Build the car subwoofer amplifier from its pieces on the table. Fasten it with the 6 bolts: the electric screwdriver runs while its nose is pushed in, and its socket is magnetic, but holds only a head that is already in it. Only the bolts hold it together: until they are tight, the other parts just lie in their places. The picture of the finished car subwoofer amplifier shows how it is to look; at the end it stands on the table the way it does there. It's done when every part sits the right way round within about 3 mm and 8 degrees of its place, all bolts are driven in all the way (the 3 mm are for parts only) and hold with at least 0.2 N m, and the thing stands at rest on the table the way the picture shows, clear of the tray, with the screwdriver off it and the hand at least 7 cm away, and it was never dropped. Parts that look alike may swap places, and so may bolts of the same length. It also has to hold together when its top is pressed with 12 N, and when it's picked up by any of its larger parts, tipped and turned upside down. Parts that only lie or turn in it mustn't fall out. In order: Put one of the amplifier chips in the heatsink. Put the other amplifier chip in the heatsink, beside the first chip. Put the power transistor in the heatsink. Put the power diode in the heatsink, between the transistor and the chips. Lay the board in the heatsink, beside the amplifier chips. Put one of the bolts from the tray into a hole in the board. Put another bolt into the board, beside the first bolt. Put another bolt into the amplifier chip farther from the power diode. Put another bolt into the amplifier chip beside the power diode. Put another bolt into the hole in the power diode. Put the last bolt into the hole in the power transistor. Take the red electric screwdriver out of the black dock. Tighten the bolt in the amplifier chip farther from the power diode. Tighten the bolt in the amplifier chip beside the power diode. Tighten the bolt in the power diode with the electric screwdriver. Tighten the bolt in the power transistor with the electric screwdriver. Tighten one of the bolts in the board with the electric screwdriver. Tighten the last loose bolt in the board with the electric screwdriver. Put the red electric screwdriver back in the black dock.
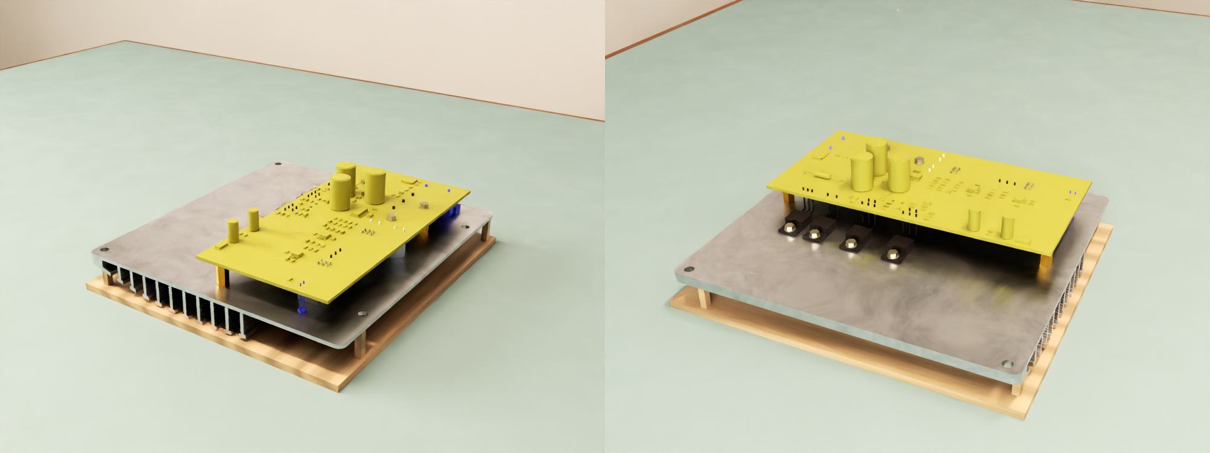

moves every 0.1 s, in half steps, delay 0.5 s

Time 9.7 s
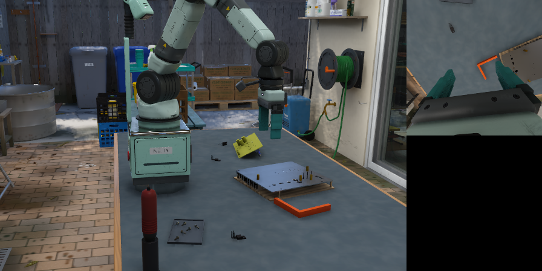C514 R550577562500600500481500598094e499470604

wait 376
R499498498500500500460
R494492492500498500460
R487496482500496500460
R476532471500496500463
R464570459500496500500
R462588453500496500500
R463590450500496500500
R461592449500496500500
R463588450500496500500
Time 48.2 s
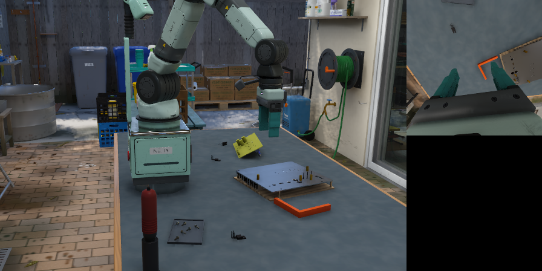C514 R549576560501600500479500598067e498470603

R464590452500496500500
R466590455499496498500
R468590457497496500500
R466592458498496501500
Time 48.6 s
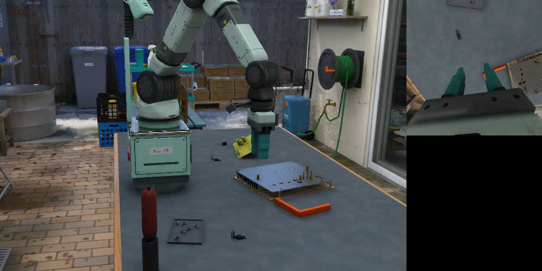C514 R542593551500600500476500597045e502477593

R470592467500496500500
R475590476
R488572487
R495550496
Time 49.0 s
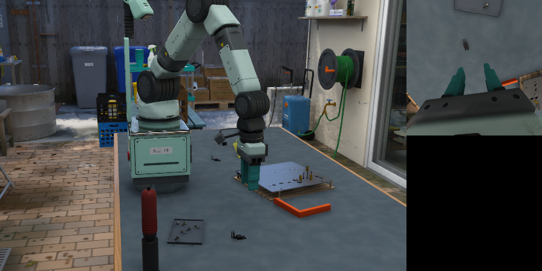C514 R534612540501600500474500596045e505487578

R500524500
hold
hold
hold
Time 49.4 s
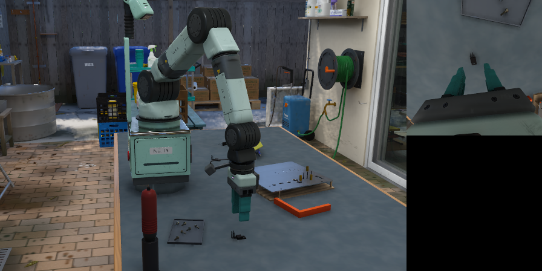C514 R528632533500600500471500596045e506501566

hold
hold
hold
hold
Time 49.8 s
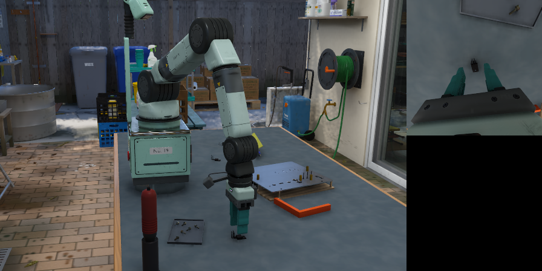C514 R527638533500600500471500596045e507506563

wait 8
R500502500500500500482
R500510500
R501518502
R502522503
R502522503
R501520502
R502518499
R502512499
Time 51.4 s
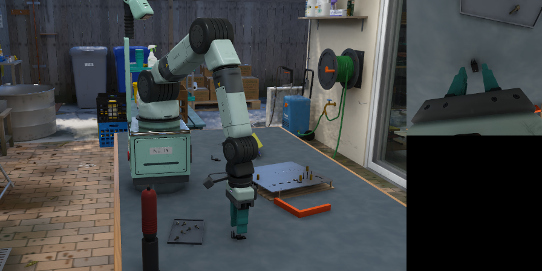C514 R527639533500600500471500596029e507507563

hold
hold
R500500500500500500488
hold
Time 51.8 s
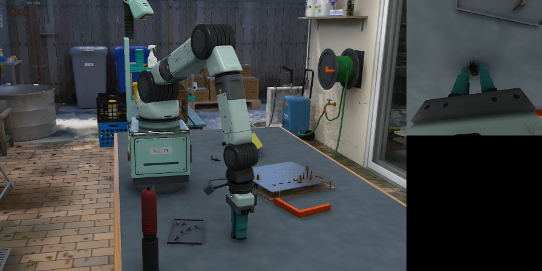C514 R528644533500600500471500596027e509511561

hold
hold
hold
hold
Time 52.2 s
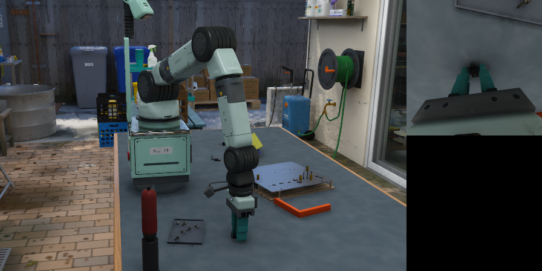C514 R528645533500600500471500596027e509512561

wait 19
R500490500500496500500
R498468501500488500500
R503448510500478500500
R515434534500468500500
R530436560500462500500
R539448581500460500500
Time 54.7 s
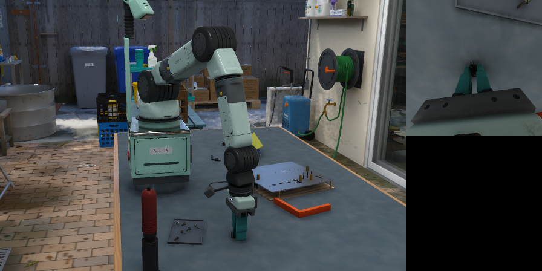C514 R528645533500600500471500596016e509512561

R544460592500462500500
R545464596500462500500
R542464596500464500500
R541466594501464502500
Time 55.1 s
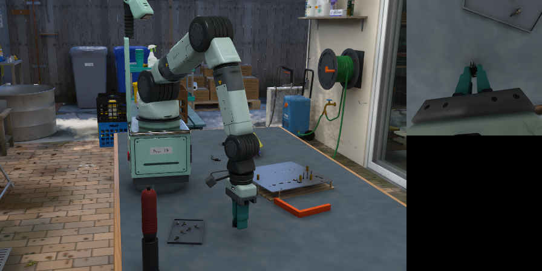C514 R529635536501600500457500590016e507503565

R542470599501462502500
R542476599500462500500
R546480601500462500500
R547484600500462500500
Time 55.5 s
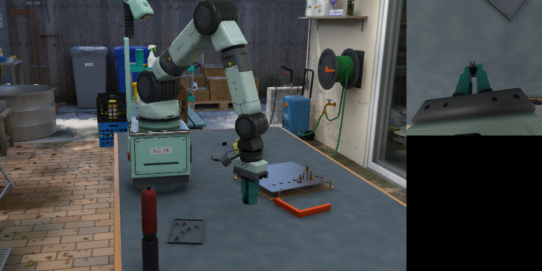C514 R538626555501600500433501574016e511493577

R546488598501462502500
R546490598503462500500
R547494600502462499500
R545502599500464500500
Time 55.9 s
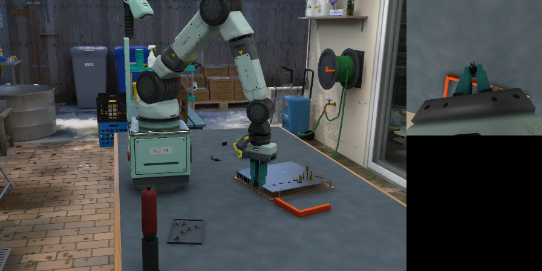C514 R546619575500600500416501554016e515486591

R544508602500462500500
R542512599500462500500
R542516599502462499500e536522558
R542518599502464499500
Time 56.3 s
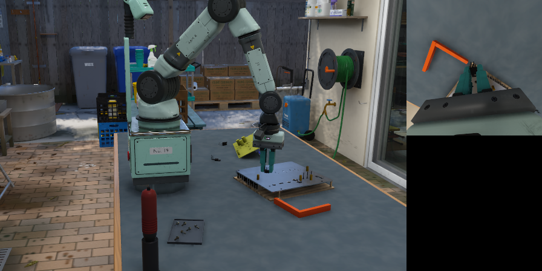C514 R556616597500600500404500527016e520485603

R542520599500464500500
R543522600500462500500
R543526593500464500500
R538536584500468500500
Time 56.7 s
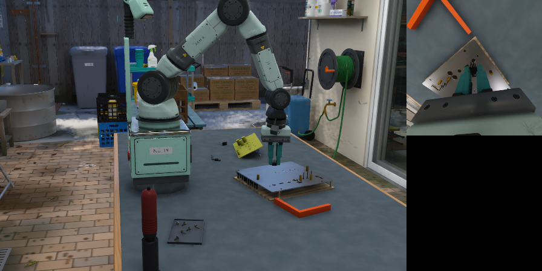C514 R566617618500600500400500500016e527487614

R529546568502476499500
R515548536502488499500
R504540509
R502522499
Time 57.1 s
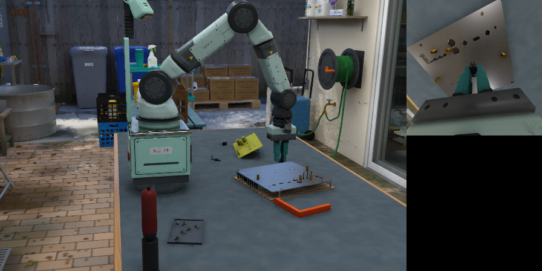C514 R574622639500600500404500473016e534493626

hold
hold
hold
hold
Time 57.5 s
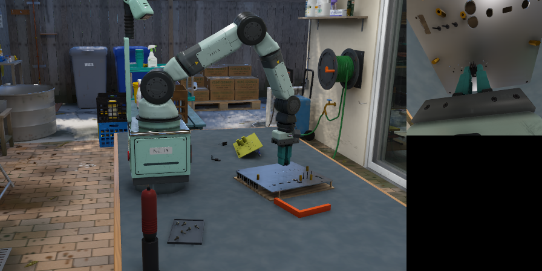C514 R580631653500600500410500456016e541503634

hold
hold
hold
hold
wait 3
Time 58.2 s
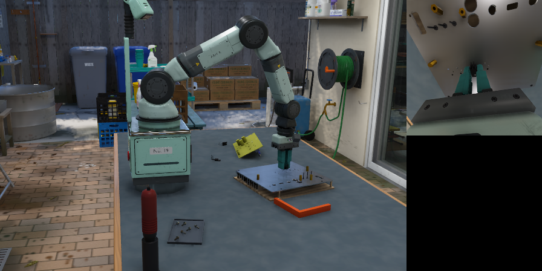C514 R580633653500600501410500457016e543505634

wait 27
R503504500
R507512500
R507516500
R504512499
R503506500
R500506500
R500506500
hold
hold
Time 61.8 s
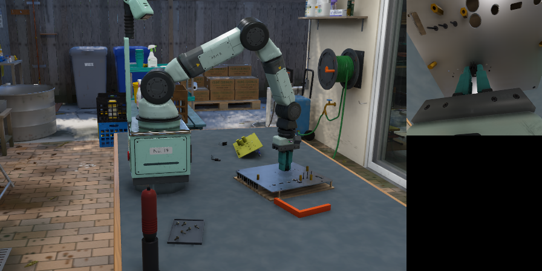C514 R581635653500600501410500457016e544507634

hold
hold
hold
hold
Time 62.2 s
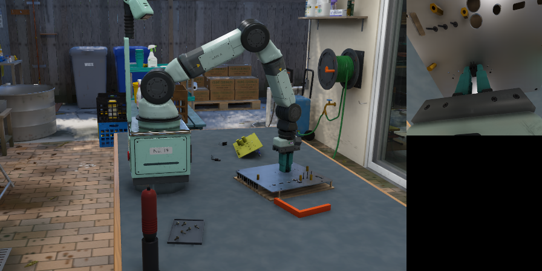C514 R582636653500600500410500457016e544508634

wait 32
R500502500500500500505
hold
hold
hold
hold
hold
hold
hold
hold
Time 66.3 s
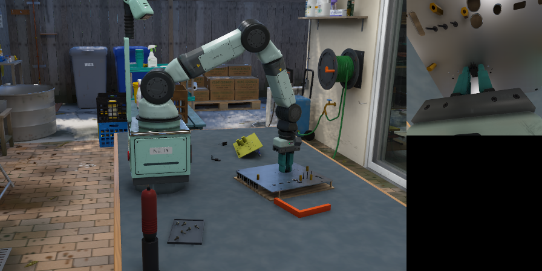C514 R582637653500600500410500457021e544508634

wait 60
R500498500
R500482500
R499462498
R498450501500510500500
R494450505500524500523
R477462520500540500500
R459478536500550500500
R447488553500556500500
R441494557498556501500
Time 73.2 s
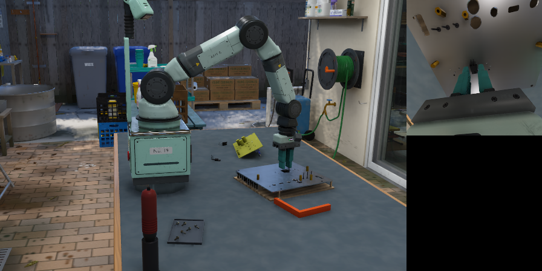C514 R582632653500600500410500457021e543505633

R436494561500556503500
R437494560500556500500
R437496560500556500500
R436496561500556500500
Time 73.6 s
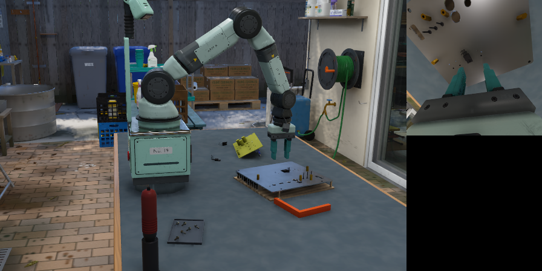C514 R575625658500600501401500486044e537497638

R435500559500556500500
R433502563500556500500
R436504561500556500500
R436504561500556500500
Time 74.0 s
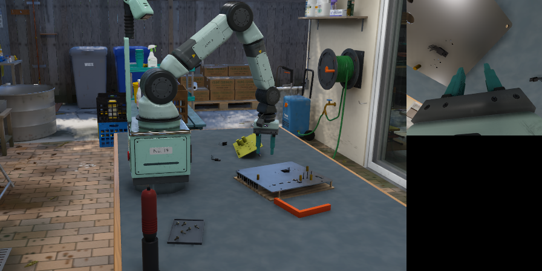C514 R562623671500600500404500528044e530492652

R436508558501556502500
R438510557501554502500
R436514558498556501500
R436516558500556500500
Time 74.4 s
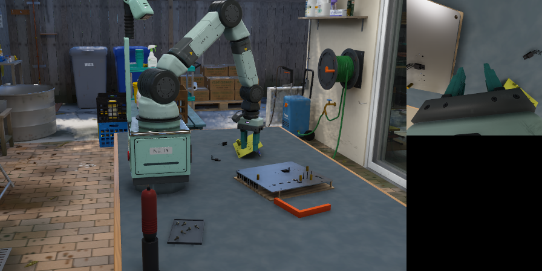C514 R548623684501600500424500564044e521490666

R436516561500556500500
R438516557500554500500
R439528556500552500500
R449540546500544500500
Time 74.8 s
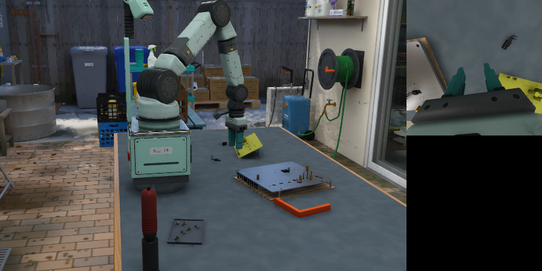C514 R535625696500600501456500590044e512490679

R469546528500526500500
R490542510
R498526501
R501508502
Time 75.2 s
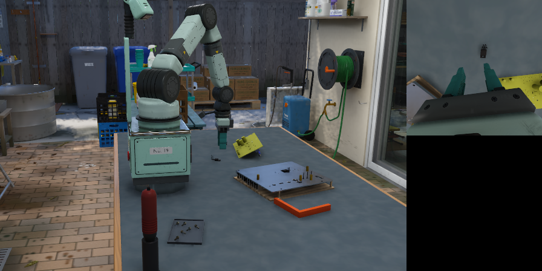C514 R521629708500600500496500600044e499493692

hold
hold
R500500500
hold
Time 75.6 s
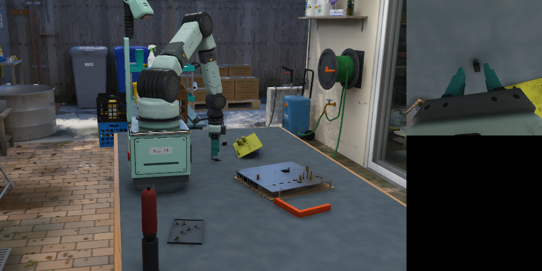C514 R515638713500600500512500599044e496501700

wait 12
R500502500500502500482
R503508500
R504516502
R505522504
R505524504
R504520502
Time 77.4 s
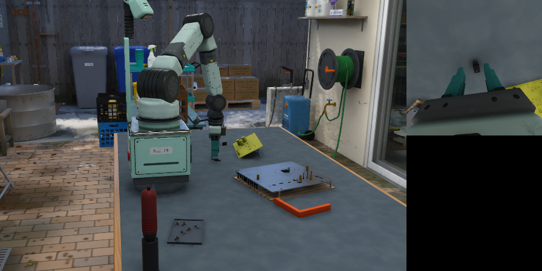C514 R516638714500600500512500599044e497501700

R503518500
R502512499
hold
hold
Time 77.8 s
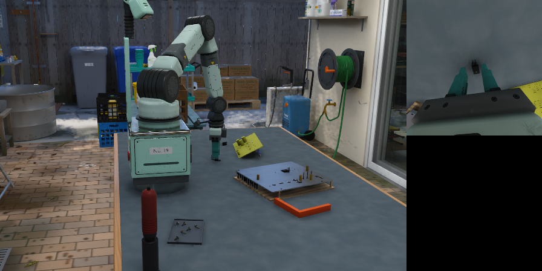C514 R516641714500600500513500599027e498504701

R498500501500500500488
hold
R500500500
hold
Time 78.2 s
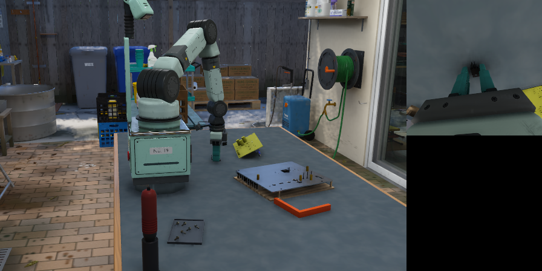C514 R517645714500600500513500599026e501507702

hold
hold
hold
hold
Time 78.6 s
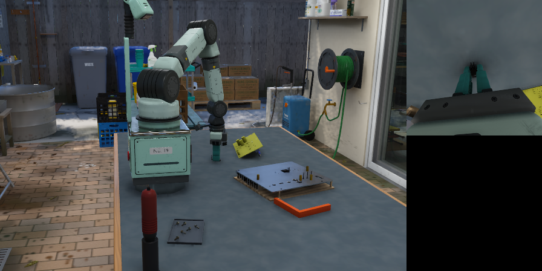C514 R517645714500600500513500599016e500507702

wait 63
R500496500500498500500
R500476500500490500500
R503454498500480500500
R516442481500466500500
R531444462500452500500
R543458448500444500500
R549474443500444500500
R554480439500444500500
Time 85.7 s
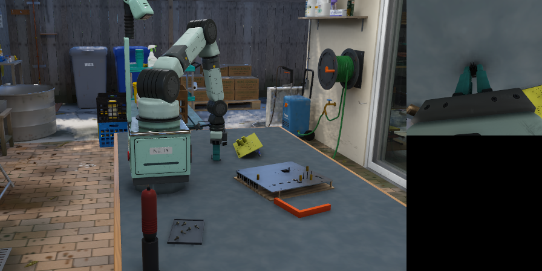C514 R517643714500600500510500600016e500506701

R556480435498444501500
R555484433498444501500
R552486433500444500500
R554488432500444500500
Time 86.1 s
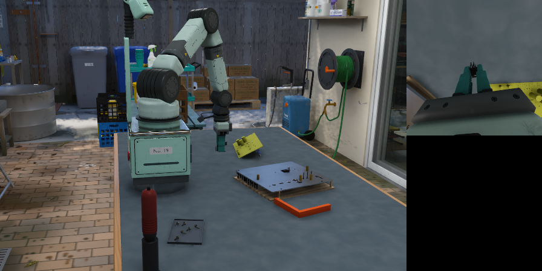C514 R523632707500600500477500597016e503496692

R557488432500444500500
R556490438500444500500
R556492438500444500500
R556494438500444500500
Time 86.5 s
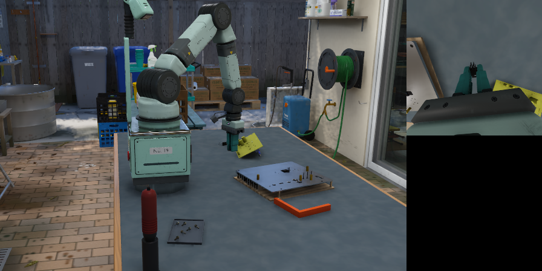C514 R534628694500600500440500580016e514492679

R558494434500442500500
R556494435499444498500
R556496435499444498500e525508434
R558498434500444500500
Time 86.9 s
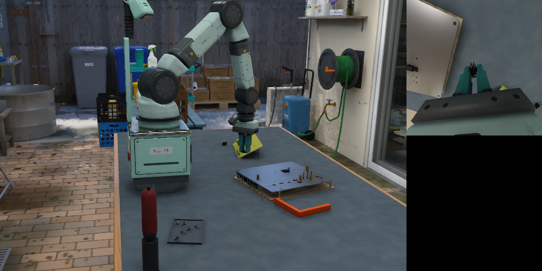C514 R546626680500600500412500548016e523490664

R558502434500444500500
R553514440500448500500
R545528446500454500500
R526540468500472500500
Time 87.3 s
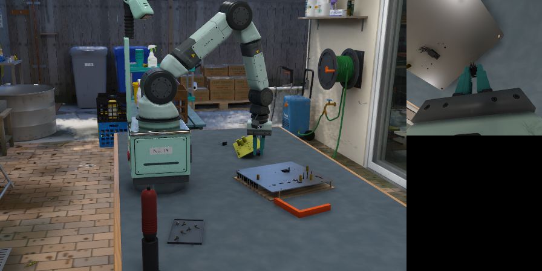C514 R558624666500600500400500508016e530491649

R510544487
R500528500
R498512501
hold
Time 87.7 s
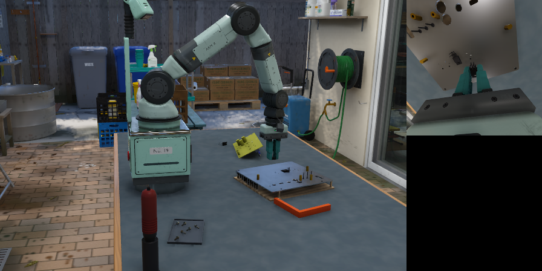C514 R571625653500600500405500468016e536495633

hold
hold
hold
hold
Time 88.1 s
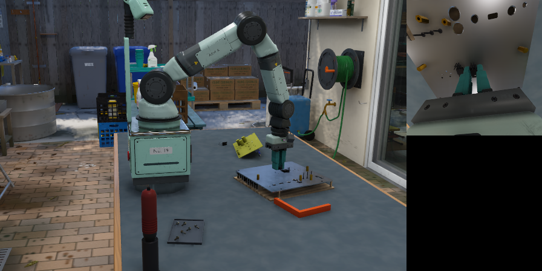C514 R574633648500600500410500456016e541502630

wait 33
R500508500
R500518500
R500518500
R498512501
R500506503
R501504502
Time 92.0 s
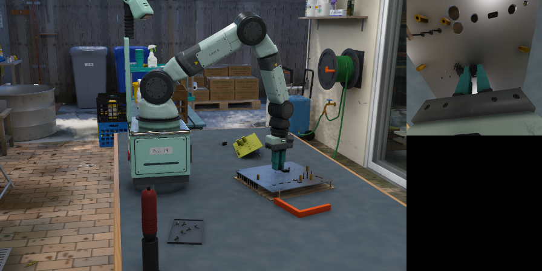C514 R574633648500600500410500457016e541502630

hold
R500502500
R500502500500500497500
hold
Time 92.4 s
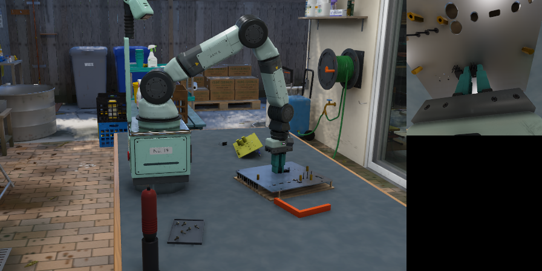C514 R574636649500600500410500457016e542504631

hold
hold
hold
hold
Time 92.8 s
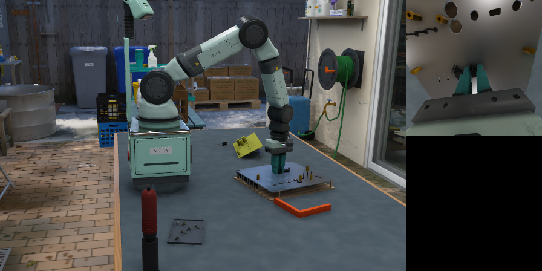C514 R574637649500600500410500457016e542505631

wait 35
R498502501500502500500
hold
hold
hold
hold
hold
hold
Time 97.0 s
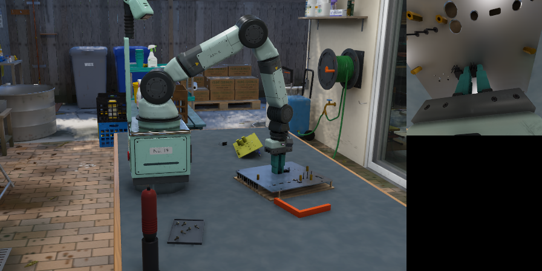C514 R574637649501600500410501457016e542504632

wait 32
R500502500500500500505
hold
hold
hold
hold
hold
hold
hold
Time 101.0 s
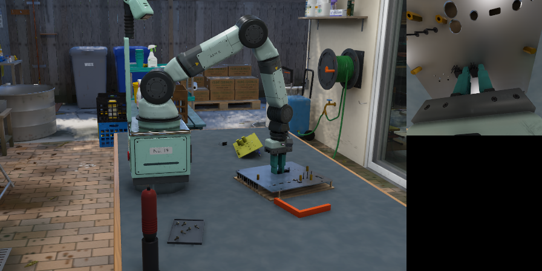C514 R574637649501600500410501457021e542504632

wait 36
R500500500500500500493
hold
hold
R500500500500500500504
hold
hold
hold
hold
hold
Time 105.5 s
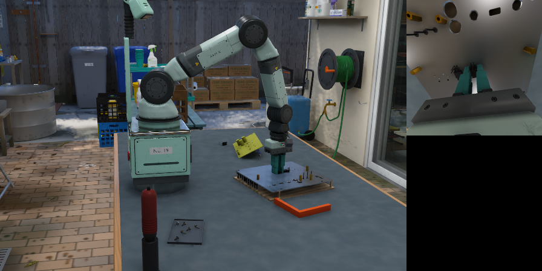C514 R574637649501600500410501457016e542505632

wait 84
R500500500500498500500
hold
hold
hold
hold
hold
hold
hold
hold
hold
hold
hold
hold
hold
hold
hold
hold
hold
hold
hold
hold
hold
hold
hold
hold
hold
hold
hold
hold
hold
hold
hold
hold
hold
hold
hold
hold
hold
hold
hold
hold
R500500500500500500514
R500500500500500500505
hold
hold
hold
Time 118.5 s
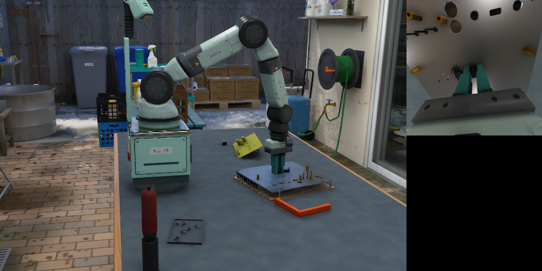C514 R574637649501600500410501456016e542505632

hold
hold
hold
hold
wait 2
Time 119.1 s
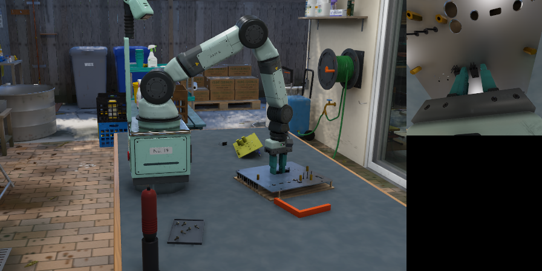C514 R574637649501600500410501456030e542505632

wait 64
R500490500
R500472500
R498454504500500500523
R490446513501502502500
R476448531501504502500
R453468558500504500500
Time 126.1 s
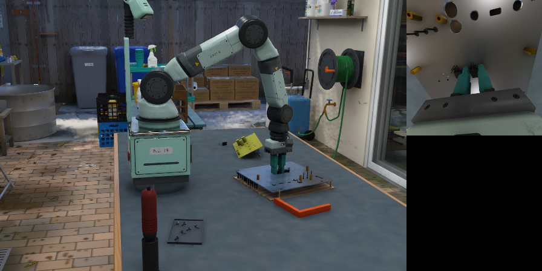C514 R574637649501600500410501456021e542505632

R437484580
R433490588500502500500
R433490591500504500500
R436490588
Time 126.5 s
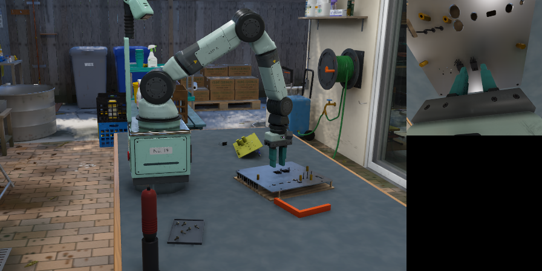C514 R573629650501600500410501457038e538498630

R433490591501502502500
R433492588500504503500
R435496587
R435498587500502500500e455496574
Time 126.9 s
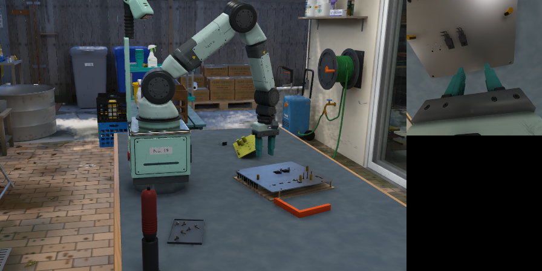C514 R561624665501600500409501459044e532492643

R432498586
R431500587500502500500
R429500591500504500500
R433500591
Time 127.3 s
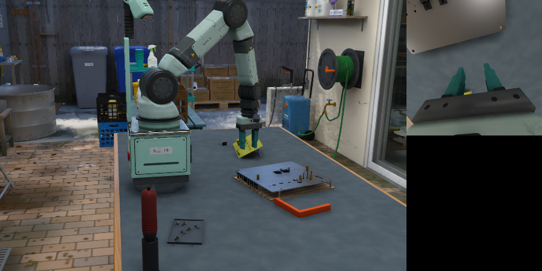C514 R547622684500600500408501462044e525489658

R433502591501502502500
R431506592501502502500
R433508588
R433506588500502500500
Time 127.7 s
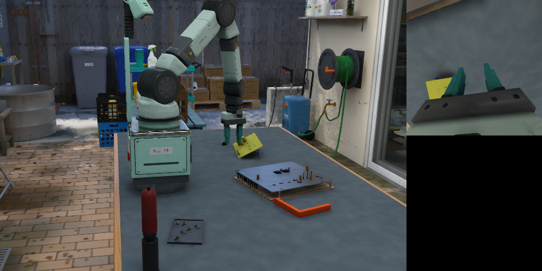C514 R532621702500600500407500463044e514488673

R433504588500504500500
R432500589
R434502585500502500500
R435504587500504500500
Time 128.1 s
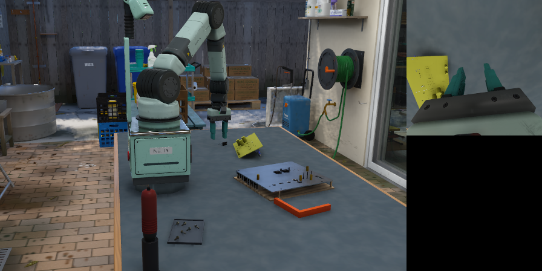C514 R518622721500600500406500465044e505491686

R432508589
R435510587503502500500
R432512589503502500500
R432514589500504500500
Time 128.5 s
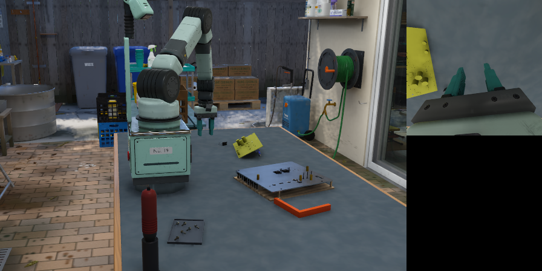C514 R503623740500600500406500467044e495496696

R432516586
R430518590
R436522588503502500500
R441532582503504500500
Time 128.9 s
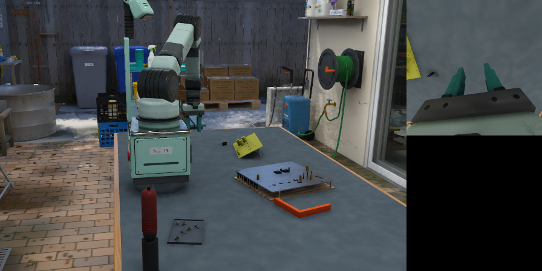C514 R489624758500600500405500469044e485503706

R453542563
R476548531
R494540509
R501520502
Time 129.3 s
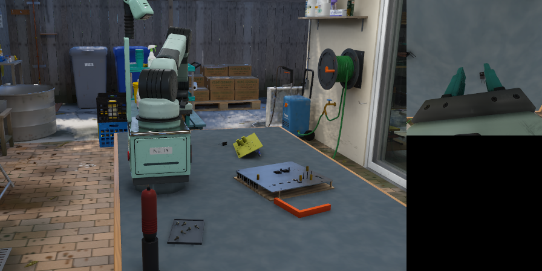C514 R474627777500600499404500471044e476517715

hold
hold
hold
hold
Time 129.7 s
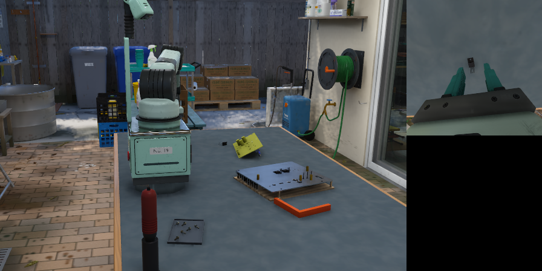C514 R464635790500600500404500472044e469535720

hold
hold
hold
hold
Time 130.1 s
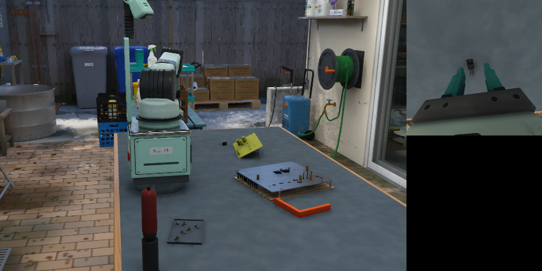C514 R464638790500600501404500472044e469536721

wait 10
R500502500500500500482
R503508500
R507518502
R510522503
R510524503
R507522502
R503518500
R502512499
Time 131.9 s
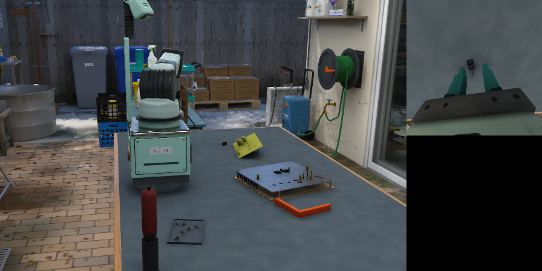C514 R465639790500600501404500472030e469537721

hold
hold
R500498500500502500488
hold
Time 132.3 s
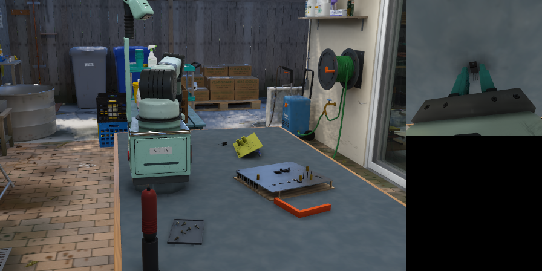C514 R467644791500600501404500472026e470542721

R500500500500500500500
hold
hold
hold
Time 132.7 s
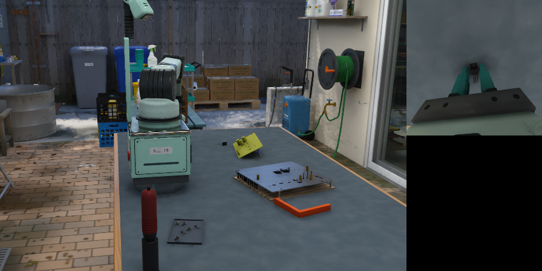C514 R467645791500600501404500472026e470543721

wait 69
R500496500500502500500
R500478500500508500500
R503454498500518500500
R523444478500534500500
R545444454500546500500
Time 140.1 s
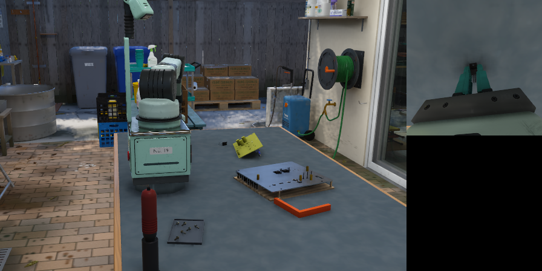C514 R467645791500600501404500473016e470543721

R563456435498552501500
R571468424498550501500e526416471
R574476419500548500500
R579478418499550498500
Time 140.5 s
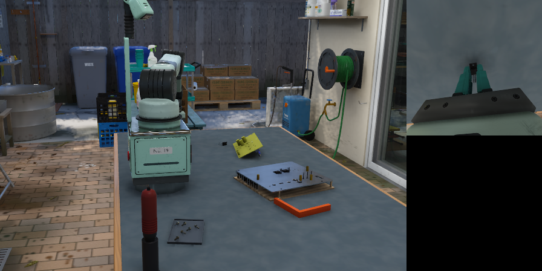C514 R467638790500600501402500482016e470538721

R575482421497548500500
R577484422498548501500
R574486422500548500500
R573490420500550500500
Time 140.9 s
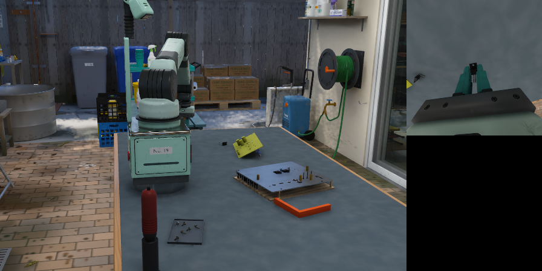C514 R481630776499600501402499519016e475520716

R577492419497550500500
R581494419497550500500
R575494421500548500500
R573494420500548500500
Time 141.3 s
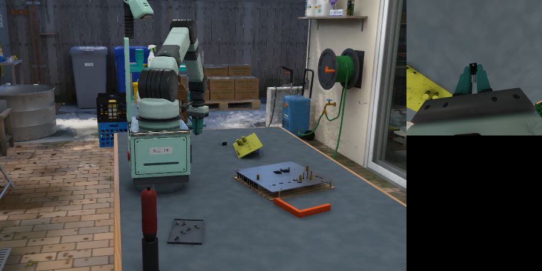C514 R497626759500600501415499552016e482507709

R577492419500548500500
R579492418500548500500
R579490418497548500500
R579492418497548500500
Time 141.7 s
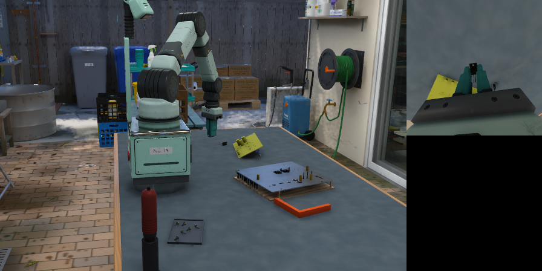C514 R514624742500600500440500580016e489500702

R578494421500548500500
R580498420500548500500
R580498420500550500500
R577496419499550498500
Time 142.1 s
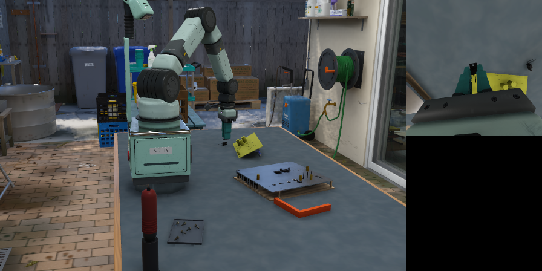C514 R530623725500600500472500596016e499496694

R577498419499550498500
R577502419500548500500
R574504419500548500500
R574504419500548500500
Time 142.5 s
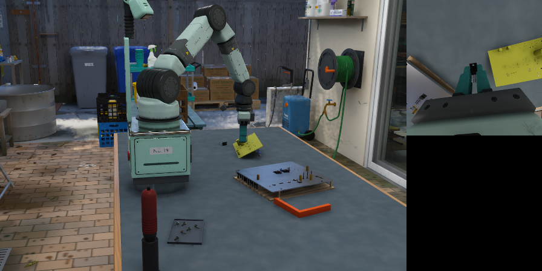C514 R547622708500600500507500600016e508494687

R575506421499548498500
R579508418499550498500
R577508419500550500500
R575510421500548500500
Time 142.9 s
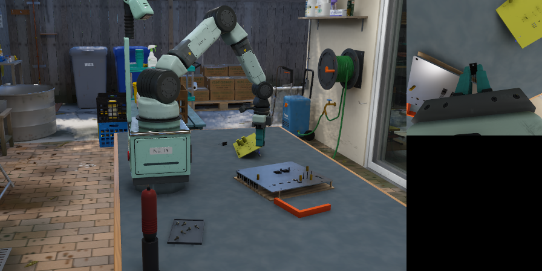C514 R564622691500600500542500591016e517496680

R567520429499544498500
R560532437499538498500
R534542465502522499500
R512544486
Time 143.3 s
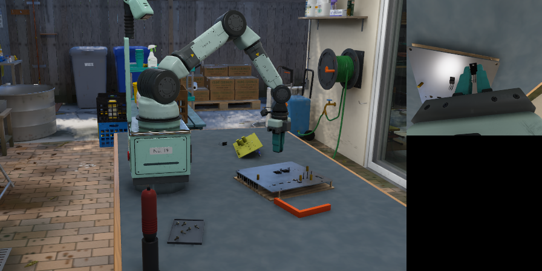C514 R580623674500600499572500569016e527501673

R500530503
hold
hold
R500500500
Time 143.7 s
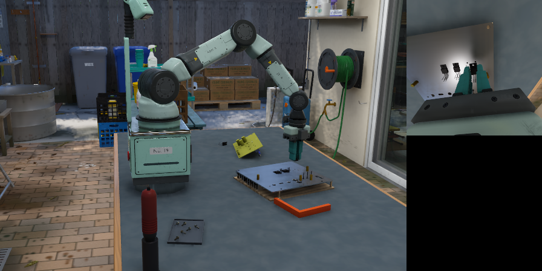C514 R594628660500600499589501545016e536510668

R500500500
hold
hold
hold
hold
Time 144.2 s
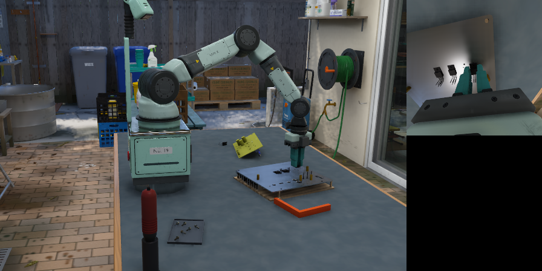C514 R594633659500600500590500544016e539514666

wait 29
R500504500
R498510501
R498514501
R500512500
R502508499
R501506502
R500504500
R500502500
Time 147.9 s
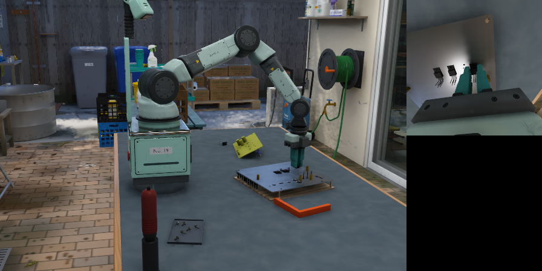C514 R594634659500600500590500544016e539515666

hold
hold
hold
hold
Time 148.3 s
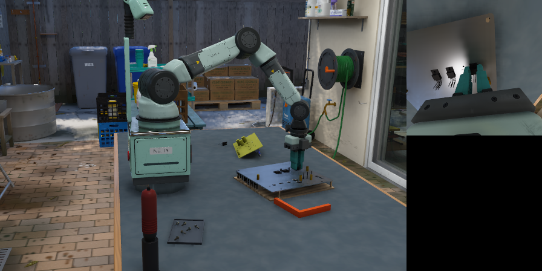C514 R594636659500600500590500544016e540516666

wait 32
R500502500500500500505
hold
hold
hold
hold
hold
hold
hold
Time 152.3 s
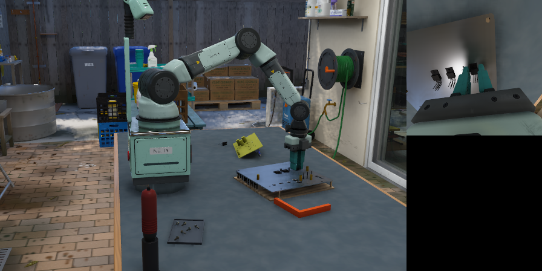C514 R594636659500600500590500544021e540517666

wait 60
R500488500
R500468500500500500523
R498450504500498500500
R493444510500496500500
R478456534500494500500
R459476566500494500500
R448490587498494501500e455482556
R444492592498494501500
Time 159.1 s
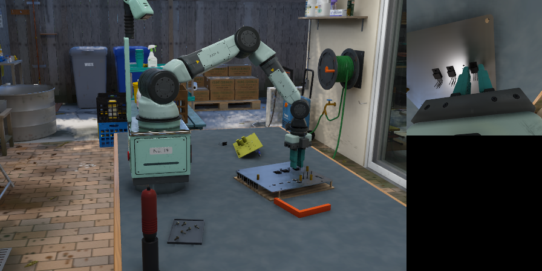C514 R594633659500600500590500544021e539515666

R444492595500494500500
R445494597500494500500
R445494597500494500500
R445494594500494500500
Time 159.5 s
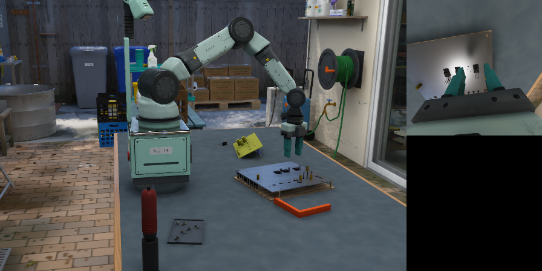C514 R589624667501600500588499547044e533507670

R446494591501494502500
R443496593501494502500
R444498592500494500500
R444500595500494500500
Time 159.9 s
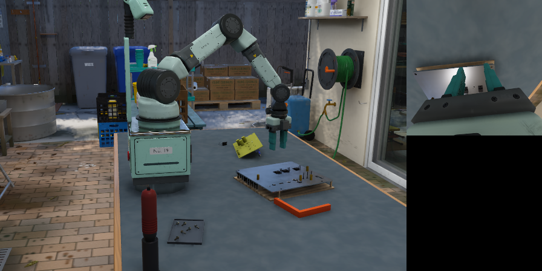C514 R577623687500600500586500551044e523504682

R445500594500494500500
R445502594500494500500
R444506592500494500500
R446510591503494500500e454528539
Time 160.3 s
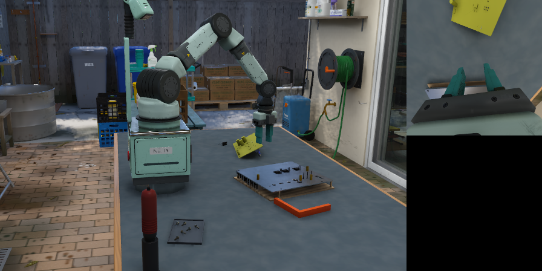C514 R566622706500600500584500555044e512503691

R445512594503494500500
R445514597500494500500
R444516595500494500500
R441516595500494500500
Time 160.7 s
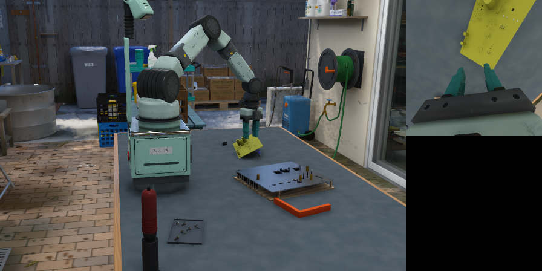C514 R554622726500600499581500558044e502506700

R441516592502494499500
R440514590502494499500
R446520581501494502500
R451532574
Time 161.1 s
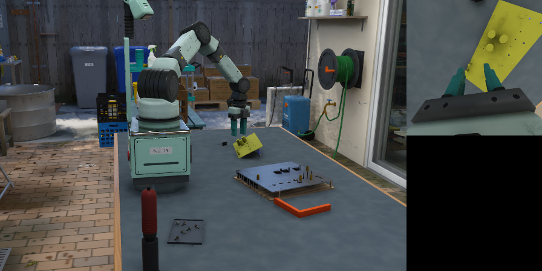C514 R542624746500600500579500562044e492513708

R467544552500498500500
R482548523502498499500
R498536504
R502518499
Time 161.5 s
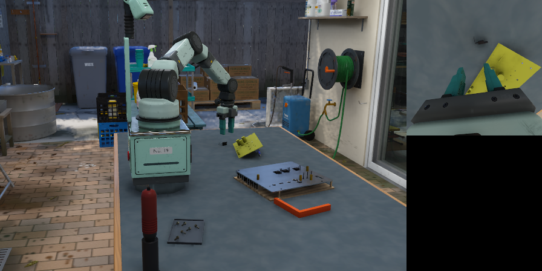C514 R529627766500600500576500565044e485523715

hold
R500500500
hold
hold
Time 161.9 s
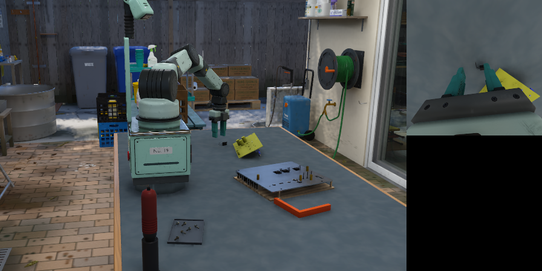C514 R522635777500600500574500567044e483535718

hold
hold
hold
hold
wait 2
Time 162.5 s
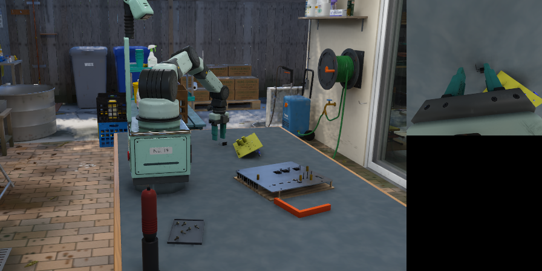C514 R522638777500600501574500567044e483536719

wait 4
R497504500
R492518499
R488528497500502500500
R495524494
R504514492
R510508490
R513502488
R520496490
R529496496
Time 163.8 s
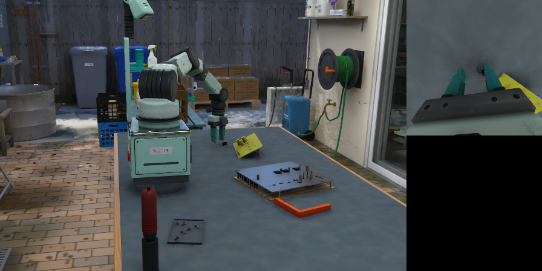C514 R520641776500600501574500567044e482538719

R535498504
R530498507
R516498505
R506500501
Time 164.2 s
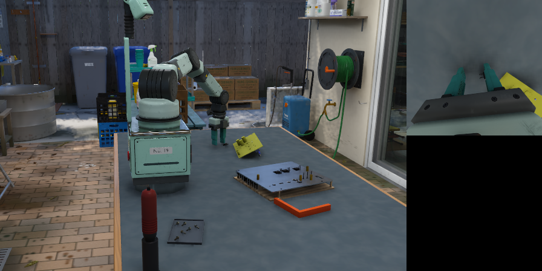C514 R522643774500600501575499566044e483538719

hold
hold
hold
hold
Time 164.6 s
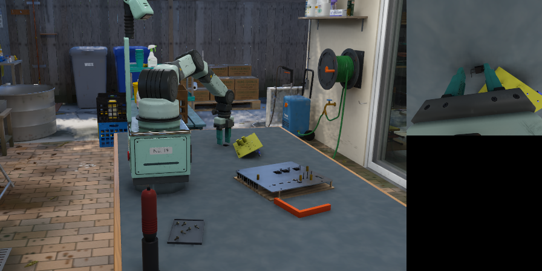C514 R528642775500600501575500566044e488540718

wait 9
R500500500500500500490
R500504500
R501510502
R500514500
R500514500
R498508501
hold
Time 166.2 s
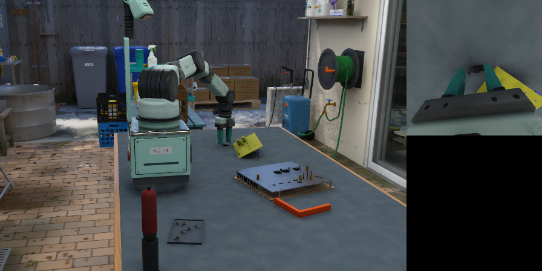C514 R529642775500600501575499566044e488541718

R500500500500500500488
R500500500
hold
hold
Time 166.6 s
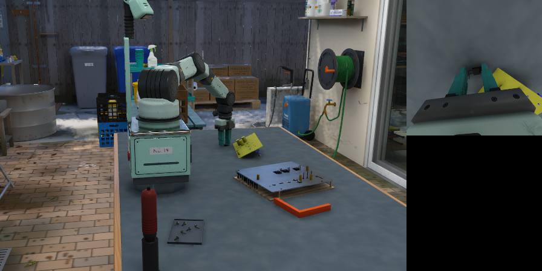C514 R529645775500600501575499566034e489543718

hold
hold
hold
hold
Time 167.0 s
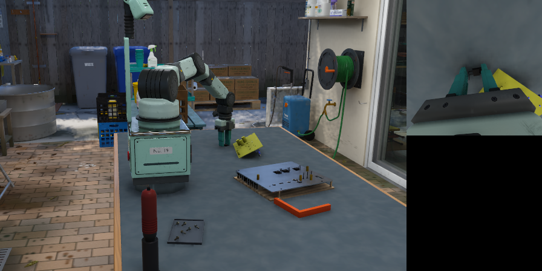C514 R529645775500600501575499566026e489543718

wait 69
R500486500500496500500
R500462497500488500500
R508442484500478500500
R520434457498470501500
R531438432498468501500
R541452414500470500500
R543464408500474500500
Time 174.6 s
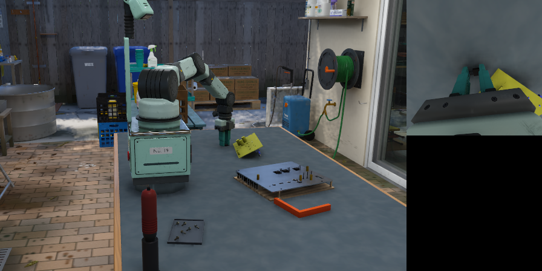C514 R529644775500600501574500567024e489542718

R545466404498474501500
R544466402498472501500e530436457
R547468402500472500500
R548470404500474500500
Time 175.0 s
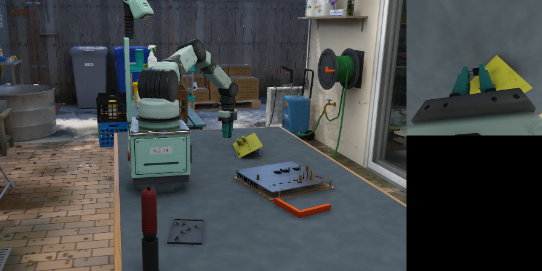C514 R533631766500600500559500580024e490526714

R552472403498474501500
R551478404498472501500
R552484403500472500500
R548488404500472500500
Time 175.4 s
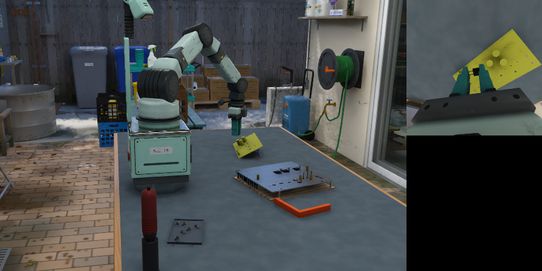C514 R542624746500600501542499591024e497511706

R548490401500472500500
R548494401500472500500
R549498403498472501500
R548506404498474501500
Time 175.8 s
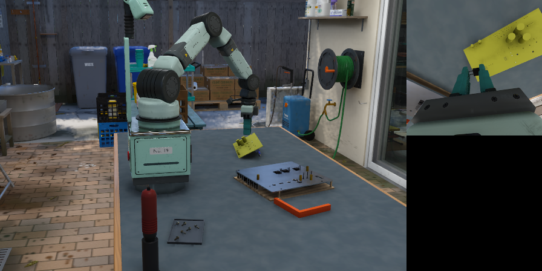C514 R553618725500600501523500597024e506501694

R550512400499474498500
R551518401500472500500
R552518406500472500500
R554518402500474500500
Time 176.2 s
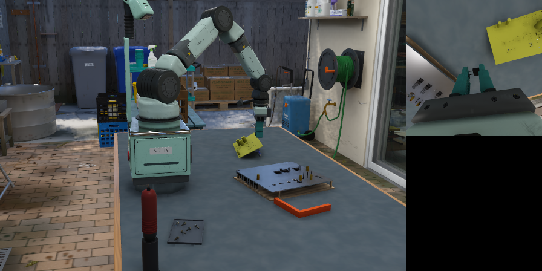C514 R564616705500600501502499600024e516495681

R551522399500474500500
R548530401500474500500
R541540414500476500500
R530546440499484498500
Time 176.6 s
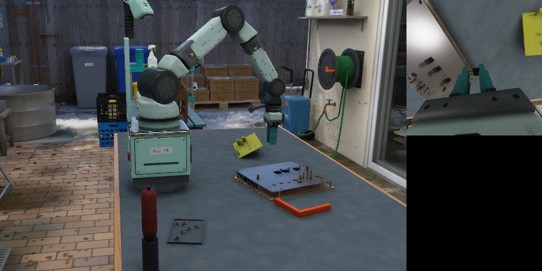C514 R574618684500600500482499598024e526496669

R514550472499492498500
R502540493
R500520500
hold
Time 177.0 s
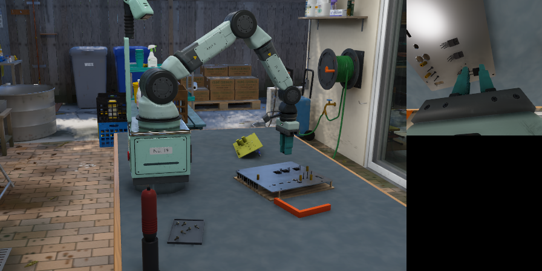C514 R585623663499600500463499593024e536500654

hold
hold
hold
hold
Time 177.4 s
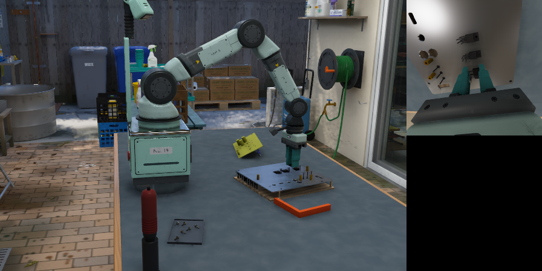C514 R589633655500600500456500590024e542508649

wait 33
R500504500
R497512500
R497516500
R497514500501500502500
R500508500
R500506500
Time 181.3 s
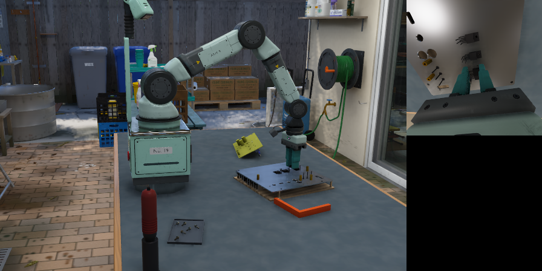C514 R589633655500600500456500590024e542508649

hold
hold
hold
hold
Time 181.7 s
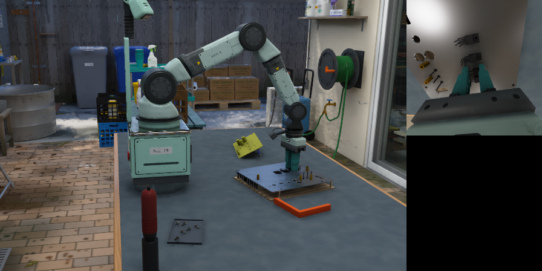C514 R589636655500600500456500590024e543510649

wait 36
R500504497
R500500497
R500500497
R502502499
hold
R499504498
hold
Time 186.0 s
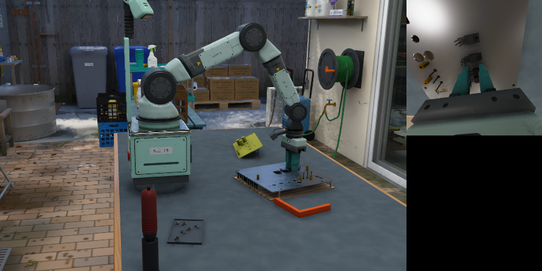C514 R589636655499600500456499590024e543510649

hold
hold
hold
hold
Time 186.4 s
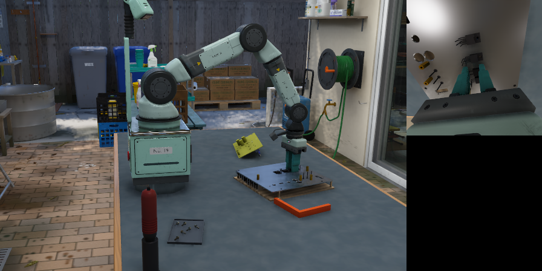C514 R589637655499600500456499590024e543511649

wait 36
R500500500
R500498500
hold
R500500500
R500502500
R500504500
R500502500
hold
hold
hold
hold
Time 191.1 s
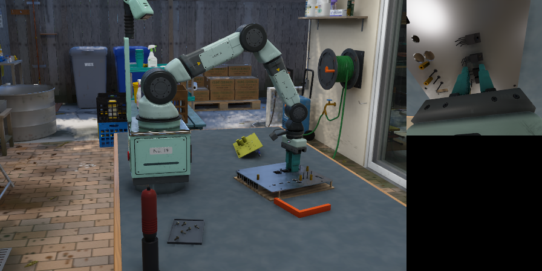C514 R589637655499600500456499590024e543511649

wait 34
R500500500
R500498500
hold
hold
hold
R500502500
hold
hold
hold
hold
hold
hold
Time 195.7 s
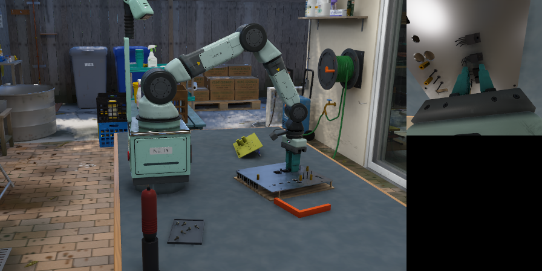C514 R589637655499600500456499590024e543511649

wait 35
R498498501
hold
hold
hold
R500502500
hold
hold
R498502501
hold
hold
hold
hold
hold
hold
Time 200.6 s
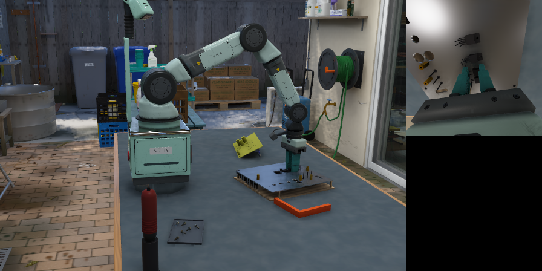C514 R589637655500600500456500590024e543510649

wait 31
R498500501500500500507
hold
hold
R502500499
hold
hold
hold
hold
hold
hold
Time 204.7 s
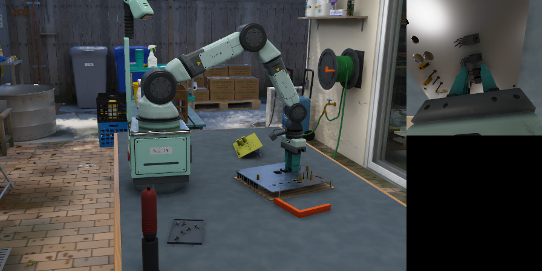C514 R589637655500600500456500590031e543510649

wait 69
R500486500
R500468500500500500533
R498450504499504496500
R494442512500508490500
R483452540500508487500
R470472573502508486500
R459486596502508489500
R459488596502510489500
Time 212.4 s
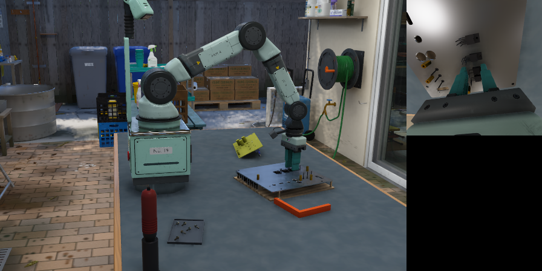C514 R589633655500600500456500590031e542508649

R457488600502508489500
R457488595502508489500
R453490600503508488500
R455492599502508486500
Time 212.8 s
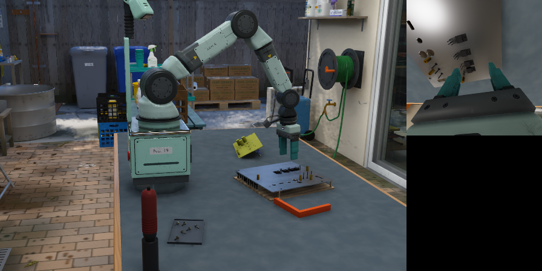C514 R585624664508600501461503592064e534499655

R455494599502508489500
R453496600502508489500
R456496601503508488500
R456498601503508488500
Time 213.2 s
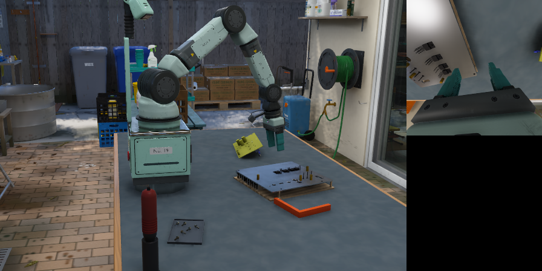C514 R576622684516599501468504595064e524495671

R456500598503508488500
R455504599503508488500e406538571
R457508600503508488500
R456510601503508488500
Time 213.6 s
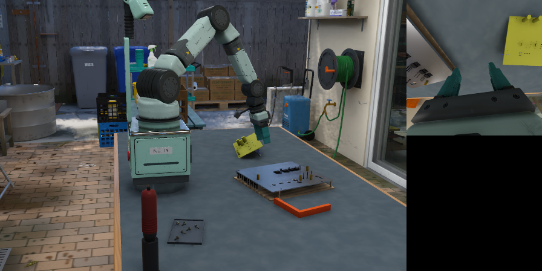C514 R566620705525597501474505596064e509496687

R456512601503508488500
R457514602506506488500
R464520595506506488500
R469524588504506489500
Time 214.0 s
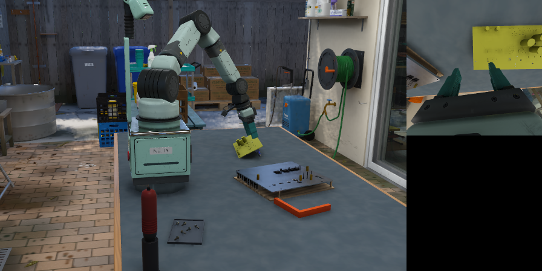C514 R556620726534594502480505598064e491501702

R483532563502504493500
R506538528502502496500
R514530505
R507514500500500500500
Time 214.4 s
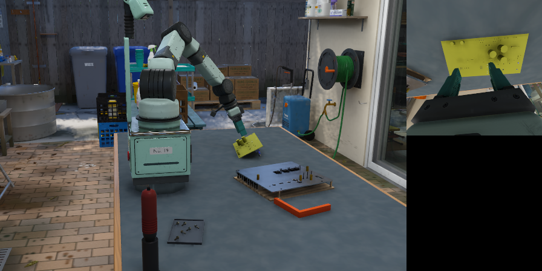C514 R547623748542591502487504599064e473514714

hold
hold
hold
hold
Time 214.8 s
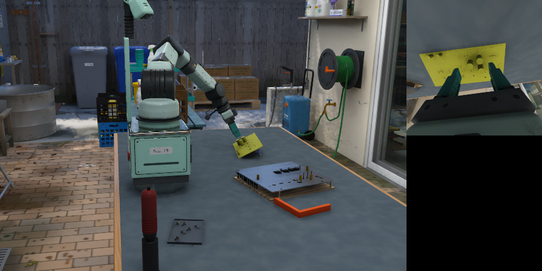C514 R544629761547588503490502599064e466527719

hold
hold
hold
hold
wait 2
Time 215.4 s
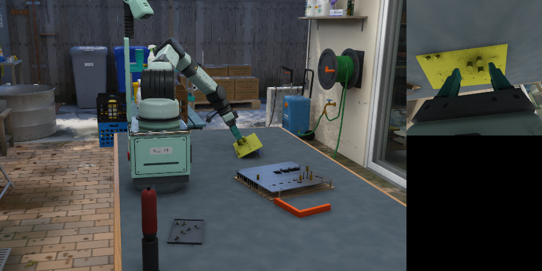C514 R545631761547588503490502599064e467529719

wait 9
R503502500500500500494
R510508503
R518518504
R522524503
R520528503
R514526502
R511522502
R506512501
hold
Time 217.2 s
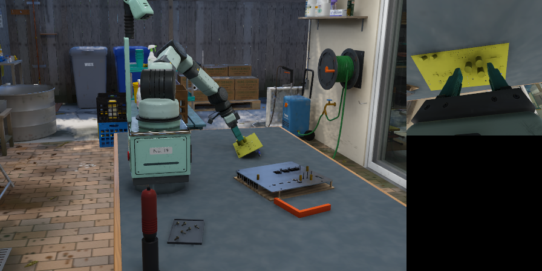C514 R547633761547588503490502599058e469531720

hold
R500500500500500500460
R500500500500500500460
R500500500500500500460
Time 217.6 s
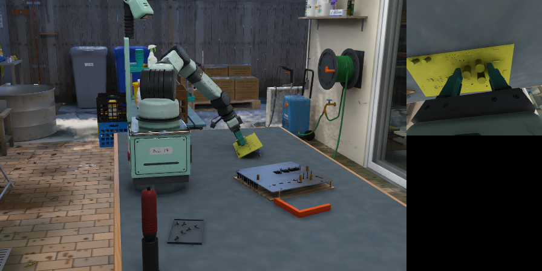C514 R550638762547588503490502599058e472536720

R501500502500500500460
R501500502500500500490
R500500500500500500490
R500500500500500500490
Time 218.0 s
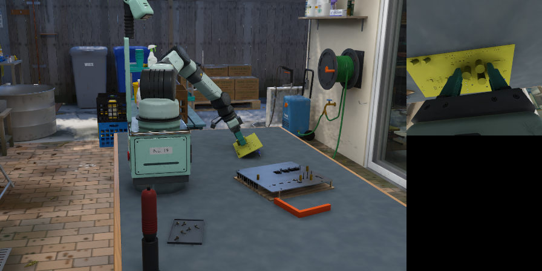C514 R550638762547588503490502599050e473536720

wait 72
R500498500
R500484500501504502500
R500462500502508503500
R504440482508516507500
R512430456511524512500
R518432431511526512500
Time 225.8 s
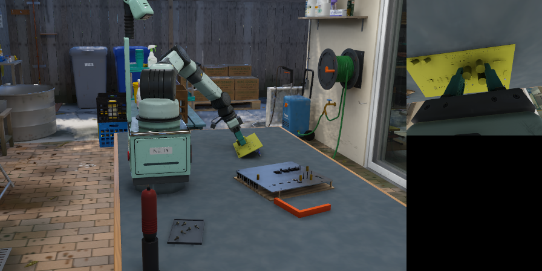C514 R550638762547588502490502599046e473536720

R523438418510524510500
R530442410507522510500
R533444410506522511500
R533446410507522510500
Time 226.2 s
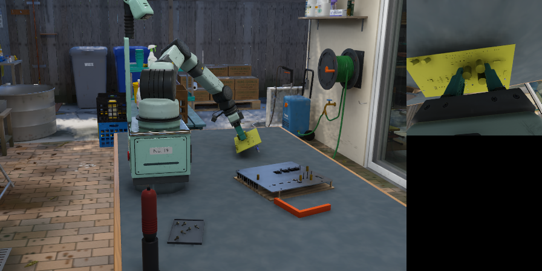C514 R551630759543590502499498600046e473530719

R533446405507522510500
R531448402506524511500e534442449
R531452402506524511500
R531460399506524511500
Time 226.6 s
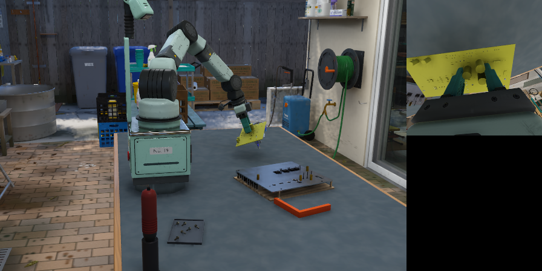C514 R556617741536593502517491598046e480511711

R533468398506524511500
R531476399503524510500
R533478395503524510500
R533486398504524509500
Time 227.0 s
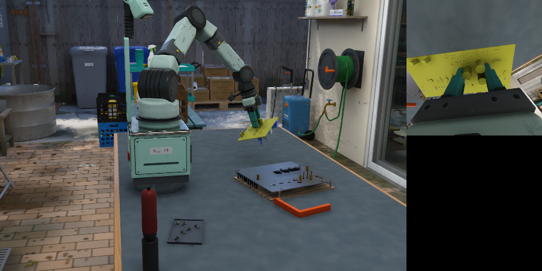C514 R563606721529596502534488593046e489497700

R532494396504526509500
R532506393503526510500e549506466
R535516396501524512500
R536526398500522510500
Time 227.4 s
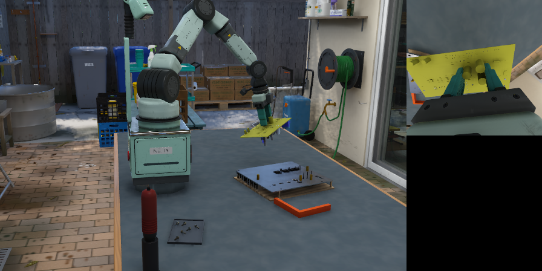C514 R570600699521598501551488585046e497488688

R535534401500522510500
R534538402500524510500
R533536400500524510500
R533534400500522507500
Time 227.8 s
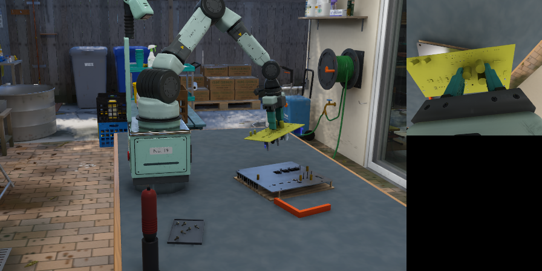C514 R577600677514599501567490574046e507486678

R531532404500522507500
R523532425499518506500
R513534450498510504500
R504524479500504503500
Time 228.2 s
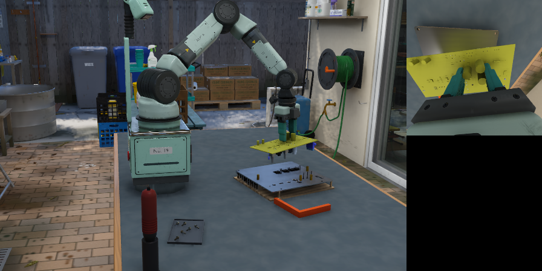C514 R585607656506600500579495561046e521492671

R503510490
hold
hold
hold
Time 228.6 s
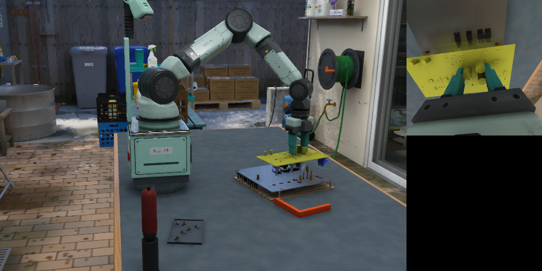C514 R590615638501600500587499550046e533501662

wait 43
R498500501
R496504505
R496508508
R496508508
R495508506
R495508506
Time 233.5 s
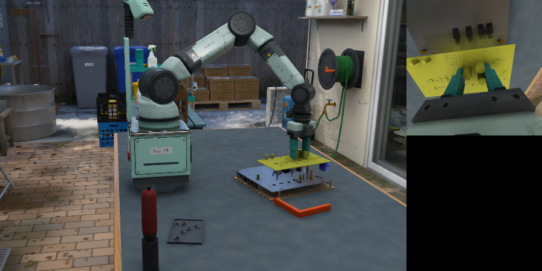C514 R591617637500600500587500549046e535503660

R498508507
R498508507
R498508507
R498508507e500508510
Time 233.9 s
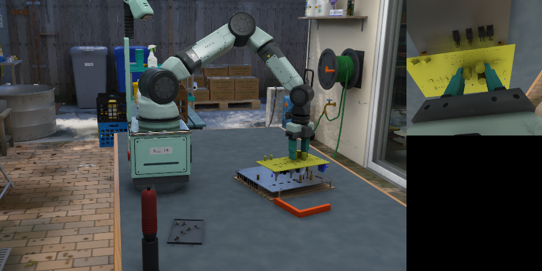C514 R590619638500600500587500549046e536504661

R498508507
R498508504
R498510501
R500512500
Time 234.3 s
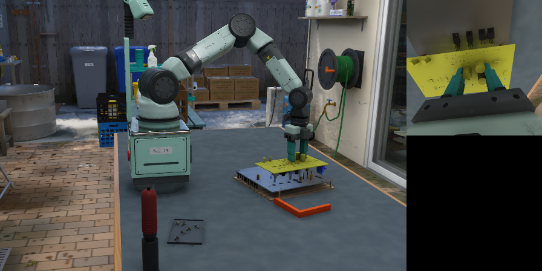C514 R589621639500600500587500549046e536505662

R500510500
R500510500
R499510498
R499508498
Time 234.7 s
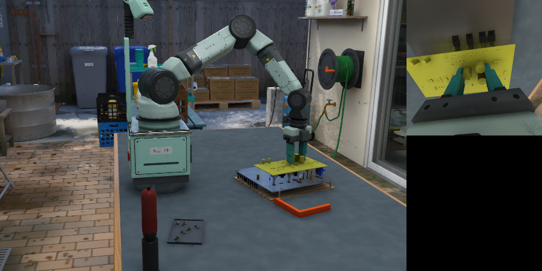C514 R589623641500600500587500549046e536506663

R497508500
R497506500
R499504498
R498504501
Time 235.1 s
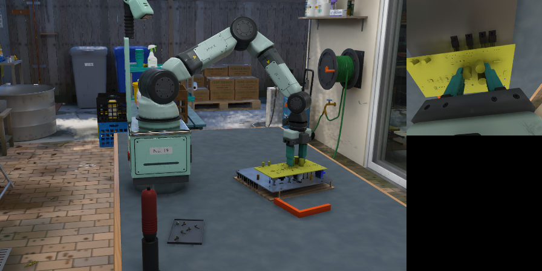C514 R589626641500600501587500549046e537508663

R498504501
R498504501
R497504500
R498504501
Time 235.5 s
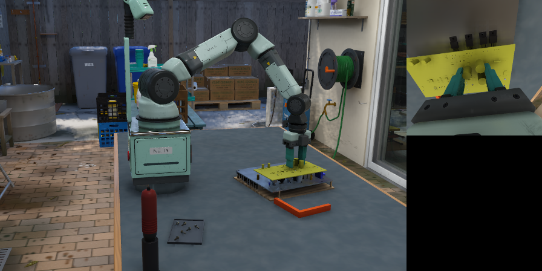C514 R589627641501600501587499548046e538508663

R498500501500498503500
R498500501
hold
R497498500500500500500
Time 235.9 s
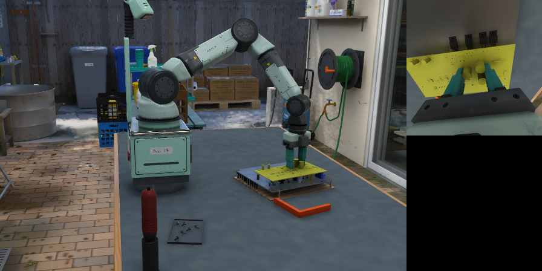C514 R589628641501600500587499549046e538509663

hold
hold
R498498501
hold
hold
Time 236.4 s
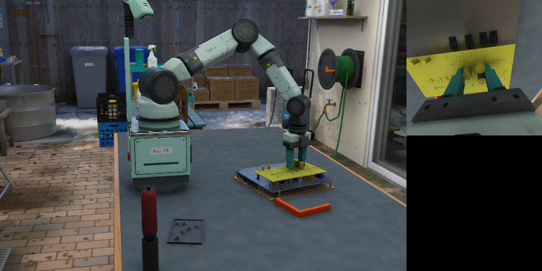C514 R589628641501600500587499549046e538509663

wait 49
R500500503502500503500
hold
R502502503
hold
R501500502
R500500500
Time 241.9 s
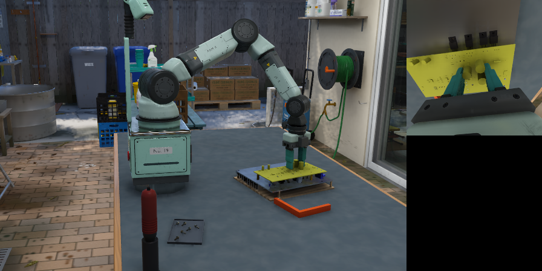C514 R589628641501600500587499549046e538509663

R498500501
R497500502
R498498504
hold
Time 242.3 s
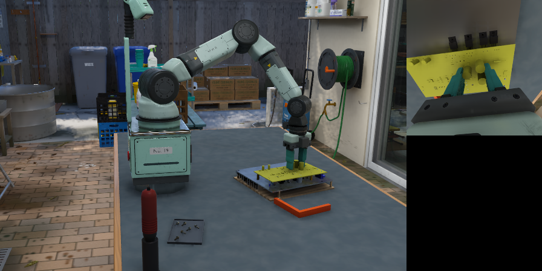C514 R589629641500600501587500549046e539510663

R501498504
R501496504
R501496502
R500498500
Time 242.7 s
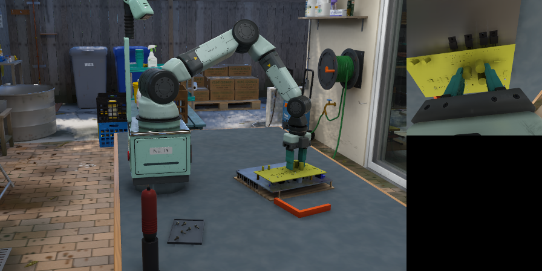C514 R589629641500600501587499549046e539510662

R498498501
hold
hold
hold
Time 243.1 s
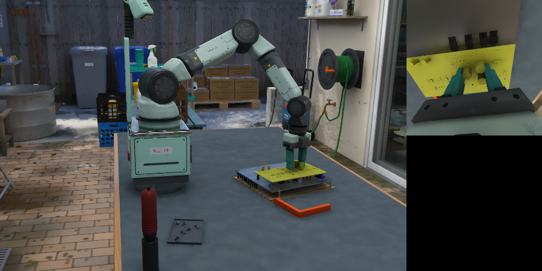C514 R589629641500600501587500549046e539510663

hold
hold
hold
hold
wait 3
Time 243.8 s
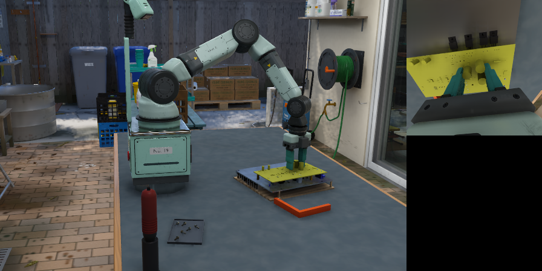C514 R589629641500600501587499549046e539510662

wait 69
R500498503
R501498504501500502500
hold
R499498506
R496500505
R497498502
R496498501
R498498501
hold
R500498503
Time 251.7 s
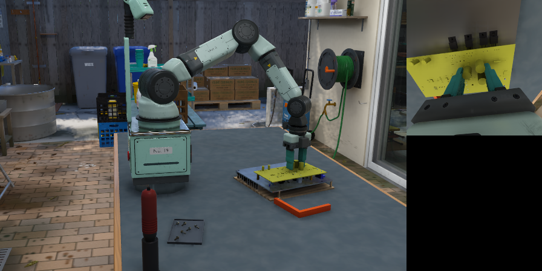C514 R589629641500600501587500549046e539510662

R499498506
hold
R496498505
R497498502
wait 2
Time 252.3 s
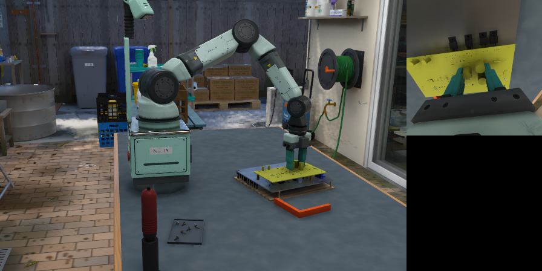C514 R589629641500600501587499549046e539510662

hold
hold
hold
hold
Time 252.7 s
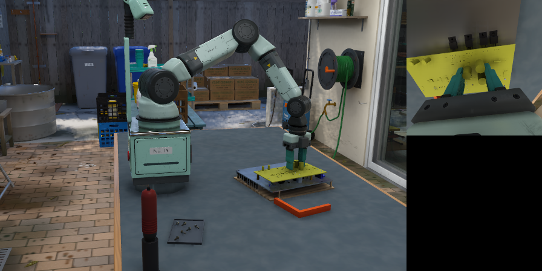C514 R589629641500600501587499549046e539510662

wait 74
R500498503
hold
R501498504
R501498502
R500498500
R498498501
R497500502
R498500504
hold
hold
R501500504
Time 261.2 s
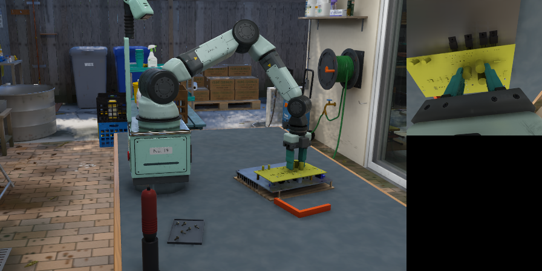C514 R589629641500600501587500549046e539510662

R501498502
hold
R498498501
R497498502
hold
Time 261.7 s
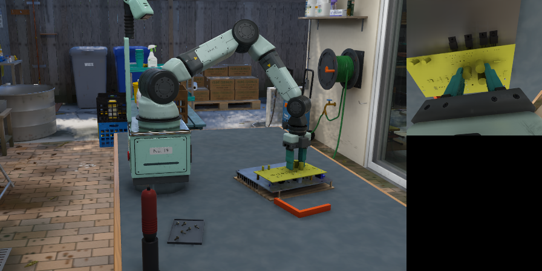C514 R589629641500600501587499549046e539510662

R498498501
hold
hold
hold
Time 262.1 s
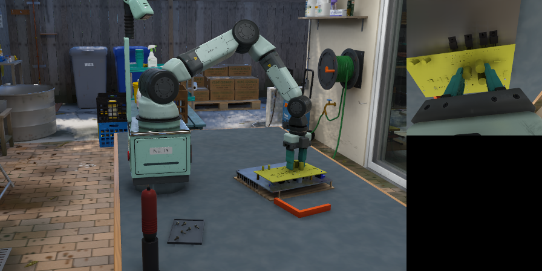C514 R589629641500600501587500549046e539510662

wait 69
R501498502
hold
R501500502
R501500504
R501500502
hold
R501500502
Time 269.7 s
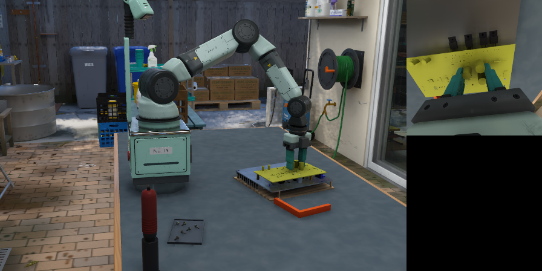C514 R589629641500600501587500549046e539510662

hold
hold
R500498500
hold
R497498500500498500500
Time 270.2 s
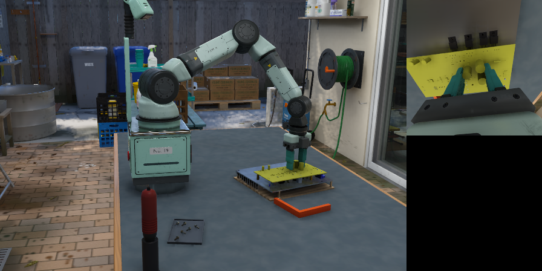C514 R589629641500600501587500549046e539510662

hold
R497498502
hold
R500498503500500500500
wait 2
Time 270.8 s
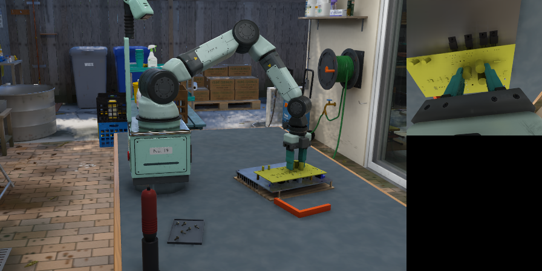C514 R589629641500600501587500549046e539510662

R498498501501500502500
hold
hold
hold
hold
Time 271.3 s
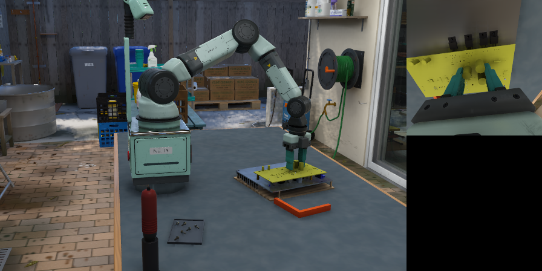C514 R589629641500600501587499549046e539510662

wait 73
R500500503
R498502501
R498504501500500500500
hold
R498502501
R500502500498500501500
hold
hold
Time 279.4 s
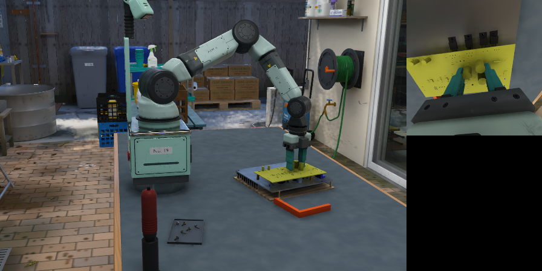C514 R589629641500600501587500549046e539510662

hold
hold
hold
hold
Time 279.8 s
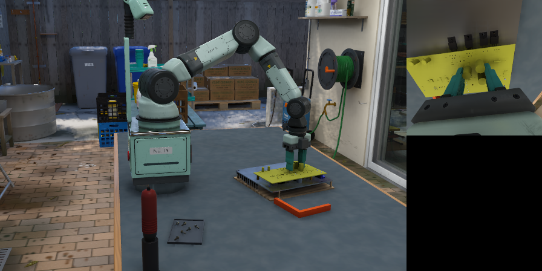C514 R589630641500600500587500549046e539511663

hold
hold
hold
hold
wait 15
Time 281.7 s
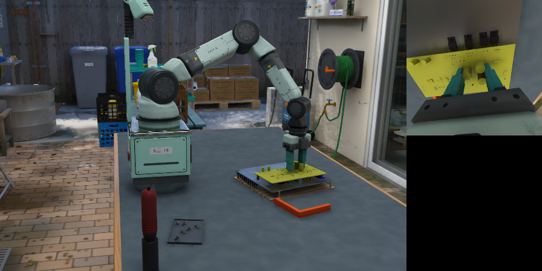C514 R589630641500600500587500549046e539511663

hold
hold
hold
hold
R498500501
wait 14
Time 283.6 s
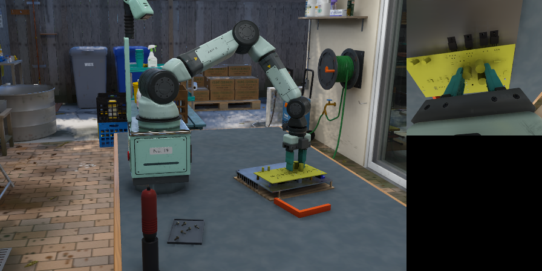C514 R589630641500600500587500549046e539511663

hold
hold
hold
hold
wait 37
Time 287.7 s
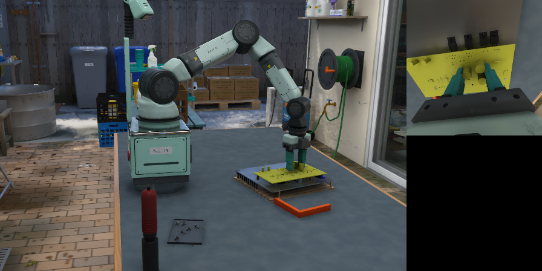C514 R589630641501600500587499549046e539510663

hold
hold
R500502500501500502515
R500502500501500502512
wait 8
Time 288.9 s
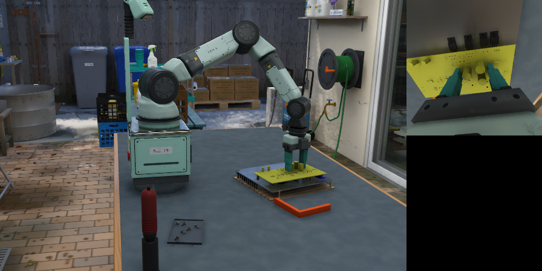C514 R589630641500600500587500549058e539511663

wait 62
R498492501
R500472503
R501454502500496500500
R498442497500486503500
R485444484501478504505e479464496
R461462454500476507500
R440478430500474507500
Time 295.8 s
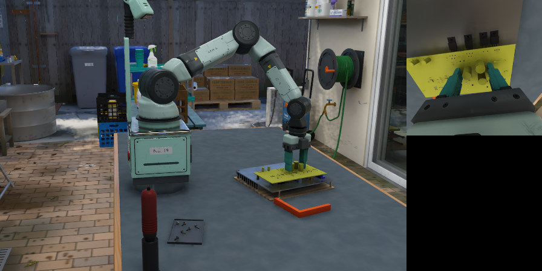C514 R589630641500600500587500549058e539510663

R431490419500476507497
R429492419502478506500
R427492417502478506500
R426492415502478506500
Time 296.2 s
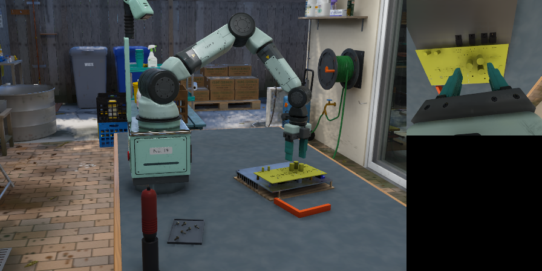C514 R588619640499600501583501556058e535503662

R425492417502478506500
R424492412502478506500
R427496413502478506500
R428500414502478506500
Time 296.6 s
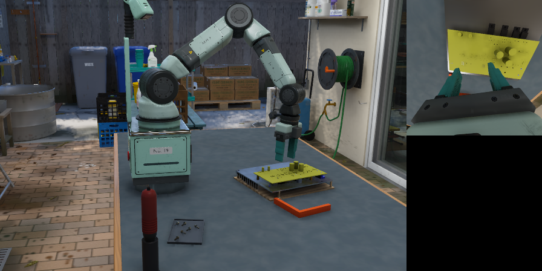C514 R574616624494600501571504570060e533495652

R426502418502478506500
R425500417502478506500
R423500415502478506500
R425502411502478506500
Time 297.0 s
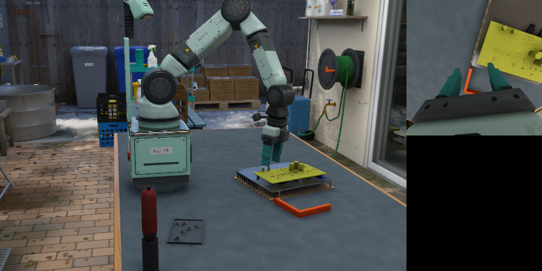C514 R558614605490599501559505581060e530489637

R424504412503478508500
R426508415503478508500
R426510415504478505500e488512434
R427512417504478505500
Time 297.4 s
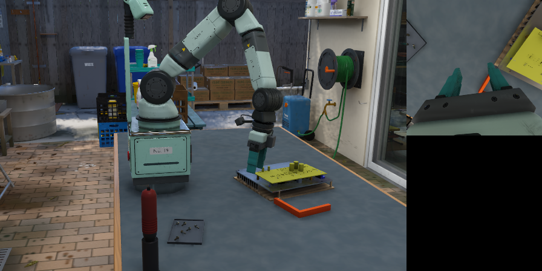C514 R542614587486599501544506589060e528486623

R423512415505478506500
R426510418505480506500
R426512418504480505500
R435512424504482505500
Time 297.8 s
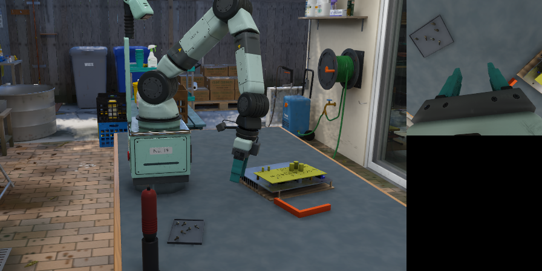C514 R526615569481598500529505596060e524486607

R448510441504486505500
R467504462501490504500
R487502482
hold
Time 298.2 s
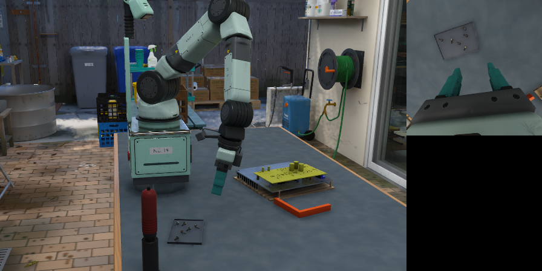C514 R511617551478597501513502599060e520490592

R500500500
hold
hold
hold
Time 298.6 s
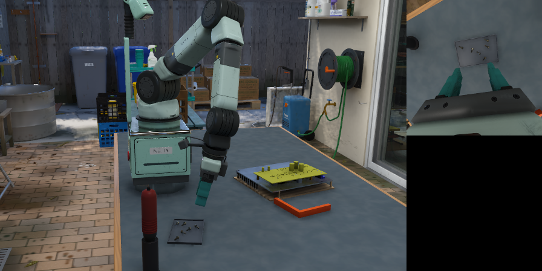C514 R500619538475597501502500600060e516493581

hold
hold
hold
hold
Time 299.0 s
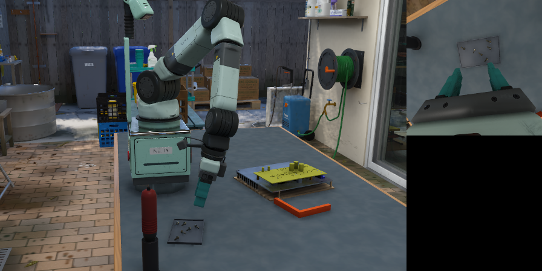C514 R499619538474597500502500600060e516494581

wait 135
R500496500502496499500
R501484502503486498500
R502476503508474497470
R501482504509462496500
R498494507511452494500
R497504510512448493500
R496512511512446493500
R496516511511446494500
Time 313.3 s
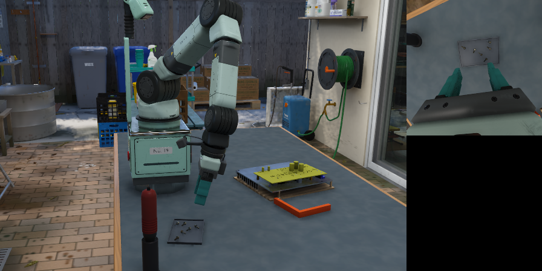C514 R499617538475597500495499600060e515492582

R498516511511448494500
R497518512510446493500
R496518511510446493500
R496518511508448494500
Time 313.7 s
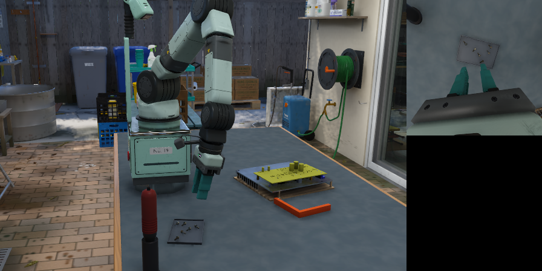C514 R499616539479598500460491591030e508488580

R495518514508446494500
R497518512508446494500
R496520511507446492500
R496520511507448492500
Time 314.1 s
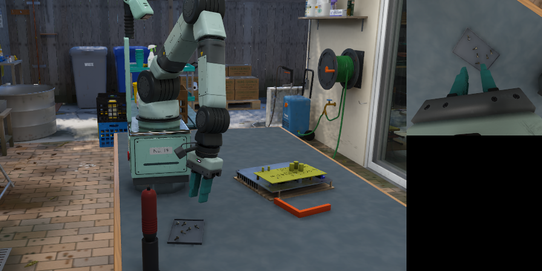C514 R498620542484599500428488568030e502488576

R494518512505446494500
R494520512504446495500
R496520511505446494500
R497518510505448494500
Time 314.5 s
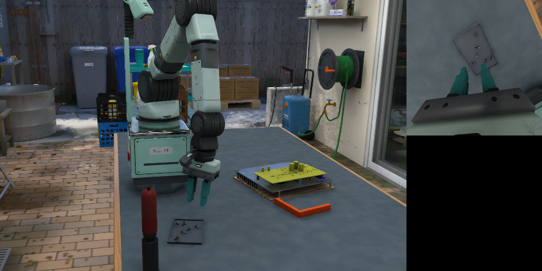C514 R497624544488599500406488533030e496489571

R497520510502446493500
R496522511502446493500
R496522511502446493500
R496526511501448494500
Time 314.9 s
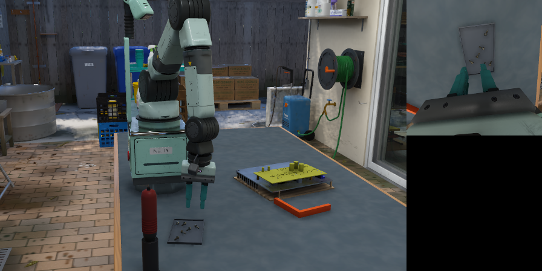C514 R496628547492600500400492494030e492491567

R497532510499454496500
R498538507500472497500
R498538504500488497500
R500522500500496500500
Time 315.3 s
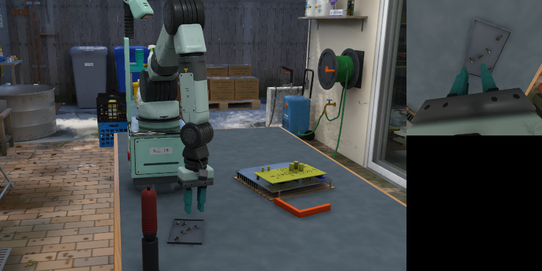C514 R495633549497600500411498455030e488494563

hold
hold
hold
hold
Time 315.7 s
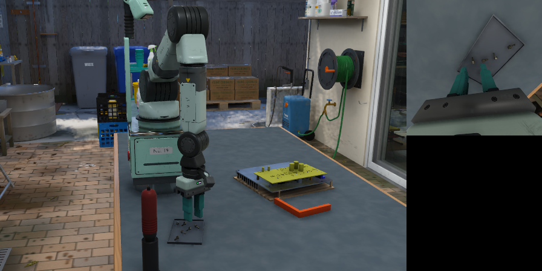C514 R495640551500600500426500433030e491499560

hold
hold
hold
hold
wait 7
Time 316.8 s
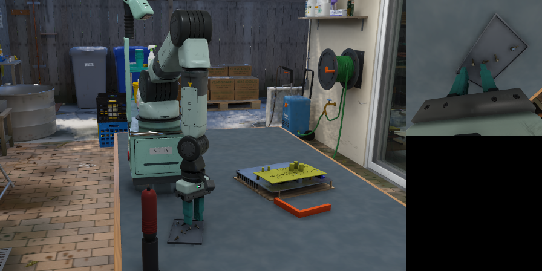C514 R495641550500600500427500432030e493502559

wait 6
R500500500500500500485
R502502499
R502506499
R502510499
R502512499
R502514499
R500514500
R500508500
hold
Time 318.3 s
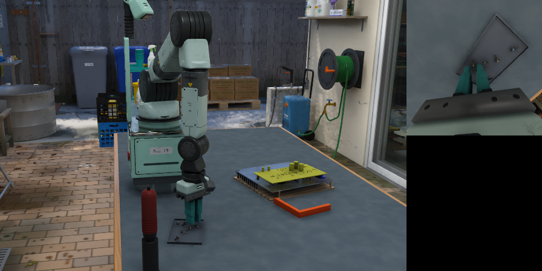C514 R495642550500600500427500432015e493502558

R500502500499500498492
hold
hold
hold
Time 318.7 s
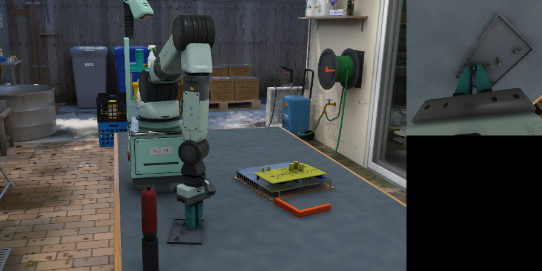C514 R495645550500600500427500432015e495505557

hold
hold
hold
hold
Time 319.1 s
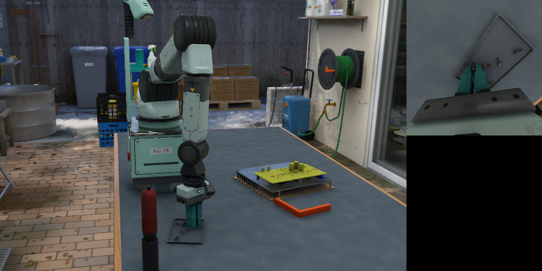C514 R495645550500600500427500432009e496505558

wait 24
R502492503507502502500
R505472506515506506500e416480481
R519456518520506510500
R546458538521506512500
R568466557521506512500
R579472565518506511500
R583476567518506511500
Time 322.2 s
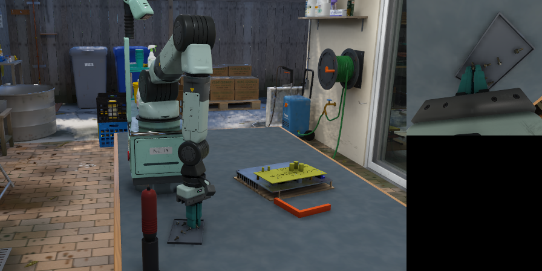C514 R496645551500600501426501432009e494505557

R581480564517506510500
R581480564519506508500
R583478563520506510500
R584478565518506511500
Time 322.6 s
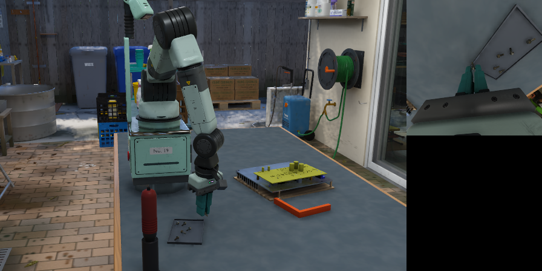C514 R504636558492598516423504437009e483501555

R581480567517504510500
R580482570518506511500
R582484569518506511500
R582484566517504512500
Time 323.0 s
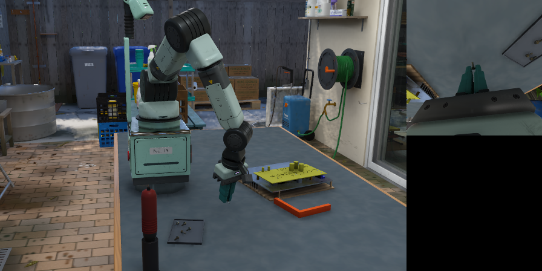C514 R521631572486595529420506441009e492503557

R583486563517504512500
R583488563518506511500
R584488565518506511500
R583488567517506512500
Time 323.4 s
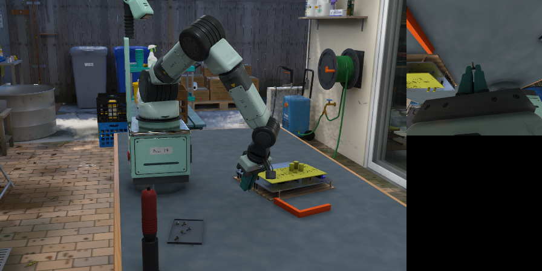C514 R539627586480588542417507445009e503509559

R581490564516504511500
R581490564516504511500
R581492564517504512500
R581494564517504512500
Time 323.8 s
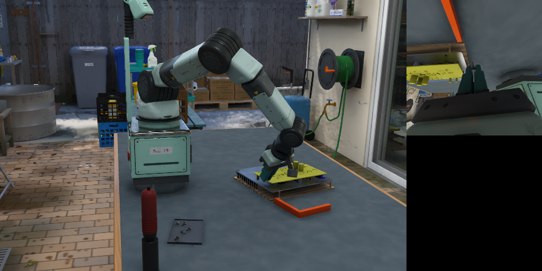C514 R556624600474580553414506449009e515518562

R584496565517504512500
R584496565517504512500
R580500560516504511500
R560510547512504509500
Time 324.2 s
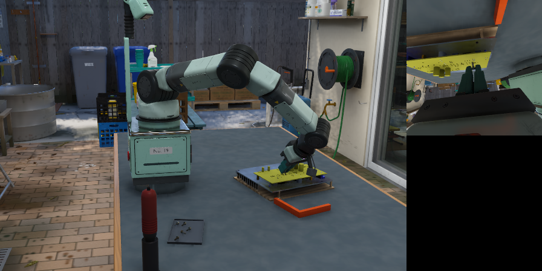C514 R574621614469571564412505452009e528530569

R531528524506502505500
R510530507
R503518500
hold
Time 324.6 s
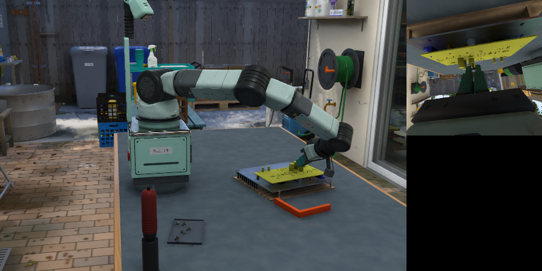C514 R592620628464559573411502455009e541546582

hold
hold
hold
hold
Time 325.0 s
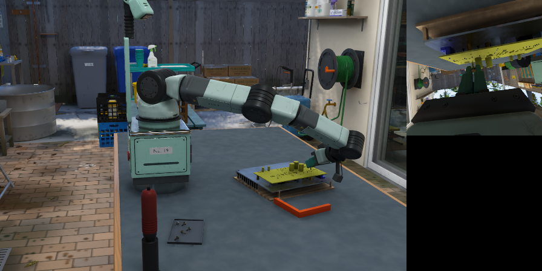C514 R600624634463553576410500456009e547560594

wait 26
R500504500
R500512497
R500514497
R502510499
R501506502
R500502503
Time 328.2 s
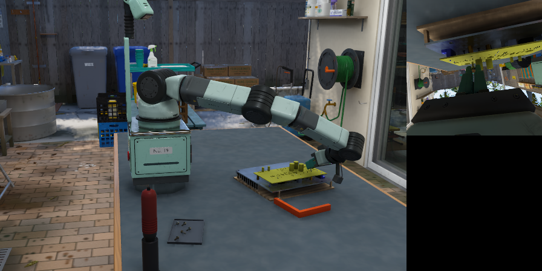C514 R600624634463553576410500456009e547561595

hold
R500500500
hold
R501500502
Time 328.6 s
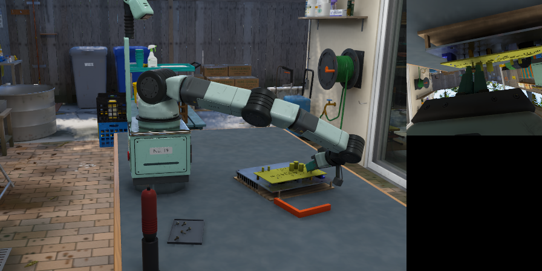C514 R600627634463553576410500456009e547563596

hold
hold
R500502497
hold
R500504497
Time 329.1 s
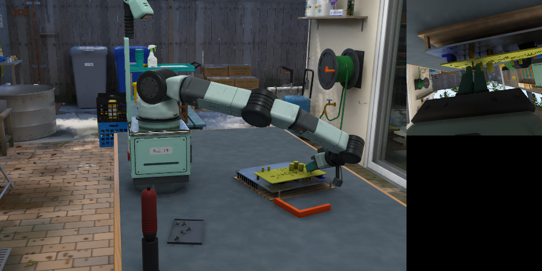C514 R600627634463553576410500456009e547563596

hold
hold
hold
R500502500
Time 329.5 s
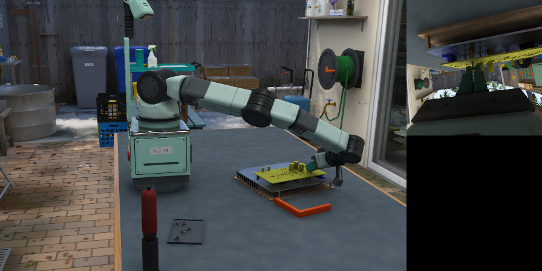C514 R600627634463553576410500456009e547564596

hold
hold
hold
hold
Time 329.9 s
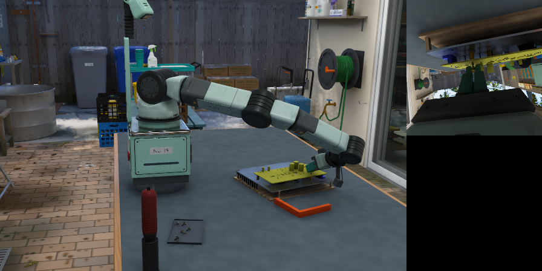C514 R600627634463553576410500456009e547564596

hold
R500500500500500500504
hold
hold
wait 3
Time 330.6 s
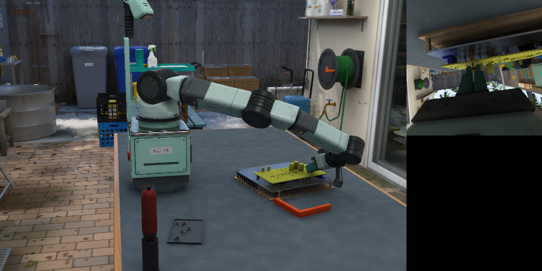C514 R600628634463553576410500456009e547564596

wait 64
R499490498492502503500
R499476496482504509517
R483468480471506514500
R453472460462506519500
R430476440457508520500
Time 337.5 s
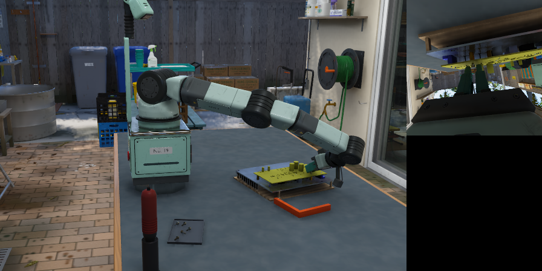C514 R600628634463553576410500456013e547564596

R418480431458510517500
R409482426456510515500
R406482425456510515500
R409482429456510515500
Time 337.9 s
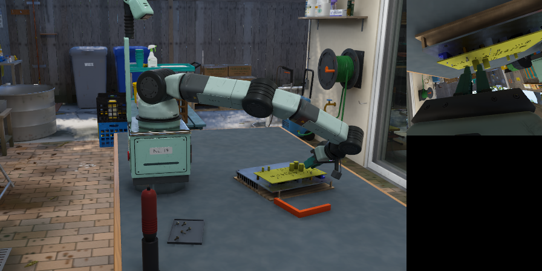C514 R597623631461561568409487460022e547555594

R410484430458512514500
R411488432457512512500
R411492429456512511500
R412496426453512510500
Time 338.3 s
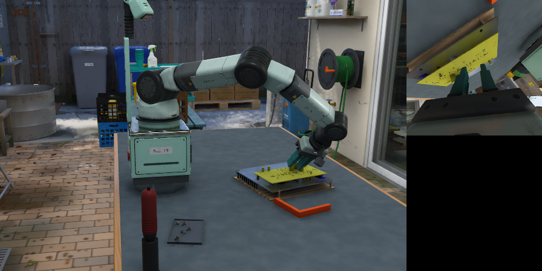C514 R579619617457575550410465475030e540530584

R413500425454512509500
R412504423454512509500
R412506423455514506500
R412512423454514505500
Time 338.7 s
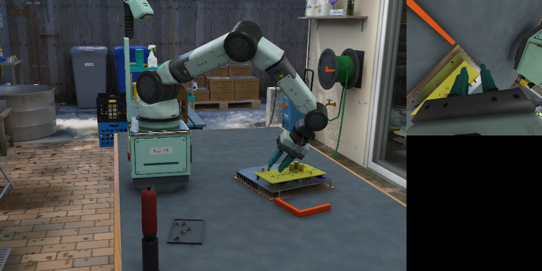C514 R560616602453583529413452496030e532511584

R415516427454512502500
R412520426453512500500
R413526428453512500500
R417530430454512499500e536528528
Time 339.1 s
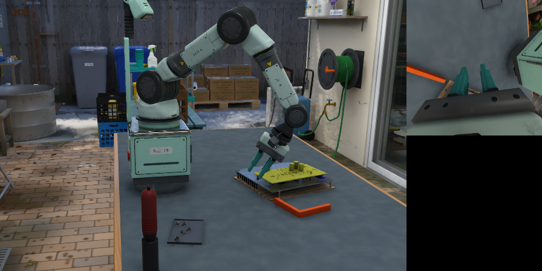C514 R541617586449586505417449522030e527499589

R416534428454512499500
R420534430455512496500
R421532432454510495500
R422532433456508495500
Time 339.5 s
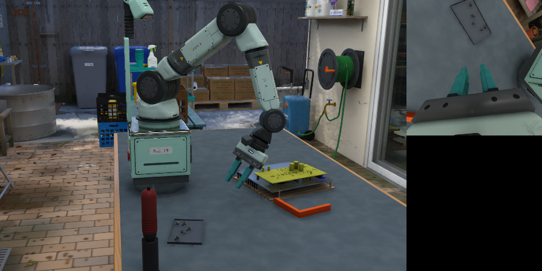C514 R523620570448584483421460546030e527495595

R423536435456508495500
R447538453466504495500
R475542476483500498500
R494536492
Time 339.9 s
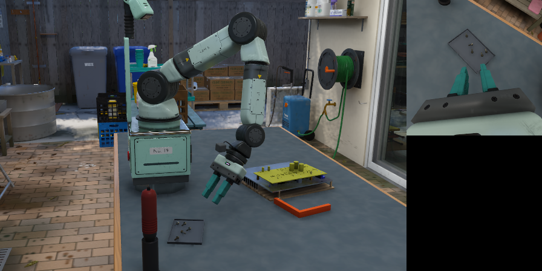C514 R505627555446575462426479563030e537504602

hold
hold
hold
hold
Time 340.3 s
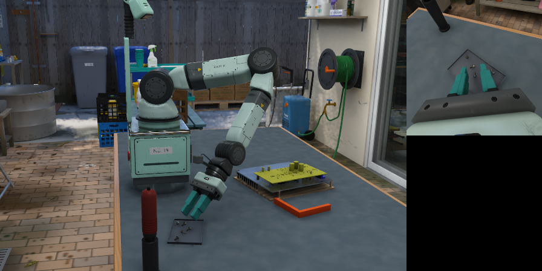C514 R491635544446565446429499570030e552533619

hold
hold
hold
hold
hold
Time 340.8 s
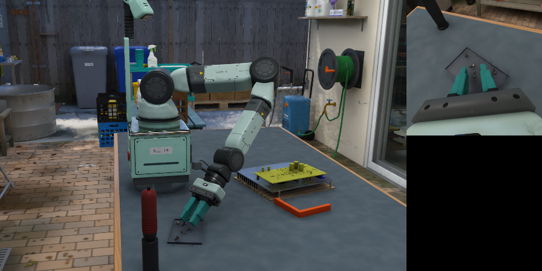C514 R491639543447565446428500570030e554541621

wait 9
R500502500500500500486
R502502499500502500500
R500506497
R500508497500504500500
R500512497
R500514497
R499516498
R500512500
hold
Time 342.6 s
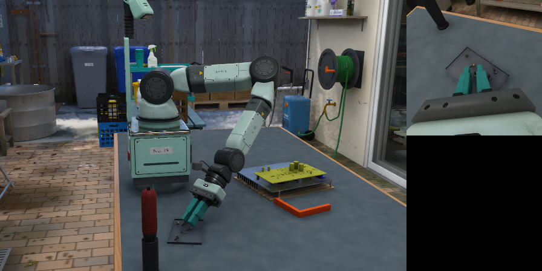C514 R491639543446565446429500570016e554541620

R500502500500500500492
hold
hold
hold
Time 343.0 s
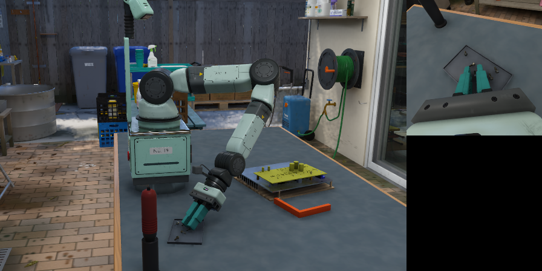C514 R491642543445565447430500571016e554542618

hold
R498502501500500500497
hold
hold
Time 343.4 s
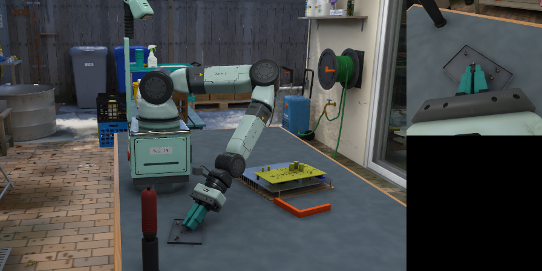C514 R491642543445564447430500571009e554543618

hold
hold
hold
hold
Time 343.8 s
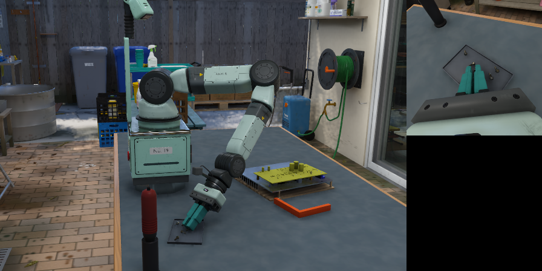C514 R491642543445564446430500571009e554543618

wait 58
R500502500502500499500
R502488503510496500500
R507470510521490502500
R529464528531484502500
R557468549536480501500
R577472562534478499500
R585474566532480499500
R587478569532480499500
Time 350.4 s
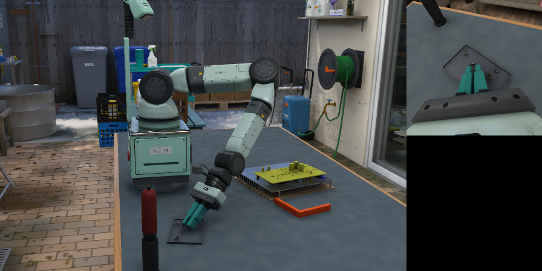C514 R491641543446567448429496570009e553541617

R586480571532480499500
R587480572530480497500
R589480571530478497500
R589484571529478496500
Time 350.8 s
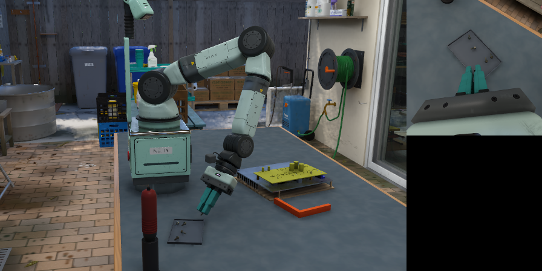C514 R504634554453578458419481556009e544515607

R590486573531478494500
R588488574531476494500
R587488575530476493500
R587492575528476491500
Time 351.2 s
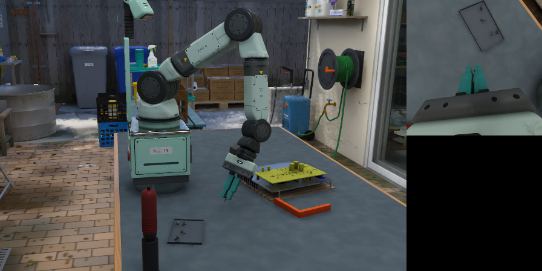C514 R522629569460586470412472537009e533500600

R589494578527476490500
R588496577526476491500
R589494575527476490500
R587496572526476488500
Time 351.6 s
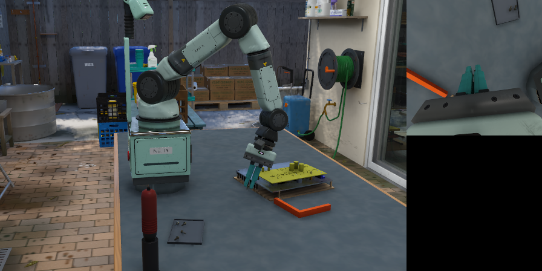C514 R541626584467593483406469515009e529496597

R590496573525474486500
R588496574525474486500
R587494572524476485500
R587498572521476484500
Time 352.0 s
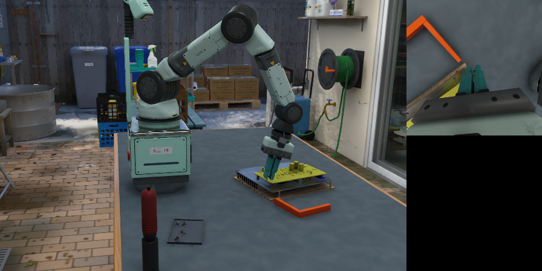C514 R559624600475597496404475492009e530498595

R583504567519476486500
R555518546514484489500
R527532522
R508528507502498496500
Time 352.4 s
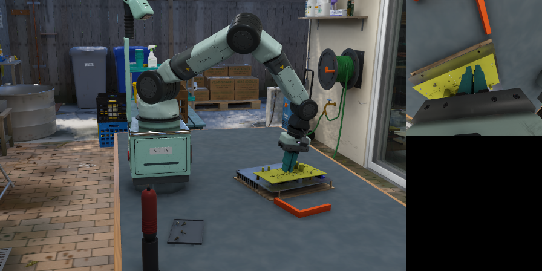C514 R578623616484598510405487470009e533505593

hold
R499502498500500500500
hold
hold
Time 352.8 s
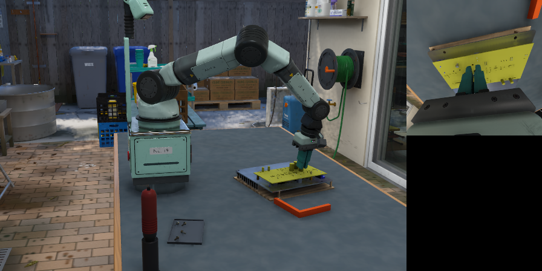C514 R592625628490598520410499456009e539515593

R500500500
hold
hold
hold
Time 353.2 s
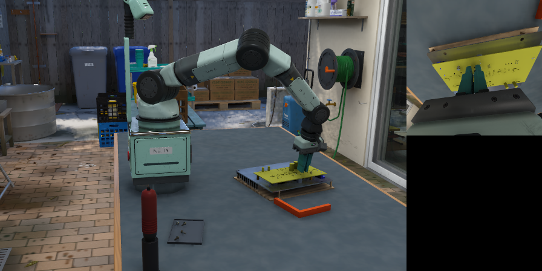C514 R592627628491598520410500456009e540517593

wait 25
R500506497
R501512494
R499512496
hold
R498502501
R500502503
R500502503
R498502501
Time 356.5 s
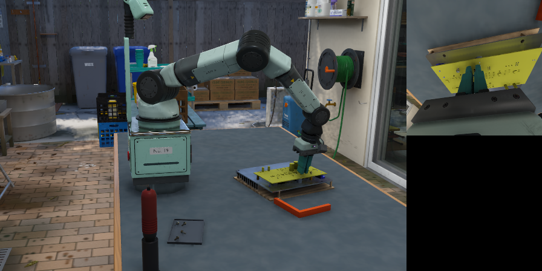C514 R592629628490598520410500456009e541518593

R500500500
R503500500
hold
R500502500
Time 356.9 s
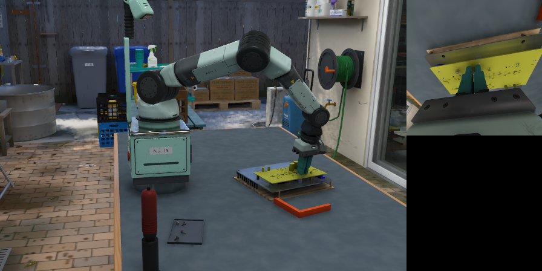C514 R592630628491598520410500456009e541519593

hold
R500502497
R500502497
R502504499
hold
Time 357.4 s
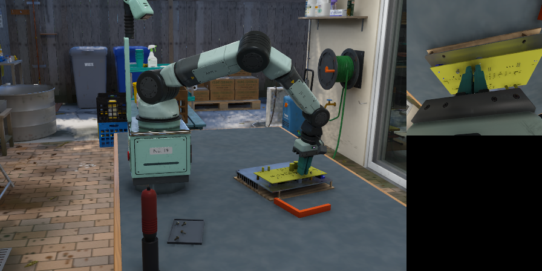C514 R592630628491598520410500456009e541519593

hold
hold
hold
hold
hold
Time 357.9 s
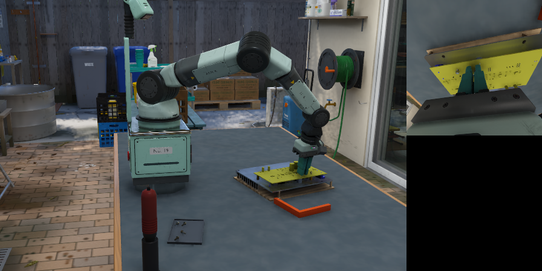C514 R592630628490597520410500456009e541520593

hold
hold
R500500497500500500505
hold
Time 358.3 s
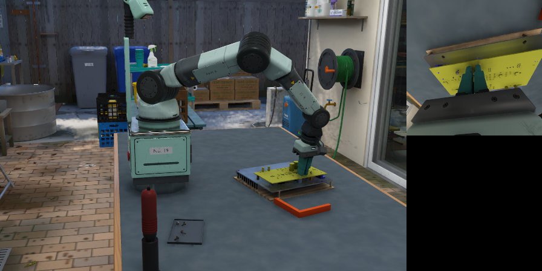C514 R592631628490597520410500456009e541520593

hold
hold
hold
hold
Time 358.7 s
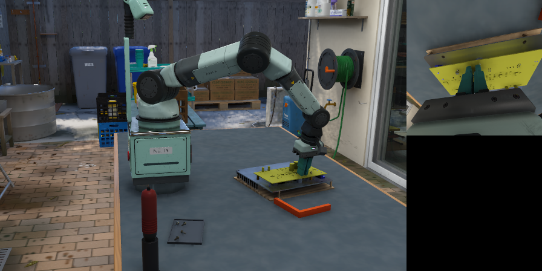C514 R592631628490597520410500456009e541520593

hold
hold
hold
hold
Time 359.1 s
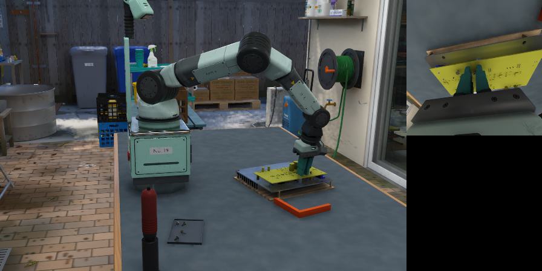C514 R592630628490597520410500456013e541520593

hold
hold
hold
hold
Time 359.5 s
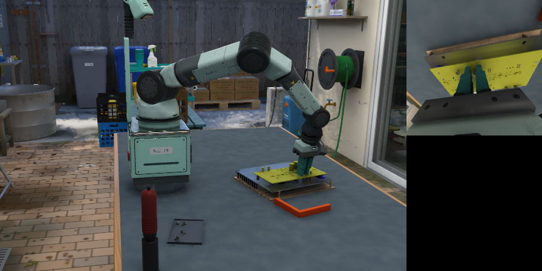C514 R592630627490597520410500456013e541520593

hold
hold
hold
hold
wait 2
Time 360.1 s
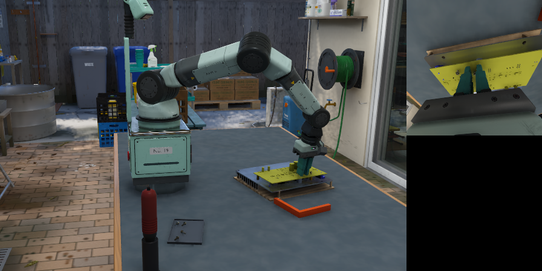C514 R592630627490597520410500456013e541520593

hold
hold
hold
hold
hold
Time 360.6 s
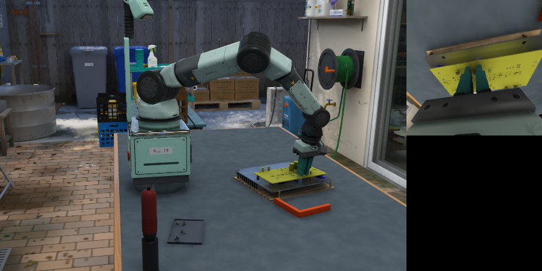C514 R592630627490597520410500456013e541520593

hold
hold
hold
hold
hold
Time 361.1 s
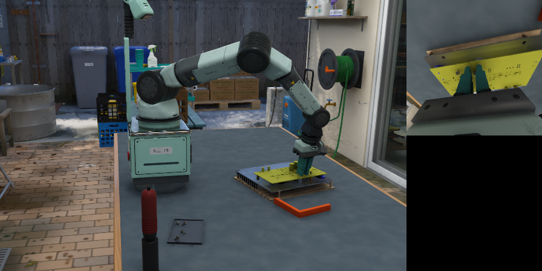C514 R592630627490597520410500456013e541520593

hold
hold
hold
hold
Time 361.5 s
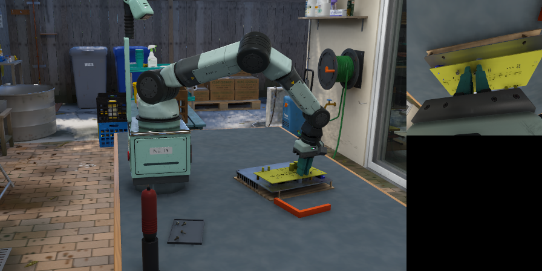C514 R592630627490597520410500456013e541520593

hold
hold
hold
hold
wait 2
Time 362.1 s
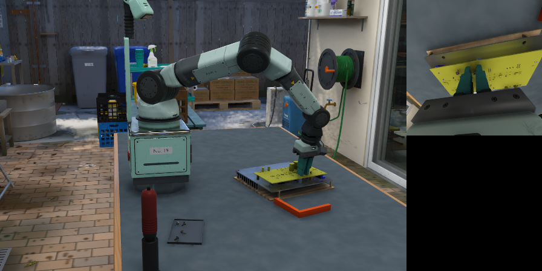C514 R592630627490597520410500456013e541520593

hold
hold
hold
hold
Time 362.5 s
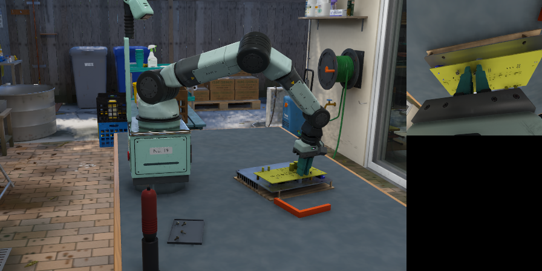C514 R592630627490597520410500456013e541520593

hold
hold
hold
hold
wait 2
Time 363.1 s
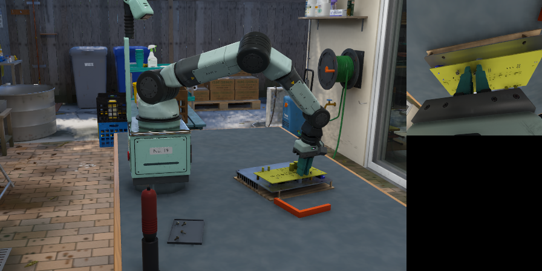C514 R592630627490597520410500456013e541520593

hold
hold
hold
hold
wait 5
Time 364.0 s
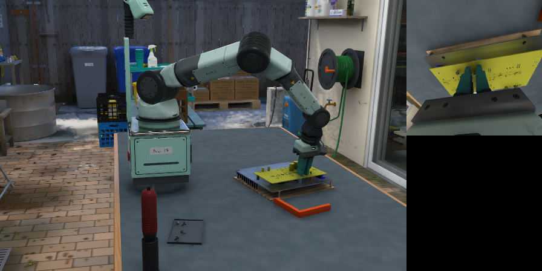C514 R592630627490597520410500456013e541520593

hold
hold
hold
hold
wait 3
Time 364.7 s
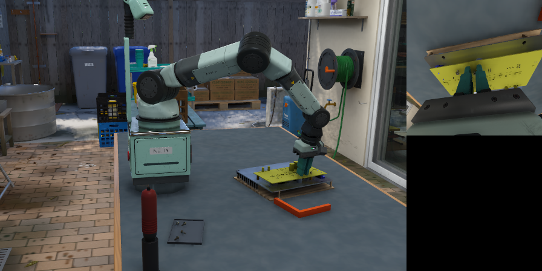C514 R592630627490597520410500456013e541520593

hold
hold
hold
R500498500498502501500
R498482497492508503500
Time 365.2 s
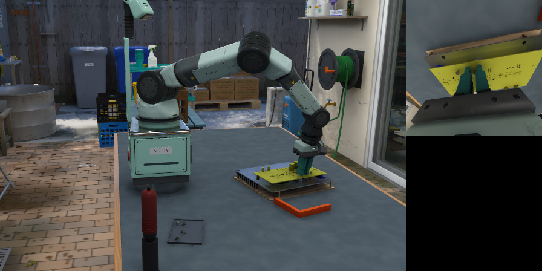C514 R592630627490597520410500456013e541520593

R491464492484516509517
R469452468478520511500
R445450447477522512500
R427454433477522512500
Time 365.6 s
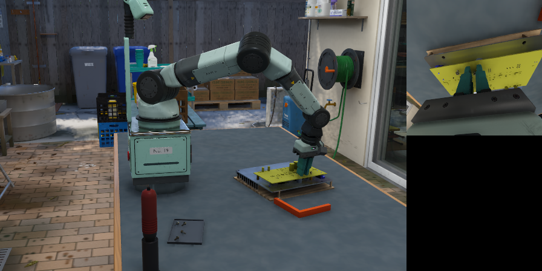C514 R592630627490597520410500456013e541520593

R420460430478522511500
R416464428477520510500
R417468427479518508500
R416474425479518508500e459454498
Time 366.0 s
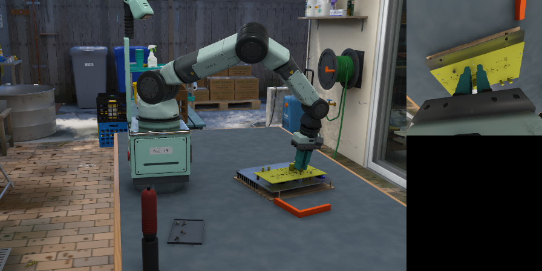C514 R588623623486599510406490467023e540513597

R417478423476520508500
R419490426478520507500
R419498429478518507500
R419502429478518507500
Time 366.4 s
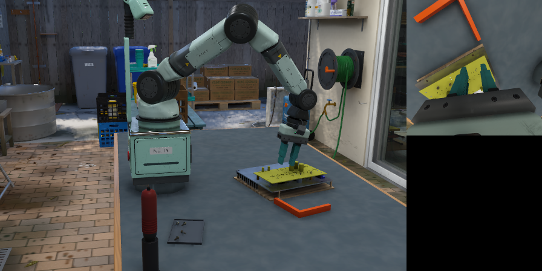C514 R571615609480598497403479485031e531498598

R419502429476518505500
R415504424475518504500
R415504424475516504500
R416506425475516504500
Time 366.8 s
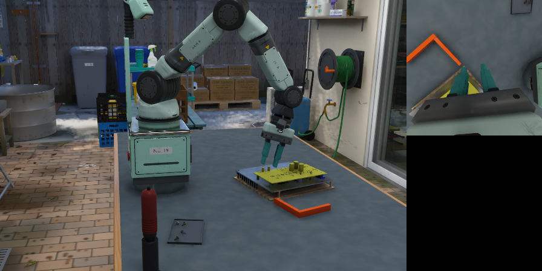C514 R554611592474595485404474503031e523489599

R413510425474518502500
R415514427476518501500e512514496
R415518427476516501500
R417524427474514499500
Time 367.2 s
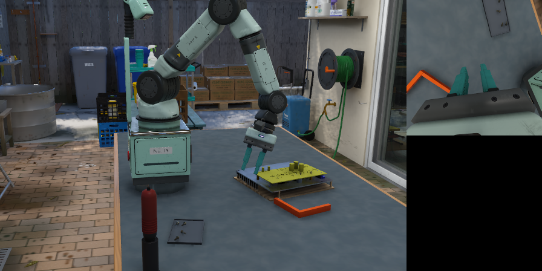C514 R536612577468591473406473520031e520486600

R419528429473514500500e545548496
R420534430473516500500
R423538431473516498500
R425542431473514498500e544584469
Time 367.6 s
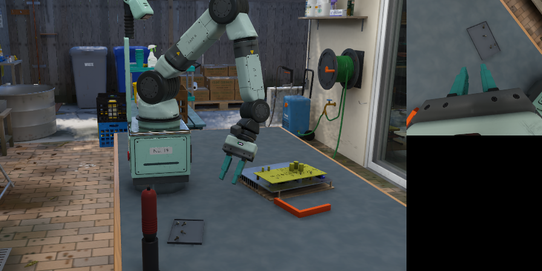C514 R518615560463584461410477537031e521487600

R427546433473512498500
R432550436473512498500
R442552443478510497500
R465552464486506498500
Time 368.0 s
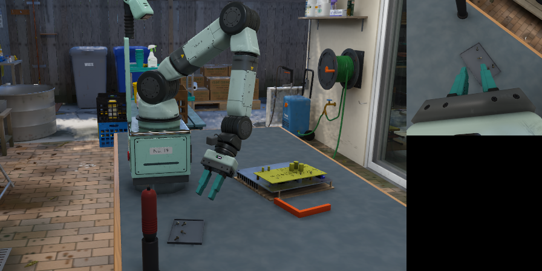C514 R501621545458576451415485550031e530496598

R488548484
R498532497497500500500
hold
hold
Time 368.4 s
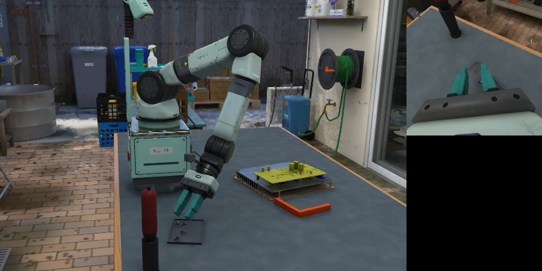C514 R486631531453567442420497560031e536514588

hold
hold
hold
hold
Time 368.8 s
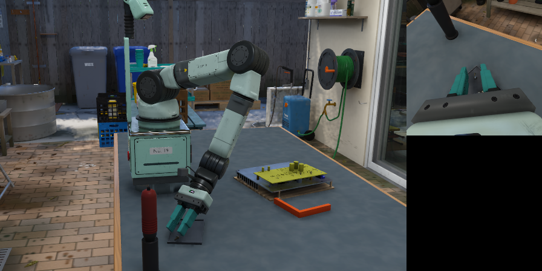C514 R482639528453564440421500562031e535525580

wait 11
R502500499500500500485
R502504499
R502508499
R500510500500502500500
R500512500
R501516502
R500514500
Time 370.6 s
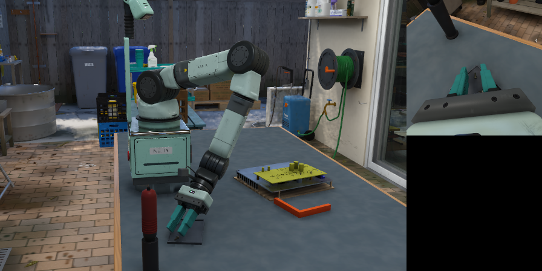C514 R483639528453564440421500562028e535525580

R500508500
hold
R501502502502500499492
hold
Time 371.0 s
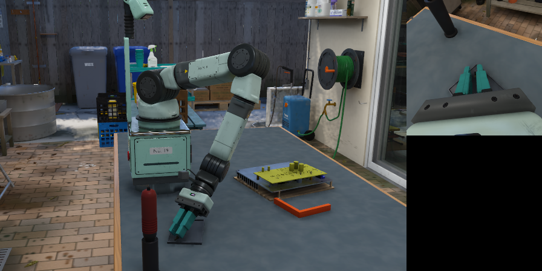C514 R483641528452564440422500562016e536527579

hold
hold
hold
hold
hold
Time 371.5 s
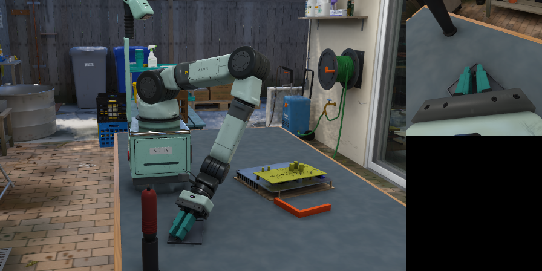C514 R483642528452564440422500562016e536529579

hold
hold
hold
hold
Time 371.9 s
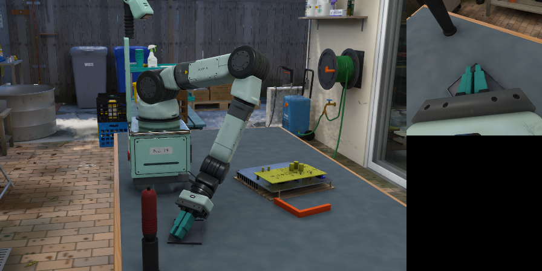C514 R483642528452565440422500562009e536528579

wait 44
R500498500499500498500
R501482502496506488500
R509462506493514478500
R533448520493522470500
R559446538492524466500
R578448547492524466500
R586450551492524466500
R587452555493526468500
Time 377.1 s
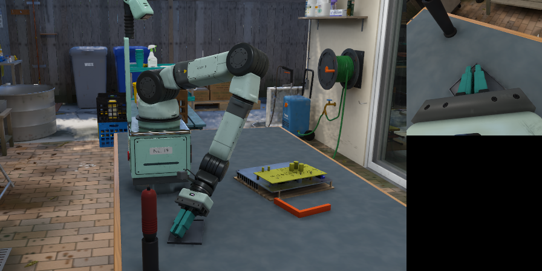C514 R483640528454566440424506565009e535526578

R586452558495526466500
R587458562496526468500
R586464568496528468500
R583470570497528470500
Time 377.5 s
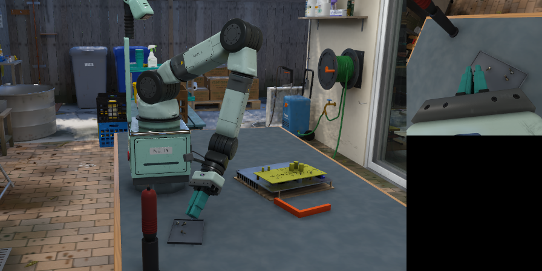C514 R496629536461573443440526575009e530509584

R579474571497528470500
R578480577497528470500
R576486581500528470500
R572488586500528470500
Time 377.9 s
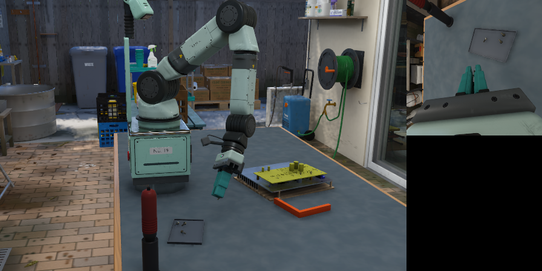C514 R515619549469579447464542583009e527494596

R568488587500528470500
R563490590501528472500
R563492593502530473500e500492537
R563496597504530472500
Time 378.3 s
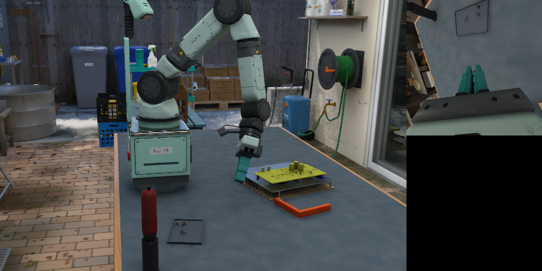C514 R532614566477584451492549587009e525487606

R558500594504530472500
R555506599504530472500
R551514597505530474500
R545520599507532472500
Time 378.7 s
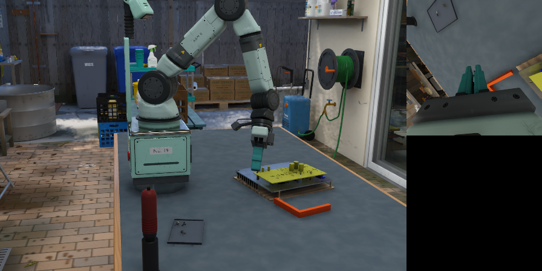C514 R546611585486588455521547586009e524484616

R538524597507532472500e515518556
R533530603508532474500
R529536606508532474500
R524540605509532476500
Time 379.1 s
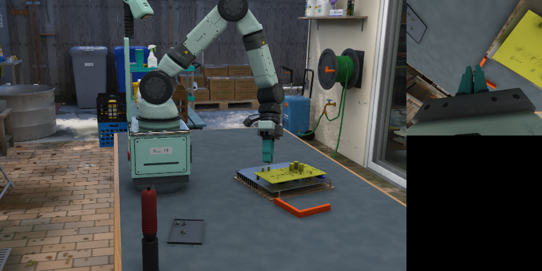C514 R558612606495591460549538579009e526484626

R521542604509532476500
R519542601510530477500
R515542589510526480500e501536574
R511542554508516487500
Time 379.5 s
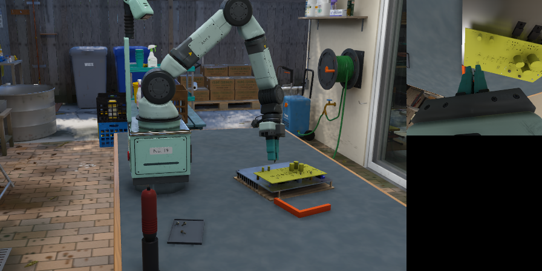C514 R566618627503594465572522566009e529488639

R505542524502508493500
R501526504
hold
hold
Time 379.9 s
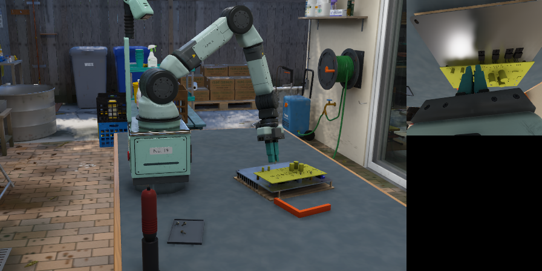C514 R570626649512595470587505549009e531495657

hold
hold
hold
hold
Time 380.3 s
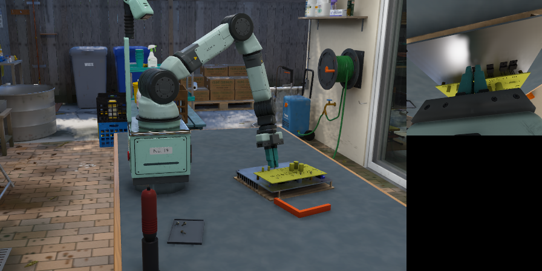C514 R571633654514594470590500544009e532502666

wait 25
R501502502
R502506503
R502510503
R503508500
R502506499
R502504496
hold
R502500499
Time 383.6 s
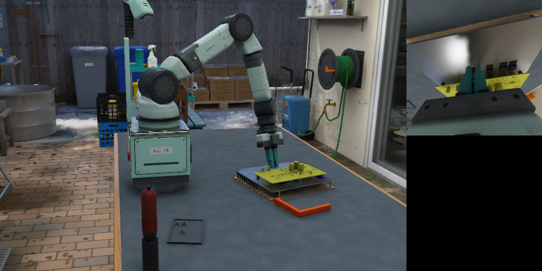C514 R571634654514595471590500544009e533503666

R501500502
R500500500
R496502498
R497502500
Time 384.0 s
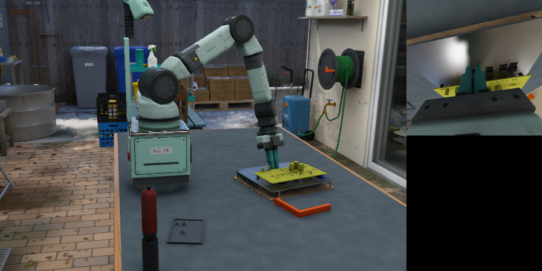C514 R571635654514595471590500544009e533504666

hold
R501502502
R501502502
hold
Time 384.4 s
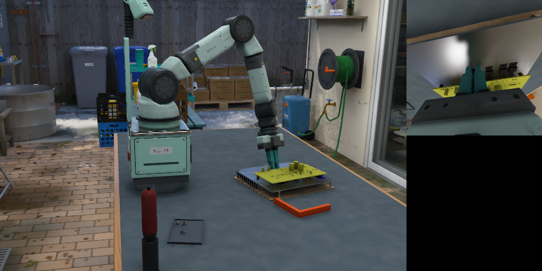C514 R572635654514595471590500544009e533504666

hold
hold
hold
hold
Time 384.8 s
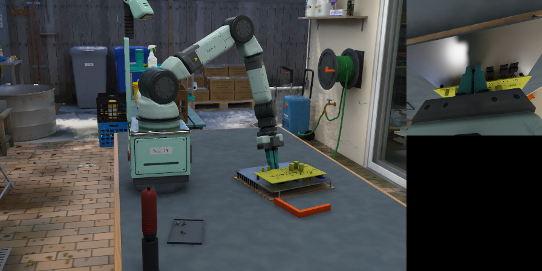C514 R571636654514595471590500544009e533504667

hold
hold
hold
hold
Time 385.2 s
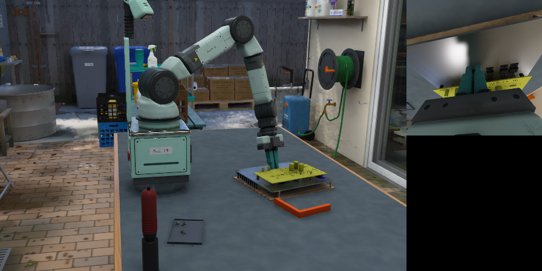C514 R571636654514594470590500544009e533504667

hold
R501500502502500499504
hold
hold
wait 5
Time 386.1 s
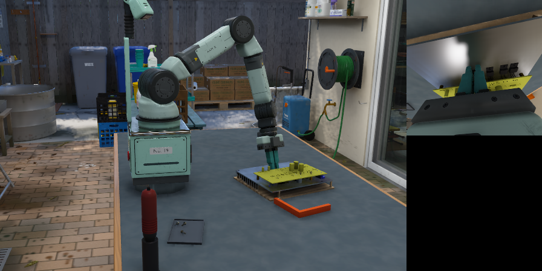C514 R571636654514595471590500544010e533504667

hold
hold
hold
hold
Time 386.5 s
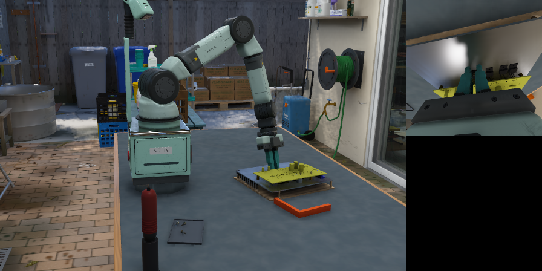C514 R571636654515595471590499544013e533504667

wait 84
R499492498498496504500
R496474495496486511500
R485458484493476518517
R464452459491468524500e493456438
R447450437489464528500
R438454424488462531500
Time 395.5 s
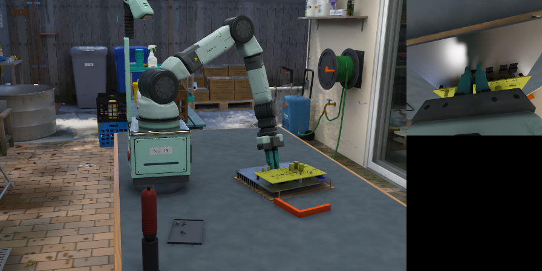C514 R571636654514595471590500544013e533504667

R434458419490462530500
R438462414491462532500e484464432
R441466412492464533500
R443474411494464532500
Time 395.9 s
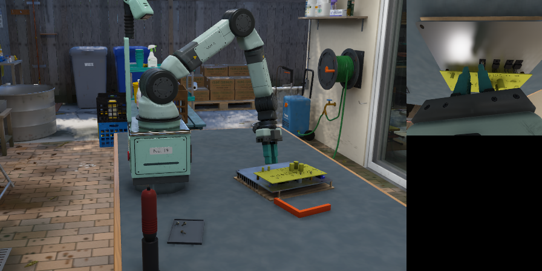C514 R566627648507594468579515560028e533498658

R440480407495464534500
R442486403496464535500
R444492402498464534500
R442496403498466534500
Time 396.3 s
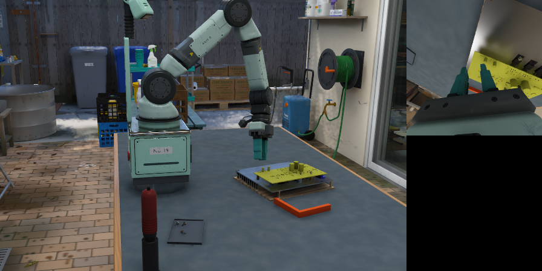C514 R553618631496592461554534577030e529488644

R438500404498466534500
R437504407499466536500
R440504410502466536500e506512448
R434506409502468536500
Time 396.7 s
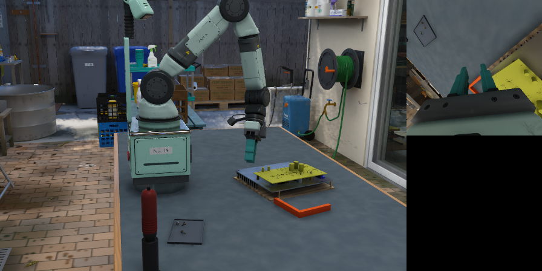C514 R541614611485589456522546586030e526484632

R429510413504470535500
R426516418505468536500
R423522425506468538500
R423530431506470538500e530552453
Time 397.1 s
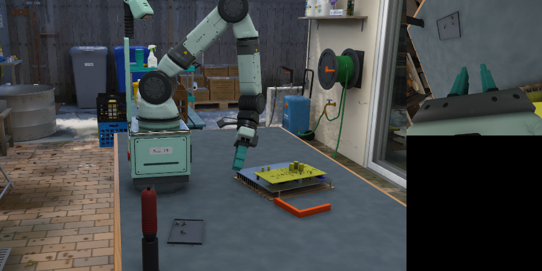C514 R528615590475584451487547587030e527485622

R421540435506472538500
R421546439508472537500
R425548444509474536500
R429550449509476536500
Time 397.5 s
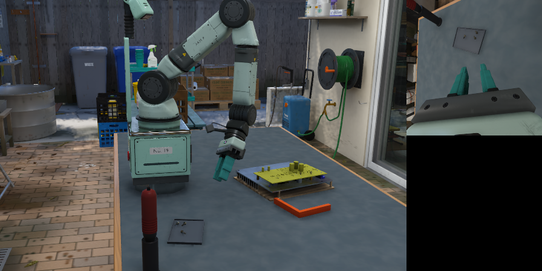C514 R513617572466577447455536582030e529490611

R446552461507480530500
R472552479
R490540493501496504500
R500518500
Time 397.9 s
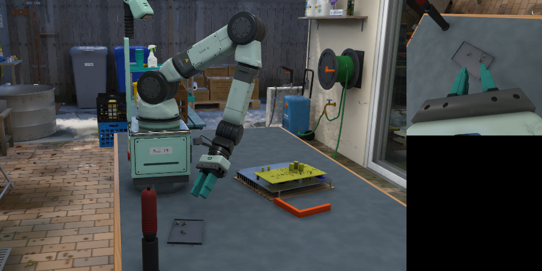C514 R496626558457570443432516571030e536503601

hold
hold
R500500500
hold
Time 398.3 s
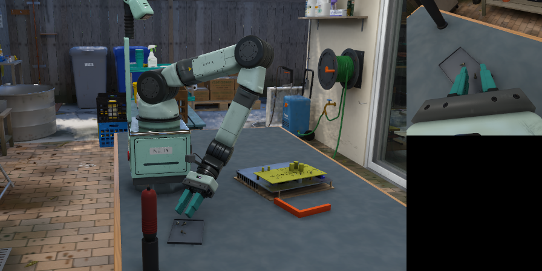C514 R487637551452565441423500563030e541521592

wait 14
R500502500500500500485
R502504499500502500500
R502508496500504500500
R502510496
R500512497
R500516500
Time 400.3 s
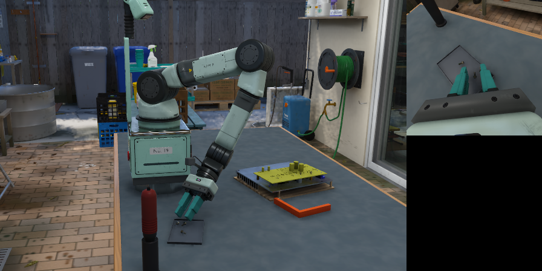C514 R487638551452565441422500563030e542523592

R500516500
R500510500
hold
hold
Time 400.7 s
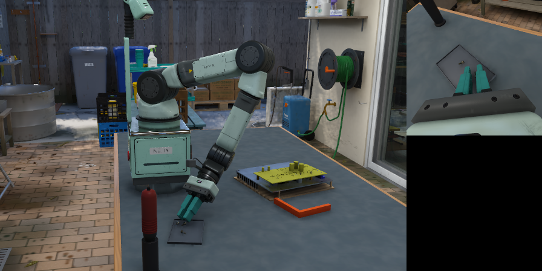C514 R487640551451564441424501565015e542525591

R500502500500502500493
hold
hold
hold
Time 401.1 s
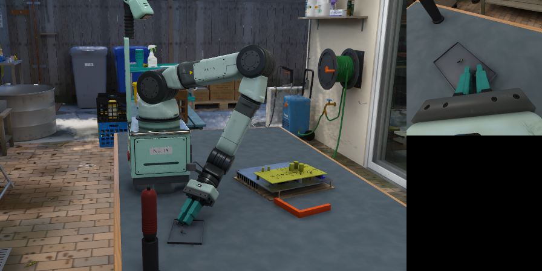C514 R487642551451564441424500565015e543528591

hold
R501502502502500499497
hold
hold
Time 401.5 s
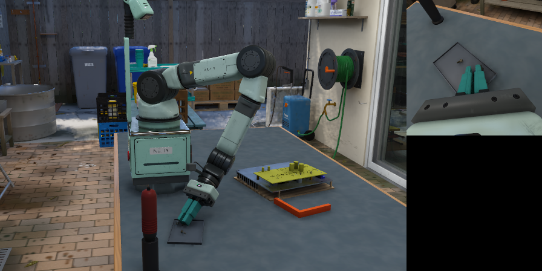C514 R487642551450564442424500565009e543528591

hold
hold
hold
hold
hold
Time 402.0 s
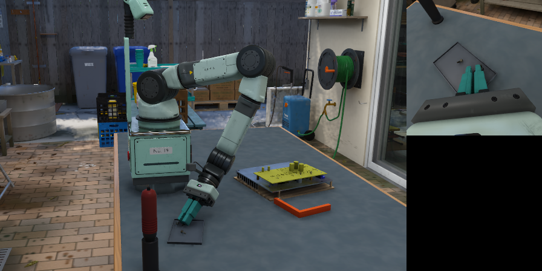C514 R487642551450565442424500565009e543527591

R500502500
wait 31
R503488500500504493500
R506470501498510481500
R529452506496514471500
R561442511495518466500
R584438519496520465500
R592440523498522467500
R596444528499520468500
R600448533499520468500
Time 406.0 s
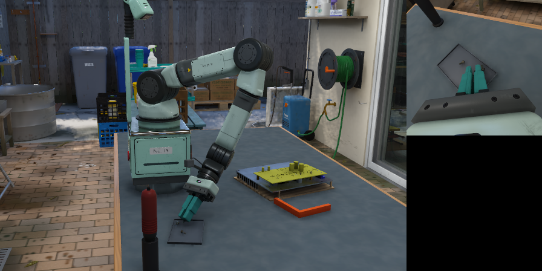C514 R488638551453568443428508569009e540523589

R596452541500522470500
R593458547500524470500e464450525
R588468557502524469500
R586478568502522469500
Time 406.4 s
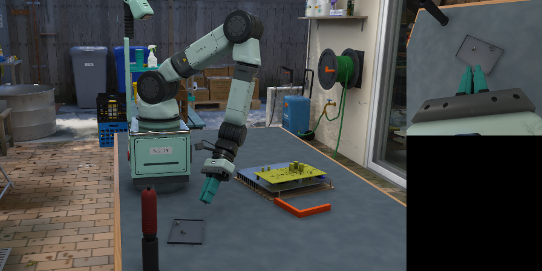C514 R506626555464577448443526578009e533502596

R586484578503522470500
R583488583504524472500
R578490587504524472500
R573492587505524474500
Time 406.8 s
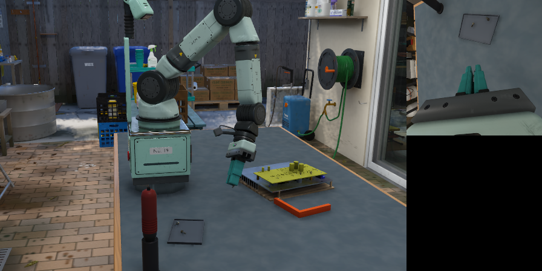C514 R526616564474584452463537585009e525488604

R570494590507524472500
R565498589507524472500e506500535
R565502596508524474500
R562506599508524474500
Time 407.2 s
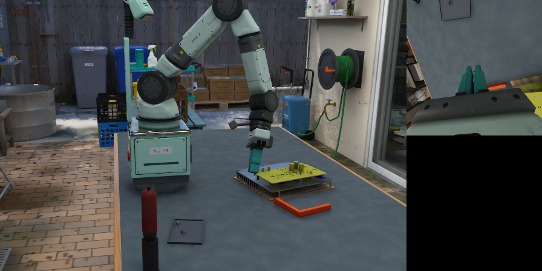C514 R544612581485589458487541590009e523484611

R556512601510524473500
R549518601511526474500
R541526602512526476500
R534532602512526476500
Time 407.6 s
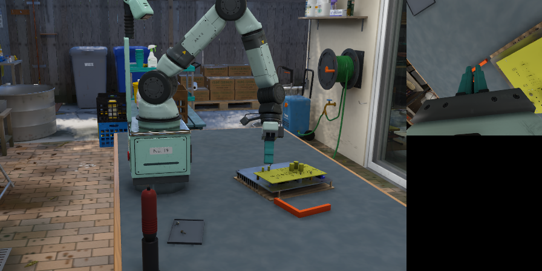C514 R558611600496593463511537592009e524483619

R530536603512524476500
R528542607514524475500e511534592
R527544605515524476500
R525544599514524479500
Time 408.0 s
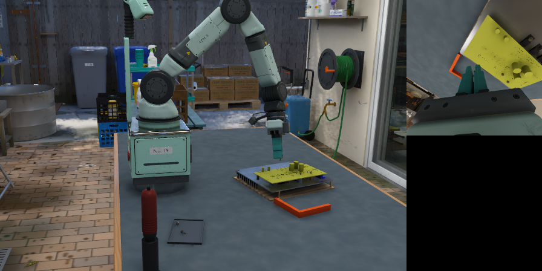C514 R570614622507595470535526590009e528486631

R518544574511518484500
R508546534504508492500
R504534509502502496500
R503514500
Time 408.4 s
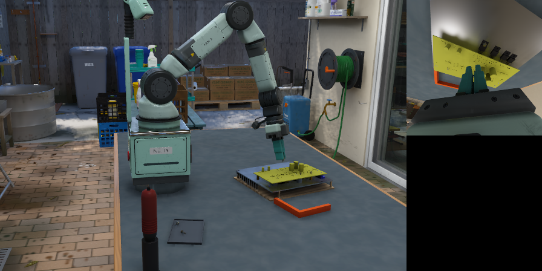C514 R576622644519595476554510584009e531492649

hold
hold
hold
hold
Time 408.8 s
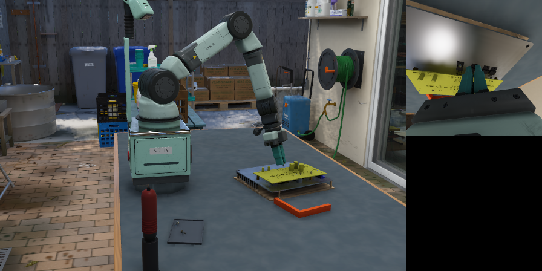C514 R579632657525595479563500578009e531501666

R500500500
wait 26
R498504501
R498512504
R500512503
R500508500
R500504500
R500504500
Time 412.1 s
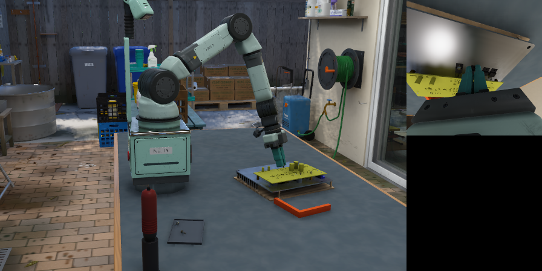C514 R579633657526595480563499578009e532502668

hold
hold
hold
R499502498
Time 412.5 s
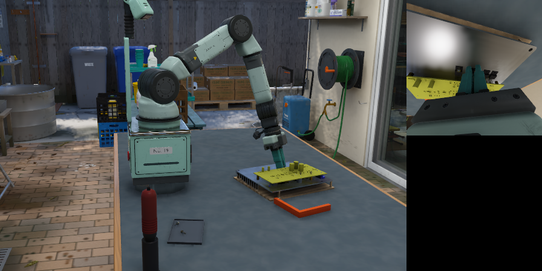C514 R579635657526595480563499578009e532504669

hold
hold
hold
R500502500
hold
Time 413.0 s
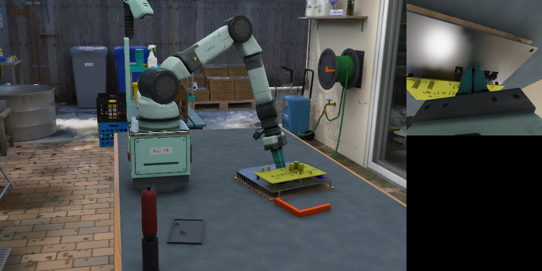C514 R579635657526595480563499578009e532505669

R500502500
hold
hold
hold
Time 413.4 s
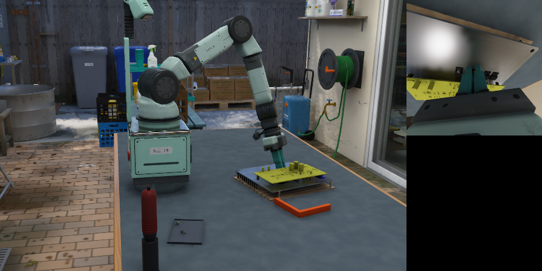C514 R579636657526595480563499578009e532505670

hold
hold
hold
hold
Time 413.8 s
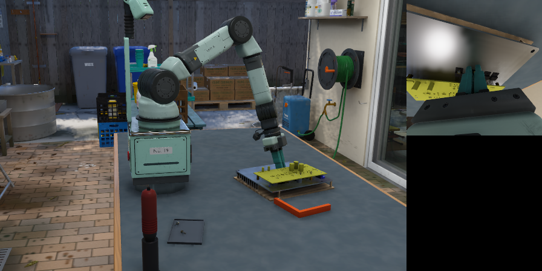C514 R579636657526595480563499578009e532505670

hold
R500500500500500500505
hold
hold
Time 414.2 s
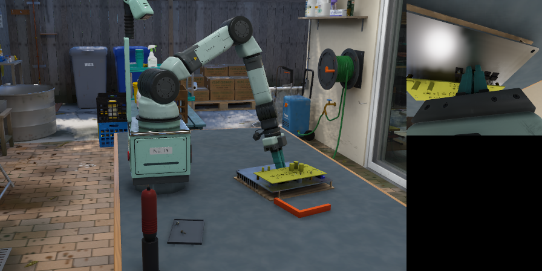C514 R579636657526595480563499578009e532505670

hold
hold
hold
hold
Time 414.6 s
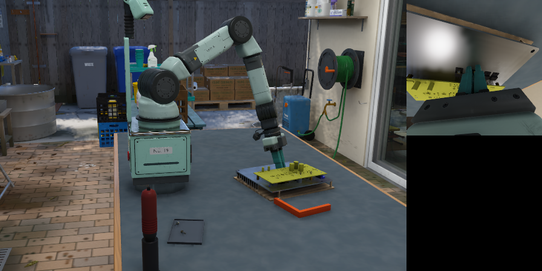C514 R579636657526595480563499578009e532505670

hold
hold
hold
hold
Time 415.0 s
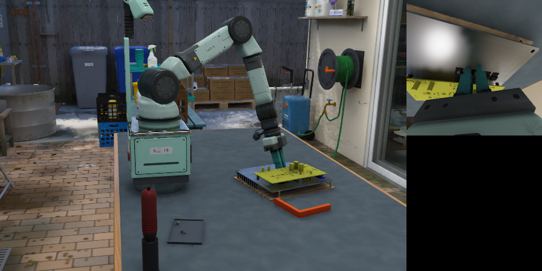C514 R579636657526595480563499578014e532505670

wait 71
R500498500498500501500
R497486500495492506500
R492468496490484513517
R474454475487476520500
R451450452485472524500
R436452435484472525500
R430456427485472526500e482452433
R431464422488472527500
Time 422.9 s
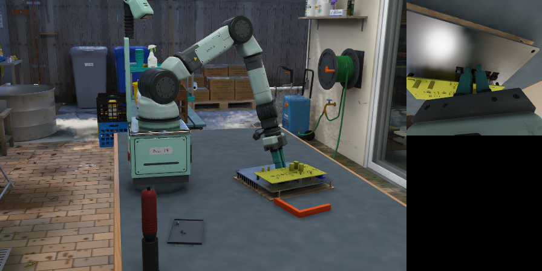C514 R578635657524595479561502579014e533504668

R432468416488472527500
R432472413488474527500
R433476411489474526500
R433484408490474527500
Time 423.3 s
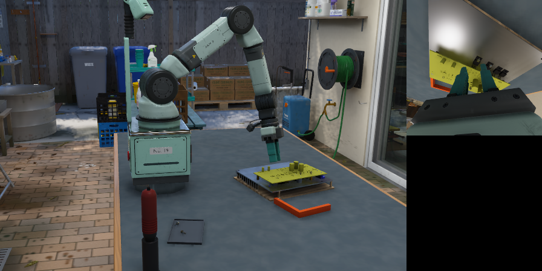C514 R570625648514595472543519588031e531494654

R436490405492474529500
R440494400492474529500
R440496400492474529500e499500448
R439498406493476528500
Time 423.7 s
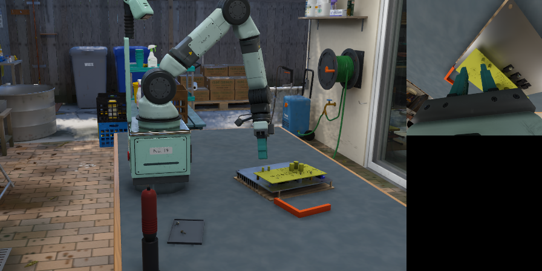C514 R555618631503594466520533592031e527486642

R440498410494476529500
R438500411494476529500
R435502411496476531500
R431506412496476531500
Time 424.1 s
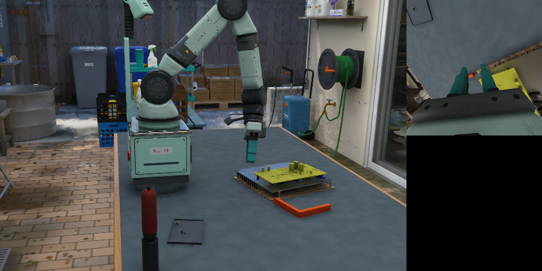C514 R542615611492591459494540591031e525483632

R426508415497476530500
R425516424498478531500
R421522429498478531500e530544457
R418530434500478533500
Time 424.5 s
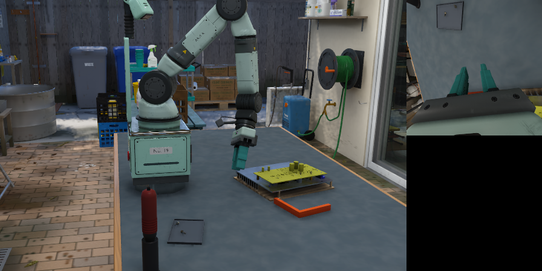C514 R529615591481586453469540586031e525484622

R415536441500478533500
R413544448500478533500
R417546453501480532500
R421550455503482530500
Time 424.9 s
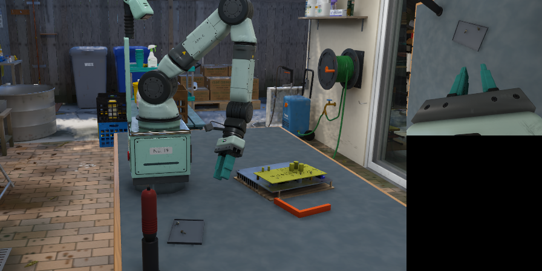C514 R514617573471580448447532578031e529489614

R430552460502484529500
R456550475502490519500
R483546490
R499528498
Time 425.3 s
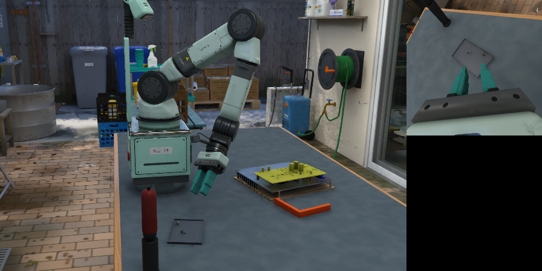C514 R496625560462572442429517568031e537503604

R501512502
hold
R500500500
hold
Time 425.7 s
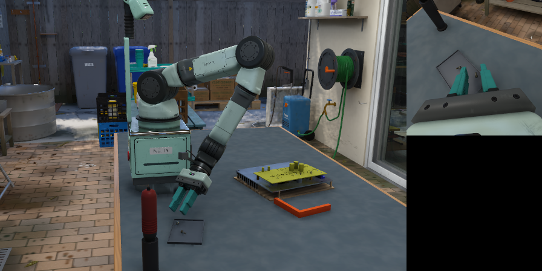C514 R482635552455565439420500560031e542523593

hold
hold
hold
hold
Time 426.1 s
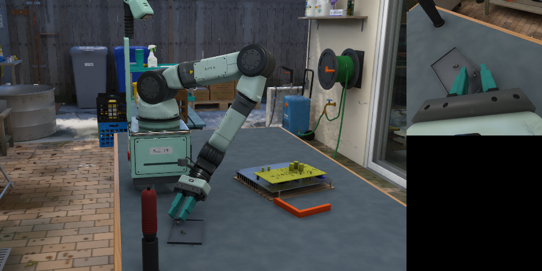C514 R482639552455565439420500560031e543527592

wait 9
R500500500500500500482
R502502499
R502504496500498500500
R502508496
R500510497500498500500
R499512498
R497514500
R498512501
hold
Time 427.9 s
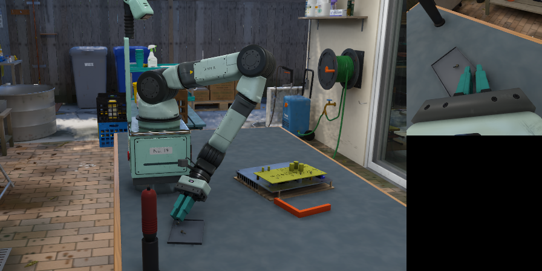C514 R482640551455565438419500559013e543528592

R500506500500500500496
hold
hold
hold
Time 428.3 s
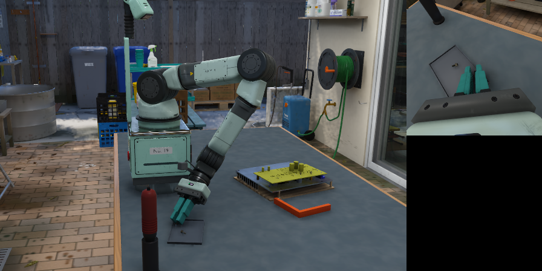C514 R482642551456564438419500558012e543530591

hold
R498502501500500500497
hold
hold
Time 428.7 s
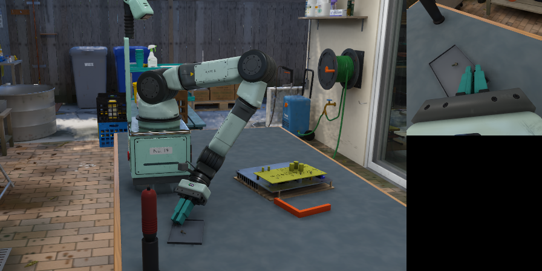C514 R482642551455564438419500558009e544531591

R500502500
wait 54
R500500500500502497500
R503484500499508488500
R509464498494514479500
R535444496494518472500
R562434493494520469500
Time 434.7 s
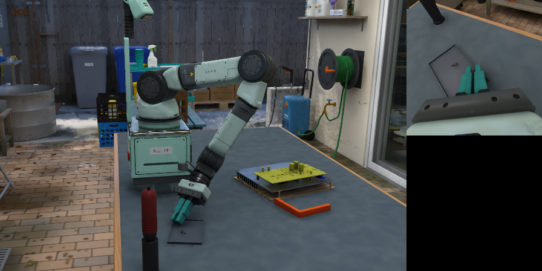C514 R482642551455564437419500558009e544531591

R583430490494522469500
R592432489493522470500
R597438489493522470500
R595444493496522471500
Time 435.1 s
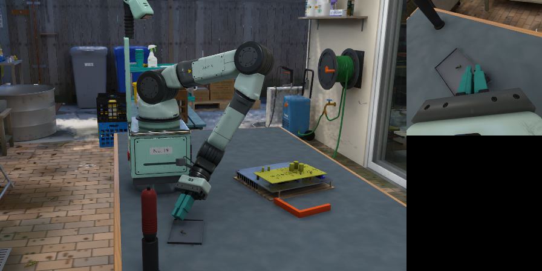C514 R484637551458567439424510564009e541525589

R596444498496522471500
R600444507496524471500
R597450519497524472500
R598454531497526470500
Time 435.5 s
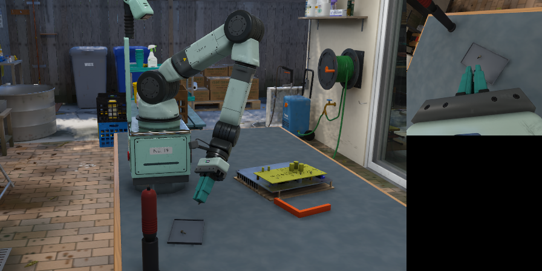C514 R501623549464573442439529574009e533502597

R599462545497526470500
R596470558498526471500
R590480570500526473500
R583486573500524473500
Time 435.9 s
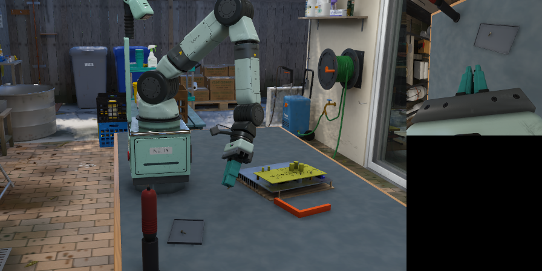C514 R522611550471578445460543581009e526489604

R579492578501524474500
R577494582501524474500
R576496588501526474500e513506530
R571498587502526476500
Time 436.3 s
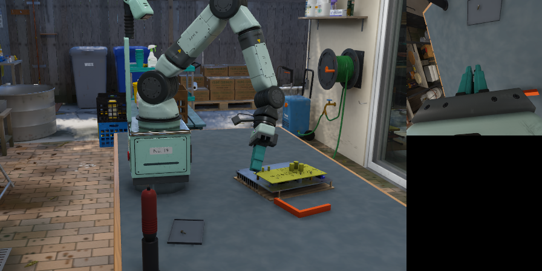C514 R543603560479583448486550586009e522483610

R568502587504526475500
R570504590504526475500
R567506595504526475500
R560510603504526475500
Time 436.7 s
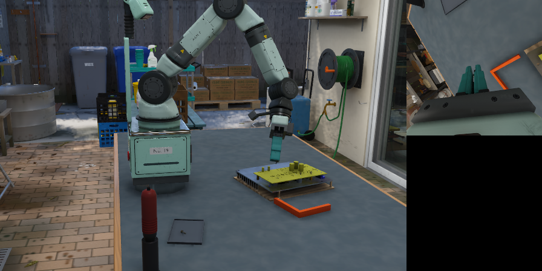C514 R560601578486587452512550586009e524483617

R551520604505528474500
R543528600506528475500
R532534599506528475500
R524540605508528474500
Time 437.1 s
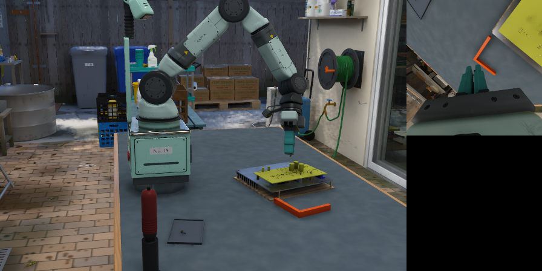C514 R574602597492589456537544582009e527485625

R513544603508528477500
R506550601509528478500
R504554602509528478500e508534567
R500556600509528478500
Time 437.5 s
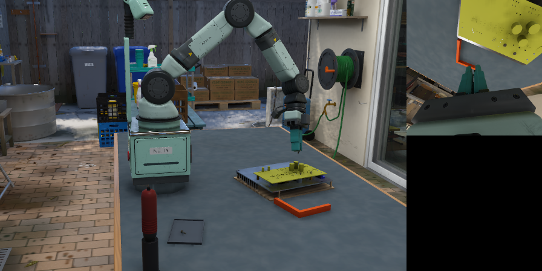C514 R584606618500592460560532573009e531489636

R498556597510526480500
R500554590510524480500
R502548556506514488500
R499546526504506495500
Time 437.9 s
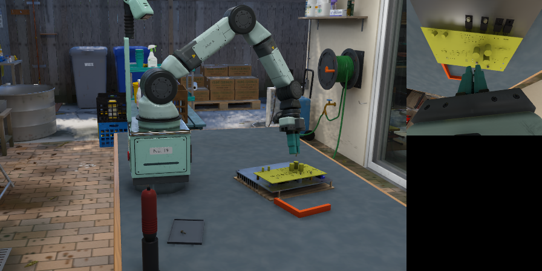C514 R587616640508593464578516560009e533496651

R499530506
hold
R500500500
hold
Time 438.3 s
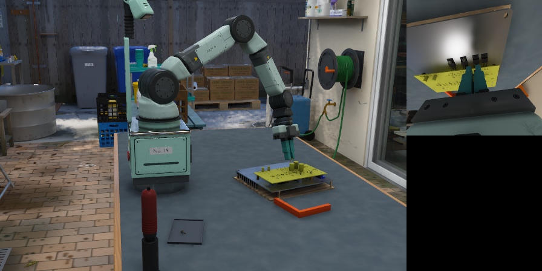C514 R587628660515594468589501545009e534504666

hold
hold
hold
hold
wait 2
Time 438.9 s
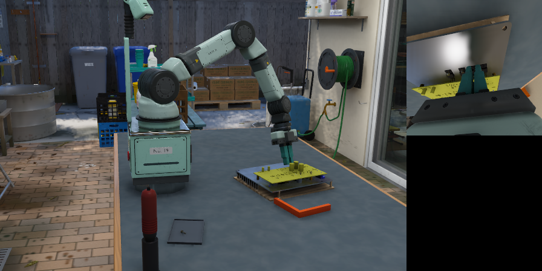C514 R587633661515594469590500544009e534509670

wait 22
R500502500
R500508503
R500512503
R500510503
R500506500
R502504499
R500504497
R502504499
hold
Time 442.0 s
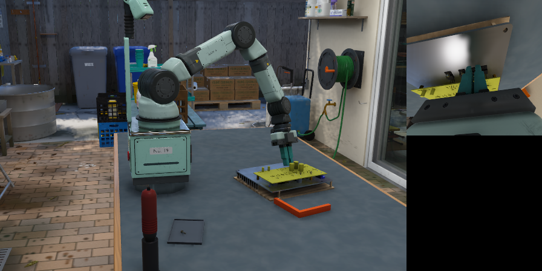C514 R587634662515594469590500544009e535510670

R500502500
R497502500
hold
R500500500
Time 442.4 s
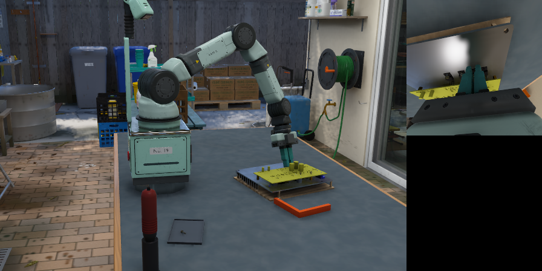C514 R587635661515594469590500544009e535511670

R501500502
hold
R500502503
hold
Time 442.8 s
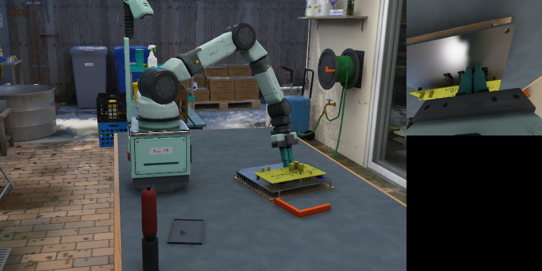C514 R587636661515594469590500544009e535511671

hold
hold
hold
hold
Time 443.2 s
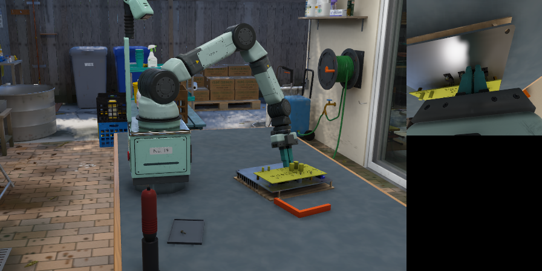C514 R587636661515594469590500544009e535511671

hold
hold
hold
R500500500500500500505
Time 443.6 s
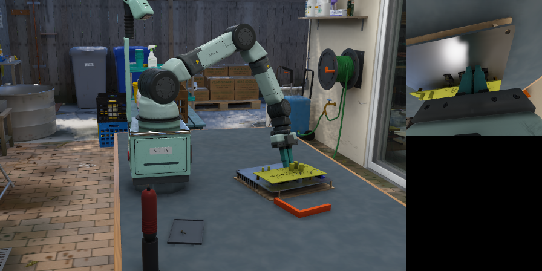C514 R587636661515594469590500544009e535512671

hold
hold
hold
R500500500
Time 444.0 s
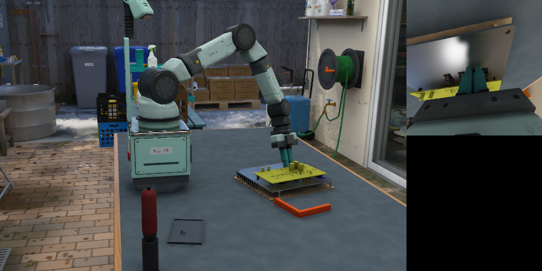C514 R587636661515594469590500544009e535512671

hold
hold
hold
hold
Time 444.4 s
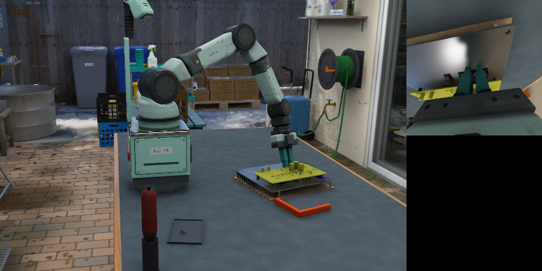C514 R587636661515594469590500544014e535512671

hold
hold
hold
hold
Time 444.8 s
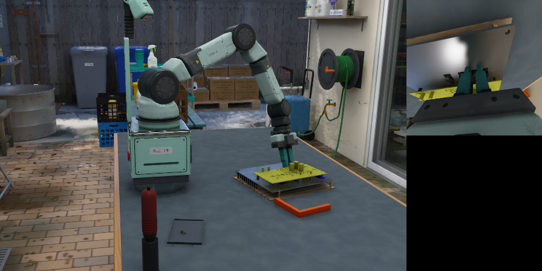C514 R587636661515594469590500544014e535512671

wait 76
R500488500502506499500
R499470498505518494500
R486452485508530491517
R467440462511538492500
R452436443513542490500e469424458
R445438434513544490500
R440440430511544492500
R440442430510544493500
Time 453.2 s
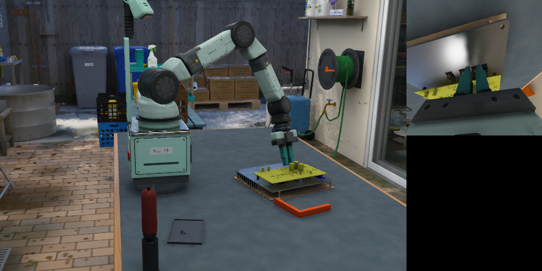C514 R586632661515594470593496536014e534509670

R439448429510542493500
R437452423511544492500
R433458421511544492500
R431462419511546494500
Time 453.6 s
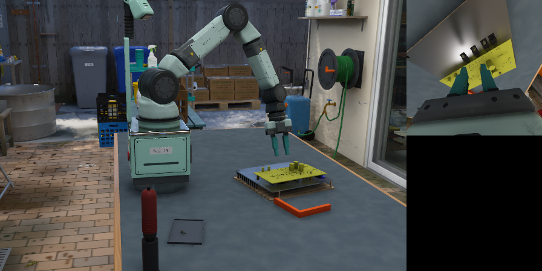C514 R576618649513596474599488505031e527494663

R431470419509546496500
R431480415509544496500
R432490413509542496500
R433494411509544496500
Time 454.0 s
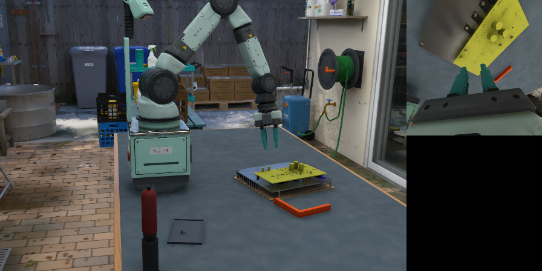C514 R563608633512597478594482473031e518481653

R435498414509544496500
R432500413509544496500
R429504416508542497500
R427508413508544497500
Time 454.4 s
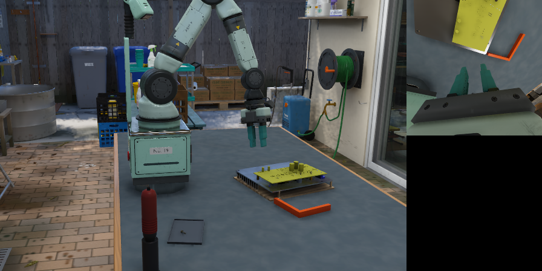C514 R548602615509598482580482442031e509472641

R424512412506544498500
R421514412506544498500
R423520421509544498500
R425528424509546498500
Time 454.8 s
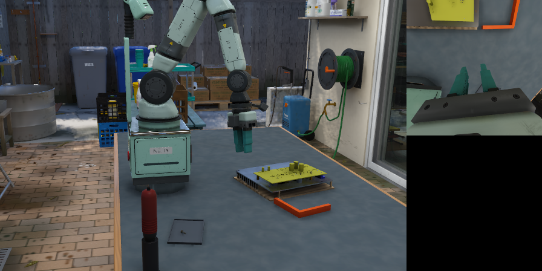C514 R534602597508599486556484419031e504469625

R431538425507546500500
R436546428506544501500
R437554430506544501500
R440560430506544501500
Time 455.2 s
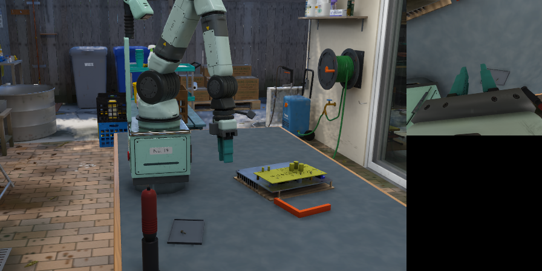C514 R518604578506599489527488405031e498469608

R440566430506546501500
R443566435506544501500
R444568439506542501500
R445570441504540502500
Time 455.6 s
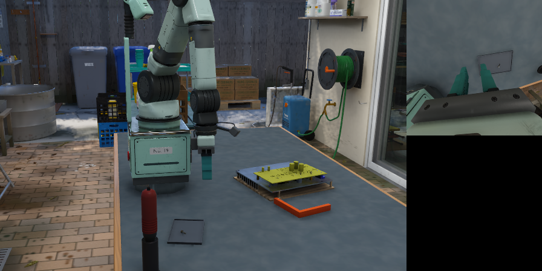C514 R504613563503600494495494400031e493475588

R459564456502530503500
R478558477501516502500
R494542495500506500500
R500520500
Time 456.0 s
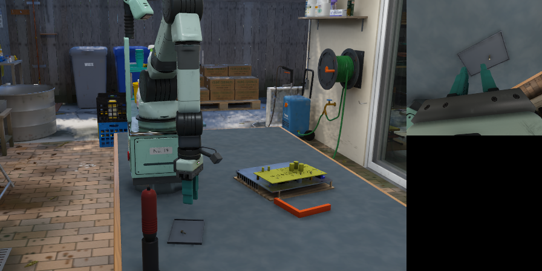C514 R491627548501600498463499407031e487487569

hold
hold
hold
hold
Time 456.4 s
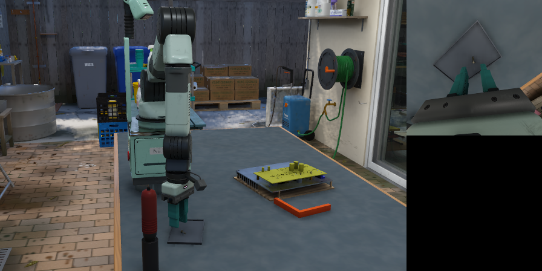C514 R484640541500600500446500416031e483500556

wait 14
R500502500500500500485
R500504497
R502508496
R502510499
R503514500
R502516499
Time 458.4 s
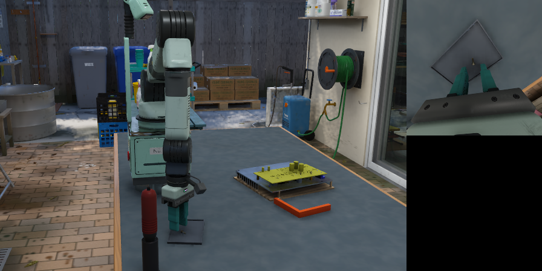C514 R484641541500600500446500416031e483502555

R502514499
hold
hold
R500502500500500500492
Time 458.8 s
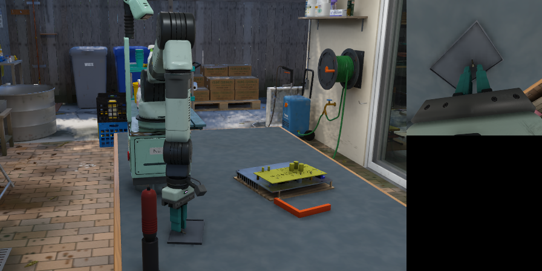C514 R485643540500600500446500416016e483503554

hold
hold
hold
hold
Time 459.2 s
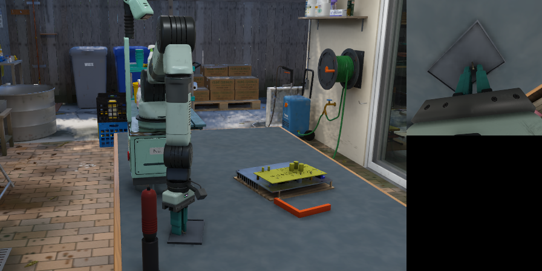C514 R485645540500600500446500416016e483506553

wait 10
R500494500500492500500
R503486500500482500500
R503482498500470500500
R504486495500460500500
R504492495500452500500
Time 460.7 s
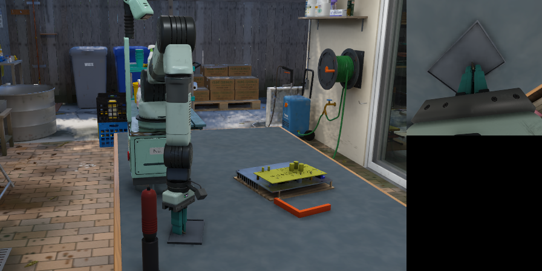C514 R485645540500600500446500416009e483506553

R505496494500448500500
R504498492500450500500
R504498492500450500500
R505500494500450500500
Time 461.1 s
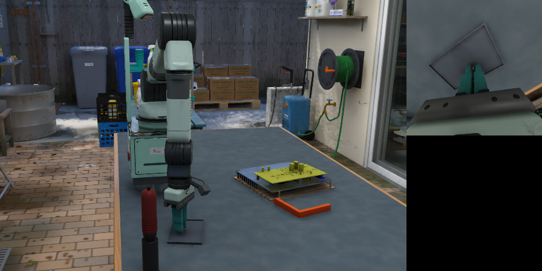C514 R485642540500600500460500408009e483504554

R505502494500454500500
R504508495500464500500
R502514496500476500500
R502514499500488500500
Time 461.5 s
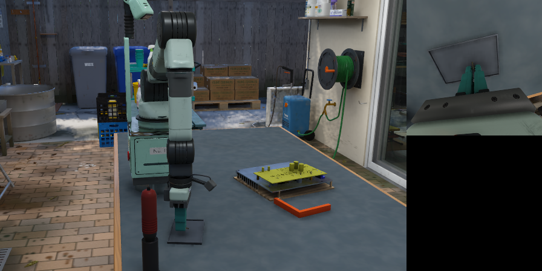C514 R486642539500600500496500400009e483503555

R500510500
R500508500
R500506500
hold
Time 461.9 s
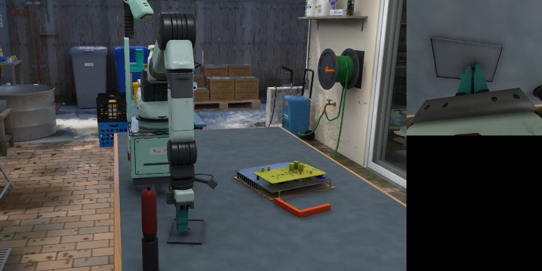C514 R487643537500600500526500404009e483504554

R500500500500500500506
hold
hold
hold
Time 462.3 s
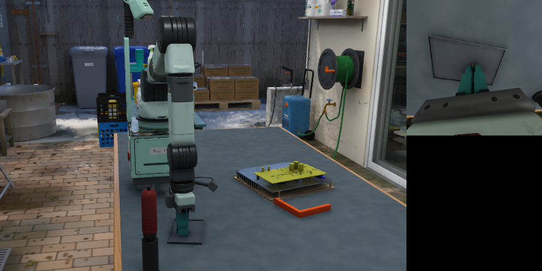C514 R487645537500600500530500404009e484506553

hold
hold
hold
hold
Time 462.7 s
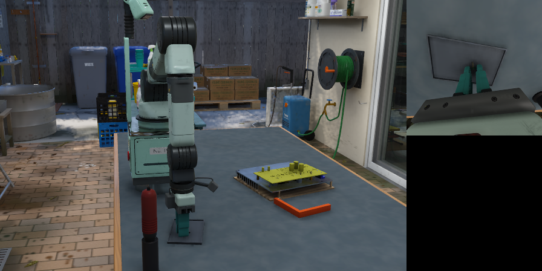C514 R487645537500600500530500404015e484506553

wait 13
R501494502501500494500
R502478503505500486500
R505466504508500474515
R508468504512500463500
R508474501515500454500
R511480502516500448500
R511482502516500448500
R508484501516500448500
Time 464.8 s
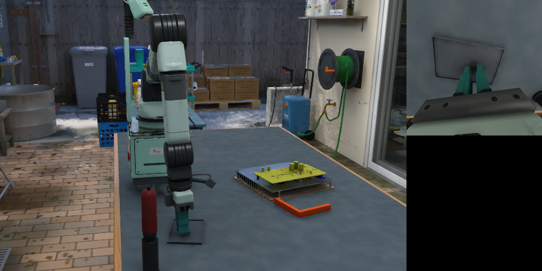C514 R488642538506600502530500404015e478504552

R507488500516500448500
R506492501514500449500
R506504501512500459500
R503522500508500474500
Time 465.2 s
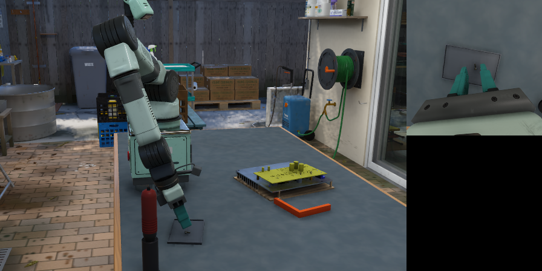C514 R490637539538592512530500405030e443508551

R504528502503500488500
R501520502
hold
hold
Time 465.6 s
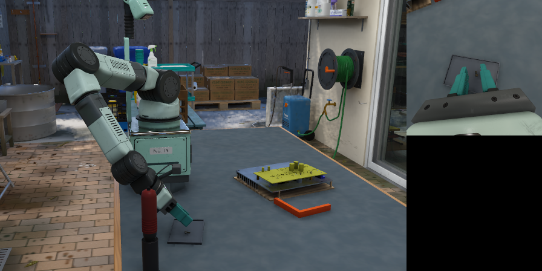C514 R491635539567571521530500405030e413527557

hold
hold
hold
hold
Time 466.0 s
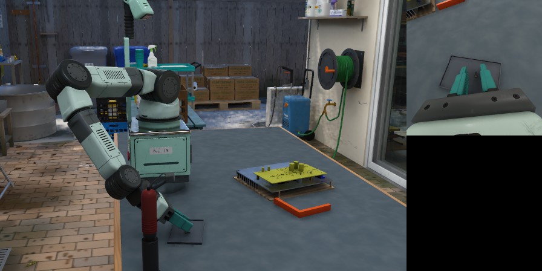C514 R491639539573564523530500405030e407539558

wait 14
R500500500500500500485
R502504499
R502508499
R503510500
R503512500
R502514499
R500512500
hold
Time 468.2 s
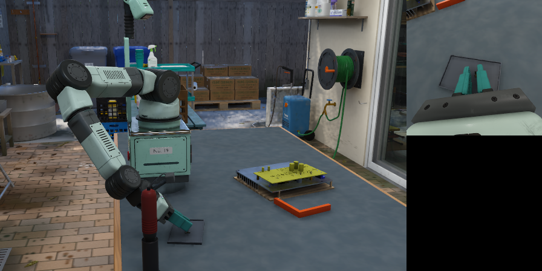C514 R492639539573564523530500405015e407539558

R500502500
R500502500500500500493
hold
hold
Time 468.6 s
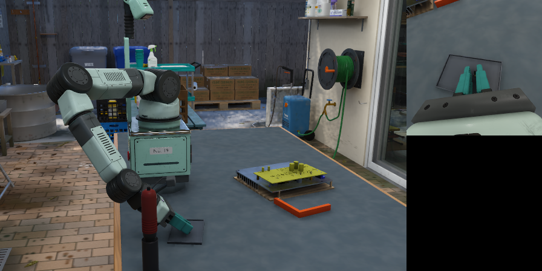C514 R492642539573564523530500405015e408541557

hold
hold
hold
R500502500500502500497
hold
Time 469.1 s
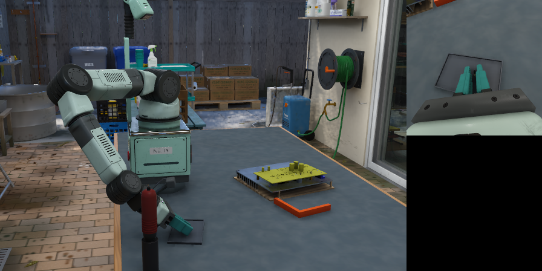C514 R492642539573564523530500405013e408542557

hold
hold
hold
hold
hold
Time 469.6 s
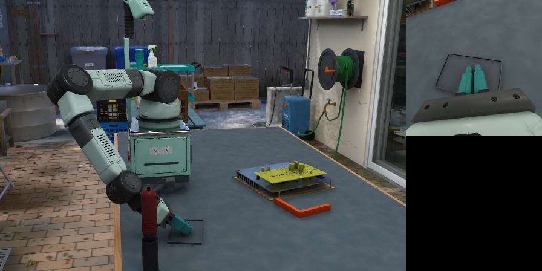C514 R492642539573564523530500405009e408542557

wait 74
R500496500495498504500
R501478502486494508500
R514458502480490513500
R539440506476488515500
R566434511478488514500
R579434515481488512500
R586436518483490510500
R587438519483490510500
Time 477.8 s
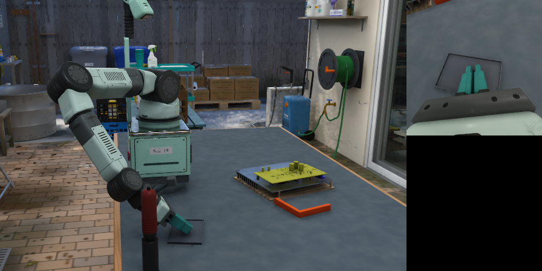C514 R492641539572567521531496405009e408538557

R587438522483490510500
R588444527484490512500
R592448533484488512500
R589454535484488512500
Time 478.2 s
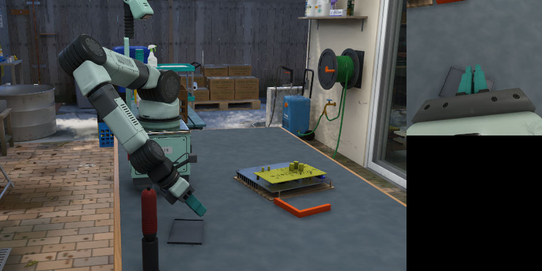C514 R504628541563576515540485410009e421519555

R588460541484488512500
R586470548484490512500
R586476558484490512500
R587482565485488514500
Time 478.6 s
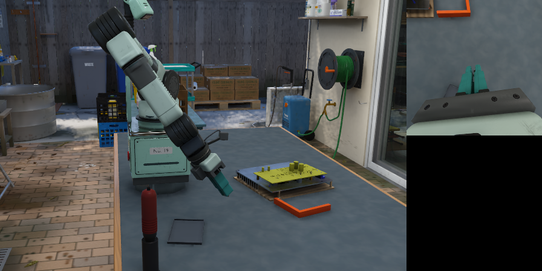C514 R523615546555583510548478415009e443501555

R582486569487488512500
R577490572487488512500
R574492575487488512500e604482602
R572494576487488512500
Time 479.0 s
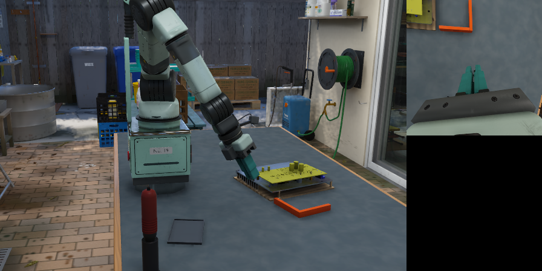C514 R541606555547588504557473423009e470487564

R569498578488488514500e585498609
R570498583486488515500
R568498584486488515500
R565498586488488514500
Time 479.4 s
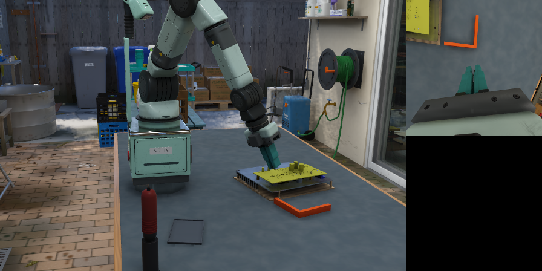C514 R559603569538592498566471431009e496479583

R561502591488486514500e549522598
R554508595488486514500
R548514597488486514500
R537520600489488516500
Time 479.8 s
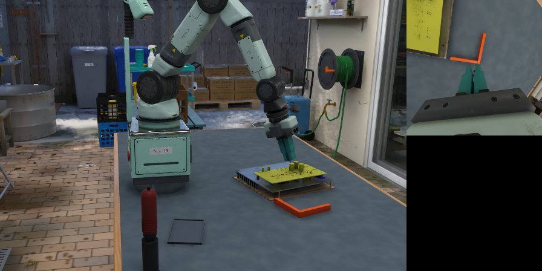C514 R574603585529595492575472439009e514479606

R530528603489488516500
R520534600489486516500
R515540596490486517500
R506546598490486517500
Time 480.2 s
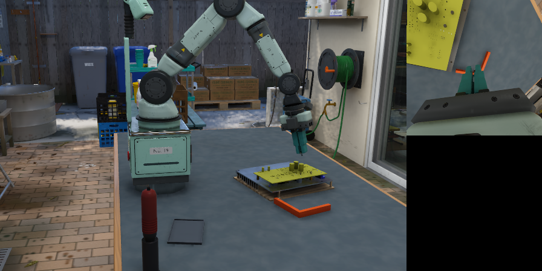C514 R586603604520597486582476449009e525483628

R501552597490488517500e521556562
R498552597492488516500
R497552600492488516500
R500548593494488515500
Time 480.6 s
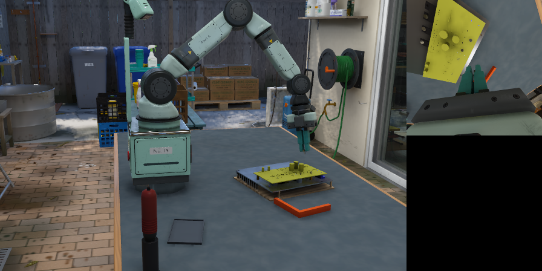C514 R593608626510597480589482459009e532492646

R498552584495490514500
R499550548496494508500
R498546521
R501528504
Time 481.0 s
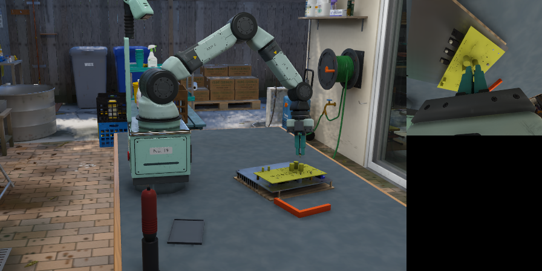C514 R593619647500596474595492468009e536504660

hold
hold
R500500500501500502500
hold
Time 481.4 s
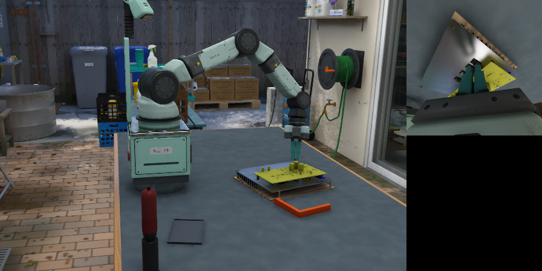C514 R593629663493595469597499475009e539518670

hold
hold
hold
hold
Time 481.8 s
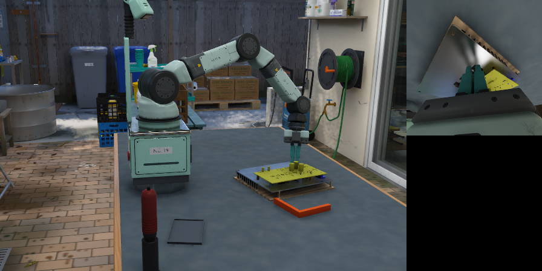C514 R593633664493595469597499476009e540521671

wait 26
R502506503
R502510506
R501510504500498500500
hold
R499502498
R499502498
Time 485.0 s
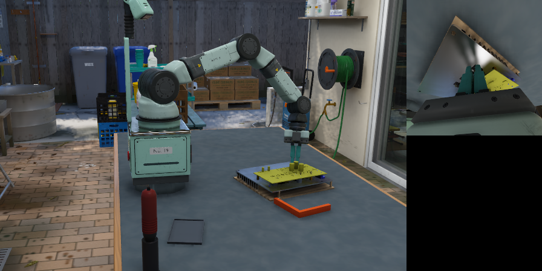C514 R593633664492595469597500476009e540521670

R502502499
R502502499
R497502500
hold
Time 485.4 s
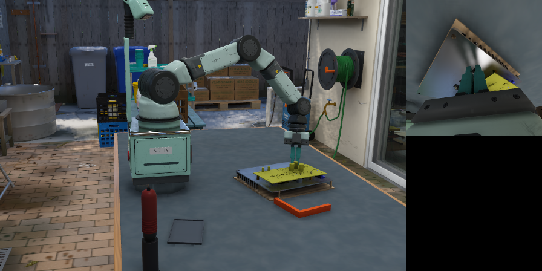C514 R593635664492595469597500476009e540522671

hold
R501500502
R502500503
hold
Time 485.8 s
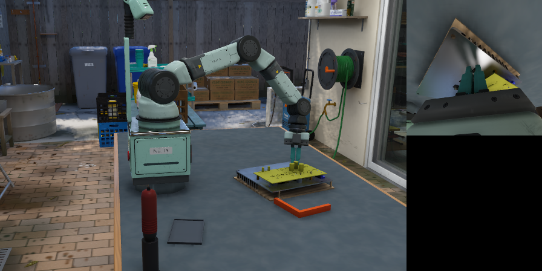C514 R593635664492595469597500476009e540523671

R501502502
hold
hold
hold
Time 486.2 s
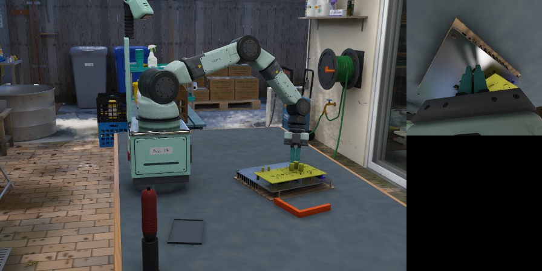C514 R593635664493595469597500476009e540523671

hold
hold
hold
hold
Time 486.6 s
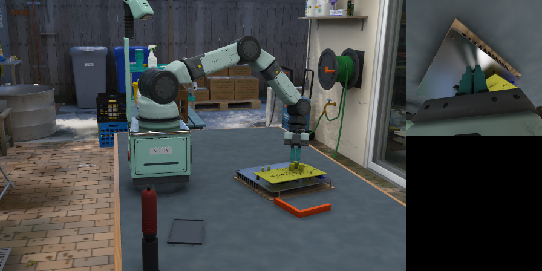C514 R593636664492595469597500476009e541523671

hold
hold
R500500503500500500505
hold
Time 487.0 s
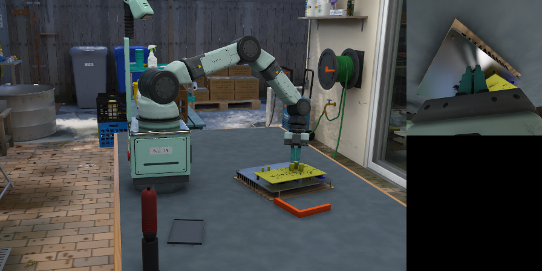C514 R593636664492595469597500476009e541523671

hold
hold
hold
hold
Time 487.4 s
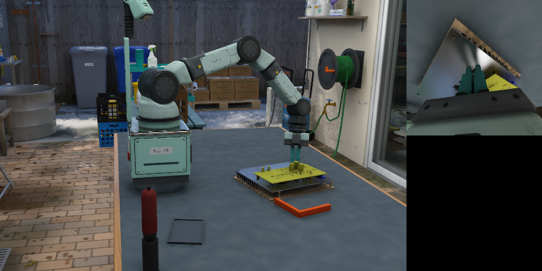C514 R593636664492595469597500476009e541523671

hold
hold
hold
hold
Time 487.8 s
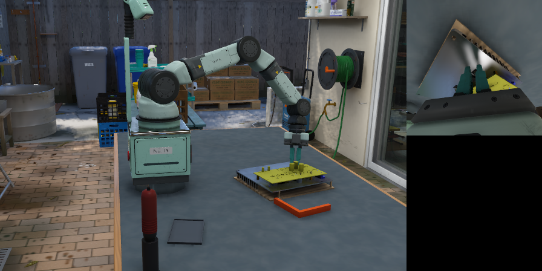C514 R593636664492595469597500476014e540523671

hold
hold
hold
hold
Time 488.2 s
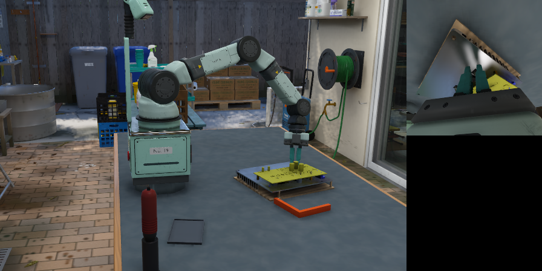C514 R593636664492595469597500476014e540523671

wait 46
R500486500502502499500
R500464500503506498540
R490448483504510495540
R471442454505512494540
R457444432506512495540
R450448420505510496532
R446454415503510498500e473426448
R445454414503508498500
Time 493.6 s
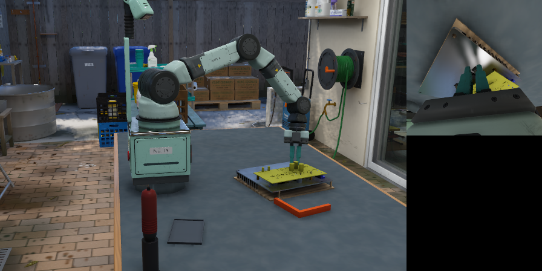C514 R593632664493595470597499474014e540520670

R443454415503508498500
R443458418503508498500
R441462419504508499500
R439462413504508499500
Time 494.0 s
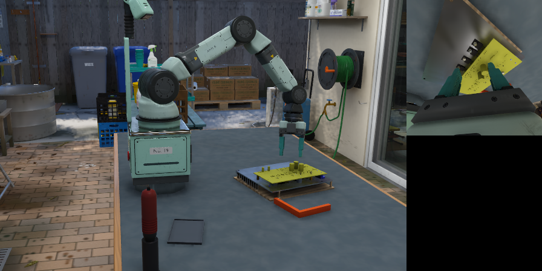C514 R585621652494597474594497467069e534503663

R439466413503508498500
R439468413503510498500
R442470413503510498500
R442472413503508498500
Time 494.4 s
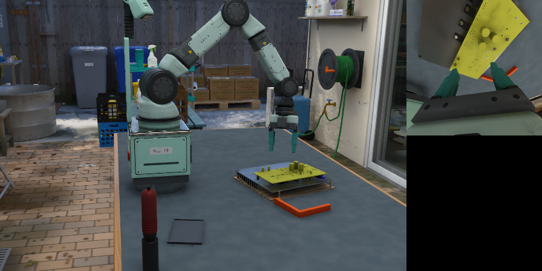C514 R573611634495597477592495461072e527489652

R441478412504508499500
R441482409504508499500
R440482407503508498500
R439482409503508498500
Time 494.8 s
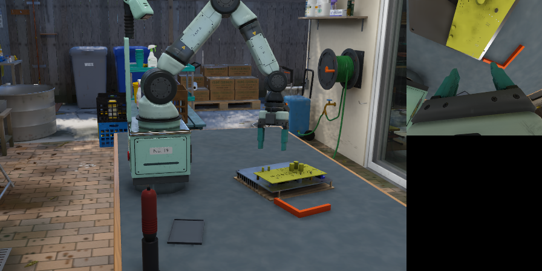C514 R561604615496598481589495455072e519479640

R440484410504508499500
R441484405503510498500e461490439
R438484404503510498500
R437486407504508499500
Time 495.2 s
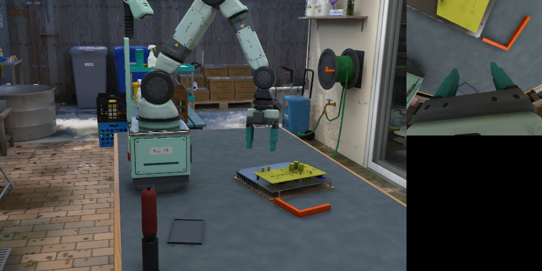C514 R549599596496599484586495450072e511473628

R437486407504508499500
R440486407503508498500
R439486409502508499500
R438488411502508499500
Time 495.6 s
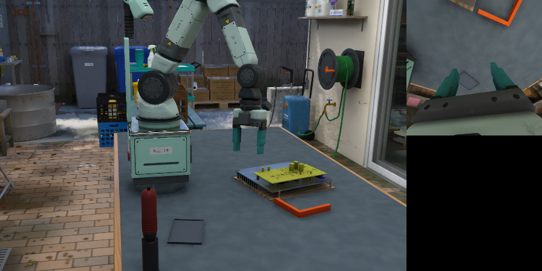C514 R536595576498599487583495444072e503470615

R436494408504510499500
R437500407504510499500
R440506410504508499500
R442510413503508498500
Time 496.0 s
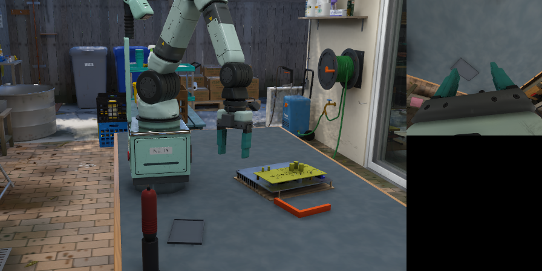C514 R523592557498600490579495439072e496469604

R440512410503508498500
R441514412504508499500
R439516409503508500500e474542429
R440520410502508499500
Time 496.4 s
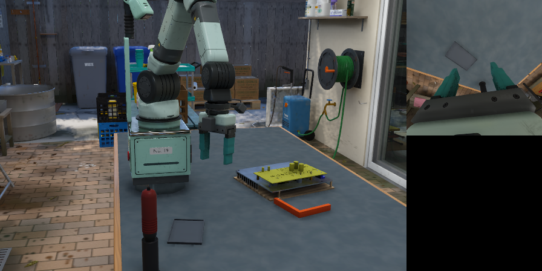C514 R509591537499600493575497434072e491472593

R437522410503508498500
R434526412504508499500
R434534419
R437544433500502500500
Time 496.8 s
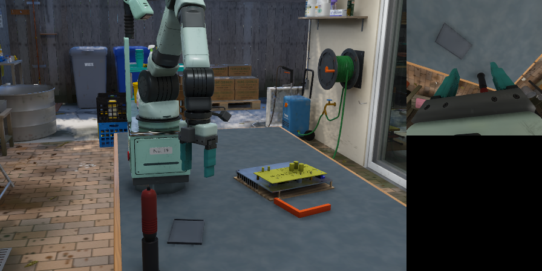C514 R497593518500600497571498430072e488479579

R441544445
R456534461
R472520476
R488508491
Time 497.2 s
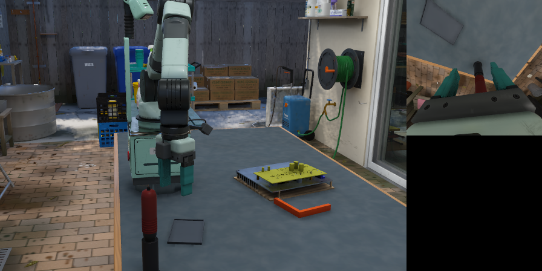C514 R483598499500600500567500425072e481490564

hold
hold
hold
hold
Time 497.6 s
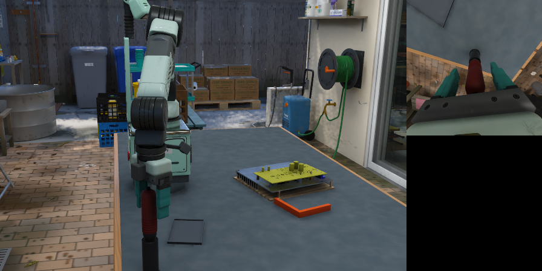C514 R471606487500600500566500425072e475501554

hold
hold
hold
hold
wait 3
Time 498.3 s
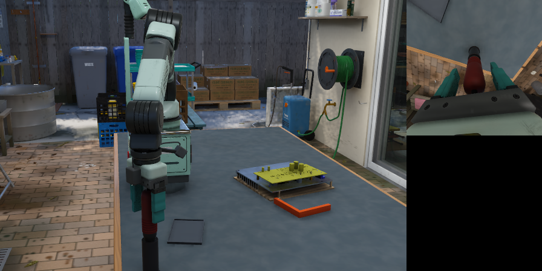C514 R470607486500600500566500425072e475502553

hold
R500500500500500500476
R504500502
R506500505500500500460
R504500505500500500460
R501500502500500500460
R500500500500500500460
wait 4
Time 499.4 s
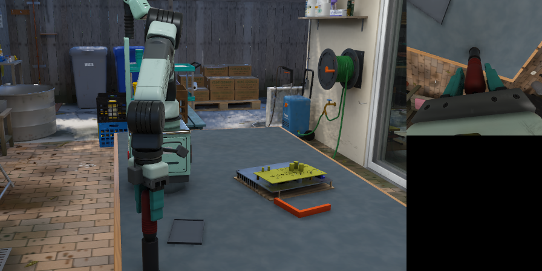C514 R471607486500600500566500425041e475502553

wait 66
R500490500
R500468500
R500440497
R500418497
R500406497
R500406497
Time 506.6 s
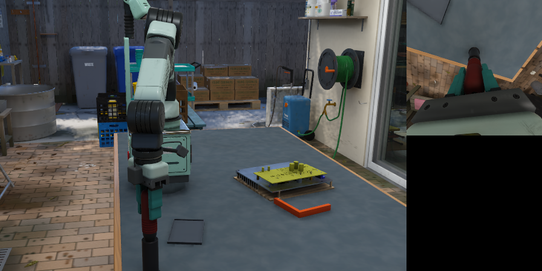C514 R471607486501600500566499425036e475502553

R510420513500498500500
R529442546500494500500
R545466574500492500500
R555482583500494500500e515444564
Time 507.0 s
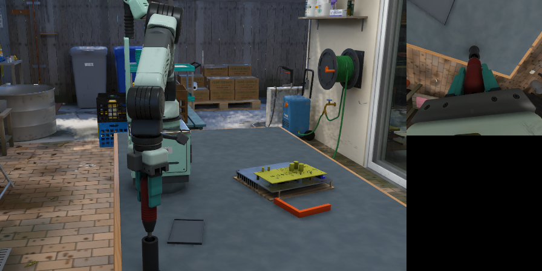C514 R471597486500600500566500425036e475497557

R559490585500496500500
R561490591500496500500
R559488591500496500500
R556488591502496499500
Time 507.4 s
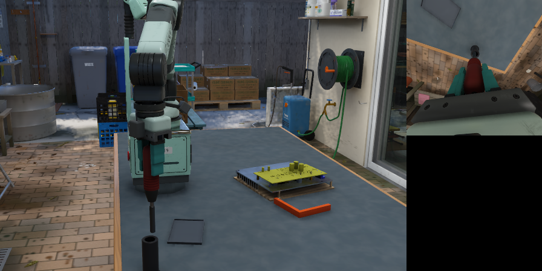C514 R473580490500600500567500426036e476488565

R559490591502496499500
R561492594
R560496590501496502500
R561498591
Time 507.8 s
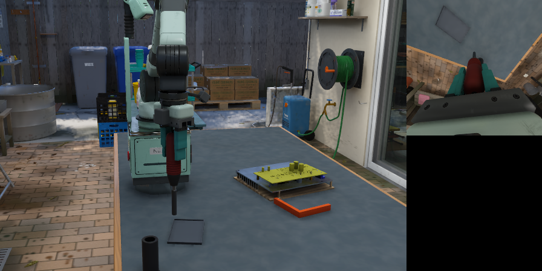C514 R486578509500600499570499429036e480476579

R558500594500496500500
R554500592502496499500
R557500595502496499500
R559500591500496500500
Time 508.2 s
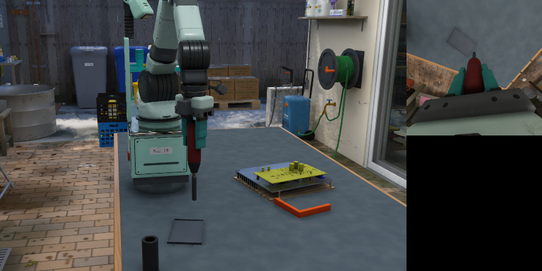C514 R498576528501600499572499430036e482469593

R559502591500496500500
R560502593500496500500
R557502589500496500500
R557502589502496499500
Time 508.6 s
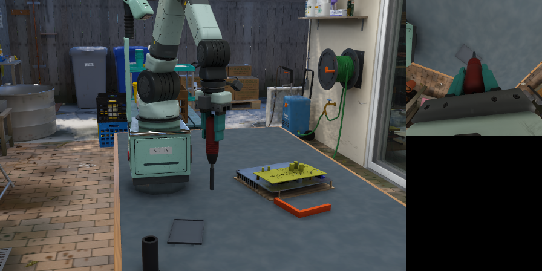C514 R510576548500600500574500433036e482465604

R556502591502496499500
R556502591500496500500
R556504591500496500500
R556506591
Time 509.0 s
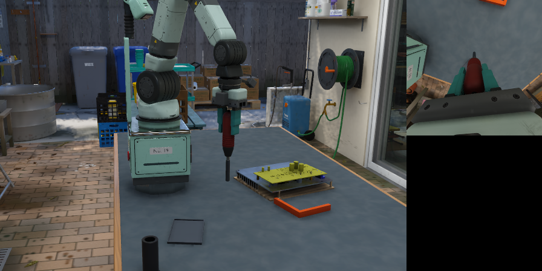C514 R522577568500600499576500435036e483463613

R559506591502496499500
R560508590e534510509
R560512590500496500500
R559512591500496500500
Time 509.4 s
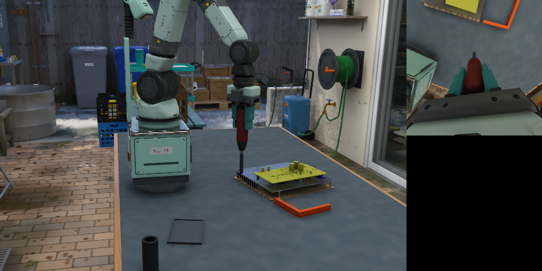C514 R534578588500600499578499437036e485462619

R559514591502496499500
R558516587502496499500
R555518586500496500500
R556518591500496500500
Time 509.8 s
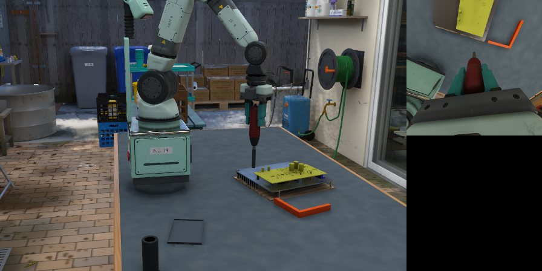C514 R547580607500600500579500439036e491464622

R556520591500496500500
R555526586500496500500
R543534563
R522542533502498499500
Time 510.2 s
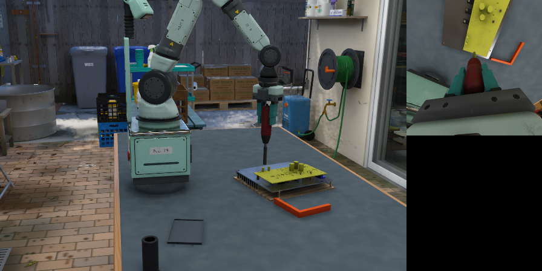C514 R559583626500600500581500441036e501467626

R508534507
R499518498
hold
hold
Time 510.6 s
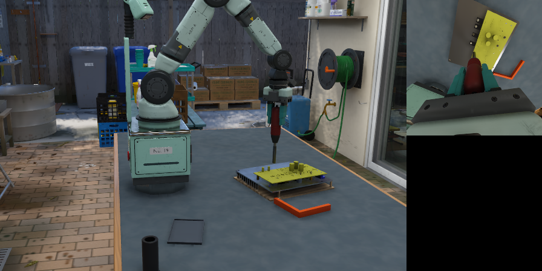C514 R571588645500600500583500444036e513474634

hold
hold
hold
hold
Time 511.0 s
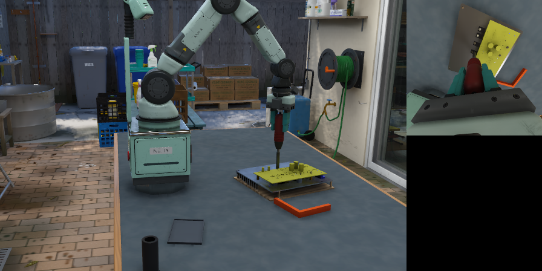C514 R574596650500600500583500444036e519478636

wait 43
R500498503
R496502511
R494506515e502502503
R496506511
R498504501
R502502499
R502502499
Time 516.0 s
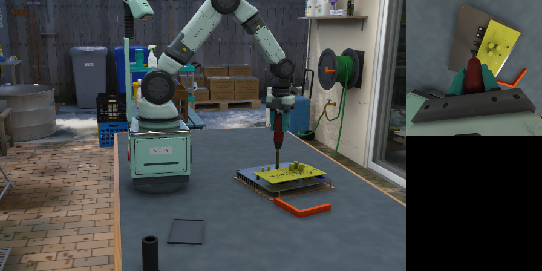C514 R573596650500600500583500444036e519478636

R500500500
R500500503
R498502504
R499502506
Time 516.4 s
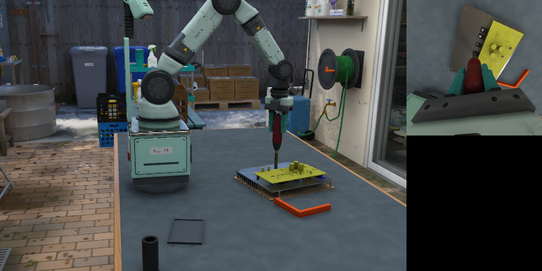C514 R572597652500600500583500444036e519478637

R498502504
R498502504
R498502501
R500502500
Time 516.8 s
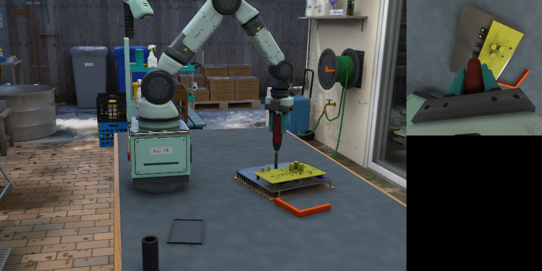C514 R573597652500600500583500444036e519479637

R499504498
R499504498
R500504500
R500506500
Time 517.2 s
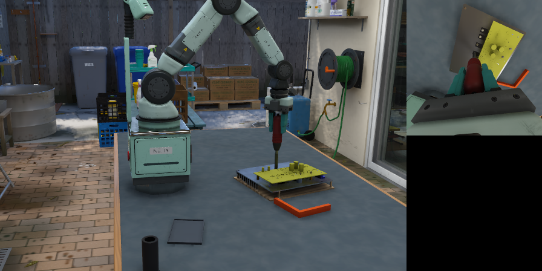C514 R572597652501600499583499444036e519479638

hold
hold
hold
hold
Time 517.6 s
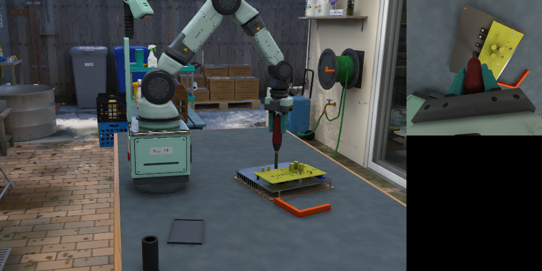C514 R572598652501600500583499444036e519479637

hold
hold
hold
hold
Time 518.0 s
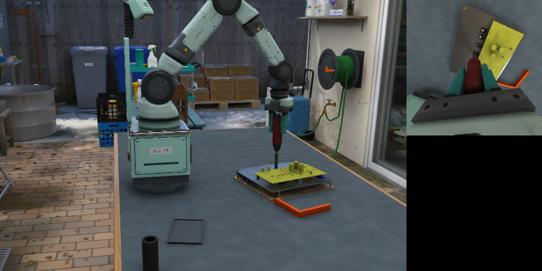C514 R573598652500600500583500444036e520479637

hold
hold
hold
hold
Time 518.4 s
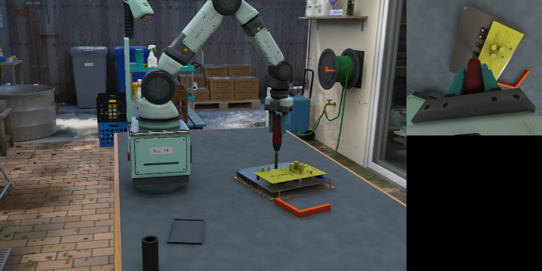C514 R573598652500600500583500444036e520479637

hold
hold
hold
hold
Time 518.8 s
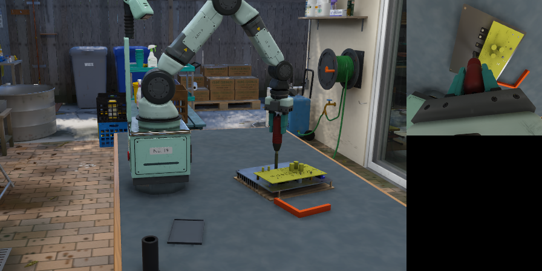C514 R573598652500600500583500444036e520479637

hold
hold
hold
hold
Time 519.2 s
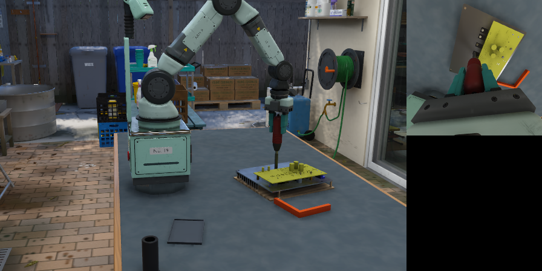C514 R573598652500600500583500444036e520479637

hold
hold
hold
hold
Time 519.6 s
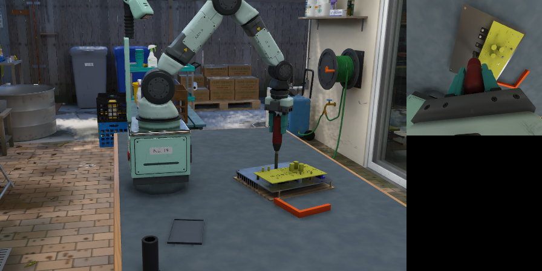C514 R573598652500600500583500444036e520479637

hold
hold
hold
hold
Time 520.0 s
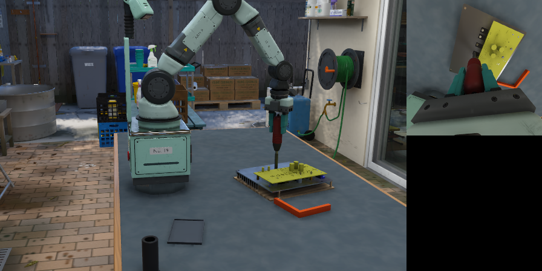C514 R573598652500600500583500444036e520479637

hold
hold
hold
hold
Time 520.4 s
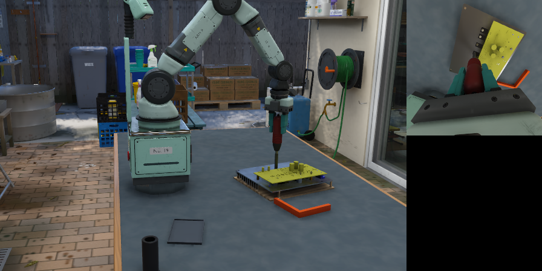C514 R573598652500600500583500444036e520479637

hold
hold
hold
hold
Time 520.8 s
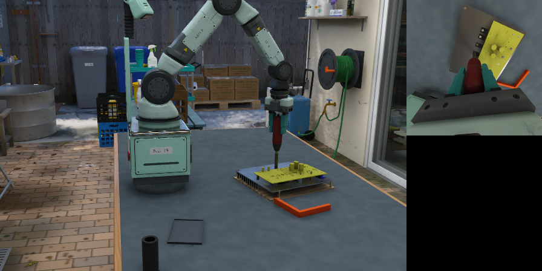C514 R573598652500600500583500444036e520479637

R500506500
R500508500
hold
R498508501
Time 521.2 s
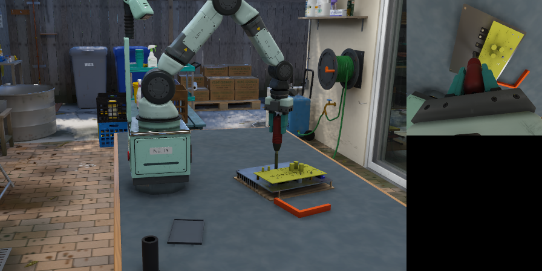C514 R573598652500600500583500444036e520479637

hold
hold
R500508500
hold
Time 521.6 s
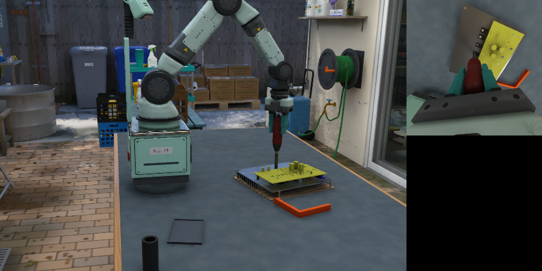C514 R573598652500600500583500444036e520479637

R499510498
hold
hold
R500512500
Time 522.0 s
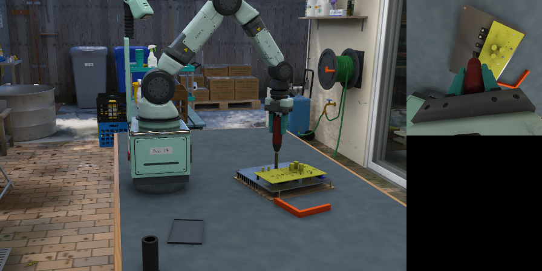C514 R573598652500600500583500444036e520479638

hold
R499514498
hold
R499516498
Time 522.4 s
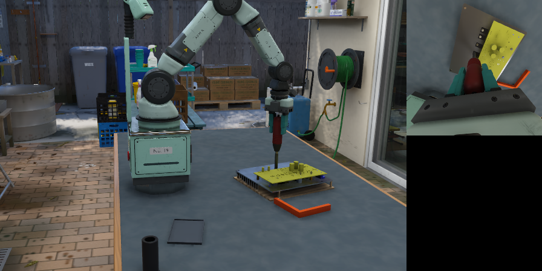C514 R573598652500600500583500444036e520479637

hold
R499518498
hold
hold
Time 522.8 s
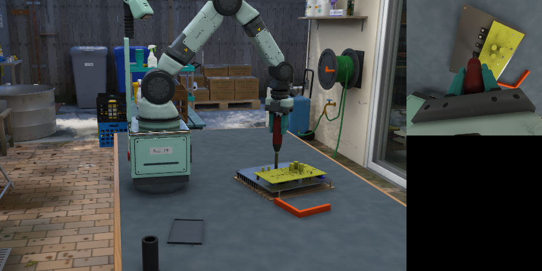C514 R573598652500600500583500444036e520479637

hold
hold
hold
hold
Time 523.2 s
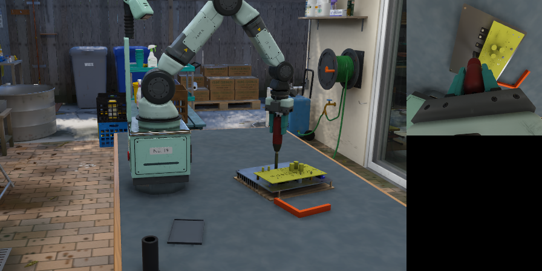C514 R573598652500600500583500444036e520479637

hold
hold
hold
hold
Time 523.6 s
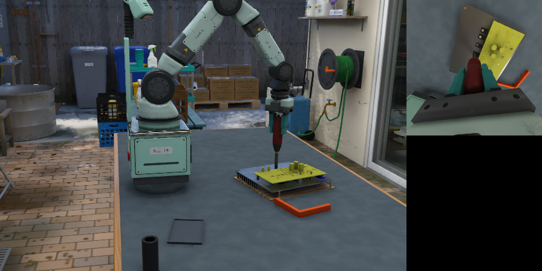C514 R573598652500600500583500444036e520479637

hold
hold
hold
hold
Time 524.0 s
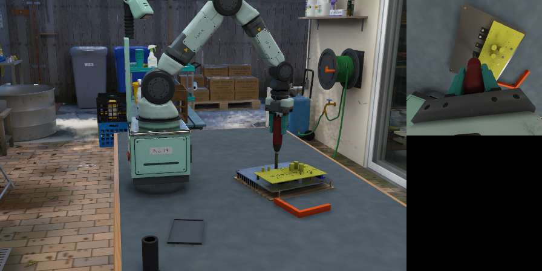C514 R573598652500600500583500444036e520479637

hold
hold
R497518500
hold
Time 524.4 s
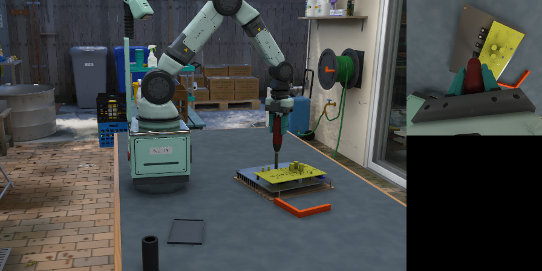C514 R573598652500600500583500444036e520479637

R497520500
hold
hold
hold
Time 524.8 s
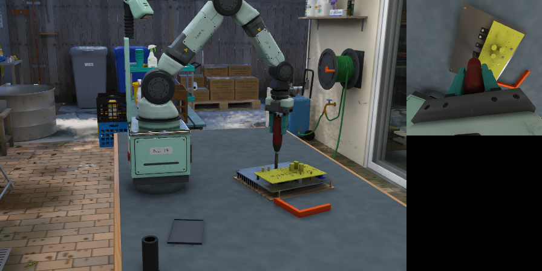C514 R573598652500600500583500444036e520479637

hold
hold
hold
hold
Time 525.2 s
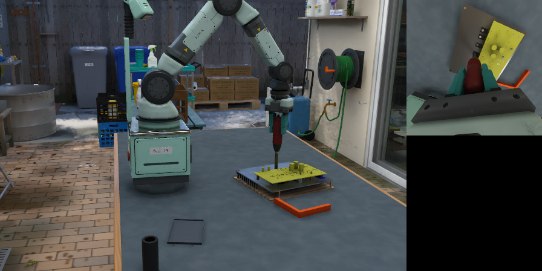C514 R573598652500600500583500444036e520479638

hold
hold
hold
hold
hold
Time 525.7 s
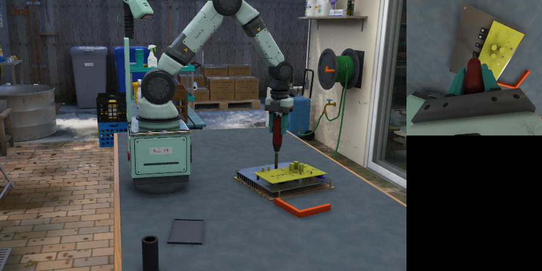C514 R573598652500600500583500444036e520479638

hold
R497520500
hold
R497522500
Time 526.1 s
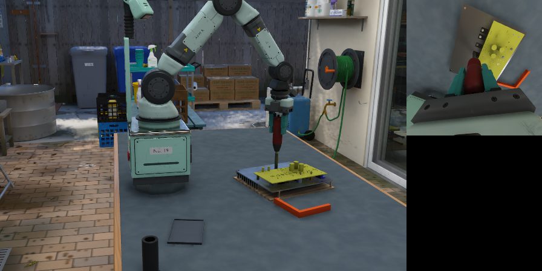C514 R573598652500600500583500444036e520479638

hold
hold
hold
hold
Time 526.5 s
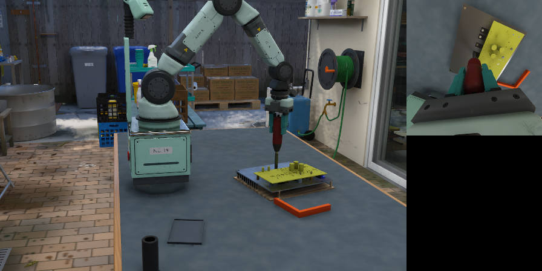C514 R573598652500600500583500444036e520479638

hold
hold
hold
hold
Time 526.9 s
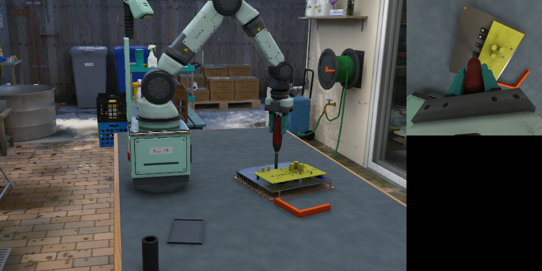C514 R573598652500600500583500444036e520479638

hold
hold
hold
hold
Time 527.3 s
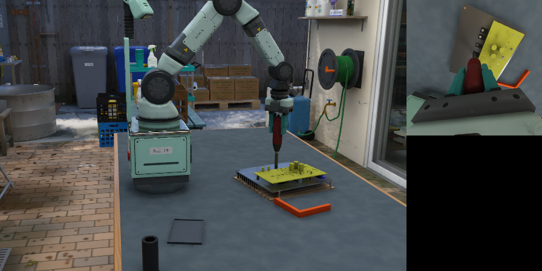C514 R573598652500600500583500444036e520479638

hold
hold
hold
hold
hold
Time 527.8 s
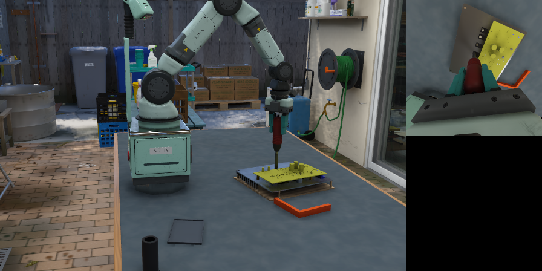C514 R573598652500600500583500444036e520479638

hold
hold
hold
hold
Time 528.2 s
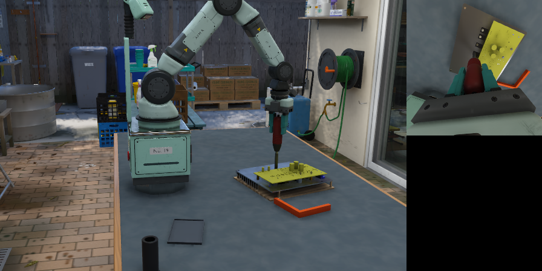C514 R573598652500600500583500444036e520479638

hold
hold
hold
hold
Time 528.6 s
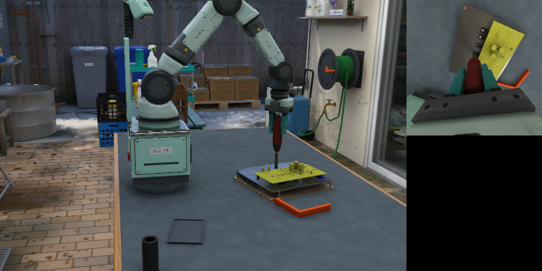C514 R573598652500600500583500444036e520479638

hold
hold
hold
hold
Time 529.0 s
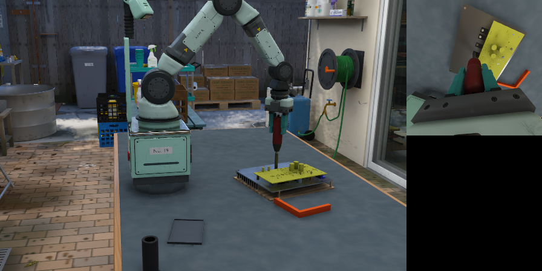C514 R573598652500600500583500444036e520479638

hold
hold
hold
hold
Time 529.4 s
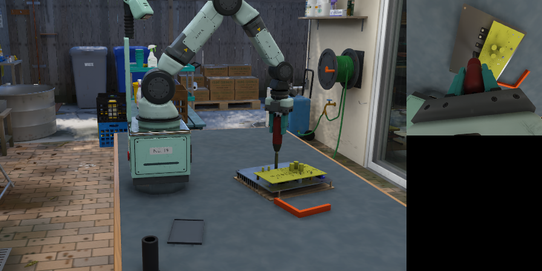C514 R573598652500600500583500444036e520479638

hold
hold
hold
hold
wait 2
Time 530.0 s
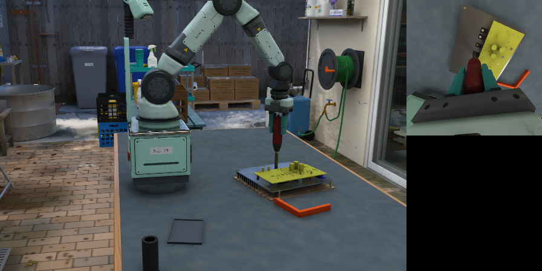C514 R573598652500600500583500444036e520479638

hold
hold
hold
hold
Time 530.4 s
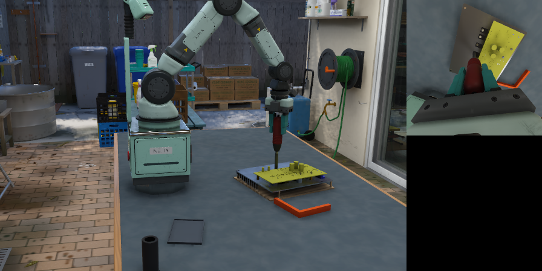C514 R573598652500600500583500444036e520479638

hold
hold
hold
hold
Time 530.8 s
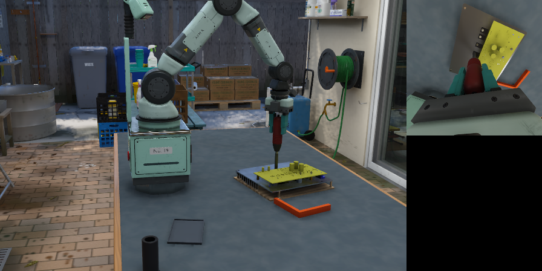C514 R573598652500600500583500444036e520479638

R497516500
R496498498
R496482495
R497482480
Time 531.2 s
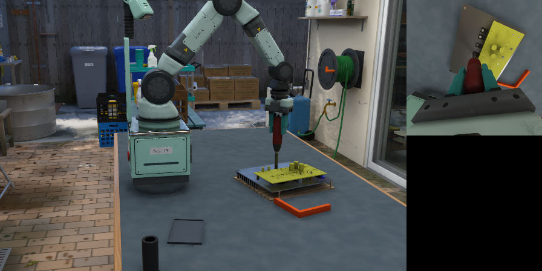C514 R573598652500600500583500444036e520479638

R502488469
R500494477
hold
hold
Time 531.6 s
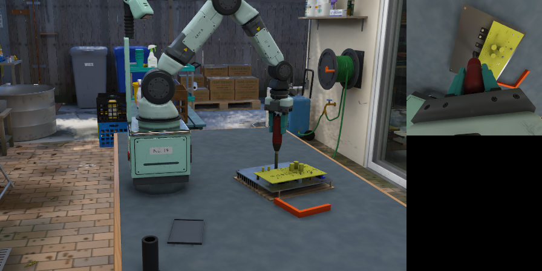C514 R572597652501600500583500444036e519479638

hold
hold
hold
hold
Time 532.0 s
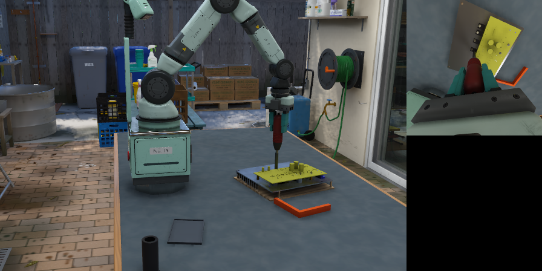C514 R572596648500600501583500444036e518477635

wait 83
R504498512
R505498526
R504502525
R501506512
R502506503
R501504502
R498502501
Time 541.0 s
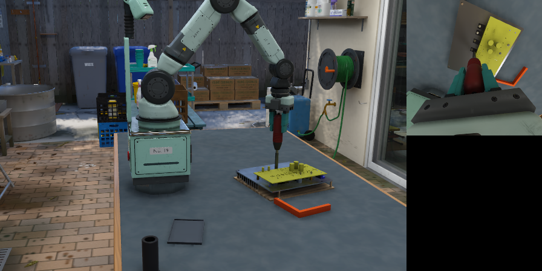C514 R572596649500600500583500444036e518477635

hold
R496500501
hold
R494500502
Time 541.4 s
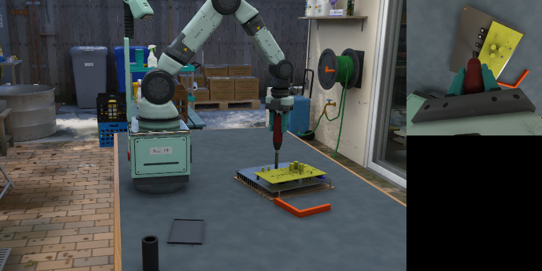C514 R573597652500600500583500444036e519479637

hold
hold
R500502500
R502504499
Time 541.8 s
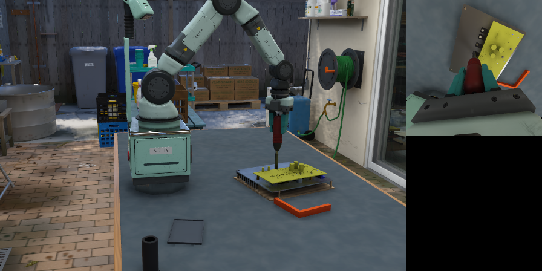C514 R573597652500600500583500444036e519479638

R504502499
R503502500
Re504502495
hold
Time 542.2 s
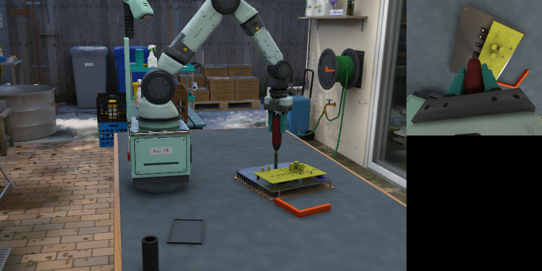C514 R572597652501600500583499444036e519478638

hold
hold
hold
hold
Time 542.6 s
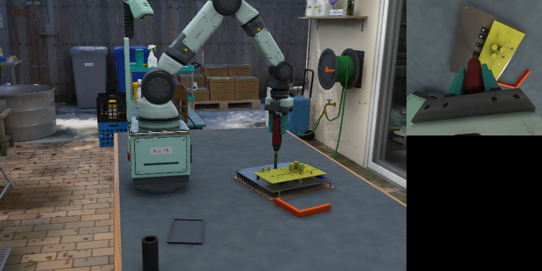C514 R572598652499600500583501444036e520479638

hold
hold
hold
hold
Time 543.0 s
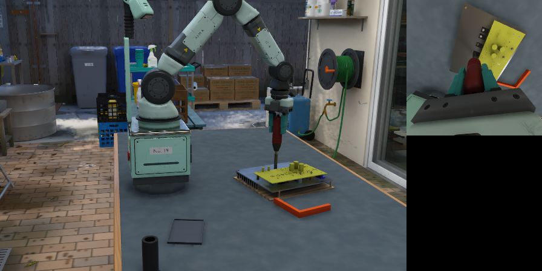C514 R572598652499600500583501444036e520479637

hold
hold
hold
hold
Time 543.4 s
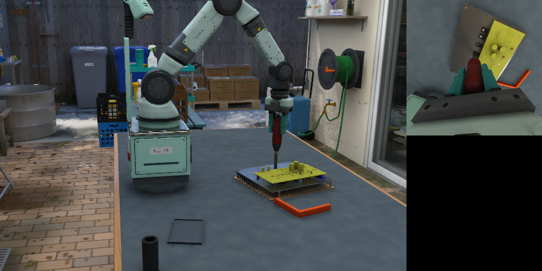C514 R572598652499600500583501444036e520479637

hold
hold
hold
hold
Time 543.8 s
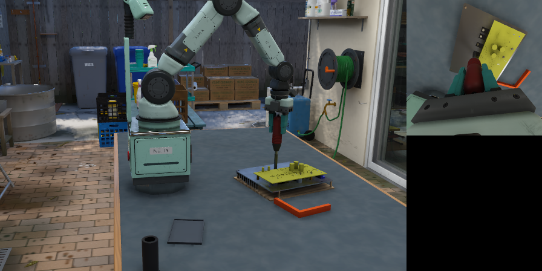C514 R572598652499600500583501444036e520479637

hold
hold
hold
hold
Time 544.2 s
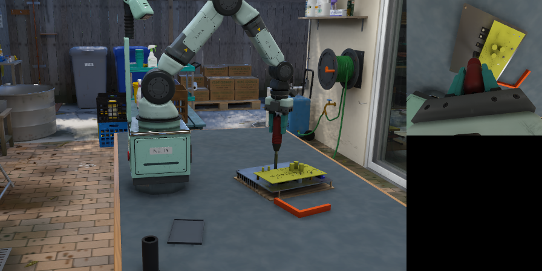C514 R572598652499600500583501444036e520479637

hold
hold
hold
hold
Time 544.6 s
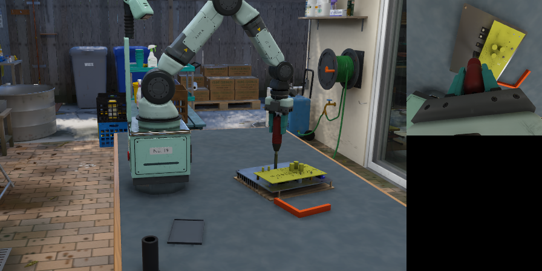C514 R572598652499600500583501444036e520479637

hold
hold
hold
hold
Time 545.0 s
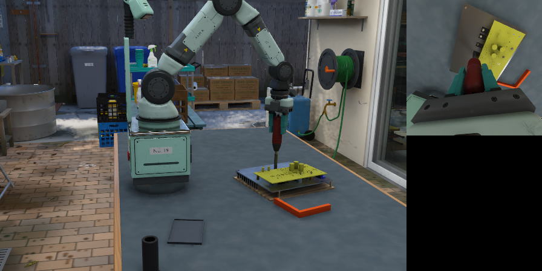C514 R572598652499600500583501444036e520479637

hold
hold
hold
hold
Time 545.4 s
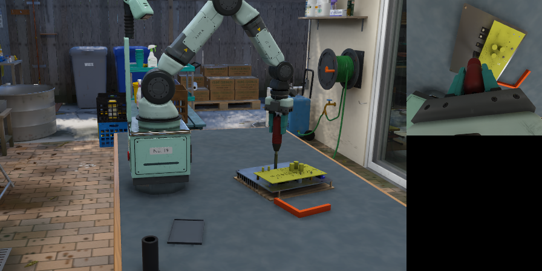C514 R572598652499600500583501444036e520479637

hold
hold
hold
hold
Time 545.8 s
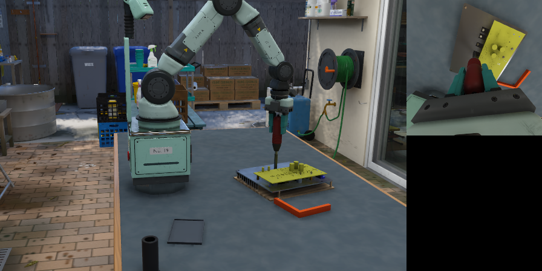C514 R572598652499600500583501444036e520479637

hold
R500504500
R500506500
hold
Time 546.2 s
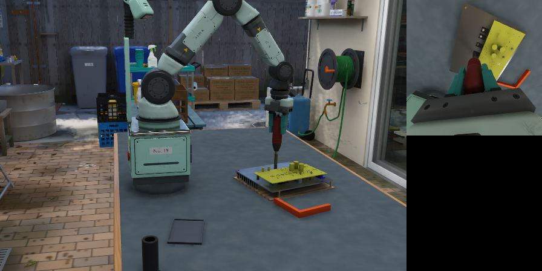C514 R572598652499600500583501444036e520479637

hold
R500504500
R500506500
hold
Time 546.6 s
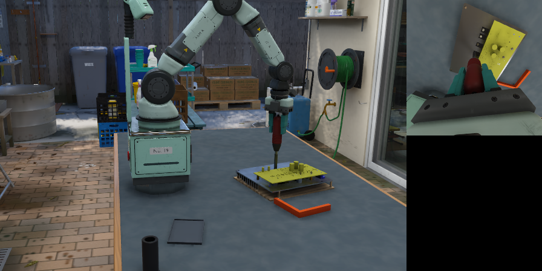C514 R572598652500600500583501444036e520479637

hold
R500506500
R502508499
hold
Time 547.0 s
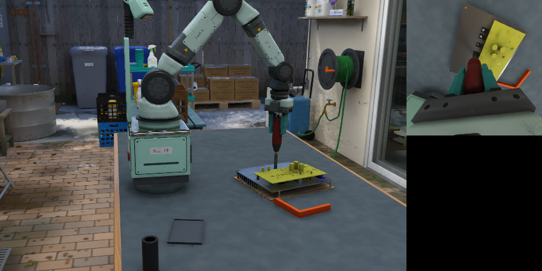C514 R572599652500600500583500444036e520479637

R500506500
hold
R500506500
hold
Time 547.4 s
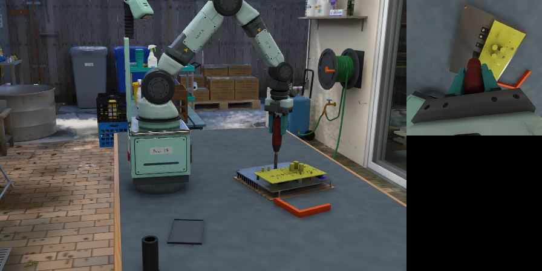C514 R572599652500600500583500444036e520479637

R500508500
hold
R500508500
hold
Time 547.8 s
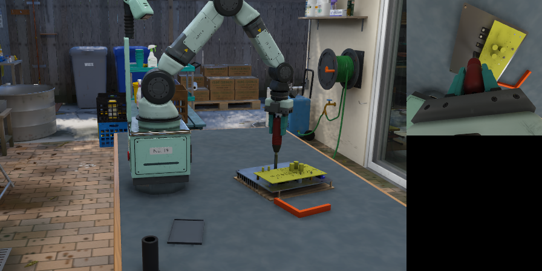C514 R572599652500600500583500444036e521480637

hold
hold
hold
hold
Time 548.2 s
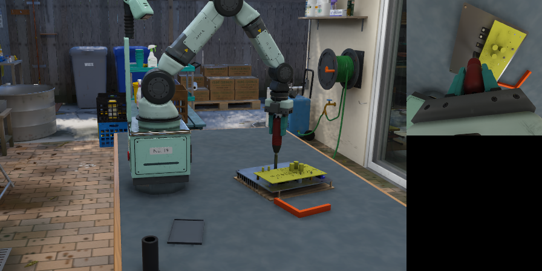C514 R572600652500600500583500444036e521480637

hold
hold
hold
hold
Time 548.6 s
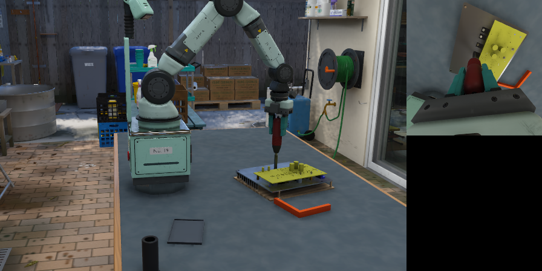C514 R572600652500600500583500444036e521480637

hold
hold
hold
hold
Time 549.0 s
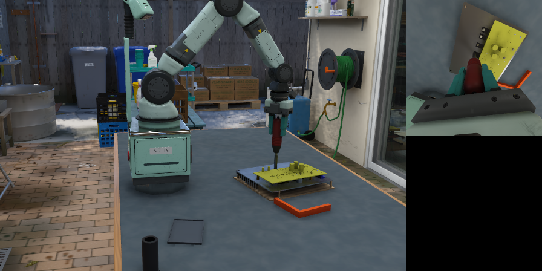C514 R572600652500600500583500445036e521480637

hold
hold
hold
hold
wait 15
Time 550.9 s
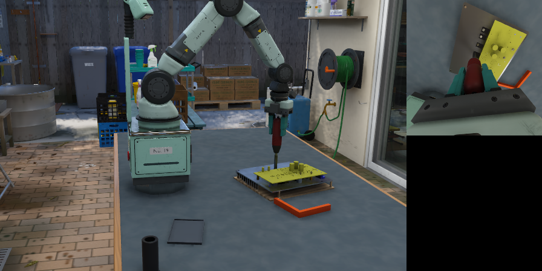C514 R572600652500600500583500444036e521480637

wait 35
R501494502
R504474502
R519468508
R543478518
R547494520
R532504513
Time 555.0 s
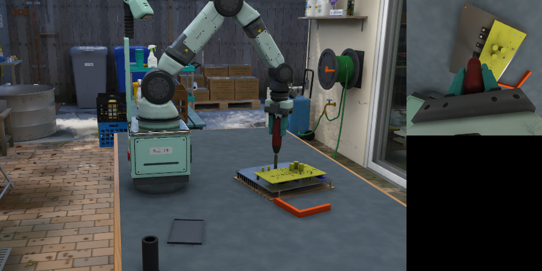C514 R572600652500600500583500444036e521480637

R518506507
R506508501
R500504500
R497502502
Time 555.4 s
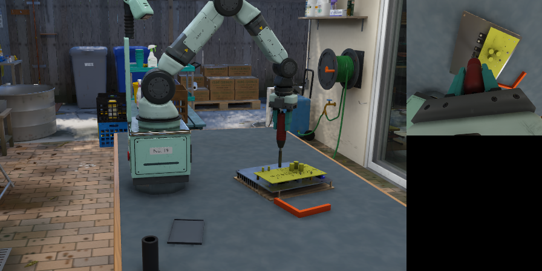C514 R578595655500600500583500444036e521480638

R495502504
R494502502
R494502499
R497502500
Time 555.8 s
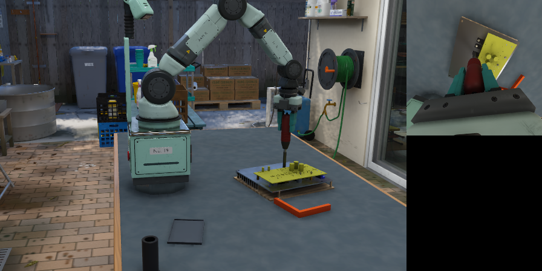C514 R581597656500600500583500444036e524483639

R498502501
R501502502
R503502500
R503504500
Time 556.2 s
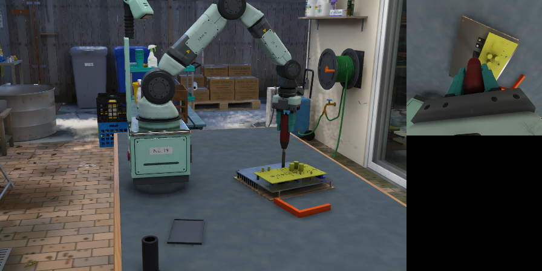C514 R580597656500600500583500444036e524482640

R502504499
R502504499
hold
hold
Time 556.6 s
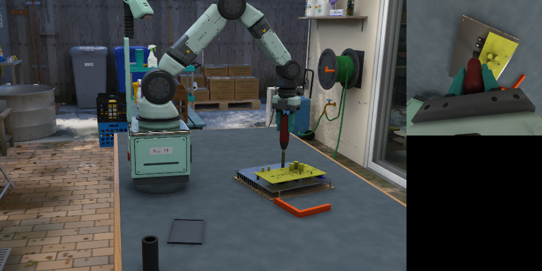C514 R580597656500600500583500444036e524482640

hold
hold
hold
hold
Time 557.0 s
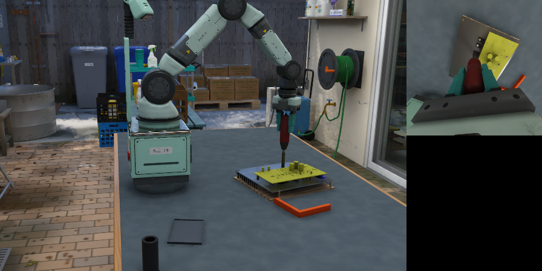C514 R580598656499600500583501444036e524483639

hold
hold
hold
hold
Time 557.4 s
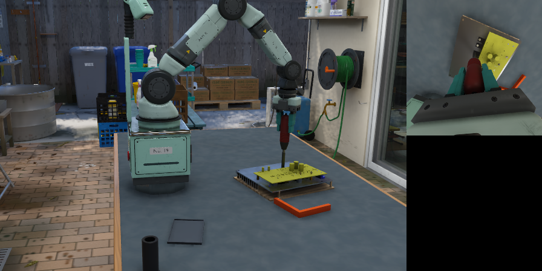C514 R580598656499600500583501444036e524483639

hold
R501504502
R504504502
hold
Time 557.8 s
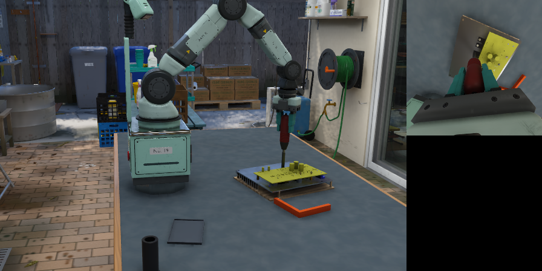C514 R580598656499600500583501444036e524483639

R504504502
hold
R501504502
hold
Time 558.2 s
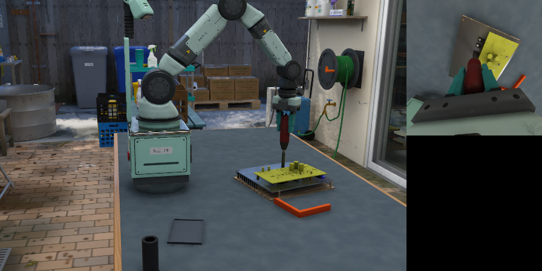C514 R580598656499600500583501444036e524483639

R498504501
R497504500
R499502498
R500500497
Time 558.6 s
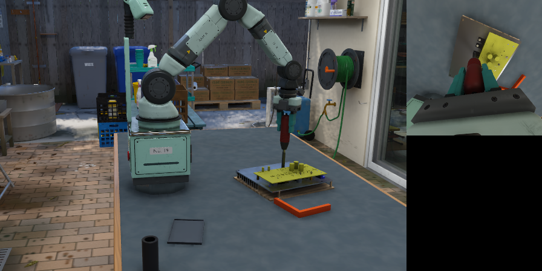C514 R581598656499600500583501444036e524483640

R502500496
R503500498
hold
R501500502
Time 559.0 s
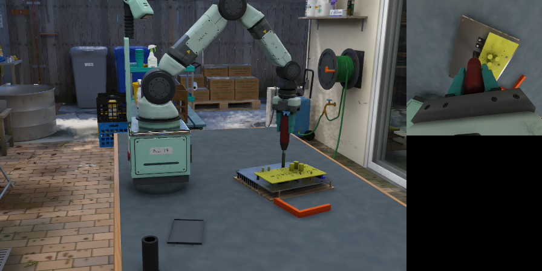C514 R580598656500600500583500444036e524483640

hold
hold
hold
hold
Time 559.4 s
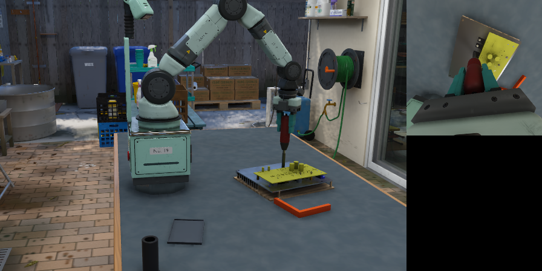C514 R581598656500600501583501444036e524483639

hold
hold
hold
hold
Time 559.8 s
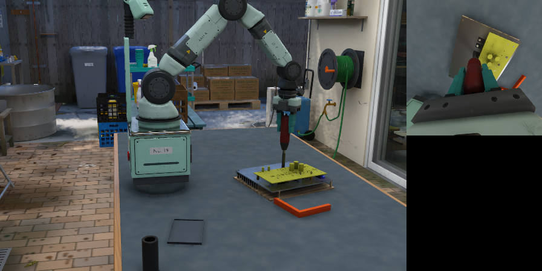C514 R581598656500600501583501444036e524483639

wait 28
R500502500
hold
R500504500
hold
R500506500
hold
R500506500
R500506500
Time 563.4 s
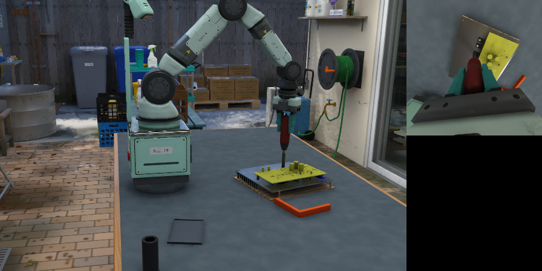C514 R581598656500600501583501444036e524483639

hold
R500508500
hold
R500508500
hold
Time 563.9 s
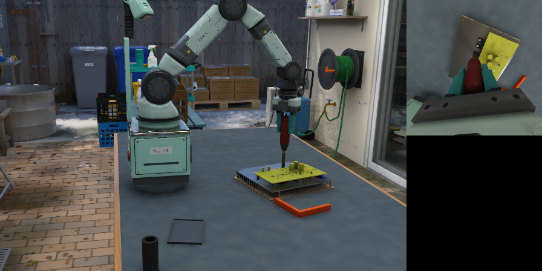C514 R581599656500600500583501444036e524483640

R500508500
hold
R500508500
hold
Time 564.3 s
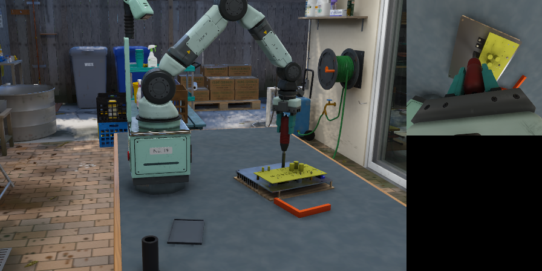C514 R581599656500600500583501444036e525483640

R499508498
hold
Re505504494
hold
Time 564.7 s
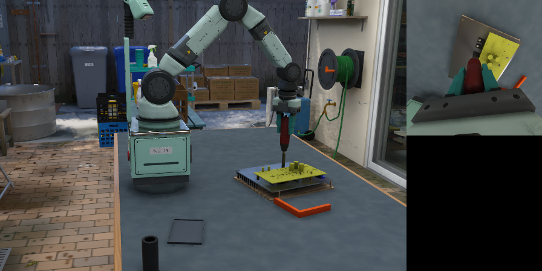C514 R581599656500600500583501444036e525484640

hold
hold
hold
hold
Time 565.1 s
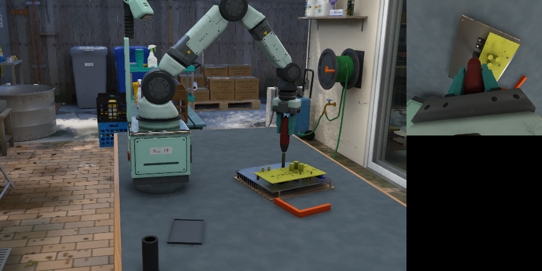C514 R580600656500600501583501444036e525484640

hold
hold
hold
hold
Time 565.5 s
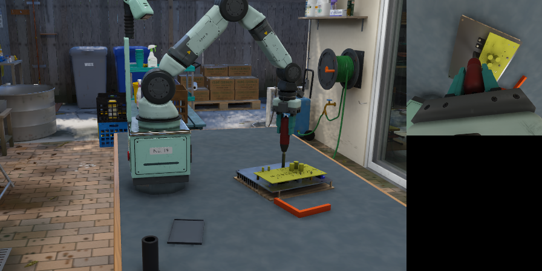C514 R580600656500600501583501444036e525484639

hold
hold
hold
hold
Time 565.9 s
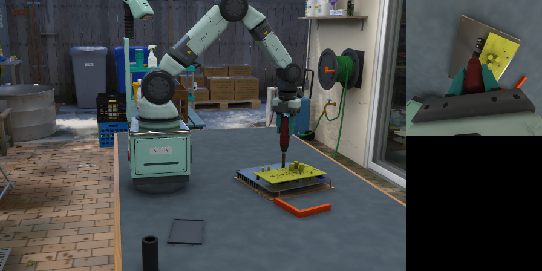C514 R580600656500600500583500445036e525484639

R500506500
hold
hold
R500508500
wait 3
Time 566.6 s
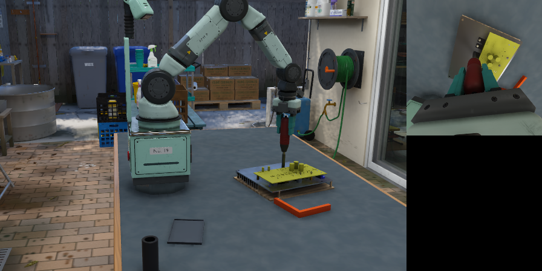C514 R580600656500600500583500445036e525484639

hold
hold
hold
hold
hold
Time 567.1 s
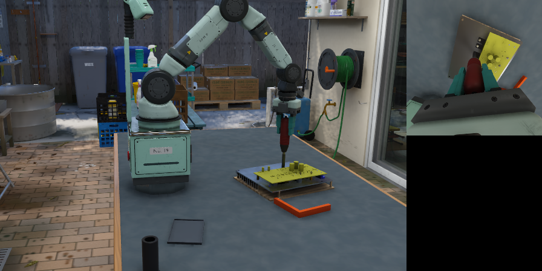C514 R580600656500600500583500445036e525484639

hold
hold
hold
hold
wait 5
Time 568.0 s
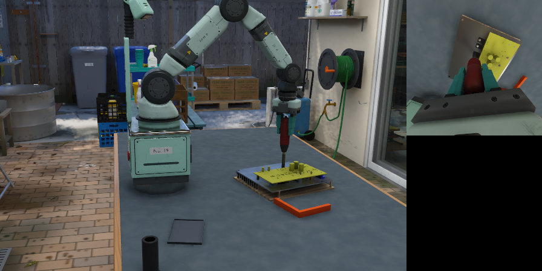C514 R580600656500600500583500444036e525484639

hold
hold
hold
hold
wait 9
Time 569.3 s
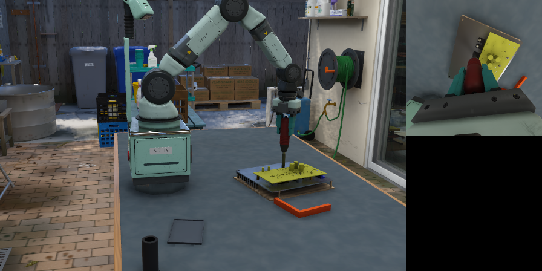C514 R580600656500600500583500444036e525484639

hold
hold
hold
hold
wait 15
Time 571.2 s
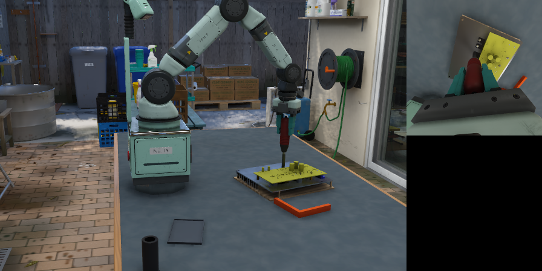C514 R580600656500600500583500444036e525484639

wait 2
R500494500
R501474502
R515468506
R539476516
R545494516
R527504510
R512506503
R503504500
R500502500
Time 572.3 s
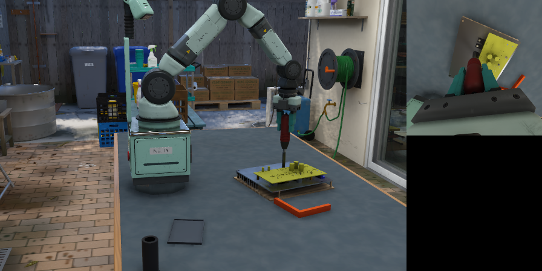C514 R582596657500600500583500444036e524483639

R500500503
R501500504
R501500504
R499500506
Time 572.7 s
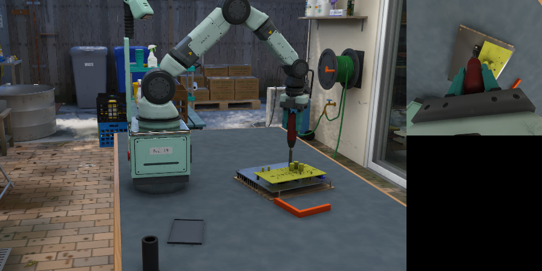C514 R588597659500600500583500444036e528486641

R500500507
R501502504
hold
R500504497
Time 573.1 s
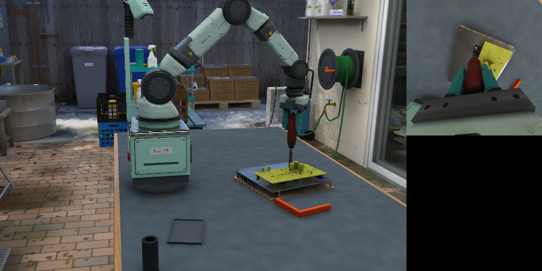C514 R588597659500600500583500444036e528487641

R500504497
R500506497
R502506499
hold
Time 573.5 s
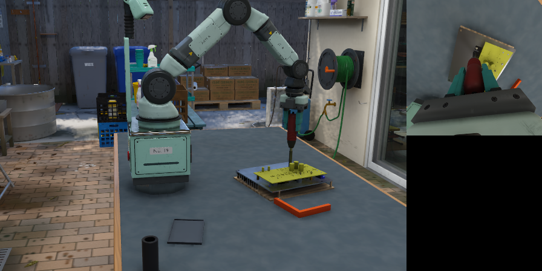C514 R588597660500600500583500444036e528487642

hold
hold
hold
hold
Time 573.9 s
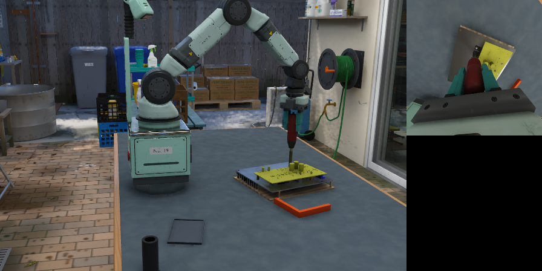C514 R588597660500600500583500444036e528487641

hold
hold
hold
R500504500
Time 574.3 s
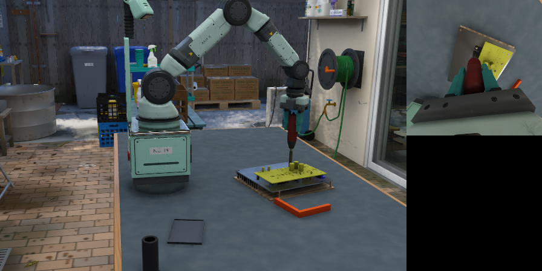C514 R588598660499600500583501444036e528487641

R498506501
R497506502
hold
R498504501
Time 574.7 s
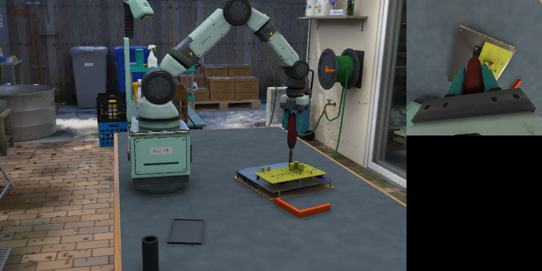C514 R588598660499600500583501444036e528487641

R499504498
R498504497
R500504497
R503506498
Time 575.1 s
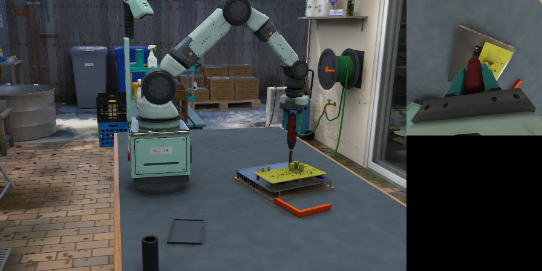C514 R588598660500600500583500444036e528487641

R506506501
R504504505
hold
R501502502
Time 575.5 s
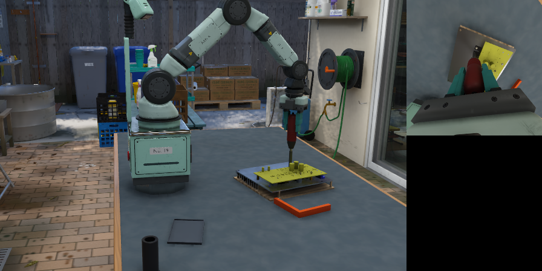C514 R588598660500600500583500444036e528487641

R500502500
hold
hold
hold
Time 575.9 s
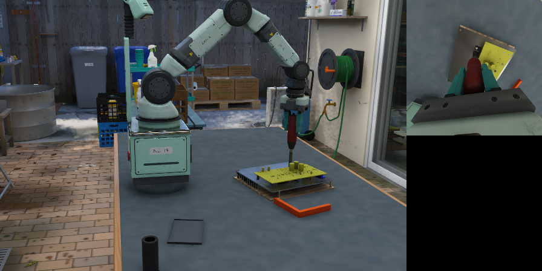C514 R588598660499600500583501444036e529488641

hold
hold
hold
hold
hold
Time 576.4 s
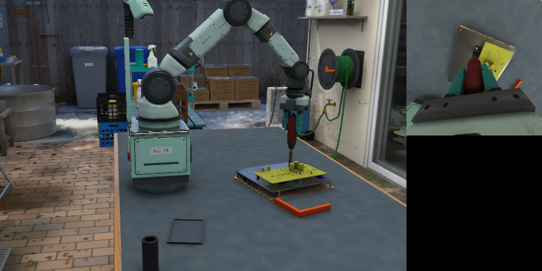C514 R588598660499600500583501444036e529487641

hold
hold
hold
hold
hold
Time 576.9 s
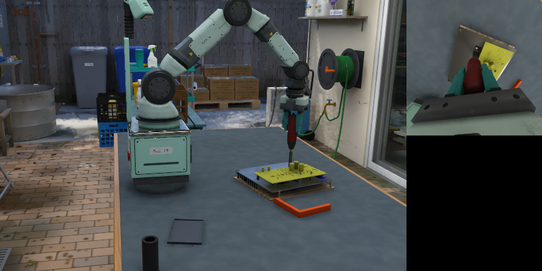C514 R588598660499600500583501444036e529487641

hold
hold
hold
hold
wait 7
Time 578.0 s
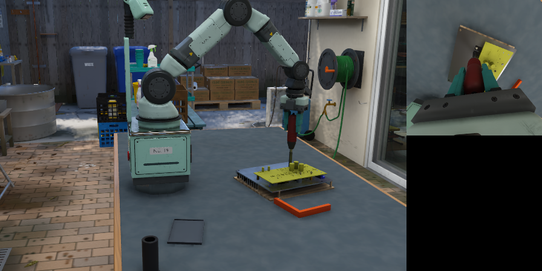C514 R588598660499600500583501444036e529487641

hold
hold
hold
hold
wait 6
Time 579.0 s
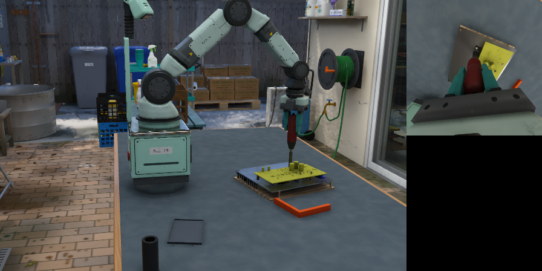C514 R588598660499600500583501444036e529487641

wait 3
R502504499
hold
R502504499
R500504500
R500506500
hold
R500506500
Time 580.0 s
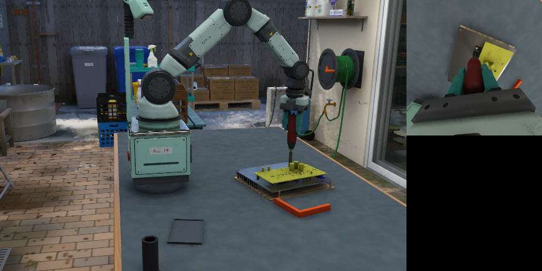C514 R588598660499600500583501444036e529488641

R500506500
R500508500
hold
hold
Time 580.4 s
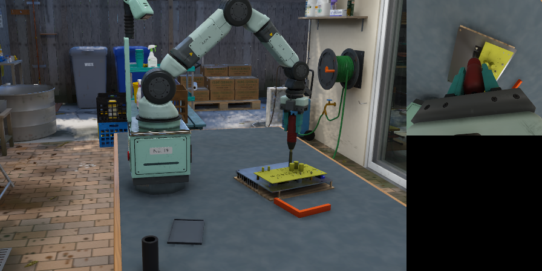C514 R588599660499600500583501444036e529488641

R500508500
hold
R500508500
R500508500
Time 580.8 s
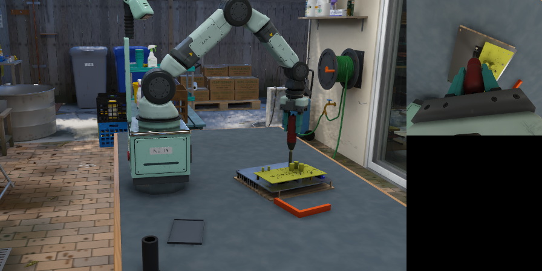C514 R588599660499600500583501444036e529488641

hold
R502508499
R502508499
hold
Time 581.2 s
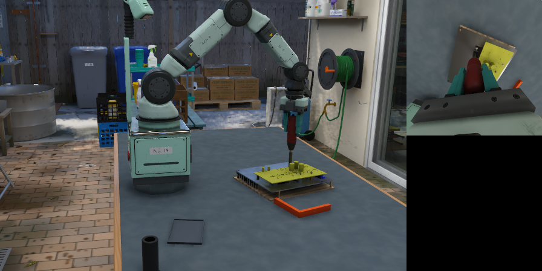C514 R588599660500600500583501444036e529488641

hold
hold
hold
hold
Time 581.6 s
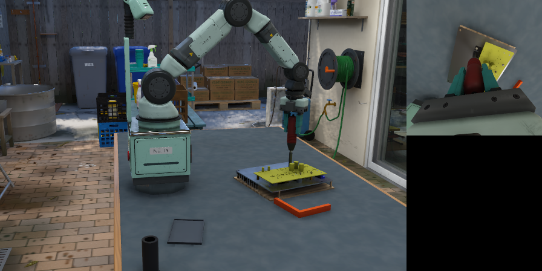C514 R588600660499600500583501444036e529488641

hold
hold
hold
hold
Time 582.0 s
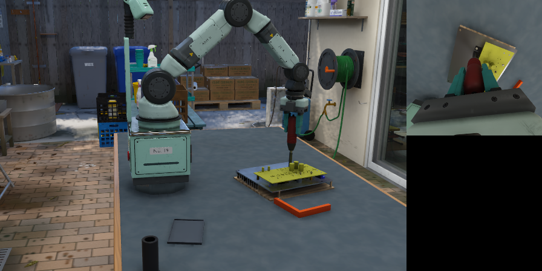C514 R588600660499600501583501444036e529488641

hold
hold
hold
hold
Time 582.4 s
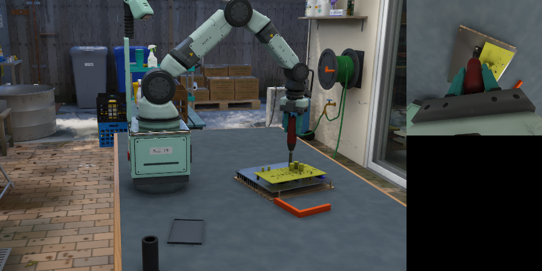C514 R588600660499600501583501444036e529488641

hold
R500506500
hold
hold
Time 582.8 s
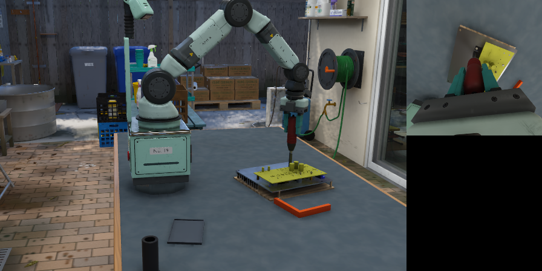C514 R588600660499600500583501445036e529488641

hold
hold
hold
hold
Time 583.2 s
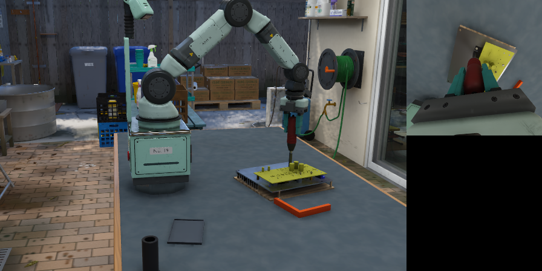C514 R588600660500600500583501445036e529488641

hold
hold
hold
hold
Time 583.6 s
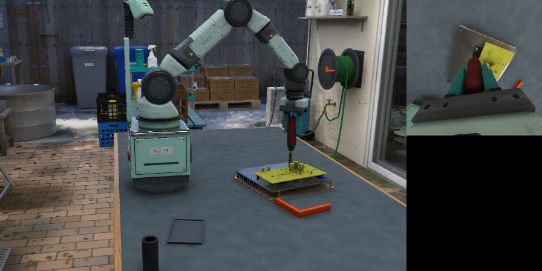C514 R588600660500600500583501444036e529488641

hold
hold
hold
hold
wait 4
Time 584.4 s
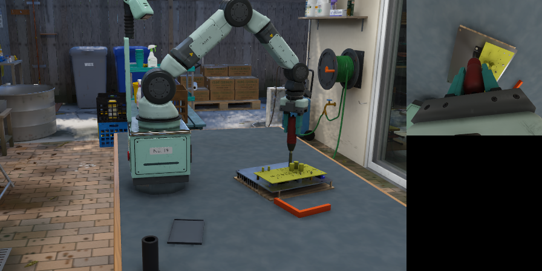C514 R588600660500600500583501444036e529488641

hold
hold
hold
hold
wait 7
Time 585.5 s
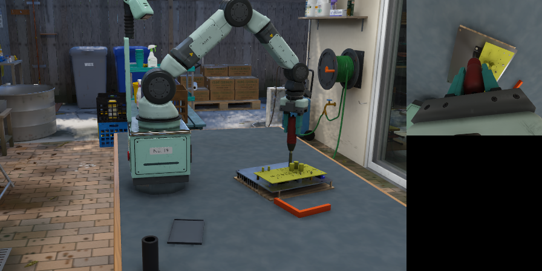C514 R588600660500600500583501444036e529488641

hold
hold
hold
hold
hold
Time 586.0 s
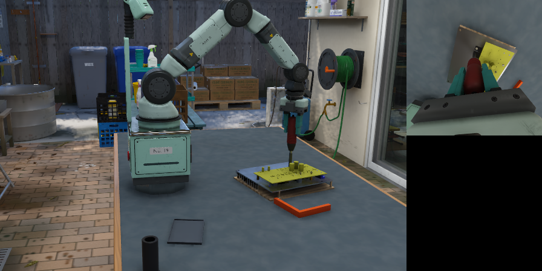C514 R588600660500600500583501444036e529488641

hold
hold
hold
hold
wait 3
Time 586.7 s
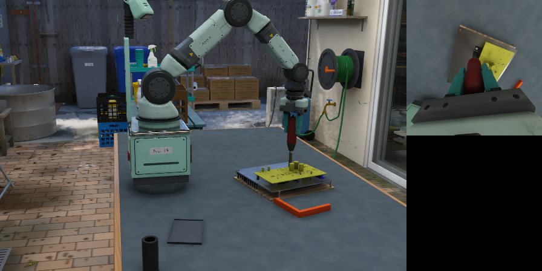C514 R588600660500600500583501444036e529488641

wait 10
R502490499
R503472500
R516472505
R534480512
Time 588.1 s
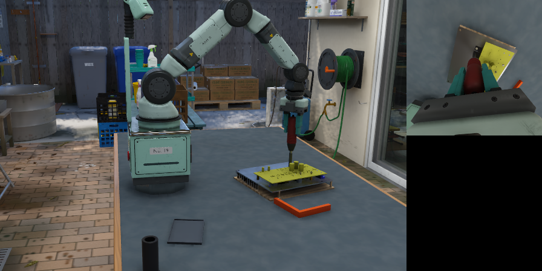C514 R588600660500600500583501444036e529488641

R528496511e517518500
R514504505
R506506501
R502506499
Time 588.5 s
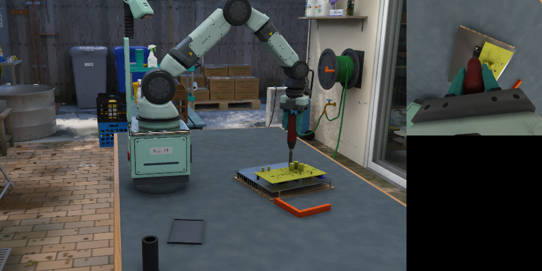C514 R588597660500600501583500444036e528487641

R500502500
R500500503
R499500506
R498500507
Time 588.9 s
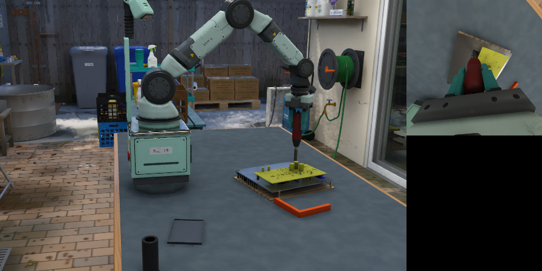C514 R593597662500600500583500444036e530489641

hold
R499500506
hold
R501502502
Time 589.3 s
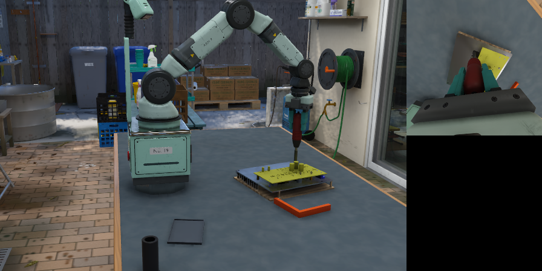C514 R593597662500600500583500444036e531490642

R502504496
R502506496
R502506499
hold
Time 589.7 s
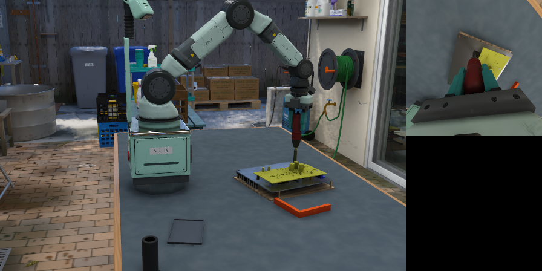C514 R593597663500600500583500444036e531490642

hold
hold
hold
hold
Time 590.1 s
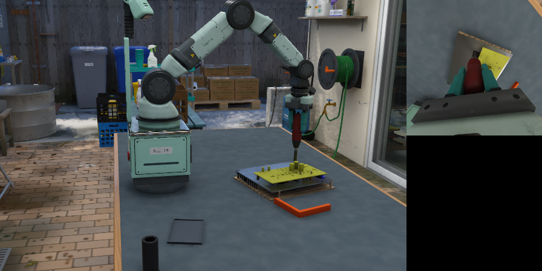C514 R593598662500600500583500444036e531490642

hold
hold
hold
hold
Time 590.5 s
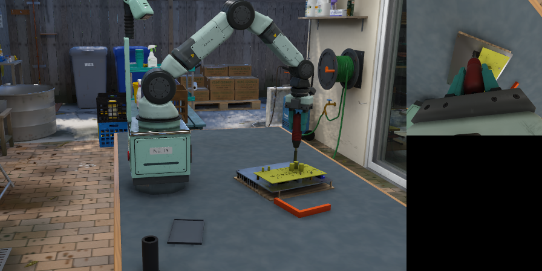C514 R593598662499600500583500444036e531490642

R501504502
R501506504
hold
hold
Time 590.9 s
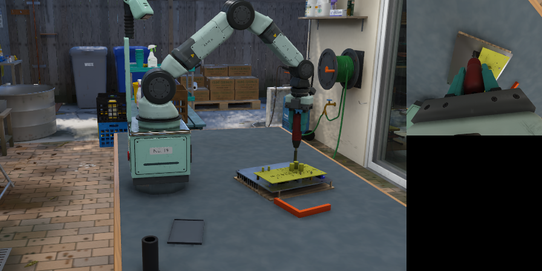C514 R593598662499600500583500444036e531490642

hold
R498504501
hold
R499504498
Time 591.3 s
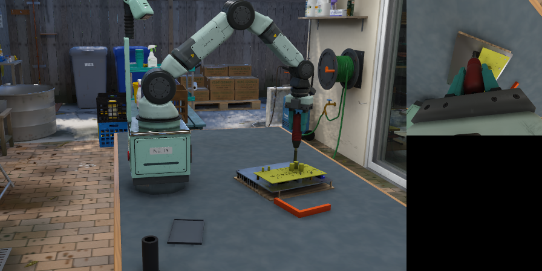C514 R593598662499600499583500444036e531491643

R500504497
hold
R503504500
R502504503
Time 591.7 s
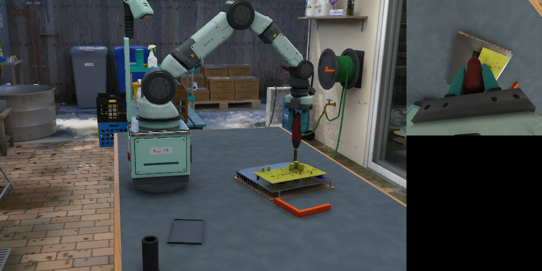C514 R593598662500600499583500444036e531491643

R502504503
R501504504
hold
R500504503
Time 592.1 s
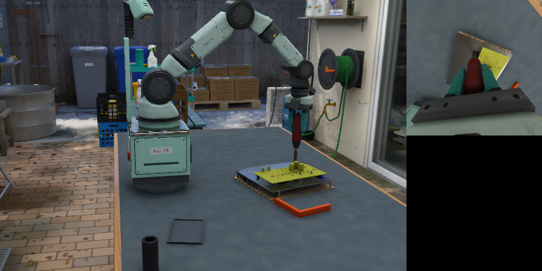C514 R593598662500600500583500444036e531490642

hold
hold
hold
hold
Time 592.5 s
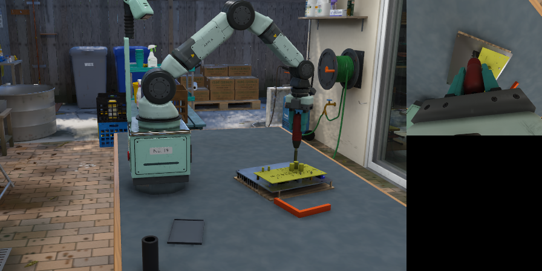C514 R593598662499600499583500444036e531491643

hold
hold
R501502502
R500494497
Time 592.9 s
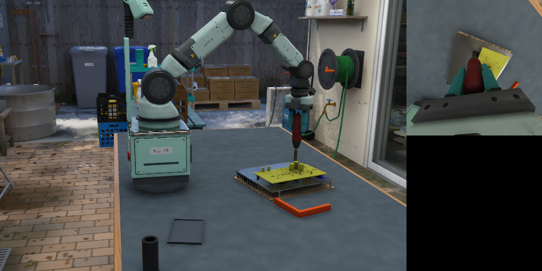C514 R593598662500600499583500444036e531491643

R500484493
R500484483
R500490477
R500496480
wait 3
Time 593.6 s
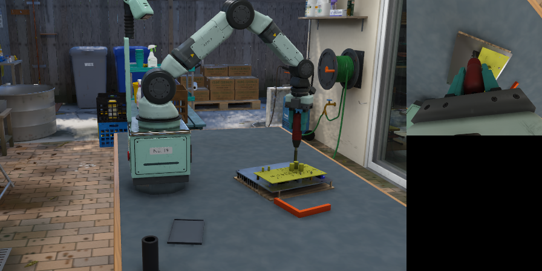C514 R593597662500600500583500444036e531490642

hold
hold
hold
hold
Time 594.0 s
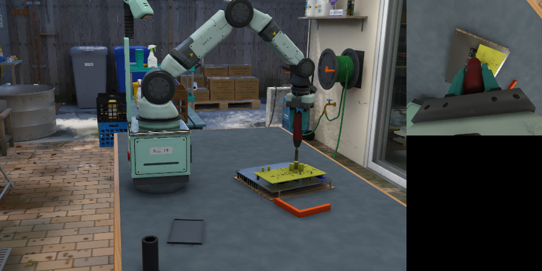C514 R593596658500600501583500444036e530489640

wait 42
R501498502
R501500512
R501502524
R501504522
R500504507
R500504500
R497502500
R498502501
R500500503
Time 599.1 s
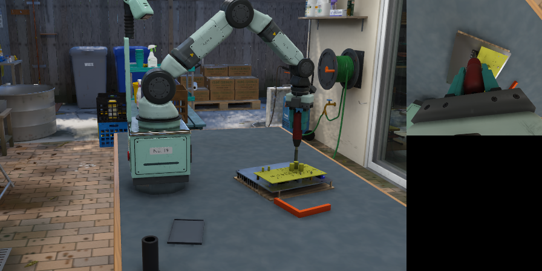C514 R593596661500600501583500445036e530489641

R501502504
R499500506
R499500506
R499500506
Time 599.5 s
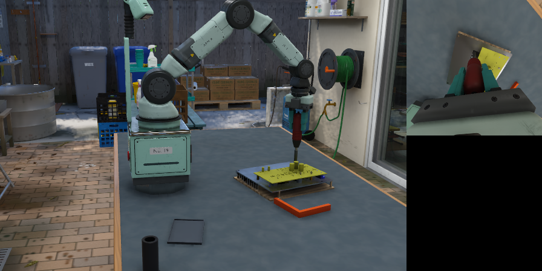C514 R593597662500600501583500444036e531490642

R500502503
R500504500
R502504499
R502504496
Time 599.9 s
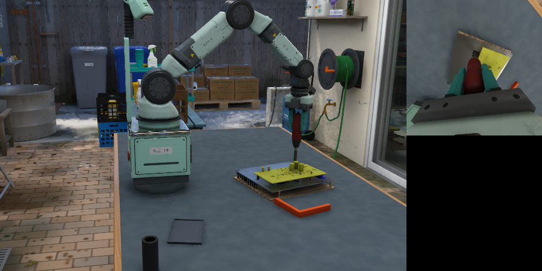C514 R593597662500600500583500444036e531490643

hold
R500504500
R501506502
hold
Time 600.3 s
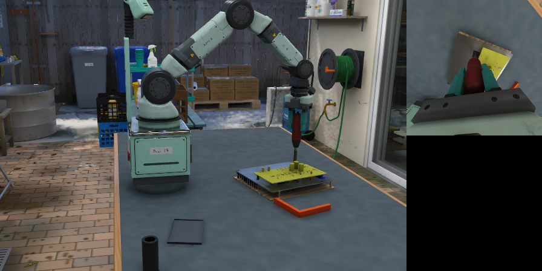C514 R593597662500600500583500444036e531490643

hold
hold
hold
hold
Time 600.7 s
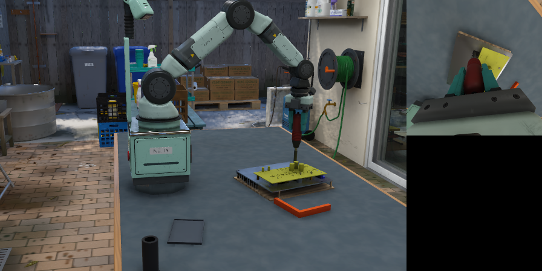C514 R593598662500600500583500444036e531490643

hold
hold
hold
R501504504
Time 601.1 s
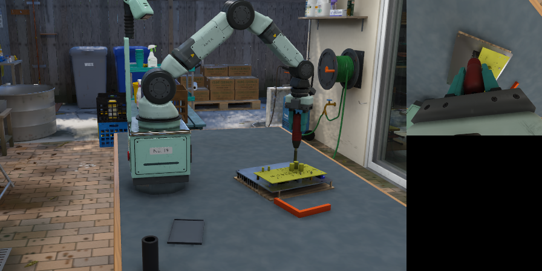C514 R593598662499600500583500444036e531490643

hold
hold
R500504503
R498504501
R497504500
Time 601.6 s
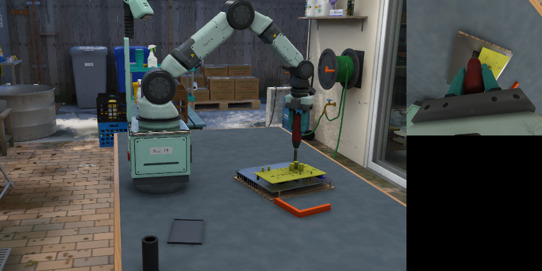C514 R593598662499600500583500444036e531490643

R499504498
R502504499
hold
R503504500
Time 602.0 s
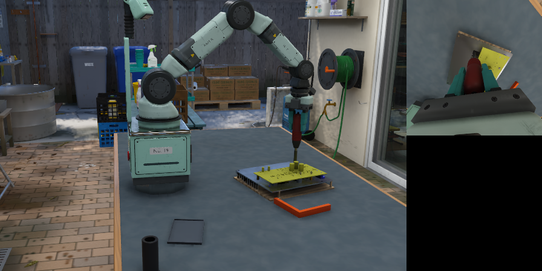C514 R593598662500600499583500444036e531491643

R504504502
R502506503
R500506503
hold
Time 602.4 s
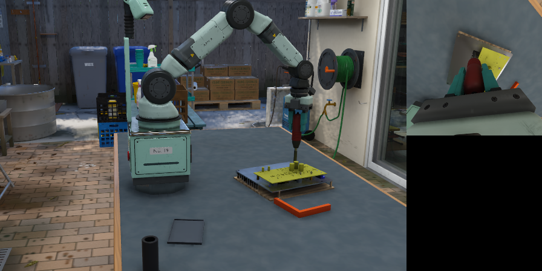C514 R593598662500600500583500444036e531490643

R500504503
R500504503
hold
hold
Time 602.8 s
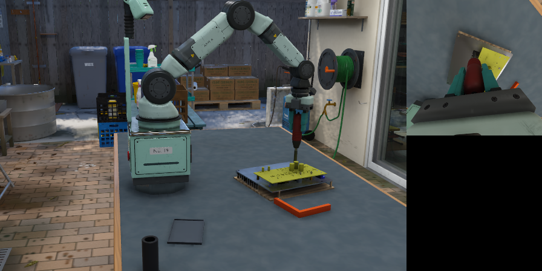C514 R593598662499600499583501444036e531491643

hold
hold
hold
R500502500
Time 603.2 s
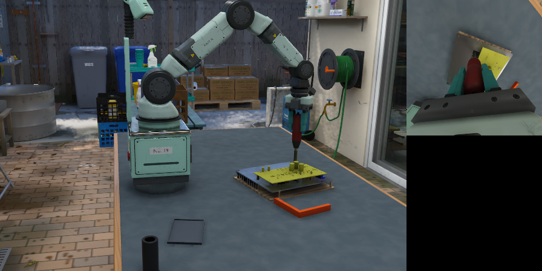C514 R593598662500600499583500444036e531490643

R498492497
R498484491
R500486480
R501490474
R500496483
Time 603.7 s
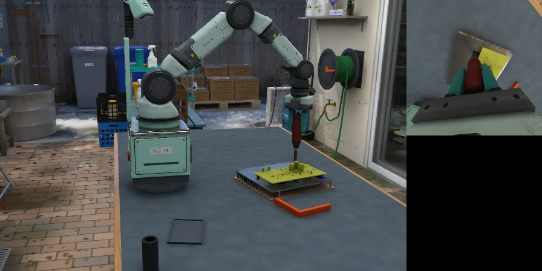C514 R593598662500600499583500444036e531490643

hold
hold
hold
hold
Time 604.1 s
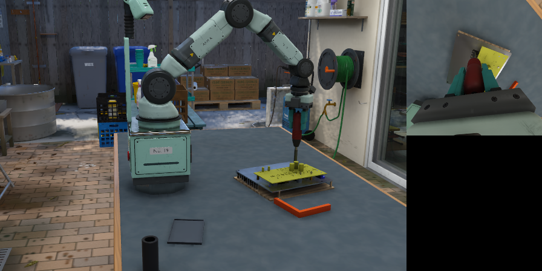C514 R593596660500600501583500444036e530489641

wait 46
R500498510
R501498522
R501500522
R500504510
R500506503e505504496
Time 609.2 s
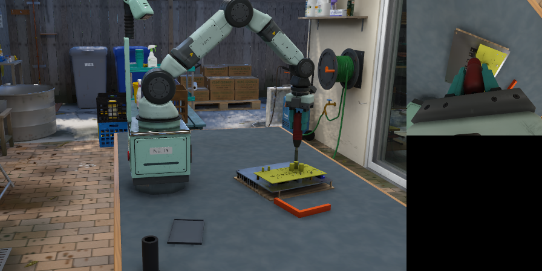C514 R593596658500600501583500444036e530488640

R500504500
R501502502
hold
R501500504
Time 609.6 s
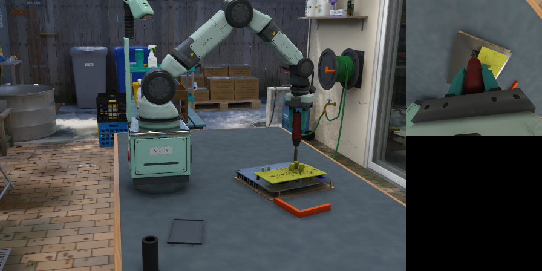C514 R593596661500600500583500444036e530489642

R502500506
R500500507
R502500506
R500502503
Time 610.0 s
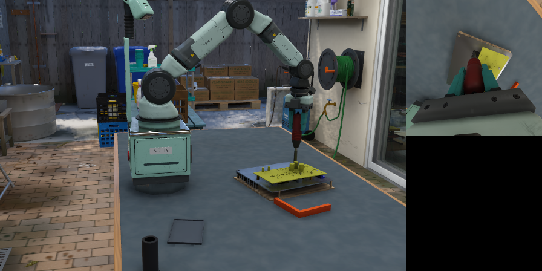C514 R593597662500600500583500444036e531490642

R499502498
R500504497
R500504497
R502504499
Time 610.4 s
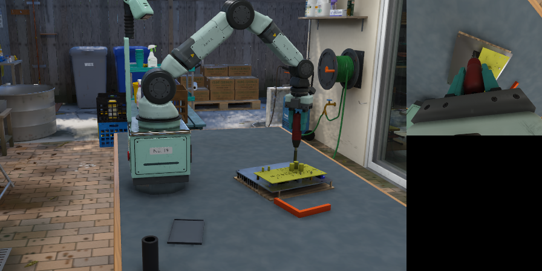C514 R593597663500600499583500444036e531490643

hold
hold
R500504500
hold
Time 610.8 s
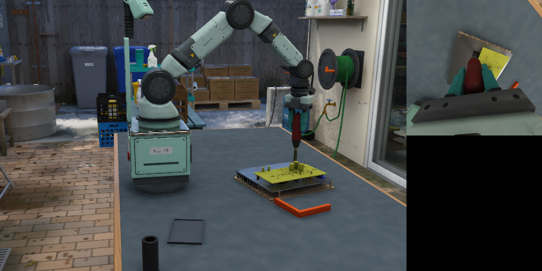C514 R593597662500600500583500444036e531490643

hold
hold
R501504502
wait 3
R500504503
R501504504
hold
hold
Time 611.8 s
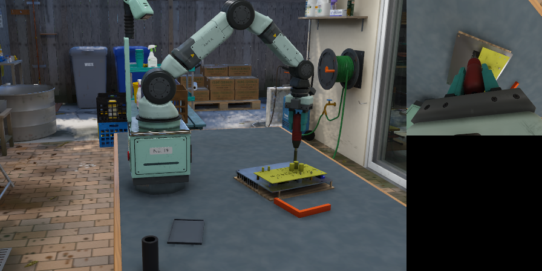C514 R593598662499600500583500444036e531490642

R498504501
hold
R499502498
hold
R500504497
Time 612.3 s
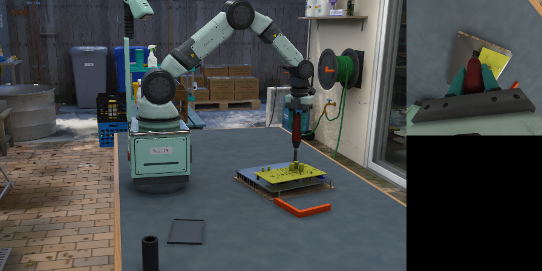C514 R593598662499600499583500444036e531491643

R503504500
hold
R502504503
hold
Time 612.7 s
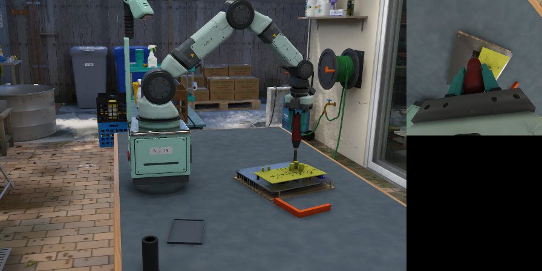C514 R593598662500600500583500444036e531490643

hold
hold
hold
hold
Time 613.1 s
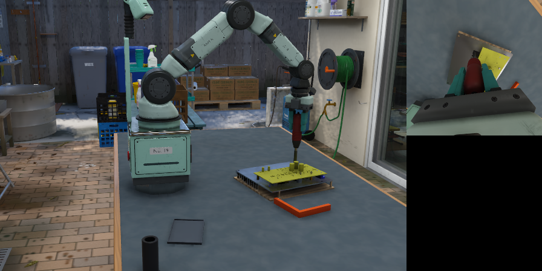C514 R593598662499600500583500444036e531490642

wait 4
R501502502
R498492501
R497484500
R495486494
R493490488
R493494490
hold
hold
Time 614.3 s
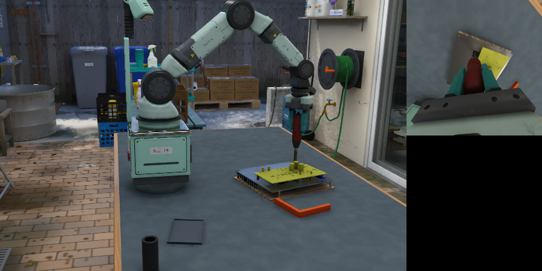C514 R593597662500600500583500444036e531490643

hold
hold
hold
hold
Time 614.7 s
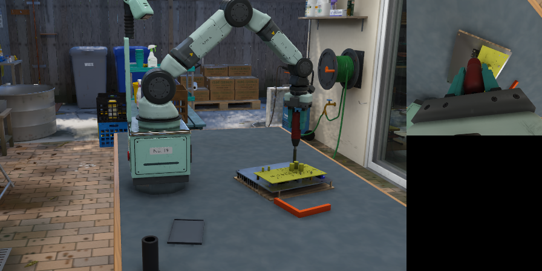C514 R592596661500600501583500444036e529488641

hold
hold
hold
hold
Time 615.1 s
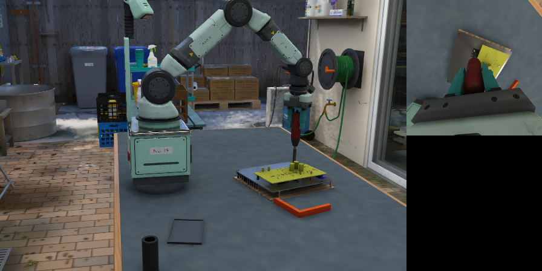C514 R592595660500600501583500444036e529488641

hold
hold
hold
hold
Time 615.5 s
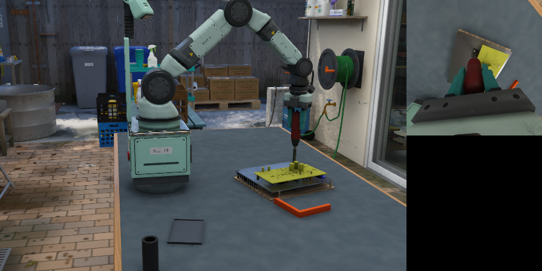C514 R592595660500600501583500444036e529488641

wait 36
R501500502
R506502505
R509506508
R508504507
R502502503
R501502502
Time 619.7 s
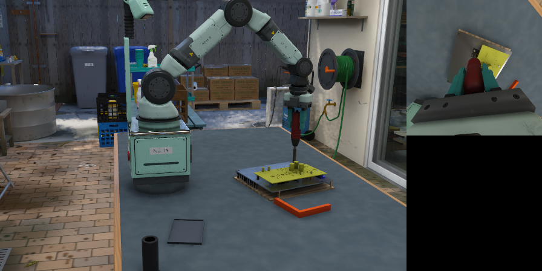C514 R592595660500600501583500444036e529488641

hold
R500500503
R500500503
R499500506
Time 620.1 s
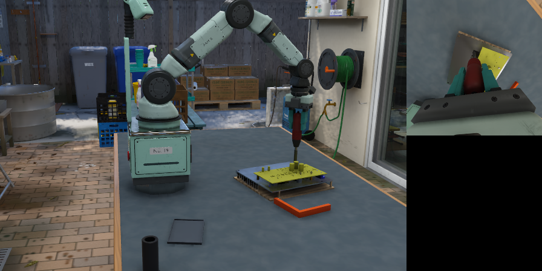C514 R593597662500600500583500444036e530490642

R502500506
R502500506
R500502503
R500504500
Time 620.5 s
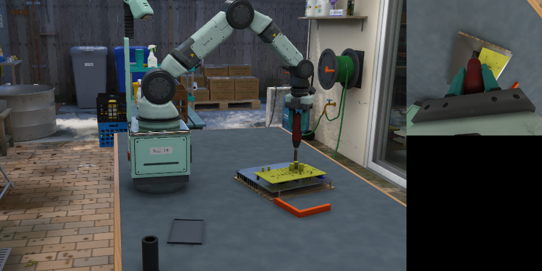C514 R593597662500600500583500444036e531490642

R500504497
R500506497
R500506497502500499500
hold
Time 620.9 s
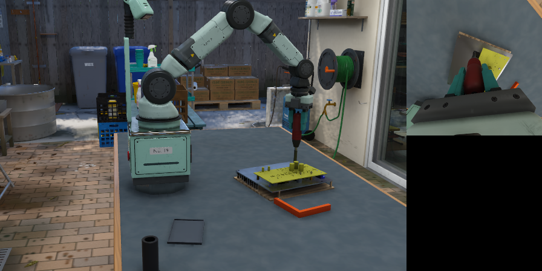C514 R593597663500600500583500444036e531490643

hold
hold
hold
hold
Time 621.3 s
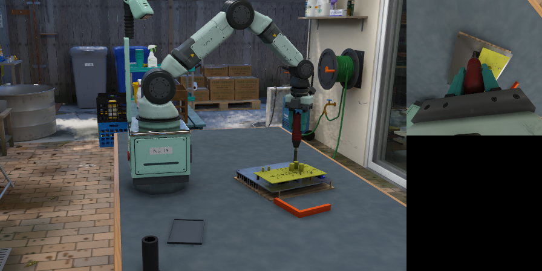C514 R593598662500600500583500444036e531490643

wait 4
R501504502
hold
R502504503
hold
hold
R498504501
R497504500
hold
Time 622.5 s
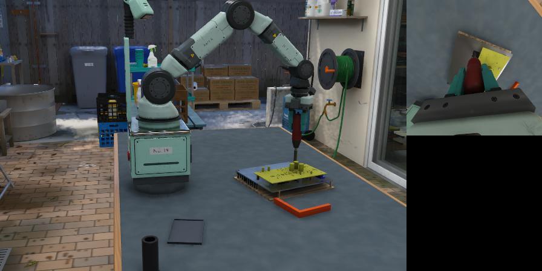C514 R593598662499600499583500444036e531490643

R500504497
hold
R503504498
R504504502
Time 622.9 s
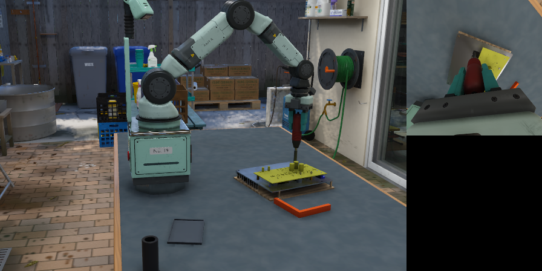C514 R593598662500600499583500444036e531491643

hold
R502504503
R501502502
hold
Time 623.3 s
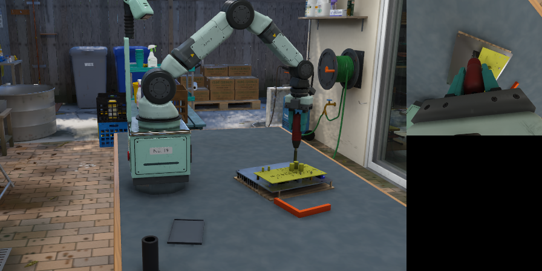C514 R593598662500600500583500444036e531490643

hold
R501504502
hold
hold
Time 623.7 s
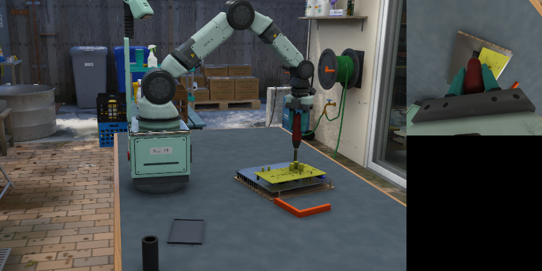C514 R593598662499600499583500444036e531491643

hold
hold
hold
R501498502
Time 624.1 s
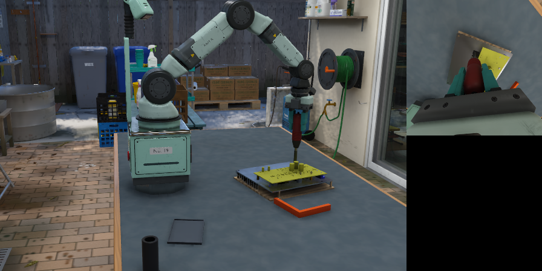C514 R593598662499600499583500444036e531491643

R500488500
R499484496
R495486486
R492492486
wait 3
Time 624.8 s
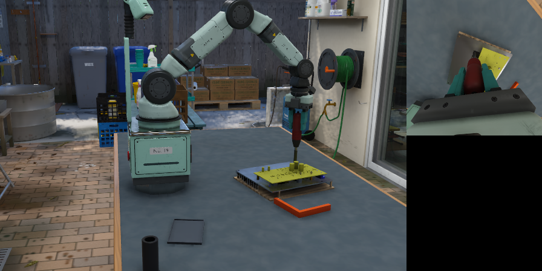C514 R593597662500600500583500445036e531490643

hold
hold
hold
hold
hold
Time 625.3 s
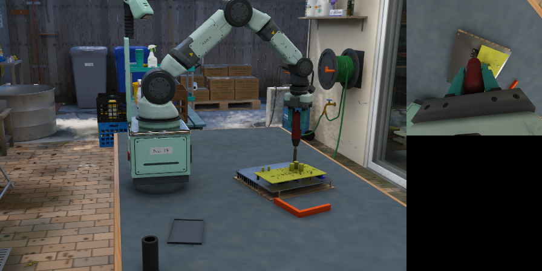C514 R592595660500600500583500444036e529488642

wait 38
R502500503
R506504508
R506504508
R502504503
hold
R500502500
R501500502
R501500504
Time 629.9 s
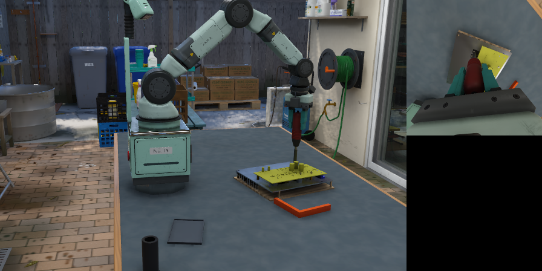C514 R593596661500600500583500444036e530489642

R500500507
R502500509
R503500508
Re504504495
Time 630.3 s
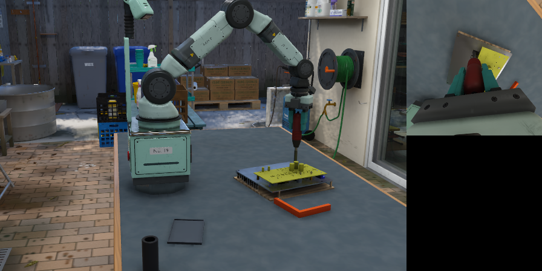C514 R593597661500600500583500444036e530490642

R501502502
R499504498
R499506496
R499506496
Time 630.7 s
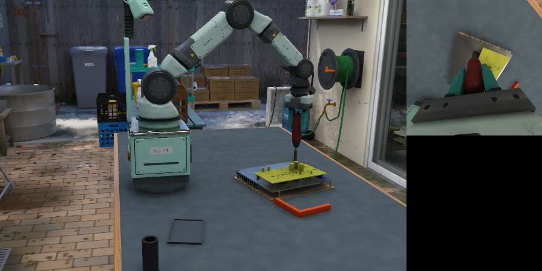C514 R593597663500600500583500444036e531490643

hold
R499506498
hold
hold
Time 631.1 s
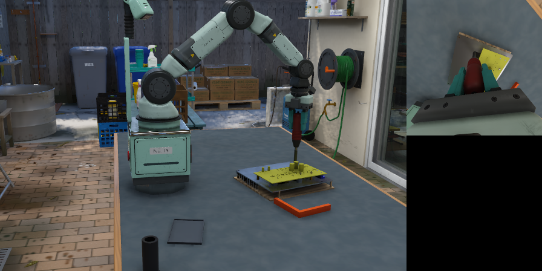C514 R593597663500600500583500444036e531490643

hold
hold
hold
hold
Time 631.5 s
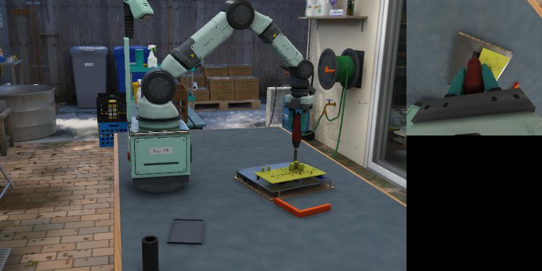C514 R593598663500600500583500444036e531490642

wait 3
R499506498
hold
hold
R499504498
R502504499
hold
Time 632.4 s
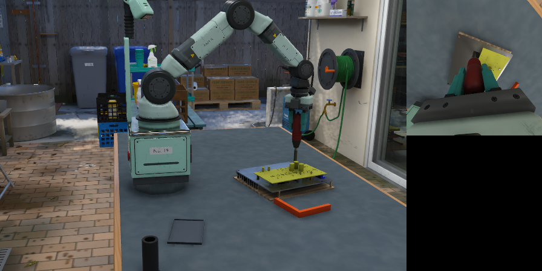C514 R593598663500600500583500444036e531490642

R504504502
hold
R502504503
hold
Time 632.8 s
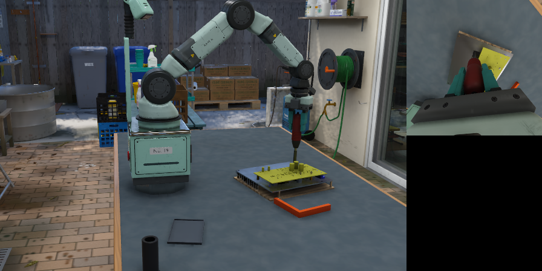C514 R593598662499600500583501444036e531490642

R498504501
hold
R502504499
hold
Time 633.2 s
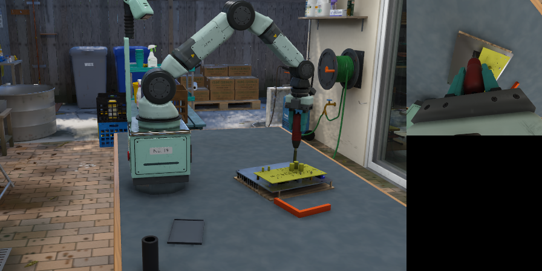C514 R593598662499600500583501444036e531491643

hold
hold
hold
hold
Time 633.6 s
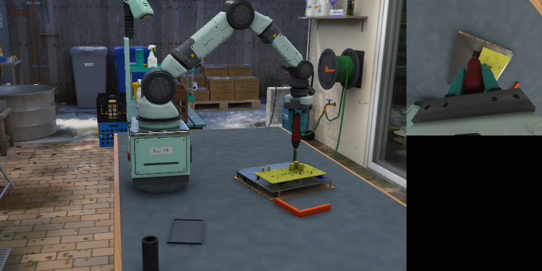C514 R593598662499600499583500444036e531490643

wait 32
R503506500
R502508499
hold
hold
R503508500
hold
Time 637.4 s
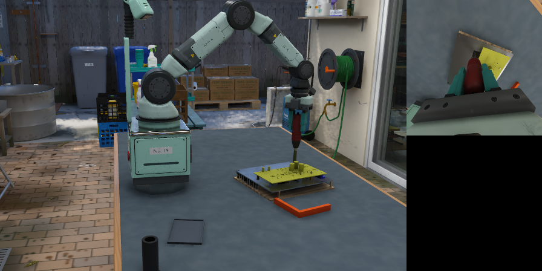C514 R593598662499600500583501444036e531491642

R501508502
R500508500
R501510502
hold
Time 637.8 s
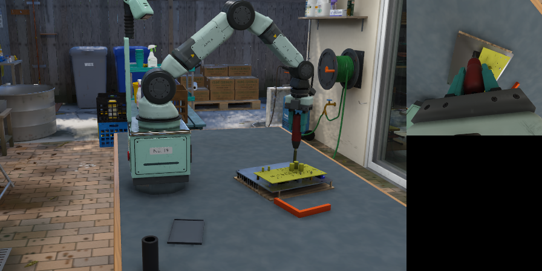C514 R593598662499600500583501444036e531491642

R501512502
hold
R502514499
hold
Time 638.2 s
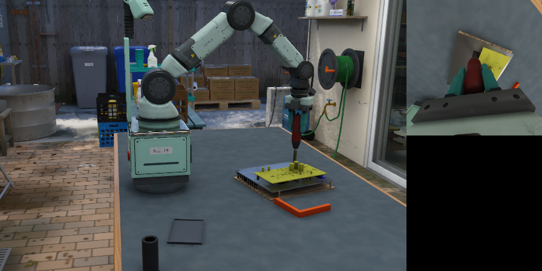C514 R593598662499600500583501444036e531491643

R502516499
hold
R500518500
hold
hold
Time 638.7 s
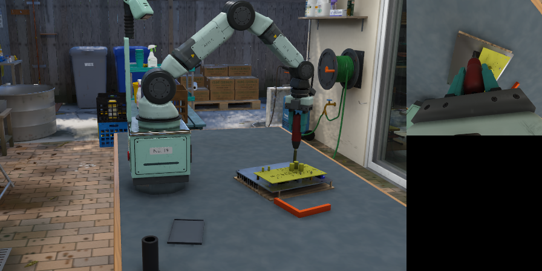C514 R593598662499600500583501444036e532491643

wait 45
R502516499
R502502499
R500484497
R501482484
R500490470
R499496476
R500496490
hold
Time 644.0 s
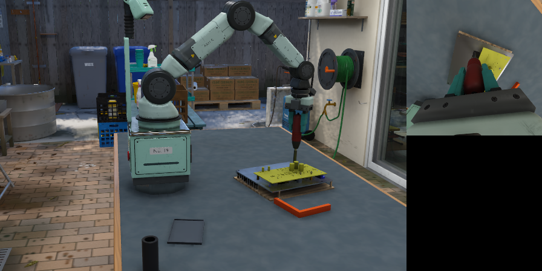C514 R593598662499600500583501444036e532491642

hold
hold
hold
hold
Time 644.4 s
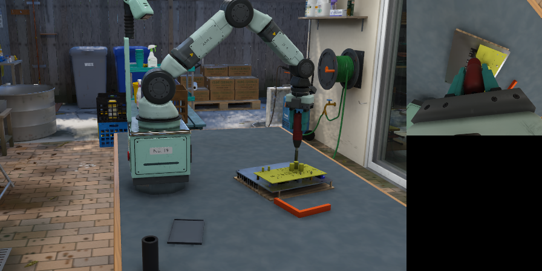C514 R593596658500600500583500444036e530489640

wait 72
R501498504
R499498518
R496498528
R497502522
R500506510
hold
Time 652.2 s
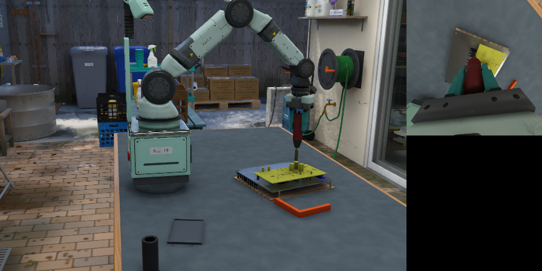C514 R593596658500600500583500444036e530489640

R500502500
R500500500
R501500502
R504500502
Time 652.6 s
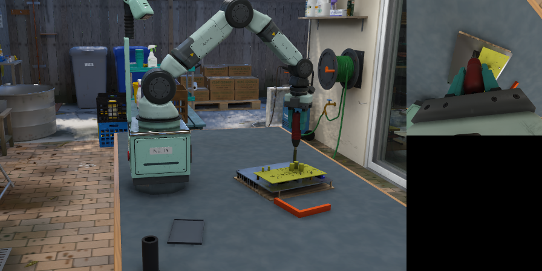C514 R593597662500600500583500444036e530489643

hold
hold
hold
hold
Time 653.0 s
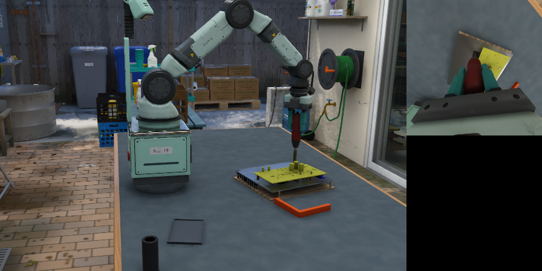C514 R593597662500600500583500444036e530490643

R503502500
hold
hold
hold
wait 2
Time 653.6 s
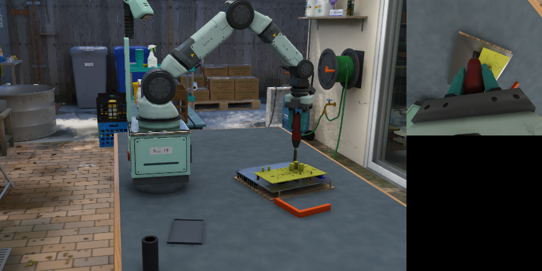C514 R593597663500600500583500444036e531490643

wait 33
R500500500
hold
R502500499
hold
R503498500
hold
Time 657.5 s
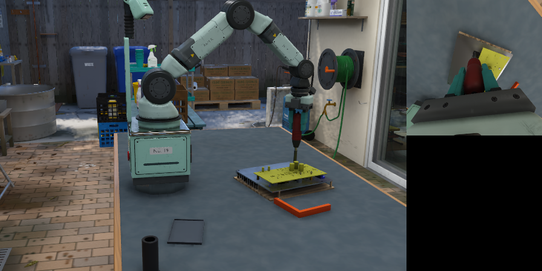C514 R593597663499600500583501444036e531490643

hold
hold
hold
hold
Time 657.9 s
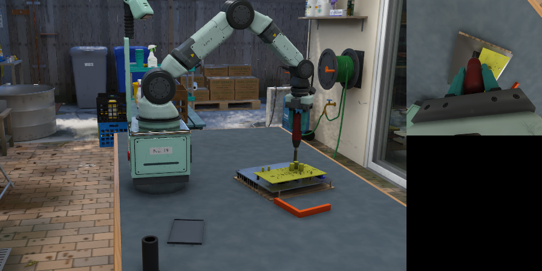C514 R593597662500600500583501444036e531490643

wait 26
R500496500
R499492498
R494492499
R492494499
hold
R497500500
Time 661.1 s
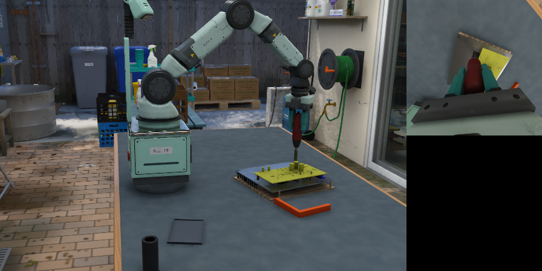C514 R593597663500600500583500444036e531490643

hold
R500502500
hold
R500500500
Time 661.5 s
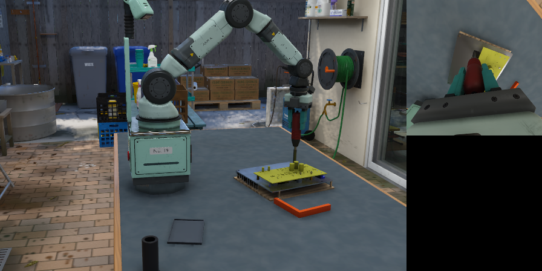C514 R592596662500600500583500444036e530489643

hold
R500500500
hold
hold
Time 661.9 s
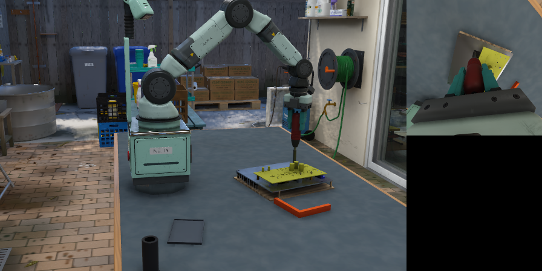C514 R592597662500600500583500444036e530489643

hold
hold
hold
hold
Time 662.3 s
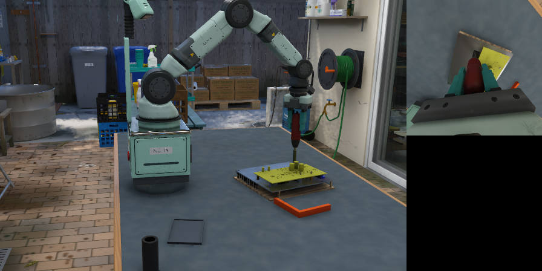C514 R592597662500600500583500444036e530489643

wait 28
R500502500
hold
hold
R502502499
hold
R503502500
hold
hold
hold
hold
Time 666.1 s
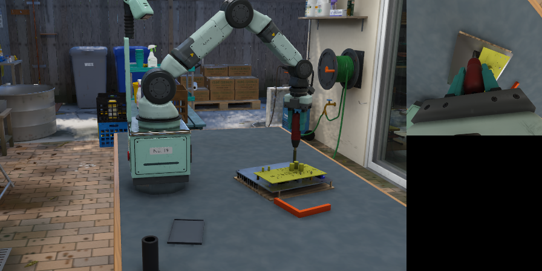C514 R592597662500600500583500444036e530489643

hold
hold
hold
R500498500
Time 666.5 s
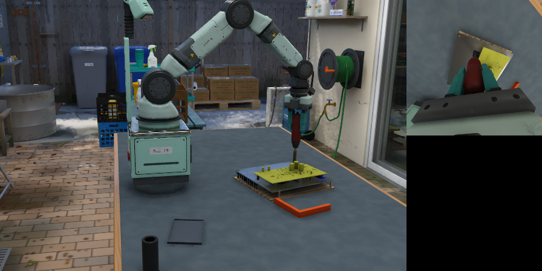C514 R593598662500600500583500444036e531490643

hold
hold
hold
hold
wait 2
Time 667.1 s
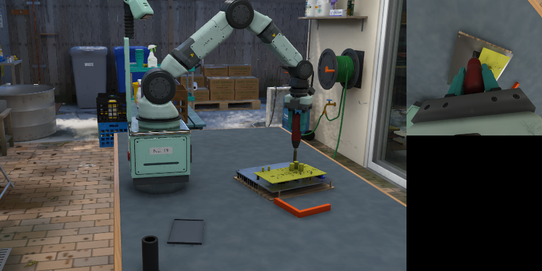C514 R593598662500600500583500444036e531490643

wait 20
R502498499
R502500499
hold
R501500502
hold
hold
R500502500
hold
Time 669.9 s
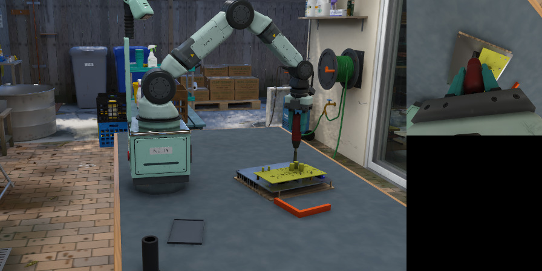C514 R593598662500600501583500444036e531490643

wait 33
R500504500
Re505504494
R501506502
hold
R502504499
hold
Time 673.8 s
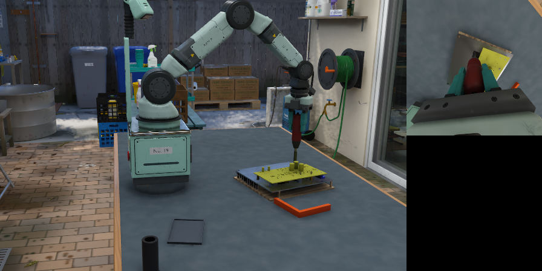C514 R593598662500600500583500444036e531490643

R500506500
hold
R500508500
hold
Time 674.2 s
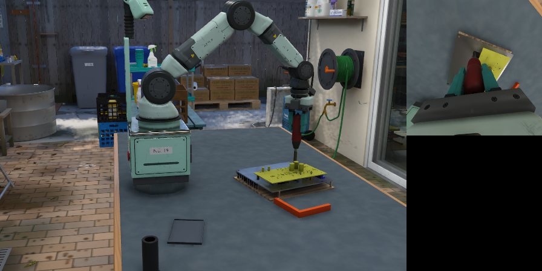C514 R593599663500600500583500444036e531491642

R500508500
R500508500
R500508500
R500508500
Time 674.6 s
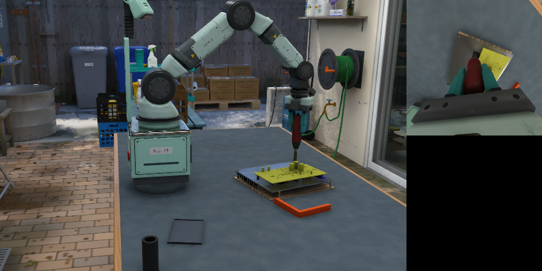C514 R593599662500600500583500444036e531491642

R500508500
R500508500
R500508500
hold
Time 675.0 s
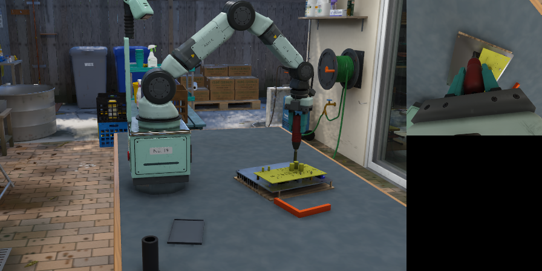C514 R593599662500600500583500444036e532491642

R500508500
hold
hold
hold
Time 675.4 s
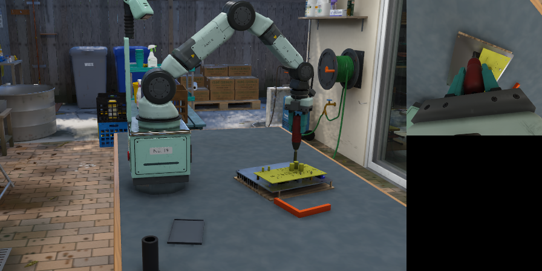C514 R593599662500600500583500444036e532491642

hold
hold
hold
hold
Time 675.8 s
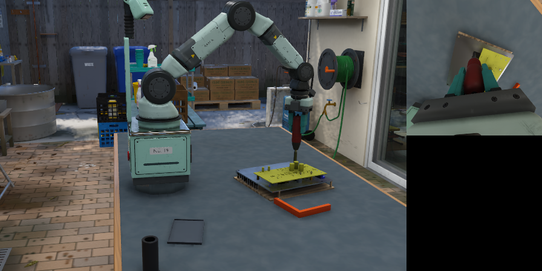C514 R593600662500600500583500444036e532491642

hold
hold
hold
hold
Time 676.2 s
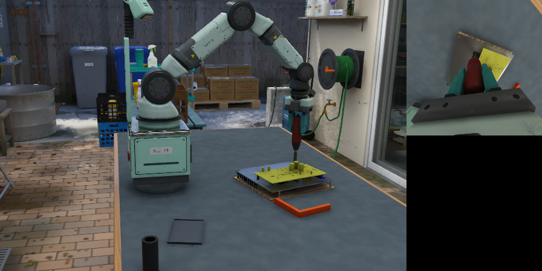C514 R593600662500600500583500444036e532491642

hold
hold
hold
hold
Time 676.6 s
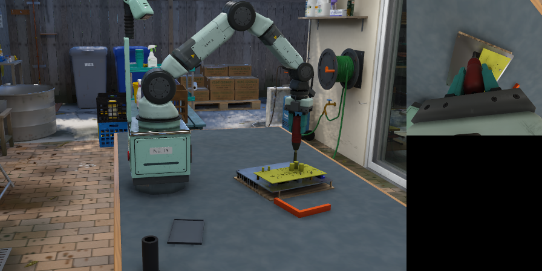C514 R593600662500600500583500445036e532491642

R500508500
R502508499
hold
hold
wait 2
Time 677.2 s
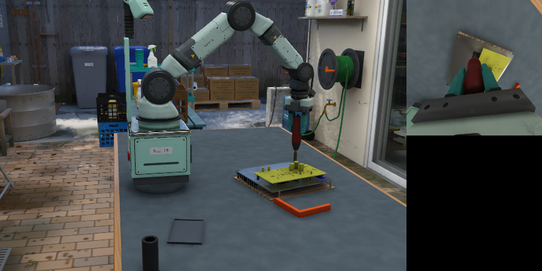C514 R593600662500600500583500444036e532491642

hold
hold
hold
hold
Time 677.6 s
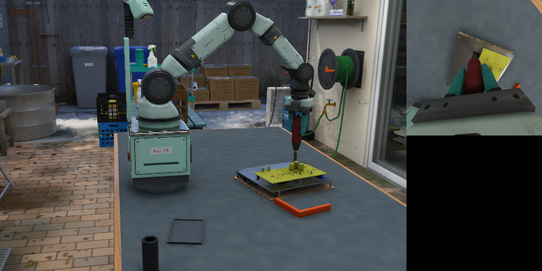C514 R593600662500600500583501444036e532492642

hold
hold
hold
hold
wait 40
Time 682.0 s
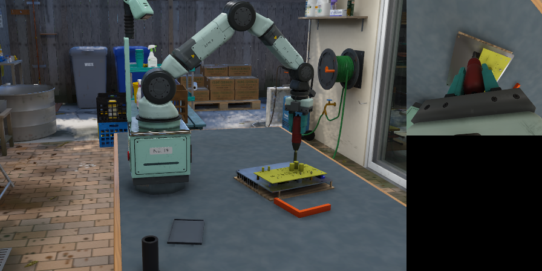C514 R593600662500600500583501444036e532492642

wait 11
R500500500
R500480500
R500458500
R503438500
R505432496
R506438481
R510456463
R515478446
R517492437
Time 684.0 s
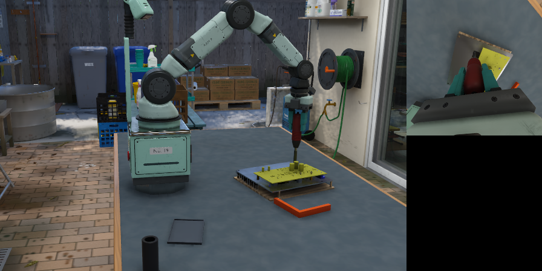C514 R593596662500600500583500444036e530489642

R516498435
R516498435e508506464
R516500435
R518502434
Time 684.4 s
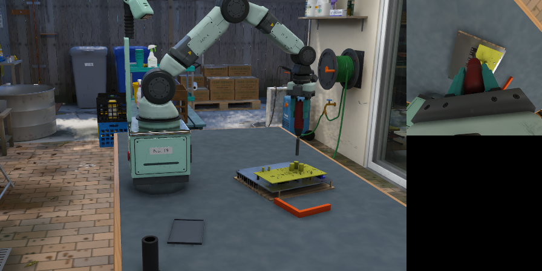C514 R594584659500600500583500445036e526485640

R517512442
R514522449
R508534471
R504534492
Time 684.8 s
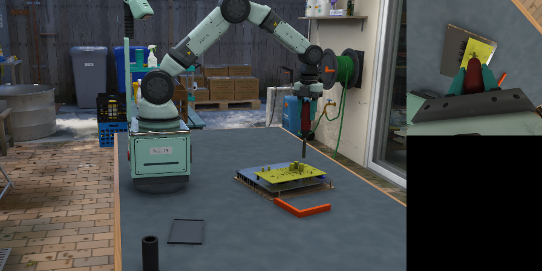C514 R598583645500600500583500444036e527485633

R500522500
hold
hold
hold
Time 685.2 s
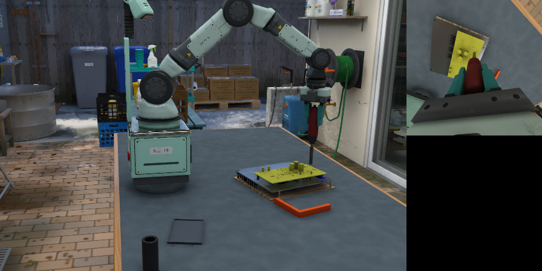C514 R601586632500600500583500444036e530488627

hold
hold
hold
hold
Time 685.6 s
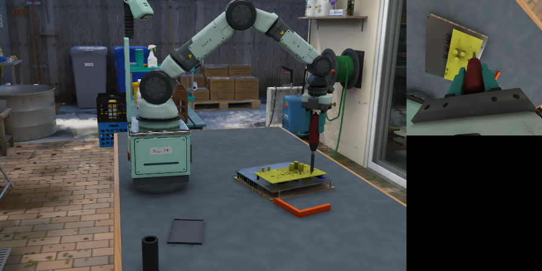C514 R602591631500600500583500444036e532491627

R498500501
hold
R501502502
hold
R500502500
R500502500
hold
R500504500
hold
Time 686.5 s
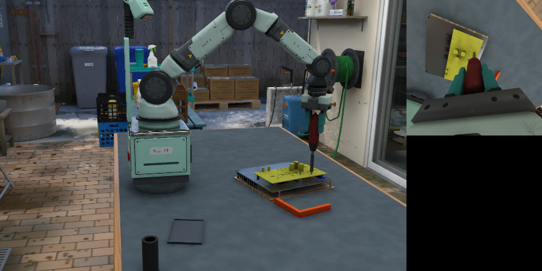C514 R602592631500600500583500444036e532491627

R499506498
hold
hold
R498504501
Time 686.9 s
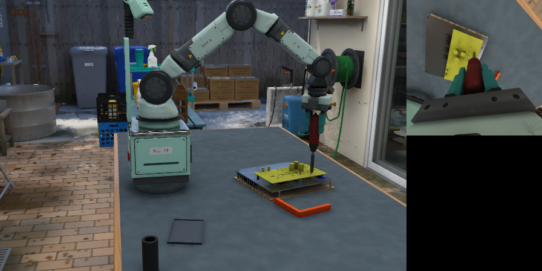C514 R602592631500600500583500444036e533491627

hold
hold
R500504500
hold
hold
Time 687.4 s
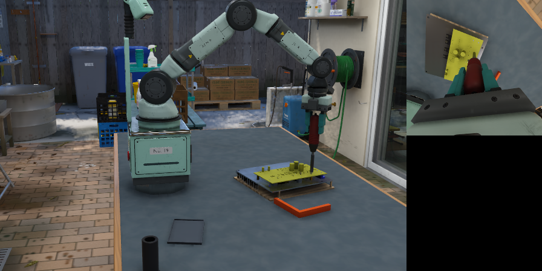C514 R602592631500600500583500444036e533491627

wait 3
R502506499
hold
hold
R501504502
R501504504
R499506506
R498506504
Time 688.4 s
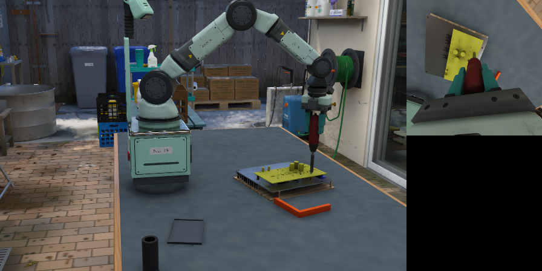C514 R602593631500600500583500444036e533491627

R497504502
R496504501
R497504500
R500506497
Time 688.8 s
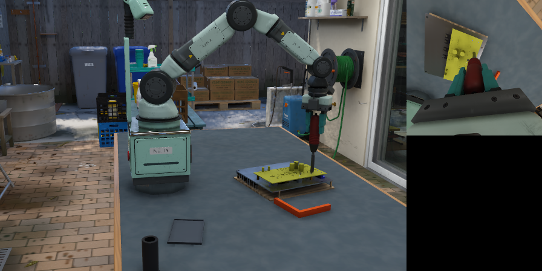C514 R602593631500600499583500444036e533491627

hold
hold
R501504502
hold
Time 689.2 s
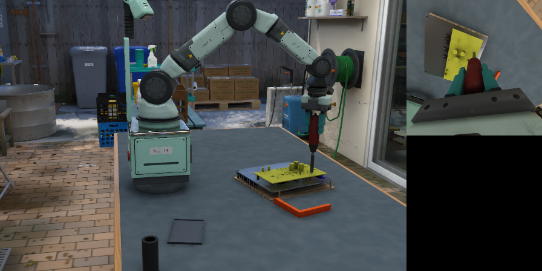C514 R602593632500600499583499445036e533491628

hold
R501504502
hold
hold
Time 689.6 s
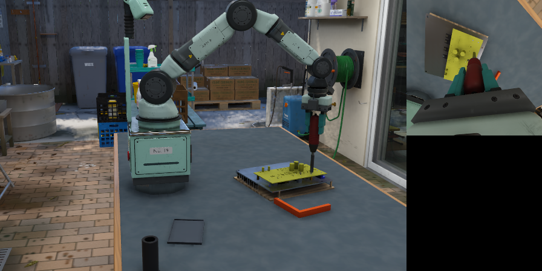C514 R602593631500600500583500444036e533491627

hold
hold
hold
hold
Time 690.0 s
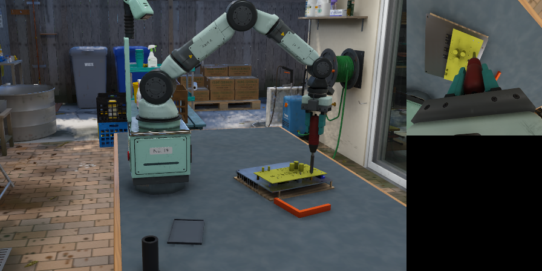C514 R602593631500600500583500444036e533491627

hold
hold
hold
hold
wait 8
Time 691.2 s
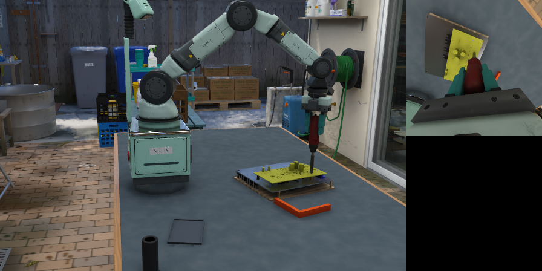C514 R602593631500600500583500444036e533491627

hold
hold
hold
hold
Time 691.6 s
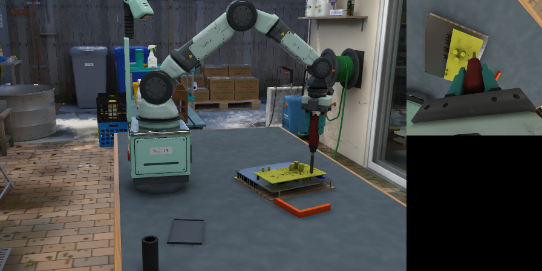C514 R602593631500600500583500444036e533491627

hold
hold
hold
hold
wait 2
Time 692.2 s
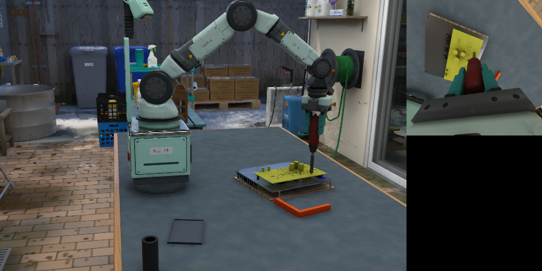C514 R602593631500600500583500444036e533491627

hold
hold
hold
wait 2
R500504500
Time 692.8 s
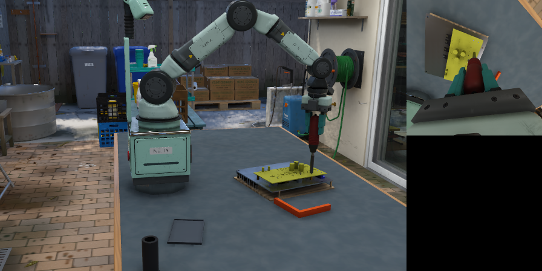C514 R602593631500600500583500444036e533491627

R500506500
hold
hold
R502504499
R502506499
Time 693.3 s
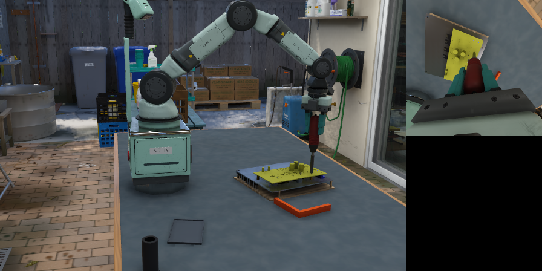C514 R602593631500600500583500444036e533491627

hold
R500506500
R500506500
R500508500
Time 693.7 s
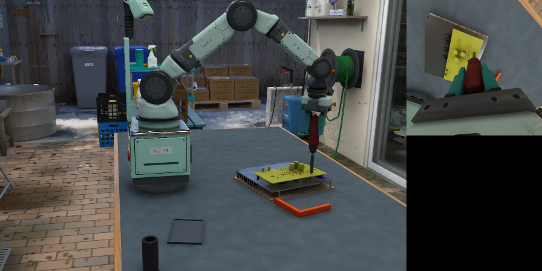C514 R602593631500600500583500444036e533491627

hold
hold
R500508500
hold
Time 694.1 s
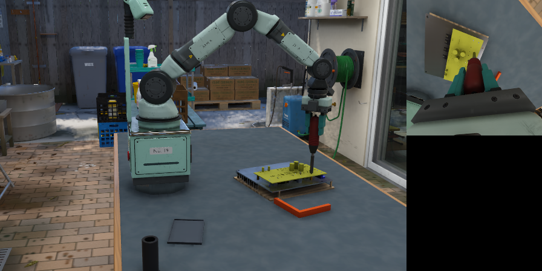C514 R602594631500600500583500444036e533492627

hold
hold
R501508502
hold
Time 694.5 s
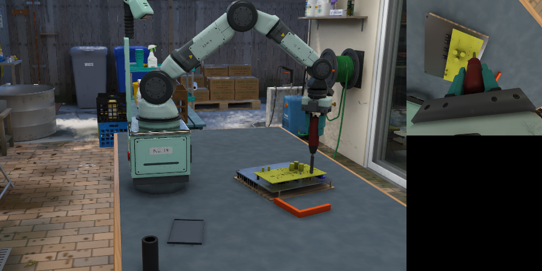C514 R602594631500600500583500444036e533492627

hold
hold
hold
hold
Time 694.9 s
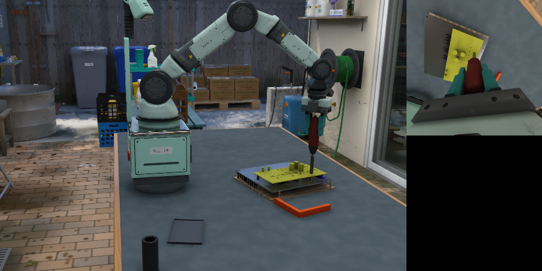C514 R602594631500600500583500444036e533492627

hold
hold
hold
hold
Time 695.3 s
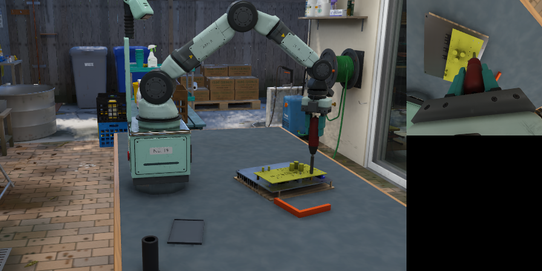C514 R602595632500600500583500444036e534492627

hold
hold
hold
hold
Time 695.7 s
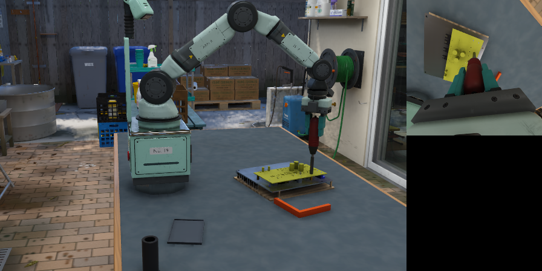C514 R602595632500600500583500444036e534492627

hold
hold
hold
hold
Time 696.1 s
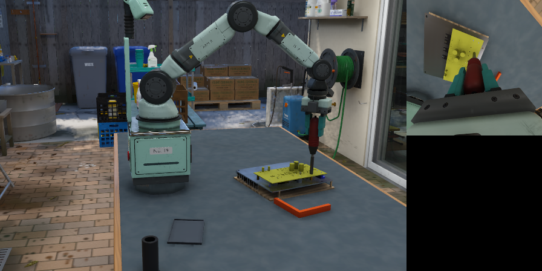C514 R602595631500600500583500445036e534492627

hold
hold
hold
hold
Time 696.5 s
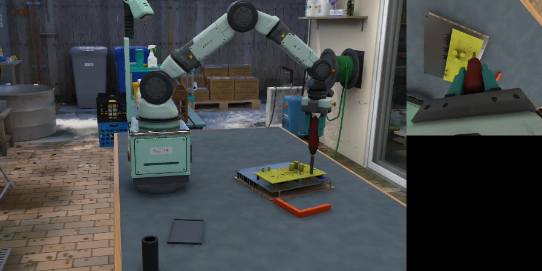C514 R602595631500600500583500444036e534492627

hold
hold
hold
hold
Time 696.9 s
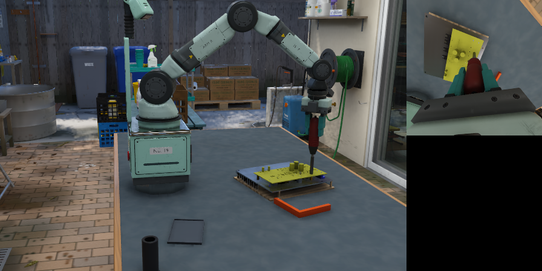C514 R602595631500600500583500444036e534492627

hold
hold
hold
hold
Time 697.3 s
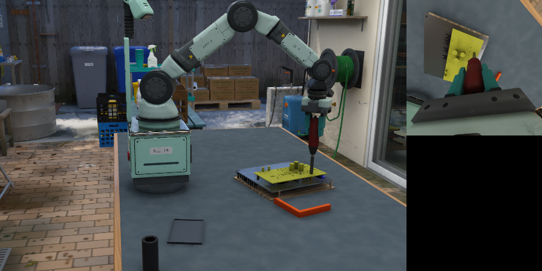C514 R602595631500600500583500444036e534492627

hold
hold
hold
hold
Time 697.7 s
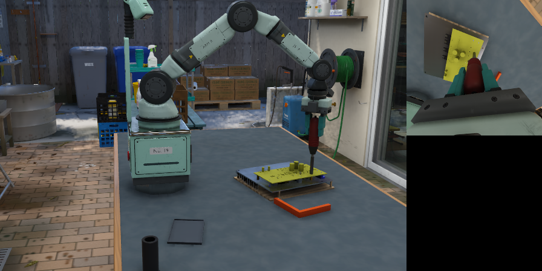C514 R602595631500600500583500444036e534492627

hold
hold
hold
hold
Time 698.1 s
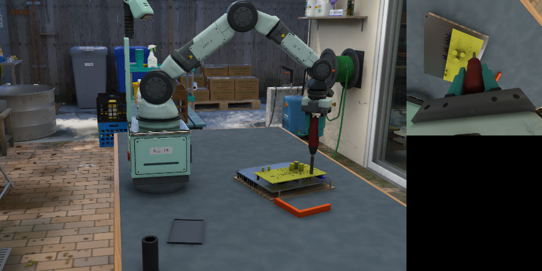C514 R602595631500600500583500444036e534492627

hold
hold
hold
hold
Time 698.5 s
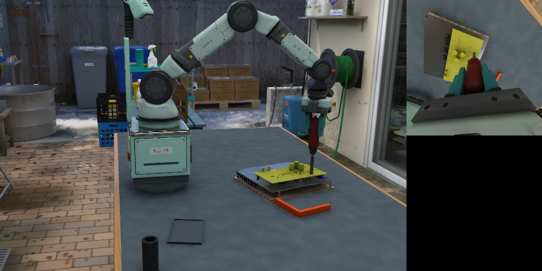C514 R602595631500600500583500444036e534492627

hold
hold
hold
hold
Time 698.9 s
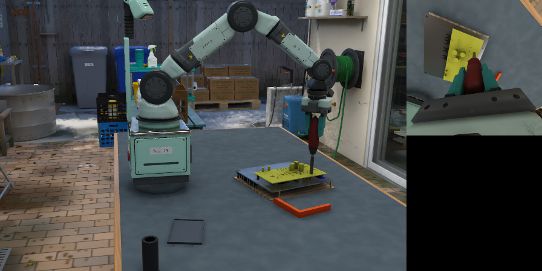C514 R602595631500600500583500444036e534492627

hold
hold
hold
hold
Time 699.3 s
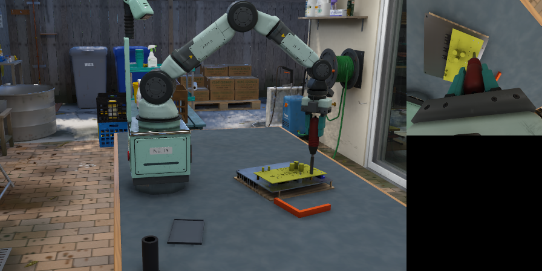C514 R602595631500600500583500444036e534492627

hold
hold
hold
hold
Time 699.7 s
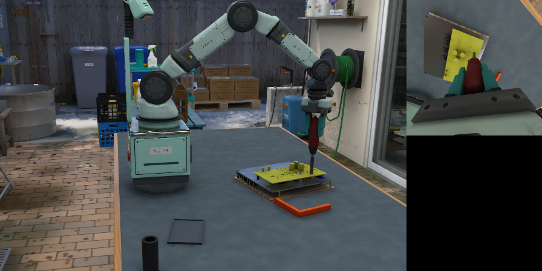C514 R602595631500600500583500444036e534492627

hold
hold
hold
hold
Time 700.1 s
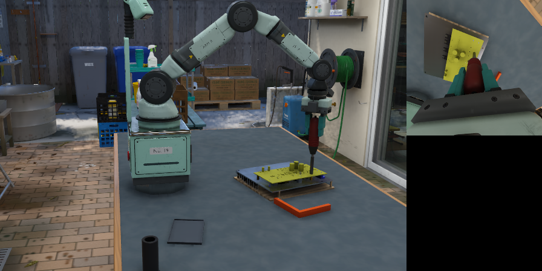C514 R602595631500600500583500444036e534492627

hold
hold
hold
hold
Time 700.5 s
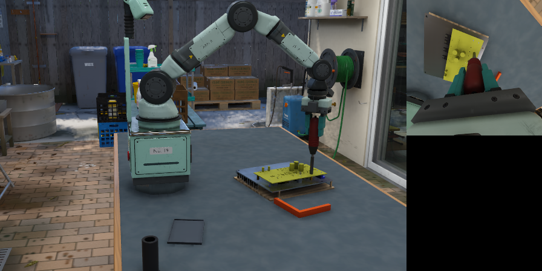C514 R602595631500600500583500444036e534492627

hold
hold
hold
hold
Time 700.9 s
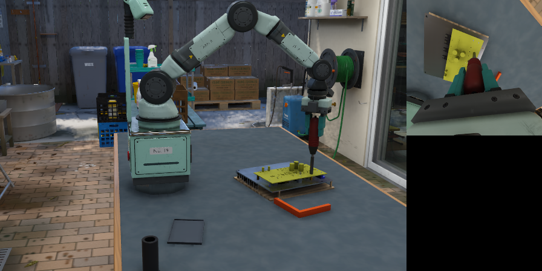C514 R602595631500600500583500444036e534492627

hold
R500504500
R500486500
R496470498
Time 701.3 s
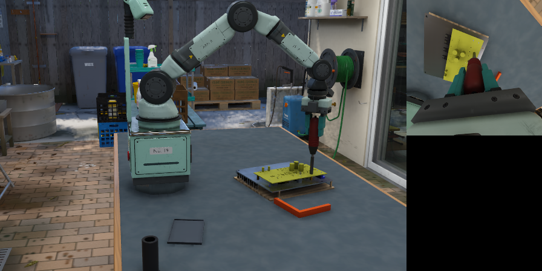C514 R602595631500600500583500444036e534492627

R476472495
R456484491e467466490
R450496490
R457500492
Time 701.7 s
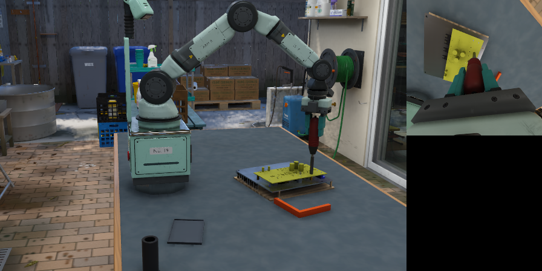C514 R602595631500600500583500444036e534492627

R475498496
R492498499
hold
hold
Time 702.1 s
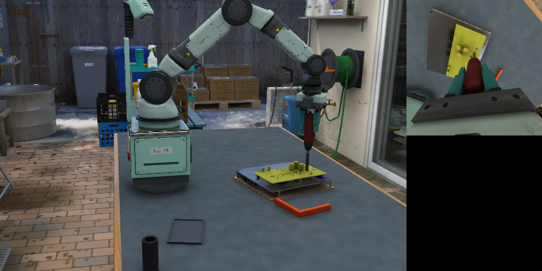C514 R596591630500600500583500444036e529487626

hold
hold
hold
hold
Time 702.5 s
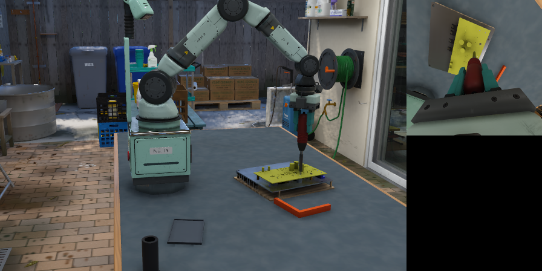C514 R591591630500600500583500444036e525484626

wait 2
R499500498
R497502500
R497504500
R500502500
R500500500
R501500502
R501502502
hold
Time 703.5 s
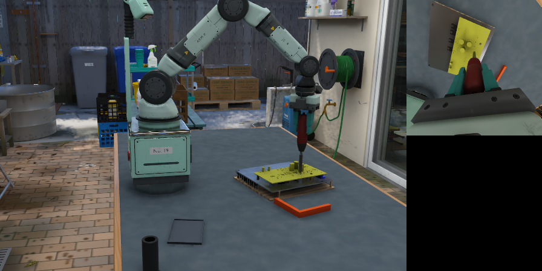C514 R591592629500600500583500444036e526484626

R502502499
hold
hold
R501500502
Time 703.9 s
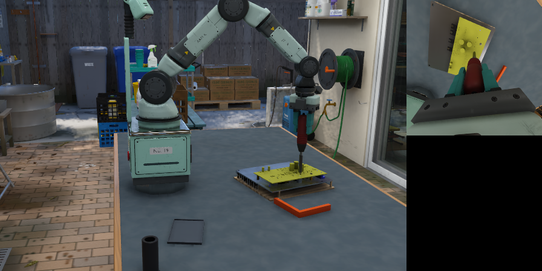C514 R591592630501600500583500444036e526484626

R503500500
hold
R502502499
R503502500
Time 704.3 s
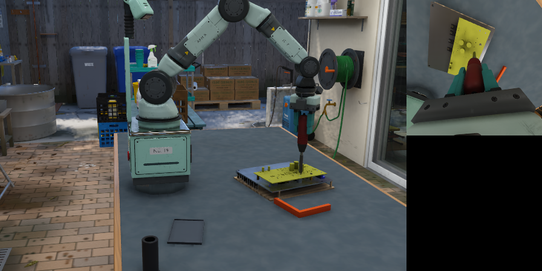C514 R591592630500600500583500444036e526484626

R503504500
R500506500
hold
hold
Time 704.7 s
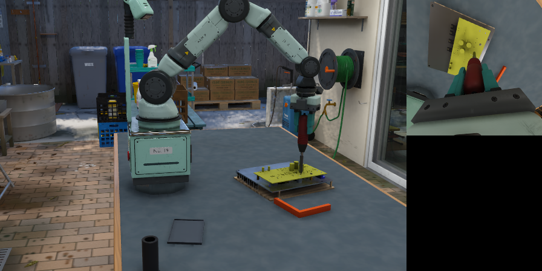C514 R592592630500600500583500444036e526485626

R500504500
hold
hold
hold
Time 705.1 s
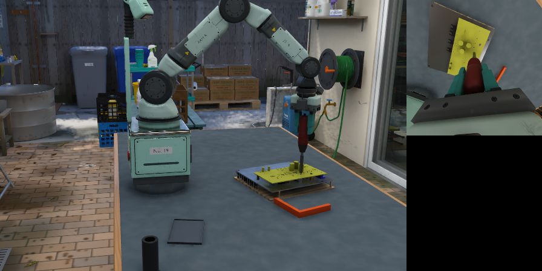C514 R592593630500600500583500444036e527485626

hold
hold
hold
hold
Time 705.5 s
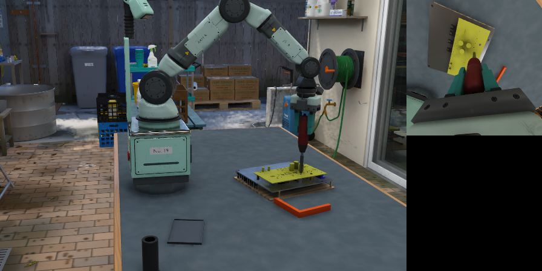C514 R592593630500600500583500444036e527485626

R502504499
hold
hold
hold
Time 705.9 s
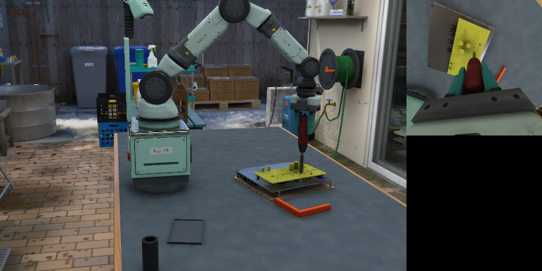C514 R592593630500600500583500444036e527485626

hold
R501504502
R500504503
R498504504
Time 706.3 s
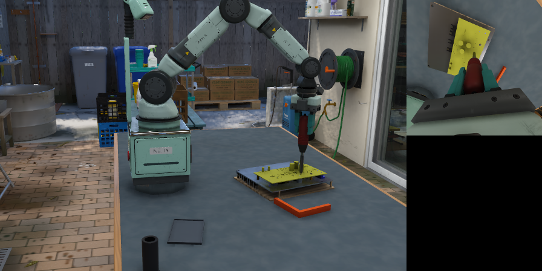C514 R592593630500600501583500444036e527485626

R498500501
R497500500
R498500497
hold
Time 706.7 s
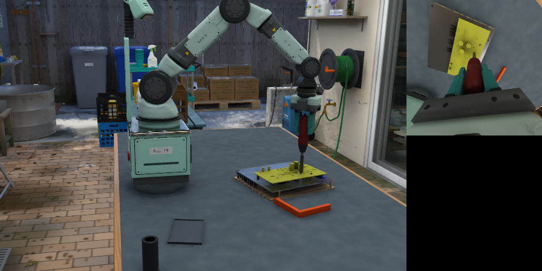C514 R592593630500600500583500444036e527485626

R502500499
R503502500
hold
hold
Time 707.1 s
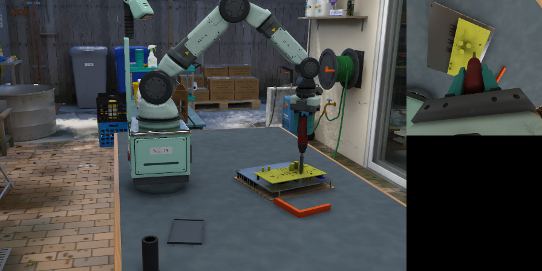C514 R592593630501600500583499444036e527485626

hold
hold
hold
hold
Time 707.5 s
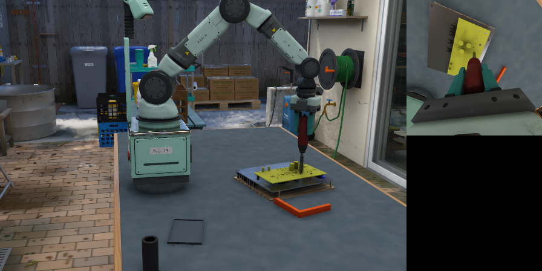C514 R592593630500600500583500444036e527485626

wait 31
R500504500
R502506499
hold
hold
R500506500
hold
R500506500
hold
R500506500
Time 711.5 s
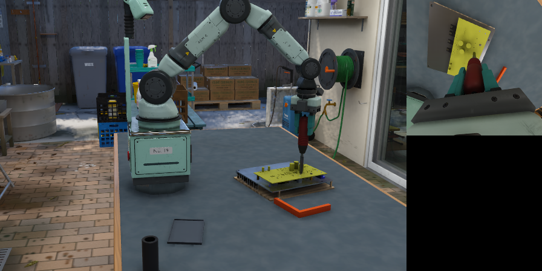C514 R592593630500600500583500444036e527485626

hold
R500508500
hold
R500508500
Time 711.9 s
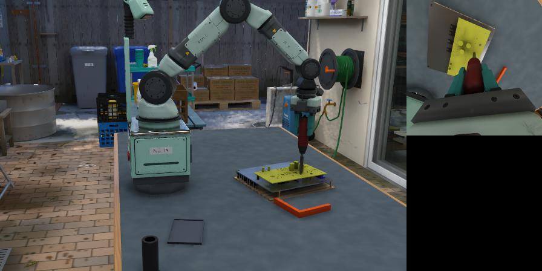C514 R592594630500600500583500444036e527485626

hold
hold
R499508498
hold
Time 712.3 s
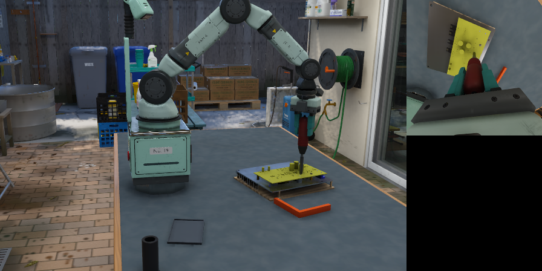C514 R592594630500600500583500444036e527486626

hold
R500506500
hold
hold
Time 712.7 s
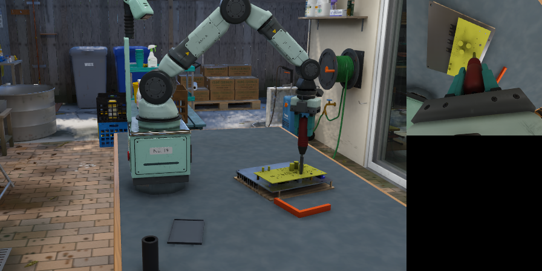C514 R592594630500600500583500444036e528486626

hold
hold
hold
hold
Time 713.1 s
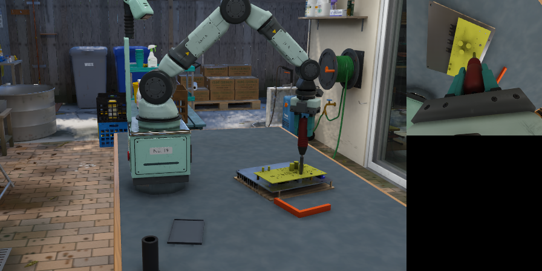C514 R592595630500600500583500444036e528486626

hold
hold
hold
hold
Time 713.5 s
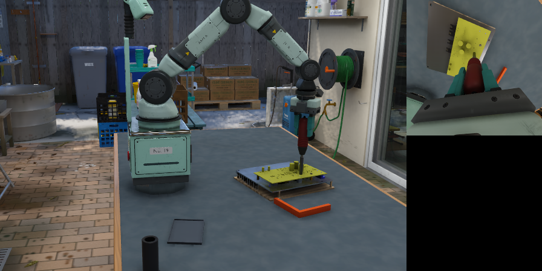C514 R592595630500600500583500444036e528486626

hold
R502506499
hold
R500508500
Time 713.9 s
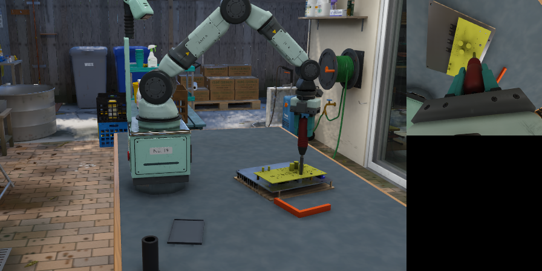C514 R592595630500600500584500445036e528486626

hold
hold
hold
hold
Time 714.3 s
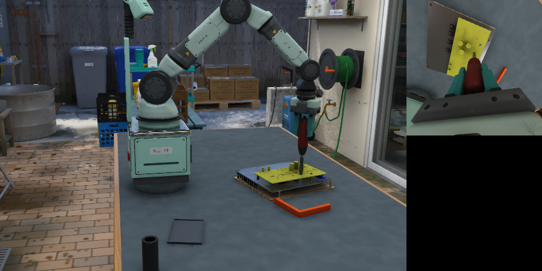C514 R592595630500600501583500445036e528486626

hold
hold
hold
hold
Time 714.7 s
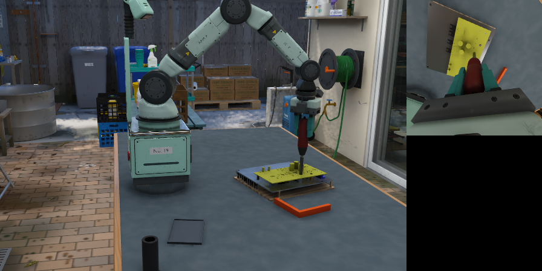C514 R592595630500600500583500444036e528486626

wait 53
R500490500
R500472500
R500454500500506500500
R498438497500516500500
R482430479499524498500
R461432454500532500500e446456485
R442450433500532500500
R434472422500526500500
R429482416500524500500
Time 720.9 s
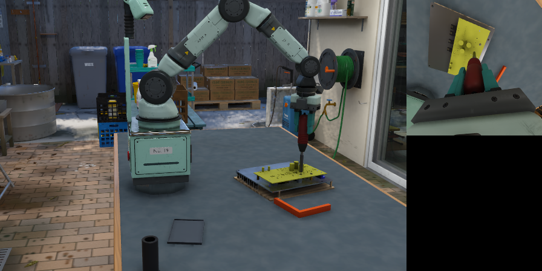C514 R592590630500600500582500443036e526484626

R428482414500526500500
R426484415498524501500
R426486415498524501500
R426488415500524500500
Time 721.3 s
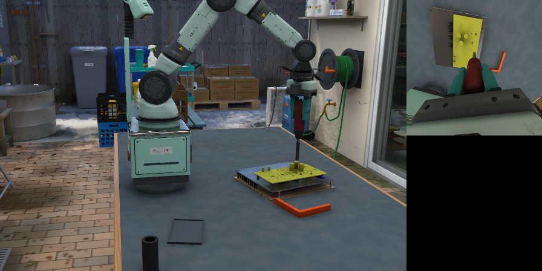C514 R584577621500600500569500427036e515475624

R427488417500524500500
R430490417501524502500
R429492416500526500500
R430494417498526501500
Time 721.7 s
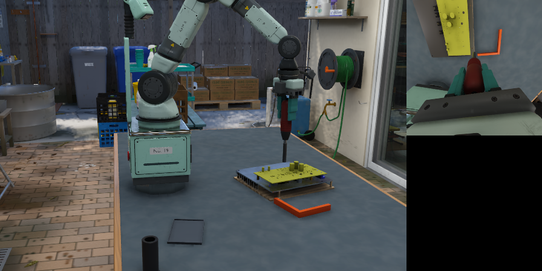C514 R569574603501600500555500416036e504469620

R430494417498524501500
R430496420501524502500
R427498417500524500500e478500471
R427498413500524500500
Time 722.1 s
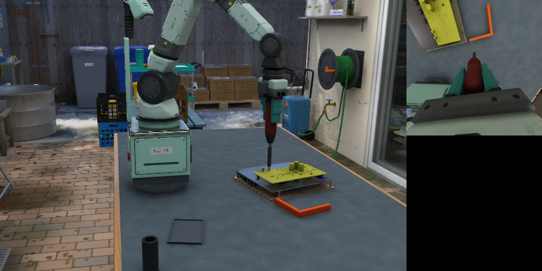C514 R554572585501600500539500408036e495466616

R428500411498524501500
R426500408498524501500
R431500415500524500500
R431500415500524500500
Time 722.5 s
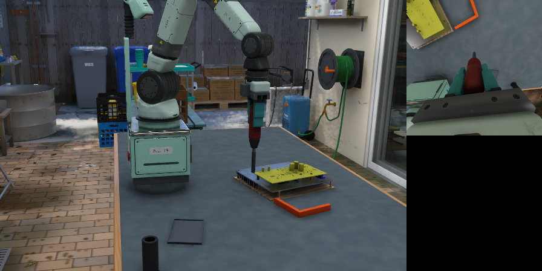C514 R539572568500600500521500402036e490465613

R431502415498524501500
R432500416498524501500
R429500419500524500500
R427502420500524500500
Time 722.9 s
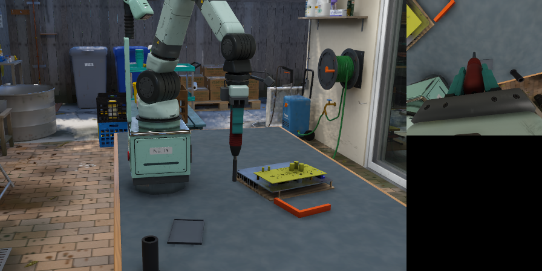C514 R524572549500600500504500400036e488466605

R425504417500524500500
R429506416500524500500e486530438
R426508415498524501500
R426510415498524501500
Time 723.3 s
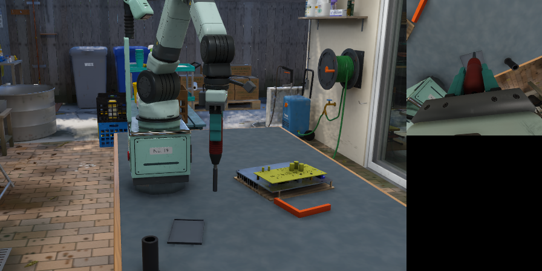C514 R509573531500600500485500401036e488469596

R425510414500526500500
R428510414499524498500
R431516415497524500500
R450546437498518501500
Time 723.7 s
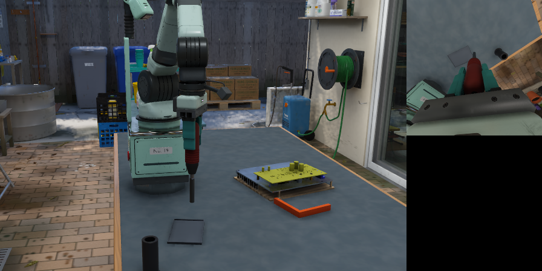C514 R493574513500600501468501405036e486475584

R474580469
R492602489
R499604498
R500586503
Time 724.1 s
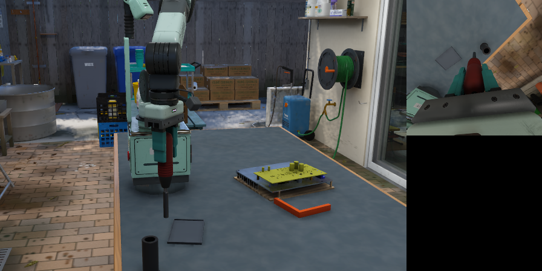C514 R478576495501600500452501413036e483485569

R500560503e494524482
R501532502
R503516500
R503504500
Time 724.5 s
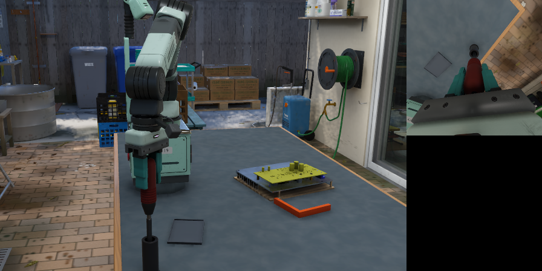C514 R471591486500600500445500417036e481496558

R501504502500502500500
hold
hold
R501498502
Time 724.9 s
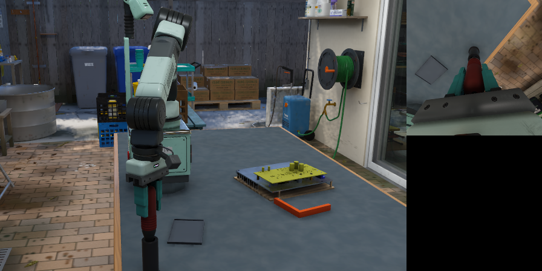C514 R470605486500600500445500417036e481502554

hold
hold
hold
hold
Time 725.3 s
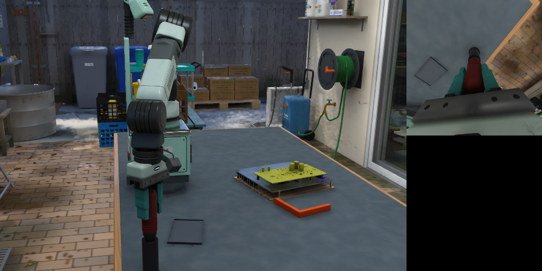C514 R471607486500600499444500417036e481503554

hold
R500500500502500499528
hold
hold
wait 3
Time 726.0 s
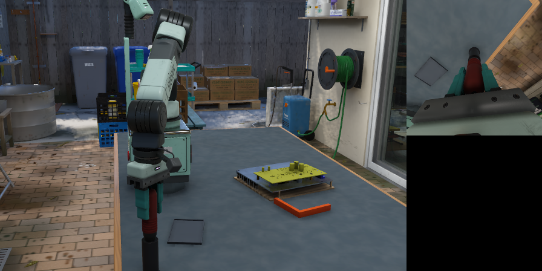C514 R471607486500600499444499417036e481503554

R500492500
R500476500
R500458500
R500438500
R502428499
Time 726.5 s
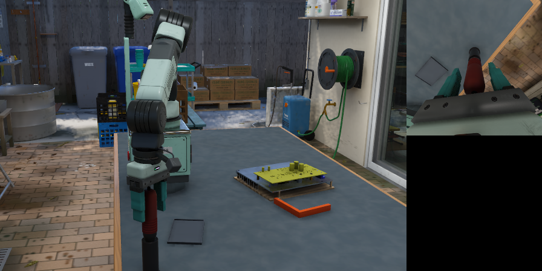C514 R471607486500600500444500417064e481503554

R499428498
R498440501
R498452501
R500468500
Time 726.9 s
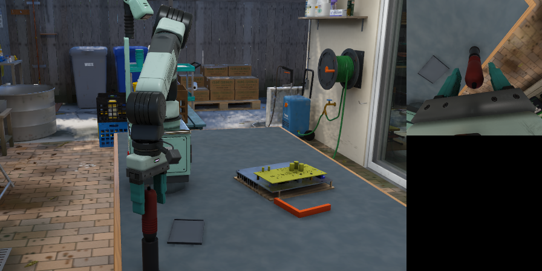C514 R471600486500600500444500417064e481501555

hold
hold
hold
R498500501
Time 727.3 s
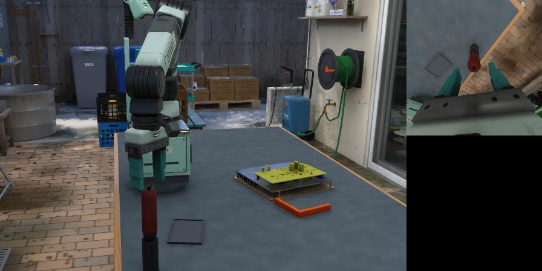C514 R471586486500600500444500417064e480494560

hold
hold
hold
hold
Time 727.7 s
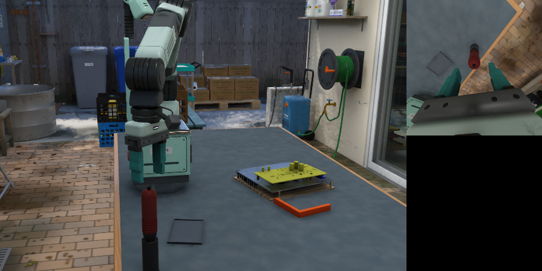C514 R471583486500600500444500417064e480493561

hold
hold
hold
hold
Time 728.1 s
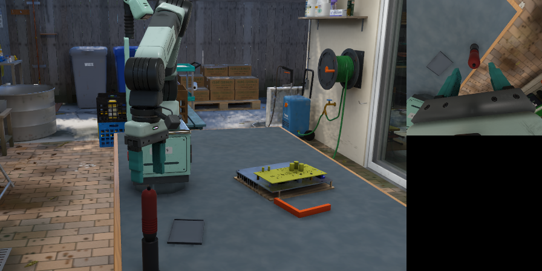C514 R471583486500600500444500417064e480493561

hold
hold
hold
hold
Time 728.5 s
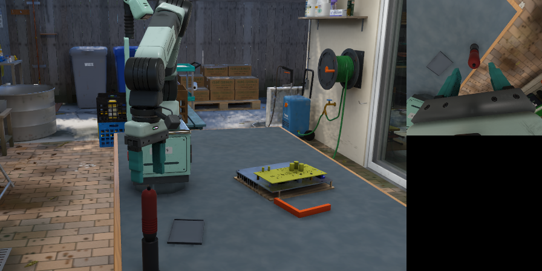C514 R471583486500600500444500417064e480493561

done
